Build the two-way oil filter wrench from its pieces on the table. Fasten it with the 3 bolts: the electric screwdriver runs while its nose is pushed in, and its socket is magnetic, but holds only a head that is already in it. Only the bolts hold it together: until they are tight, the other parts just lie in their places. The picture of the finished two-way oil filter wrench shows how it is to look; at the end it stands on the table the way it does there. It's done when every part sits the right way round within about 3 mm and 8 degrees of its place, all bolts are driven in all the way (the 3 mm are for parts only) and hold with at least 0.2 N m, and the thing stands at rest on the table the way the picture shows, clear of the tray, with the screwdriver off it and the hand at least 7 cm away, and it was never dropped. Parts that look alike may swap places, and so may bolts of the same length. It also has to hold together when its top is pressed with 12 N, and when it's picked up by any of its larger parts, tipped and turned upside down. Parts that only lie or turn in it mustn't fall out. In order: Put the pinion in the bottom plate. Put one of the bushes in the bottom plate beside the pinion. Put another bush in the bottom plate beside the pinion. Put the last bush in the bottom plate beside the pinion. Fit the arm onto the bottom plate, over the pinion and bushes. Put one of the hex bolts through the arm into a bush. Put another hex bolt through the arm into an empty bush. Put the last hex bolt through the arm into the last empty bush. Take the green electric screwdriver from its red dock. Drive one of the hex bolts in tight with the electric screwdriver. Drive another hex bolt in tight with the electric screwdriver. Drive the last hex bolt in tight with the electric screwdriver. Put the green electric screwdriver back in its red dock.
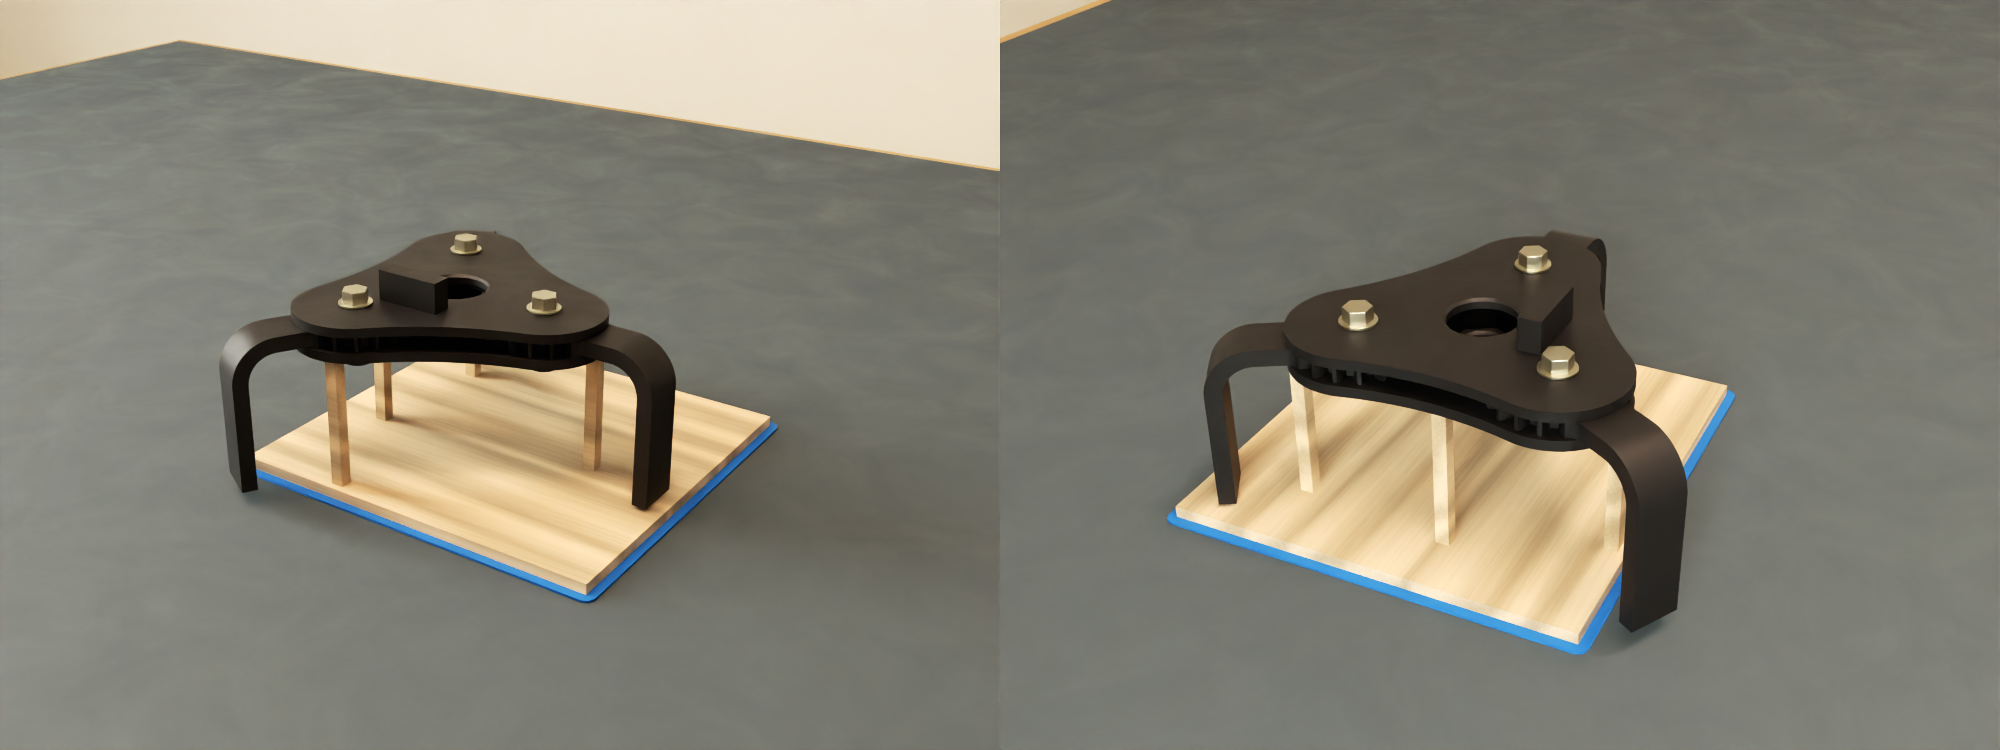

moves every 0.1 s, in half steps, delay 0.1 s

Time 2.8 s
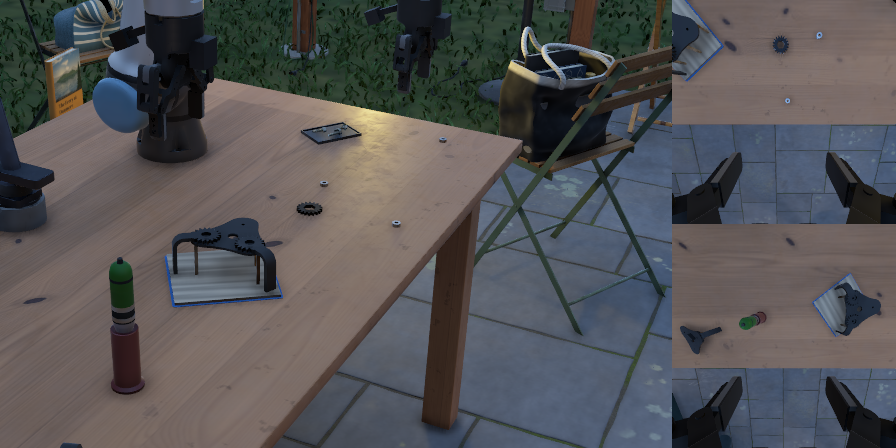C527 R451634582500600500544500590085 L539655690500600500544500590085

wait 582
L493502504
L482506509
L468520512500500500477
L455542518500502500500
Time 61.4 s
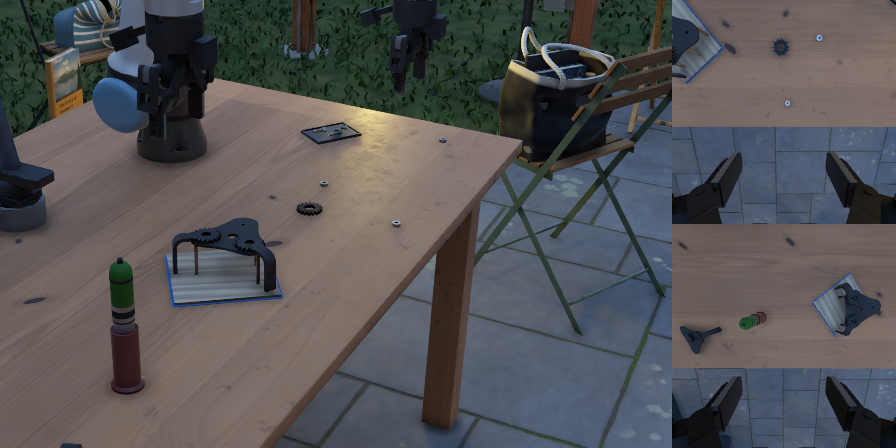C527 R451634582500600500544500590085 L537656691500600500544500590085

L446560522
L437570527500504500500
L435576527500506500500
L438578524
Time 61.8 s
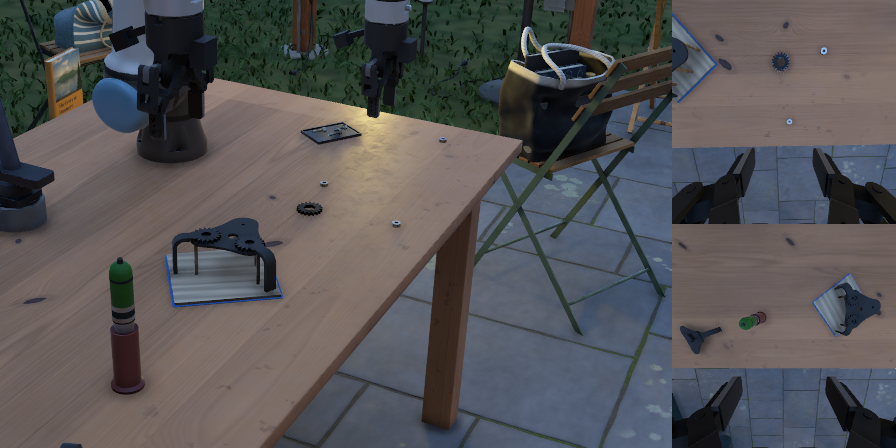C527 R451634582500600500544500590085 L523671697500600500546500589062

L438582524500504500500
L441582526500506500500
L440584526
L442584523500504500500
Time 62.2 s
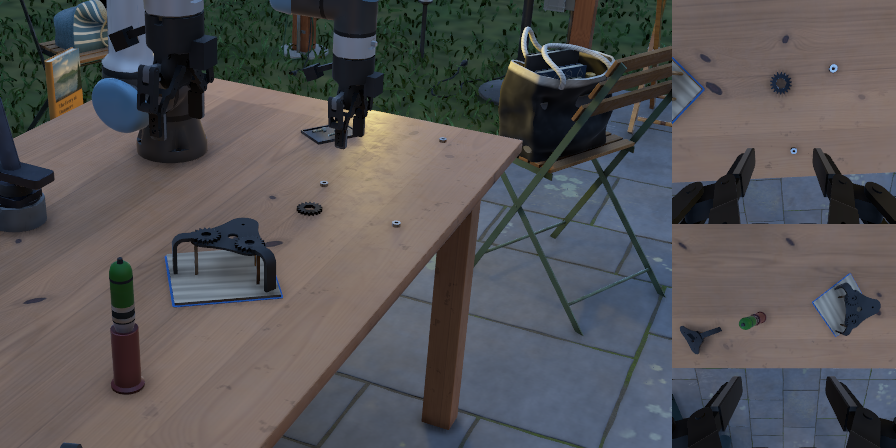C527 R451634582500600500544500590085 L511687702499600500549500587062

L446584522500504500500
L452580521500504498500
L461572518
L470562514500502500500
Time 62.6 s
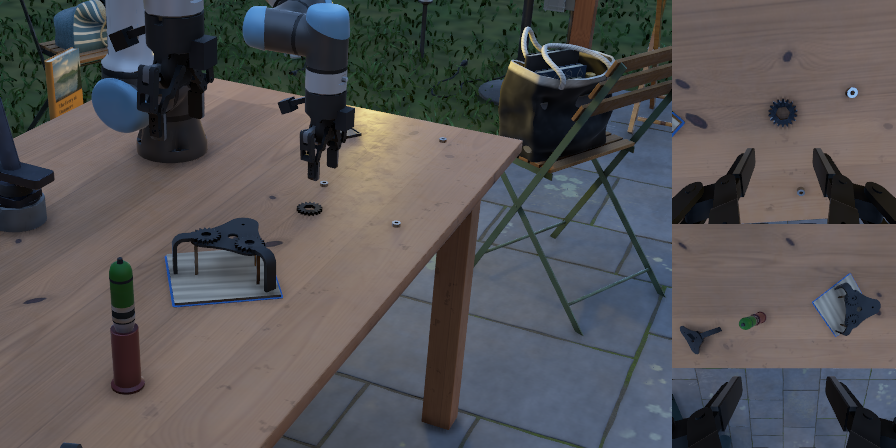C527 R451634582500600500544500590085 L500706707500600500551500586062

L480548509
L487536505
L494520501
hold
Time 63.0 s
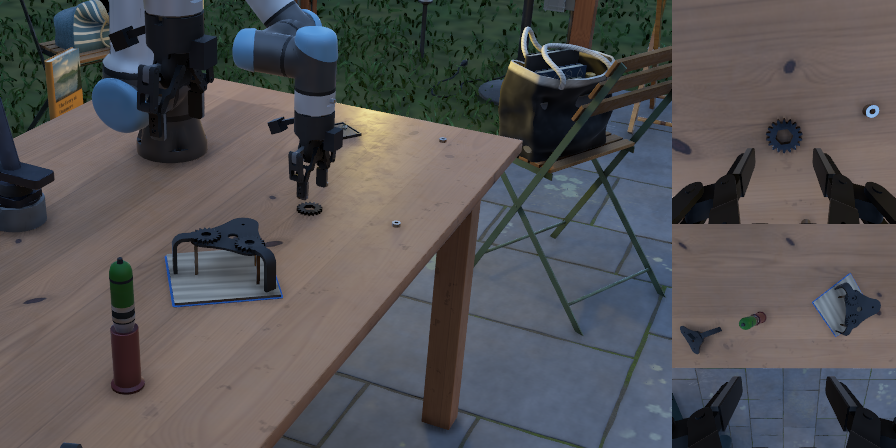C527 R451634582500600500544500590085 L496715708500600500552500585062

L500502500
L500500500
hold
hold
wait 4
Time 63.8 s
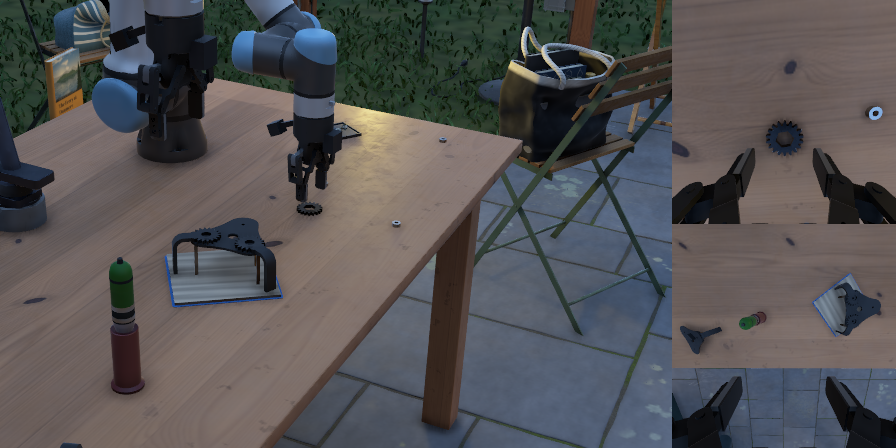C527 R451634582500600500544500590085 L496716708500600500552500585062

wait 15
L500510502
L500522502
L500526500
L498524500
L498522500
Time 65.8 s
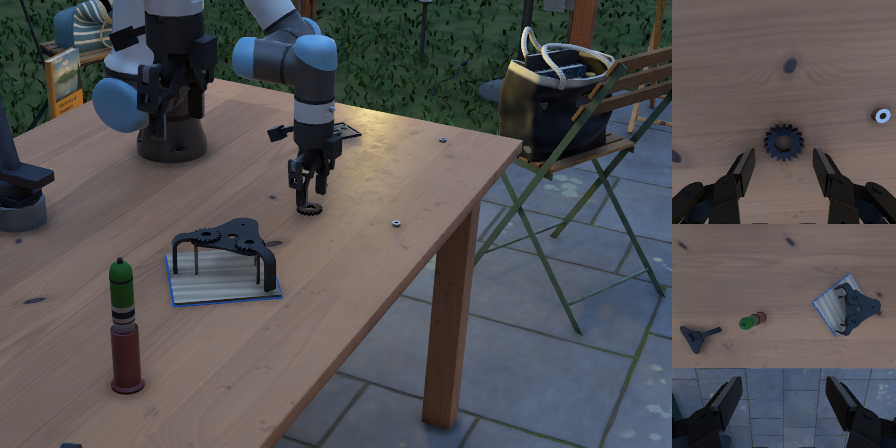C527 R451634582500600500544500590085 L496720708499600500552500585062

L500518500
L502510500
L500506500
hold
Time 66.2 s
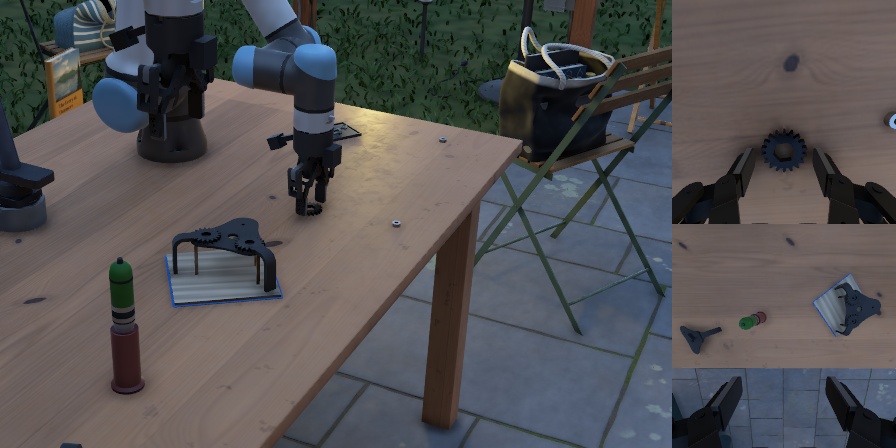C527 R451634582500600499544500590085 L496723708500600500552500585062

hold
hold
L500500500500500500460
L500500500500500500460
L500500500500500500460
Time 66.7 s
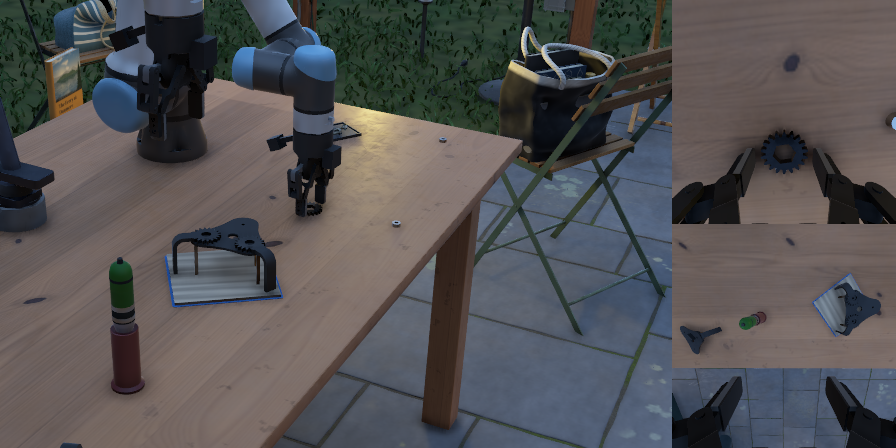C527 R451634582500600500544500590085 L496724708500600500552500585055

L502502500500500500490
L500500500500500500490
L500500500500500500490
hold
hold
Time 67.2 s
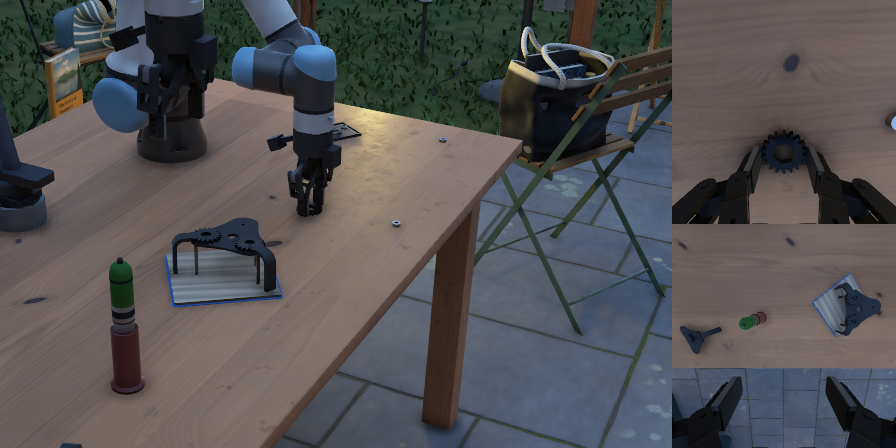C527 R451634582500600500544500590085 L496724708500600500552500585049

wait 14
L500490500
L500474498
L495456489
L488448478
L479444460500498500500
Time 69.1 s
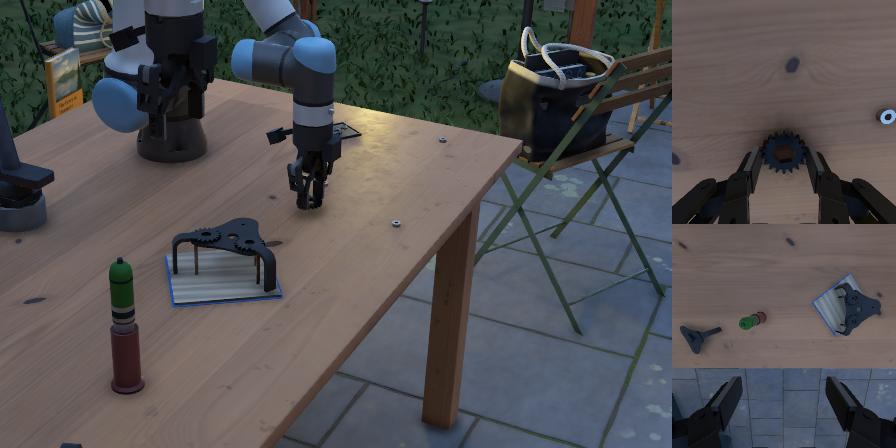C527 R451634582500600500544500590085 L496718707500600500552500585049

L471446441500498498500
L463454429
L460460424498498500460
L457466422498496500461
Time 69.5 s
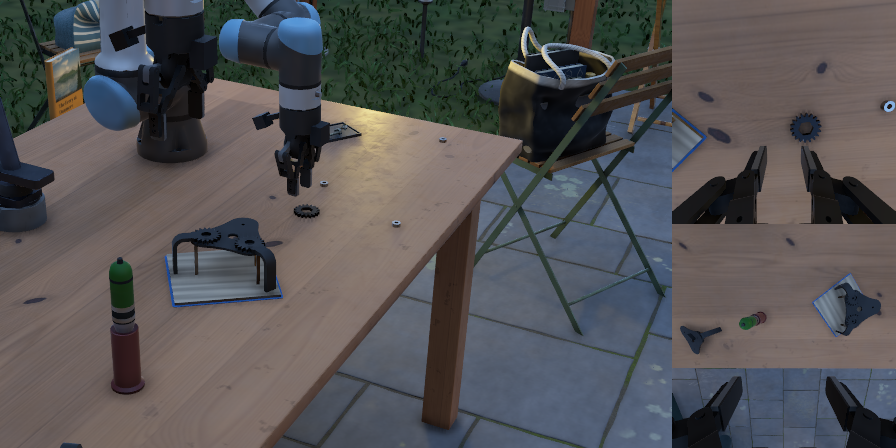C527 R451634582500600499544501590085 L490707696502600500551499586039

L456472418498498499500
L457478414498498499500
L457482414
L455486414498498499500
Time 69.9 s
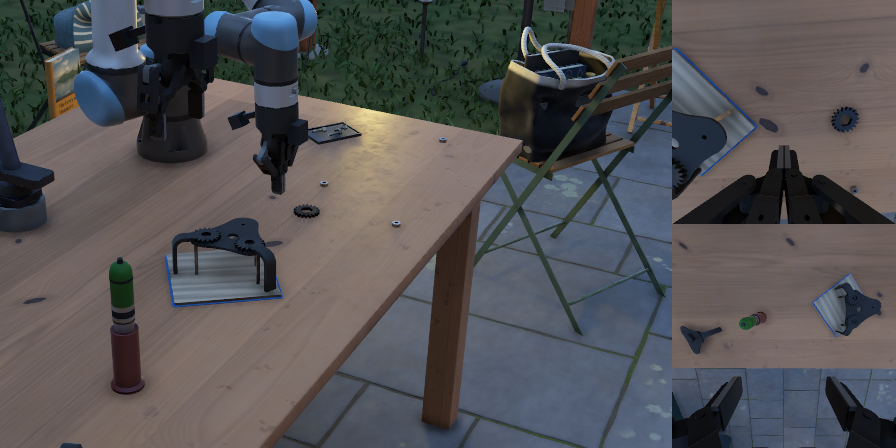C527 R451634582500600499544501590085 L480700678503600500549499587000

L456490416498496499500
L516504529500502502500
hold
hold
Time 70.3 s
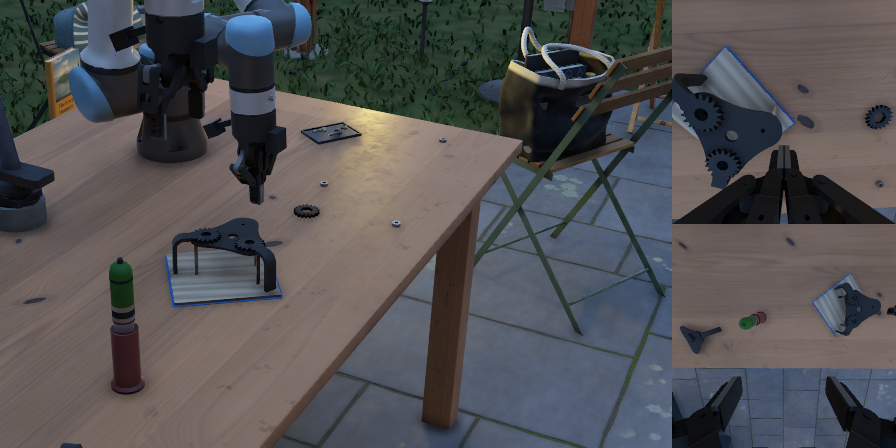C527 R451634582500600499543501590085 L475698669504600501549497587000

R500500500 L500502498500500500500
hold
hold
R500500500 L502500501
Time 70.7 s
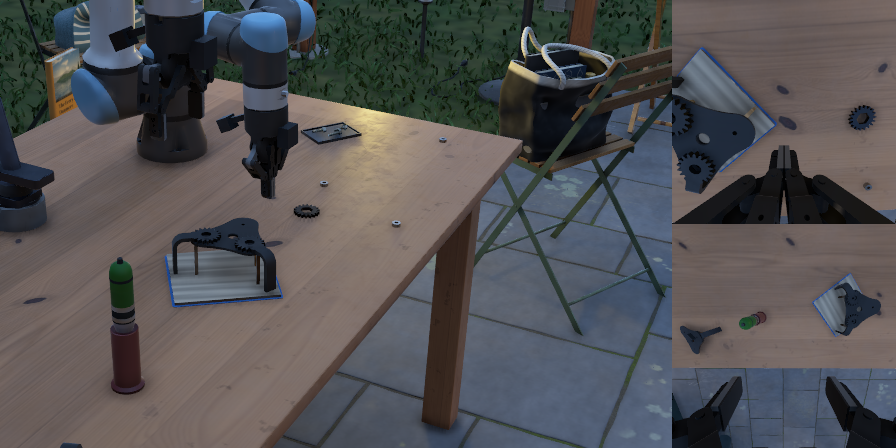C527 R451634582500600500544500590085 L477699672503600500549499587000

hold
hold
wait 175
L504498509
L510496522500500500540
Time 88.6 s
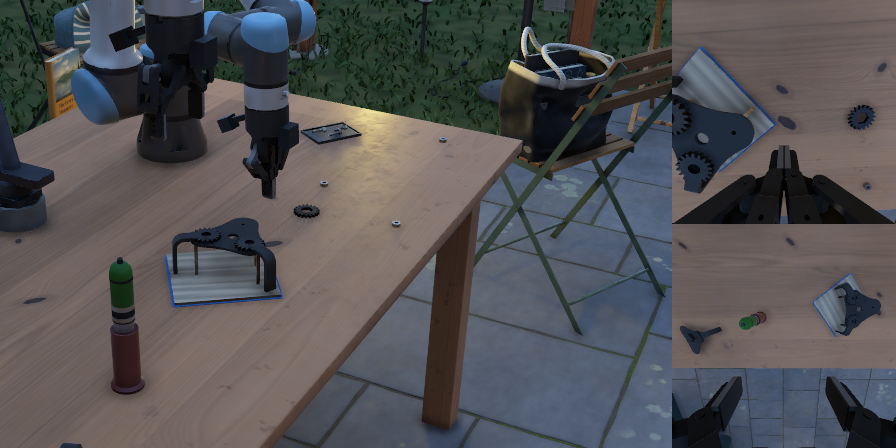C527 R451634582500600500544500590085 L478699673503600500549499587000

L521502540500500500540
L529512557500502502540
L537522571500502502525
L544532582500502502500
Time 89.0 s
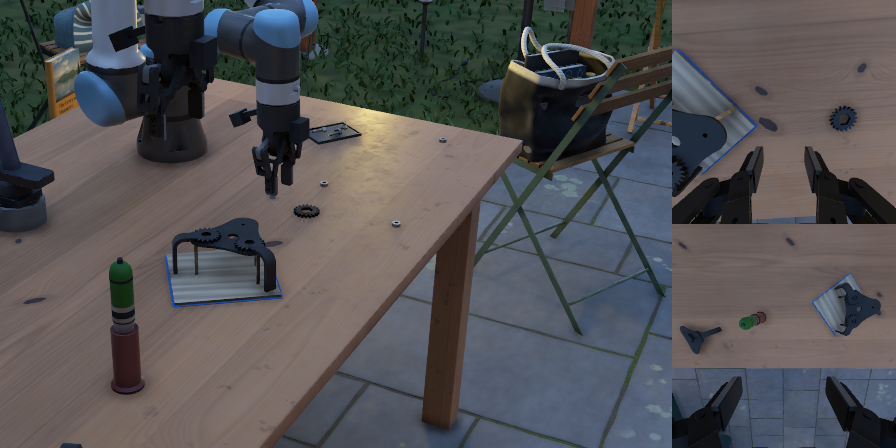C527 R451634582500600500544500590085 L483701683502600500550499587054

L544536582502502501500
L541540578502502501500
L533540564
L525540549502502500500
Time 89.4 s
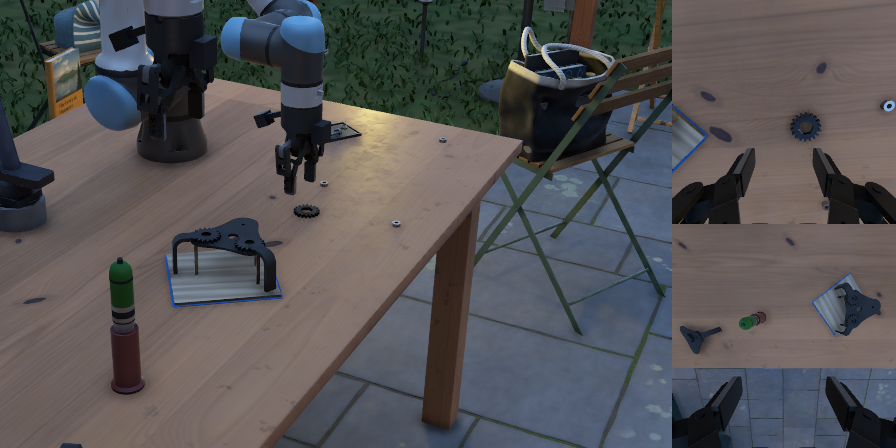C527 R451634582500600500544500590085 L492708700500600499551500586062

L517534533
L508528516
L504518507
hold
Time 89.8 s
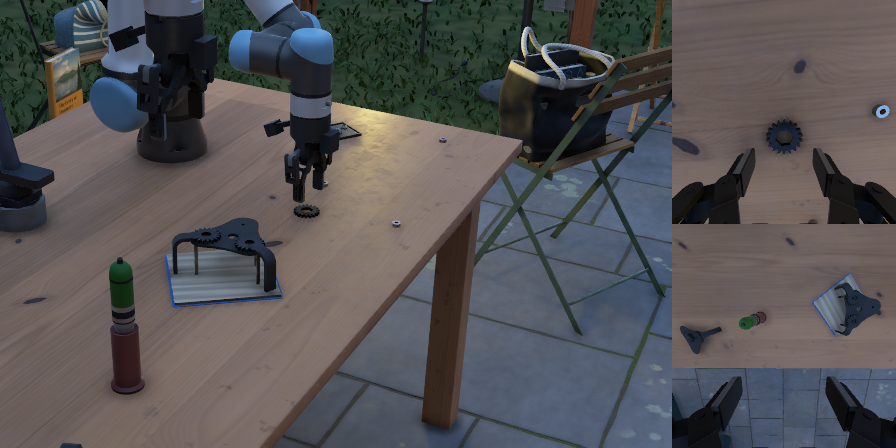C527 R451634582500600500544500590085 L495716706500600500552500585062

hold
L500500500
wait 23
L500506500
L500518500
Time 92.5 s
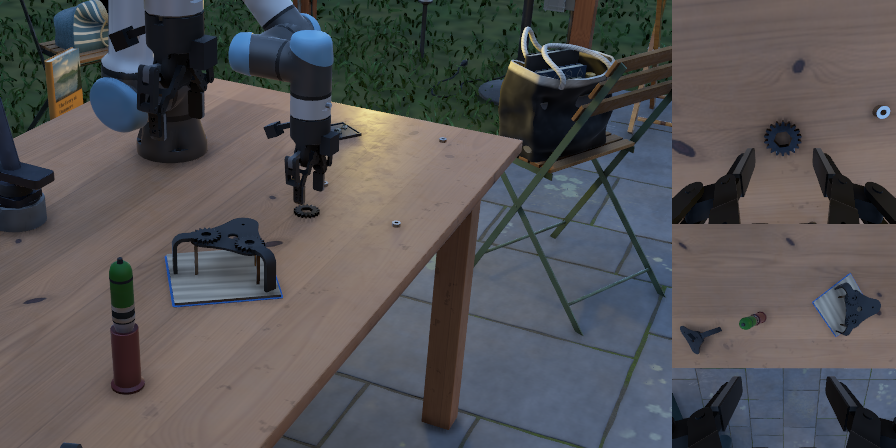C527 R451634582500600500544500590085 L495716706501600500552499585062

L500526500
L500528500
L500522500
L498518500
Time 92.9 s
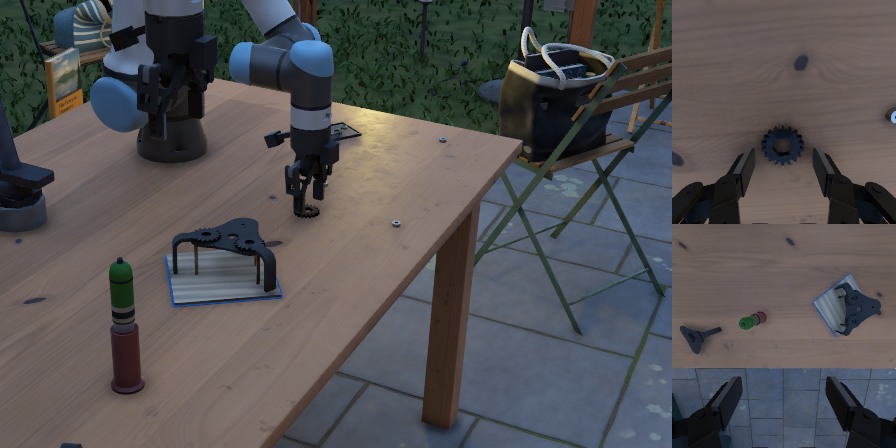C527 R451634582500600499544500590085 L495721706500600501552499585062

L500512500
L500508498
hold
L500502500
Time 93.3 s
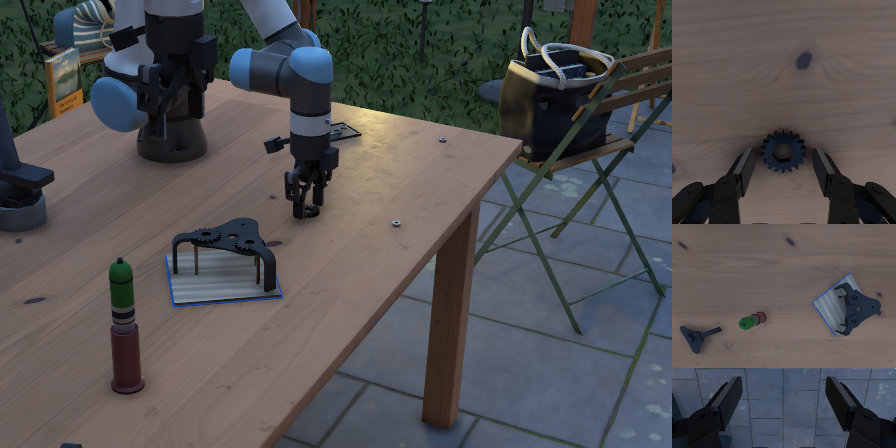C527 R451634582500600500544500590085 L495724706500600500552499585062

L500500500500500500460
L500500500500500500460
L500500500500500500460
L500500500499500502490
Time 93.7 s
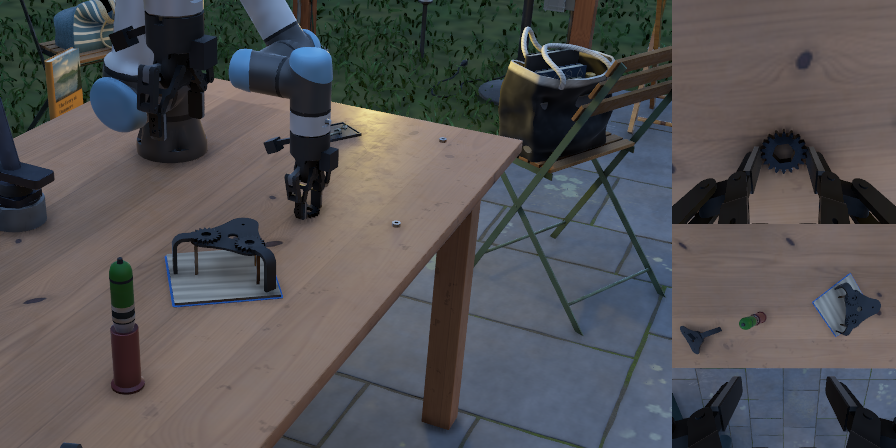C527 R451634582500600500544500590085 L495724706501600501552499585049

L500500500498500500490
L500500500500500500490
hold
hold
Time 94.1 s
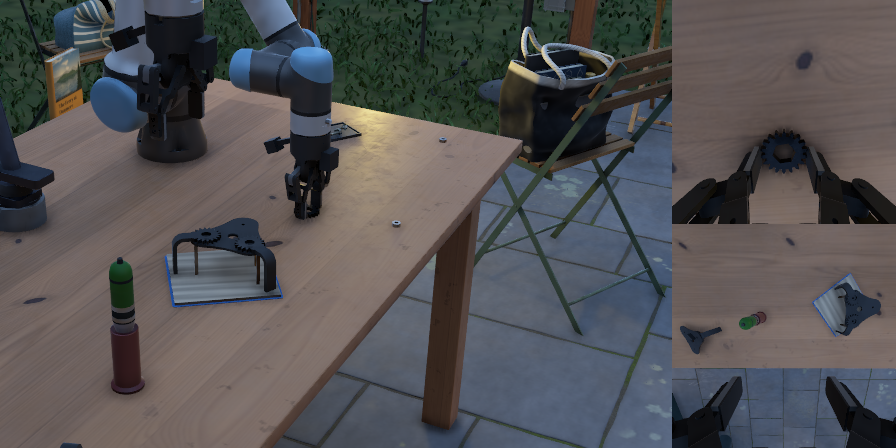C527 R451634582500600500544500590085 L495724706500600500552500585049

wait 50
L500488500
L500472500
L493454489
L484442471
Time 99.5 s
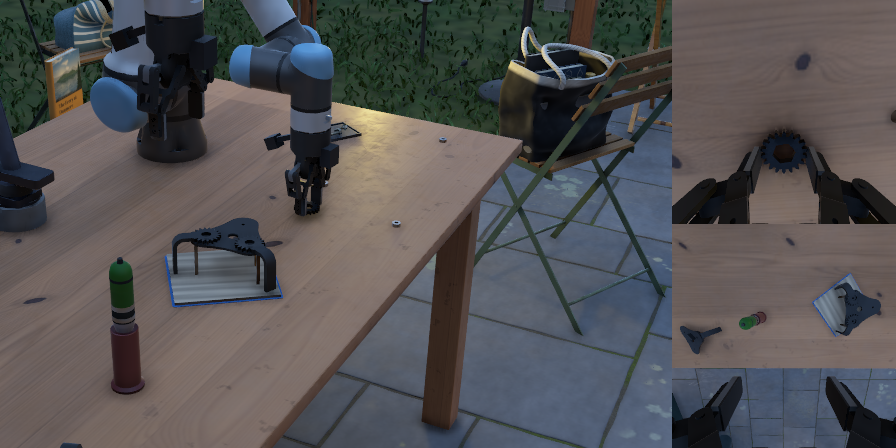C527 R451634582500600500544500590085 L495721706500600500552500585049

L474438449500498498500
L466442430
L460450417500498498500
L455460414500496498500
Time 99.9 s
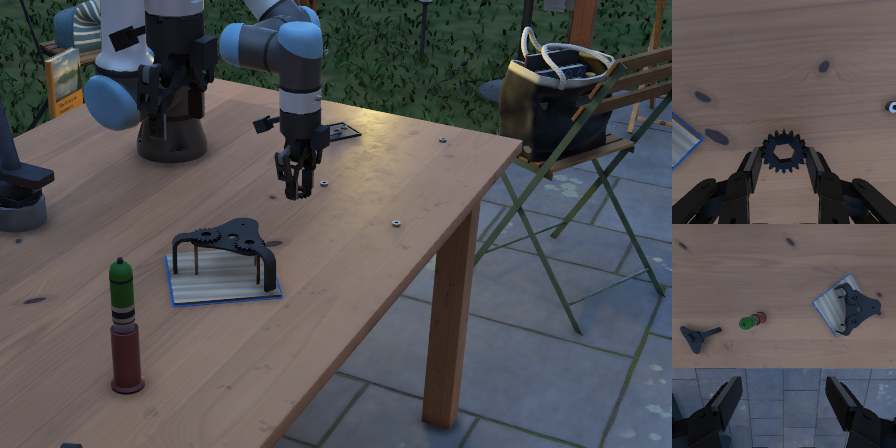C527 R451634582500600499544500590085 L490708696502600500551499586049

L453468413
L452472409498496499500
L454478409498496499500
L454484409498498499500
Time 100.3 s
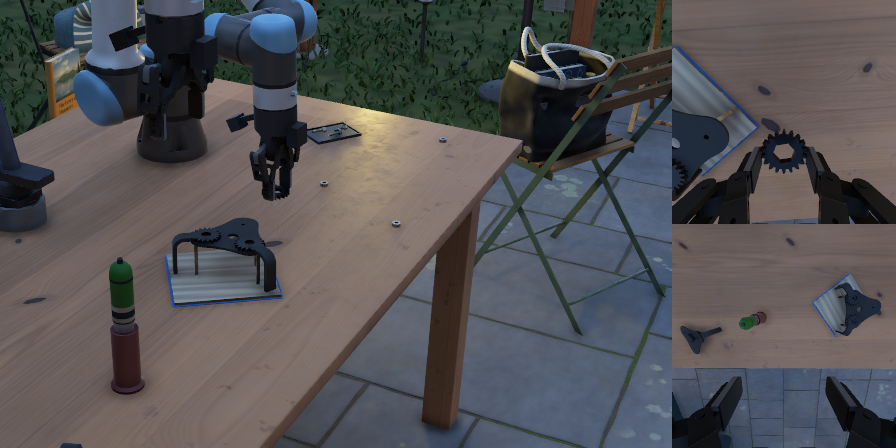C527 R451634582500600499544501590085 L480701677504600500549498587049

L454492411498498499500
L456498418498498499500
L464504431498498499500
L471512441
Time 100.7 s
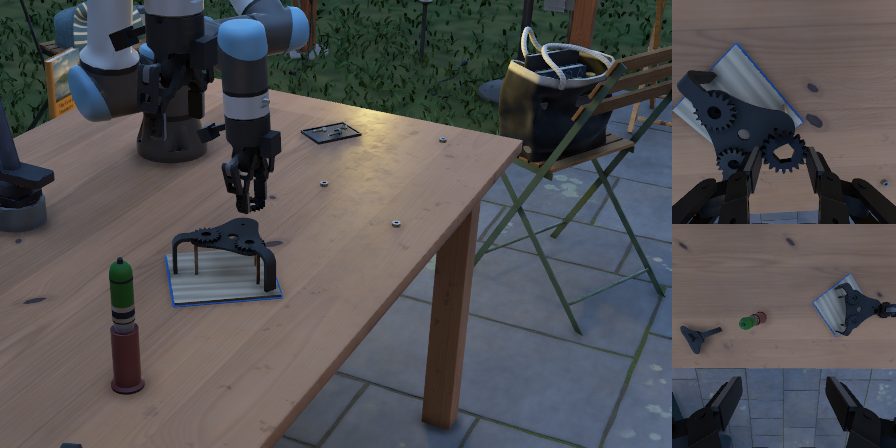C527 R451634582500600499544501590085 L470698658505600500547497588049

L479518460
L490522478
L495516489
hold
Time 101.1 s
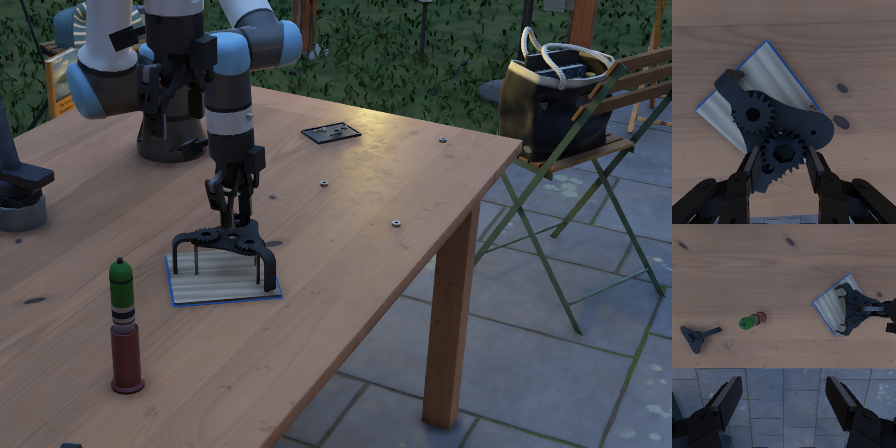C527 R451634582500600499544501590085 L465702649506600500547498588049

hold
hold
hold
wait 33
L500504500
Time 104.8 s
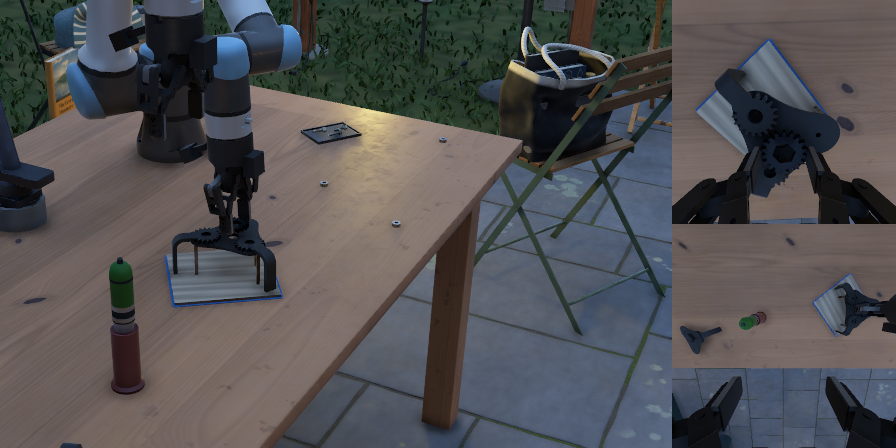C527 R451634582500600500544500590085 L465702648506600499547498588049

L500508500
L500508500
L498506500
L499506502
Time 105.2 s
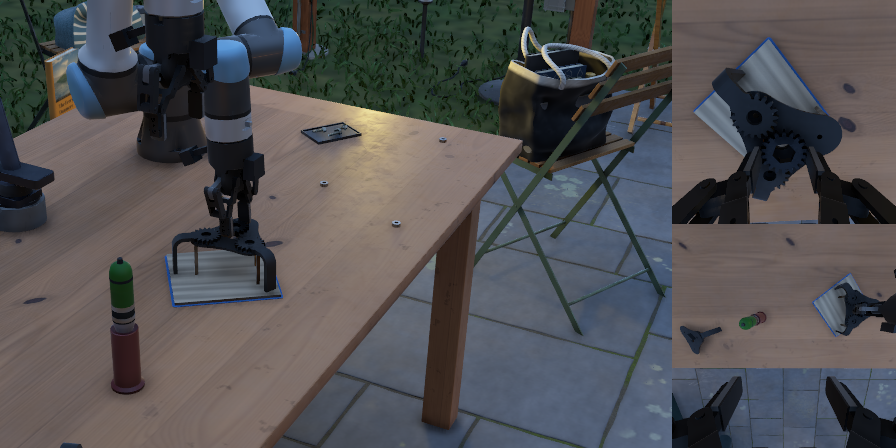C527 R451634582500600500544500590085 L465704648506600499547498588049

hold
L500504500
hold
L500502498
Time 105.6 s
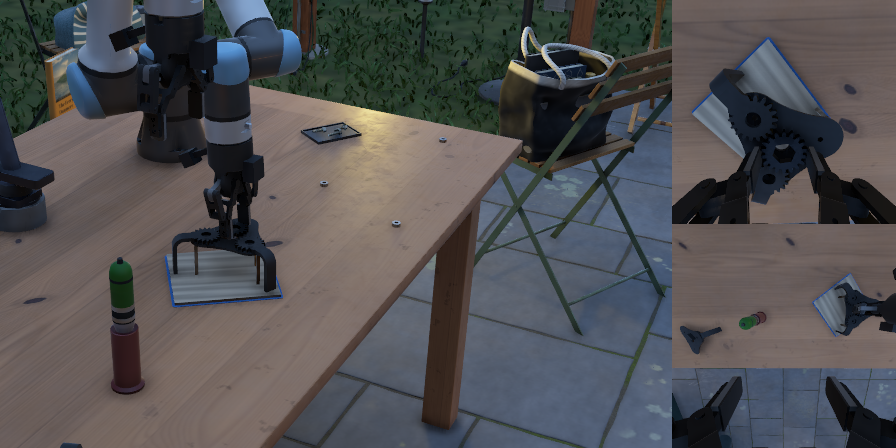C527 R451634582500600500544500590085 L465705648506600499547498588049

hold
L500502498
L500502498
L500502498
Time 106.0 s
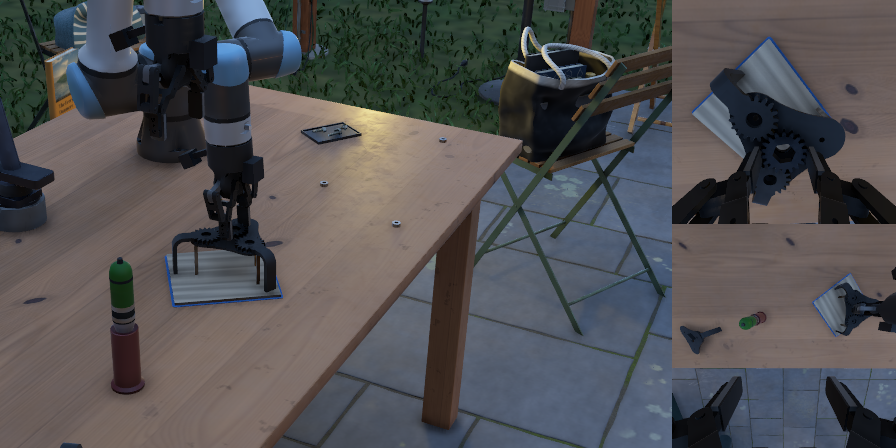C527 R451634582500600500544500590085 L465705648506600499547498588049

L500502498500500502500
L500504500501500504500
L500504502501500506500
L500504502501498506500
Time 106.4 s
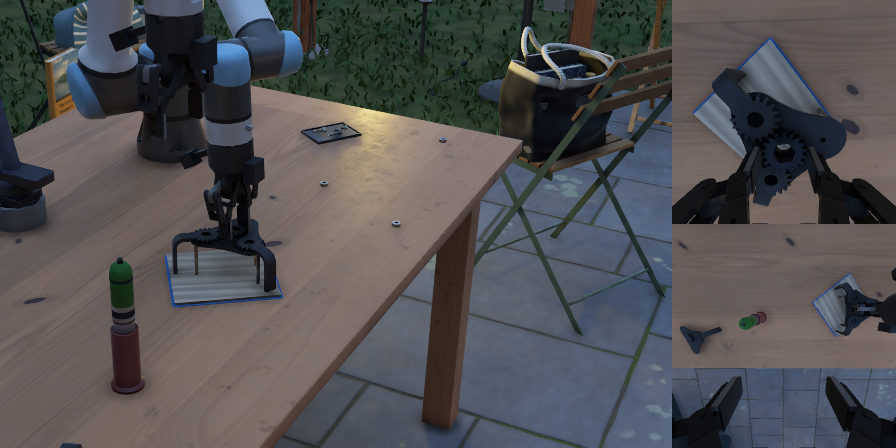C527 R451634582500600500544500590085 L464705648504600499547499588049

L500504502503498505500
hold
L500504500
hold
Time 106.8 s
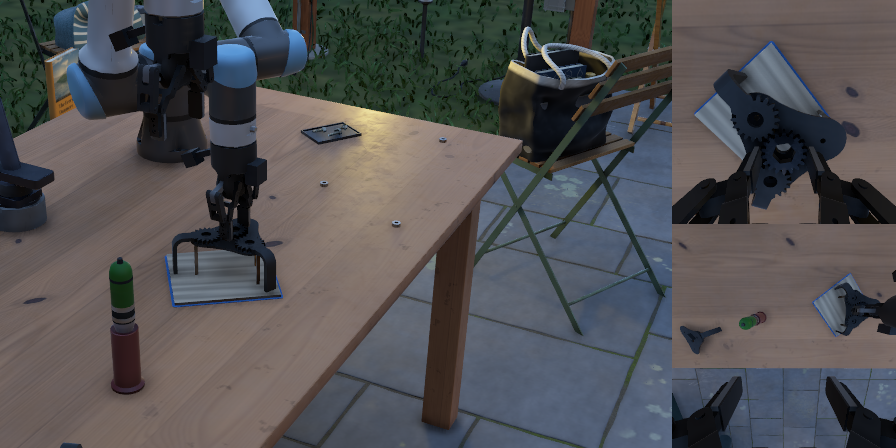C527 R451634582500600499544500590085 L465705648501600500546499589049

hold
hold
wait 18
L500498502503500503500
L501496504503502505500
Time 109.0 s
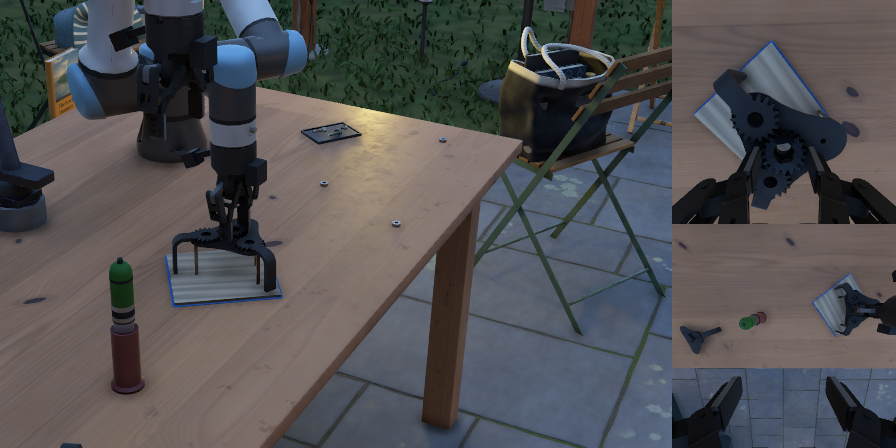C527 R451634582500600500544500590085 L465705648501600501546499589049

hold
L500498502502500501500
hold
L500500500
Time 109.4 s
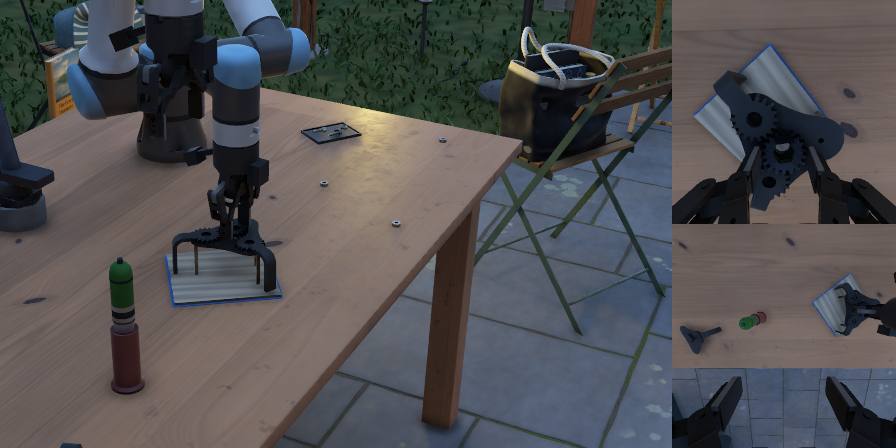C527 R451634582500600500544500590085 L465705648499600503546498589049

hold
L500500498
L500502498
L500502498
L499502496500500502500
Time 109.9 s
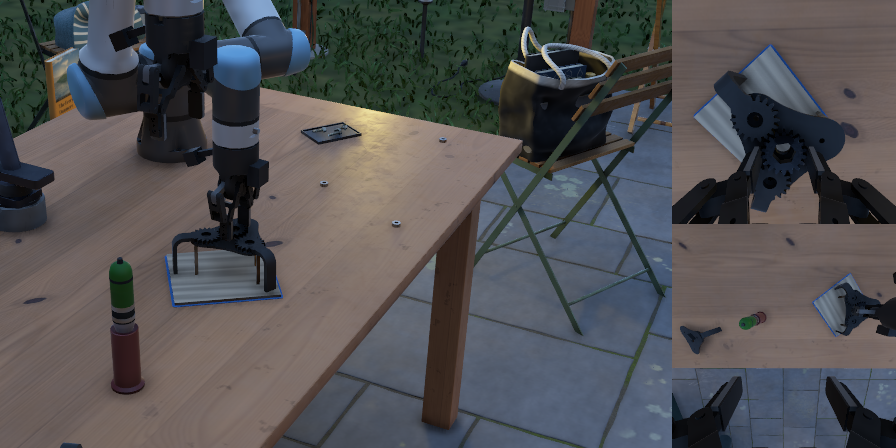C527 R451634582500600500544500590085 L465705648499600503546498589049

L499502496501500504500
L500502500501500504500
L500502502499500504500
L500502502501500504500
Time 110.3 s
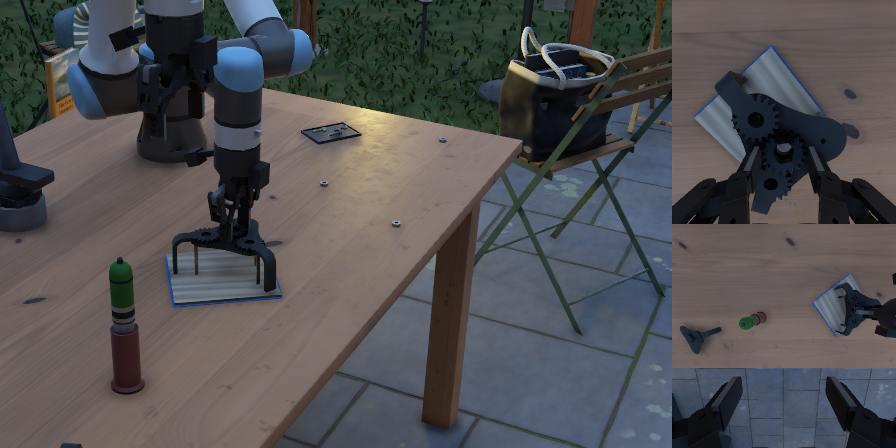C527 R451634582500600500544500590085 L465706648497600504547498588049

L500500502501500504500
hold
L500500500
hold
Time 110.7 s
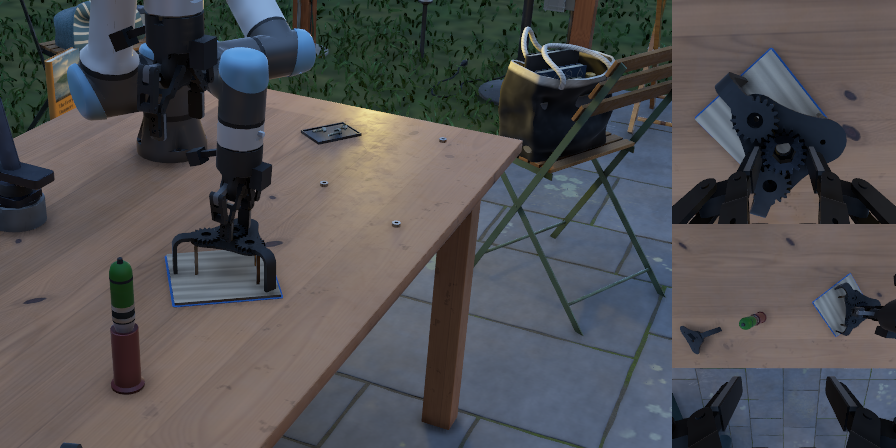C527 R451634582500600500544500590085 L465706648494600504547499588049

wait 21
L502502500500500502500
L502504500
L500504500
L500502500
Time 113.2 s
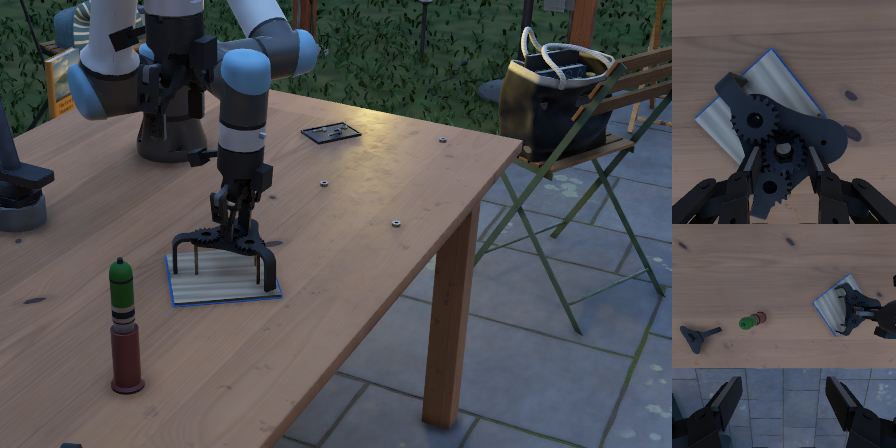C527 R451634582500600500544500590085 L465706648493600504547500588049

L500502500
hold
L500500500500500500514
L500500500500500500508
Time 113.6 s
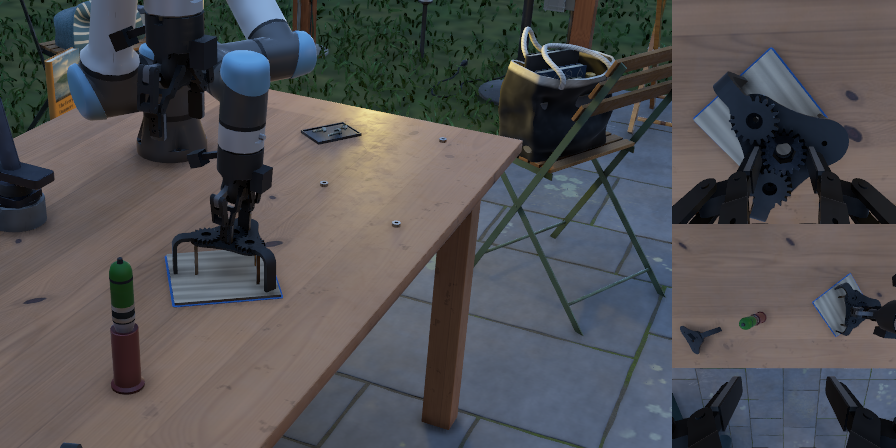C527 R451634582500600500544500590085 L465707648493600504547500588049

hold
hold
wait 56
L500498500
L502484500
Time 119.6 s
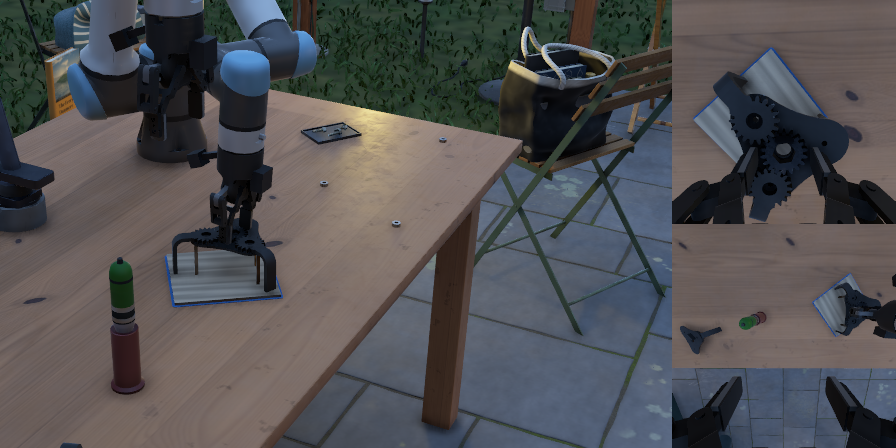C527 R451634582500600500544500590085 L465707648493600504547500588057

L505468503
L522458515
L542458528502498500473
L564468541500498498500
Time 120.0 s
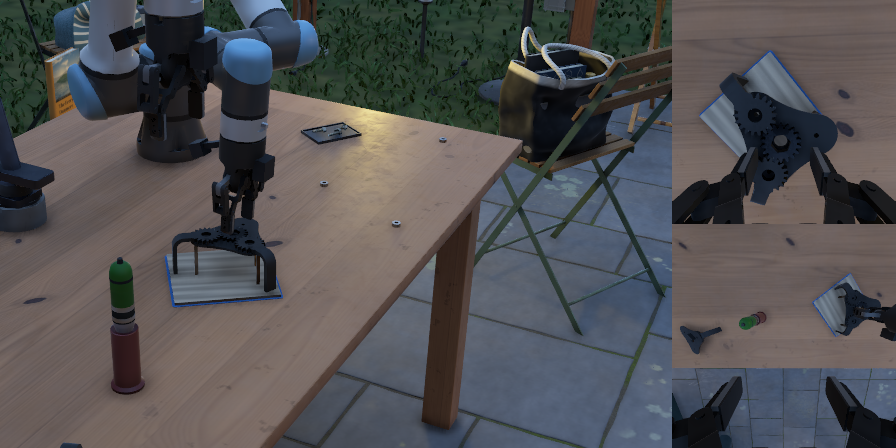C527 R451634582500600500544500590085 L467701649493600504547500588057

L575484551
L583496557500500498500
L583502557
L582506555499500496500
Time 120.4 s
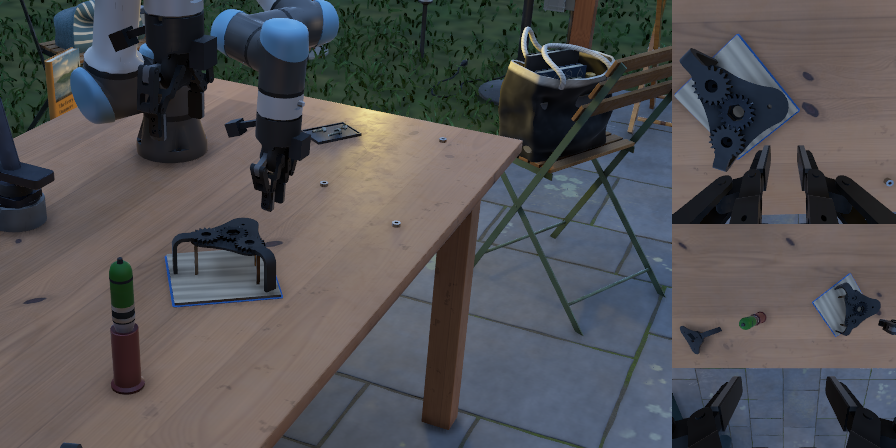C527 R451634582500600500544500590085 L482697660494600503546500589030

L583510557
L581516558499500496500
L582518555499498496500
L582520555499498496500
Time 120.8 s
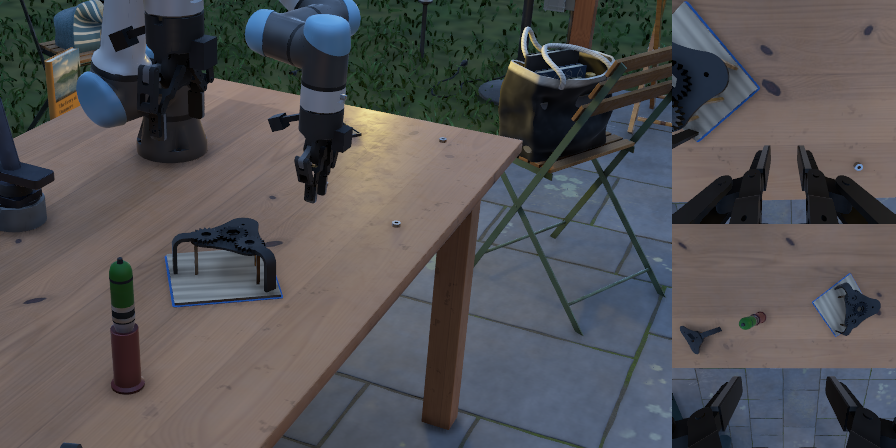C527 R451634582500600500544500590085 L500699672496600502546500589030

L583524557
L580528556501500496500
L579532552
L570530546499500496500
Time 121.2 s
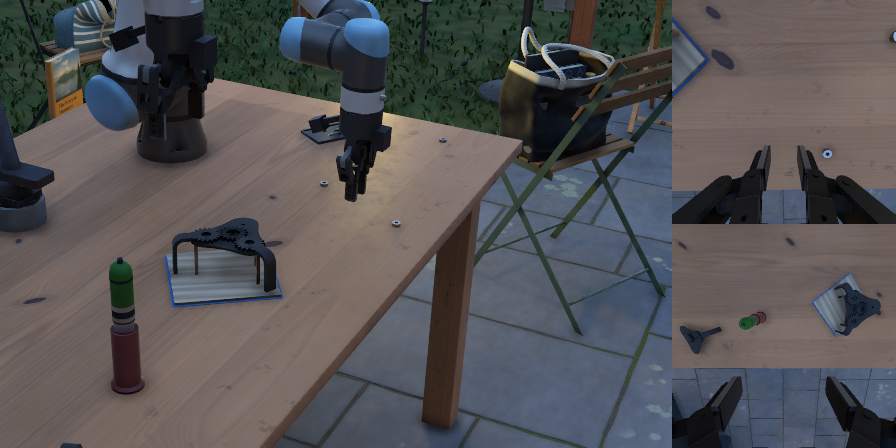C527 R451634582500600500544500590085 L518704684498600501545500589030

L560532542
L550530535
L536530526500498498500
L522526515
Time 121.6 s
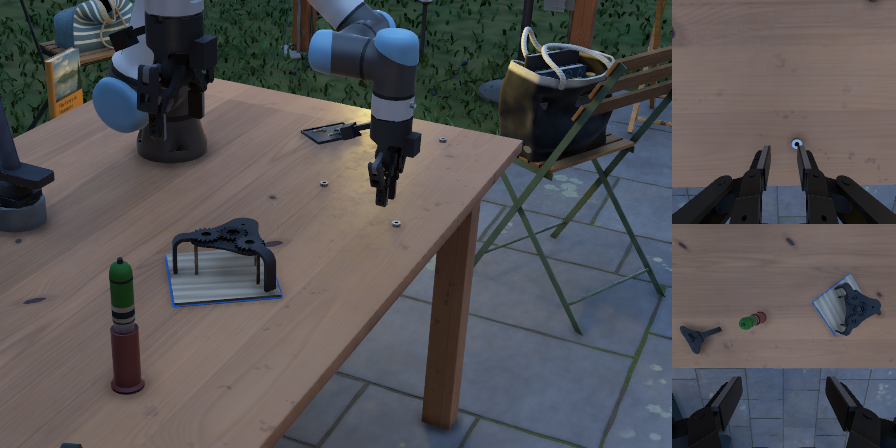C527 R451634582500600500544500590085 L532711693499600500545500589030

L512522507
L505512503
hold
hold
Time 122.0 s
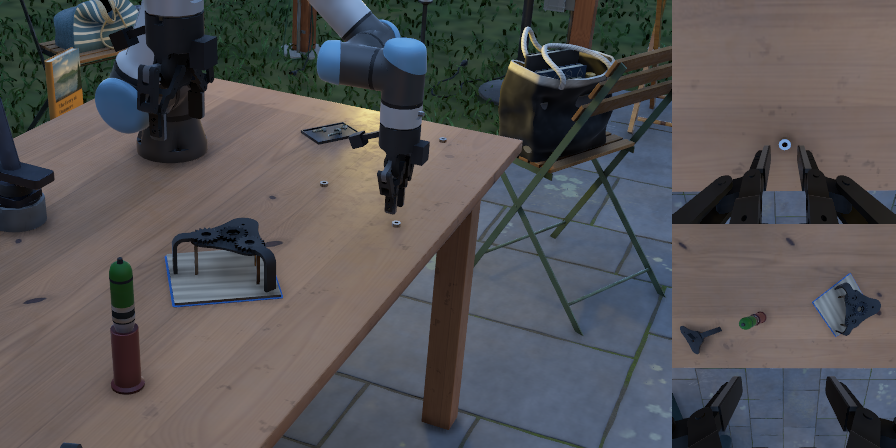C527 R451634582500600500544500590085 L535715696499600500545500590030

L500500500
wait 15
L500508500
L500520500
L500528502
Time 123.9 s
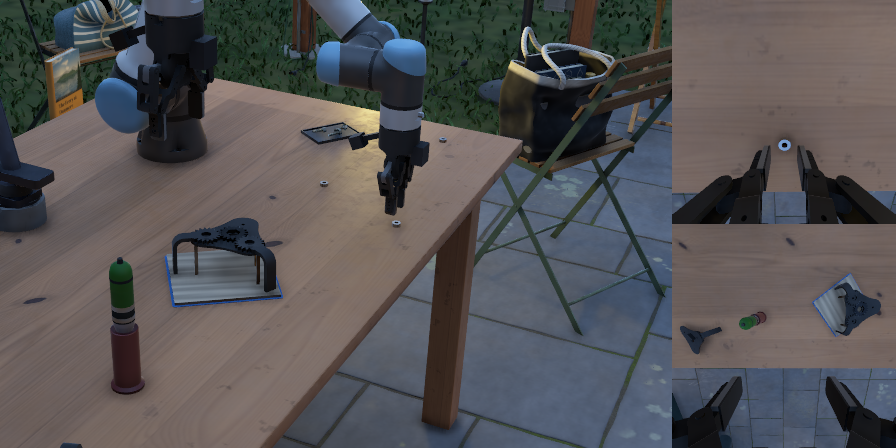C527 R451634582500600500544500590085 L535716696500600500545500590030

L500526502500500498500
L500522500
L500518500
L500512500
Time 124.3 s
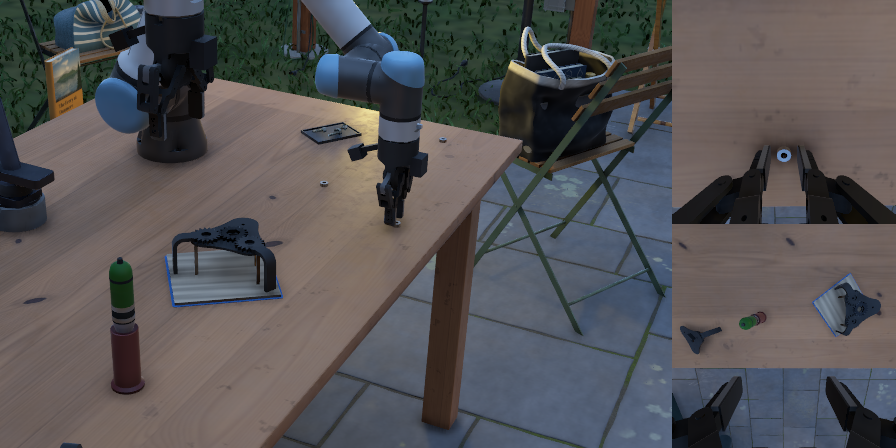C527 R451634582500600500544500590085 L535722696500600500545500590030

L500508500
hold
hold
L500500500500500500470
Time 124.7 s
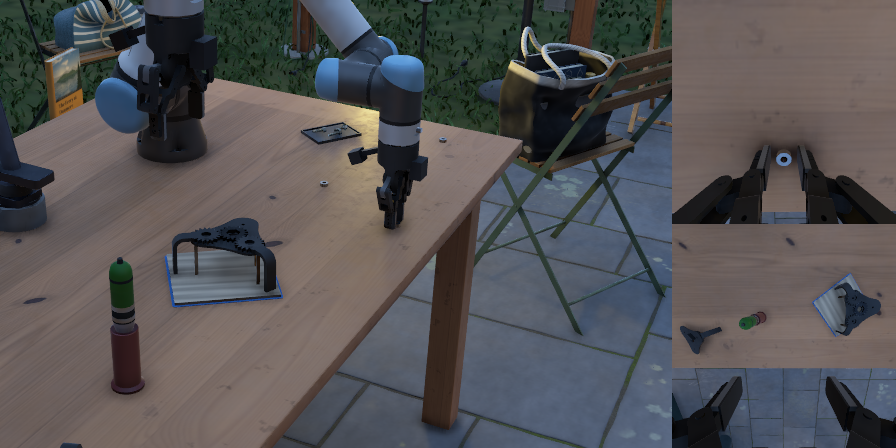C527 R451634582500600500544500590085 L535723696501600500545500590030

hold
hold
hold
hold
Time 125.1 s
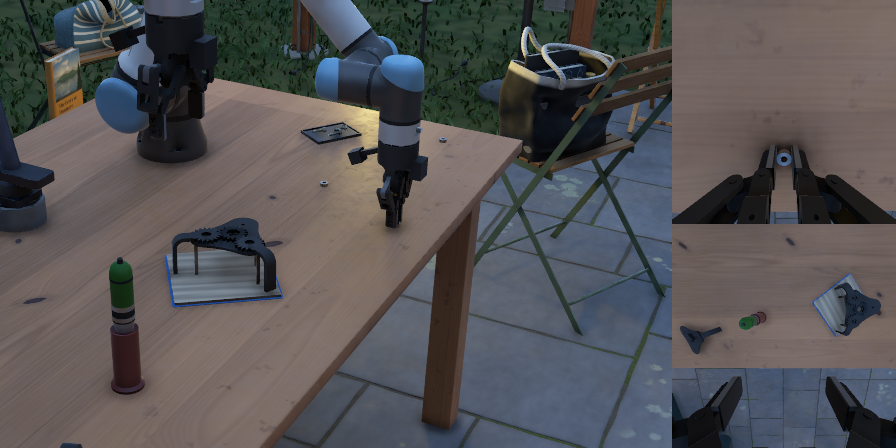C527 R451634582500600500544500590085 L535723696500600500545500590015

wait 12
L500492500
L500476500
L492460492
L477450481500500502500
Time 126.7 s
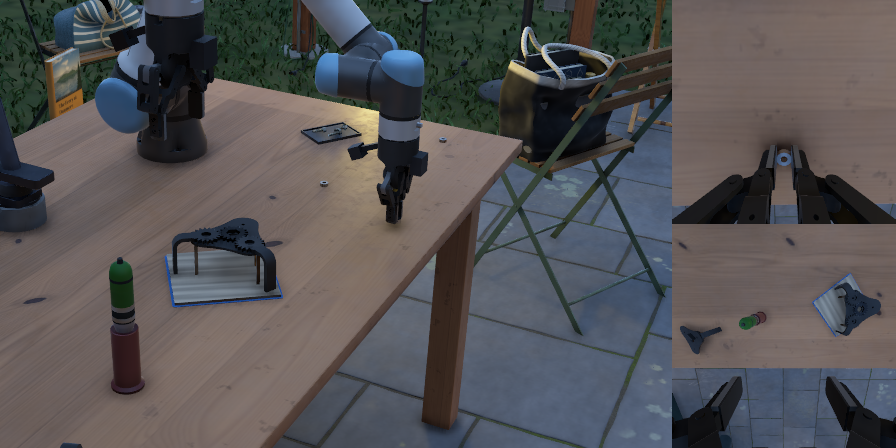C527 R451634582500600500544500590085 L535720696501600500544500590015

L460446467503500503500
L446446452503500505500
L435452440504500507500
L428460438502500508500
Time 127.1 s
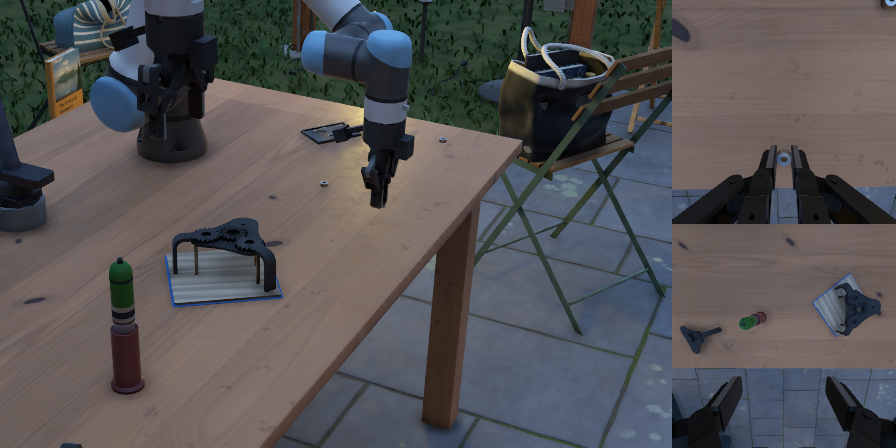C527 R451634582500600500544500590085 L525708687498600502545499590015

L426468436502500508500
L424474437502500510500
L426476436504498509500
L423478435504498509500
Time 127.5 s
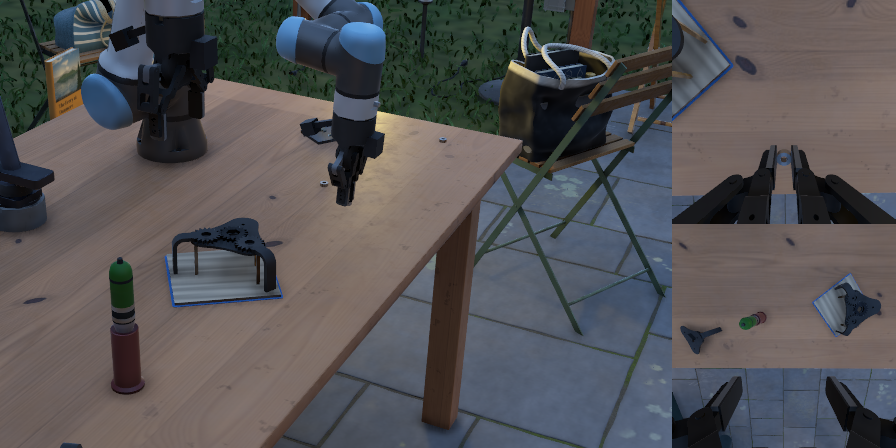C527 R451634582500600499544501590085 L509701674493600504544499590015

L426484436502500510500
L423486435502500508500
L423488433502500508500
L421492436502498510500
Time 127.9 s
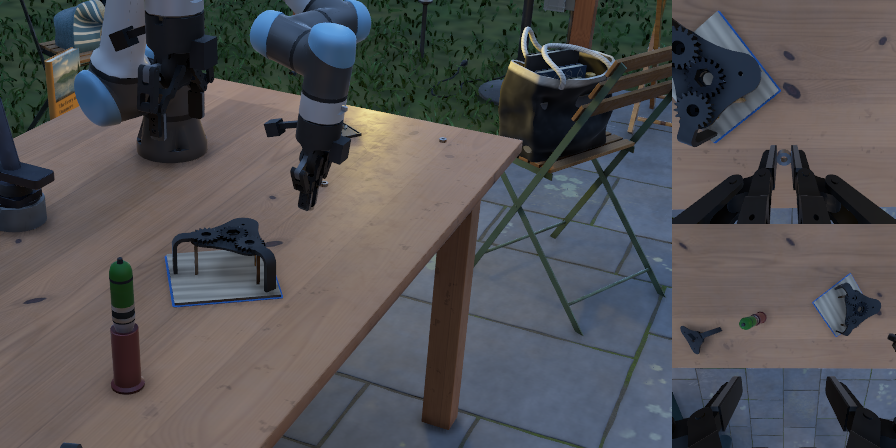C527 R451634582500600499544501590085 L492698660488599507544499590015

L424496439502498510500
L431500441501500506500
L443508448501500504500
L453514461501500504500
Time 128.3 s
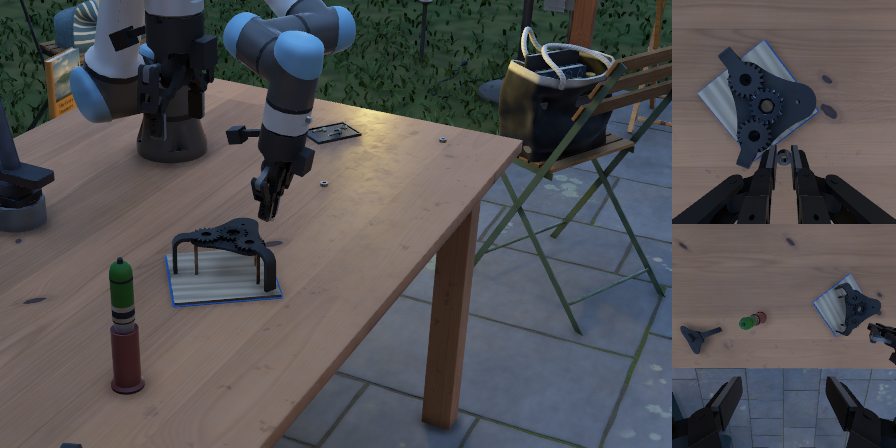C527 R451634582500600499544501590085 L477697647483598509544499590015

L466516472
L479518483
L491514490
L497508497
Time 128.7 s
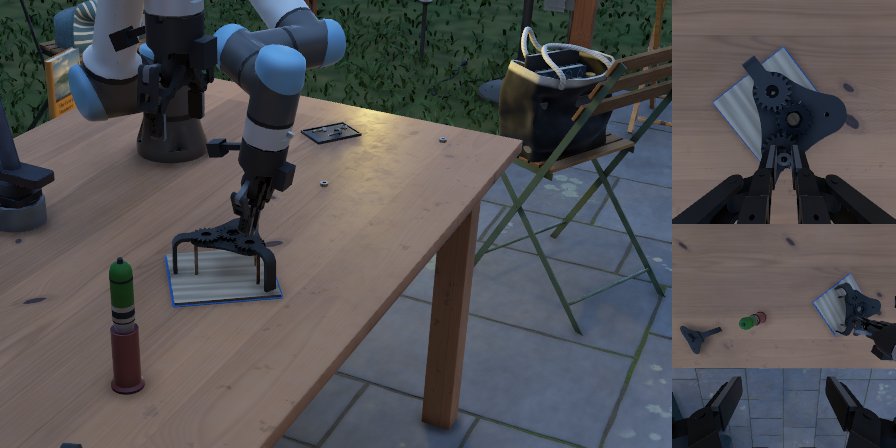C527 R451634582500600499544500590085 L470700641482598510544499590015

hold
hold
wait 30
L500502500
L501508498
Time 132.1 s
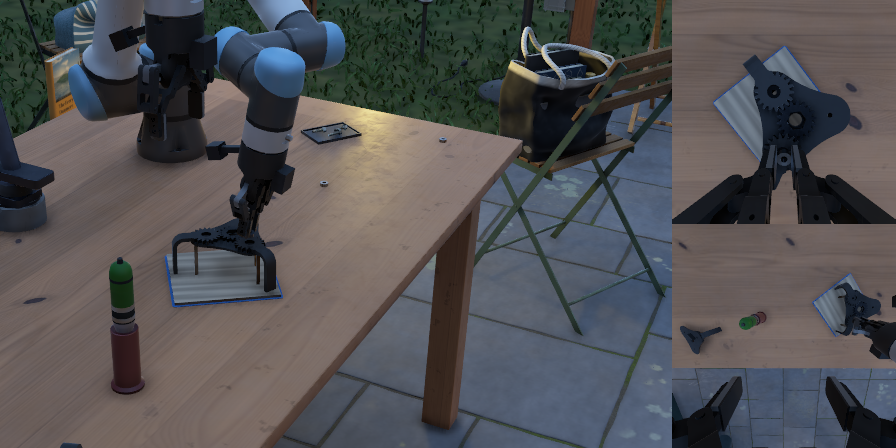C527 R451634582500600500544500590085 L470701641482598509544499590015

L501512498
L500510500
L500508500
L500506500
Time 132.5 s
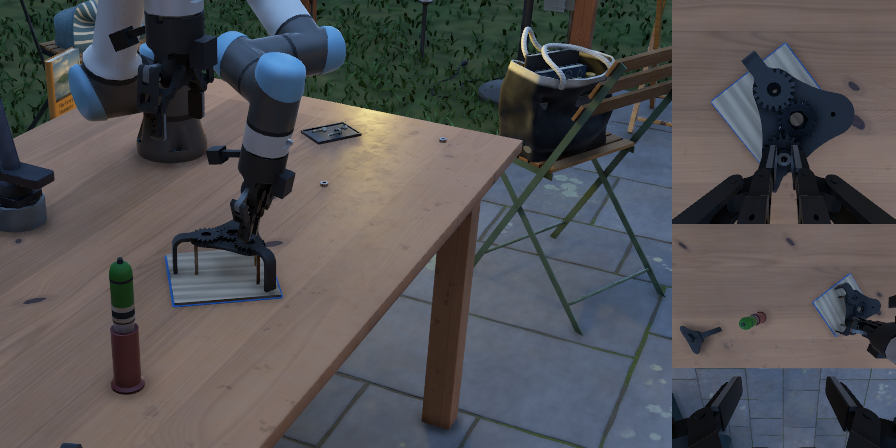C527 R451634582500600500544500590085 L470703641482598509544499590015

L500504500
L500502498
L501502498
L502502500
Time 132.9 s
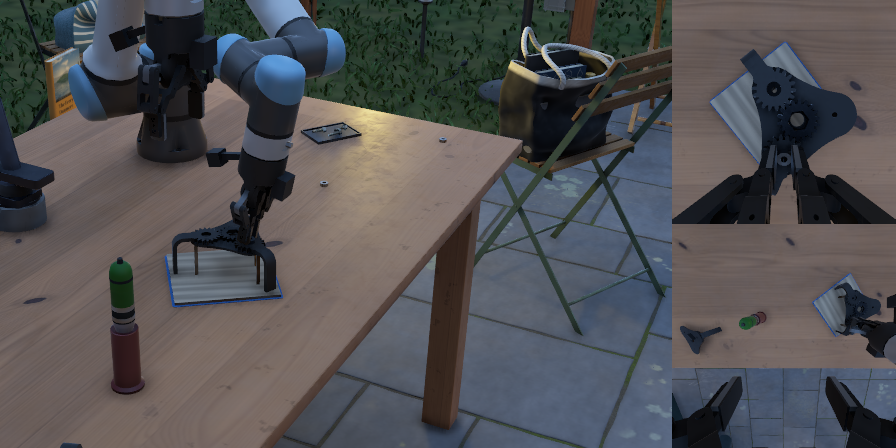C527 R451634582500600500544500590085 L470704640482598509544499590015

L504502499
hold
L502502500496500493500
L500502500491500482500
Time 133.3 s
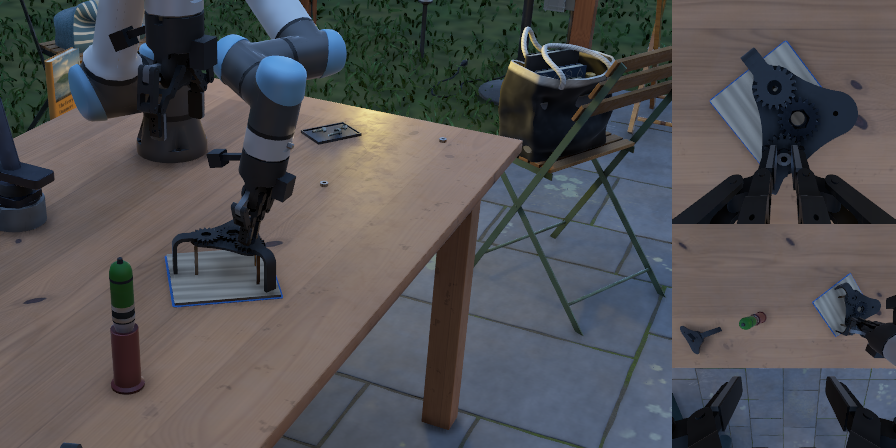C527 R451634582500600500544500590085 L471704640482598509544500590015

L499502502490500476500
L499502502488500476500
L499502502491500482500
L500502500
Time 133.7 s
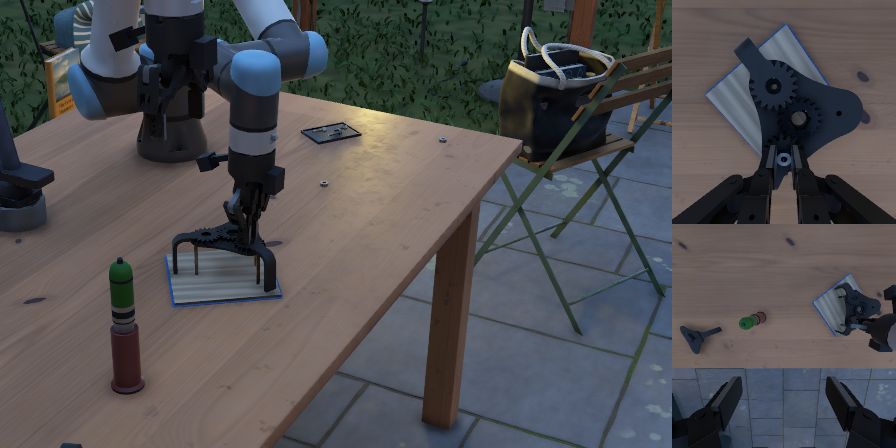C527 R451634582500600500544500590085 L470704640497600501544500590015

L500502500
hold
hold
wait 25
L500502500500500500515
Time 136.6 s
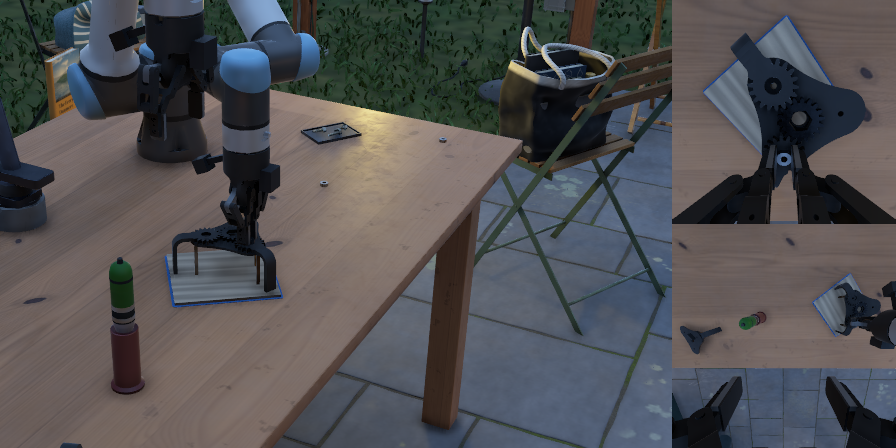C527 R451634582500600500544500590085 L470705640501600500544500590015

L500502500500500500508
hold
hold
hold
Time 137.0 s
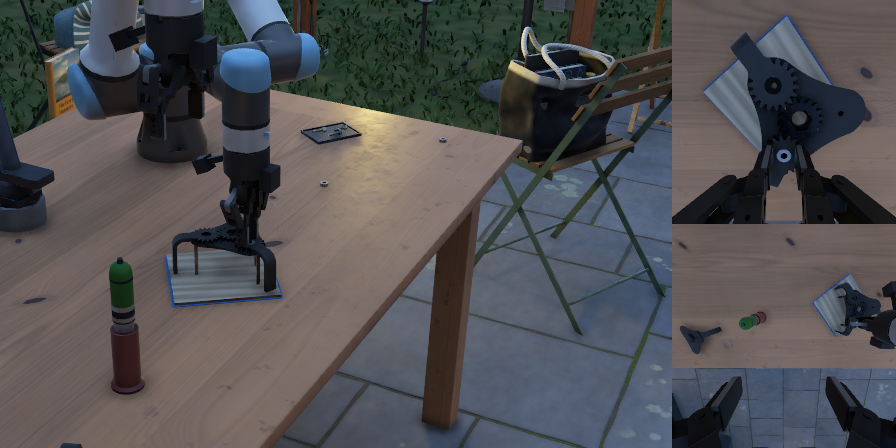C527 R451634582500600500544500590085 L470705640501600500543500590023

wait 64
L500490502
L503474503
L509462520
L516462545500500500507
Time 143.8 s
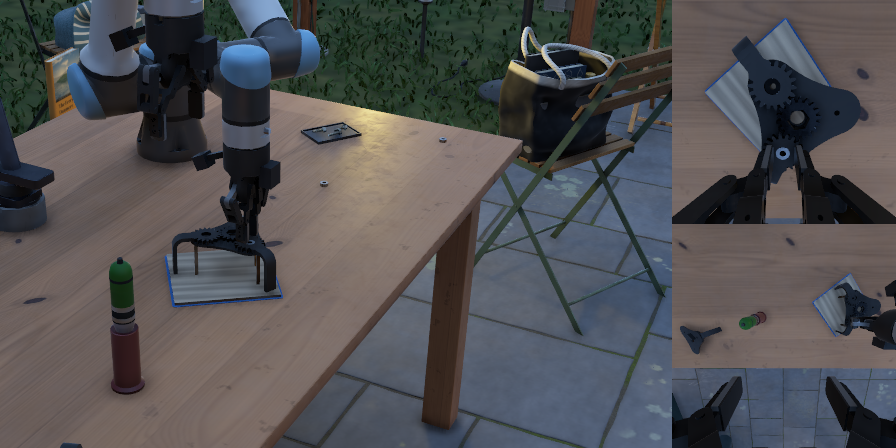C527 R451634582500600500544500590085 L470701641501600500544500590024

L523468573
L527482590
L532492599
L531502597
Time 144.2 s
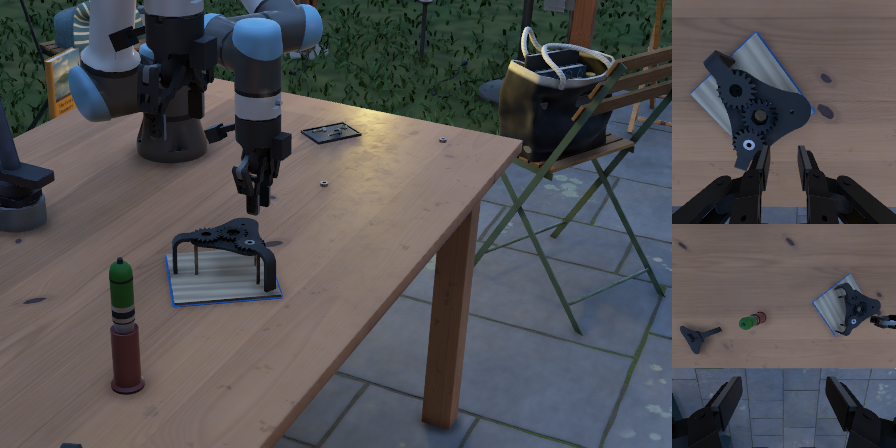C527 R451634582500600500544500590085 L475696655501600499544500590030

L532506599
L530508602
L530510600
L531514597
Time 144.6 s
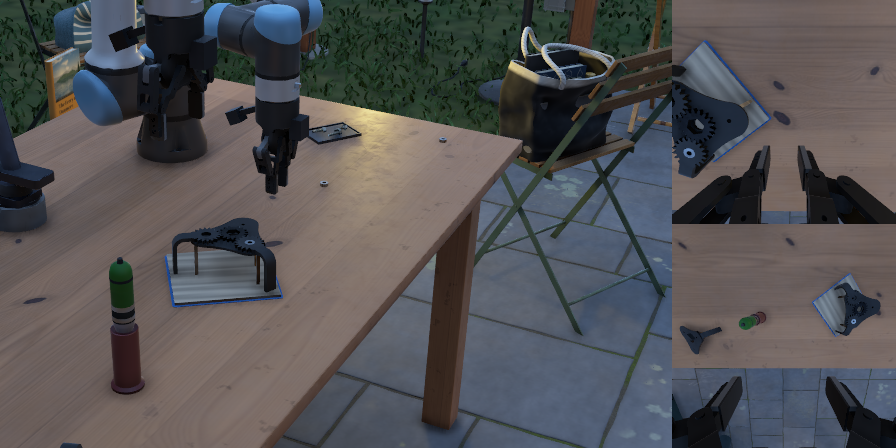C527 R451634582500600500544500590085 L482696677500600499544501590031

L534516599
L534518599
L532522601
L532524599
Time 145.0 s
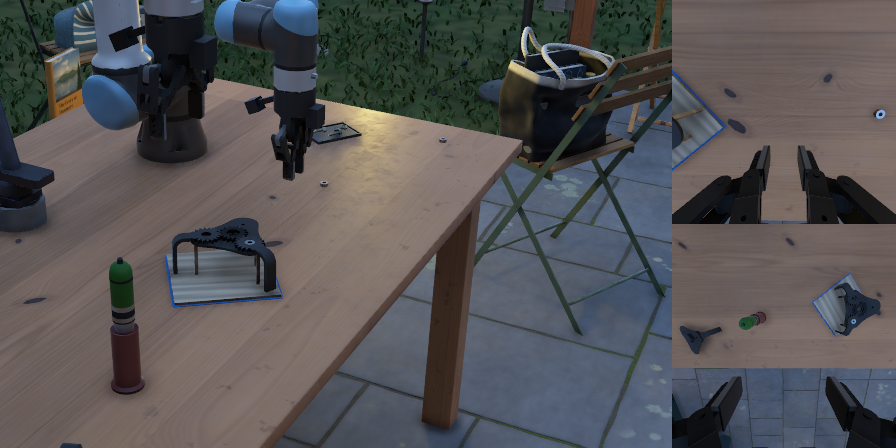C527 R451634582500600500544500590085 L488700698500600499544501590031

L531524595
L533526595
L530528593
L528530586
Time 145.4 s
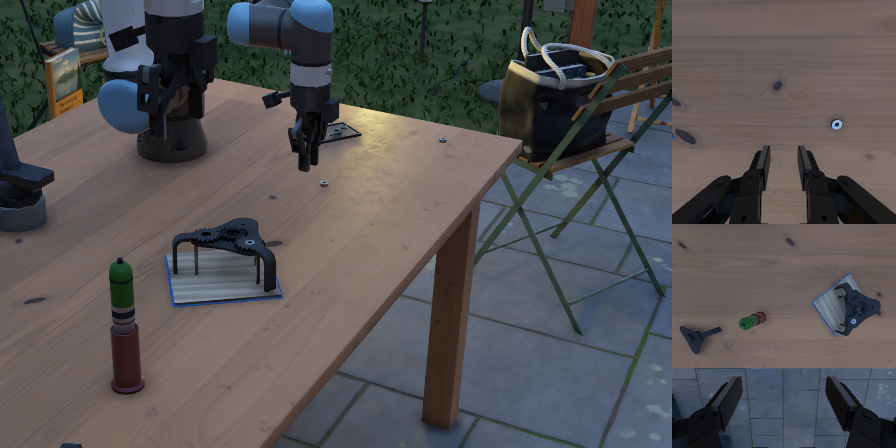C527 R451634582500600500544500590085 L496706722500600499544501590031

L524530570504500499500
L518530555
L512526538
L508524523
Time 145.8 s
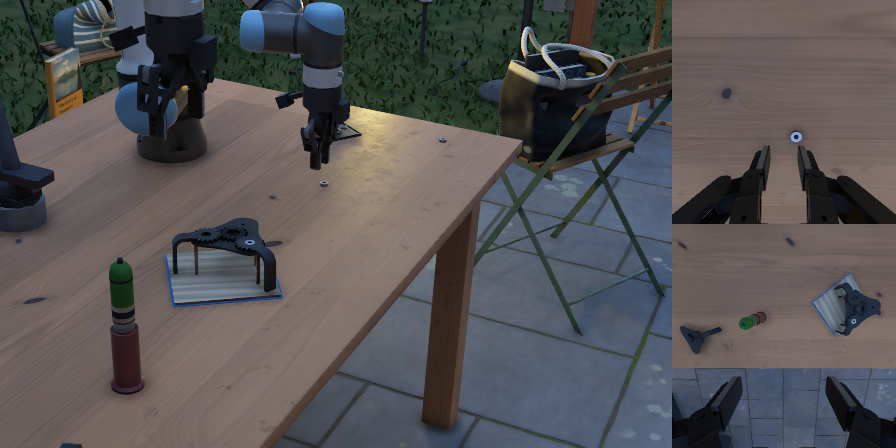C527 R451634582500600500544500590085 L500712735500600500544500590031

L504516509
hold
hold
hold
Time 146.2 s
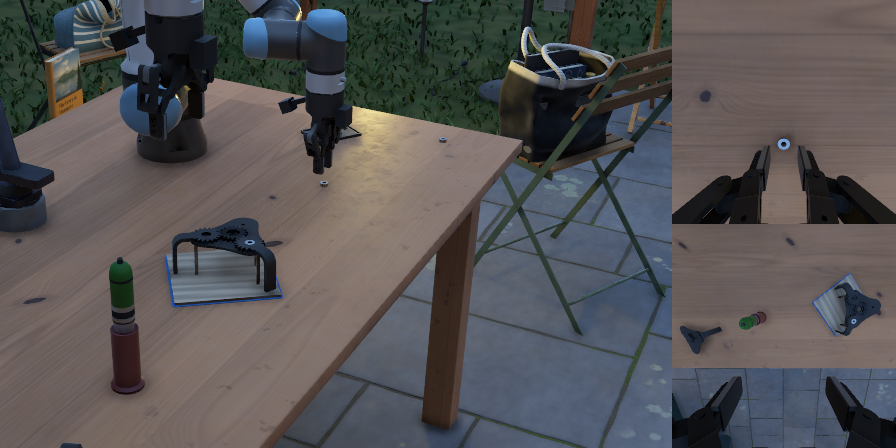C527 R451634582500600500544500590085 L501715738500600500544500590031

L500500500
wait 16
L500504500
L498514500
L498524500
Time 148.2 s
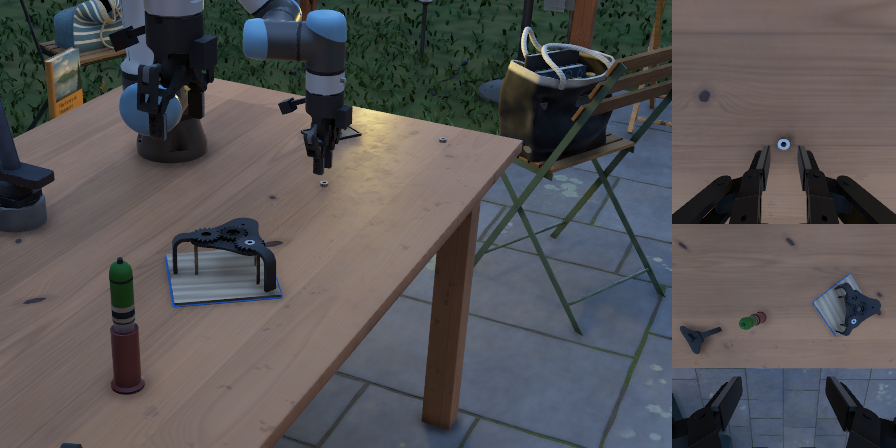C527 R451634582500600500544500590085 L501716738500600500544499590031

L500526500
L498524500
L498518500
L500514500
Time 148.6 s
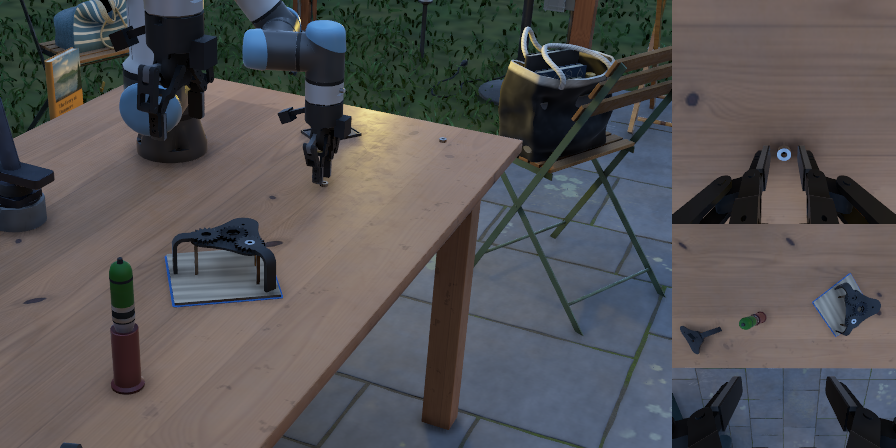C527 R451634582500600500544500590085 L501721738500600500544500590031

L500510500
hold
L500502500
L500500500500500500469
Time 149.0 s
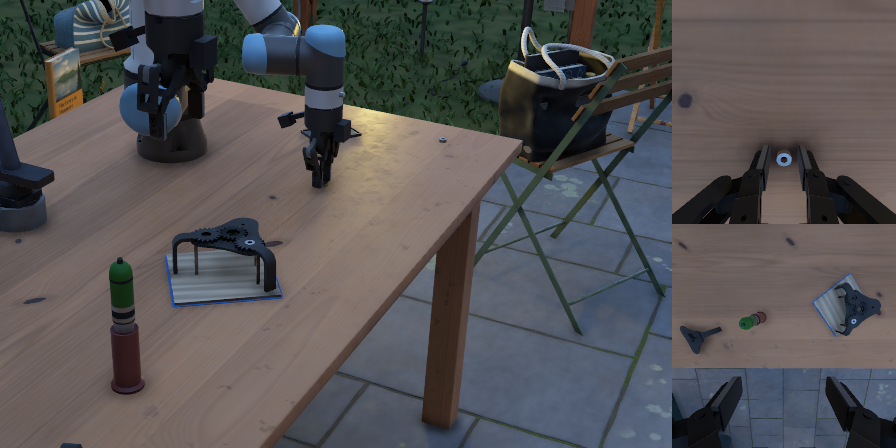C527 R451634582500600500544500590085 L501723738500600500544499590031

L500500500
hold
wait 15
L500498500
L500484500
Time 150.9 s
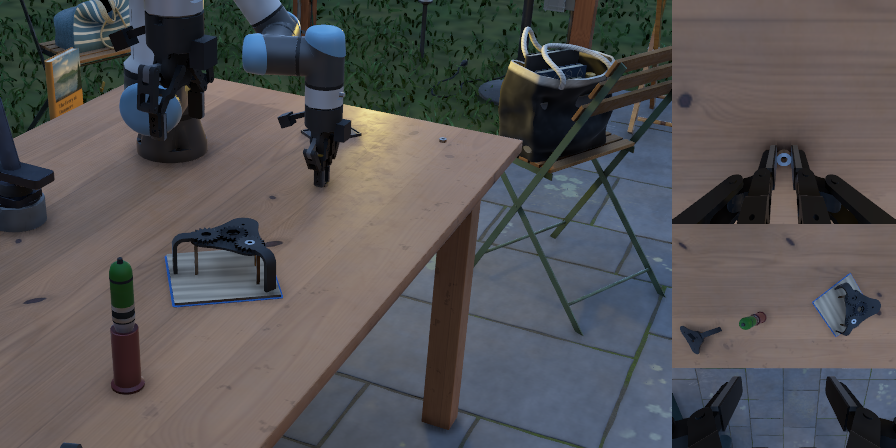C527 R451634582500600500544500590085 L501723738500600500544500590015

L497466497
L490450478
L480446455500500502500
L467450434501500504500
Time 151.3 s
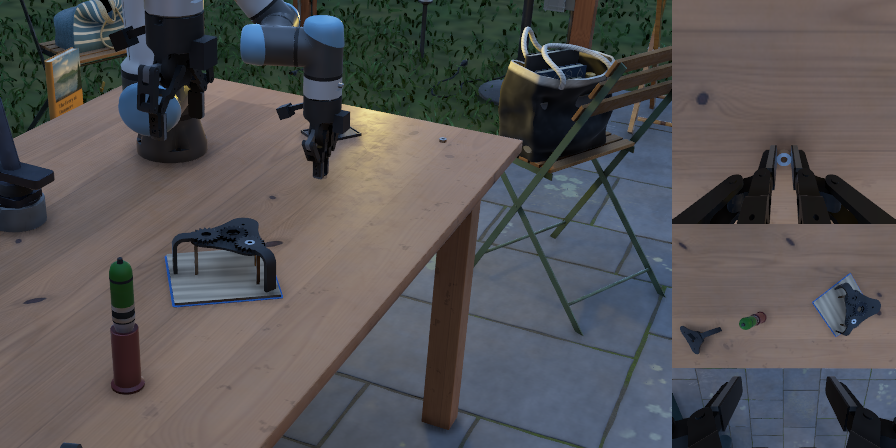C527 R451634582500600500544500590085 L500716736501600500544499590015

L457456420501500506500
L453464413502500508500
L452468409502500508500
L449474406502500508500
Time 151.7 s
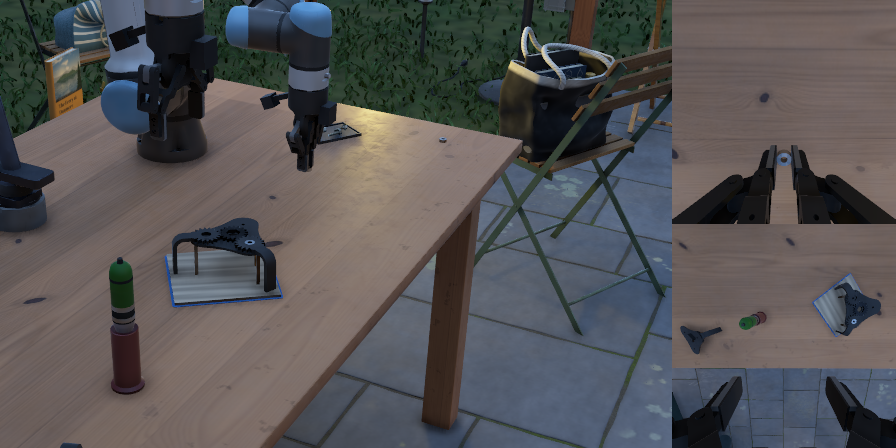C527 R451634582500600499544501590085 L492707720498600503543498590015

L447476404500500508500
L447480406500500508500
L449482406500500508500
L451486407502500510500
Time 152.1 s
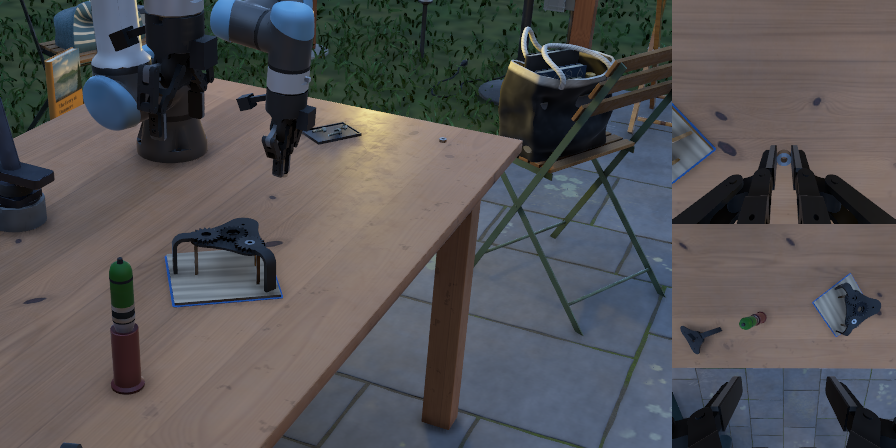C527 R451634582500600499544501590085 L480701700494600505544498590015

L449488406502500510500
L449490406502500508500
L449492406500500508500
L451496407500498508500
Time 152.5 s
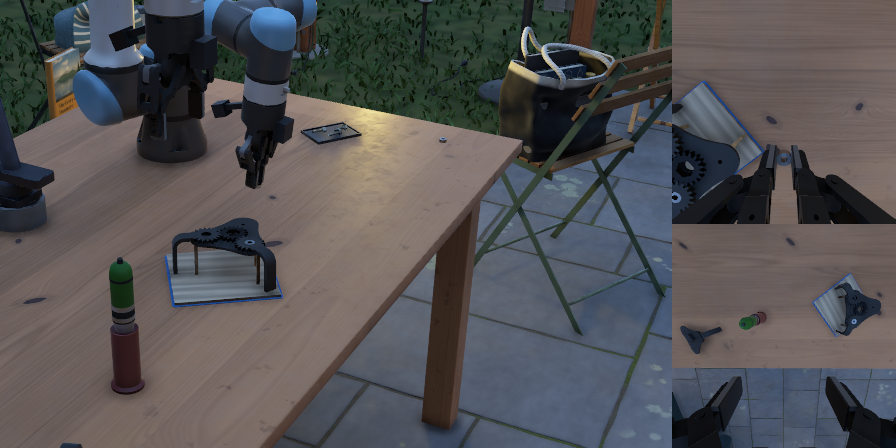C527 R451634582500600499544501590085 L469698680489599508544498590015

L451498407500498508500
L452502411501500506500
L456506416501500504500
L461512429499500504500
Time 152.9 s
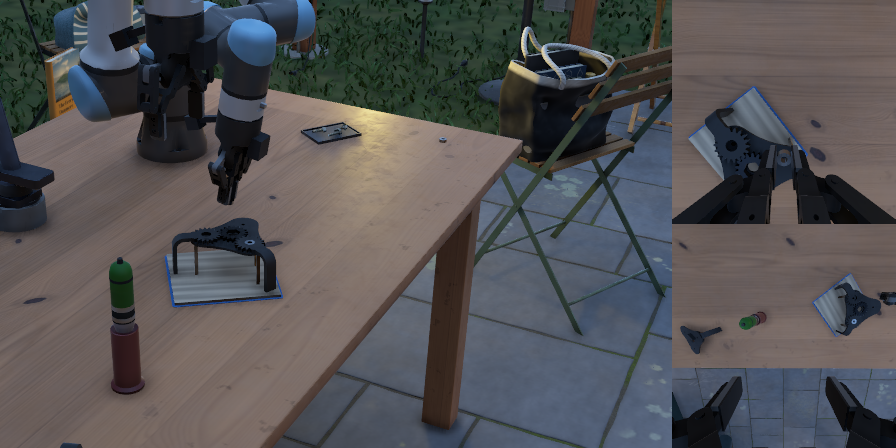C527 R451634582500600499544501590085 L459697660484598510543498590015

L472514445
L482518463
L490520478
L496514491
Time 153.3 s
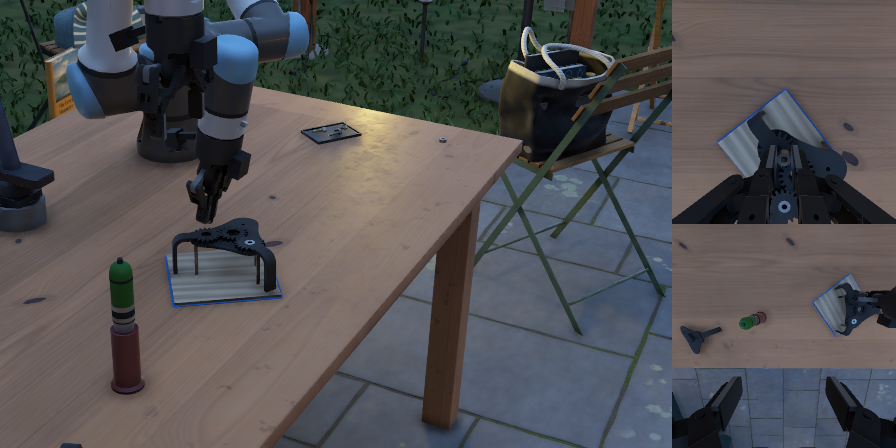C527 R451634582500600499544501590085 L452699648483598510544499590015

hold
hold
hold
hold
hold
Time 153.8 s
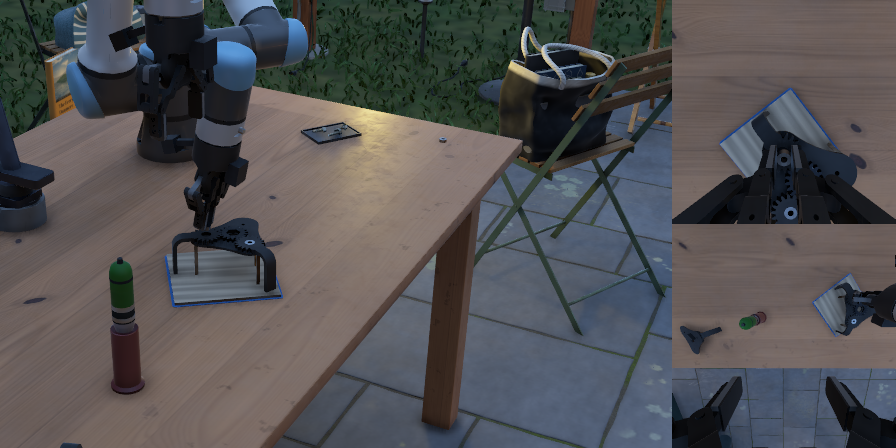C527 R451634582500600500544500590085 L452701647482598509543499590015

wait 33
L500504498
L500508498500500502500
L500510498
L500508498
L500506500
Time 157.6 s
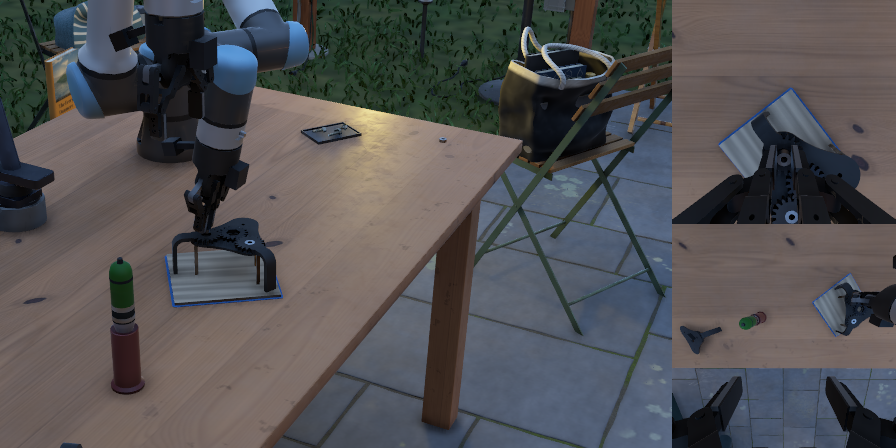C527 R451634582500600500544500590085 L452703647481598510543499590015

L500506500
hold
L500502500
L502502500
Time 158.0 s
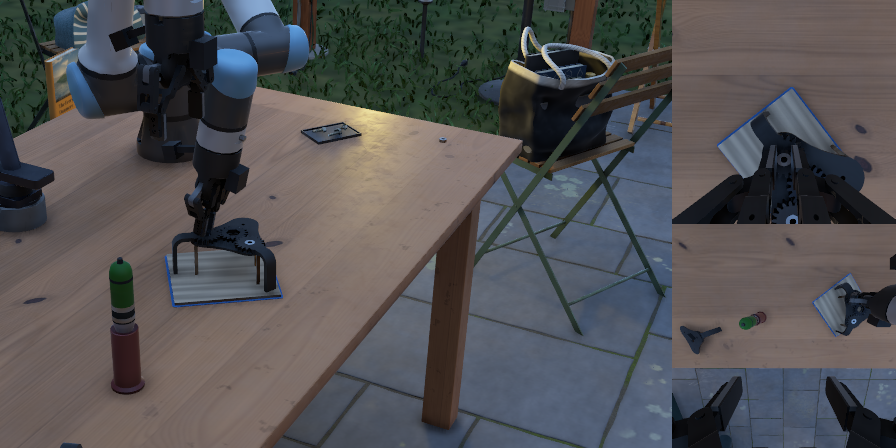C527 R451634582500600500544500590085 L452704646481598509543500590015

hold
L502502500
L502500500500500498500
L502502500496500491500
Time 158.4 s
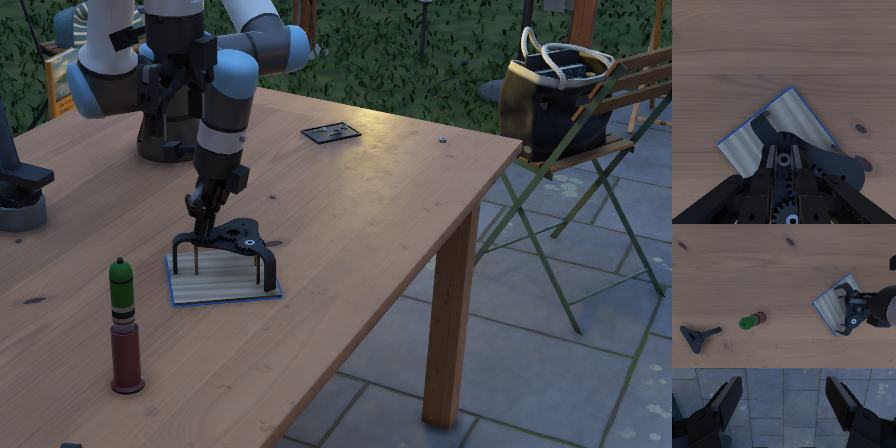C527 R451634582500600500544500590085 L452704646481598509544500590015

L500502500491500480500
L499502502487500474500
L499502502488500476500
L498502500494500485500
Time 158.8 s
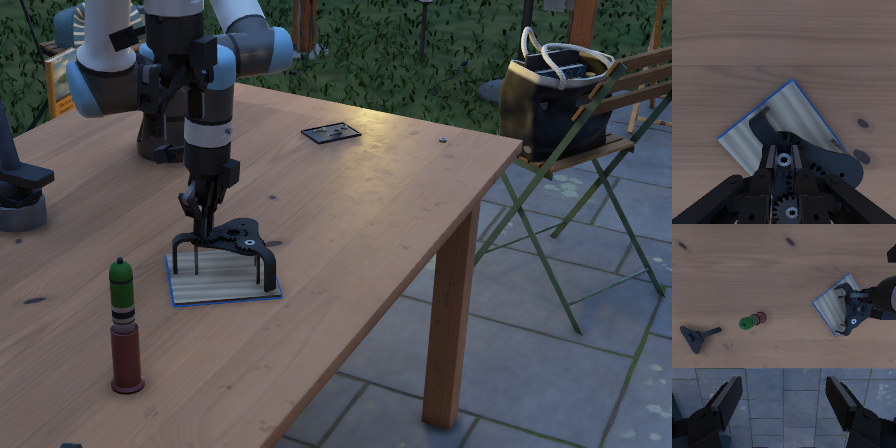C527 R451634582500600500544500590085 L451704647496600502544500590015

L500502500
hold
hold
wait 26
L500502500500500500515
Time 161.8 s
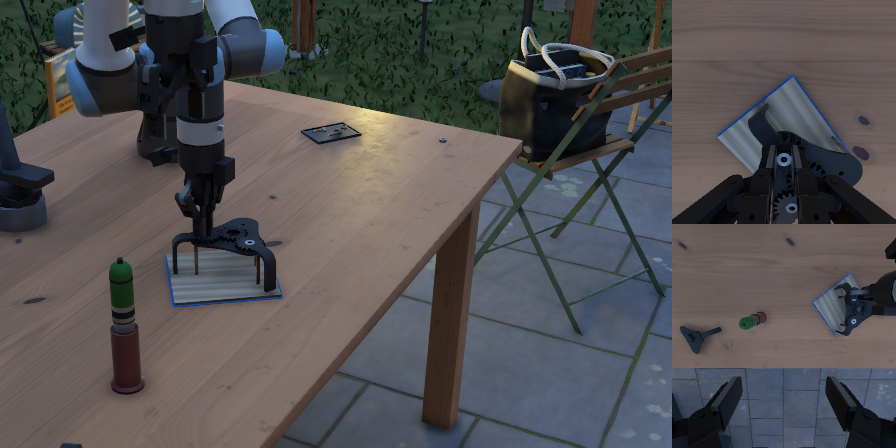C527 R451634582500600500544500590085 L451705647500600500544500590015

L500502500500500500508
hold
hold
hold
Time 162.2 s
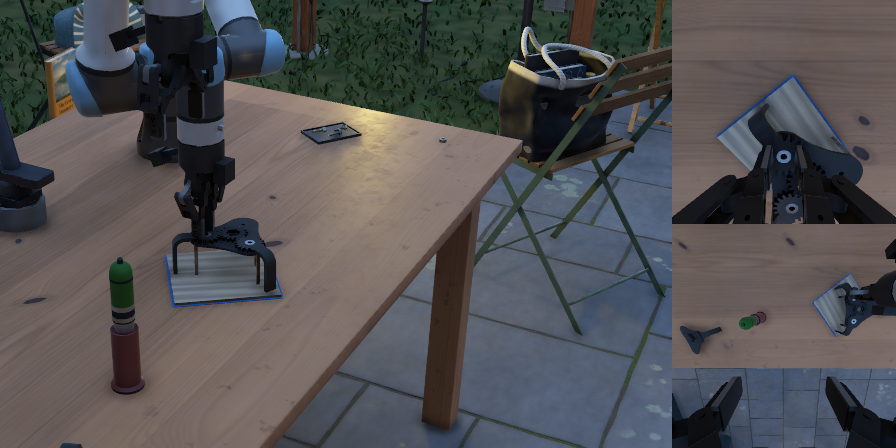C527 R451634582500600500544500590085 L451705647500600500544500590024

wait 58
L500500500
L500486502
L506470507
L521462526
L535468547
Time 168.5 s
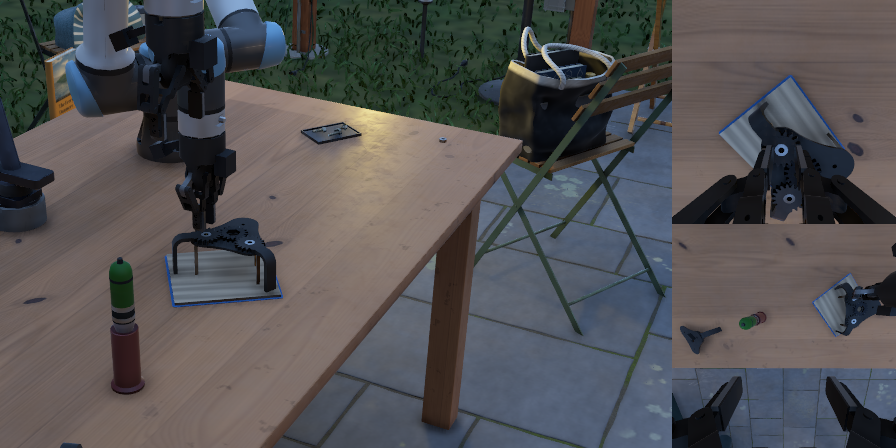C527 R451634582500600500544500590085 L452701648500600500544500590024

L548476566500502500500
L557484578500504500507
L562490581500504500500
L562494581502506500500
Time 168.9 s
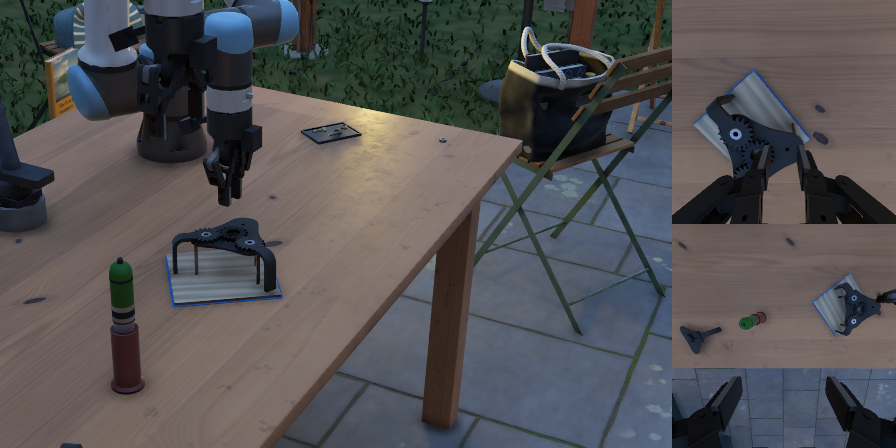C527 R451634582500600500544500590085 L463696663500600499545501589031

L563498585502508500500
L563500585502508500500
L565500583501508498500
L567500584501508498500
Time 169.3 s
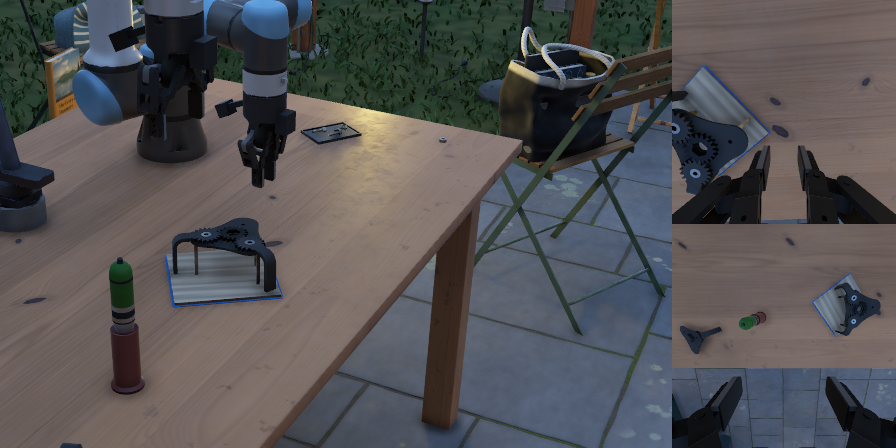C527 R451634582500600500544500590085 L477695681499600499550501587031

L563502583502508500500
L560504582502508500500
L562506581502508500500
L562506581502508500500
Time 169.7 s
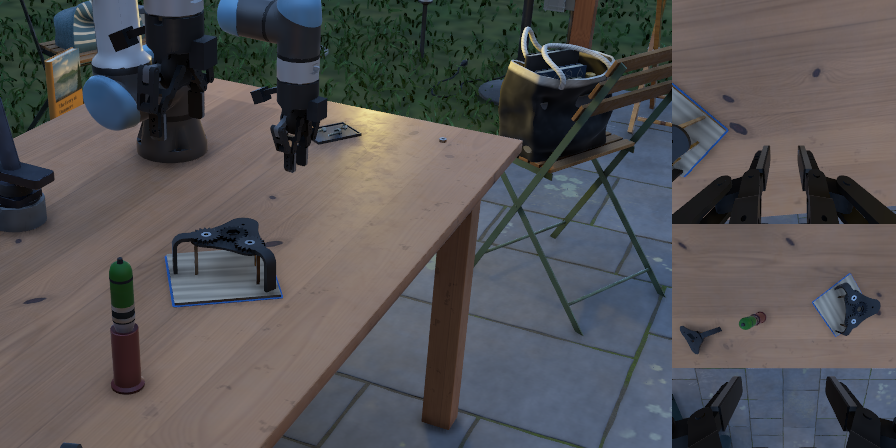C527 R451634582500600500544500590085 L490696699500600499555501583031

L565506583504508499500
L564506581503510497500
L562508581501510498500
L563508583502508500500
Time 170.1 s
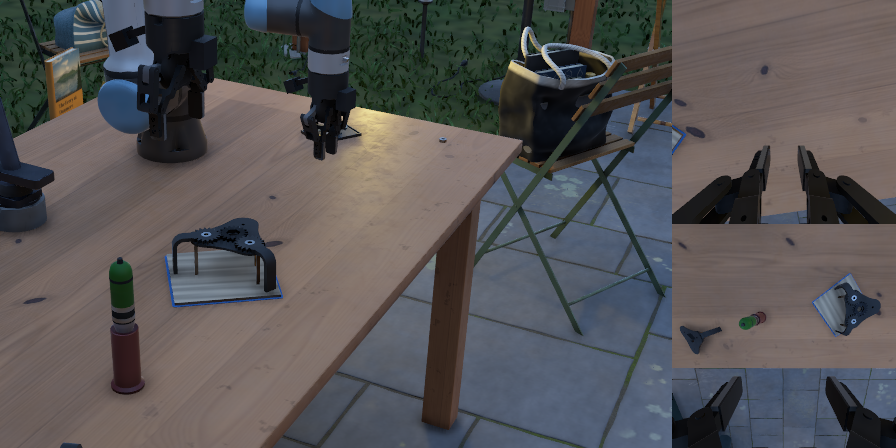C527 R451634582500600500544500590085 L504697717500600500561500579031

L565508583502508500500
L565510584502508500500
L563510583502508500500
L562508581501508498500
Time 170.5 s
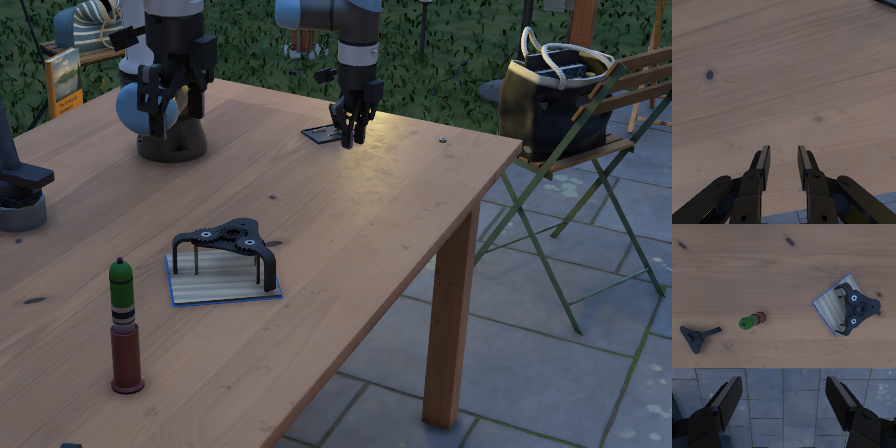C527 R451634582500600500544500590085 L517699735499600500566501575031

L562510581501508498500
L562512581502508500500
L564514579502508500500
L564514579502508500500
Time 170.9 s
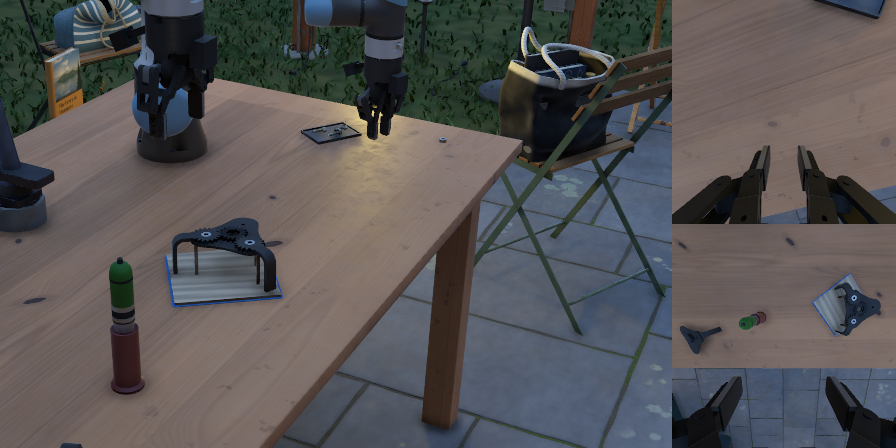C527 R451634582500600500544500590085 L531701753499600500570501571031

L564514581501508498500
L565516583501508498500
L562516579502508500500
L562516581502508500500
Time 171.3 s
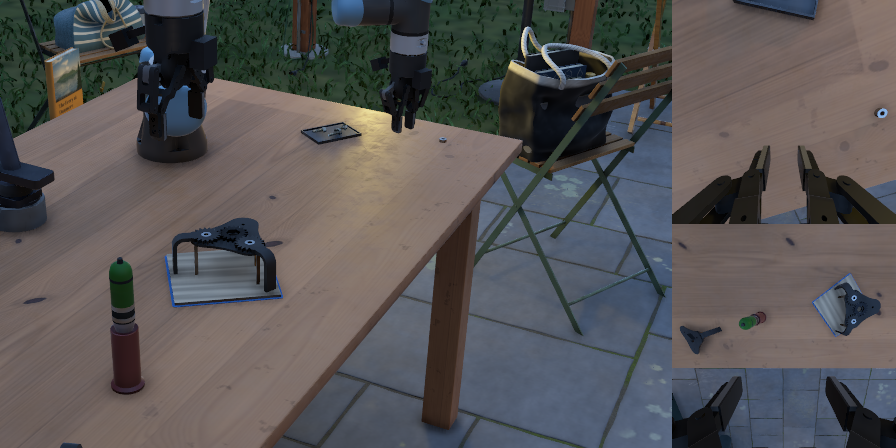C527 R451634582500600500544500590085 L545705770500600500575500567031

L562516581500506498500
L560520582500506498500
L557522578
L553522569502502500500
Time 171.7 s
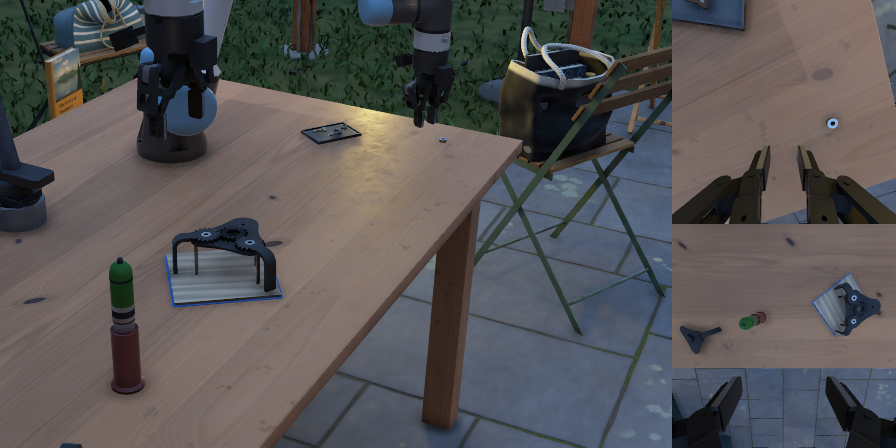C527 R451634582500600500544500590085 L558709788499600499578501563031

L543520555
L533520541501502498500
L522518529
L515516517
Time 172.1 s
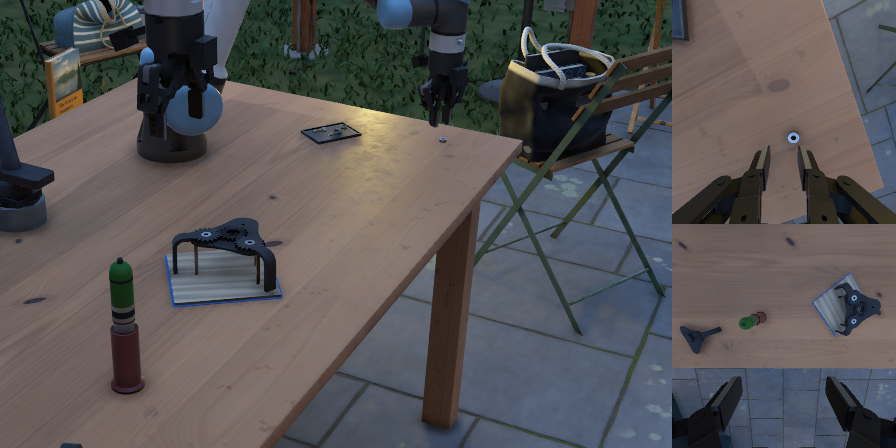C527 R451634582500600500544500590085 L567713799500600500579500562031

L506510507
hold
hold
hold
hold
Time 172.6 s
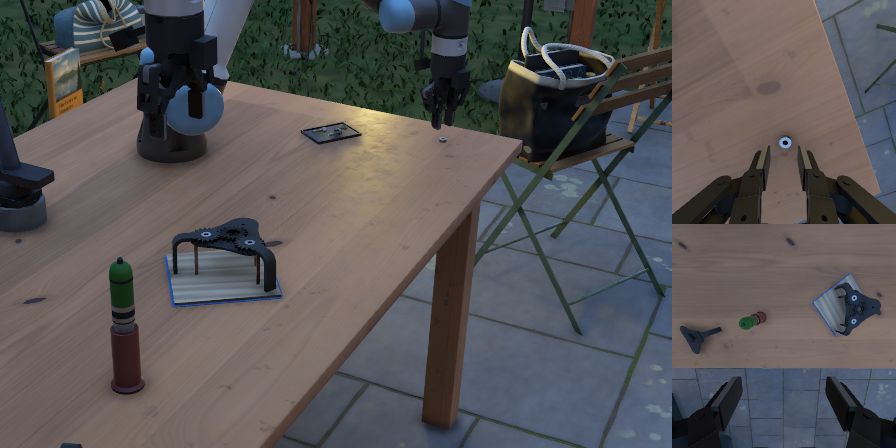C527 R451634582500600500544500590085 L568715801500600500579500562031

hold
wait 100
L500508502
L501520504
L501528504
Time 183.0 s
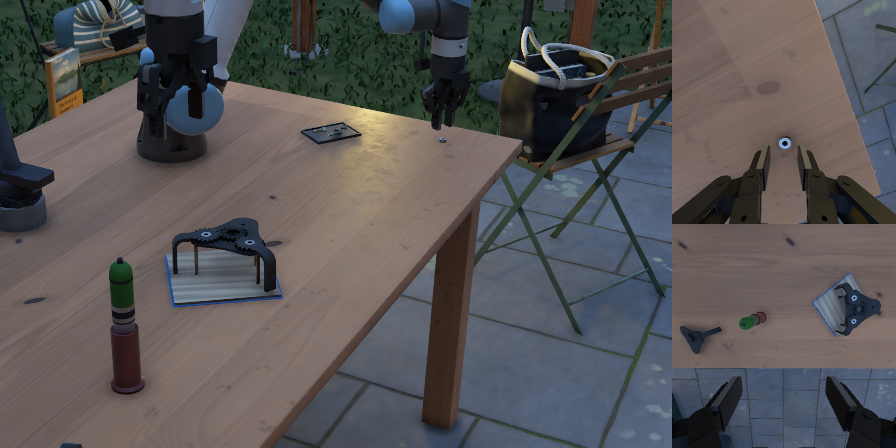C527 R451634582500600500544500590085 L568716801500600500579500562031

L500528502
L500524502
L500518500
L500510500
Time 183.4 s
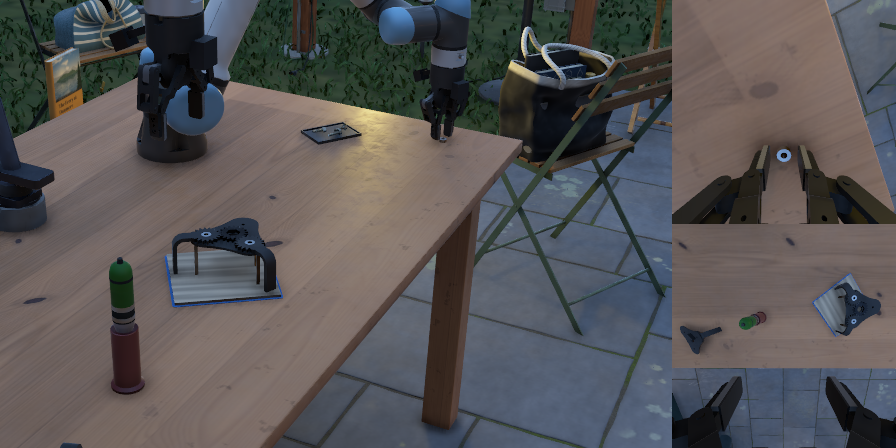C527 R451634582500600500544500590085 L568722801500600500579500562031

L500508500
hold
L500502500
L500500500500500500469
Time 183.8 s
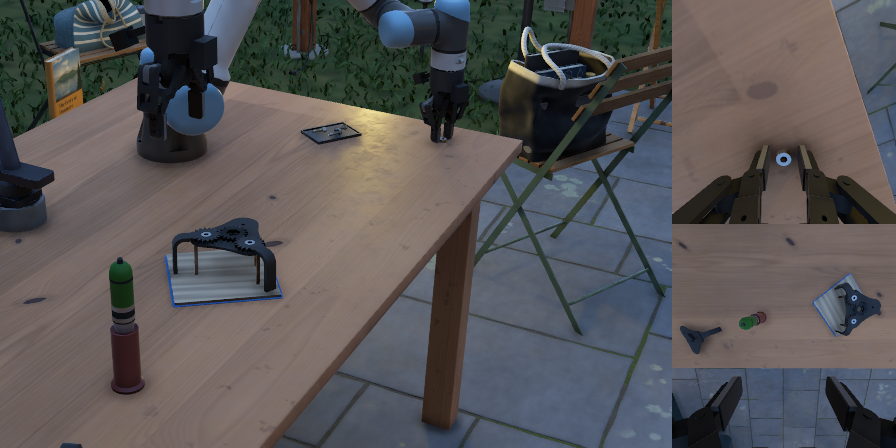C527 R451634582500600500544500590085 L568723801500600500579500562031

hold
hold
hold
hold
hold
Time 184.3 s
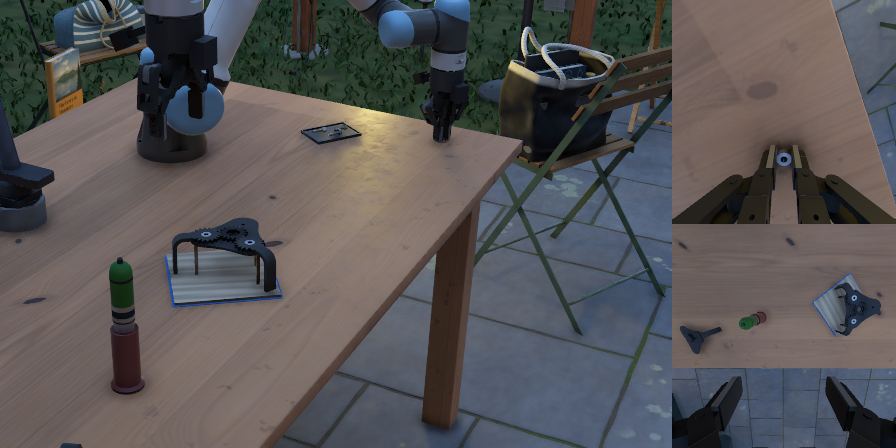C527 R451634582500600500544500590085 L568723801500600500579500562015

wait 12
L500494500
L498478499
L493464489
L480456470
L464458449
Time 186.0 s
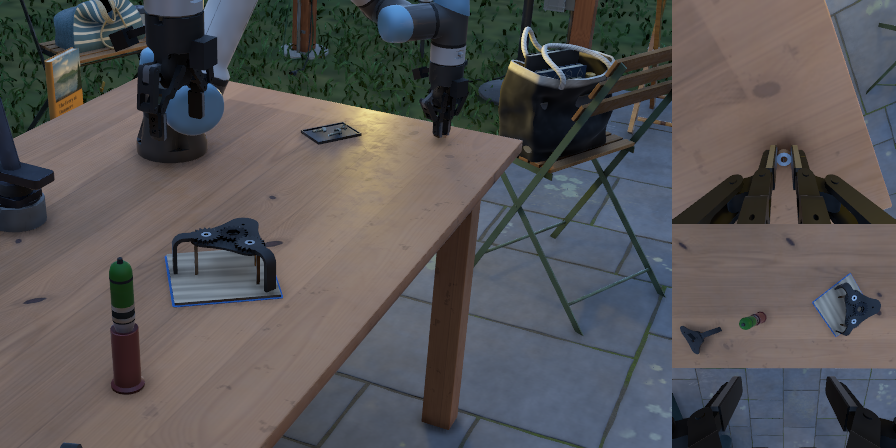C527 R451634582500600500544500590085 L567719800501600500579500562015

L452462432500504500500
L443470424499506502500
L439472416499508502500
L439476416500508502500
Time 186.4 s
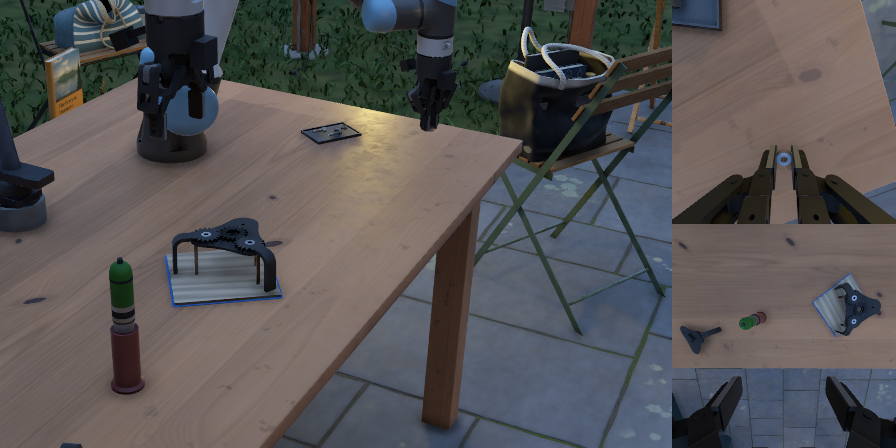C527 R451634582500600499544501590085 L557711787501600500580499560015

L439480416500508500500
L439482416498510500500
L439482416499510502500
L439484416499508502500
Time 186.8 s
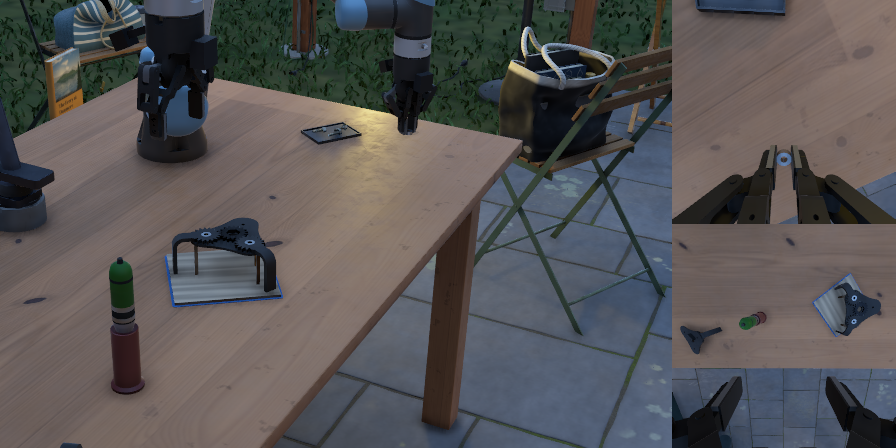C527 R451634582500600499544501590085 L544706769501600500584499554015

L441486416500508500500
L441488416500510500500
L439488416498510500500
L439488415498510500500
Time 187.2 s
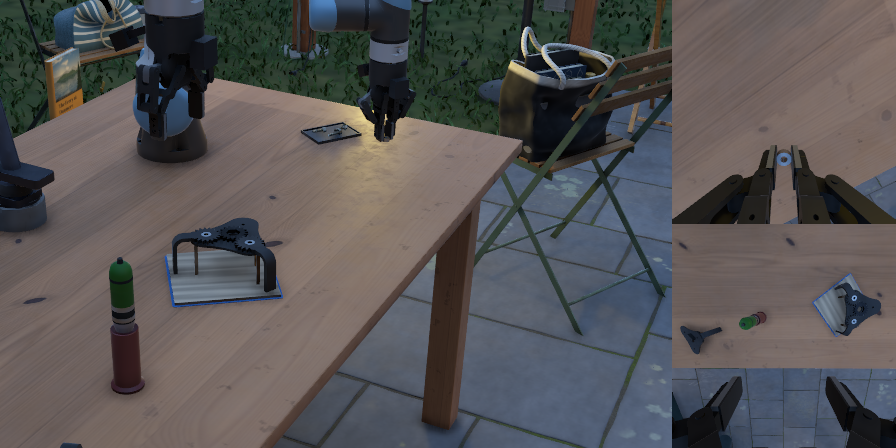C527 R451634582500600499544501590085 L531703750501600501587499549015

L441488416498510500500
L439490415499510502500
L439490416499510502500
L439492416498508500500
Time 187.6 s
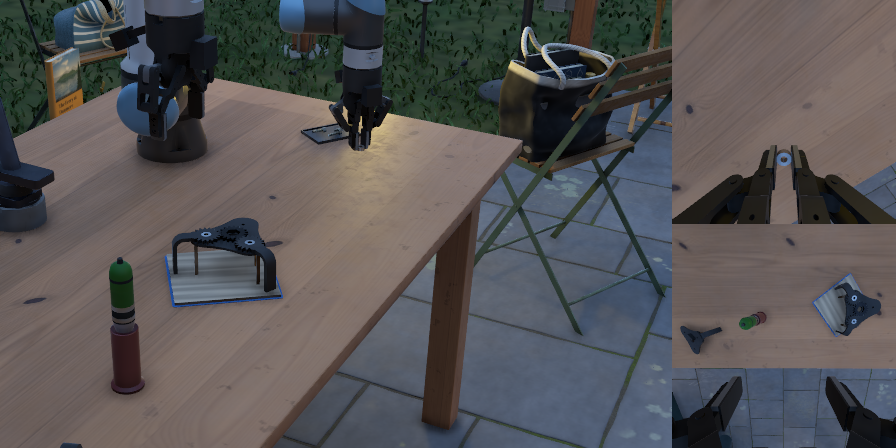C527 R451634582500600499544501590085 L517700732501600500591499542015

L441492414498508500500
L441494416498510500500
L439494415498510500500
L437494415498510500500
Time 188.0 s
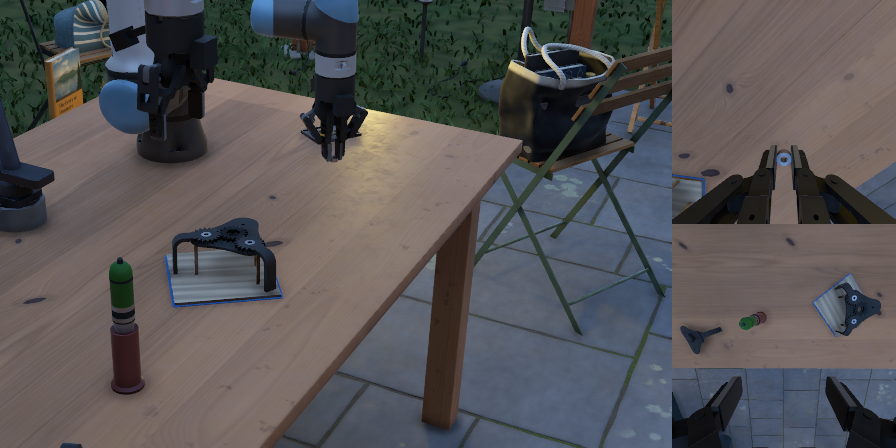C527 R451634582500600499544501590085 L502699711501600500594499535015

L439496415499510502500
L439498415499510502500
L441500414498510500500
L440500412498508500500
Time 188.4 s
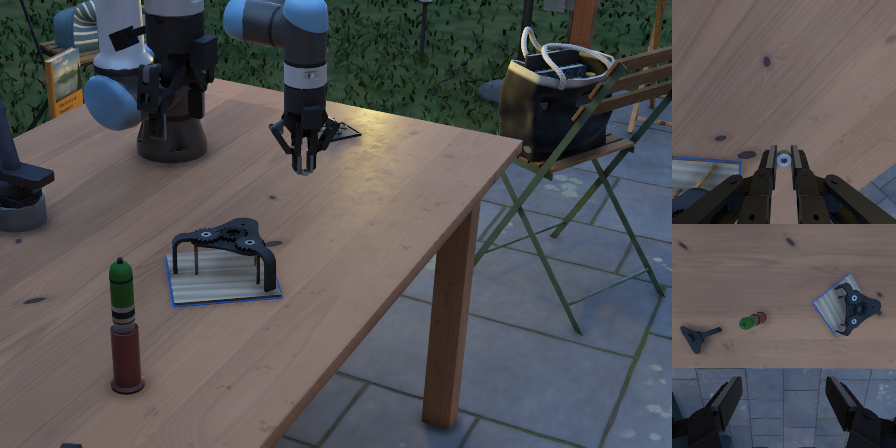C527 R451634582500600499544501590085 L489698693501600501596499528015

L440500412498508500500
L441502414498508500500
L444504419
L451508428499502502500
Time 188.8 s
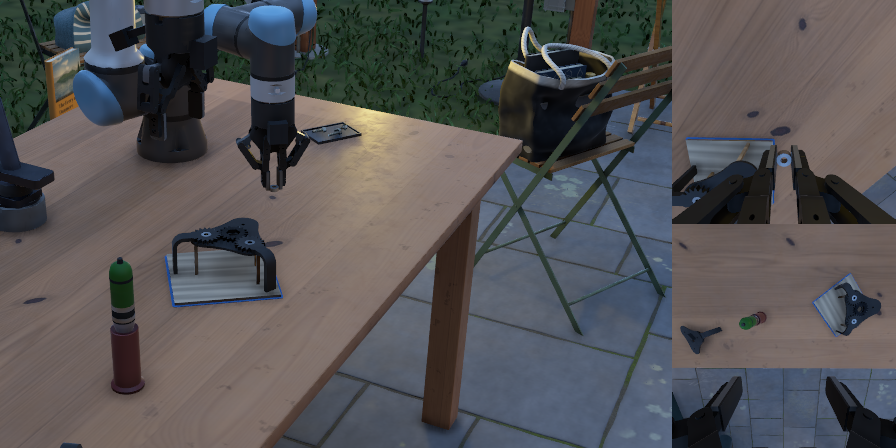C527 R451634582500600499544501590085 L478698677501600501597498523015

L460510442
L470514456498502500500
L479516468
L489516482
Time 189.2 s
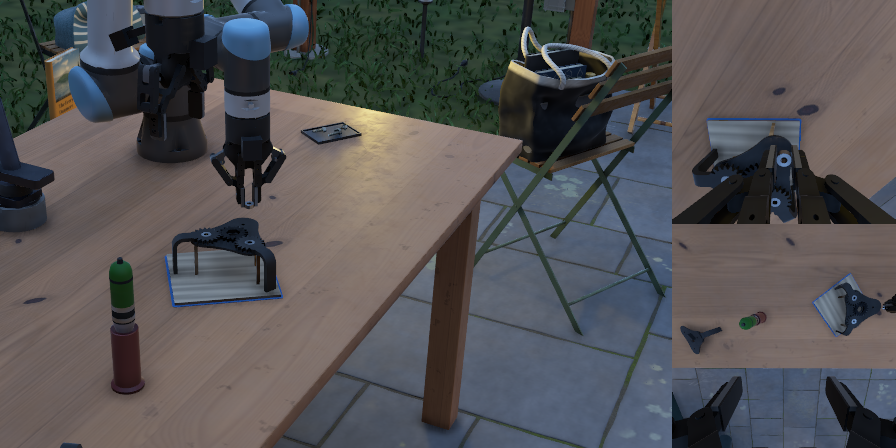C527 R451634582500600499544501590085 L468700664501600501598499521015

L496508493
hold
hold
hold
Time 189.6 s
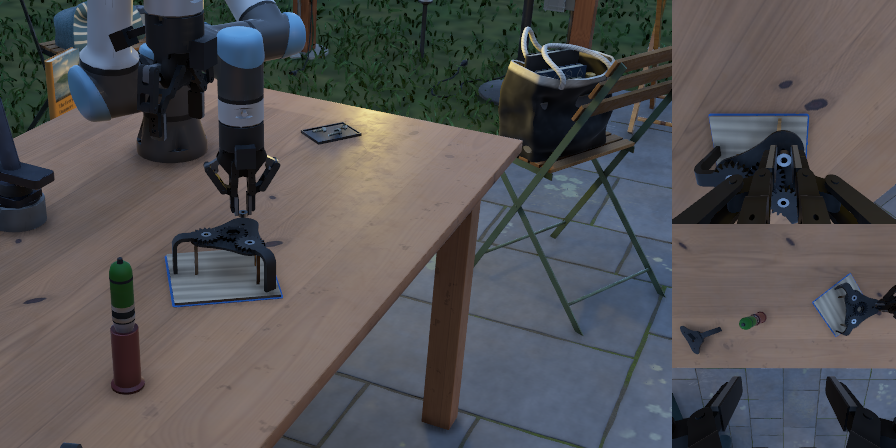C527 R451634582500600500544500590085 L467702661501600500598499521015

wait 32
L500504500
L500510500499500502500
L500514502499500504500
L502514501
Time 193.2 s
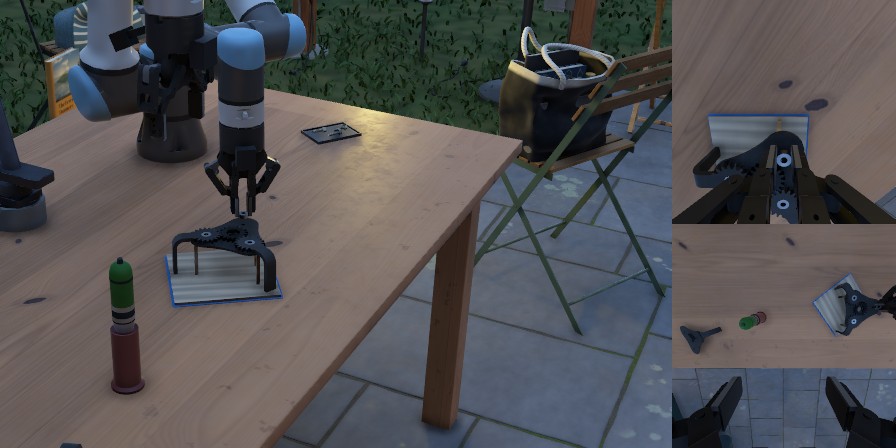C527 R451634582500600500544500590085 L467703661500600500598500521015

L500512500
L500508498
L500504498
L500504500
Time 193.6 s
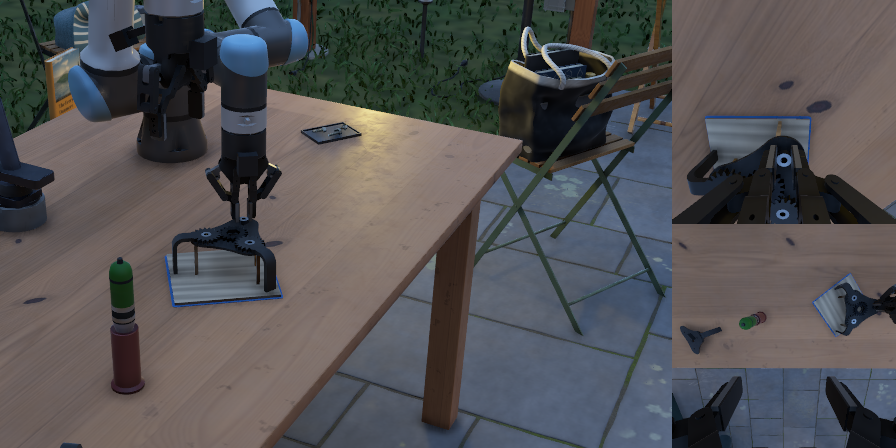C527 R451634582500600500544500590085 L467706661499600500598501521015

L500502500
hold
hold
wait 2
L500500500500500500514
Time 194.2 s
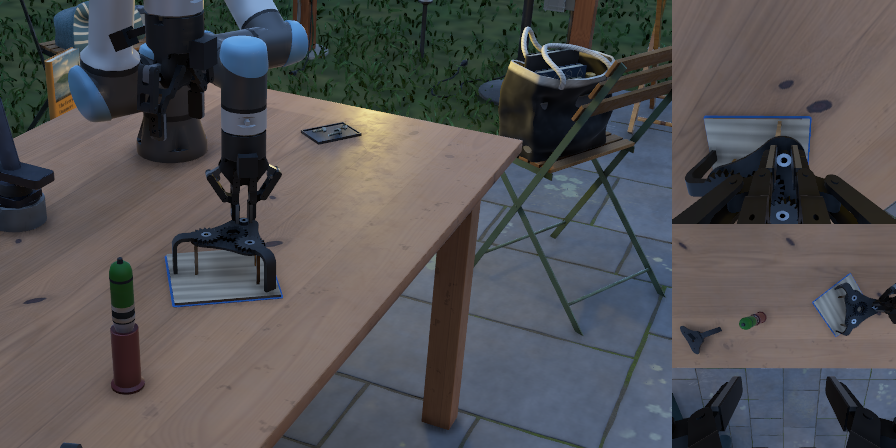C527 R451634582500600500544500590085 L467706661499600500598501521015

L500500500500500500508
hold
hold
hold
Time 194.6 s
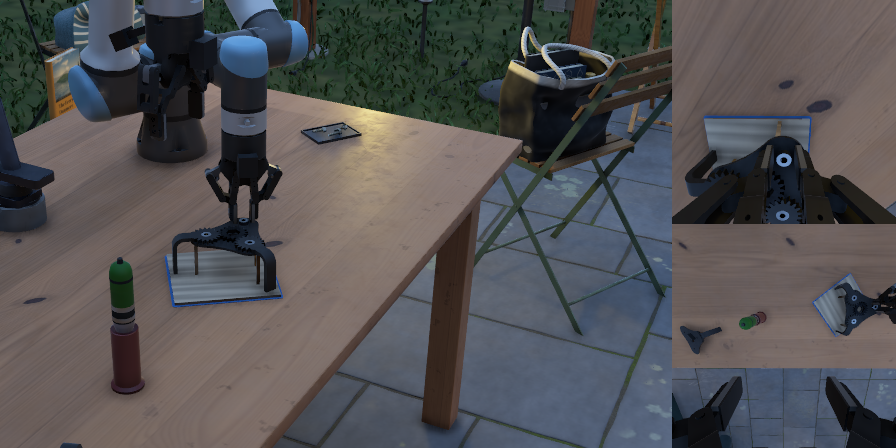C527 R451634582500600500544500590085 L467706661499600500598501521023

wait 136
R500500498 L500498500
R494502485 L500484502
R490504470500498500500 L502468510
R484516453502496500500 L508462531499496502500
R478530438504492499460 L515466558499494504500
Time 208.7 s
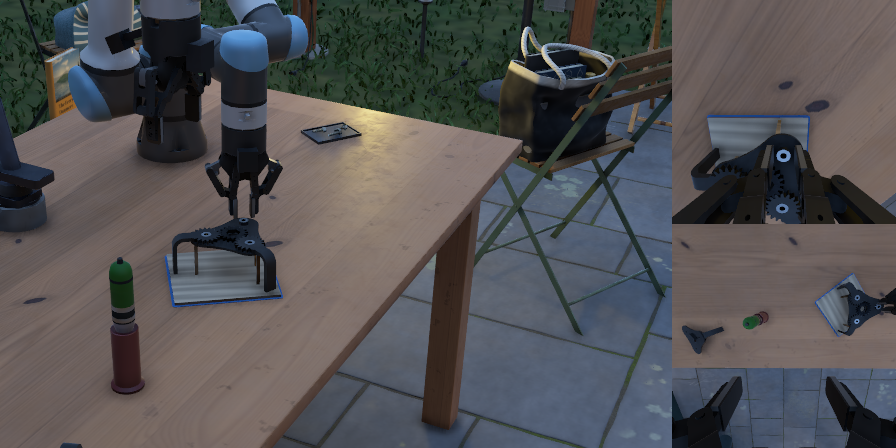C527 R450635579500600500543500590085 L467703662499600500598501521023

R473542426506486499460 L520476579500488508500
R471548419510480498460 L523482591501480512503
R472552416512478499469 L525490599502474516500
R472554416512476497500 L526494603503468520495
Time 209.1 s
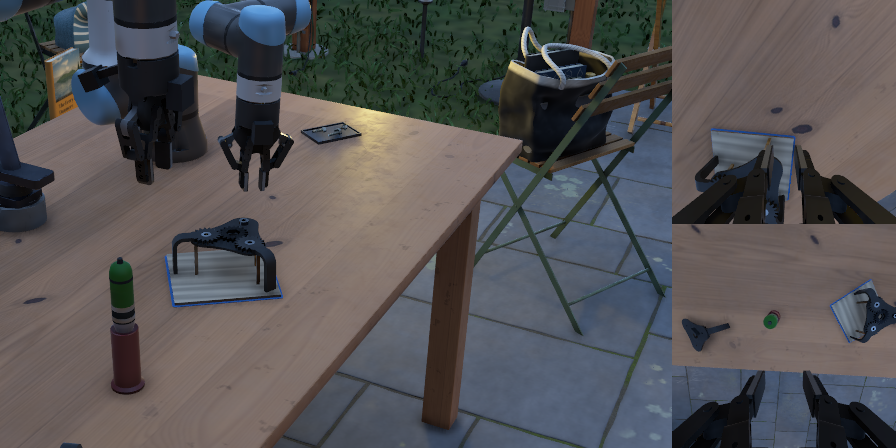C527 R444643563501600505534495594045 L471697678494600498595507530027

R470556417511474495500 L525498605505464521500
R472556416511474495500 L524502603505466521500
R473558418509474496500 L524504603507466521500
R471560419509474496500 L524504603510466522500
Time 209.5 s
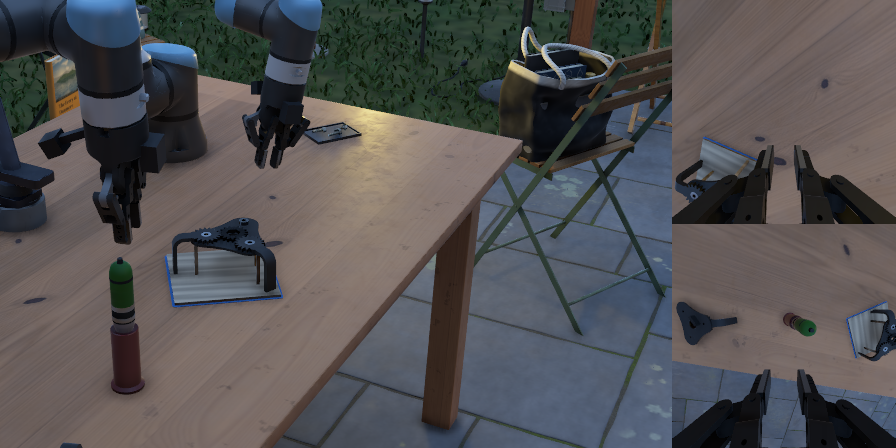C527 R438655545502599515515485598030 L476696700479598496583520553022

R473558420511476493500 L524504601510466522500
R473562418513476493500 L526506603512466524500
R471560421511476493500 L526508601514468523500
R474560422511476493500 L526510601514468523500
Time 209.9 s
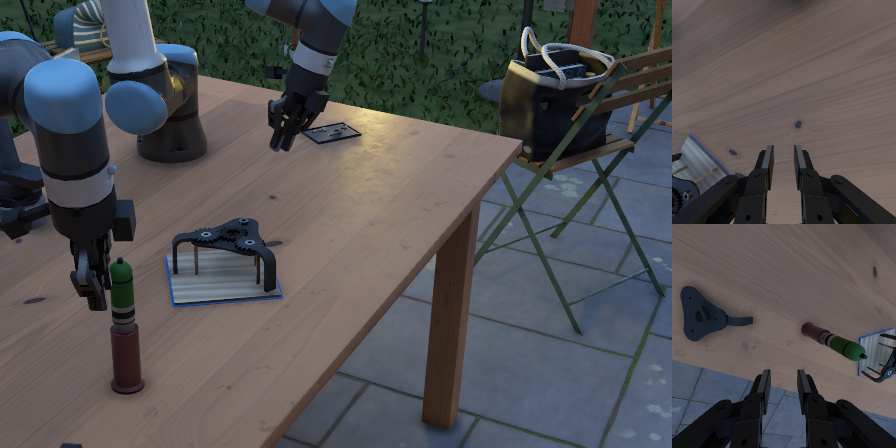C527 R432669527503597525495475597030 L482697722465593494562528573022

R473562420510474491500 L527510605514468523500
R471564421510474491500 L524510603517470525500
R472564423510476489500 L524512601519470524500
R472568425510478489500 L526514603521470524500
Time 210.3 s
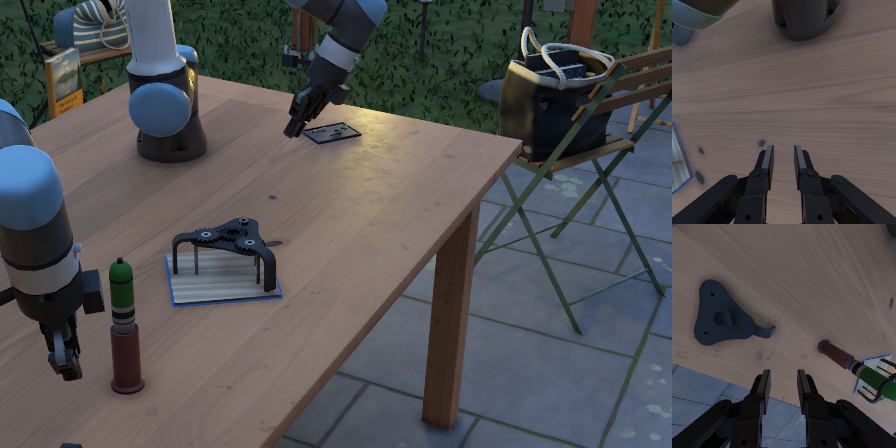C527 R426682510503594534475468591030 L487699744451587492538530588022

R476564432508482492500 L526516603521472526500
R480562439505488495500 L526518603521474526500
R483556451503492497500 L526518603521474526500
R487546466501496498500 L524518601522474523500
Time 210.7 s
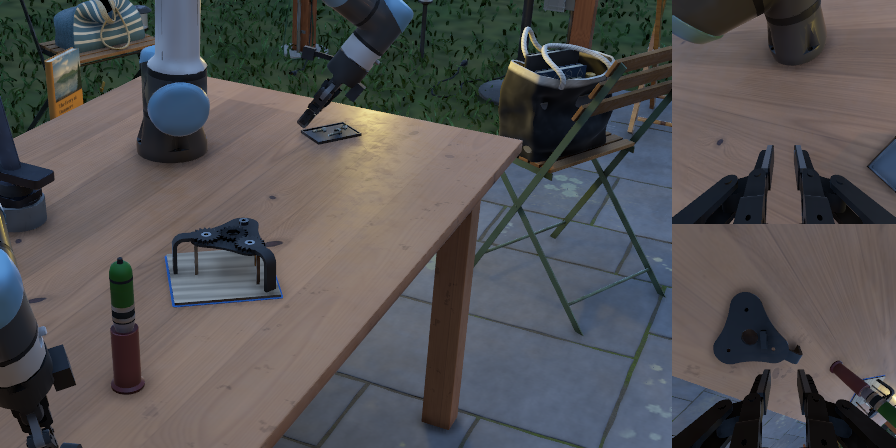C527 R421696495504591541460464585030 L493702766438578491512521597022

R491538480 L526520603522476523500
R494526493 L525522599520480522500
R498514500 L524526595517486518500
L521526583513492511500
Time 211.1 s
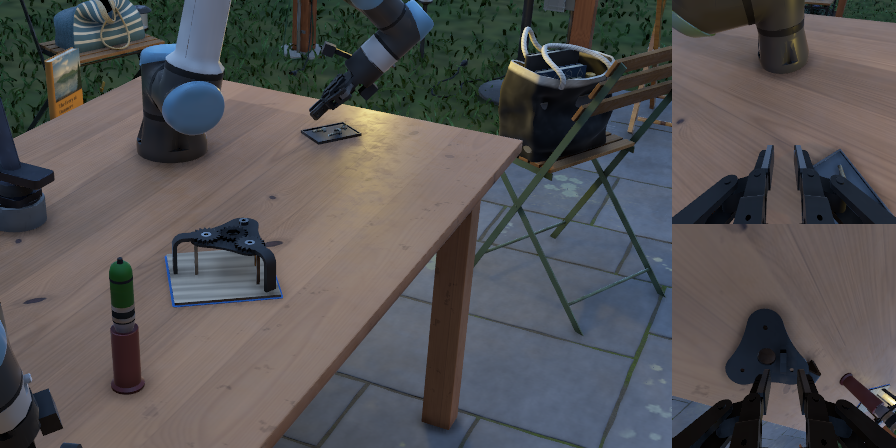C527 R418705490504591542458463583030 L498706788428568489492507599022

R500500500 L518526570508494506500
L514524554505498505500
L509522537
L505518519
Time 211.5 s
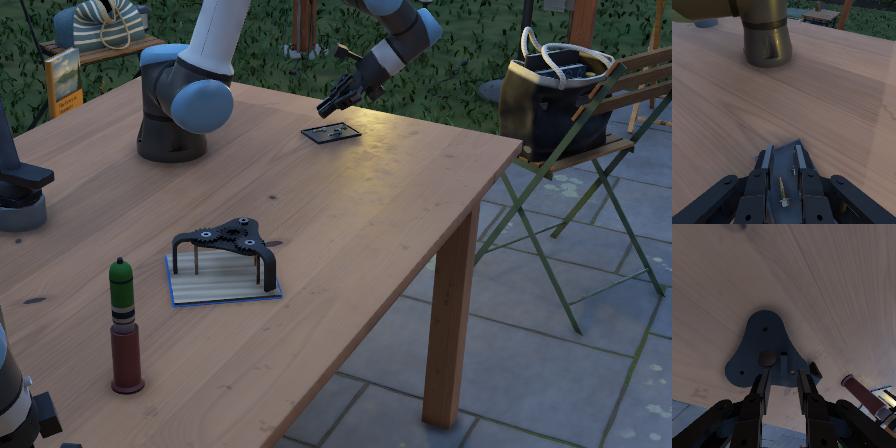C527 R418705490504591541459464584030 L502711803424564489486500599022

L502512510
hold
hold
hold
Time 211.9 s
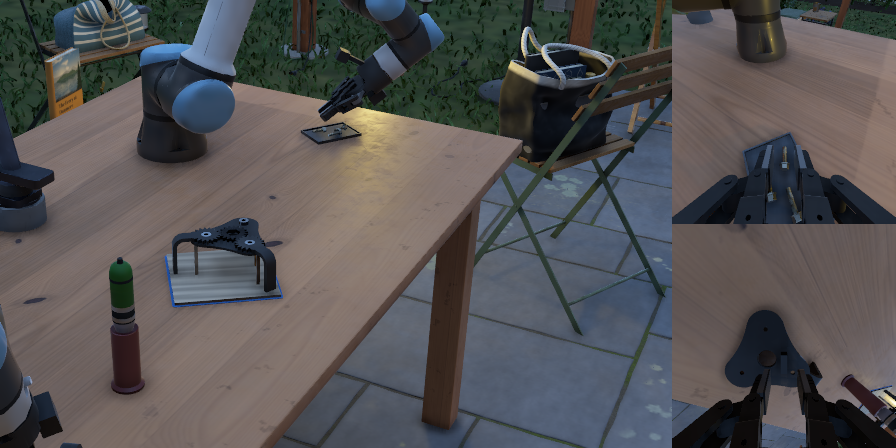C527 R418705490504591541459464584030 L503714806424564490486500599022

hold
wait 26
R501512506
R503526512
R504532515
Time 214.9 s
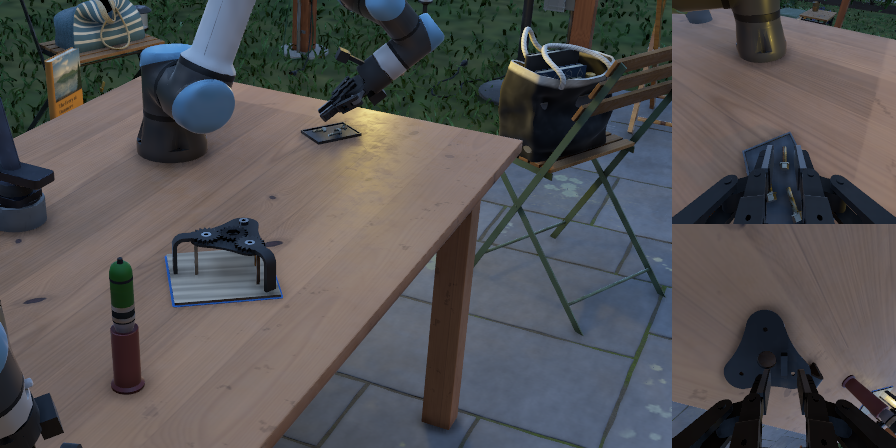C527 R419708491504591541459464584030 L503714806424564490487500599022

R504528515
R503522512
R502520508
R500514506
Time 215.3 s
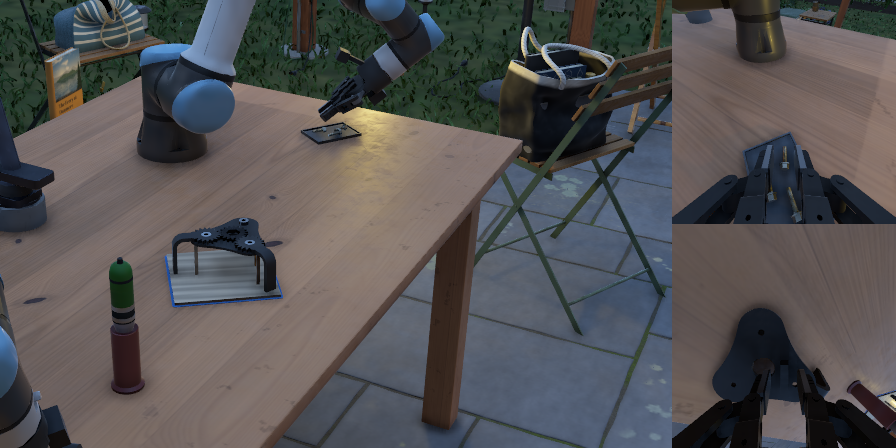C527 R419713493504591541459464584030 L503714806424564490487500599022

R499508504
R500502502
hold
R500500500500500500470
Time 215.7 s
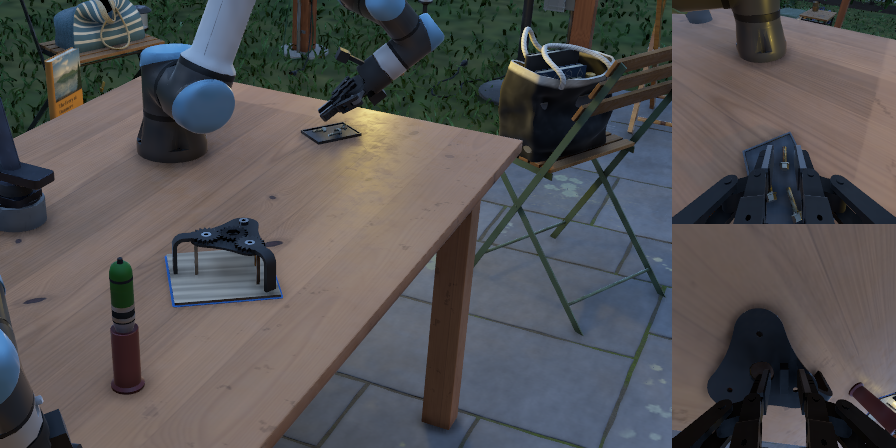C527 R419714494504591541459464584030 L503714806424564490487500599022

hold
hold
hold
hold
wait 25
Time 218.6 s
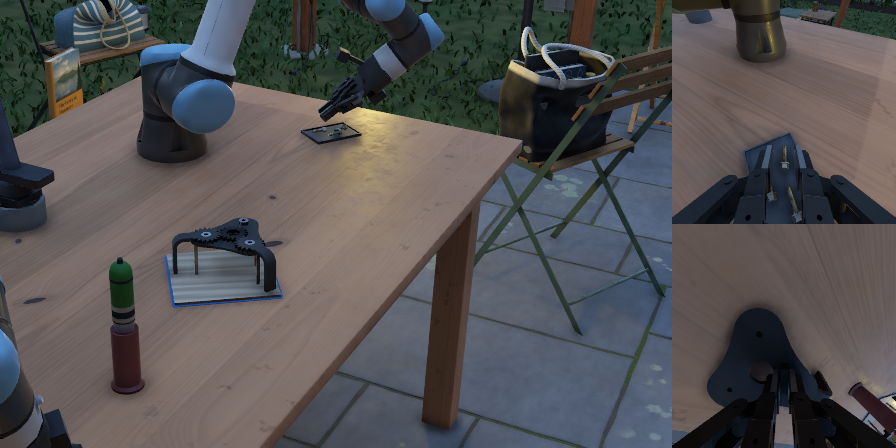C527 R419714494504591541459464583008 L503714806424564490487500599022

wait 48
R500492500
R500476500
R503454505
R510432516
R519424532
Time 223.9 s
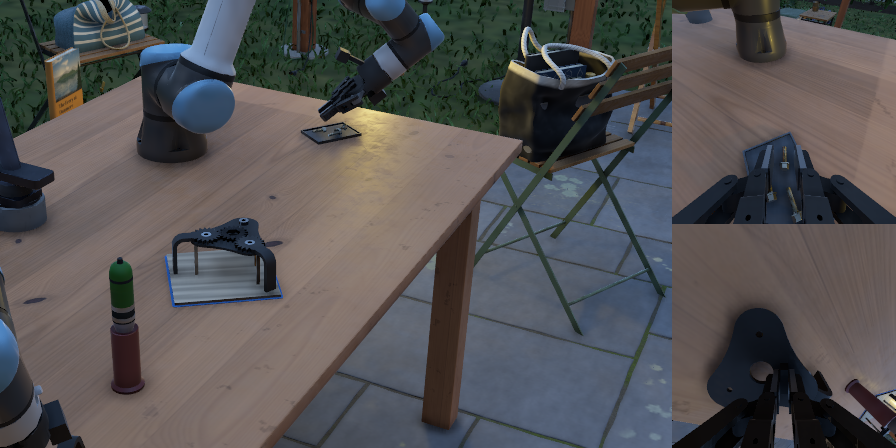C527 R419710495504591541459464584008 L503713806424564490487500599022

R527426551498500500500
R533434566496500501500
R536436575494502501500
R536442575494502501500
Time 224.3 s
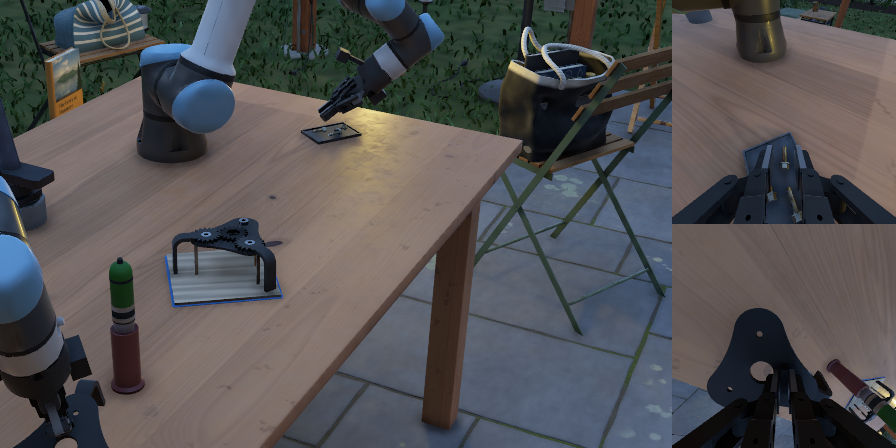C527 R425694505504592539459466584008 L503714806424564490487500599022

R536444577492502502500
R535448582492504502500
R534452582490504502500
R532454585490504502500
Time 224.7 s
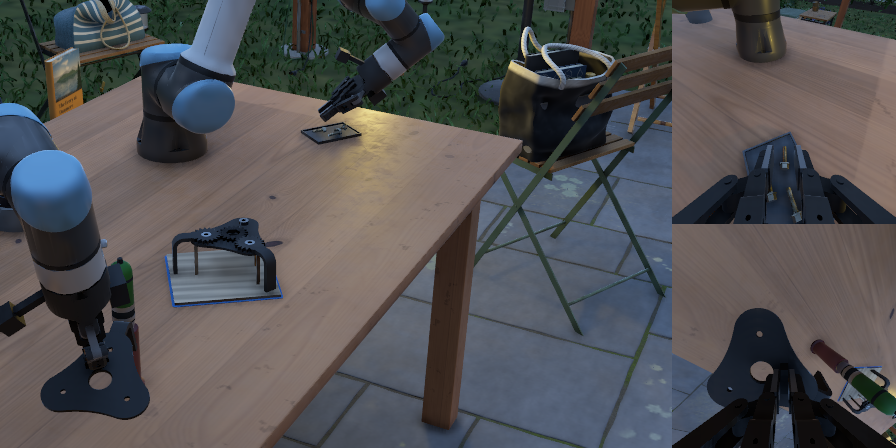C527 R433683523503594533462470587008 L503714806424564490487500599022

R533454587490502502500
R531456587492502502500
R531458589492504502500
R532460591490504502500
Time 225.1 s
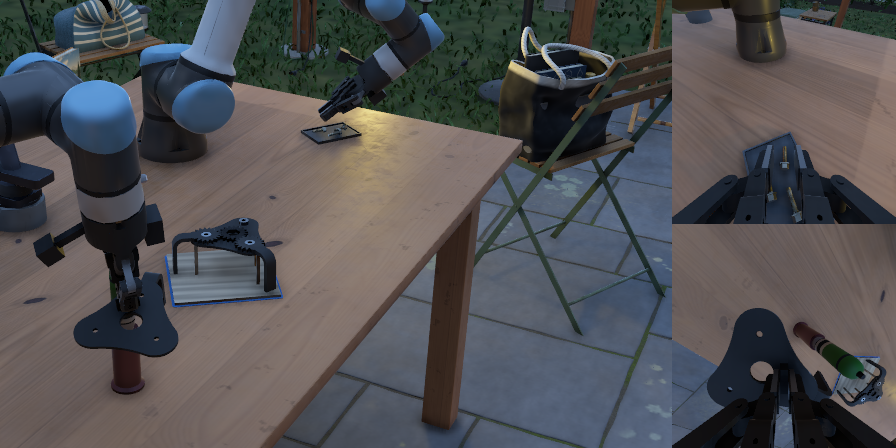C527 R440674542501597526464476590008 L503714806424564490487500599022

R529464590490504502500
R530466591492504500500
R530468593492502500500
R529470596490502502500
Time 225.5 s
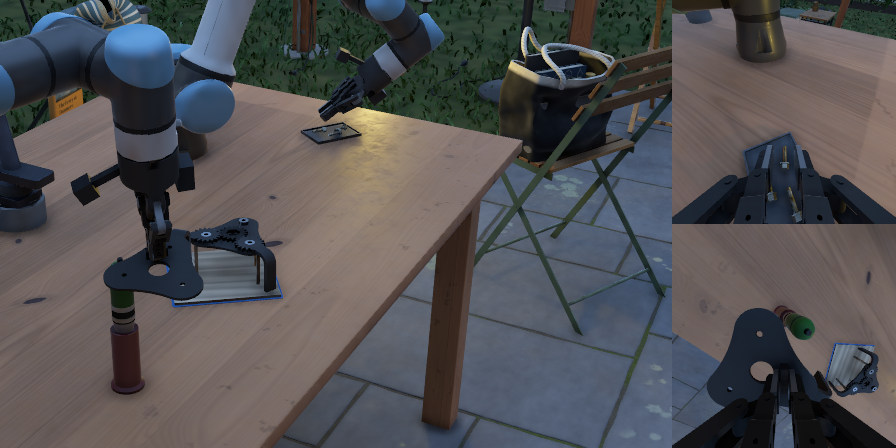C527 R447666562500598518468483593008 L503714806424564490487500599022

R527472596490504502500
R524476595492504500500
R525478597492502500500
R523482599490502502500
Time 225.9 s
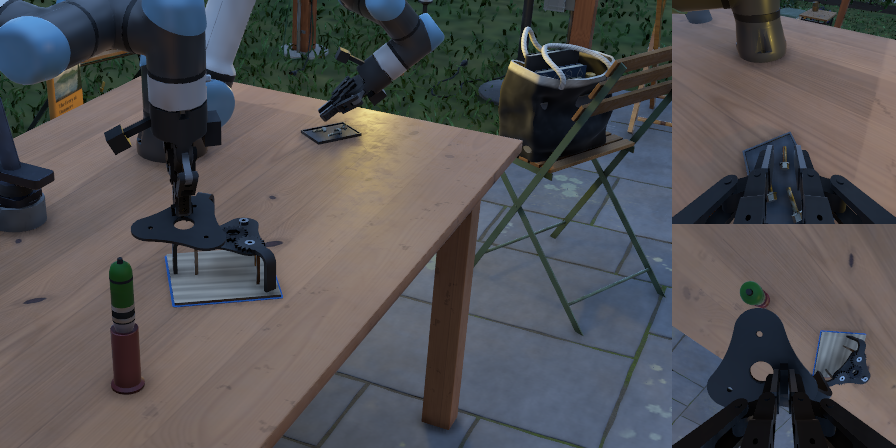C527 R453661583499599510471490595008 L503713806424564490487500599022

R521484600490504502500
R520488600492504500500
R520492600492504500500
R520498600490502501500
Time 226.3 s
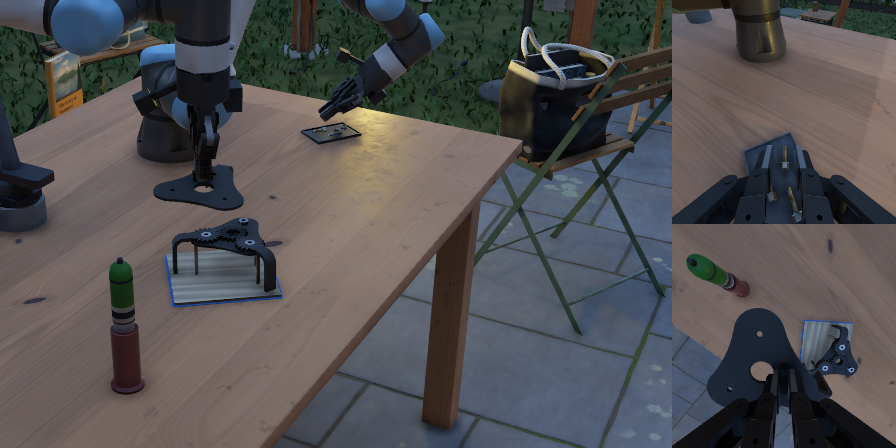C527 R458658607498600502474498596008 L503713806424564490487500599022

R517506599490502502500
R516512601492504502500
R513520600492504500500
R510532596492504500500
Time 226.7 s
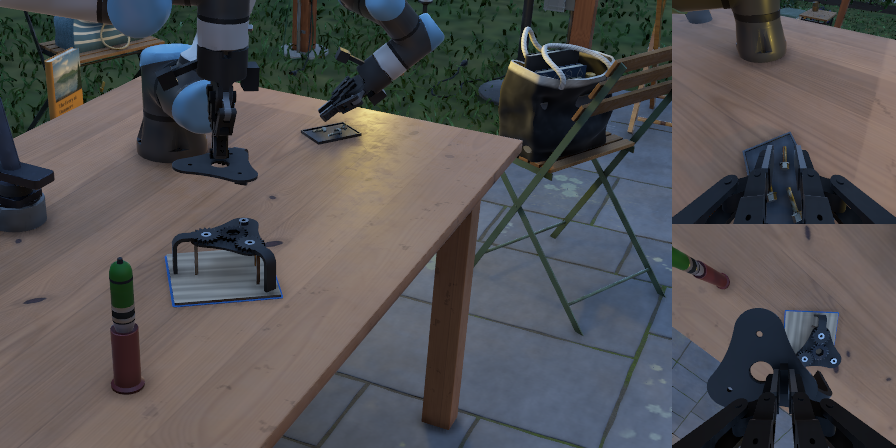C527 R461659626496600495476504597008 L503714806424564490487500599022

R509542591490502501500
R508552580492502500500
R508564570494502501500
R504576557494502501500
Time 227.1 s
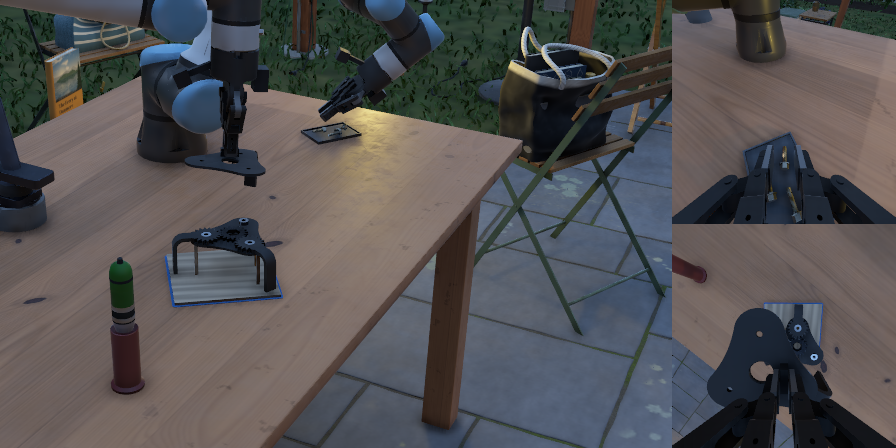C527 R463669646495599488478511597008 L503714806424564490487500599022

R502580541
R501576527498502499500
R500566515
R500550508
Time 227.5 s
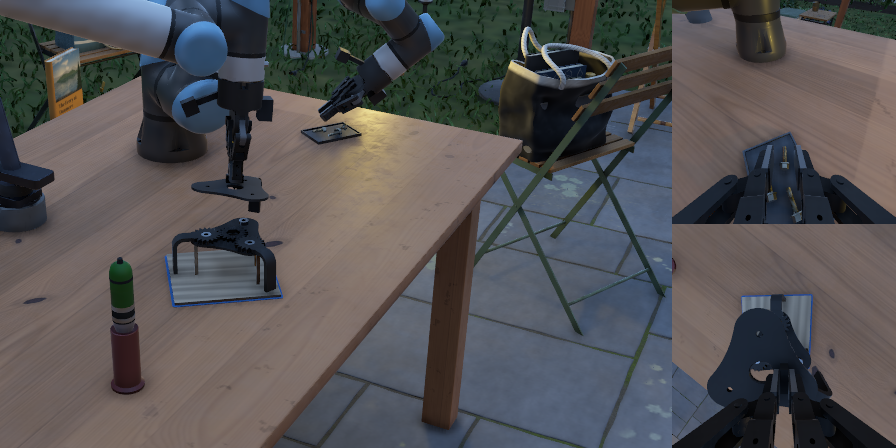C527 R464686656494599484479514597008 L503714806424564490487500599022

R500536502
R500522500
R500508500
hold
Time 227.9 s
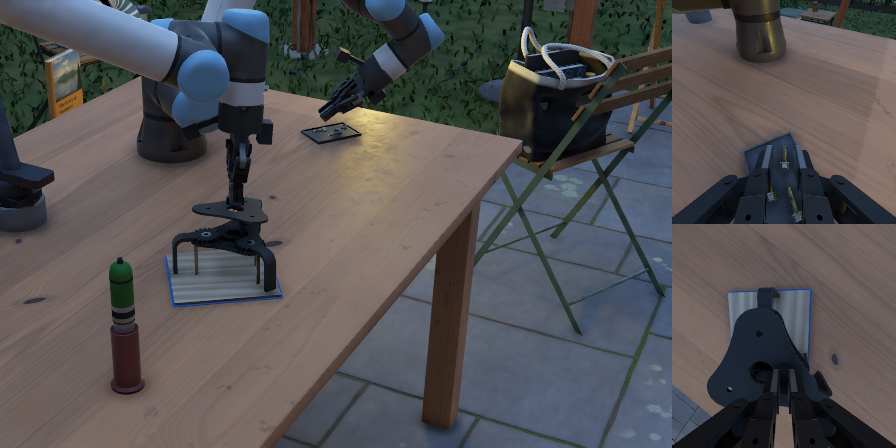C527 R464695657494599485480514597008 L503714806424564490487500599022

hold
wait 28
R500502500
R498508499
R496512499
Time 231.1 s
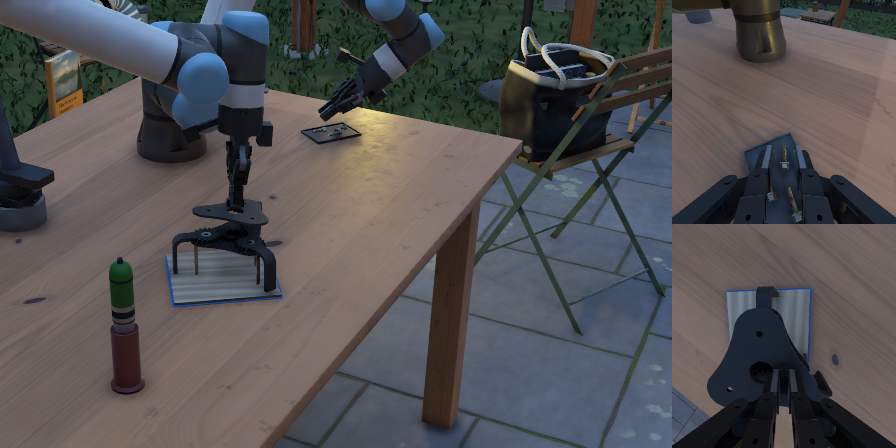C527 R464696657495599485480514597008 L503714806424564490487500599022

R498512500500498500500
R500510500
R500506500
R500504500
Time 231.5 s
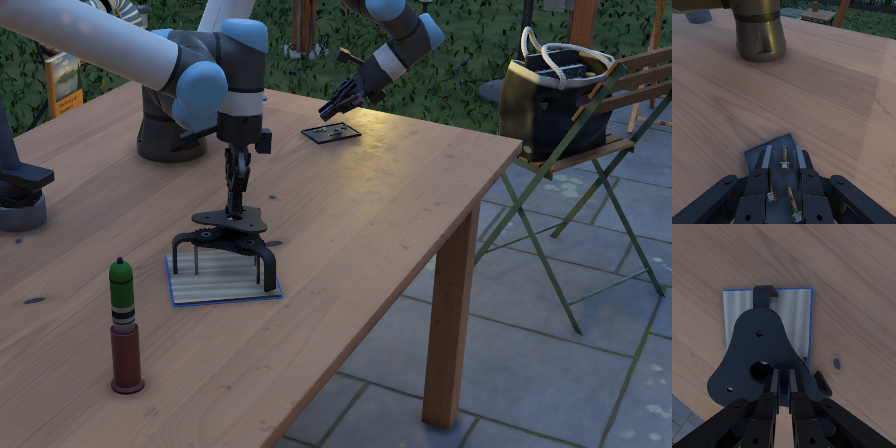C527 R464699657495599485479514597008 L503714806424564490487500599022

R500502500
hold
R500500498
hold
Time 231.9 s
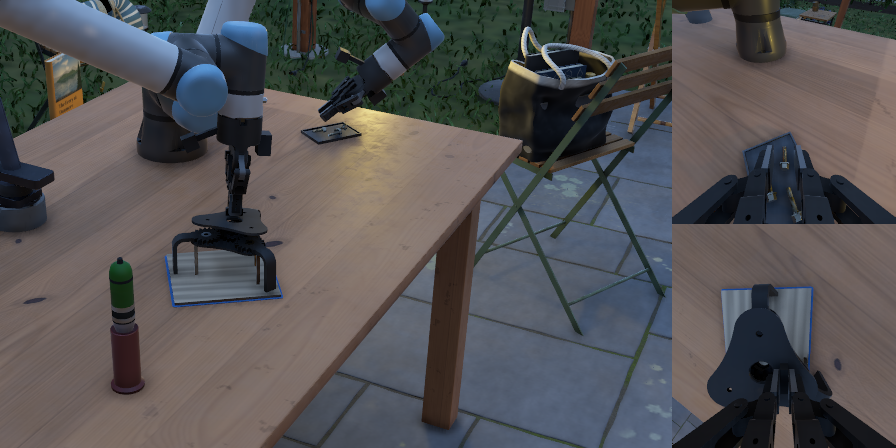C527 R464700657495599485479514597008 L503714806424564490487500599022

R500500498
R500498498
R500498498
R500498498501500498500
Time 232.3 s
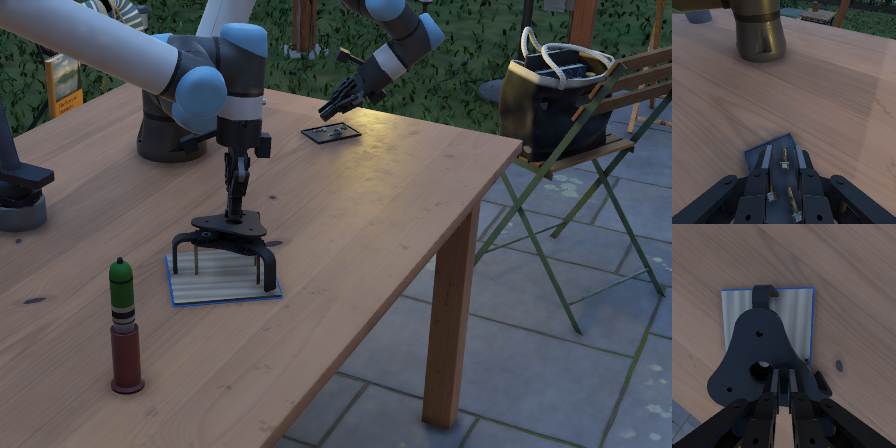C527 R463701657494599485479514597008 L503714806424564490487500599022

R499500496503500497500
R499500496508500498500
R499502496514500497500
R501502496517500494500
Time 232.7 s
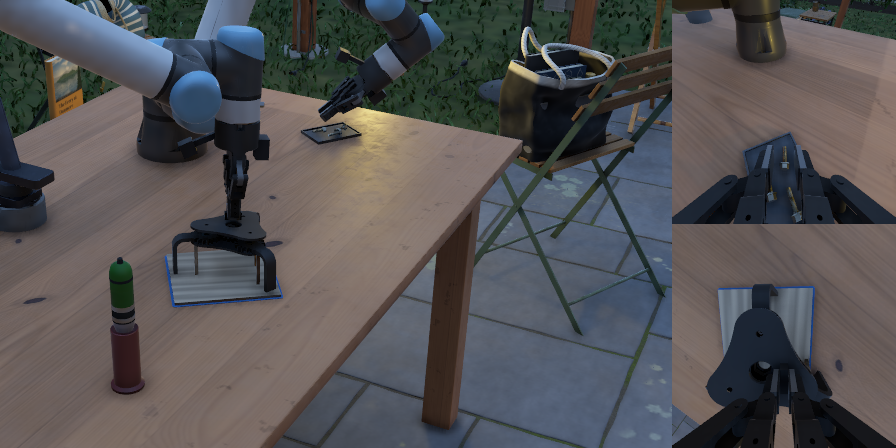C527 R463702656497600491479508597008 L503714806424564490487500599022

R499504494517502494500
R499502496511500495500
R499500496
R500500498500500500500
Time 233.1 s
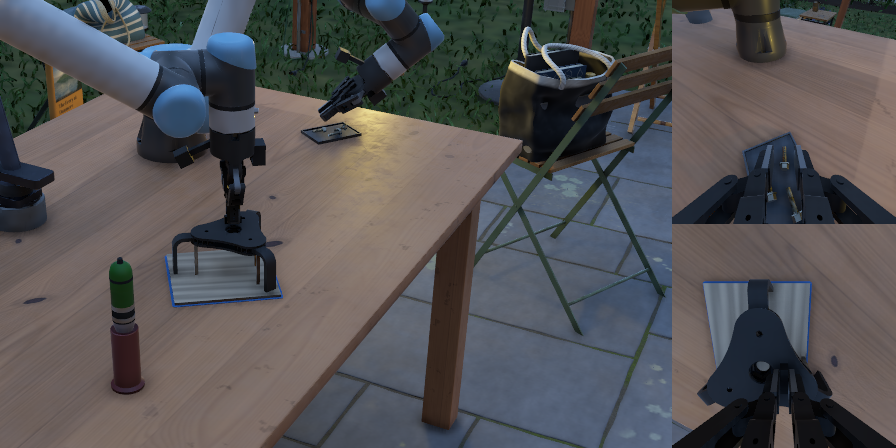C527 R463703655500600500479500598008 L503714806424564490487500599022

R500500500
R500500500
hold
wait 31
R500504500500500500514
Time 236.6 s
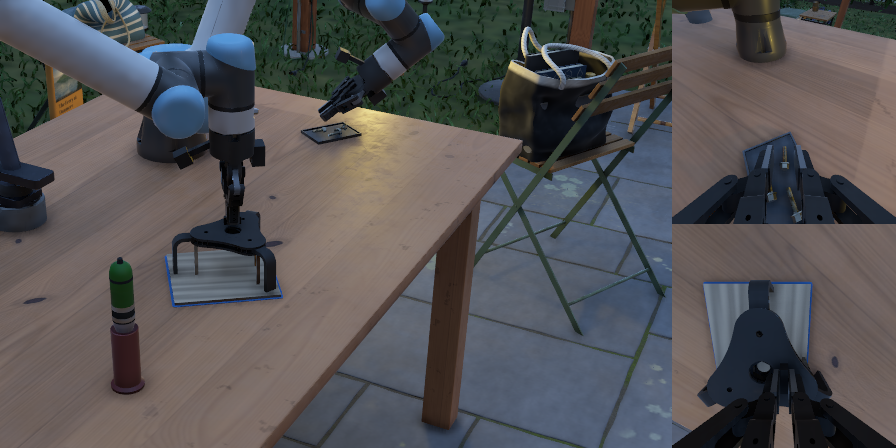C527 R463703655500600500479500598008 L503714806424564490487500599022

hold
hold
hold
hold
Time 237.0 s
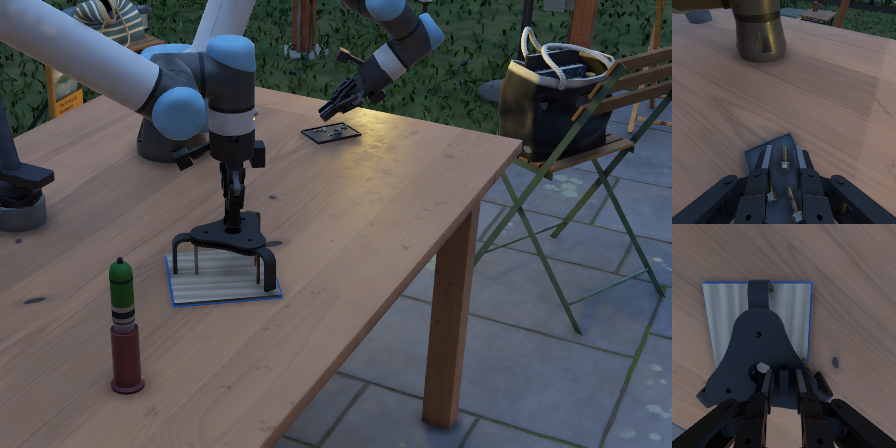C527 R463703655500600500479500598022 L503714806424564490487500599022

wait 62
R500496500
R500482500
R500466498
R496452485
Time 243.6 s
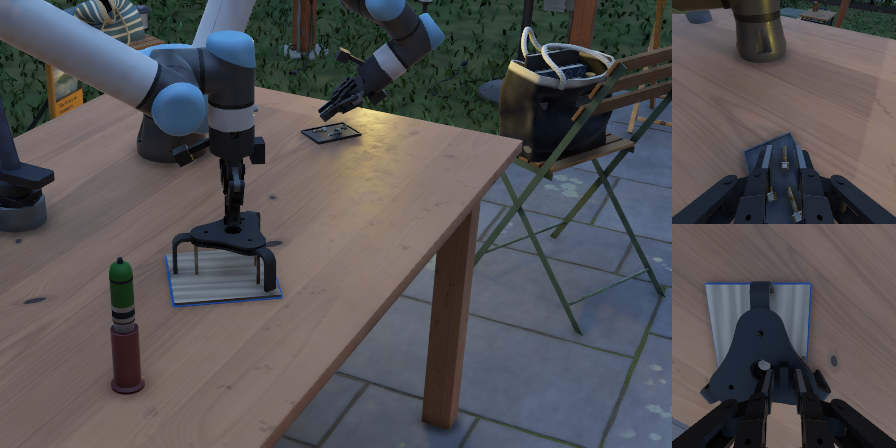C527 R463701655500600500479500598023 L503714806424564490487500599022

R489442466500500500536
R480440445500498500500
R473442426
R471450419500496502500
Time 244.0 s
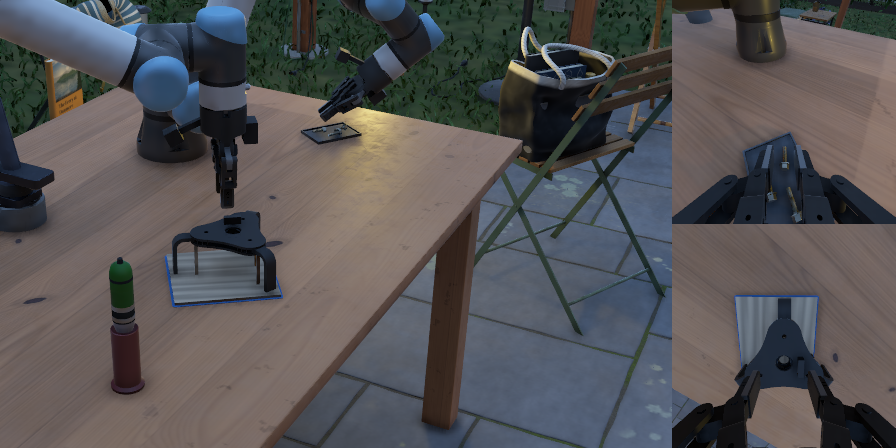C527 R460688646501600500478500598060 L503714806424564490487500599022

R469454413
R468458409498496500500
R468462407498494500500
R470466407
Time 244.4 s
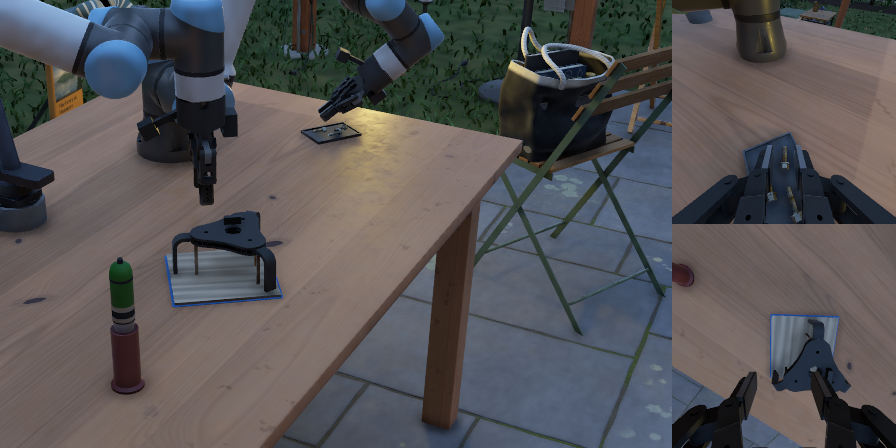C527 R453678627501600500475500597059 L503714806424564490487500599022

R471468404499496502500
R470470407499496502500
R472472406498496500500
R471472402498496500500
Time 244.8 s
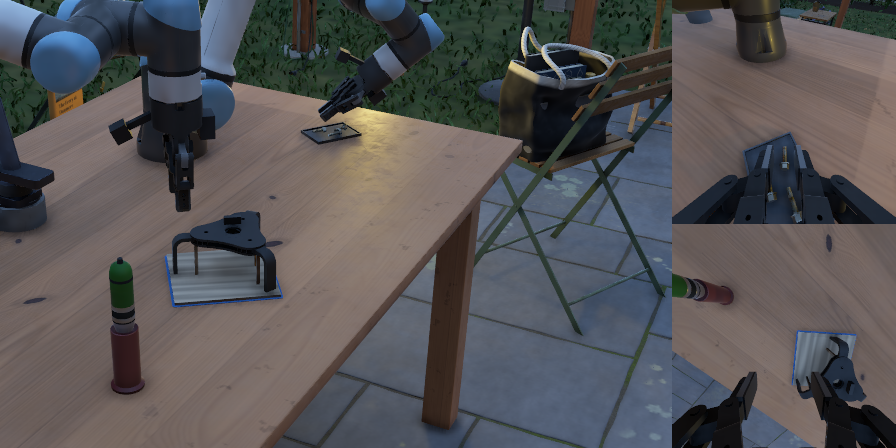C527 R446672606500600501472500596059 L503714806424564490487500599022

R467476403499496502500
R467478403498496500500
R469482405498496500500
R470488409498496500500
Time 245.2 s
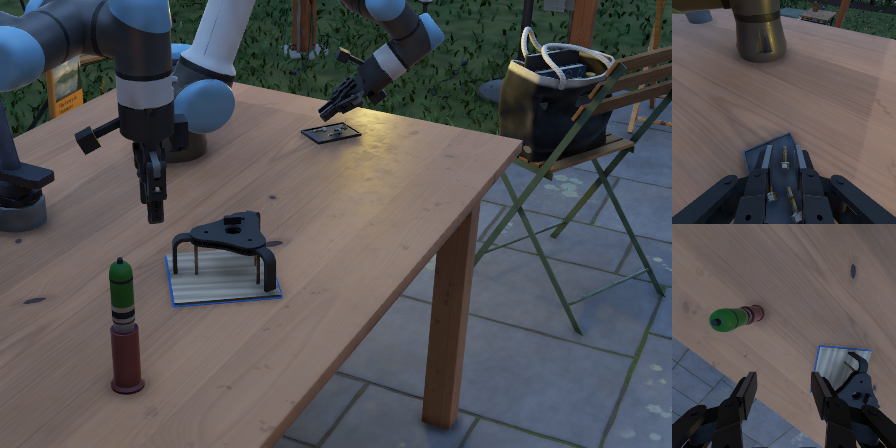C527 R439666583501600500469500595059 L503714806424564490487500599022

R472494414
R476500430497498503500
R482506445
R488512462498500500500
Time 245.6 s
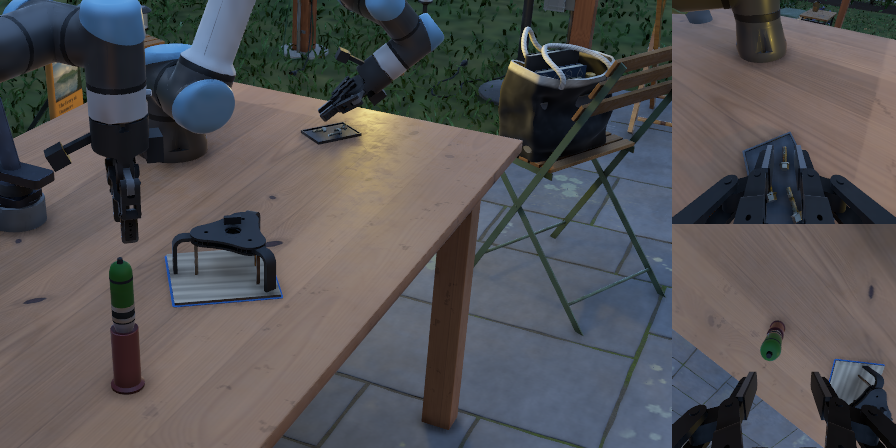C527 R434665568500600500467500594059 L503714806424564490487500599022

R494516477
R498512490
hold
hold
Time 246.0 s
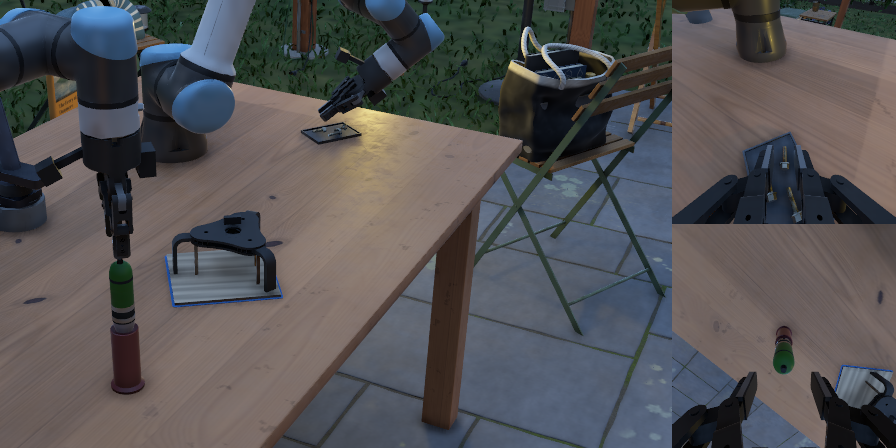C527 R432668564500600500467500595059 L503714806424564490487500599022

hold
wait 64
L500508500
L500520500
L498526500
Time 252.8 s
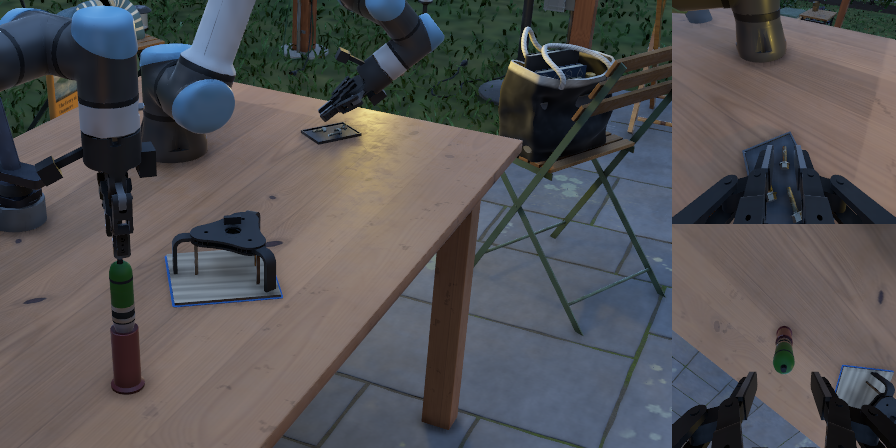C527 R432668564500600499467501595059 L503714806424564490487500599022

L499526502
L500522502
L500518500
L500512498
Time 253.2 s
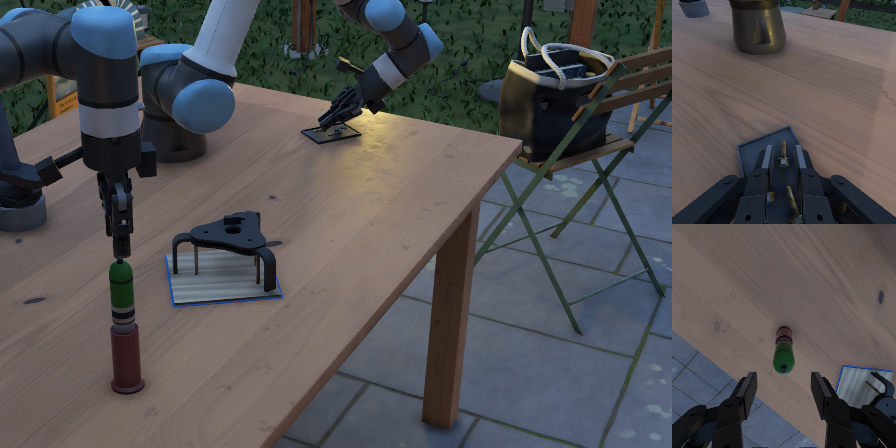C527 R432668564500600499467501595059 L503720806424564490487500599022

L498508499
hold
hold
L500500500500498500478
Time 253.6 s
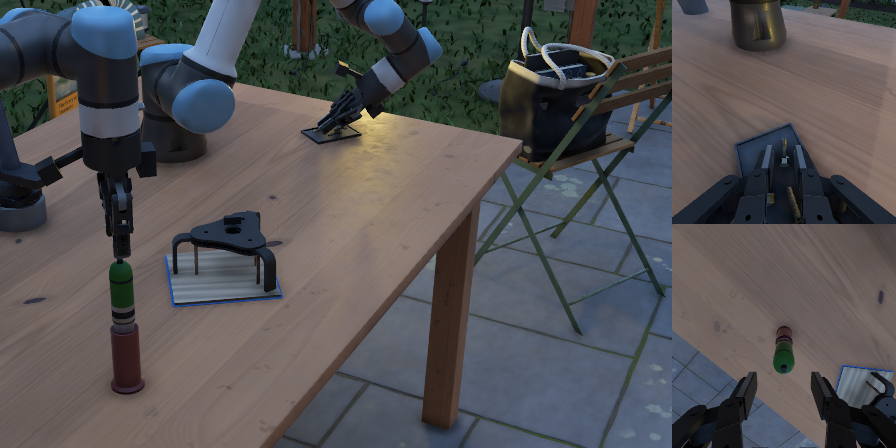C527 R432668564500600499467501595059 L502721806424564490487500599022

hold
L500500500500500500500
hold
hold
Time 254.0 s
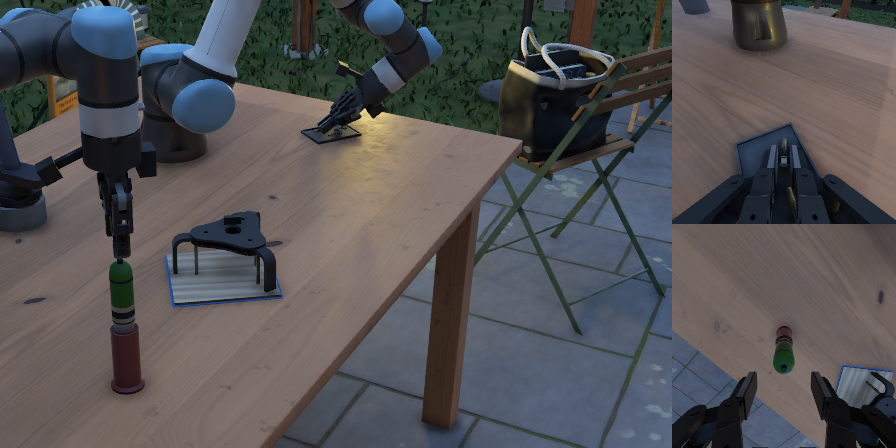C527 R432668564500600499467501595059 L502721806424564490486500599013

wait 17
L500496500
L500480502
L500464498
L495450481500500498500
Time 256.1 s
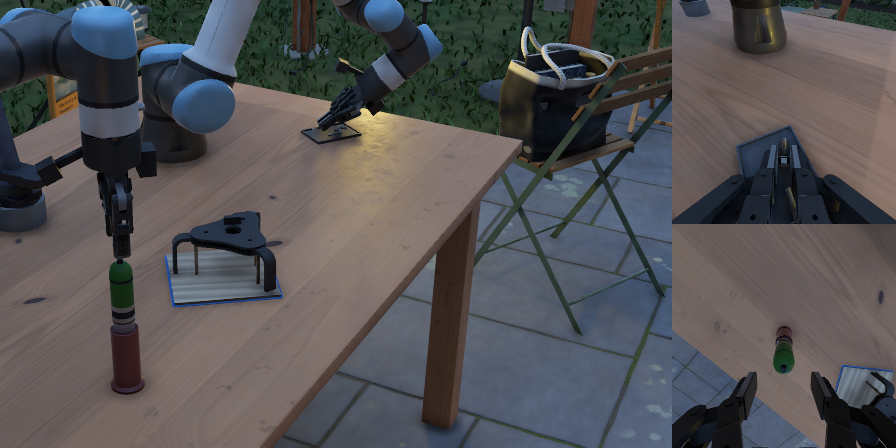C527 R432668564500600499467501595059 L502718806424564490486500599013

L489444457497502497500
L482448430492506492500
L478460413484510487500
L476466405481512482500
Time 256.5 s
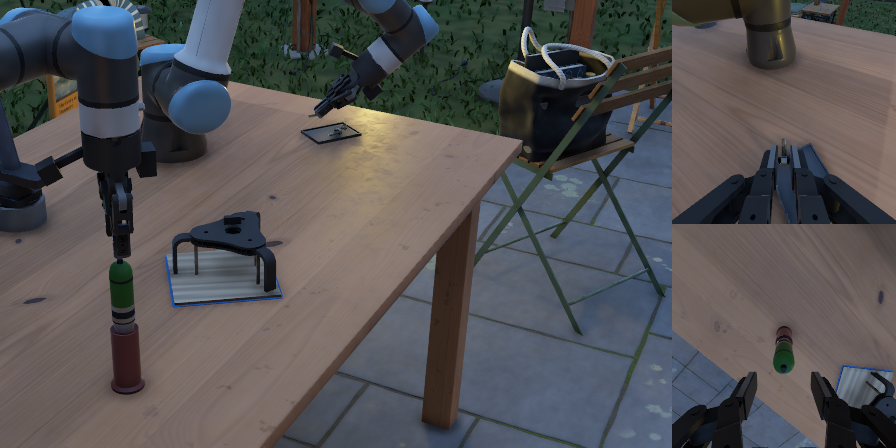C527 R432668564500600499467501595059 L499708795427567489490504599013

L475472401478516477500
L474476397475518473500
L476478397474520472500
L478480396474520472500
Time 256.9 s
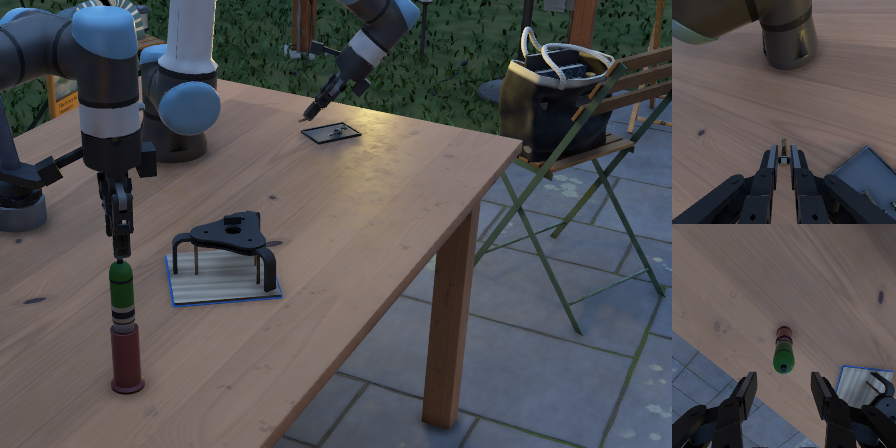C527 R432668564500600499467501595059 L494702773438577486505521598013

L477482394476522471500
L475484395478524471500
L475484395478524471500
L476486397478524471500
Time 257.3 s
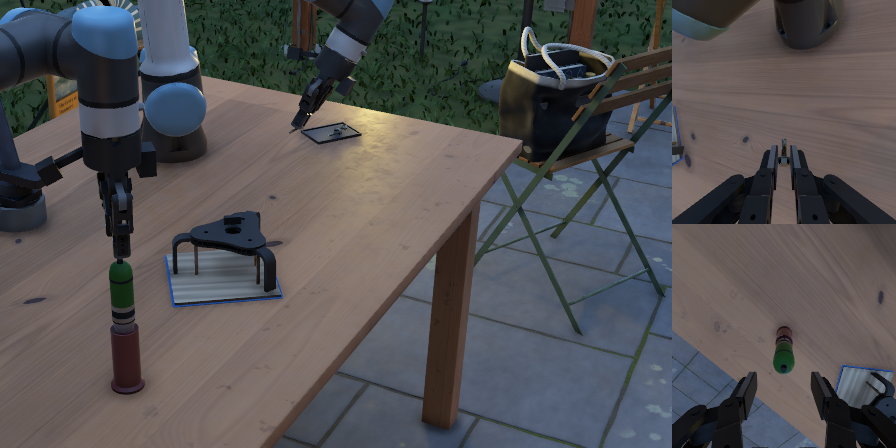C527 R432668564500600499467501595059 L488698750453586483528533590013

L474486397479524468500
L473488395481524468500
L476488397484524469500
L476490392484526469500
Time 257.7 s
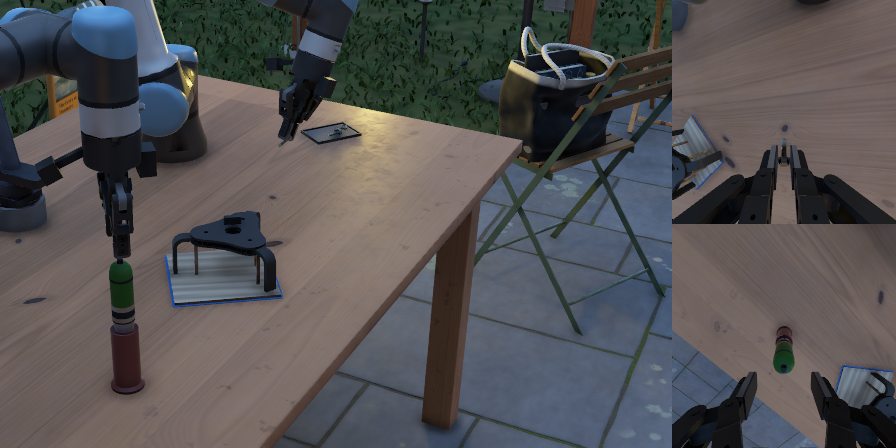C527 R432668564500600499467501595059 L483696728469593479552535578013

L477492394486526469500
L475492393485528467500
L475492393487528466500
L477494394490526468500
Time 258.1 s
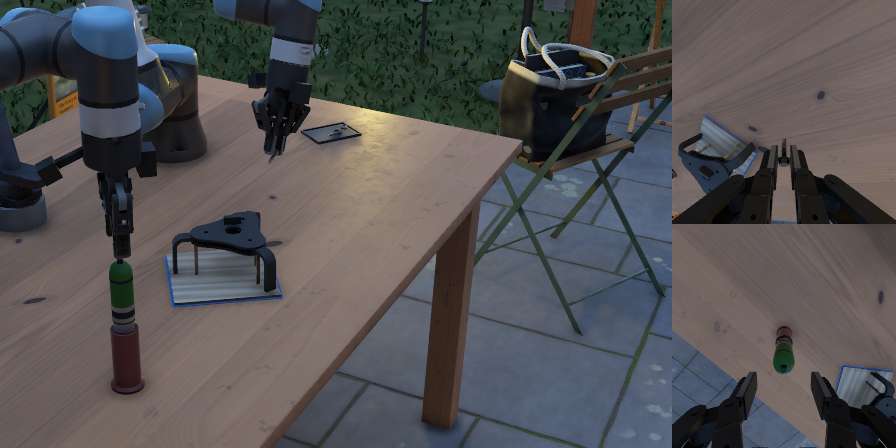C527 R432668564500600499467501595059 L478694705487596475574526562013

L476496392490526468500
L477498392490526470500
L475500395493524471500
L475502403494518477500
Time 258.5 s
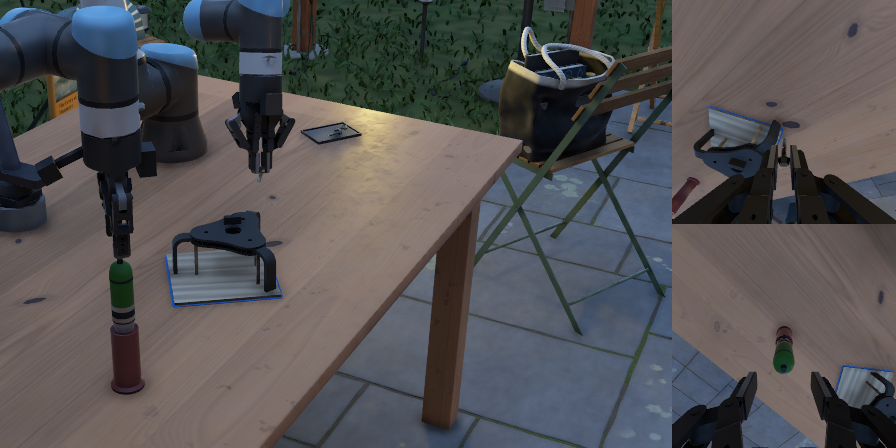C527 R432668564500600499467501595059 L472693680505596472590508543013

L477504409496514483500
L483510424498508490500
L487514441499504494500
L492516461
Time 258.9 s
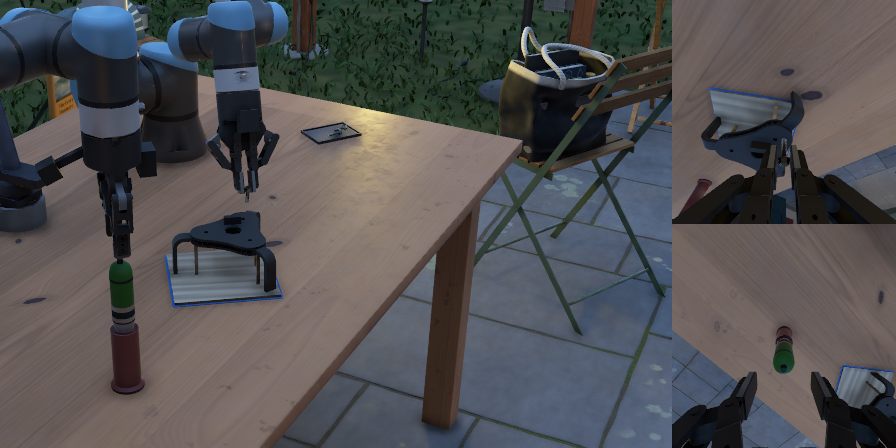C527 R432668564500600499467501595059 L468694665511595470593501537013

L495516474
hold
L500504498
hold
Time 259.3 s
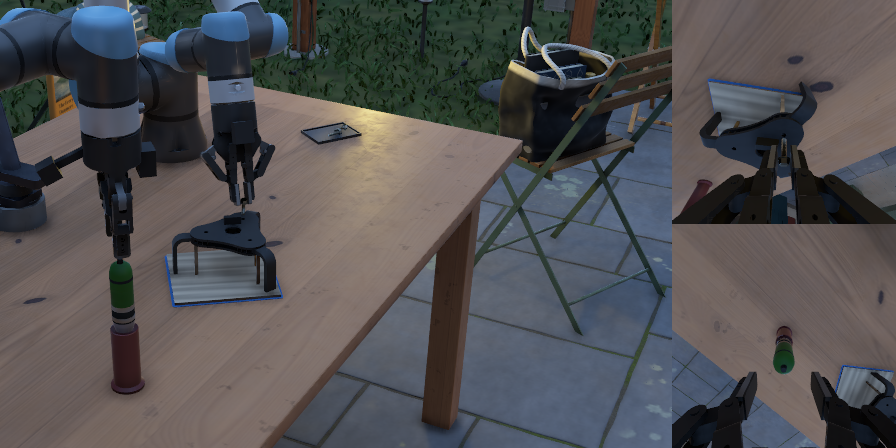C527 R432668564500600499467501595059 L467697660512595470593500536013

hold
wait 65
L500504500
L501506498
L501508498500500502500
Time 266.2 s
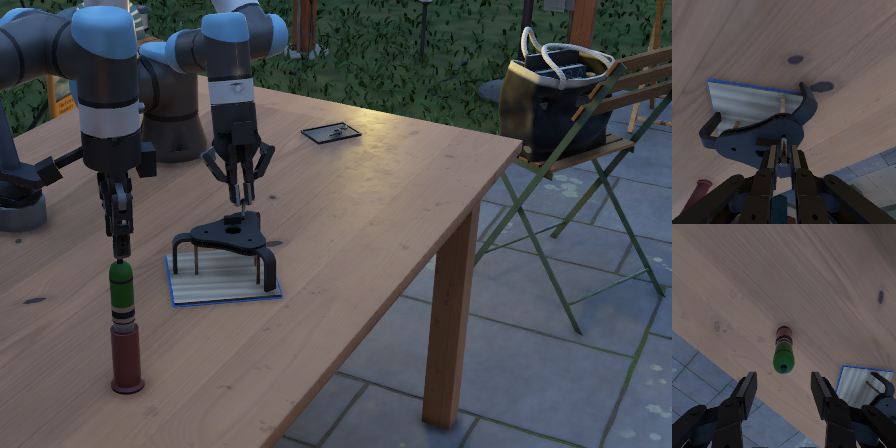C527 R432668564500600499467501595059 L467697660512595470593500536013

L500508500
hold
L500504500
L500504500
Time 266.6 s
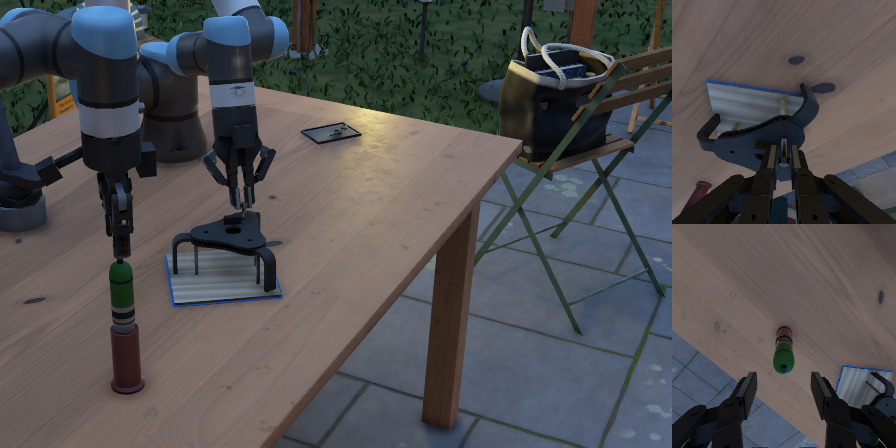C527 R432668564500600499467501595059 L467699660511595470593501536013

L500504500
hold
L500502498
L500502500493500496500
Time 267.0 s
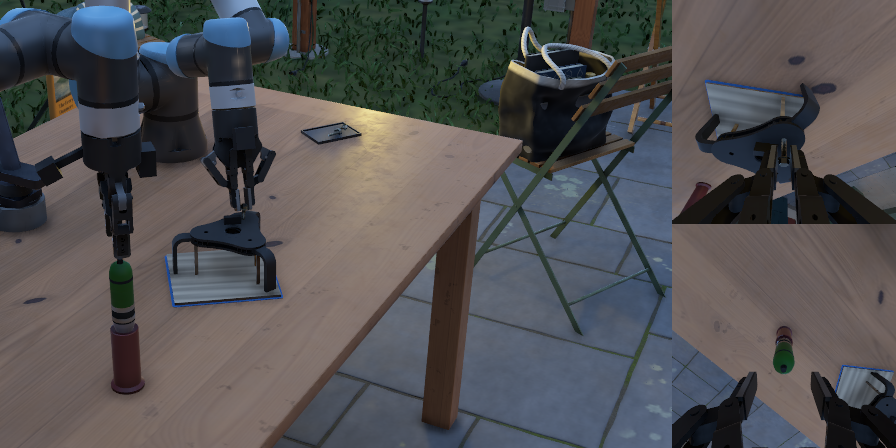C527 R432668564500600499467501595059 L467699660511595470593501536013

L499502504484500494500
L500502506480500493500
L500504506479500491500
L499504504484500494500
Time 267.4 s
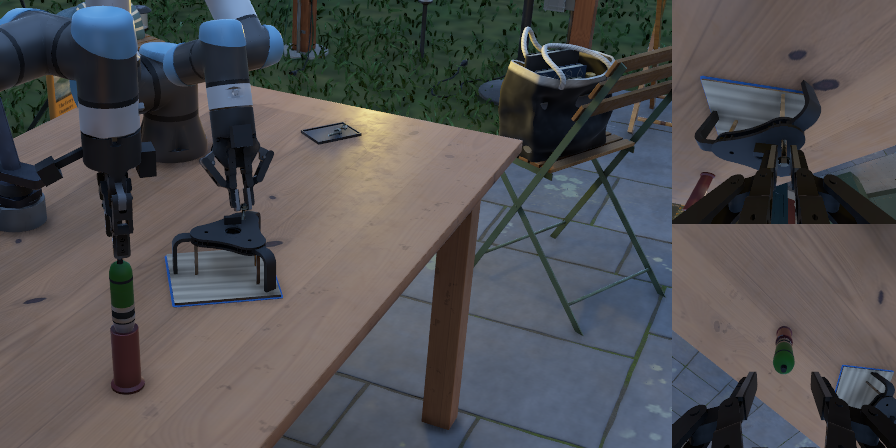C527 R432668564500600499467501595059 L467700661515590459593501536013

L499504502491500496500
L500504500
L500506500
hold
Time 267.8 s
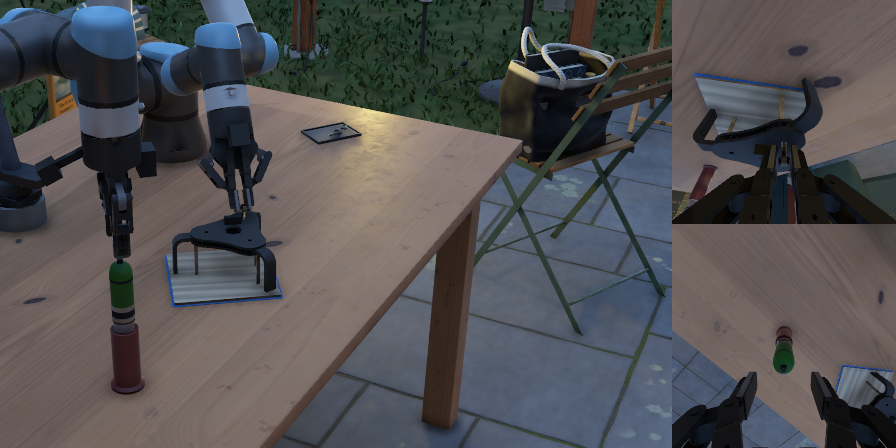C527 R432668564500600499467501595059 L466701661517587454593501536013

hold
hold
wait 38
L500504500
L500506500
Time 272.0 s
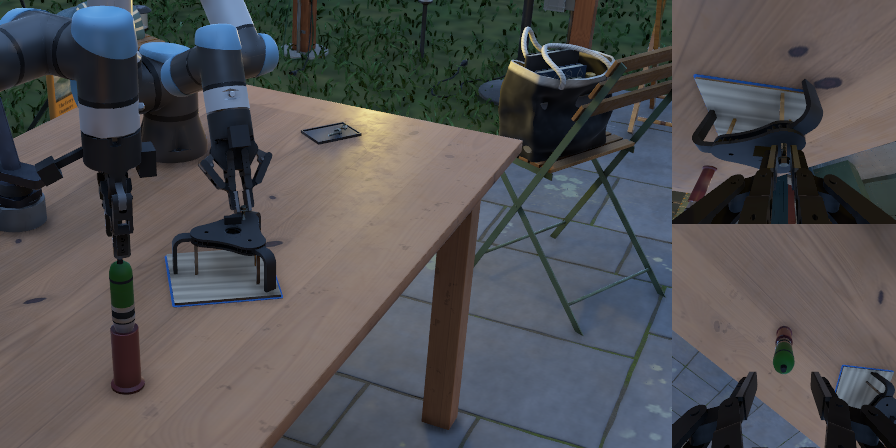C527 R432668564500600499467501595059 L466701661517587454593501536013

L500506500
L500504500
hold
L500500500500500500514
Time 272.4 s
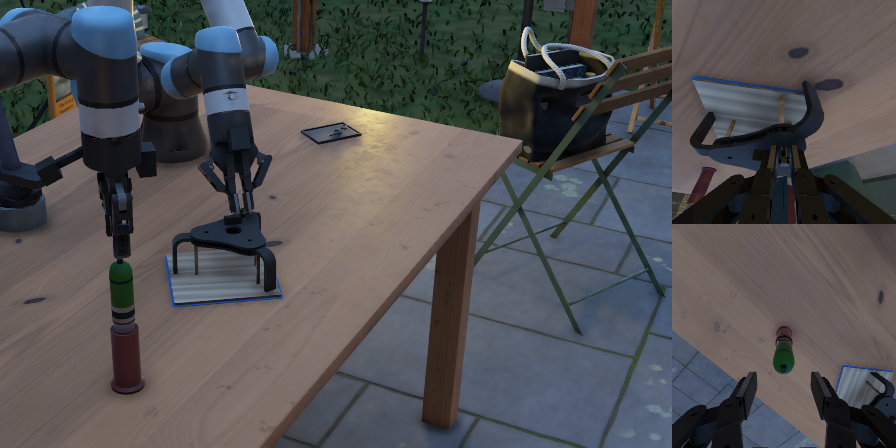C527 R432668564500600499467501595059 L466702661517587454593501536013

L500500500500500500508
hold
hold
hold
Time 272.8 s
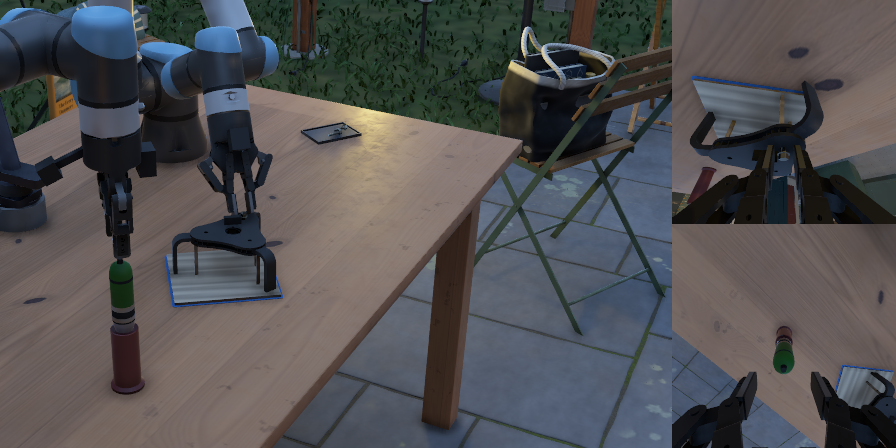C527 R432668564500600499467501595059 L466702661517587454593501536022

hold
hold
hold
hold
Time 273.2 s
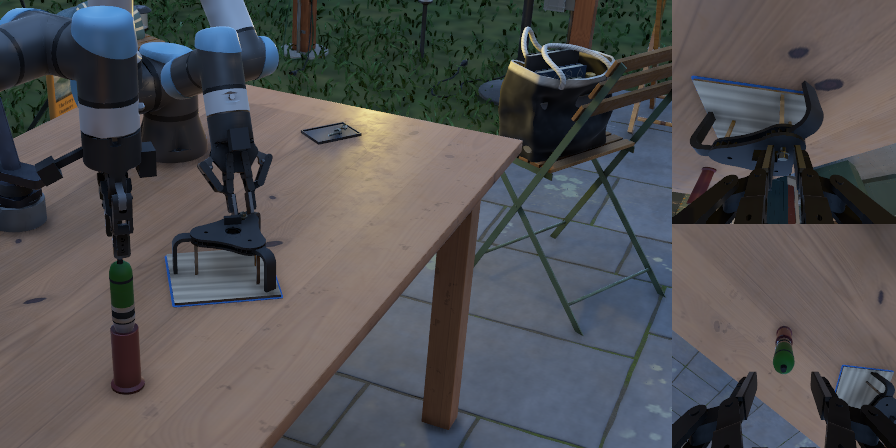C527 R432668564500600499467501595059 L466702661517587454593501536022

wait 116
L497490505
L495476514
L500468533500498502500
L506468554501496504500
L515474573501494510500
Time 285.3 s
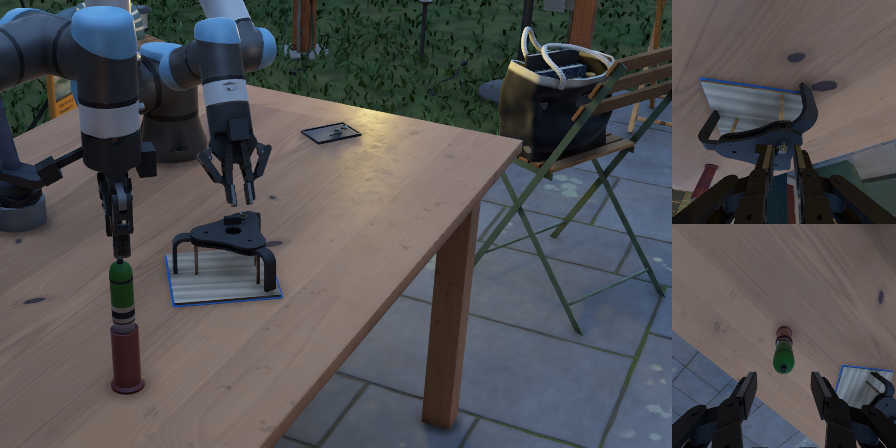C527 R432668564500600499467501595059 L466698665517587454593501537021

L522482587498490517500
L526490594500482525500
L529496598502476531500
L531500597501474535500
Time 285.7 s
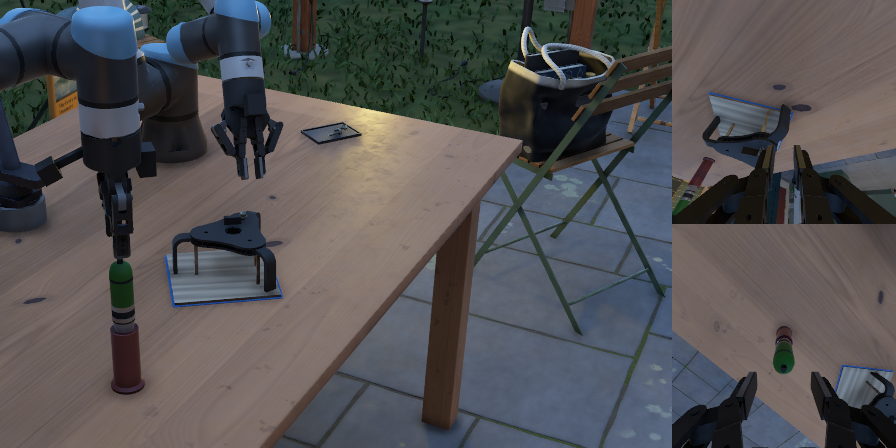C527 R432668564500600499467500595059 L470694683511588454589512544021

L531502595503474536500
L531502597506472540500
L534504599506470540500
L534506599508470539500
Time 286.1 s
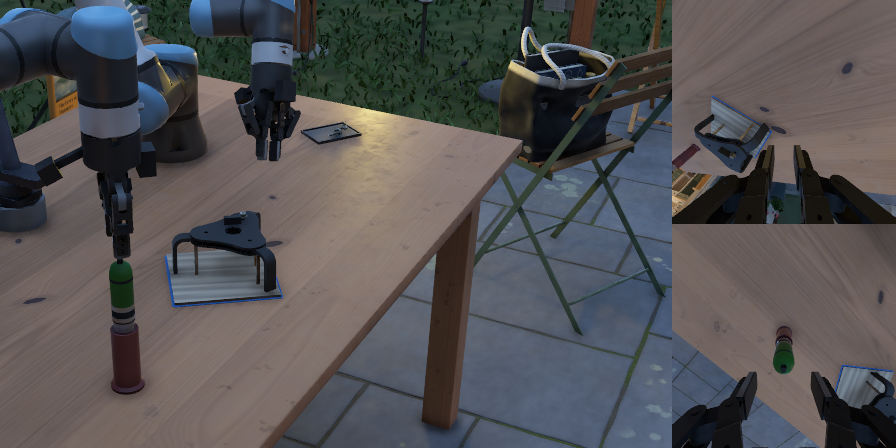C527 R432668564500600499467501595059 L478694706494589455569536563021

L533508597510472539500
L534508601510472539500
L534510599510474539500
L533510597512474538500
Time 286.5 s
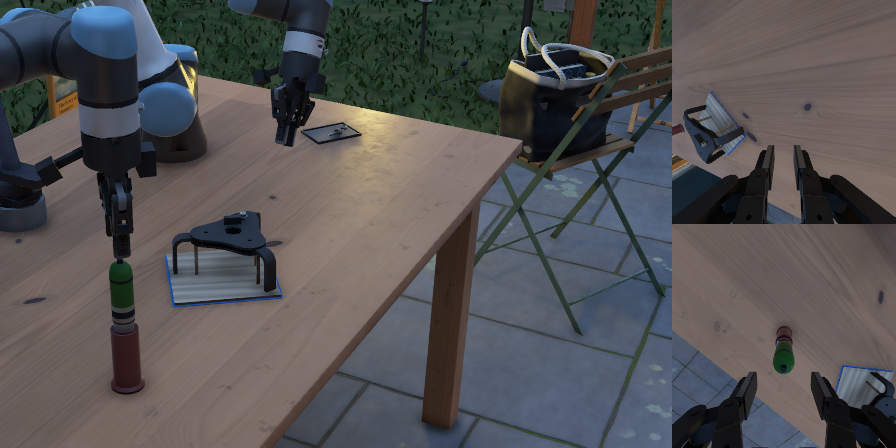C527 R432668564500600499467501595059 L484695725481588456545547575021

L534512599516474539500
L536512598516474539500
L535514596516474539500
L535516596518474539500
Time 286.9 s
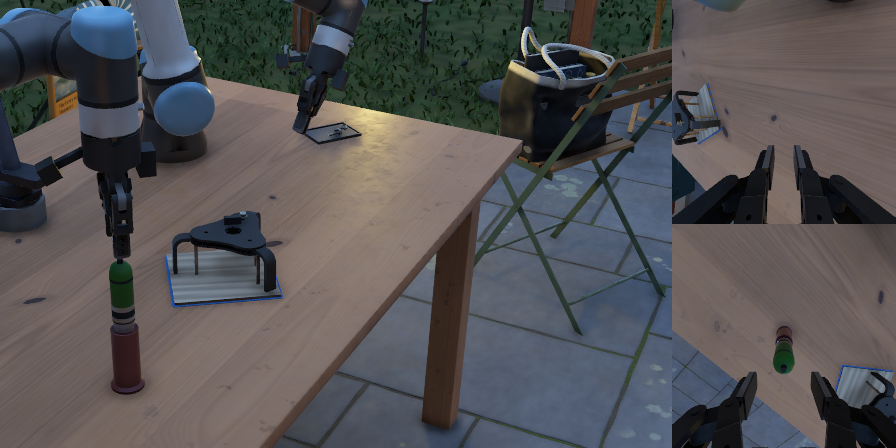C527 R432668564500600499467501595059 L491697746466584458516549586021

L533516595520476536500
L534516599522476536500
L535516596522478536500
L535518596522478536500
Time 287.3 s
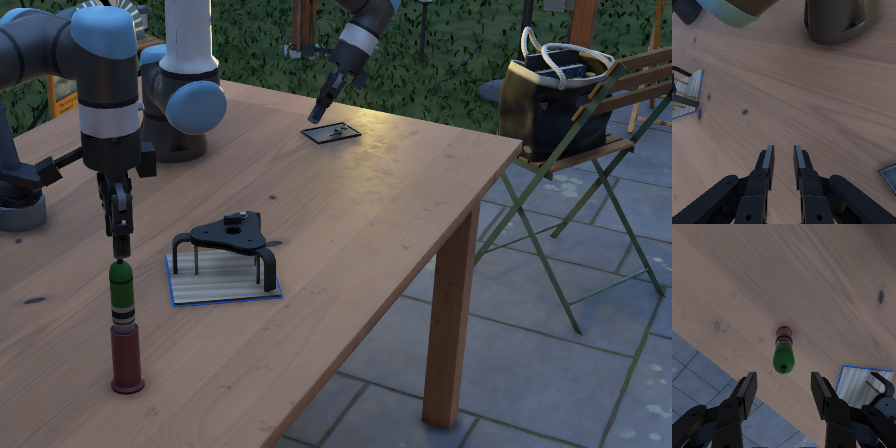C527 R432668564500600499467501595059 L498700767452578461486537592021

L533520595524478535500
L532524593523480533500
L535526594523482531500
L533526589517488525500
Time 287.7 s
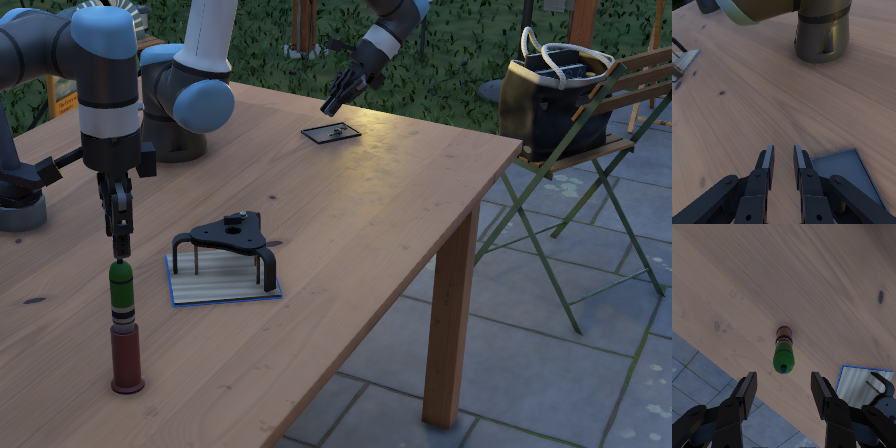C527 R432668564500600499467501595059 L505704787439570464464516592021

L531526581513492517500
L526526568509494510500
L520524553506498507500
L514524540
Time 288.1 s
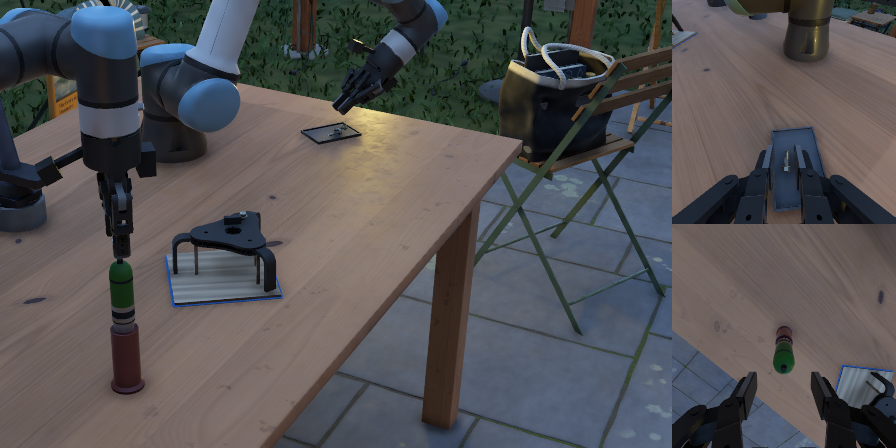C527 R432668564500600499467501595059 L512709804432565465455501589021

L510520524
L505514511
hold
hold
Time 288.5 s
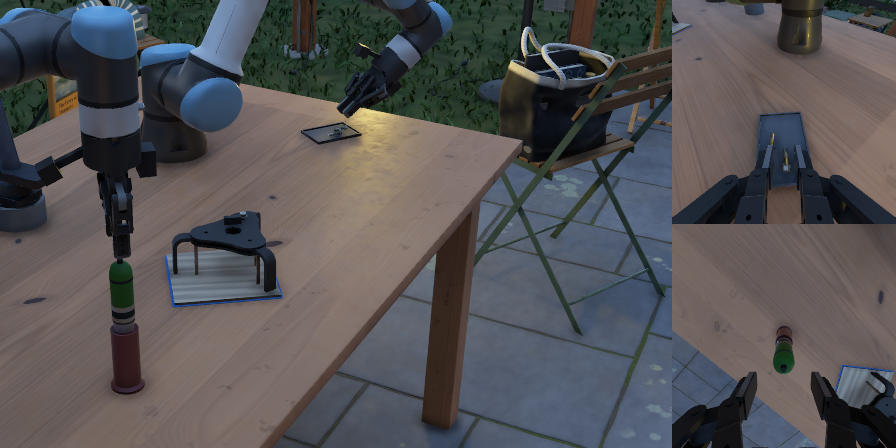C527 R432668564500600499467501595059 L514713811431564466455500589021

hold
hold
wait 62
L500504502500498500500
L501516504
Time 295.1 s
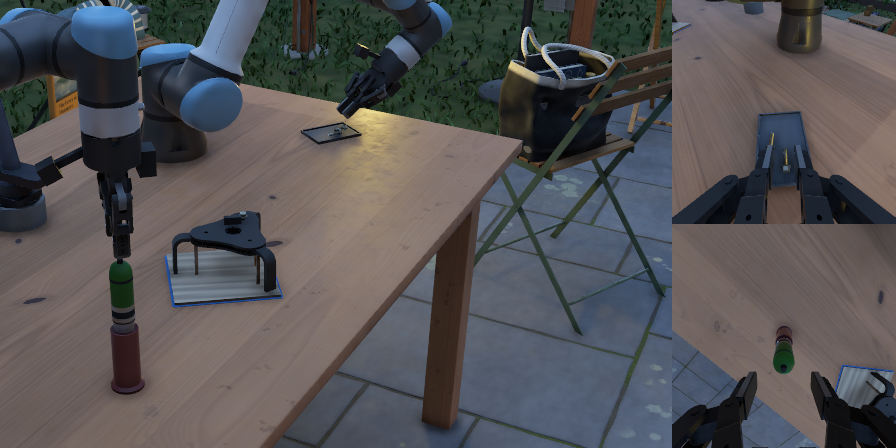C527 R432668564500600499467501595059 L514713811431564466455500589021

L501524504500498500500
L500526502
L500524500
L500522500
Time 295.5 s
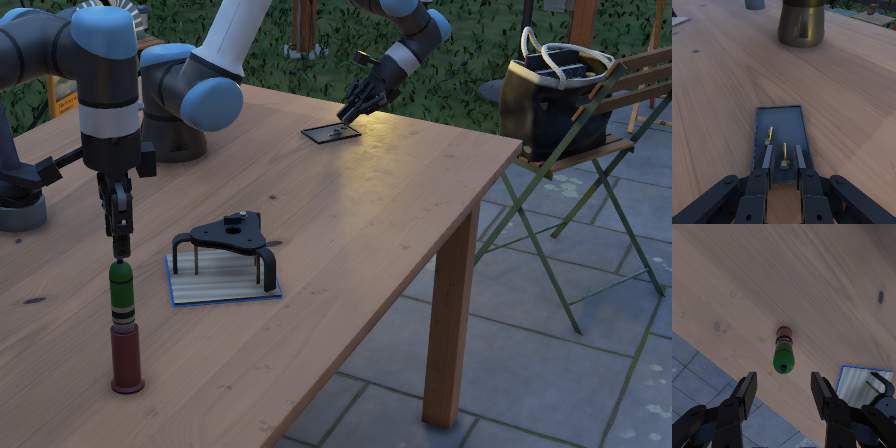C527 R432668564500600499467501595059 L514718811432564465454499589021

L500514500
L500510500
L500506500
hold
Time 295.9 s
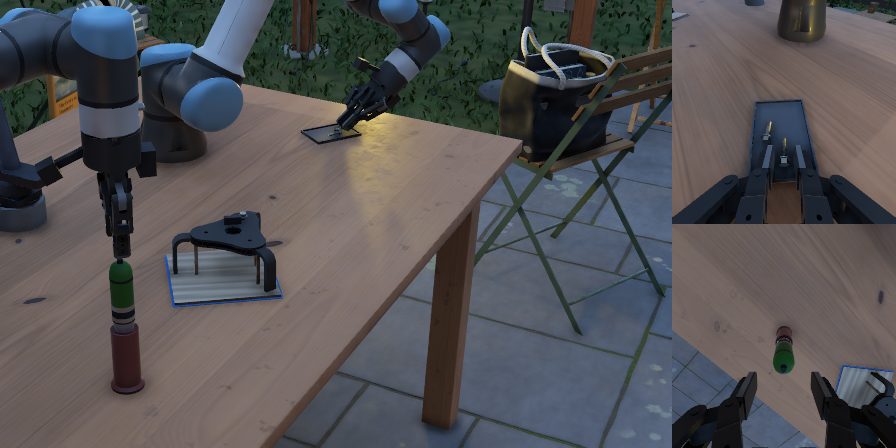C527 R432668564500600499467501595059 L514721811432564465454499589022

L500500500500500500479
hold
hold
hold
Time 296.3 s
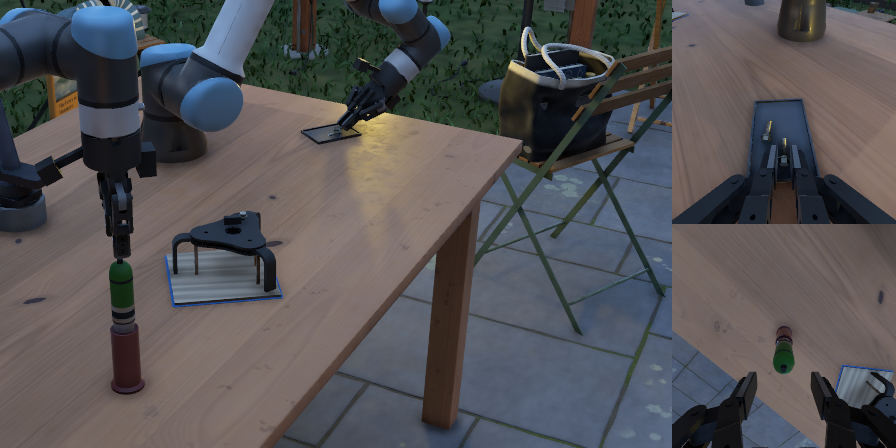C527 R432668564500600499467501595059 L514721811432564465454499589013

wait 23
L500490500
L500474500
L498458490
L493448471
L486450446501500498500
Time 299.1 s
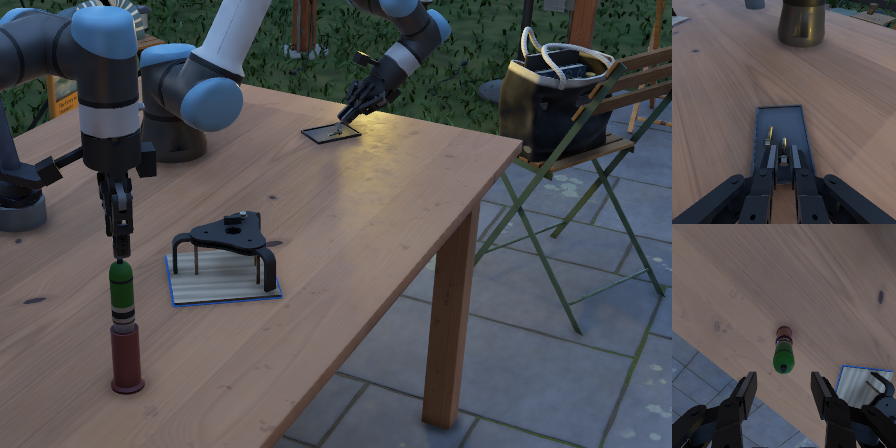C527 R432668564500600499467501595059 L514716810432564465454500589013

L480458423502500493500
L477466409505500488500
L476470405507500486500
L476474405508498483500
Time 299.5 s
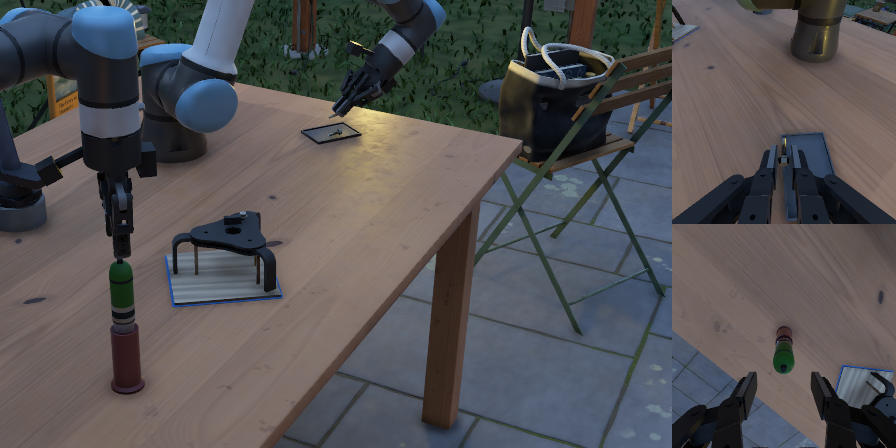C527 R432668564500600499467501595059 L509706793436569468454499589014

L475476401510498481500
L475478401511500479500
L475482403511500477500
L476484405509500477500
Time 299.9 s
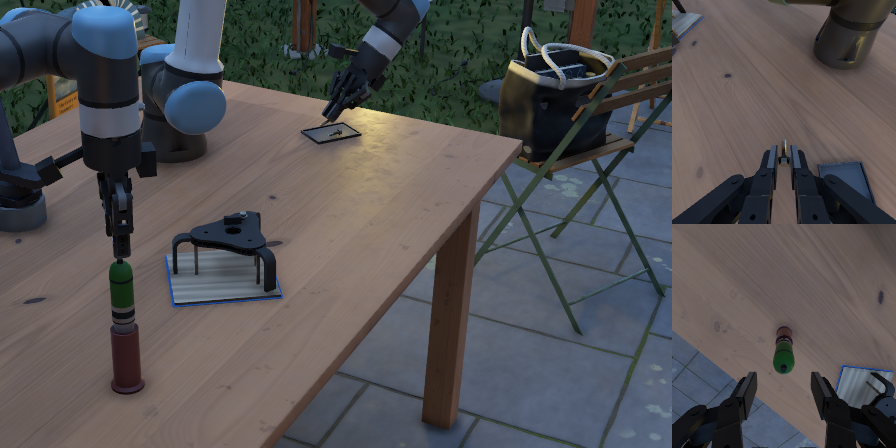C527 R432668564500600499467501595059 L504702774445579473454499589013

L476484405509500477500
L475486403511498479500
L475488403511498479500
L475488401509500477500
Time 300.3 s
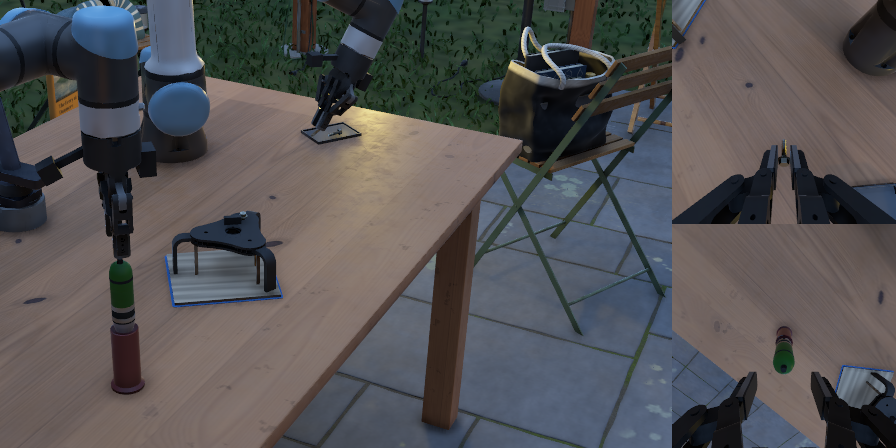C527 R432668564500600499467501595059 L499699753459589480454499589013

L474488399509500477500
L474488399509500477500
L474488399509500479500
L477488401507500480500
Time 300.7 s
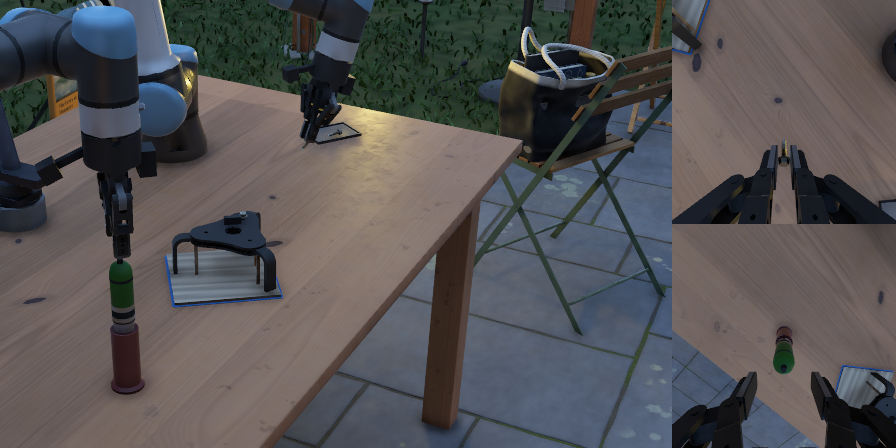C527 R432668564500600499467501595059 L493697731474596488454499589013

L475492401509500479500
L475492403509500477500
L477492401509500477500
L477492401509500479500
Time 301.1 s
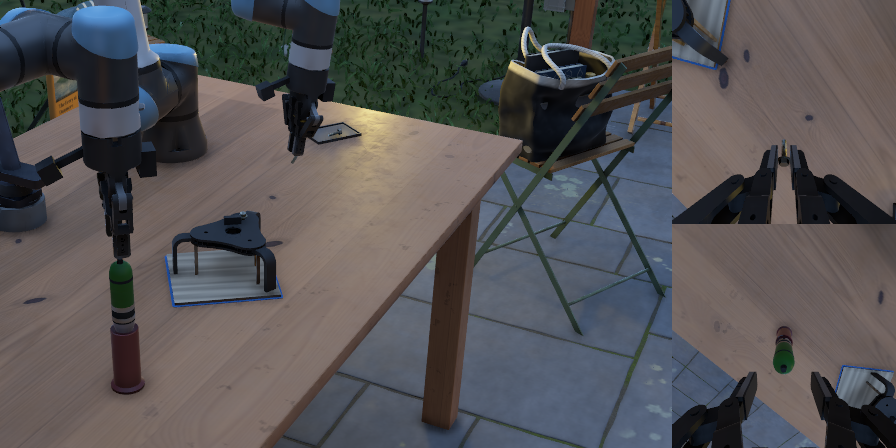C527 R432668564500600499467501595059 L488695710490599496455499589013

L476492399509500479500
L476492399509500479500
L477494401509500479500
L477498401509500479500
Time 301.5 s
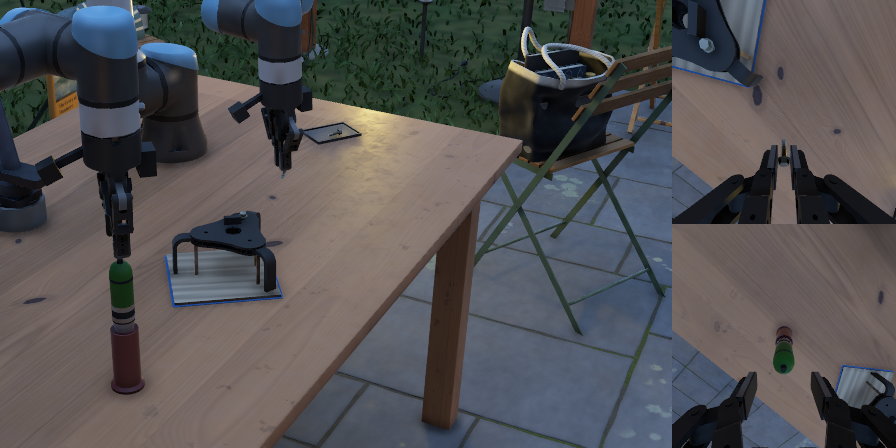C527 R432668564500600499467501595059 L482693688506600504454499589013

L479500400509500479500
L478500398507500480500
L476500399508500482500
L476504407505502488500
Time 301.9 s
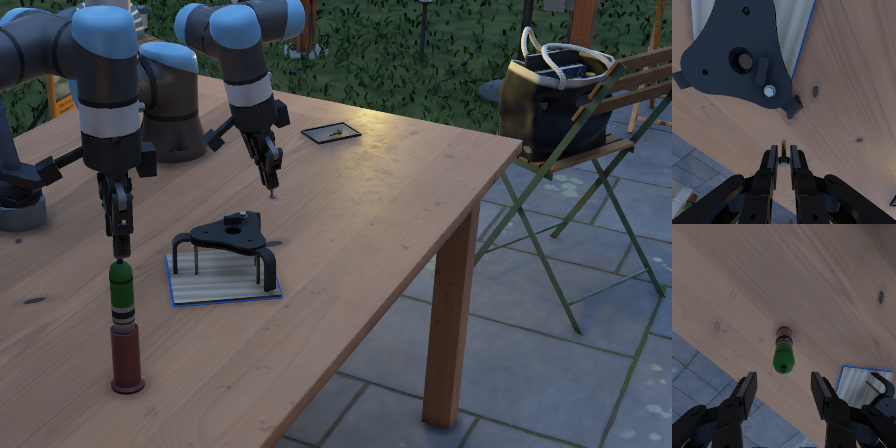C527 R432668564500600499467501595059 L477692666521597512454499589013

L477508411504502491500
L483510424
L484510438501500496500
L488514454
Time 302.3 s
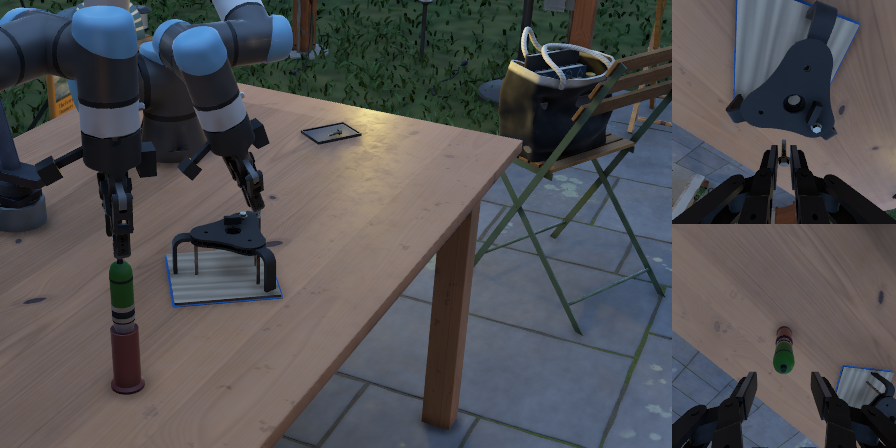C527 R432668564500600499467501595059 L472693647529595515455500589013

L492516469
L496514485
hold
L500502500
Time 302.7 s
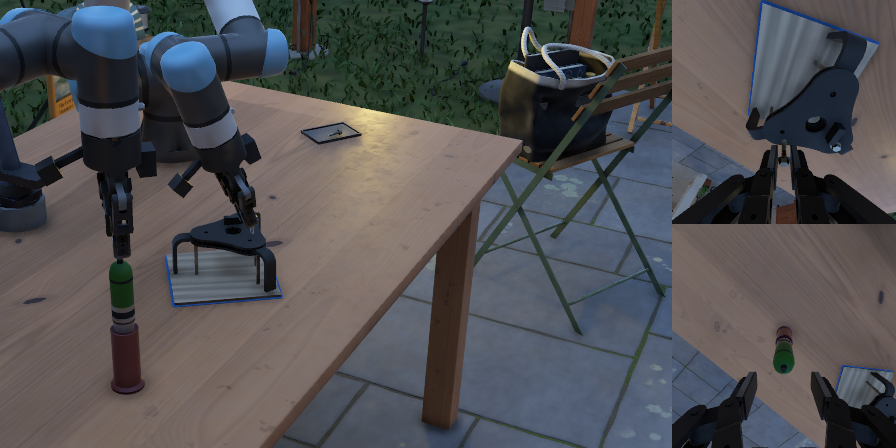C527 R432668564500600499467501595059 L470696639530594515454500589013

hold
hold
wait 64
L500502498499500502500
L499504496496500507500
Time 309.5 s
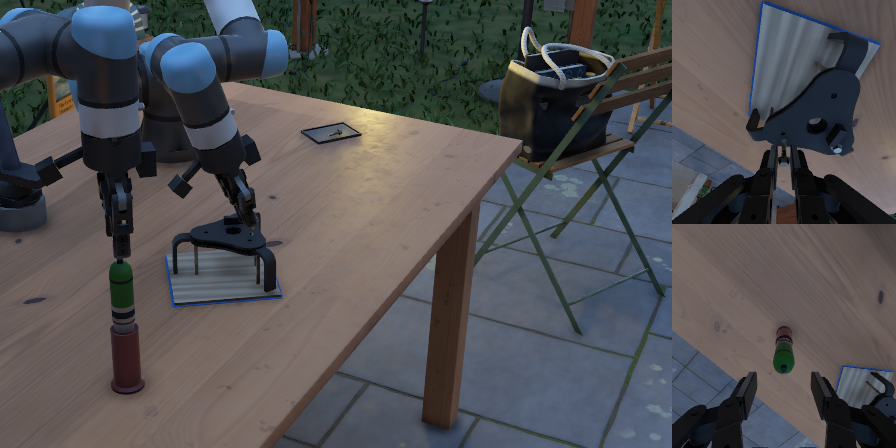C527 R432668564500600499467501595059 L470696639529594515455500589013

L499508496496500509500
L500508498498500507500
L500506500
L500504500
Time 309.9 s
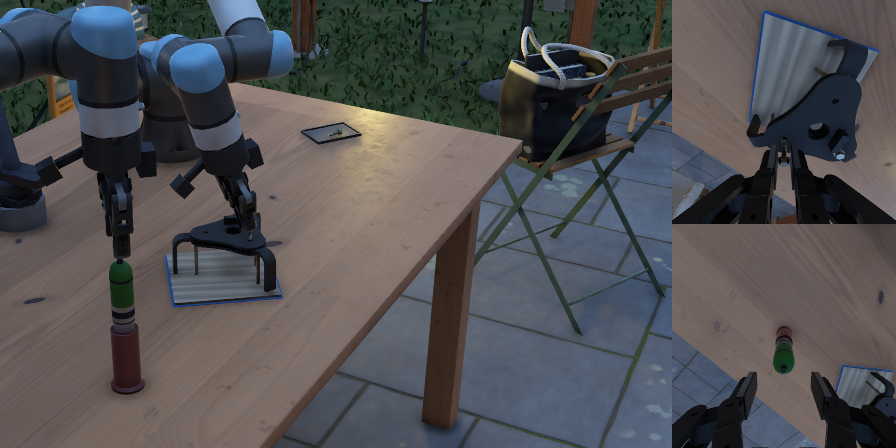C527 R432668564500600499467501595059 L470698639524596513455500589013

L500504500
L500504500
hold
L502502501
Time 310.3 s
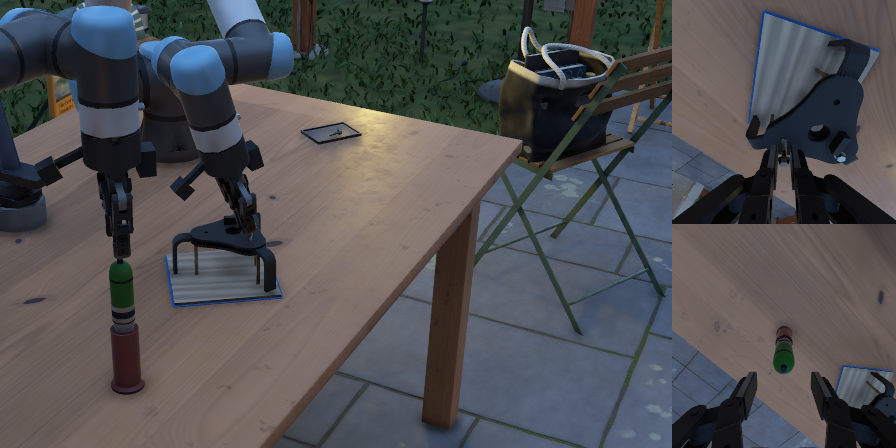C527 R432668564500600499467501595059 L470699639524596513454500589013

L502502501501500496500
L498502499505500488500
L495502497510500481500
L493502498511500479500
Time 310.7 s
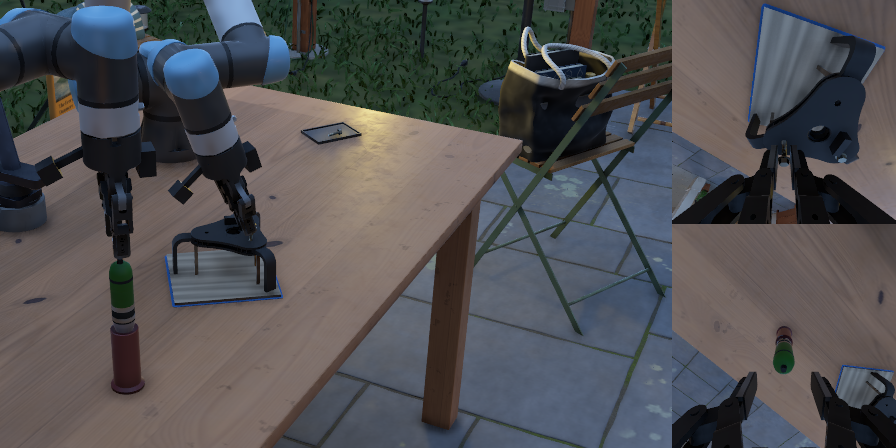C527 R432668564500600499467501595059 L470699639530594515454500589013

L494504500510500481500
L496506499507500488500
L498504500
L498504500
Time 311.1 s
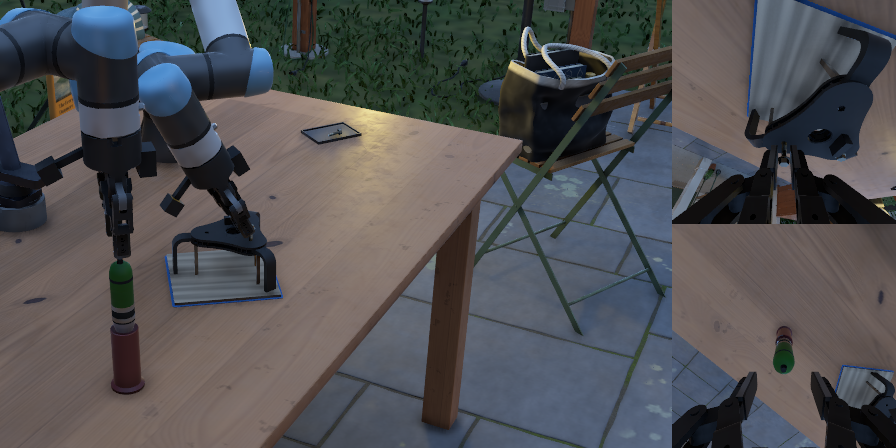C527 R432668564500600499467501595059 L469700638540589521454500589013

L500506500500500500500
hold
hold
hold
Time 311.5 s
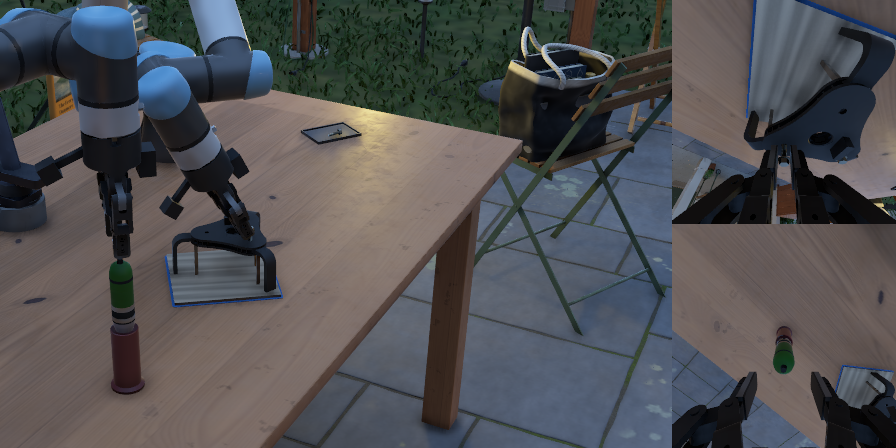C527 R432668564500600499467501595059 L469701638540589521454500589013

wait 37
L500504502
L500508502
L500510502
L500508502
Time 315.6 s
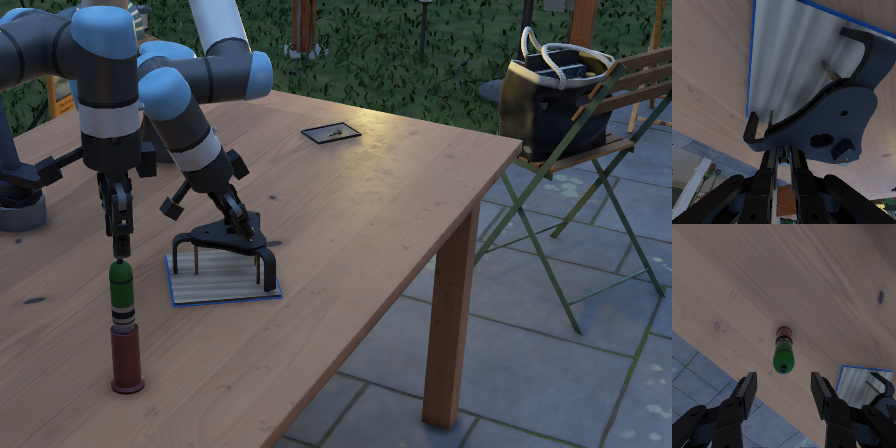C527 R432668564500600499467501595059 L469702638540589520454500589013

hold
L500502502500500500514
L500502500500500500508
hold
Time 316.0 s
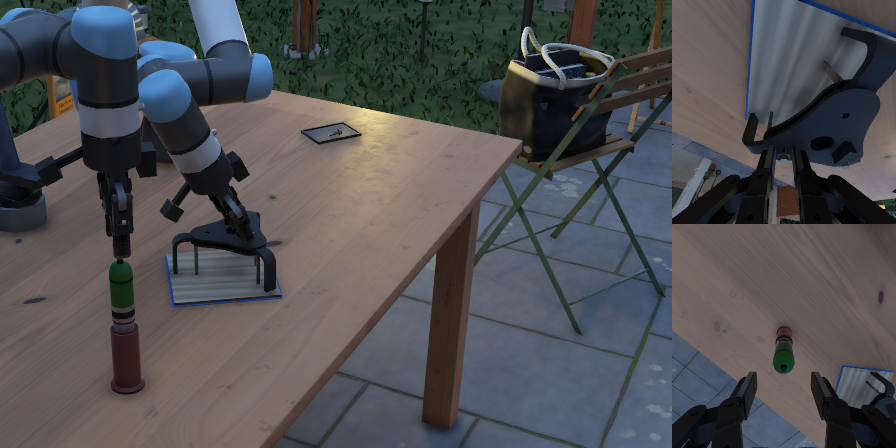C527 R432668564500600499467501595059 L469702639540589520455500589029

hold
hold
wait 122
L496492501
L491478498
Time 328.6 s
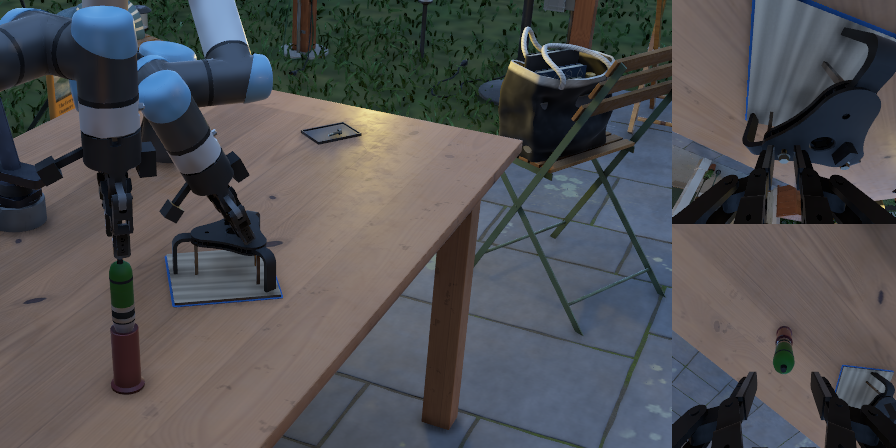C527 R432668564500600499467501595059 L469702638540589520454500589022

L490466509
L497464538500500502500
L507470568500500506500
L516482587496500509500
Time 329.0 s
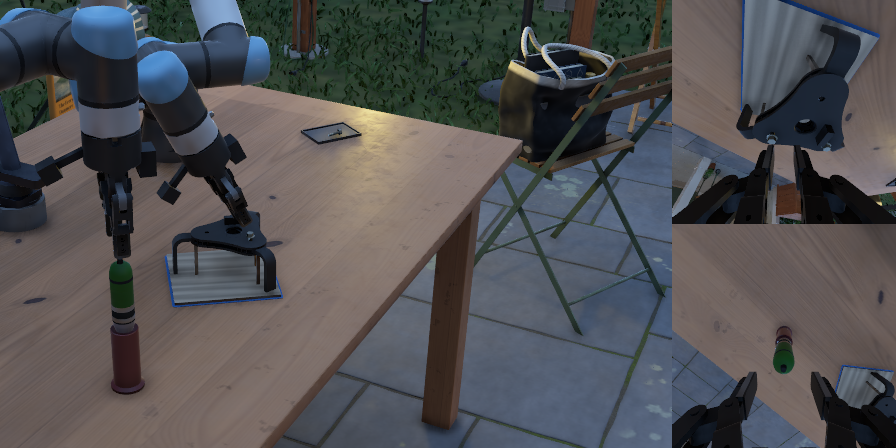C527 R432668564500600499467501595059 L468695644539590520455500589022

L520490596493500514500
L523496599492500518500
L524498601491500523500
L526502603490500525500
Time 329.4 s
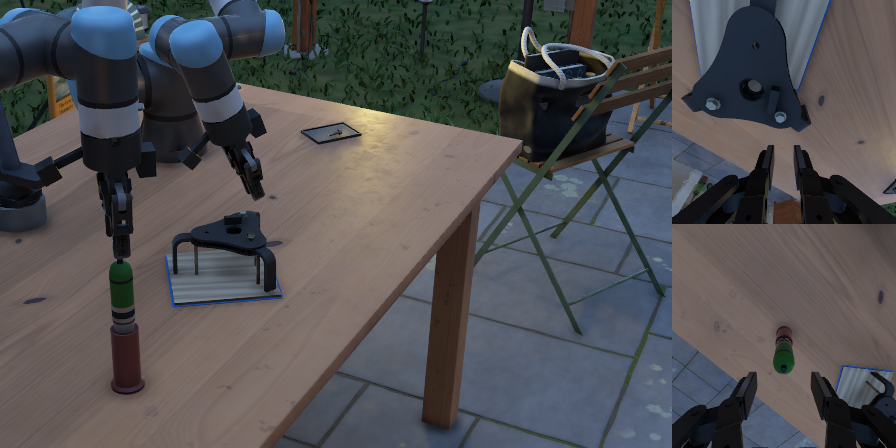C527 R432668564500600500467500595059 L472694665529595515455499589022

L528504600490500525500
L525504599490500525500
L526504603490500525500
L525506599490500525500
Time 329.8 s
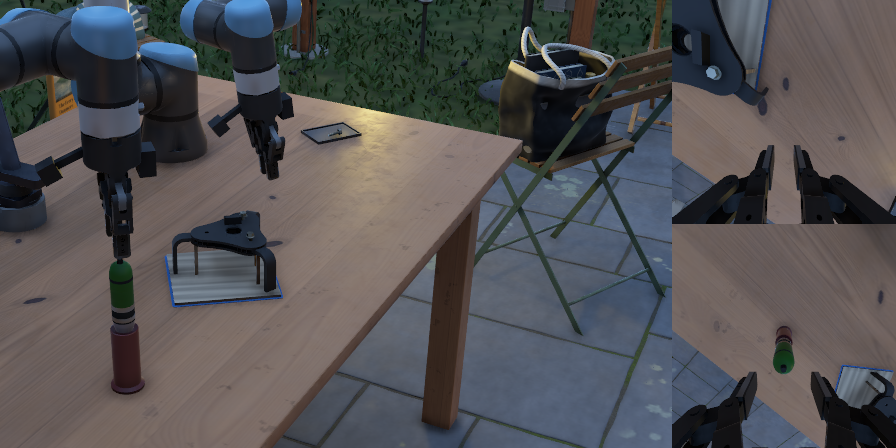C527 R432668564500600500467500595059 L478695687510599506456499590022

L528506600490500525500
L527506598490502525500
L527508598492502525500
L530508600492500525500
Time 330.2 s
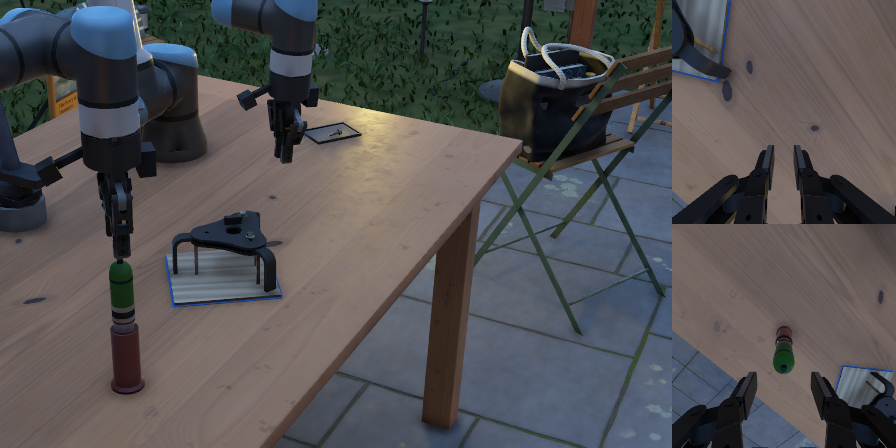C527 R432668564500600499467501595059 L484696711489599496457499590022

L530508600490500527500
L529510598490502527500
L528512602490502525500
L528512602490502525500
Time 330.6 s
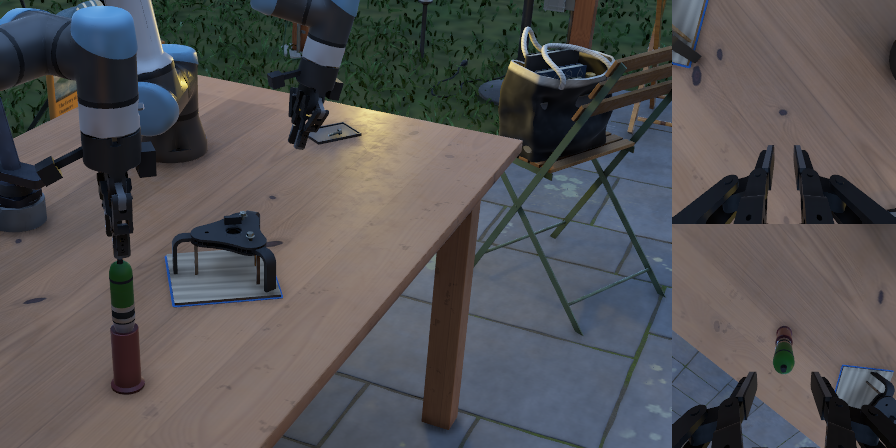C527 R432668564500600499467501595059 L489698730472595488458499591022

L530512600492502525500
L530514600492502527500
L530514600490502527500
L530516602490502527500
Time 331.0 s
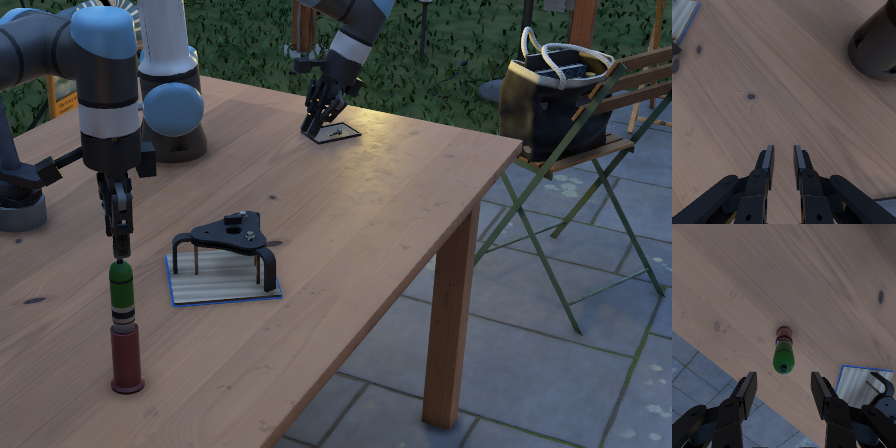C527 R432668564500600499467501595059 L496701755453586479458500591022

L530516600490502527500
L532516599490502527500
L533518603490502525500
L530520602491502523500
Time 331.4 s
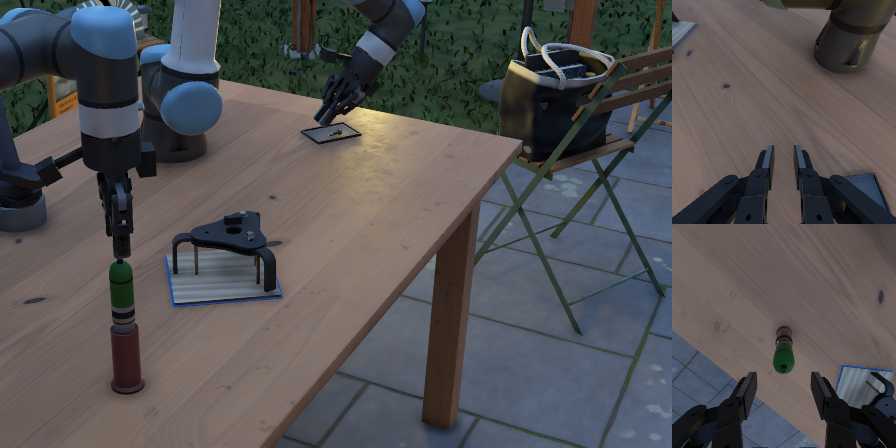C527 R432668564500600499467501595059 L502704773440575473459500591022

L530524600495502520500
L529524590495502514500
L527524580498502509500
L521524565500502506500
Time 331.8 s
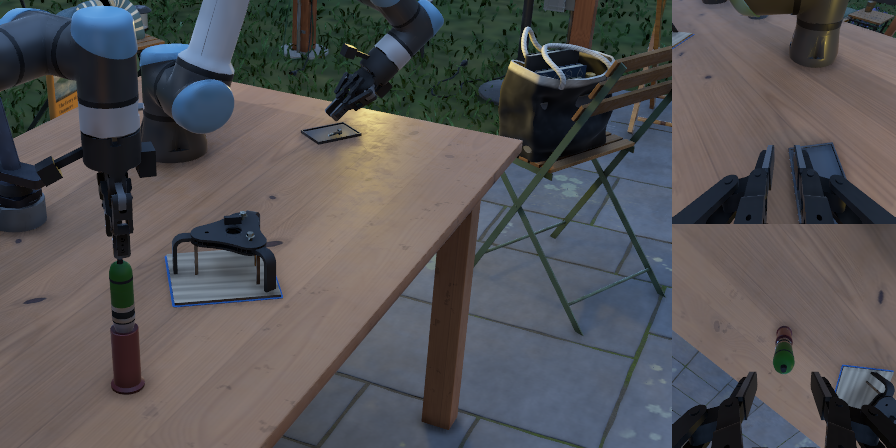C527 R432668564500600499467501595059 L508708794432566469459501591022

L514522548
L510522532
L504516517
L501508506
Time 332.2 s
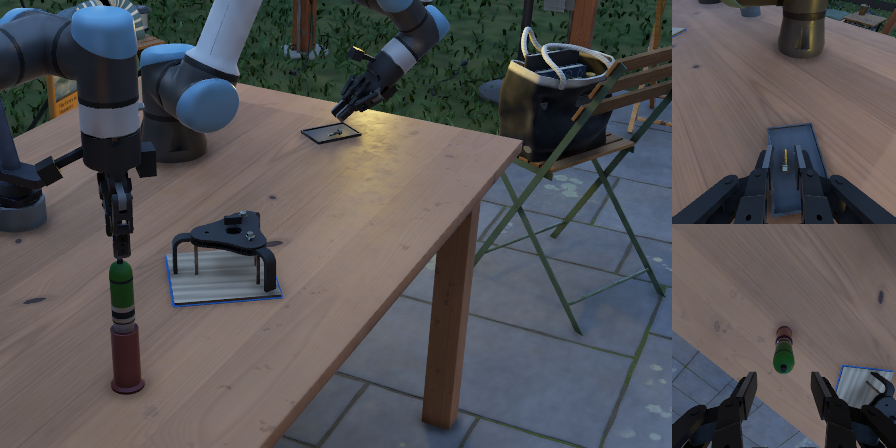C527 R432668564500600499467501595059 L511713803430564469460500591022

hold
hold
hold
hold
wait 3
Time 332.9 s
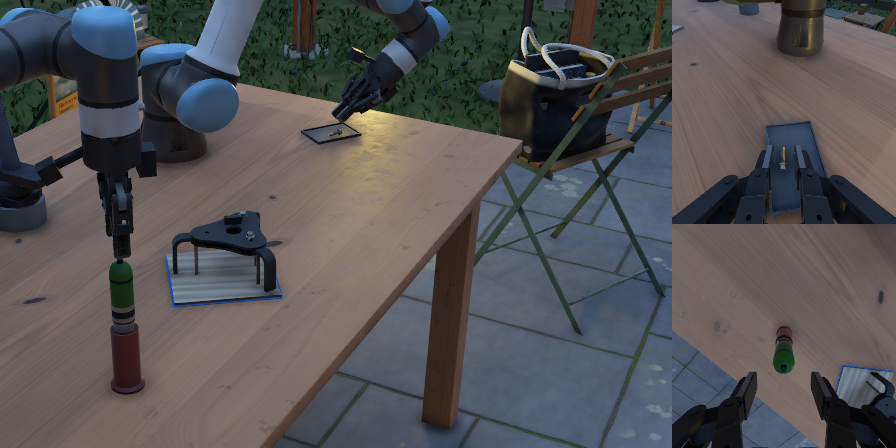C527 R432668564500600499467501595059 L511713804430565470460499592022

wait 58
L500502500
L500512502
L501522504
L499526502500498500500
L499524502
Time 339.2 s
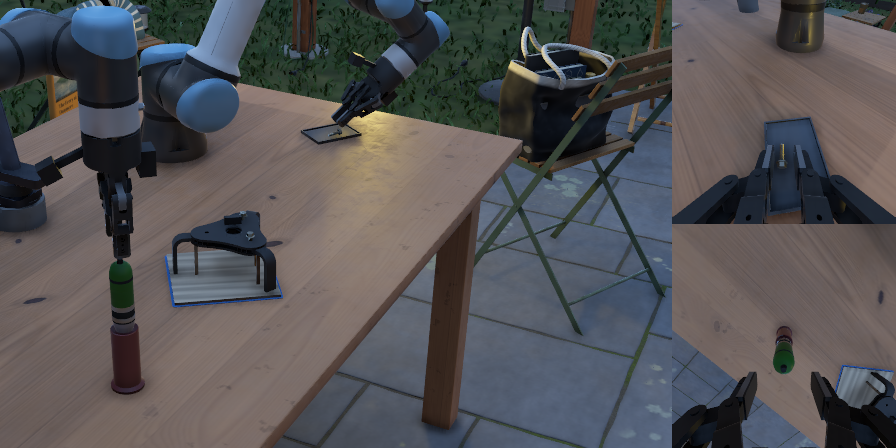C527 R432668564500600499467501595059 L511717804430564469459499591022

L500520500
L500516500
L500510500500500500500
L500506500
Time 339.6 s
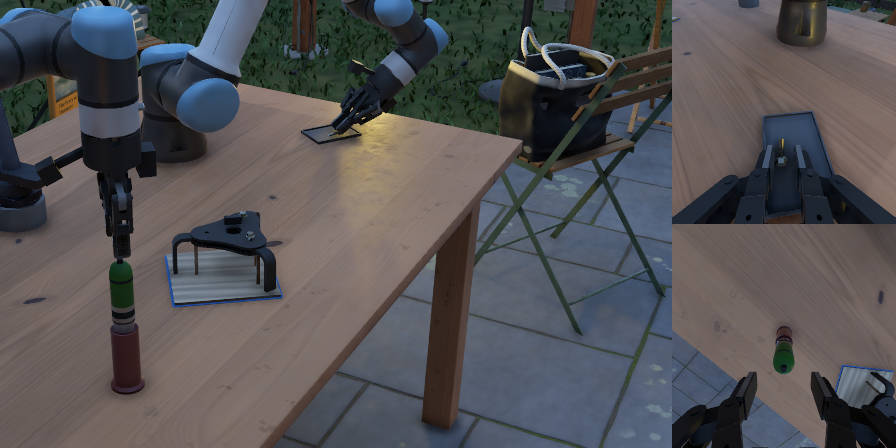C527 R432668564500600499467501595059 L511721804430564469459499591022

hold
L500502500500500500479
hold
hold
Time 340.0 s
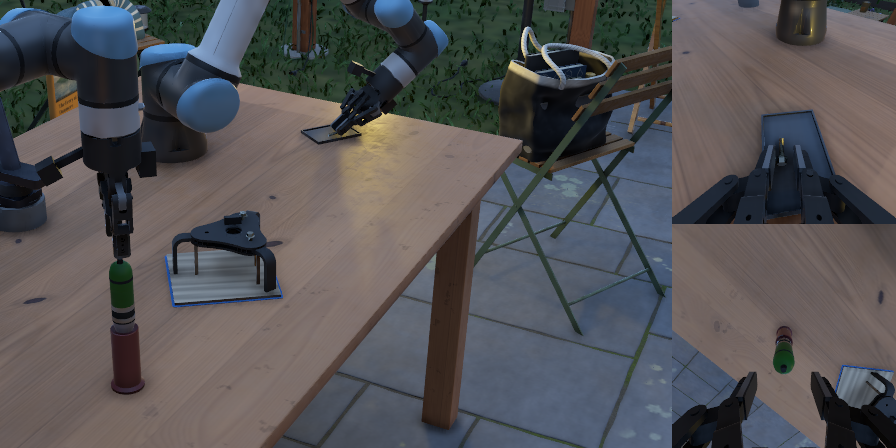C527 R432668564500600499467501595059 L511721804430564469459499591015

hold
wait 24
L500496500
L500482500
L499464494
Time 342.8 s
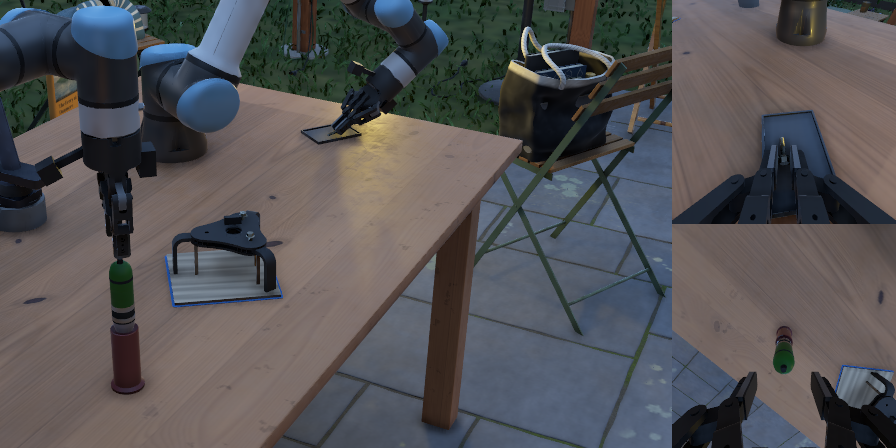C527 R432668564500600499467501595059 L511721804430564469459499591013

L493450479
L485448458501500498500
L475452434503500495500
L468460415504500491500
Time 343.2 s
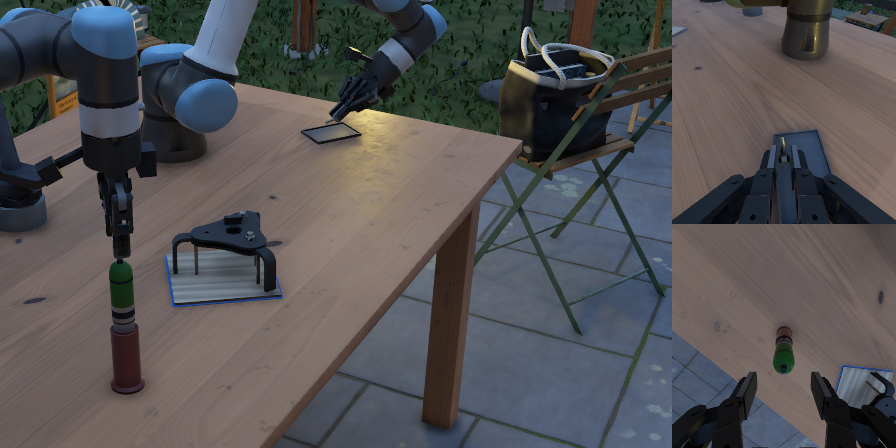C527 R432668564500600499467501595059 L508710798431566470459499591013

L465470406507500486500
L467474403508498482500
L465476406509498479500
L464478406511498477500
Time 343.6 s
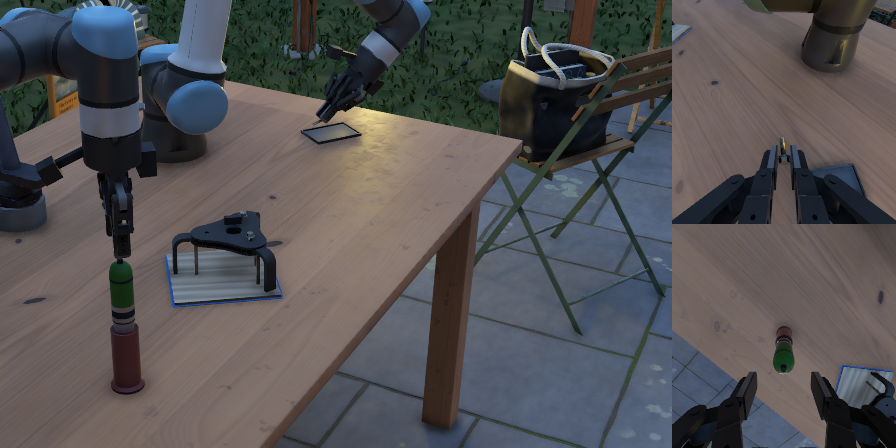C527 R432668564500600499467501595059 L501704777439574473459499591013

L464480406511498477500
L463482402511498477500
L463484404511500477500
L463486404511500477500
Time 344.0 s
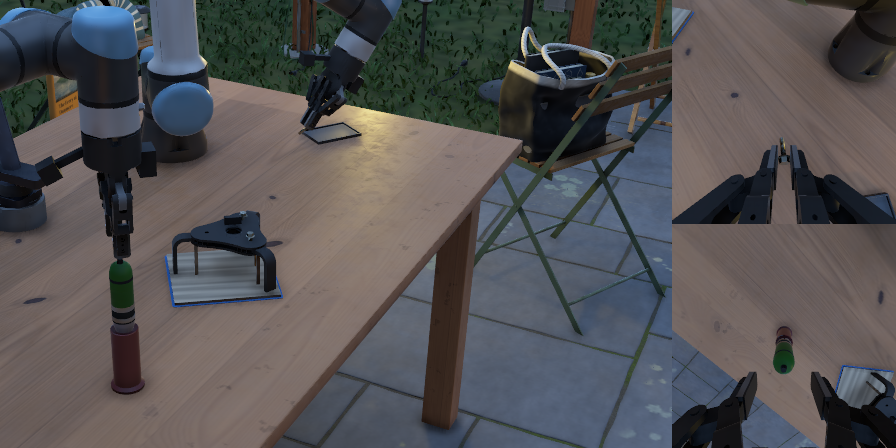C527 R432668564500600499467501595059 L493700757452586481458497591013

L464484402509498477500
L465486404509498477500
L463486402508498475500
L465488404509498477500
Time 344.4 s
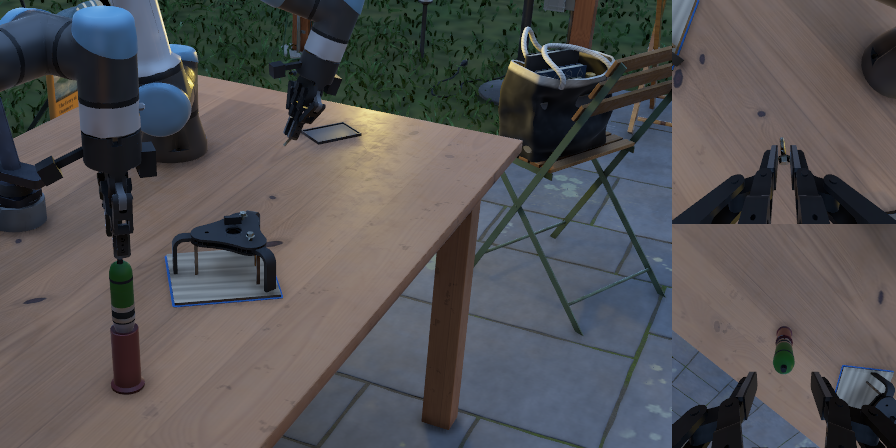C527 R432668564500600499467501595059 L485697736468594488458497591013

L464488402509498477500
L464490402509498477500
L466490401508500475500
L466492401509500477500
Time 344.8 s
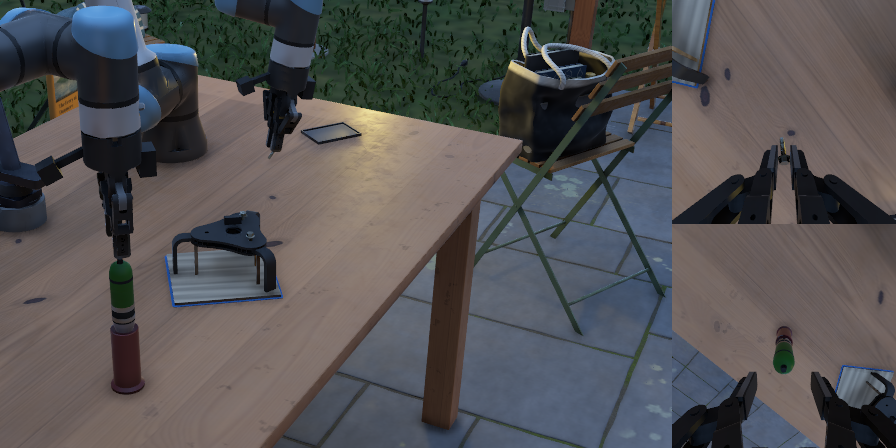C527 R432668564500600499467501595059 L477695714485599496456497590013

L464494400509498477500
L464496400509498477500
L464496400509500477500
L465496404509500477500
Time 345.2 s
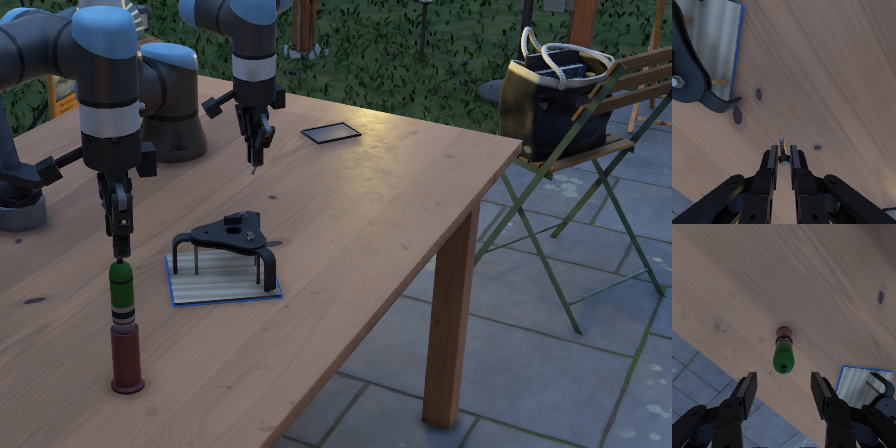C527 R432668564500600499467501595059 L469694693503600504455497589013

L464496402508500475500
L466496401509500477500
L466498399507498480500
L467502403506498484500
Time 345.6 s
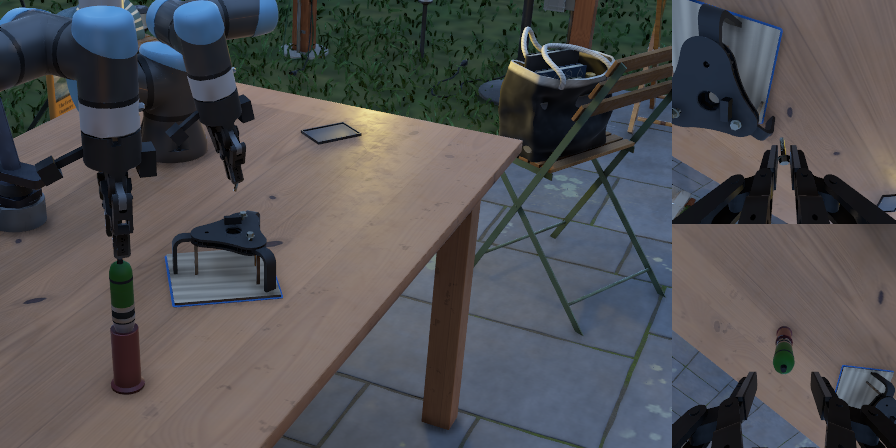C527 R432668564500600499467501595059 L461692672520597512455499589013

L466504410505500486500
L468506415504502491500
L473510428501500496500
L482514445500500498500
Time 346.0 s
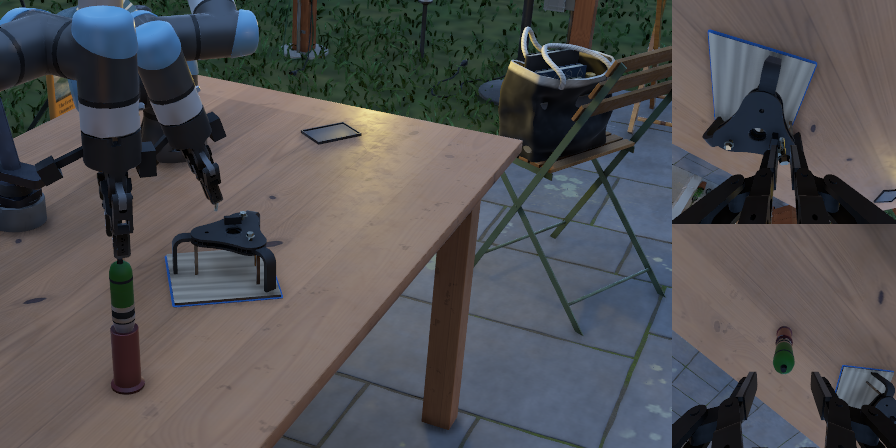C527 R432668564500600499467501595059 L454693653529594516454499589013

L487516464
L493516479
L498510490
hold
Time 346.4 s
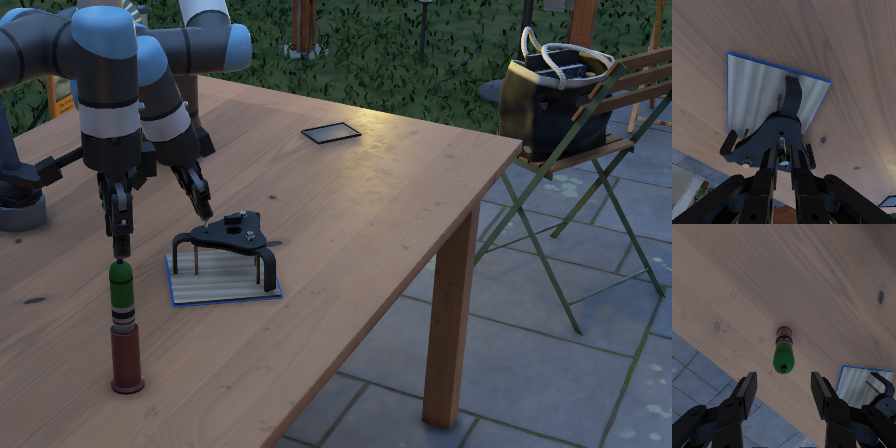C527 R432668564500600499467501595059 L451696646529594516454500589013

L500500500
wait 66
L501502498507502502500
L501506498514504507500
L501508498515504509500
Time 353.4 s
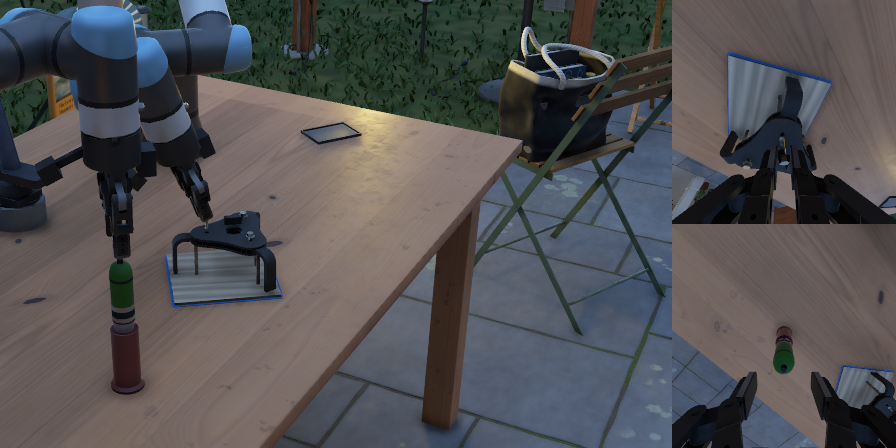C527 R432668564500600499467501595059 L451696645529594516455498589013

L501508498508504506500
L501506498503502503500
hold
L500504502
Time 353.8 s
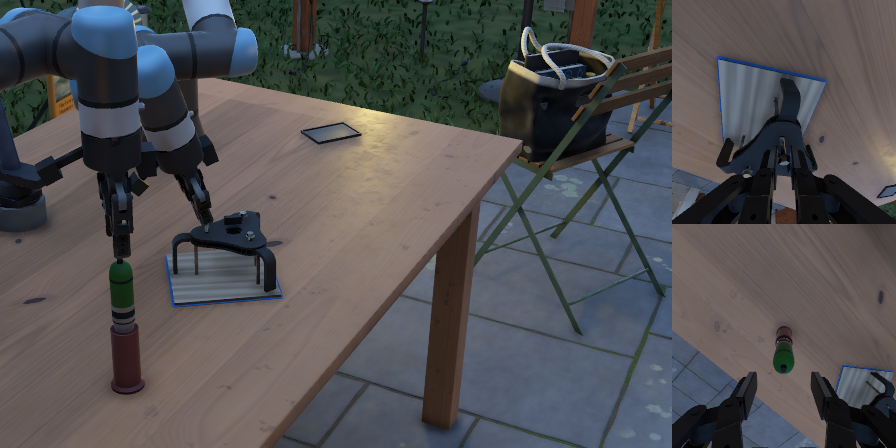C527 R432668564500600499467501595059 L452698645525594523458490590013

hold
L502502501
L502502500502500500500
L500502500504500493500
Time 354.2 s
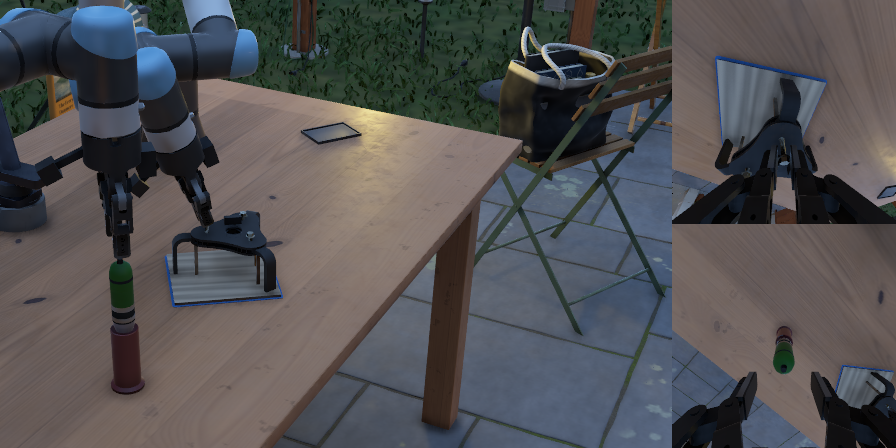C527 R432668564500600499467501595059 L452699645525594523458490590013

L496502499508498483500
L493502498509498479500
L493504498511500479500
L496504499509500485500
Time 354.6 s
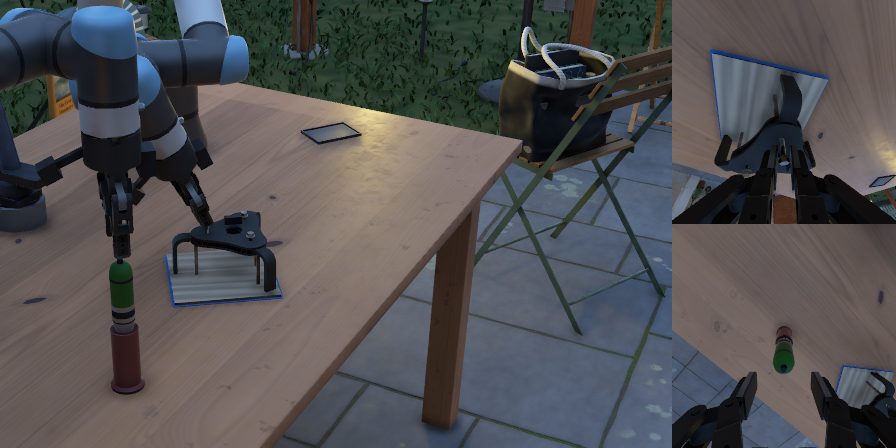C527 R432668564500600499467501595059 L451699645534590528456489589013

L496504499504500493500
L498504500501500498500
L498506500
hold
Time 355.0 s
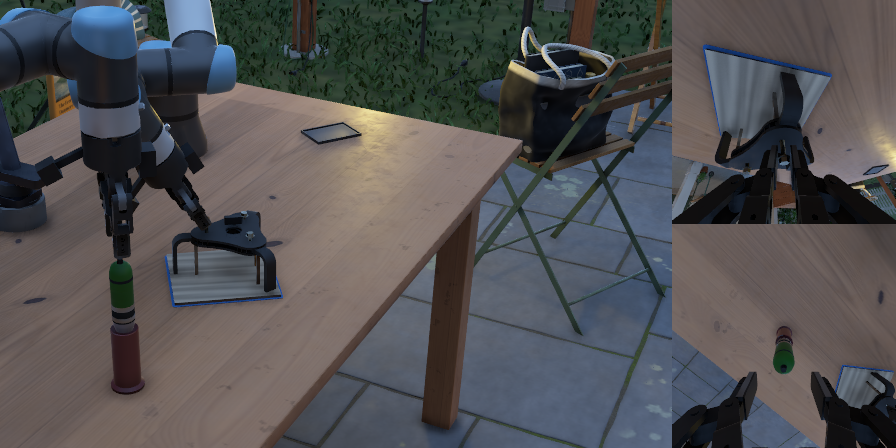C527 R432668564500600499467501595059 L451700645540586531455489589013

hold
hold
hold
L500500500
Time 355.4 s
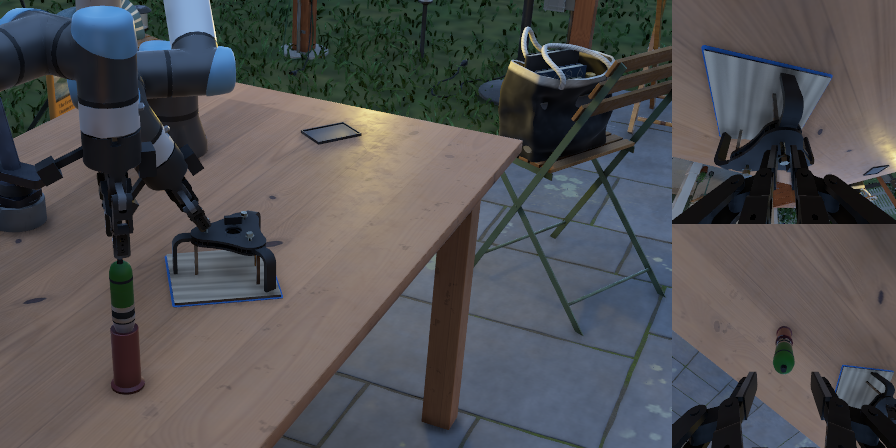C527 R432668564500600499467501595059 L450701645540586531455489589013

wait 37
L500502500
L500506500
L500508502
L500506500
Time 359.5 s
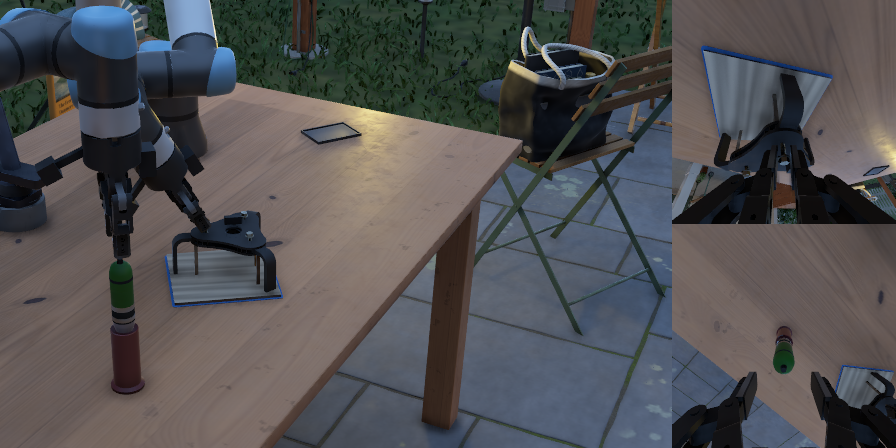C527 R432668564500600499467501595059 L450701645540586531455489589013

L500504500
L500502500500500500514
L500500500500500500509
hold
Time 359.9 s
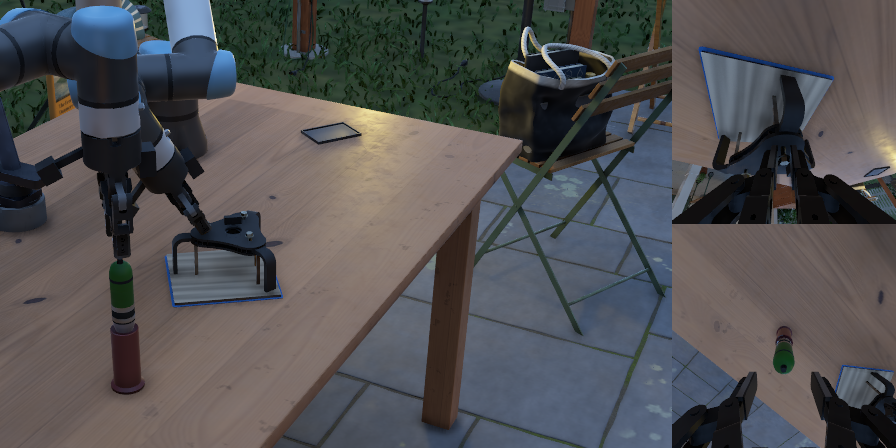C527 R432668564500600499467501595059 L450702645540586531455489589016

hold
hold
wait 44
L498496499
L492482494
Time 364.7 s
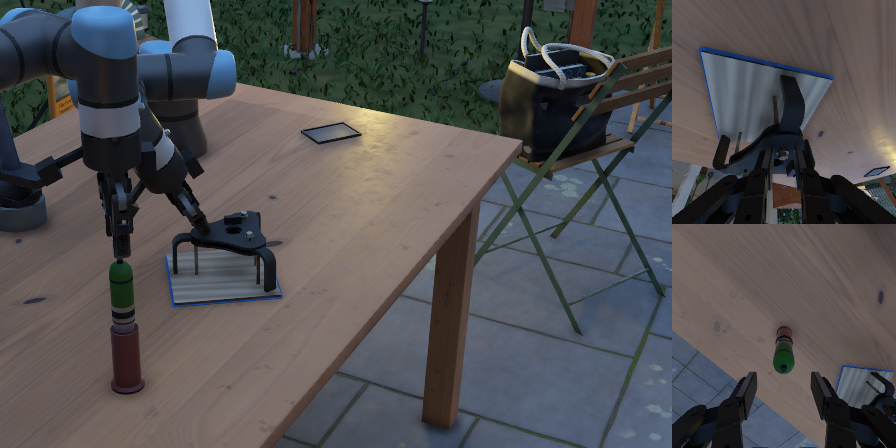C527 R432668564500600499467501595059 L450702645540586531455489589022

L491466496
L495450505499500502500
L506444523495500505500
L522446546492498510500
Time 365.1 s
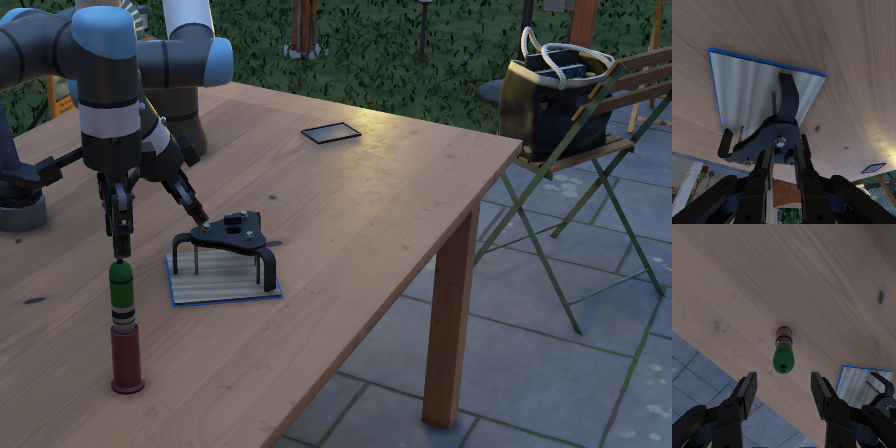C527 R432668564500600499467501595059 L449695645540587531455489589022

L535450563489498515500
L544456573486500518500
L547462577487500520500
L549466578487500520500
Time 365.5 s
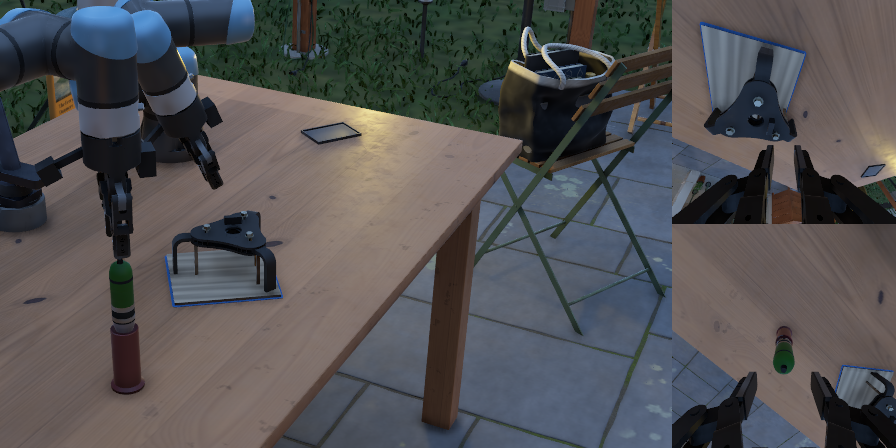C527 R432668564500600499467501595059 L456684657530592523456492589022

L551470580486500518500
L551478578488500518500
L553482579488500518500
L553484579488500518500
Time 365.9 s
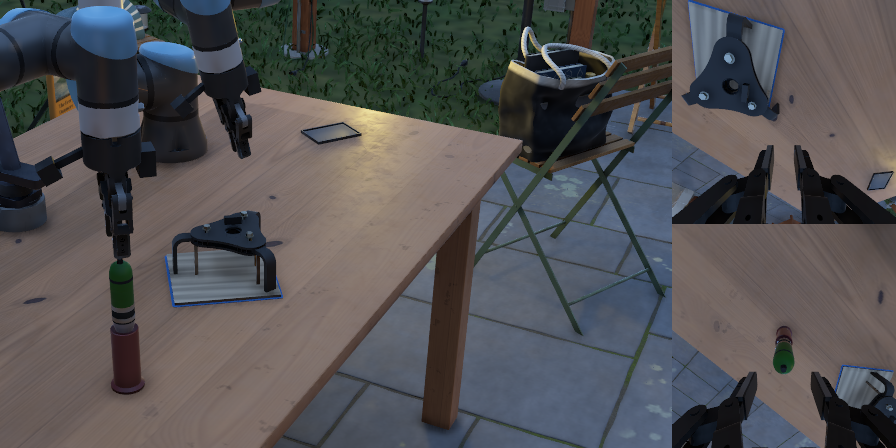C527 R432668564500600500467500595059 L466678674517598513457496590022

L550488576488498518500
L545494571489498515500
L541500564493500512500
L533506549496500507500
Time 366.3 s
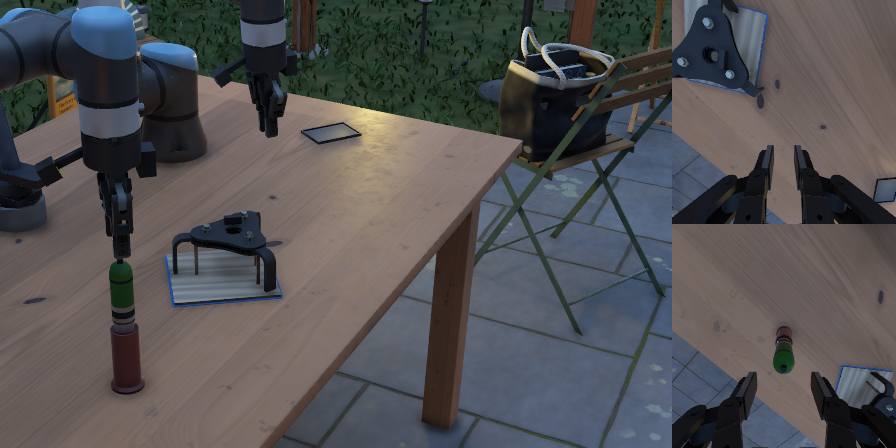C527 R432668564500600499467501595059 L477676691504600503457499590022

L526512539
L516518523
L507516513
L503508503
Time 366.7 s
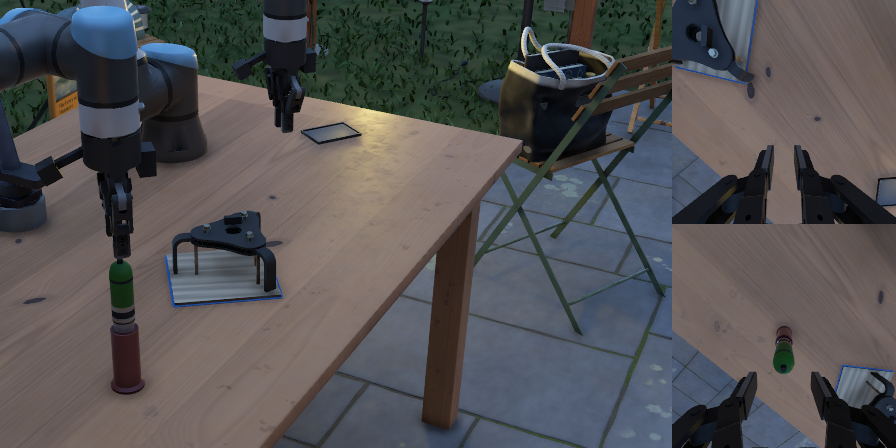C527 R432668564500600499467501595059 L483678699500600500457500590022

L500502500500500500500
hold
hold
hold
hold
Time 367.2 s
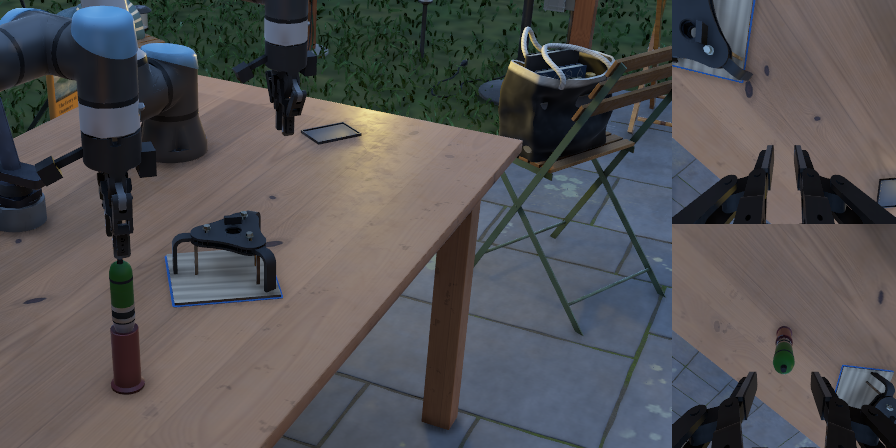C527 R432668564500600499467501595059 L483679700500600500457500590022

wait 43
R500508500
R500522500
R500536500
R500546500502500500500
R502546500
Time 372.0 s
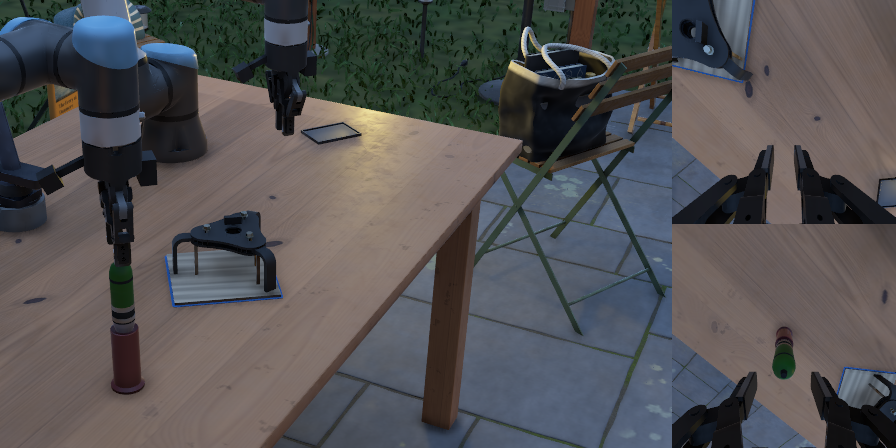C527 R432672564500600499467500595058 L483679700500600500457500590022

R500544500
R500540502
R500538500
R500528500
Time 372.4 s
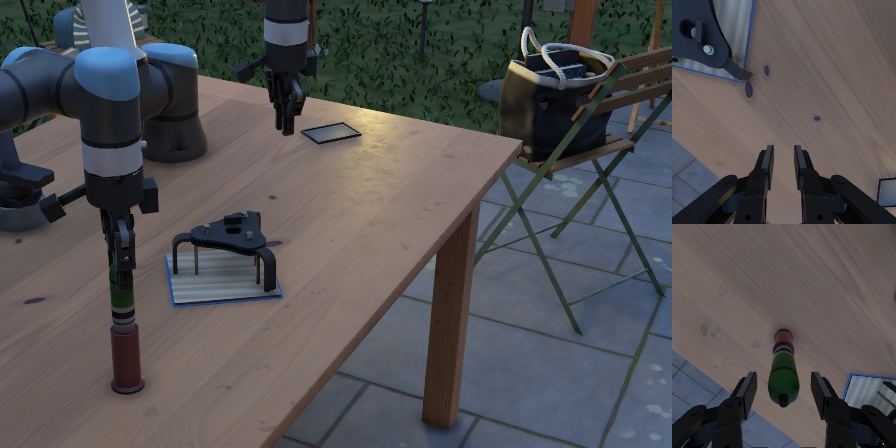C527 R433683564500600500467500595059 L483679700500600500457500590022

R498520500
R500510500
R500504500
hold
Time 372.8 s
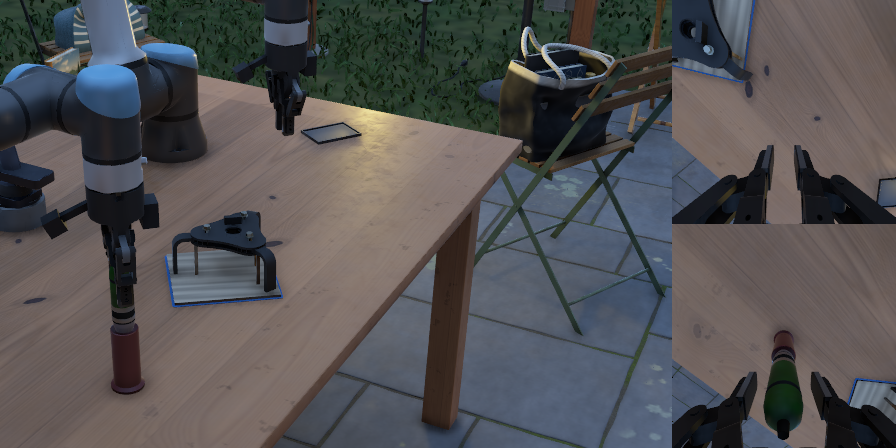C527 R432687564500600500467500595059 L483679700500600500457500590022

R500500500500500500460
R500500500500500500460
R500500500500500500460
R498502500500500500490
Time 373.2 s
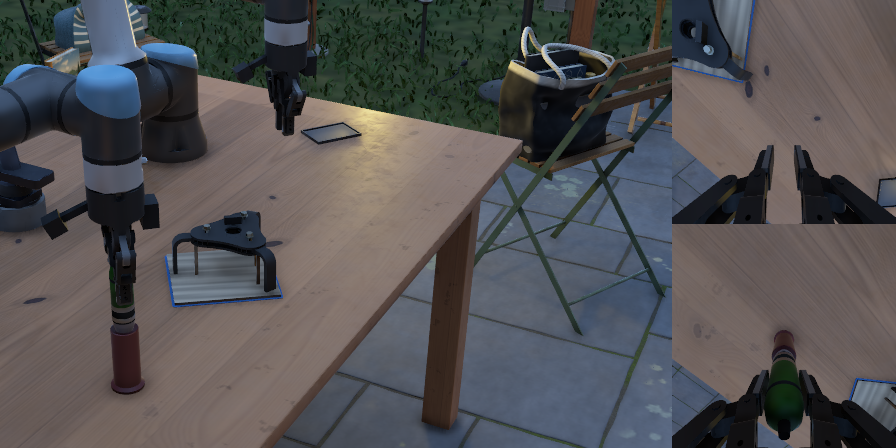C527 R433686564500600500467500595031 L483679700500600500457500590022

R498502500500500500490
R498502500500500500490
hold
hold
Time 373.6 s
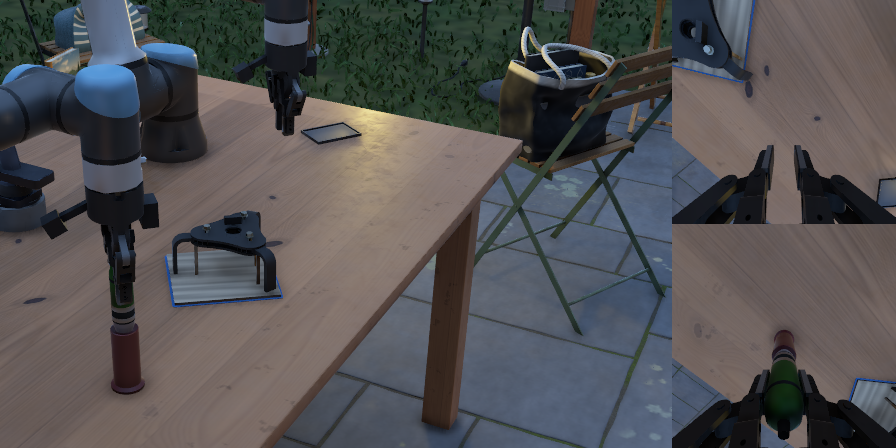C527 R432686564501600500467500595031 L483679700500600500457500590022

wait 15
R500494500
R500476500
R500454500
R500434500
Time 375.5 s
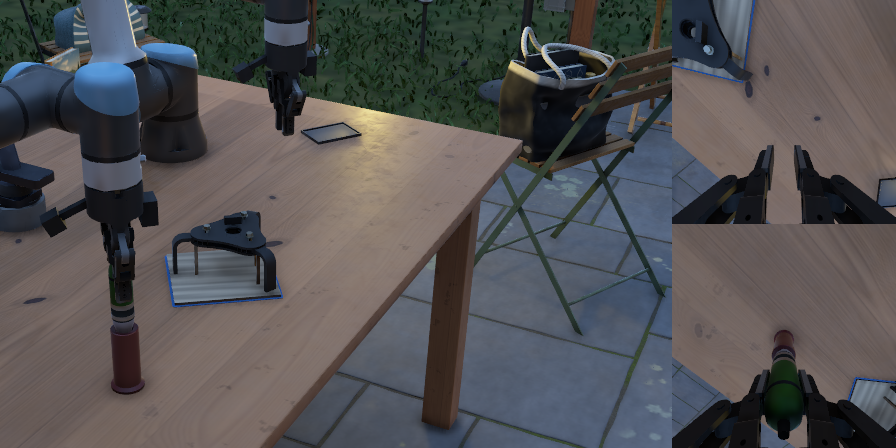C527 R432685564501600500467500595031 L483679700500600500457500590022

R500420500
R498410500
R504408509
R518416530
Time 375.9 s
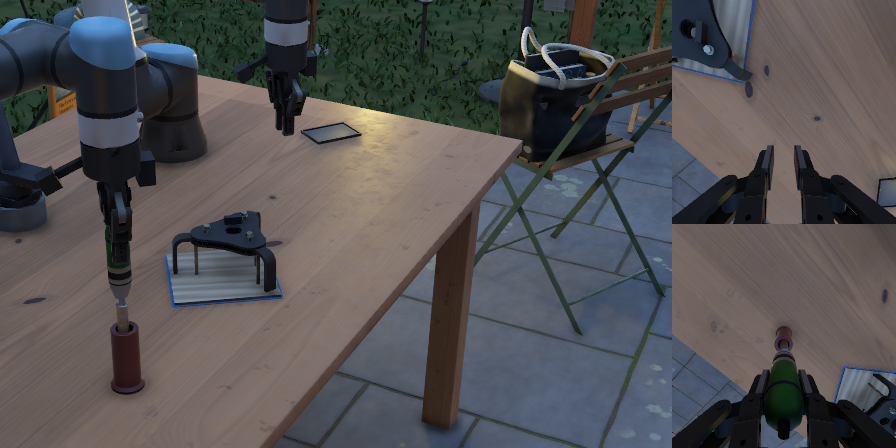C527 R432669564501600500467500595031 L483679700500600500457500590022

R530434554
R539456573
R544472584
R547482587
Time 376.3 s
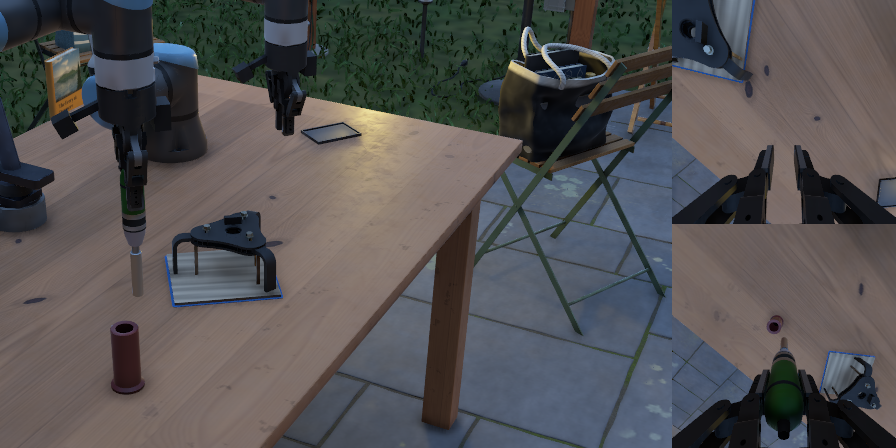C527 R438654575500600499468501595031 L483679700500600501457500590022

R548488589
R548492589
R548496589
R549500587
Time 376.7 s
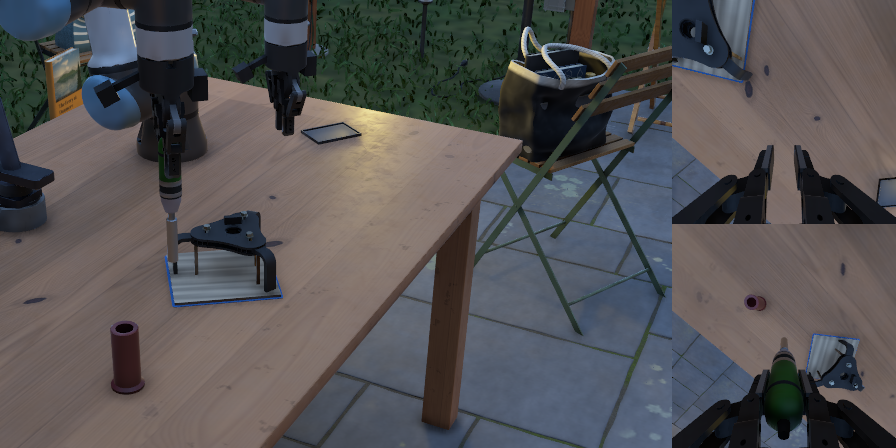C527 R449651597500600499467501595031 L483679700500600501457499590022

R549504587
R550506588
R547508585
R545512588
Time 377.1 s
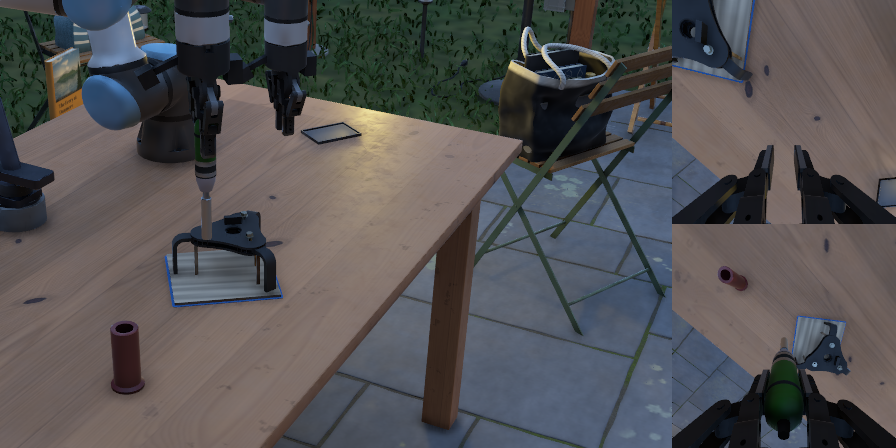C527 R458652613500600499468501595031 L483679700500600501457500590022

R542516584
R540520576
R533522564
R528524553
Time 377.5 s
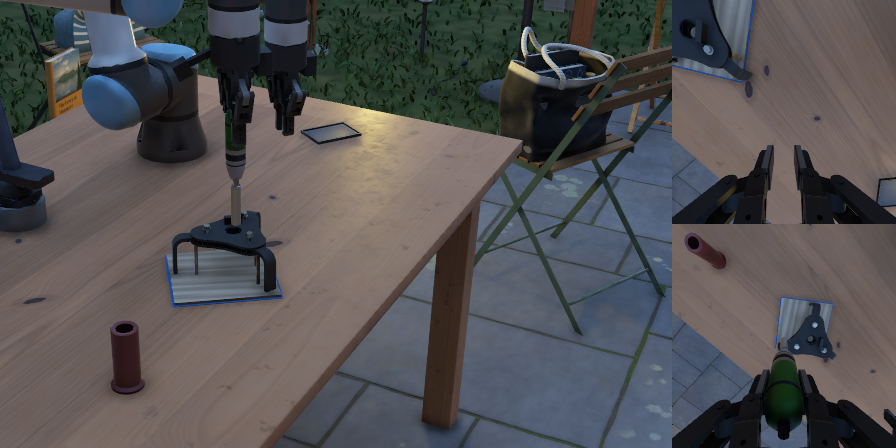C527 R468656631500600499467501595031 L483679700500600501457500590022

R522524538
R514522521
R507518511
hold
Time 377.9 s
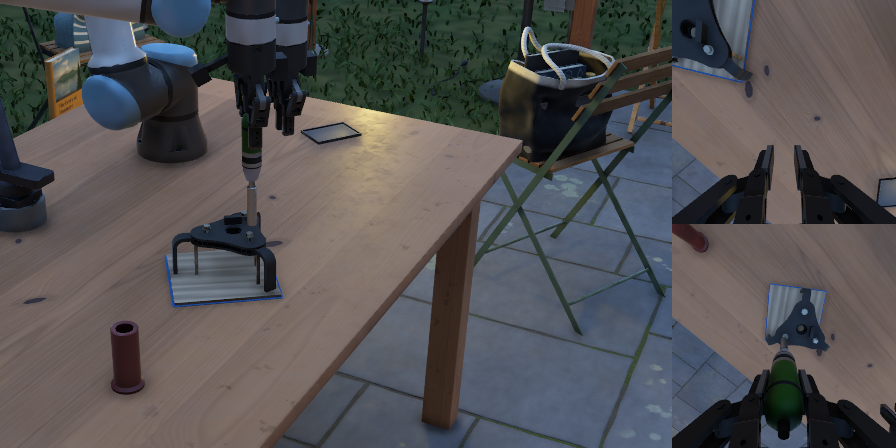C527 R472661640500600500467500595031 L483679700500600500457500590022

hold
hold
hold
hold
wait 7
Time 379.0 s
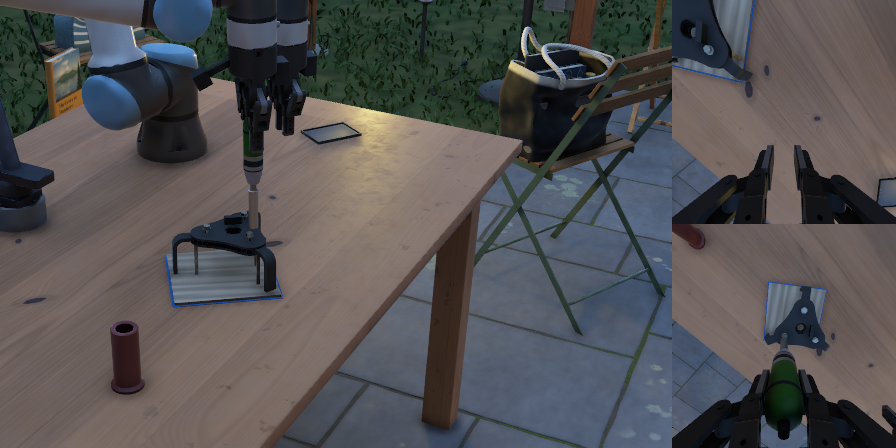C527 R473662640501600500467500595031 L483679700500600500457500590022

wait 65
R496504499
R489508497
R491508498
R496506499
R498508500
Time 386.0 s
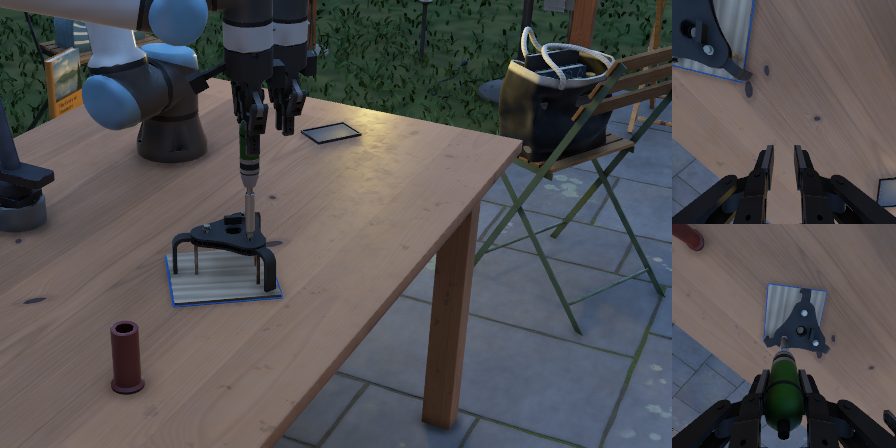C527 R471664640501600500467500595031 L483679700500600500457500590022

R500508500
R500508500
R500510500
R500510500
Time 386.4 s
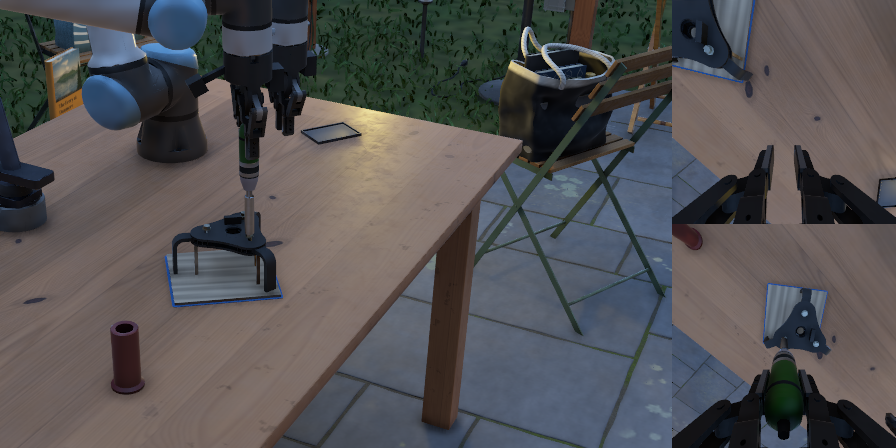C527 R471665640501600500467500595031 L483679700500600500457500590022

R500510500
R502512500
hold
R500512498
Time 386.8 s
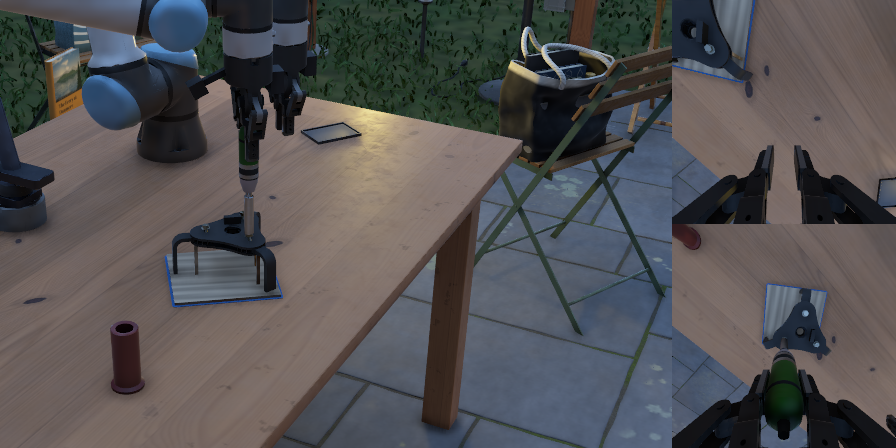C527 R471666640500600500467500595031 L483679700500600500457500590022

R500512498
hold
R502514500
hold
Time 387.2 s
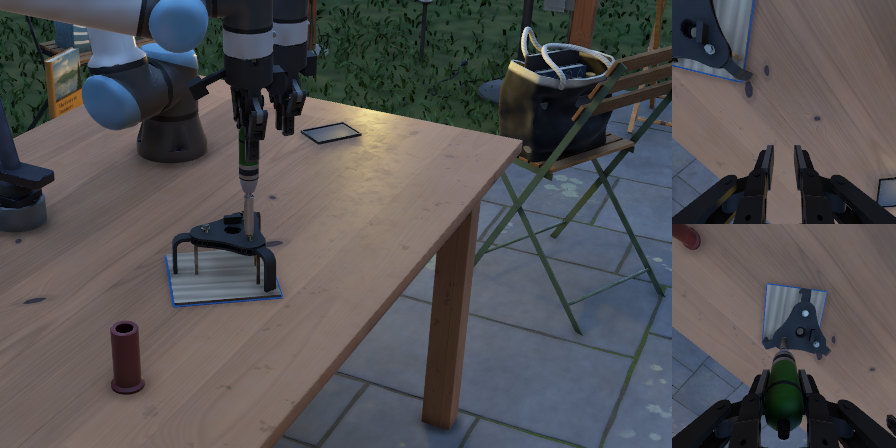C527 R471666640500600501467499595031 L483679700500600500457500590022

hold
hold
hold
hold
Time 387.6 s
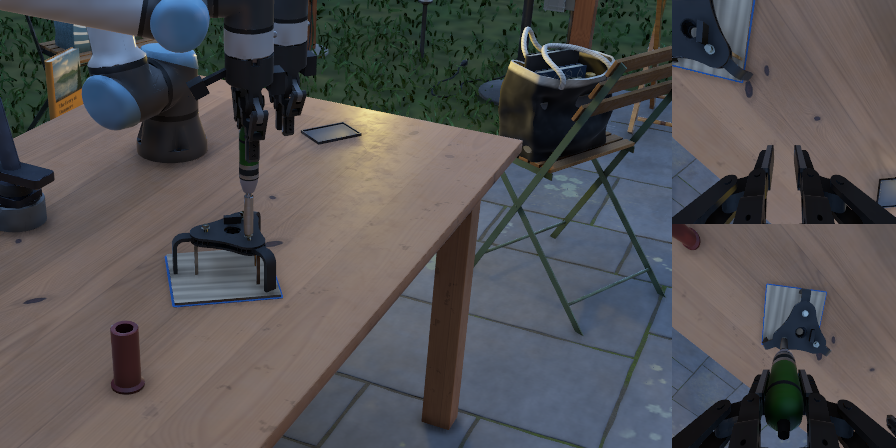C527 R471666640500600501467499595031 L483679700500600500457500590022

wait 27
R501504498
R502488500
R504482501
R509486504
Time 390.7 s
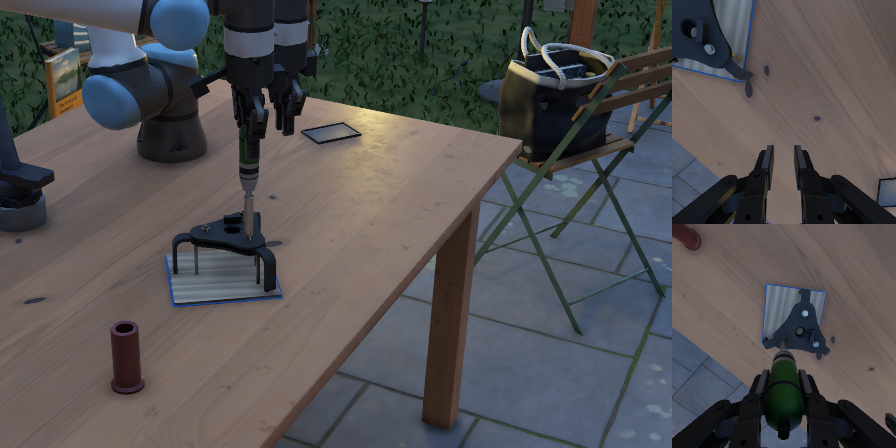C527 R471665640500600501467499595031 L483679700500600500457500590022

R509490504
hold
hold
hold
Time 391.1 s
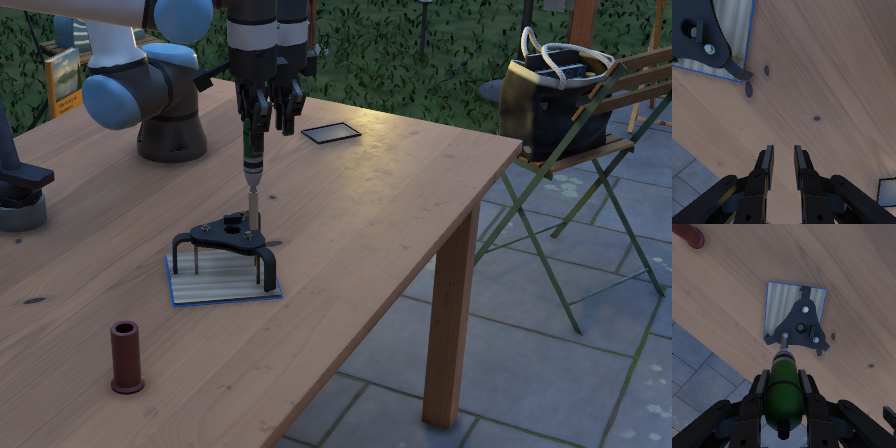C527 R473663640501600500467500595031 L483679700500600500457500590022

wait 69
R494502500
R485506500
R487506499
R494508500
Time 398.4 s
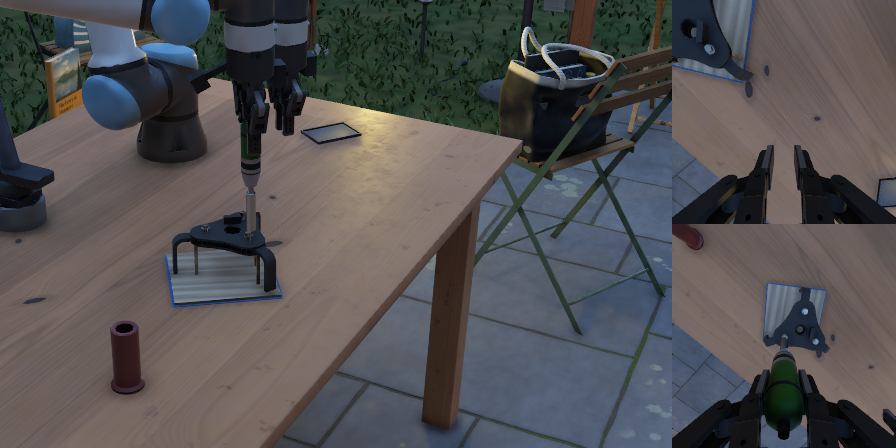C527 R471664640501600500467500595031 L483679700500600500457500590022

R498508500
R500506500
R502504500
R503504497
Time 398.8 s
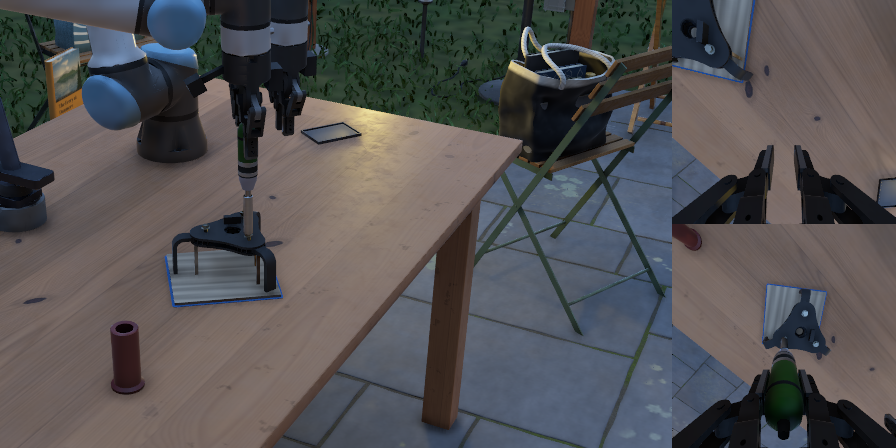C527 R470665640501600500467501595031 L483679700500600500457500590022

R505502495
R506502492
R508504492
R507504494
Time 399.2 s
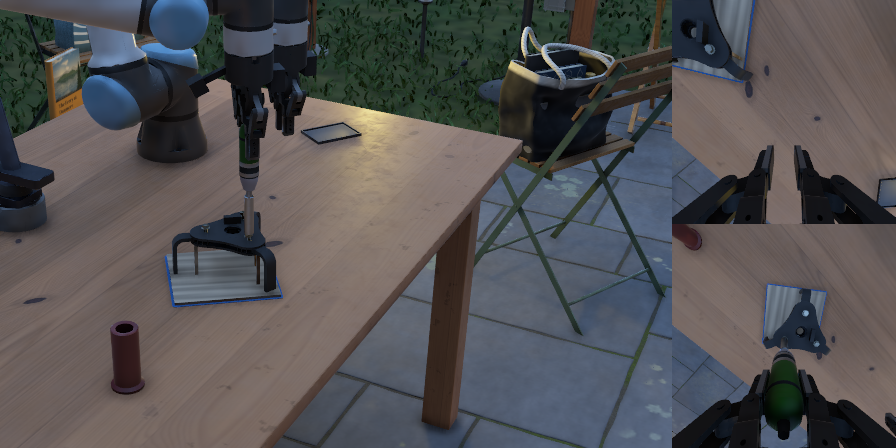C527 R471665640500600501467499595031 L483679700500600500457500590022

R505504495
R505504495
hold
hold
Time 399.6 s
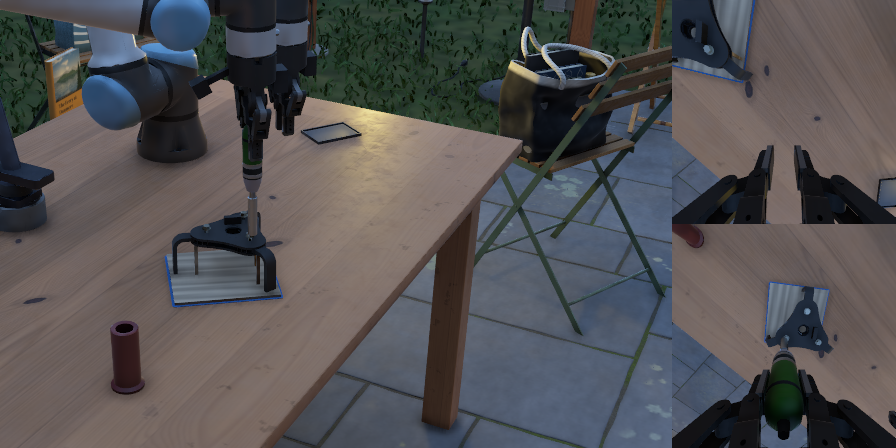C527 R473665638501600500467500595031 L483679700500600500457500590022

R497502503
R493502506
R491502506
R493502506
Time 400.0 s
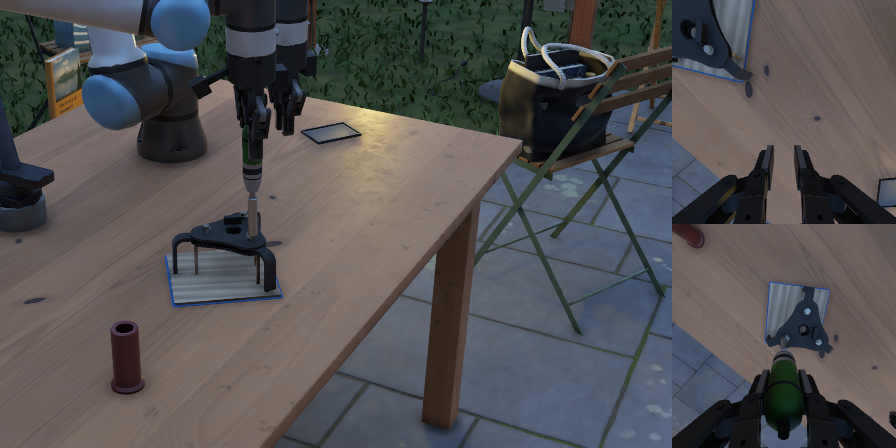C527 R472665639501600500467500595031 L483679700500600500457500590022

hold
hold
R498502500
hold
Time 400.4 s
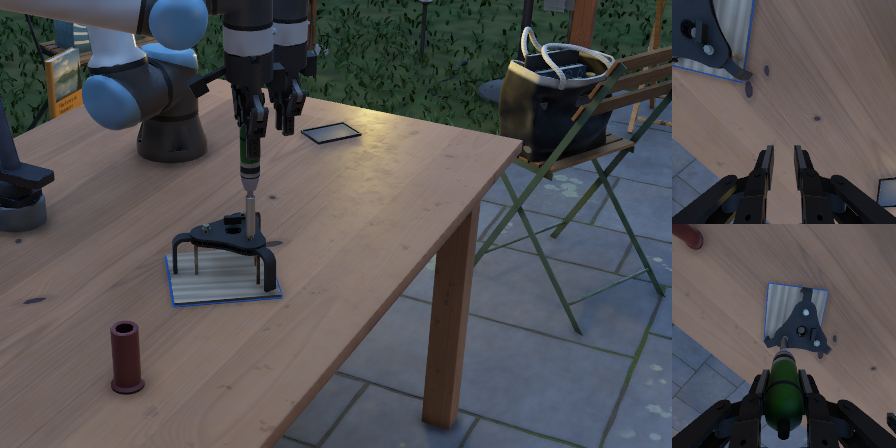C527 R471665640501600500467501595031 L483679700500600500457500590022

hold
hold
R500506500
R500510500
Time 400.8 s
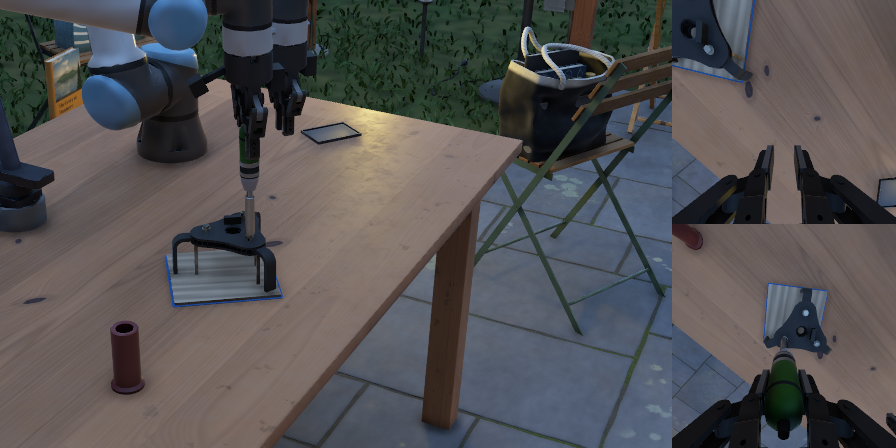C527 R471665640501600500467500595031 L483679700500600500457500590022

R500510500
R500510500
R500510500
R500512500
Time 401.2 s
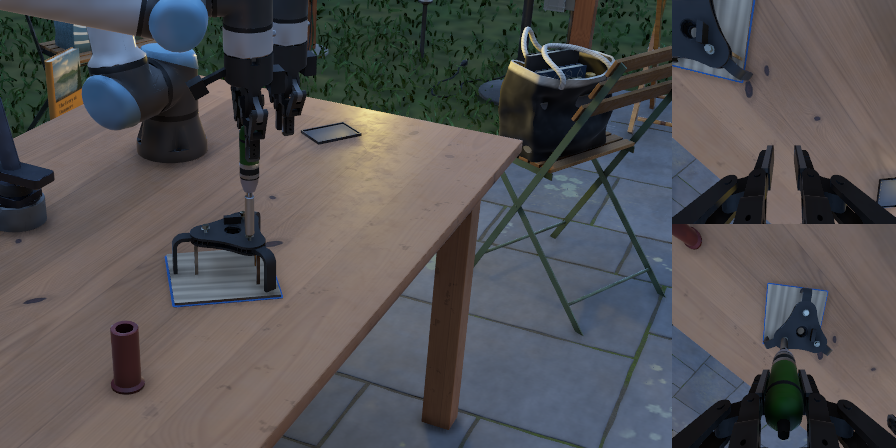C527 R471666640501600500467500595031 L483679700500600500457500590022

R500512498
R500512498
R500508500
R500510500
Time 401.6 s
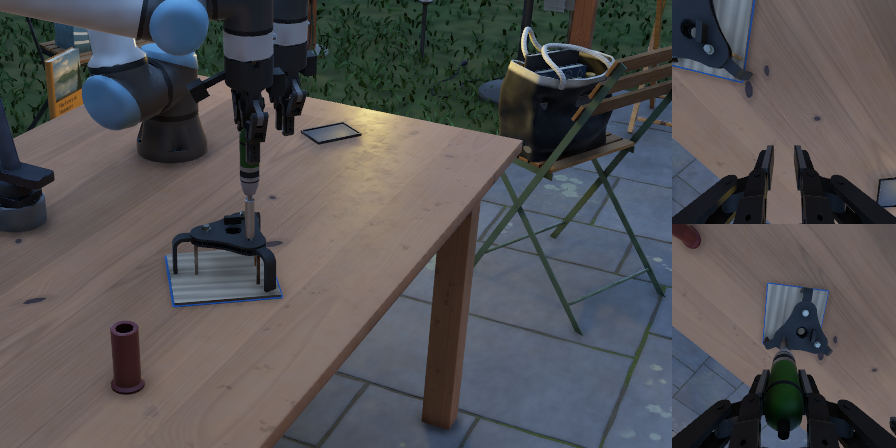C527 R471667640501600500467500595031 L483679700500600500457500590022

hold
R500512500
hold
R500512500
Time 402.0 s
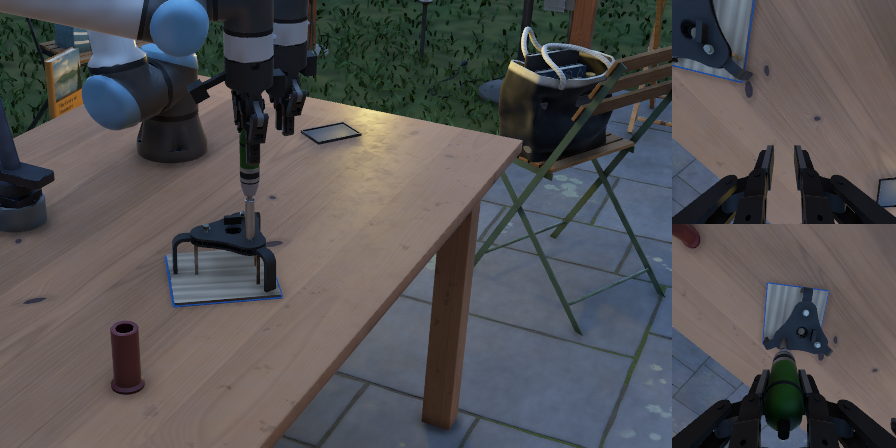C527 R471668640501600500467500595031 L483679700500600500457500590022

hold
R500512500
hold
R500512500
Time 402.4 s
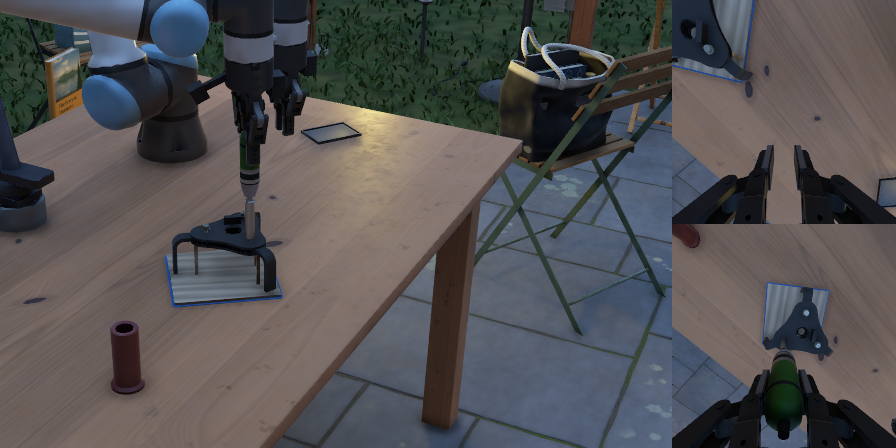C527 R471668640501600500467500595031 L483679700500600500457500590022

hold
R500514498
hold
hold
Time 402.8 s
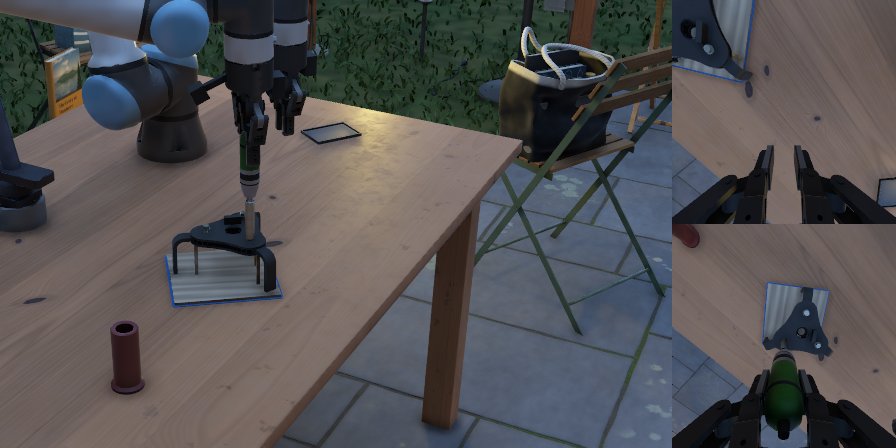C527 R471668640501600500467500595031 L483679700500600500457500590022

R500512500
hold
R500512500
hold
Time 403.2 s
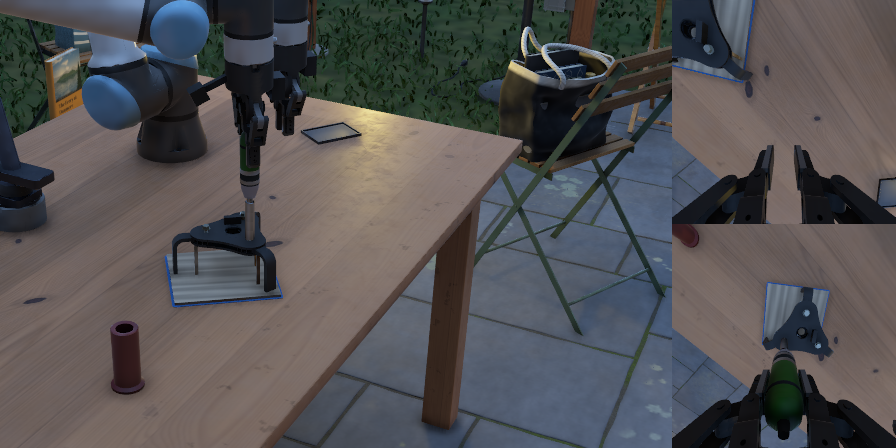C527 R471668640500600500467500595031 L483679700500600500457500590022

R500512500
hold
R500512500
hold
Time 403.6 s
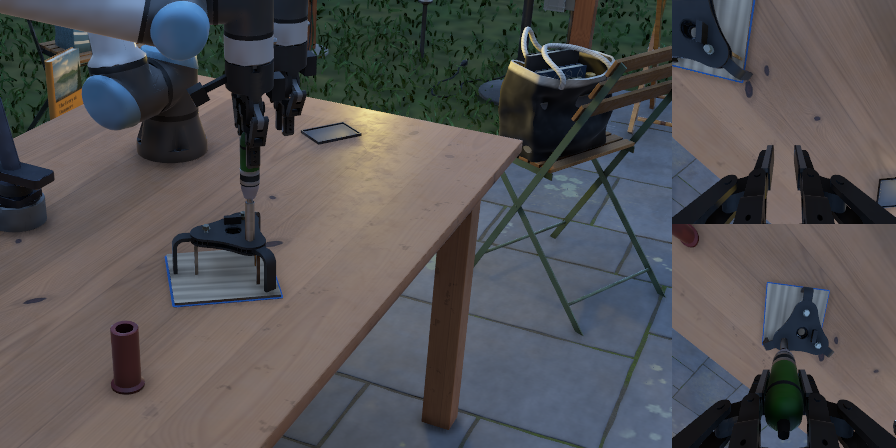C527 R471669640500600500467500595031 L483679700500600500457500590022

R500512500
hold
R500512500
hold
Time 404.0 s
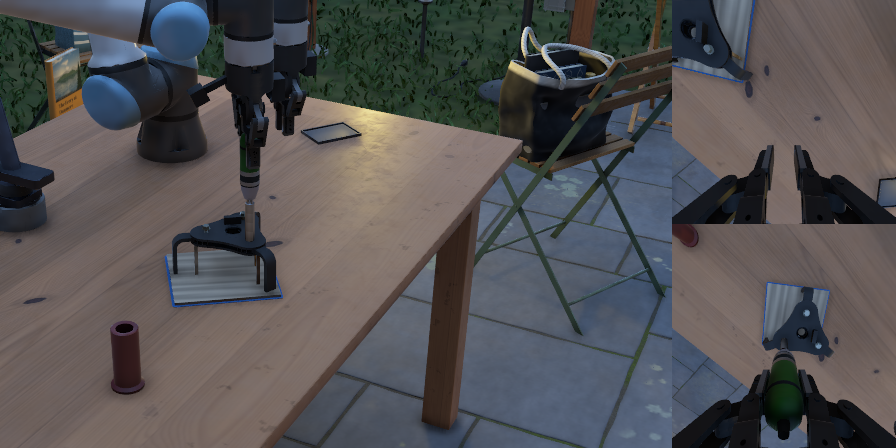C527 R471669640501600500467500594031 L483679700500600500457500590022

hold
hold
hold
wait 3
R500504498
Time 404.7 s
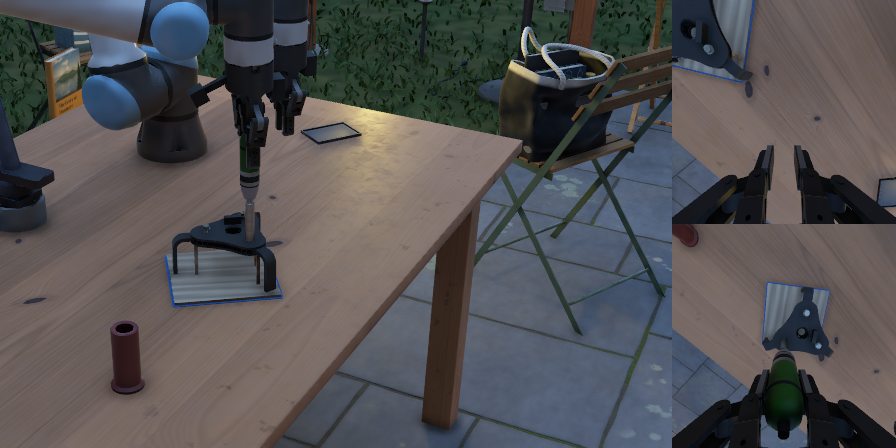C527 R471669640501600500467500595031 L483679700500600500457500590022

R500488498
R500470506
R498454523
R493448545
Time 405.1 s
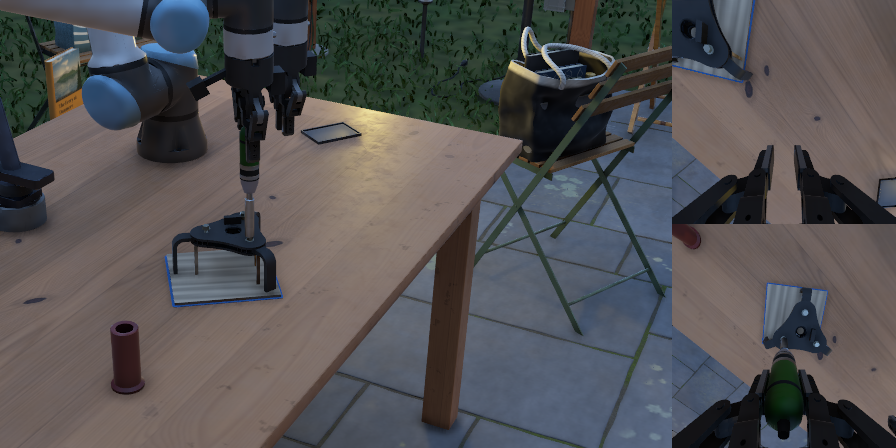C527 R471665641501600500467500595031 L483679700500600500457500590022

R492464564
R492486572
R492502564
R492512550
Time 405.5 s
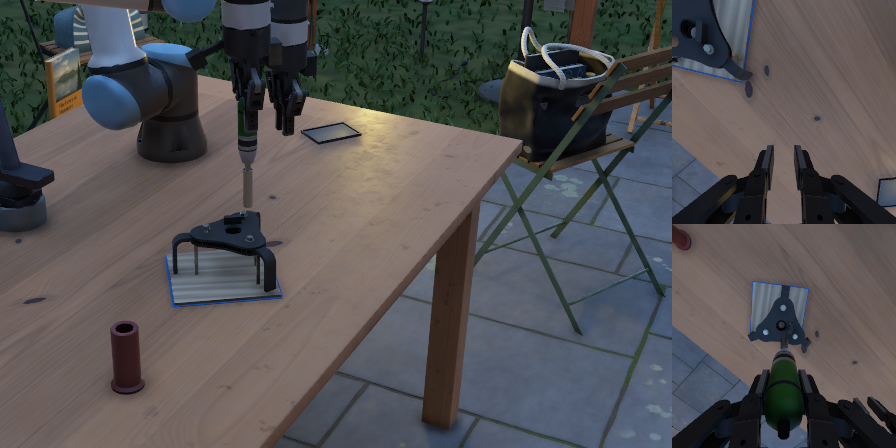C527 R469659654501600500467501595031 L483679700500600501457500590022

R497518528
R499516511
hold
hold
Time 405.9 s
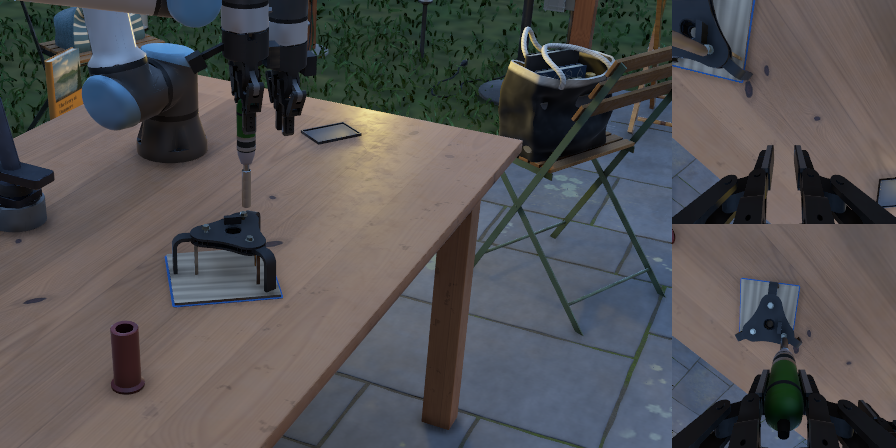C527 R469663660501600500467500595031 L483679700500600500457500590022

hold
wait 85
R497502497
R492508494
R490510494
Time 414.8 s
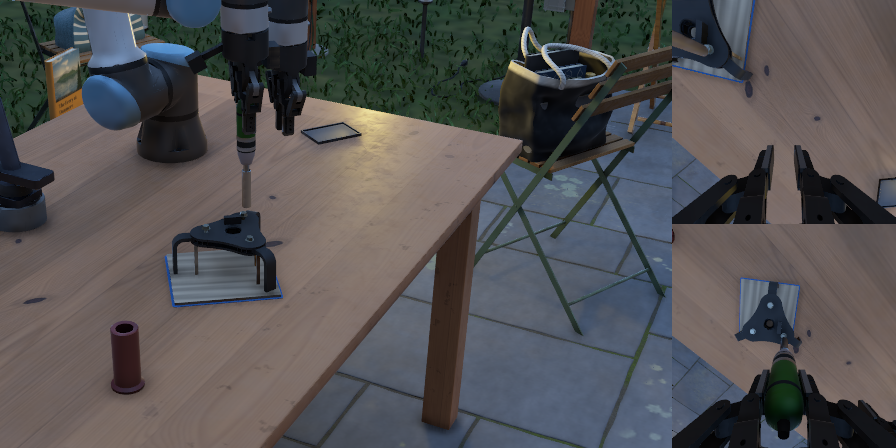C527 R468663660501600500467500595031 L483679700500600500457500590022

R495508497
R500504500
R500506500
R500508500
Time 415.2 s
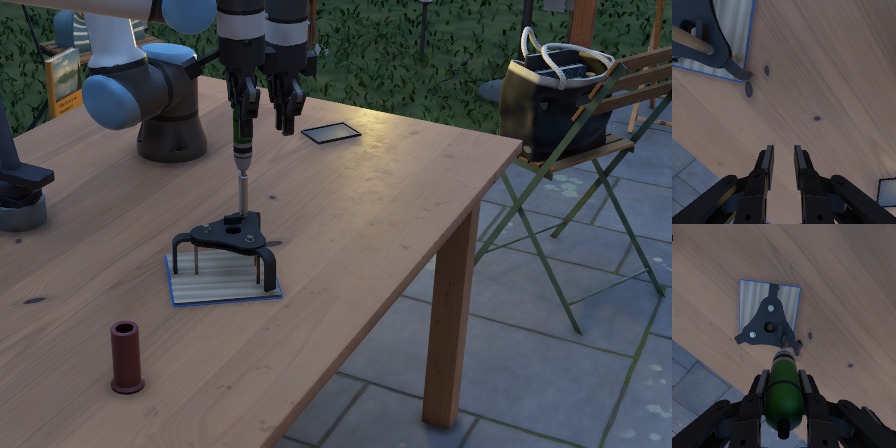C527 R467665659501600500467500595031 L483679700500600500457500590022

R500510500
R500512500
R500510500
R500512500
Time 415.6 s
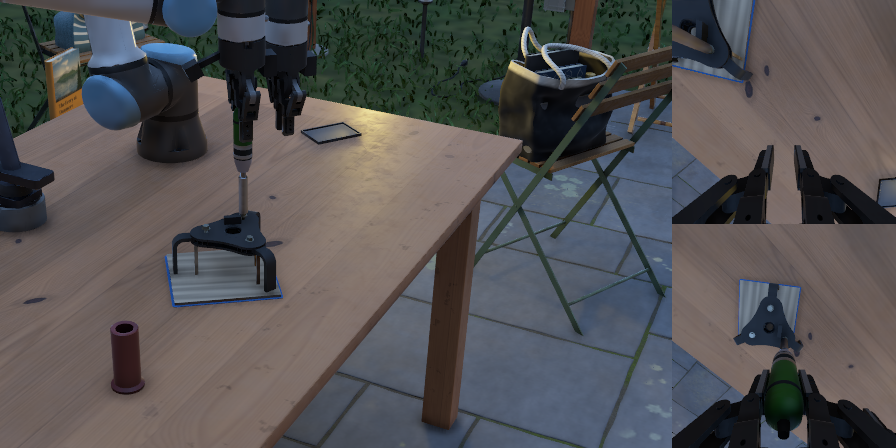C527 R467666659501600500467500595031 L483679700500600500457500590022

hold
R500512500500500498500
R500514500
R500510500
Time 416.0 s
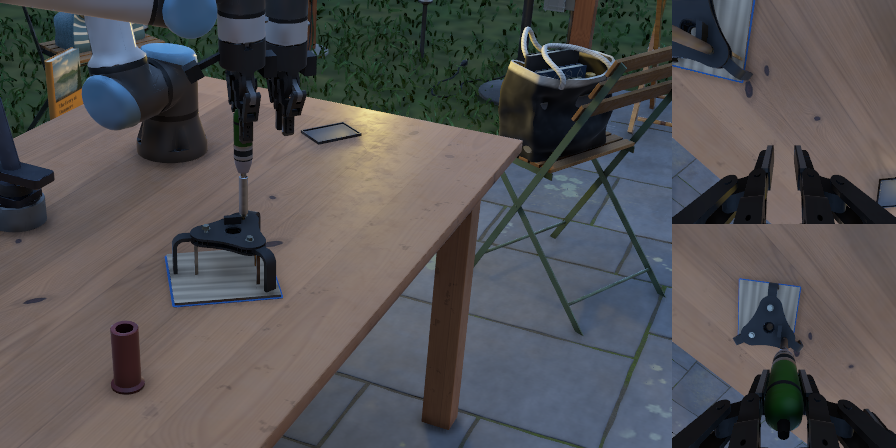C527 R467667659501600500467500595031 L483679700500600500457500590022

R500508500
R500512500
R500512500
hold
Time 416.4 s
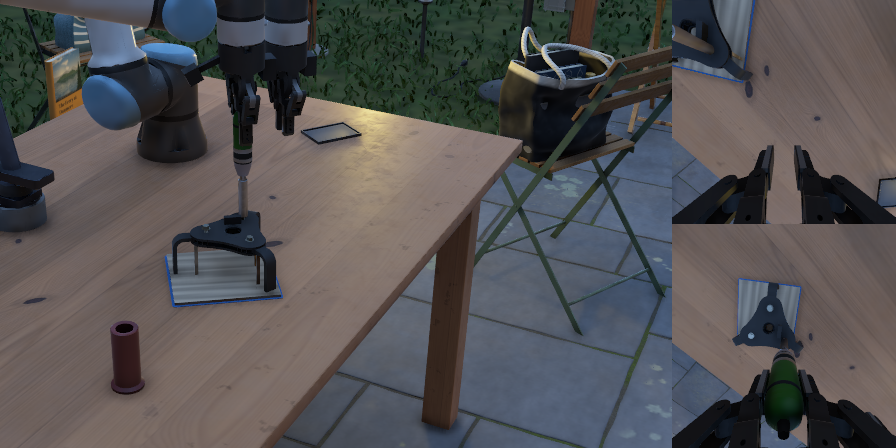C527 R467667659501600500467500595031 L483679700500600500457500590022

R500512500
hold
R500512500
R500514500
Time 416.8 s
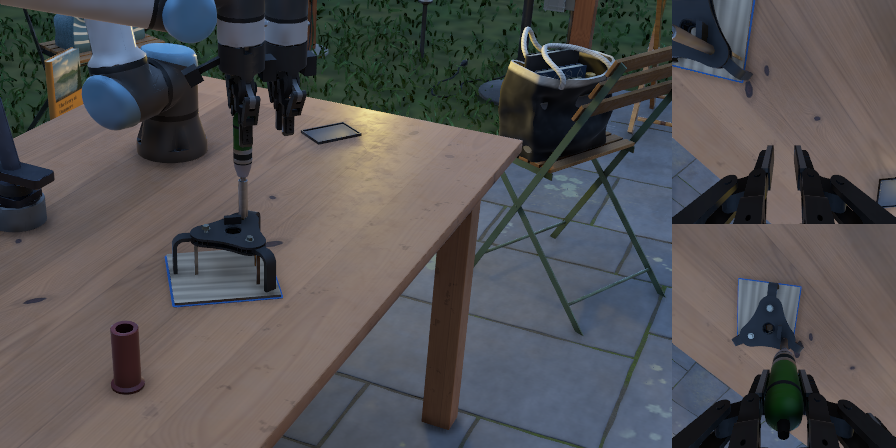C527 R467668659501600500467500595031 L483679700500600500457500590022

hold
hold
R500514500
hold
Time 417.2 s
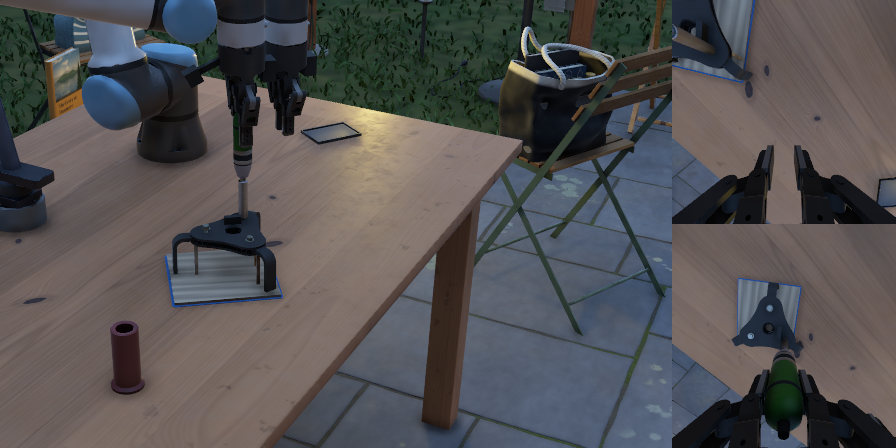C527 R467668659501600500467500595031 L483679700500600500457500590022

hold
R500514500
hold
hold
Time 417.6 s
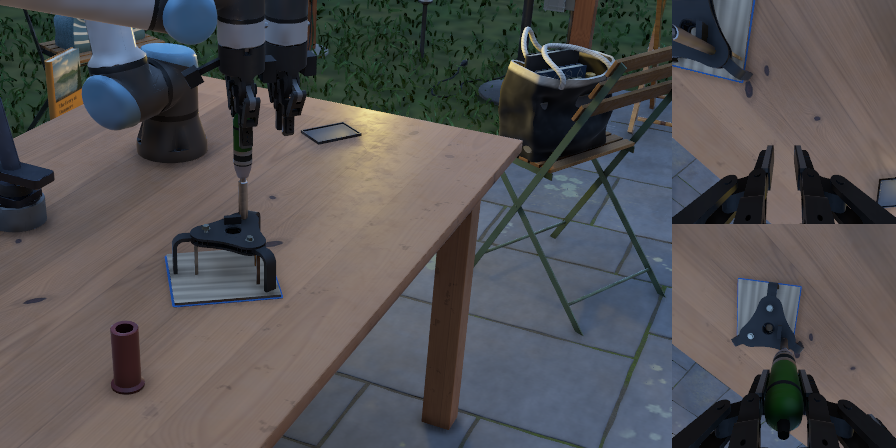C527 R467668659501600500467500595031 L483679700500600500457500590022

R500514500
hold
R500514500
hold
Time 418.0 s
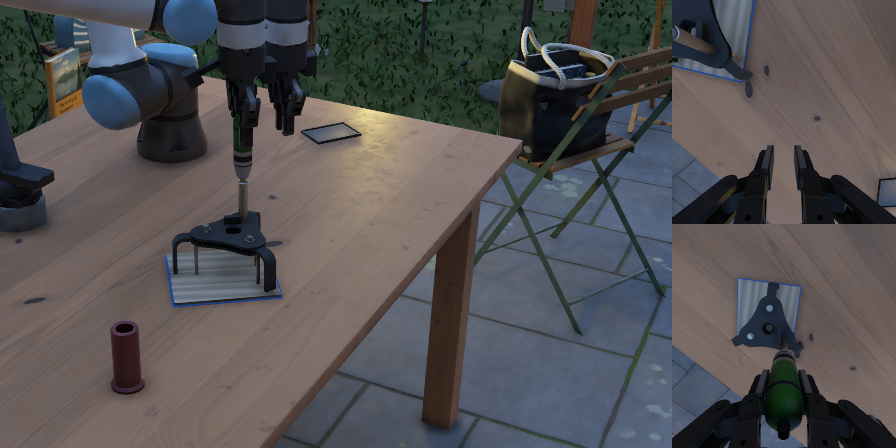C527 R467669659501600500467500595031 L483679700500600500457500590022

R500514500
hold
R500514500
hold
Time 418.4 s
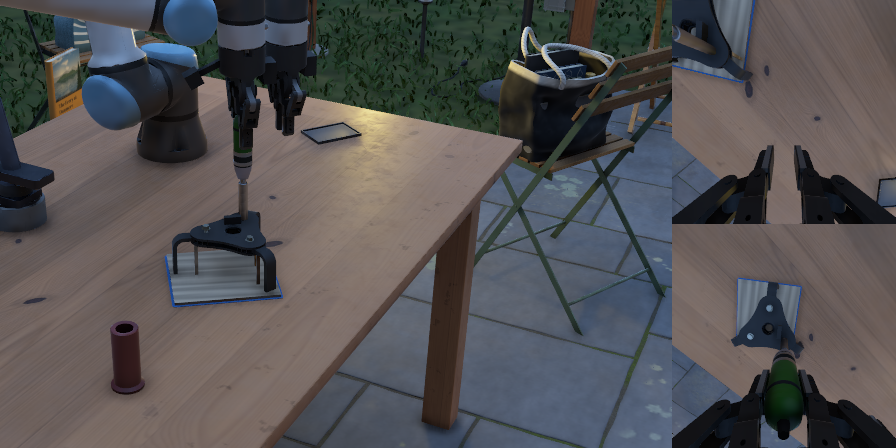C527 R467669659501600500467500594031 L483679700500600500457500590022

hold
hold
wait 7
R500508500
R500494500
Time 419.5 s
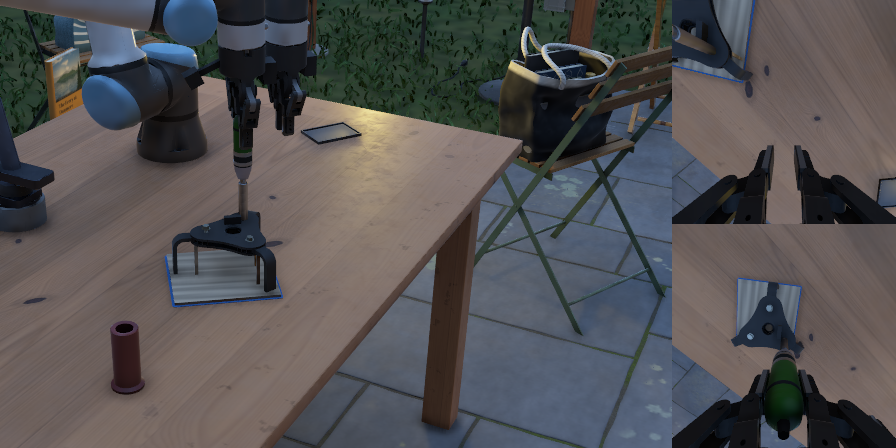C527 R467669659501600500467500595031 L483679700500600500457500590022

R495474495
R486458485
R472452472
R459466459
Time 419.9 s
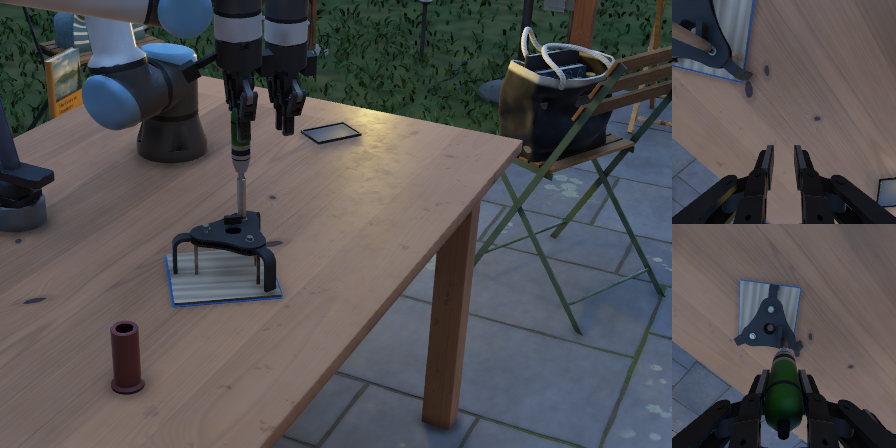C527 R466664658502600500467500595031 L483679700500600500457500590022

R453486454
R457500461
R468510471
R481516484
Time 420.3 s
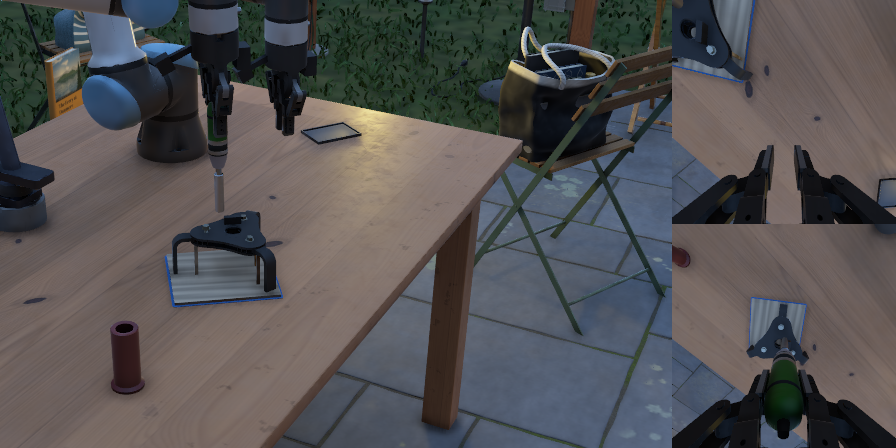C527 R457660649502600500467500595031 L483679700500600500457500590022

R492514494
hold
hold
hold
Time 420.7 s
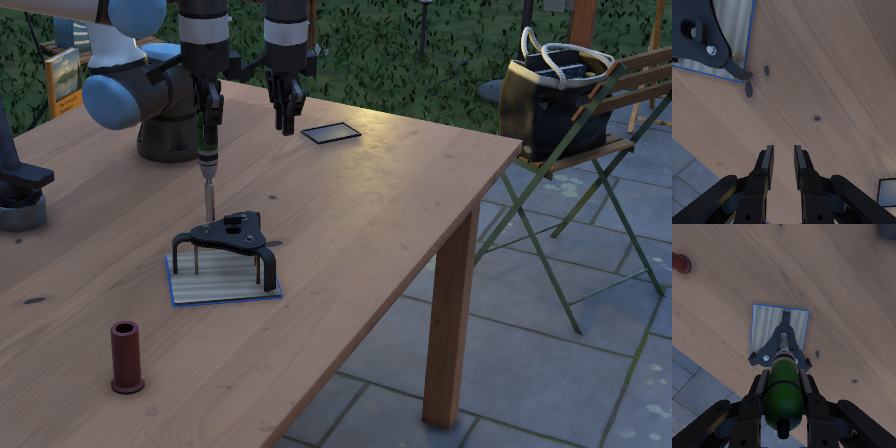C527 R454663647501600500467501595031 L483679700500600500457500590022

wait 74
R495502497
R488508495
R488508495
R495506497
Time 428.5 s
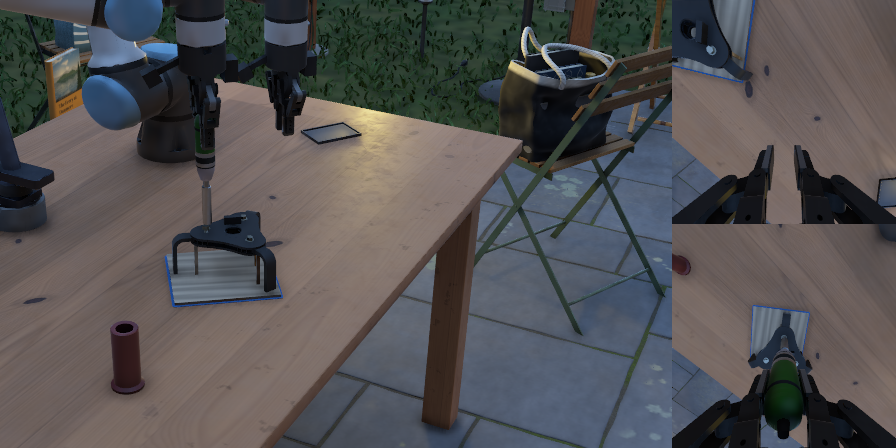C527 R452665646501600500467501595031 L483679700500600500457500590022

R500506498
R500508498
R500510500
R500510500
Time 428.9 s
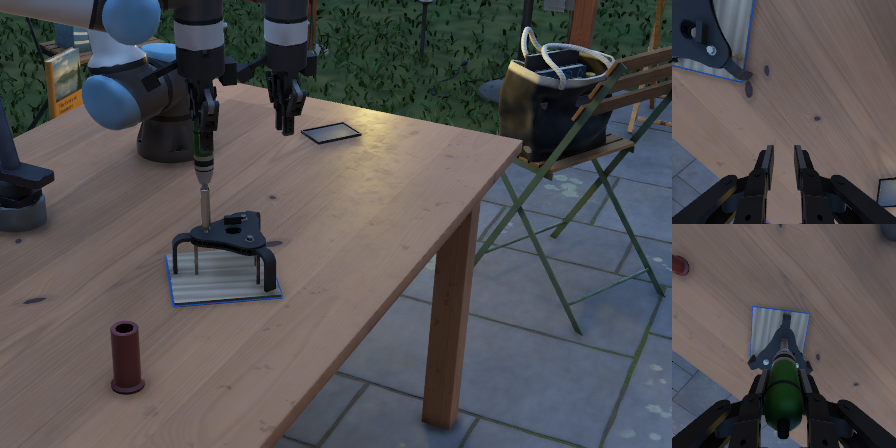C527 R452665646501600500467500595031 L483679700500600500457500590022

R500510500
R498512500500500502500
hold
R500512500
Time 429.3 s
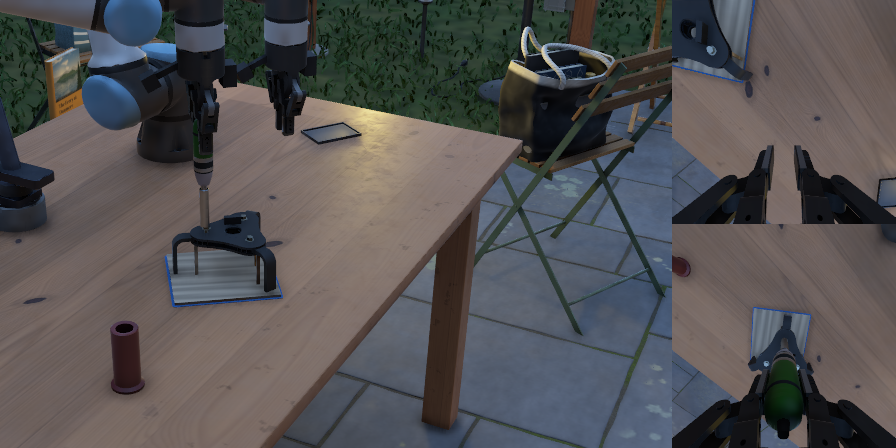C527 R452666646500600499467501595031 L483679700500600500457500590022

hold
R498512500
R499514502
hold
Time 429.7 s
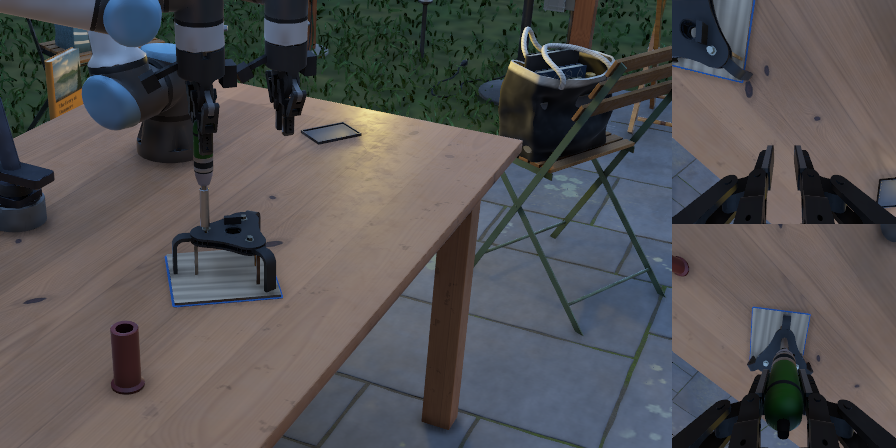C527 R452666646501600500467500595031 L483679700500600500457500590022

hold
hold
R500514502
hold
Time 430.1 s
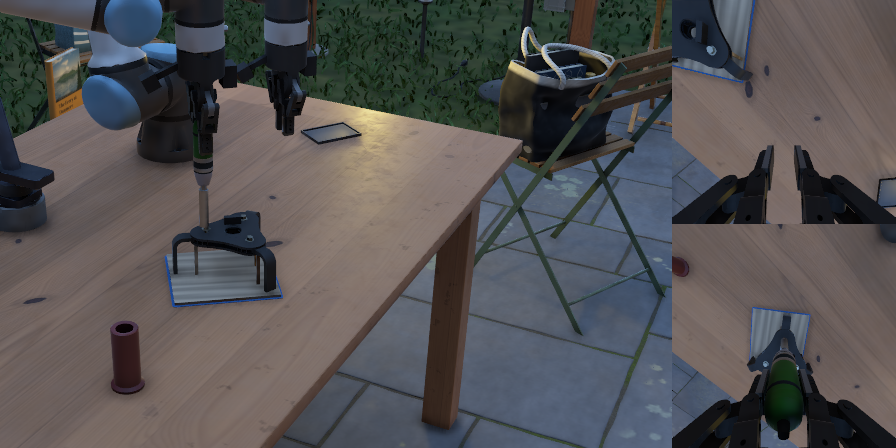C527 R452666646500600500467500594031 L483679700500600500457500590022

hold
hold
hold
hold
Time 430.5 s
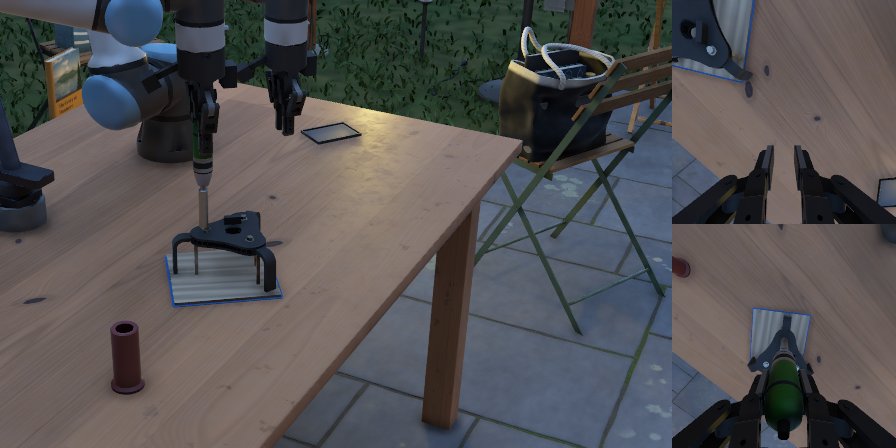C527 R452666646500600500467500594031 L483679700500600500457500590022

hold
R498514499
hold
hold
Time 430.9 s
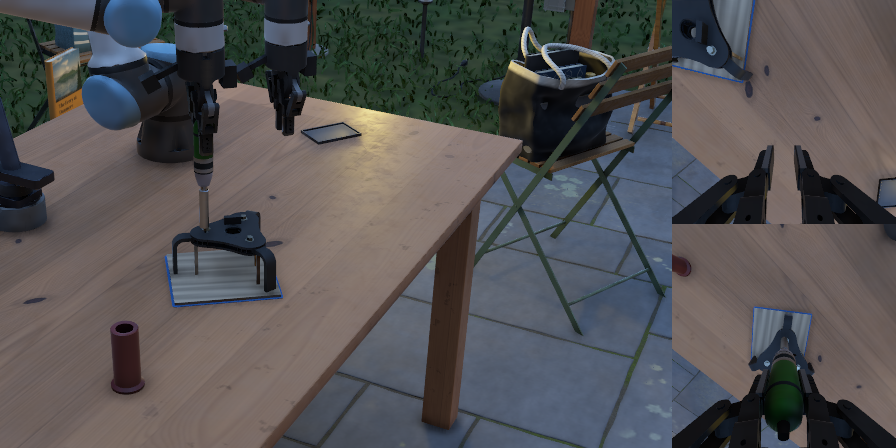C527 R452666646500600499467501594031 L483679700500600500457500590022

R500514498
R497516497
hold
hold
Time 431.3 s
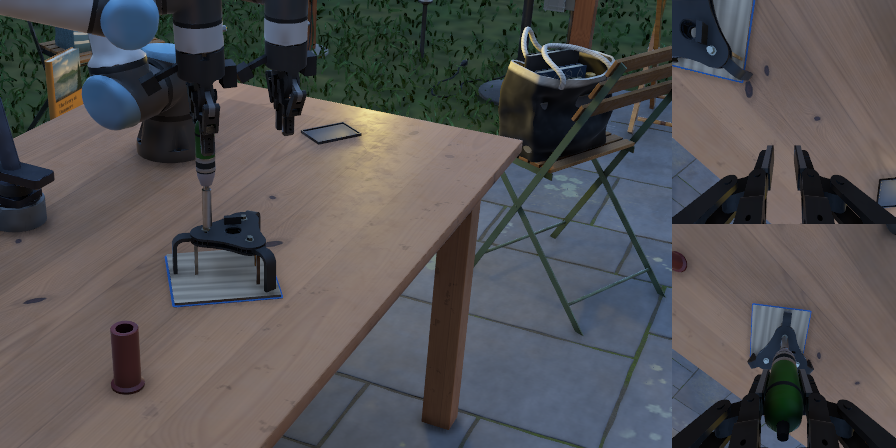C527 R453666646502600499467501595031 L483679700500600500457500590022

hold
R498514499
hold
hold
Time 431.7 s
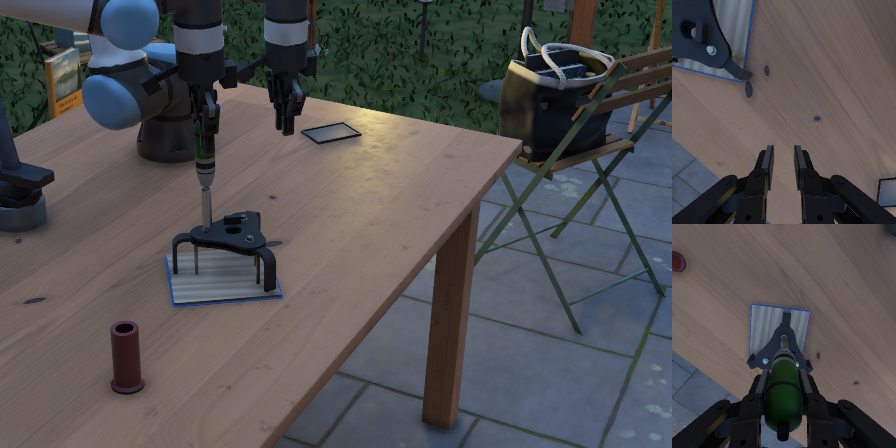C527 R453667646503600500467501595031 L483679700500600500457500590022

hold
hold
hold
hold
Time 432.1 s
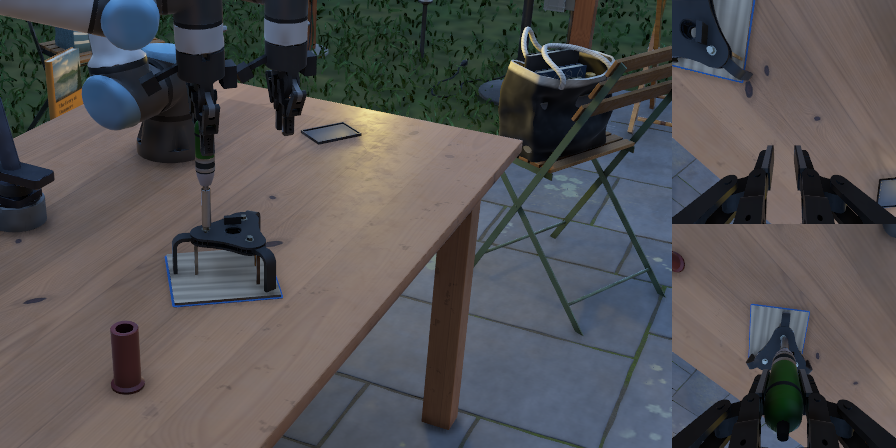C527 R453667646503600501467500595031 L483679700500600500457500590022

R496516501
hold
hold
hold
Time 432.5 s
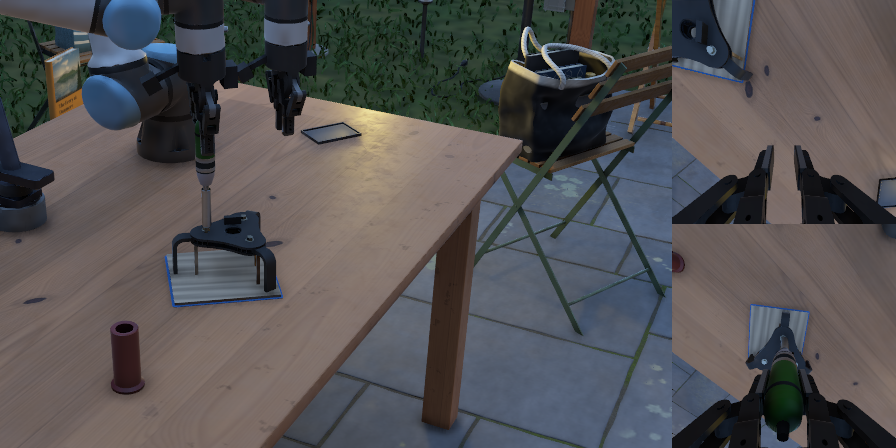C527 R453667646503600501467500595031 L483679700500600500457500590022

R496514501
hold
hold
hold
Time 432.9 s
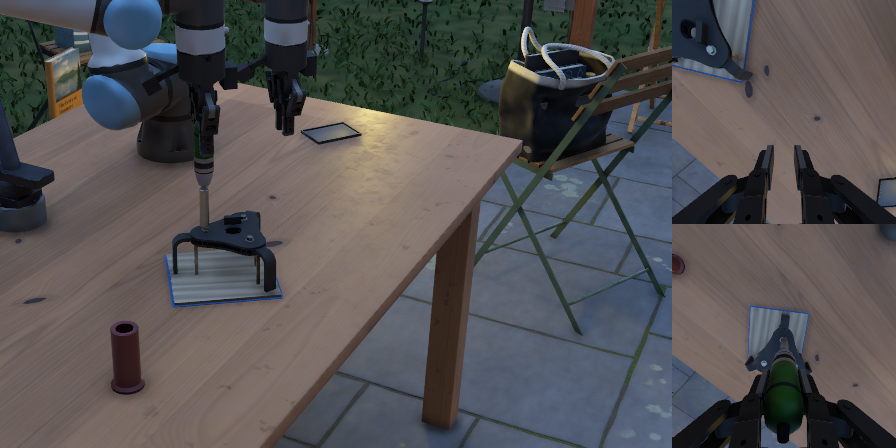C527 R453667646501600502467499594031 L483679700500600500457500590022

hold
R496514499
hold
hold
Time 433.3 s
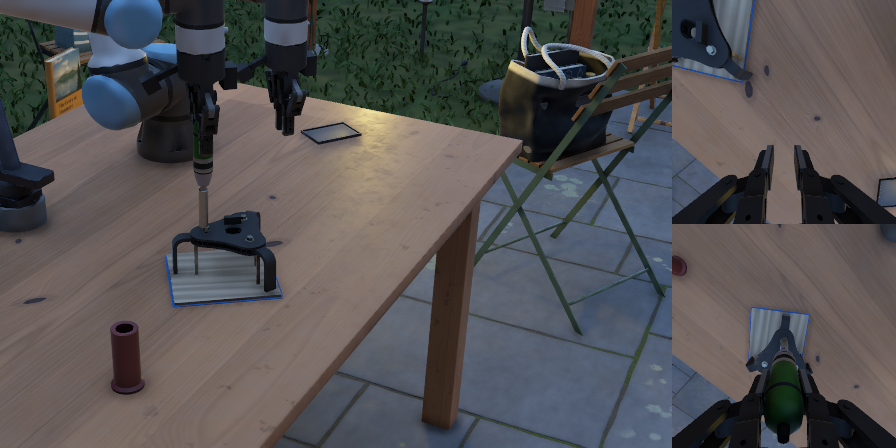C527 R452667646500600501467499594031 L483679700500600500457500590022

hold
hold
R496516501
hold
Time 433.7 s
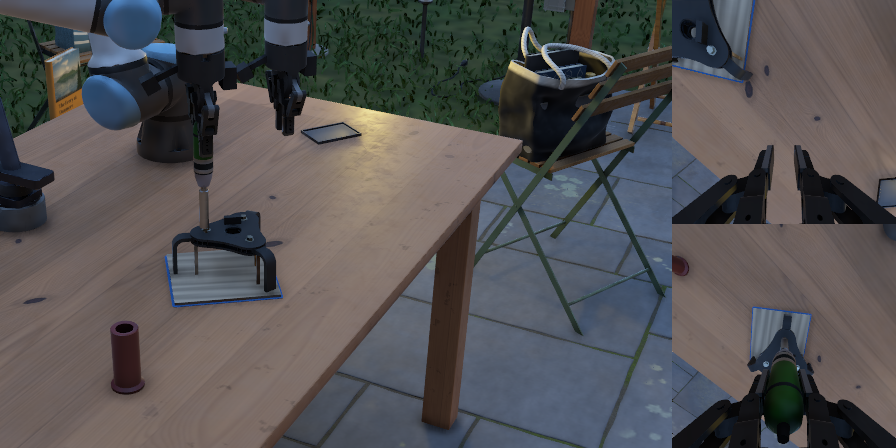C527 R452667646500600500467500594031 L483679700500600500457500590022

hold
R496514499
hold
R500514500
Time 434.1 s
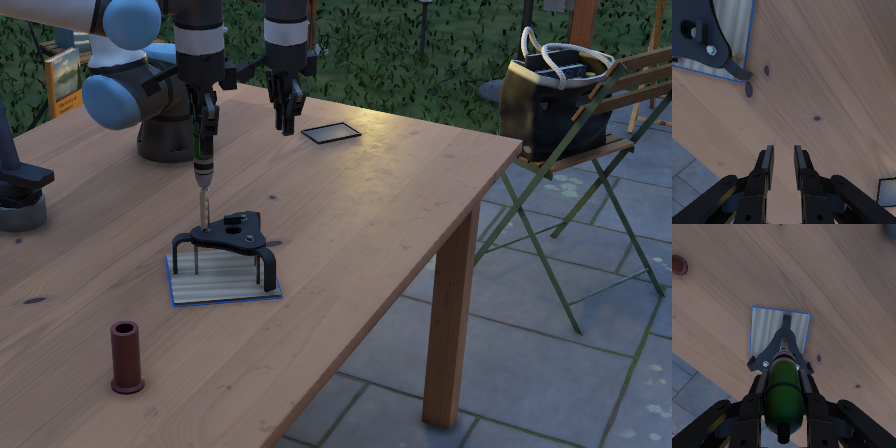C527 R452667646501600500467500594031 L483679700500600500457500590022

hold
hold
hold
hold
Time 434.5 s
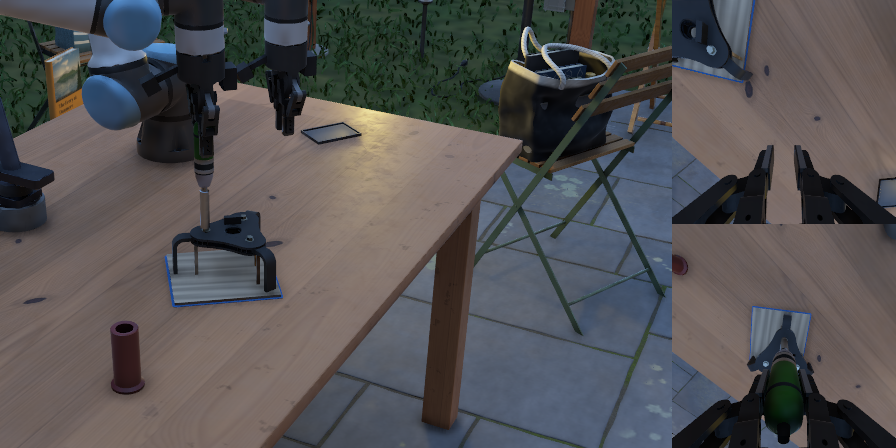C527 R452667646501600500467500594031 L483679700500600500457500590022

R500514498
hold
hold
hold
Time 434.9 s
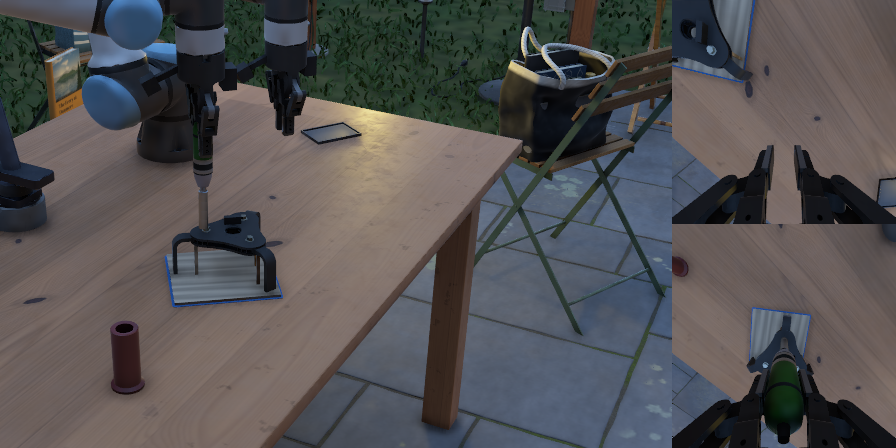C527 R452667646500600500467500594031 L483679700500600500457500590022

hold
hold
R499514502
hold
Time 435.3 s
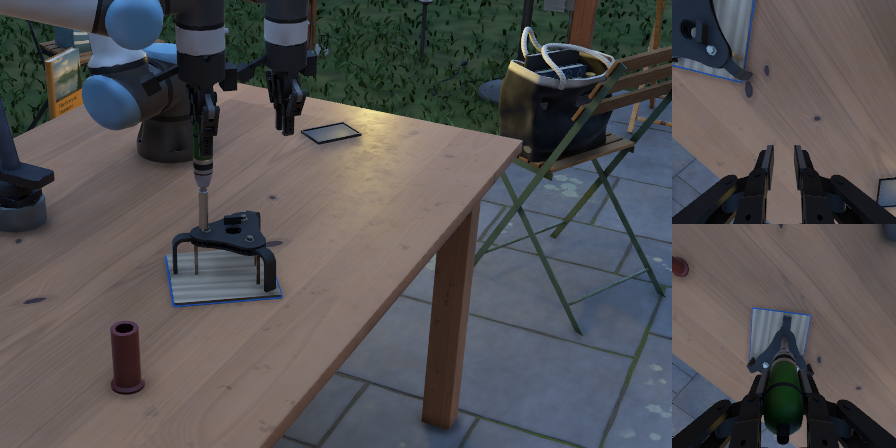C527 R452667646500600500467500594031 L483679700500600500457500590022

hold
hold
hold
hold
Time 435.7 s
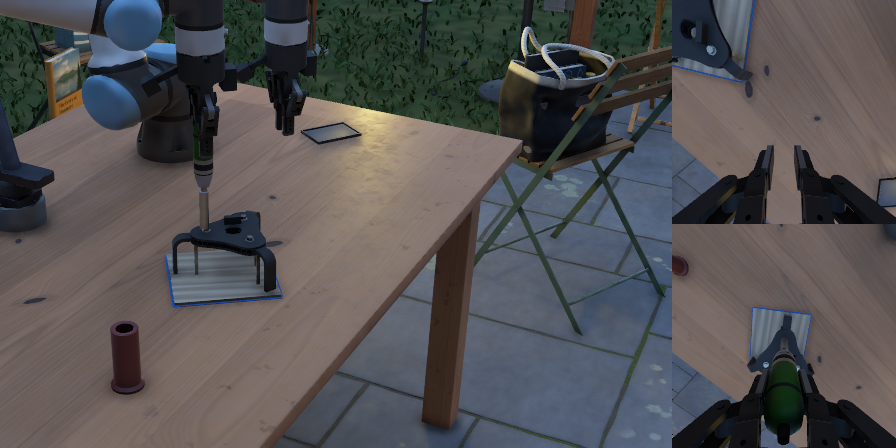C527 R452668646500600500467500594031 L483679700500600500457500590022

hold
hold
hold
hold
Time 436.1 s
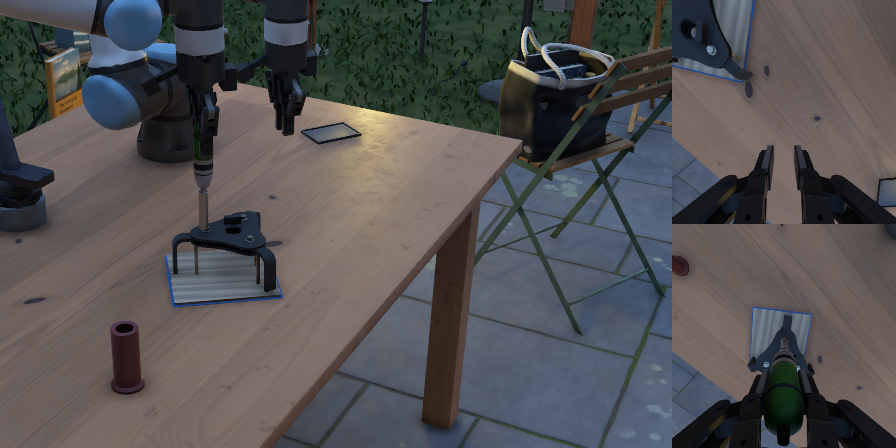C527 R452668646500600500467500594031 L483679700500600500457500590022

hold
hold
hold
hold
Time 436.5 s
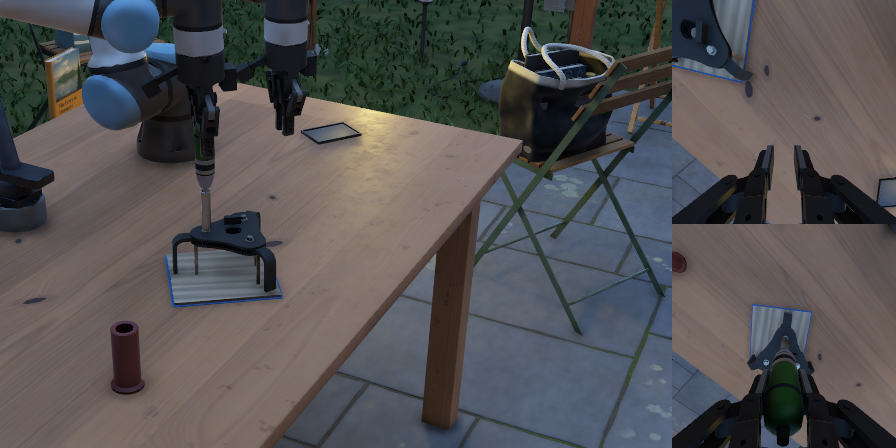C527 R453668646502600500467501595031 L483679700500600500457500590022

hold
hold
hold
hold
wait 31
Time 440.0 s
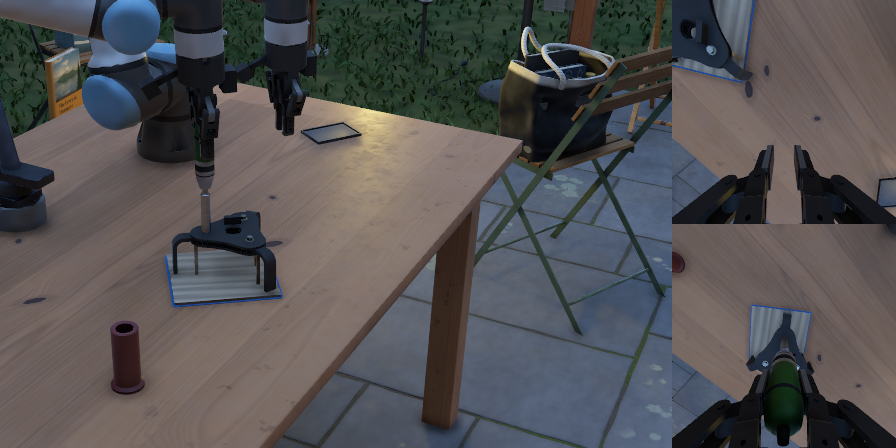C527 R453668646502600500467501595031 L483679700500600500457500590022

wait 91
R498510499
R498512499
R498512500
R498512500
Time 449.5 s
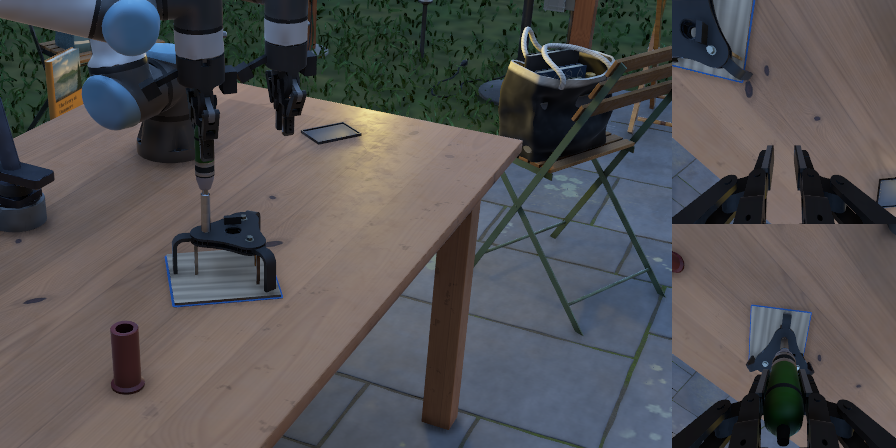C527 R453669646502600500467500595031 L483679700500600500457500590022

R498512499
R498514499
hold
hold
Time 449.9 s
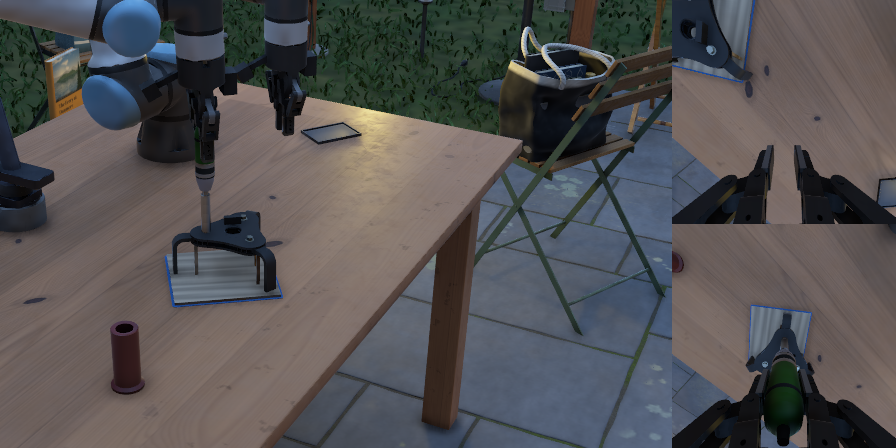C527 R453669646502600500467500595031 L483679700500600500457500590022

R496514499
hold
hold
R498514500
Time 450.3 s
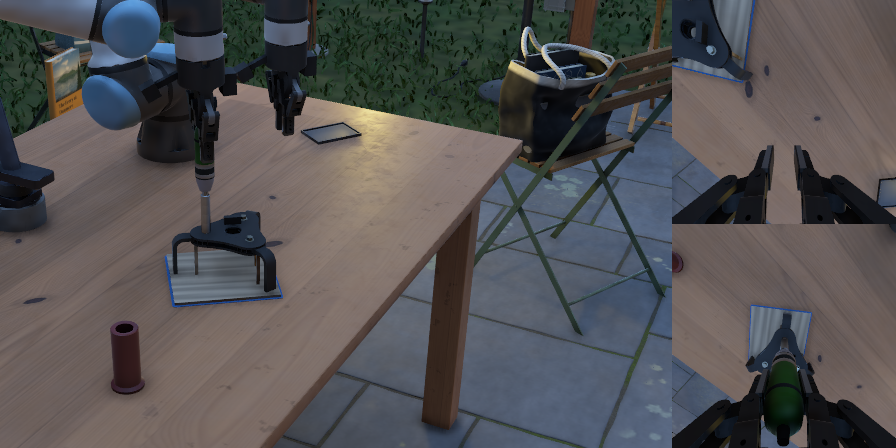C527 R453670646502600500467501595031 L483679700500600500457500590022

hold
R498514499
hold
hold
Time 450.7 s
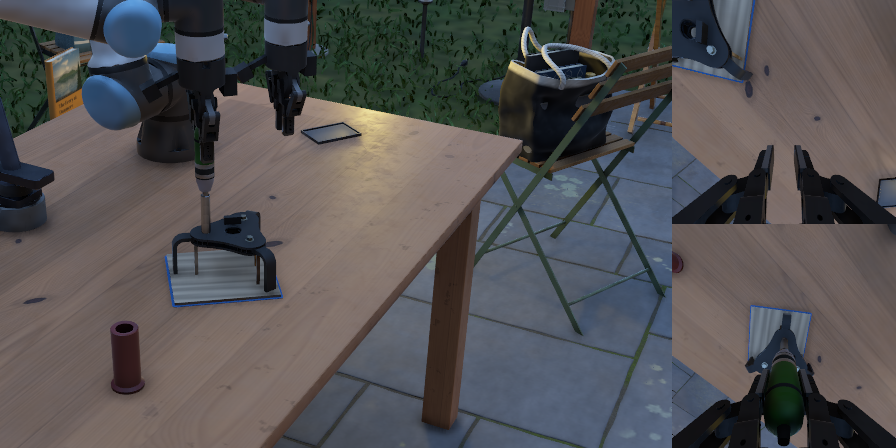C527 R453670646501600500467500594031 L483679700500600500457500590022

hold
hold
hold
hold
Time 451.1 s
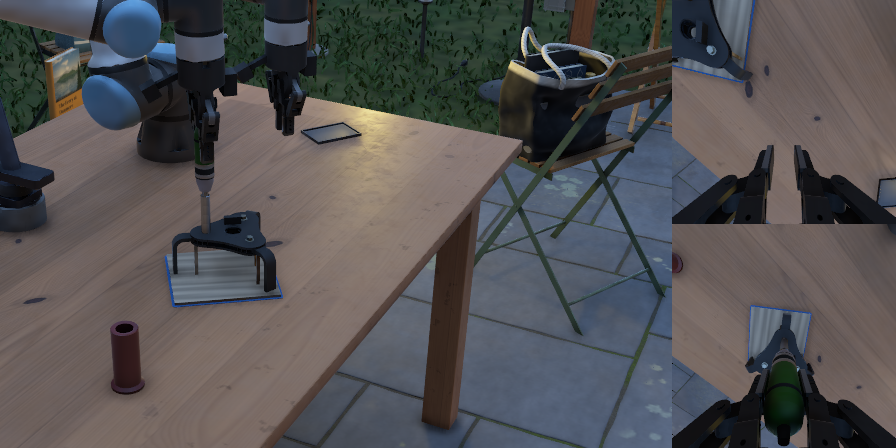C527 R453670646502600500467500595031 L483679700500600500457500590022

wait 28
R498510500
R498504500
R498494499
R498488499
R498480499
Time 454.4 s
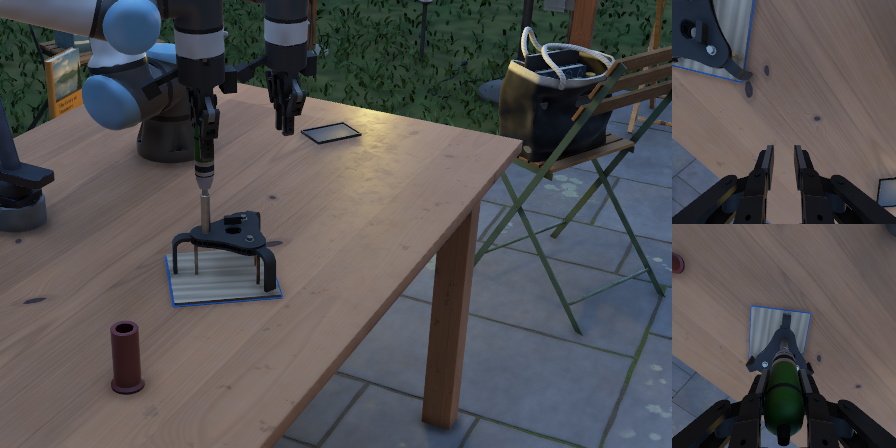C527 R453669646502600500467500595031 L483679700500600500457500590022

R500468500
R500468500
R500474500
R500482500
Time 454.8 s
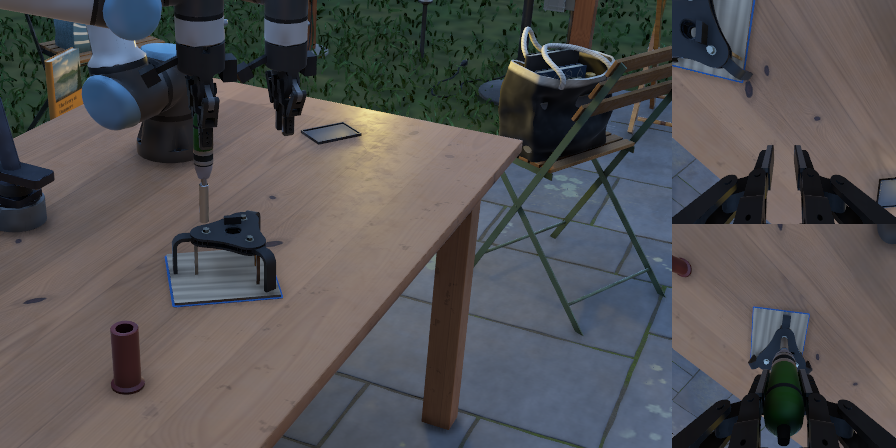C527 R452663646501600500467500595031 L483679700500600500457500590022

hold
hold
hold
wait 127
R500492498
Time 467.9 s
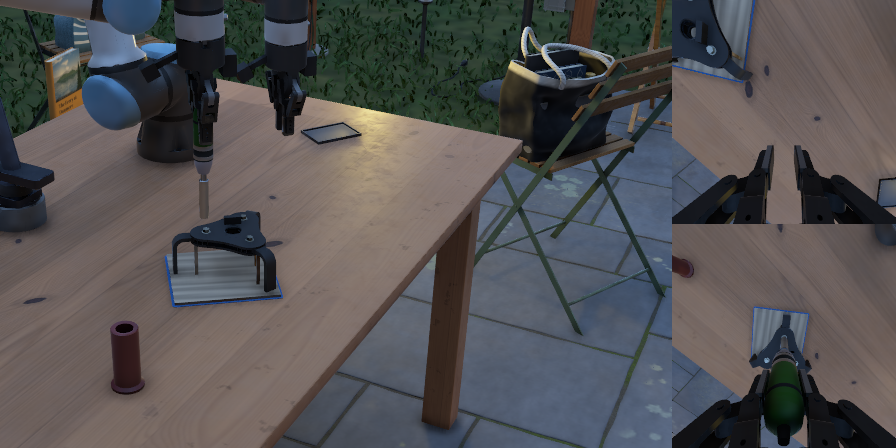C527 R452662646501600500467500595031 L483679700500600500457500590022

R499478494
R496464483
R490458461
R485460440
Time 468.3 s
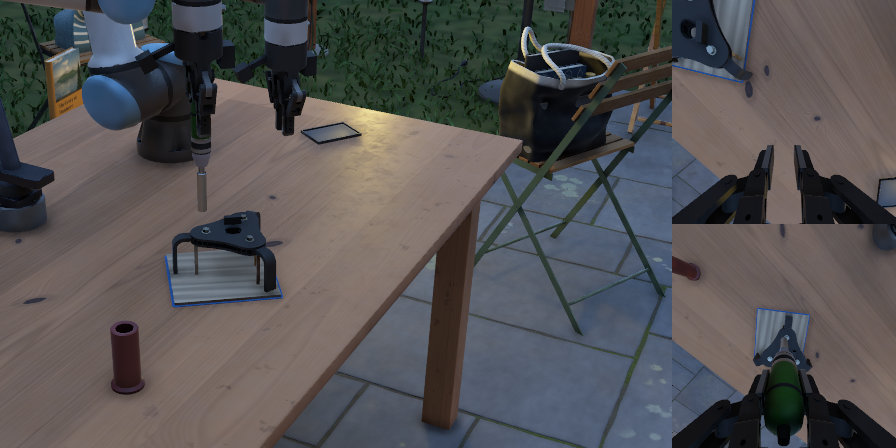C527 R451657643501600500467500595031 L483679700500600500457500590022

R482464420
R479472410
R478480405
R477486403
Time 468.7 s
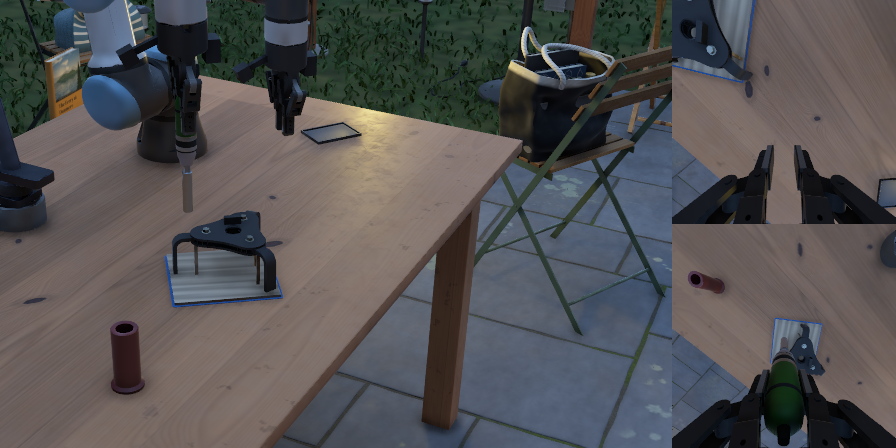C527 R447650625501600500467500595031 L483679700500600500457500590022

R475490403498500499500
R475492403
R476496405
R477502401
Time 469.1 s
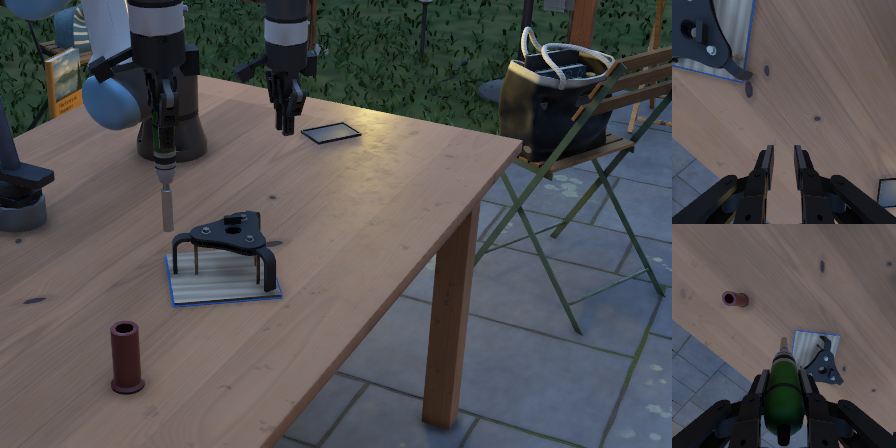C527 R442648604502600500467501594031 L483679700500600500457500590022

R477508403500500500500
R479512400
R479516400
R478524405
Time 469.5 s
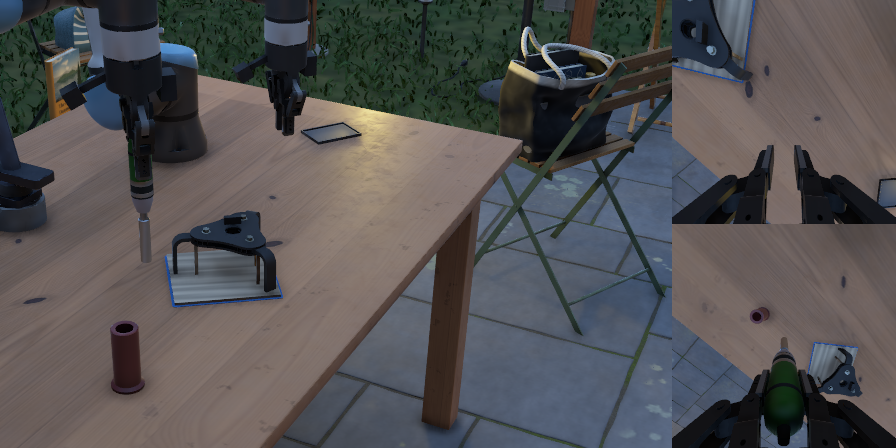C527 R437650582502600501467500594031 L483679700500600500457500590022

R480536412
R484556428
R489578457
R496592483
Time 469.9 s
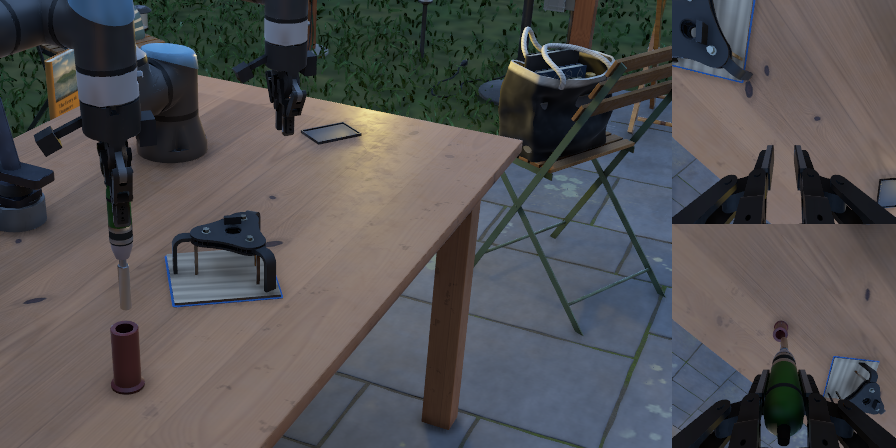C527 R433660565502600501467500594031 L483679700500600500457500590022

R499592496
R498584500
R500570502
R502554501
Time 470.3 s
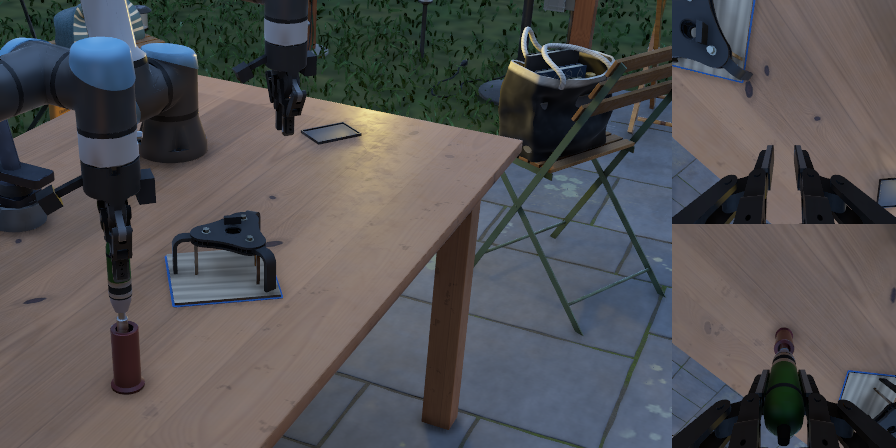C527 R432679564501600501467500594031 L483679700500600500457500590022

R501542504
R501526504
hold
R500502502
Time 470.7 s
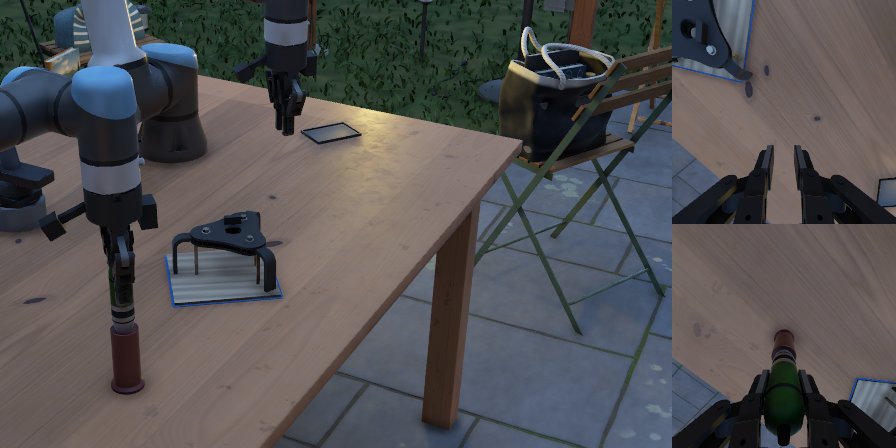C527 R432687564502600500467501594031 L483679700500600500457500590022

hold
hold
hold
R498500500502500500525
hold
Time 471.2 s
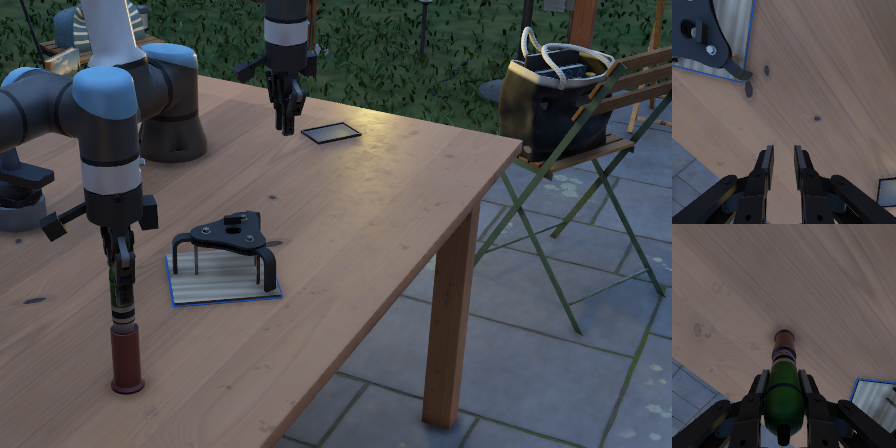C527 R432687564502600500467501594031 L483679700500600500457500590022

R500500500
hold
hold
hold
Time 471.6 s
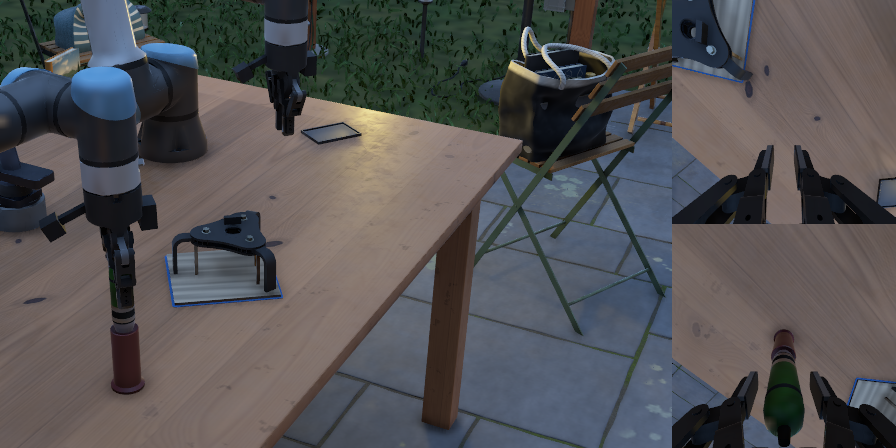C527 R432687564502600500467500594057 L483679700500600500457500590022

R500496500
R500486500
R498470500
R498450499
R500436498
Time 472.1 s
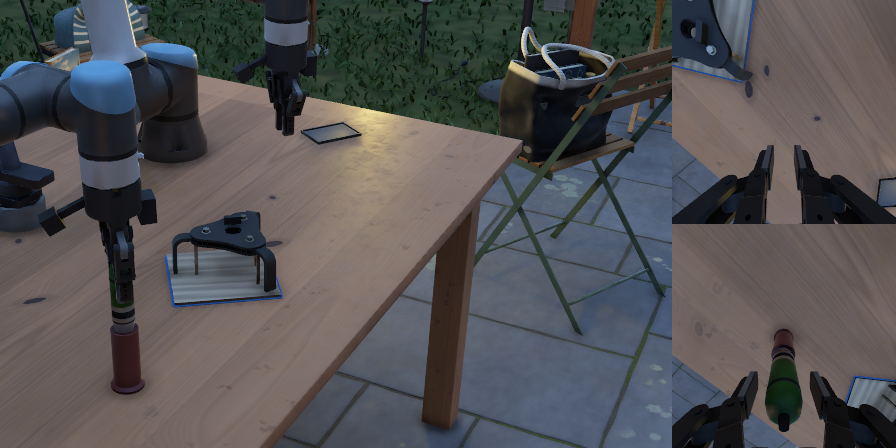C527 R432684564502600500467500594057 L483679700500600500457500590022

R500430498
R500438500
R498454500
R498470500
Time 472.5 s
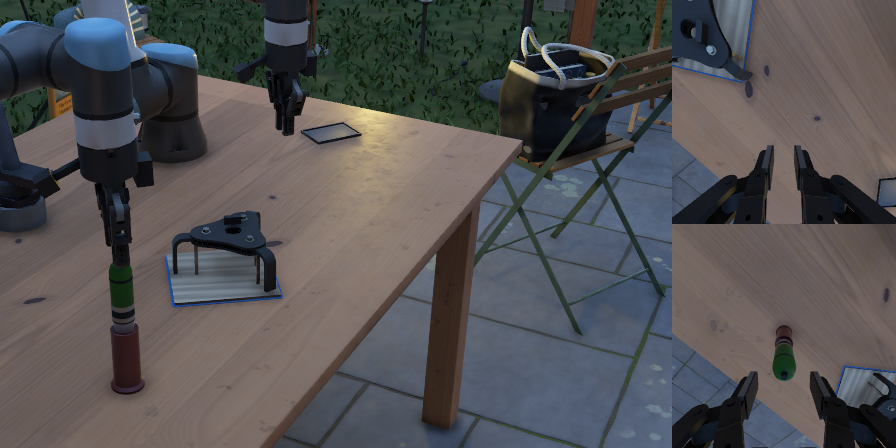C527 R432670564503600500467501594057 L483679700500600500457500590022

hold
hold
hold
hold
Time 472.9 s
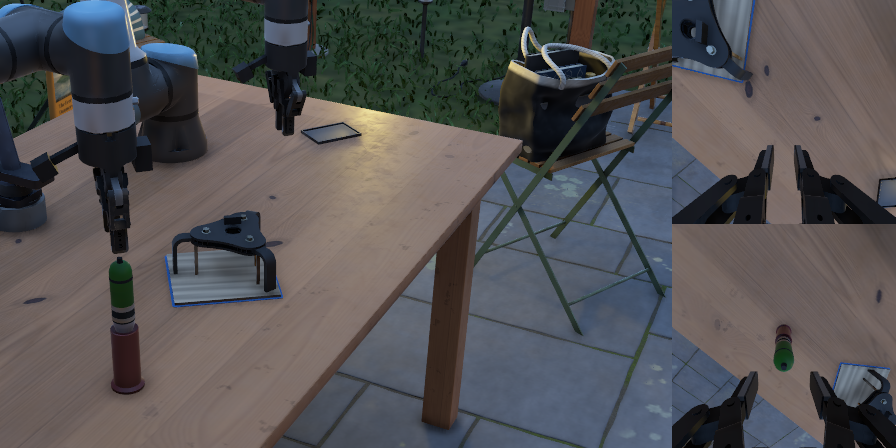C527 R432666564502600500467500594057 L483679700500600500457500590022

hold
hold
hold
hold
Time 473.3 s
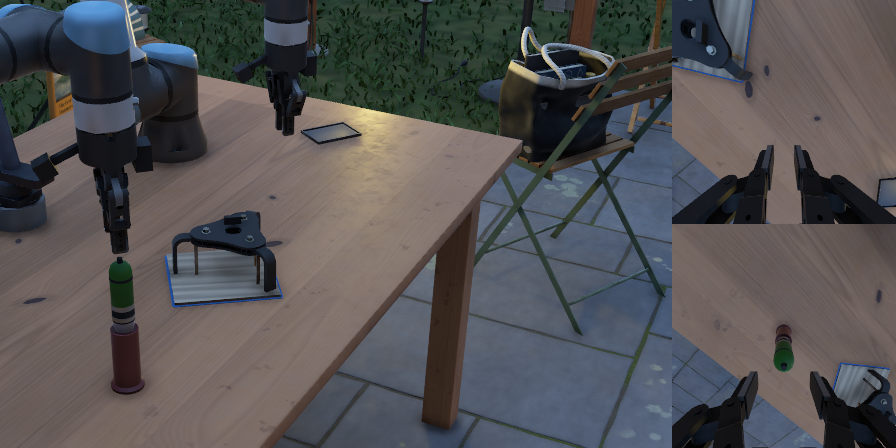C527 R432666564502600501467500594057 L483679700500600500457500590022

hold
hold
hold
hold
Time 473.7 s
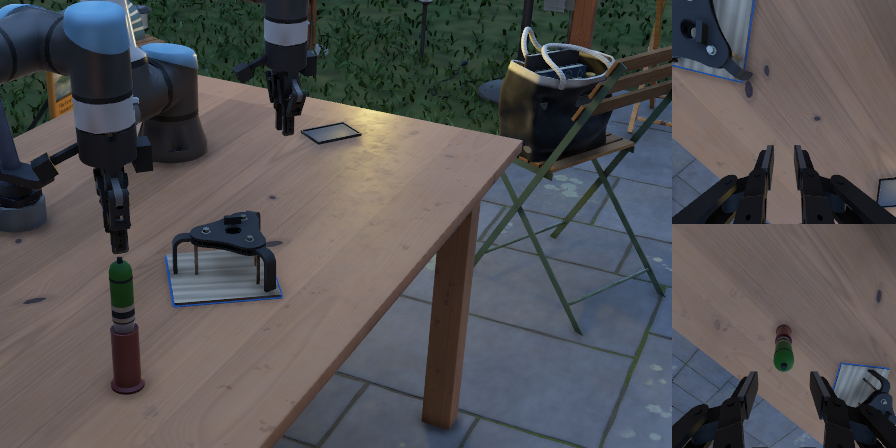C527 R432666564502600501467500594057 L483679700500600500457500590022

done
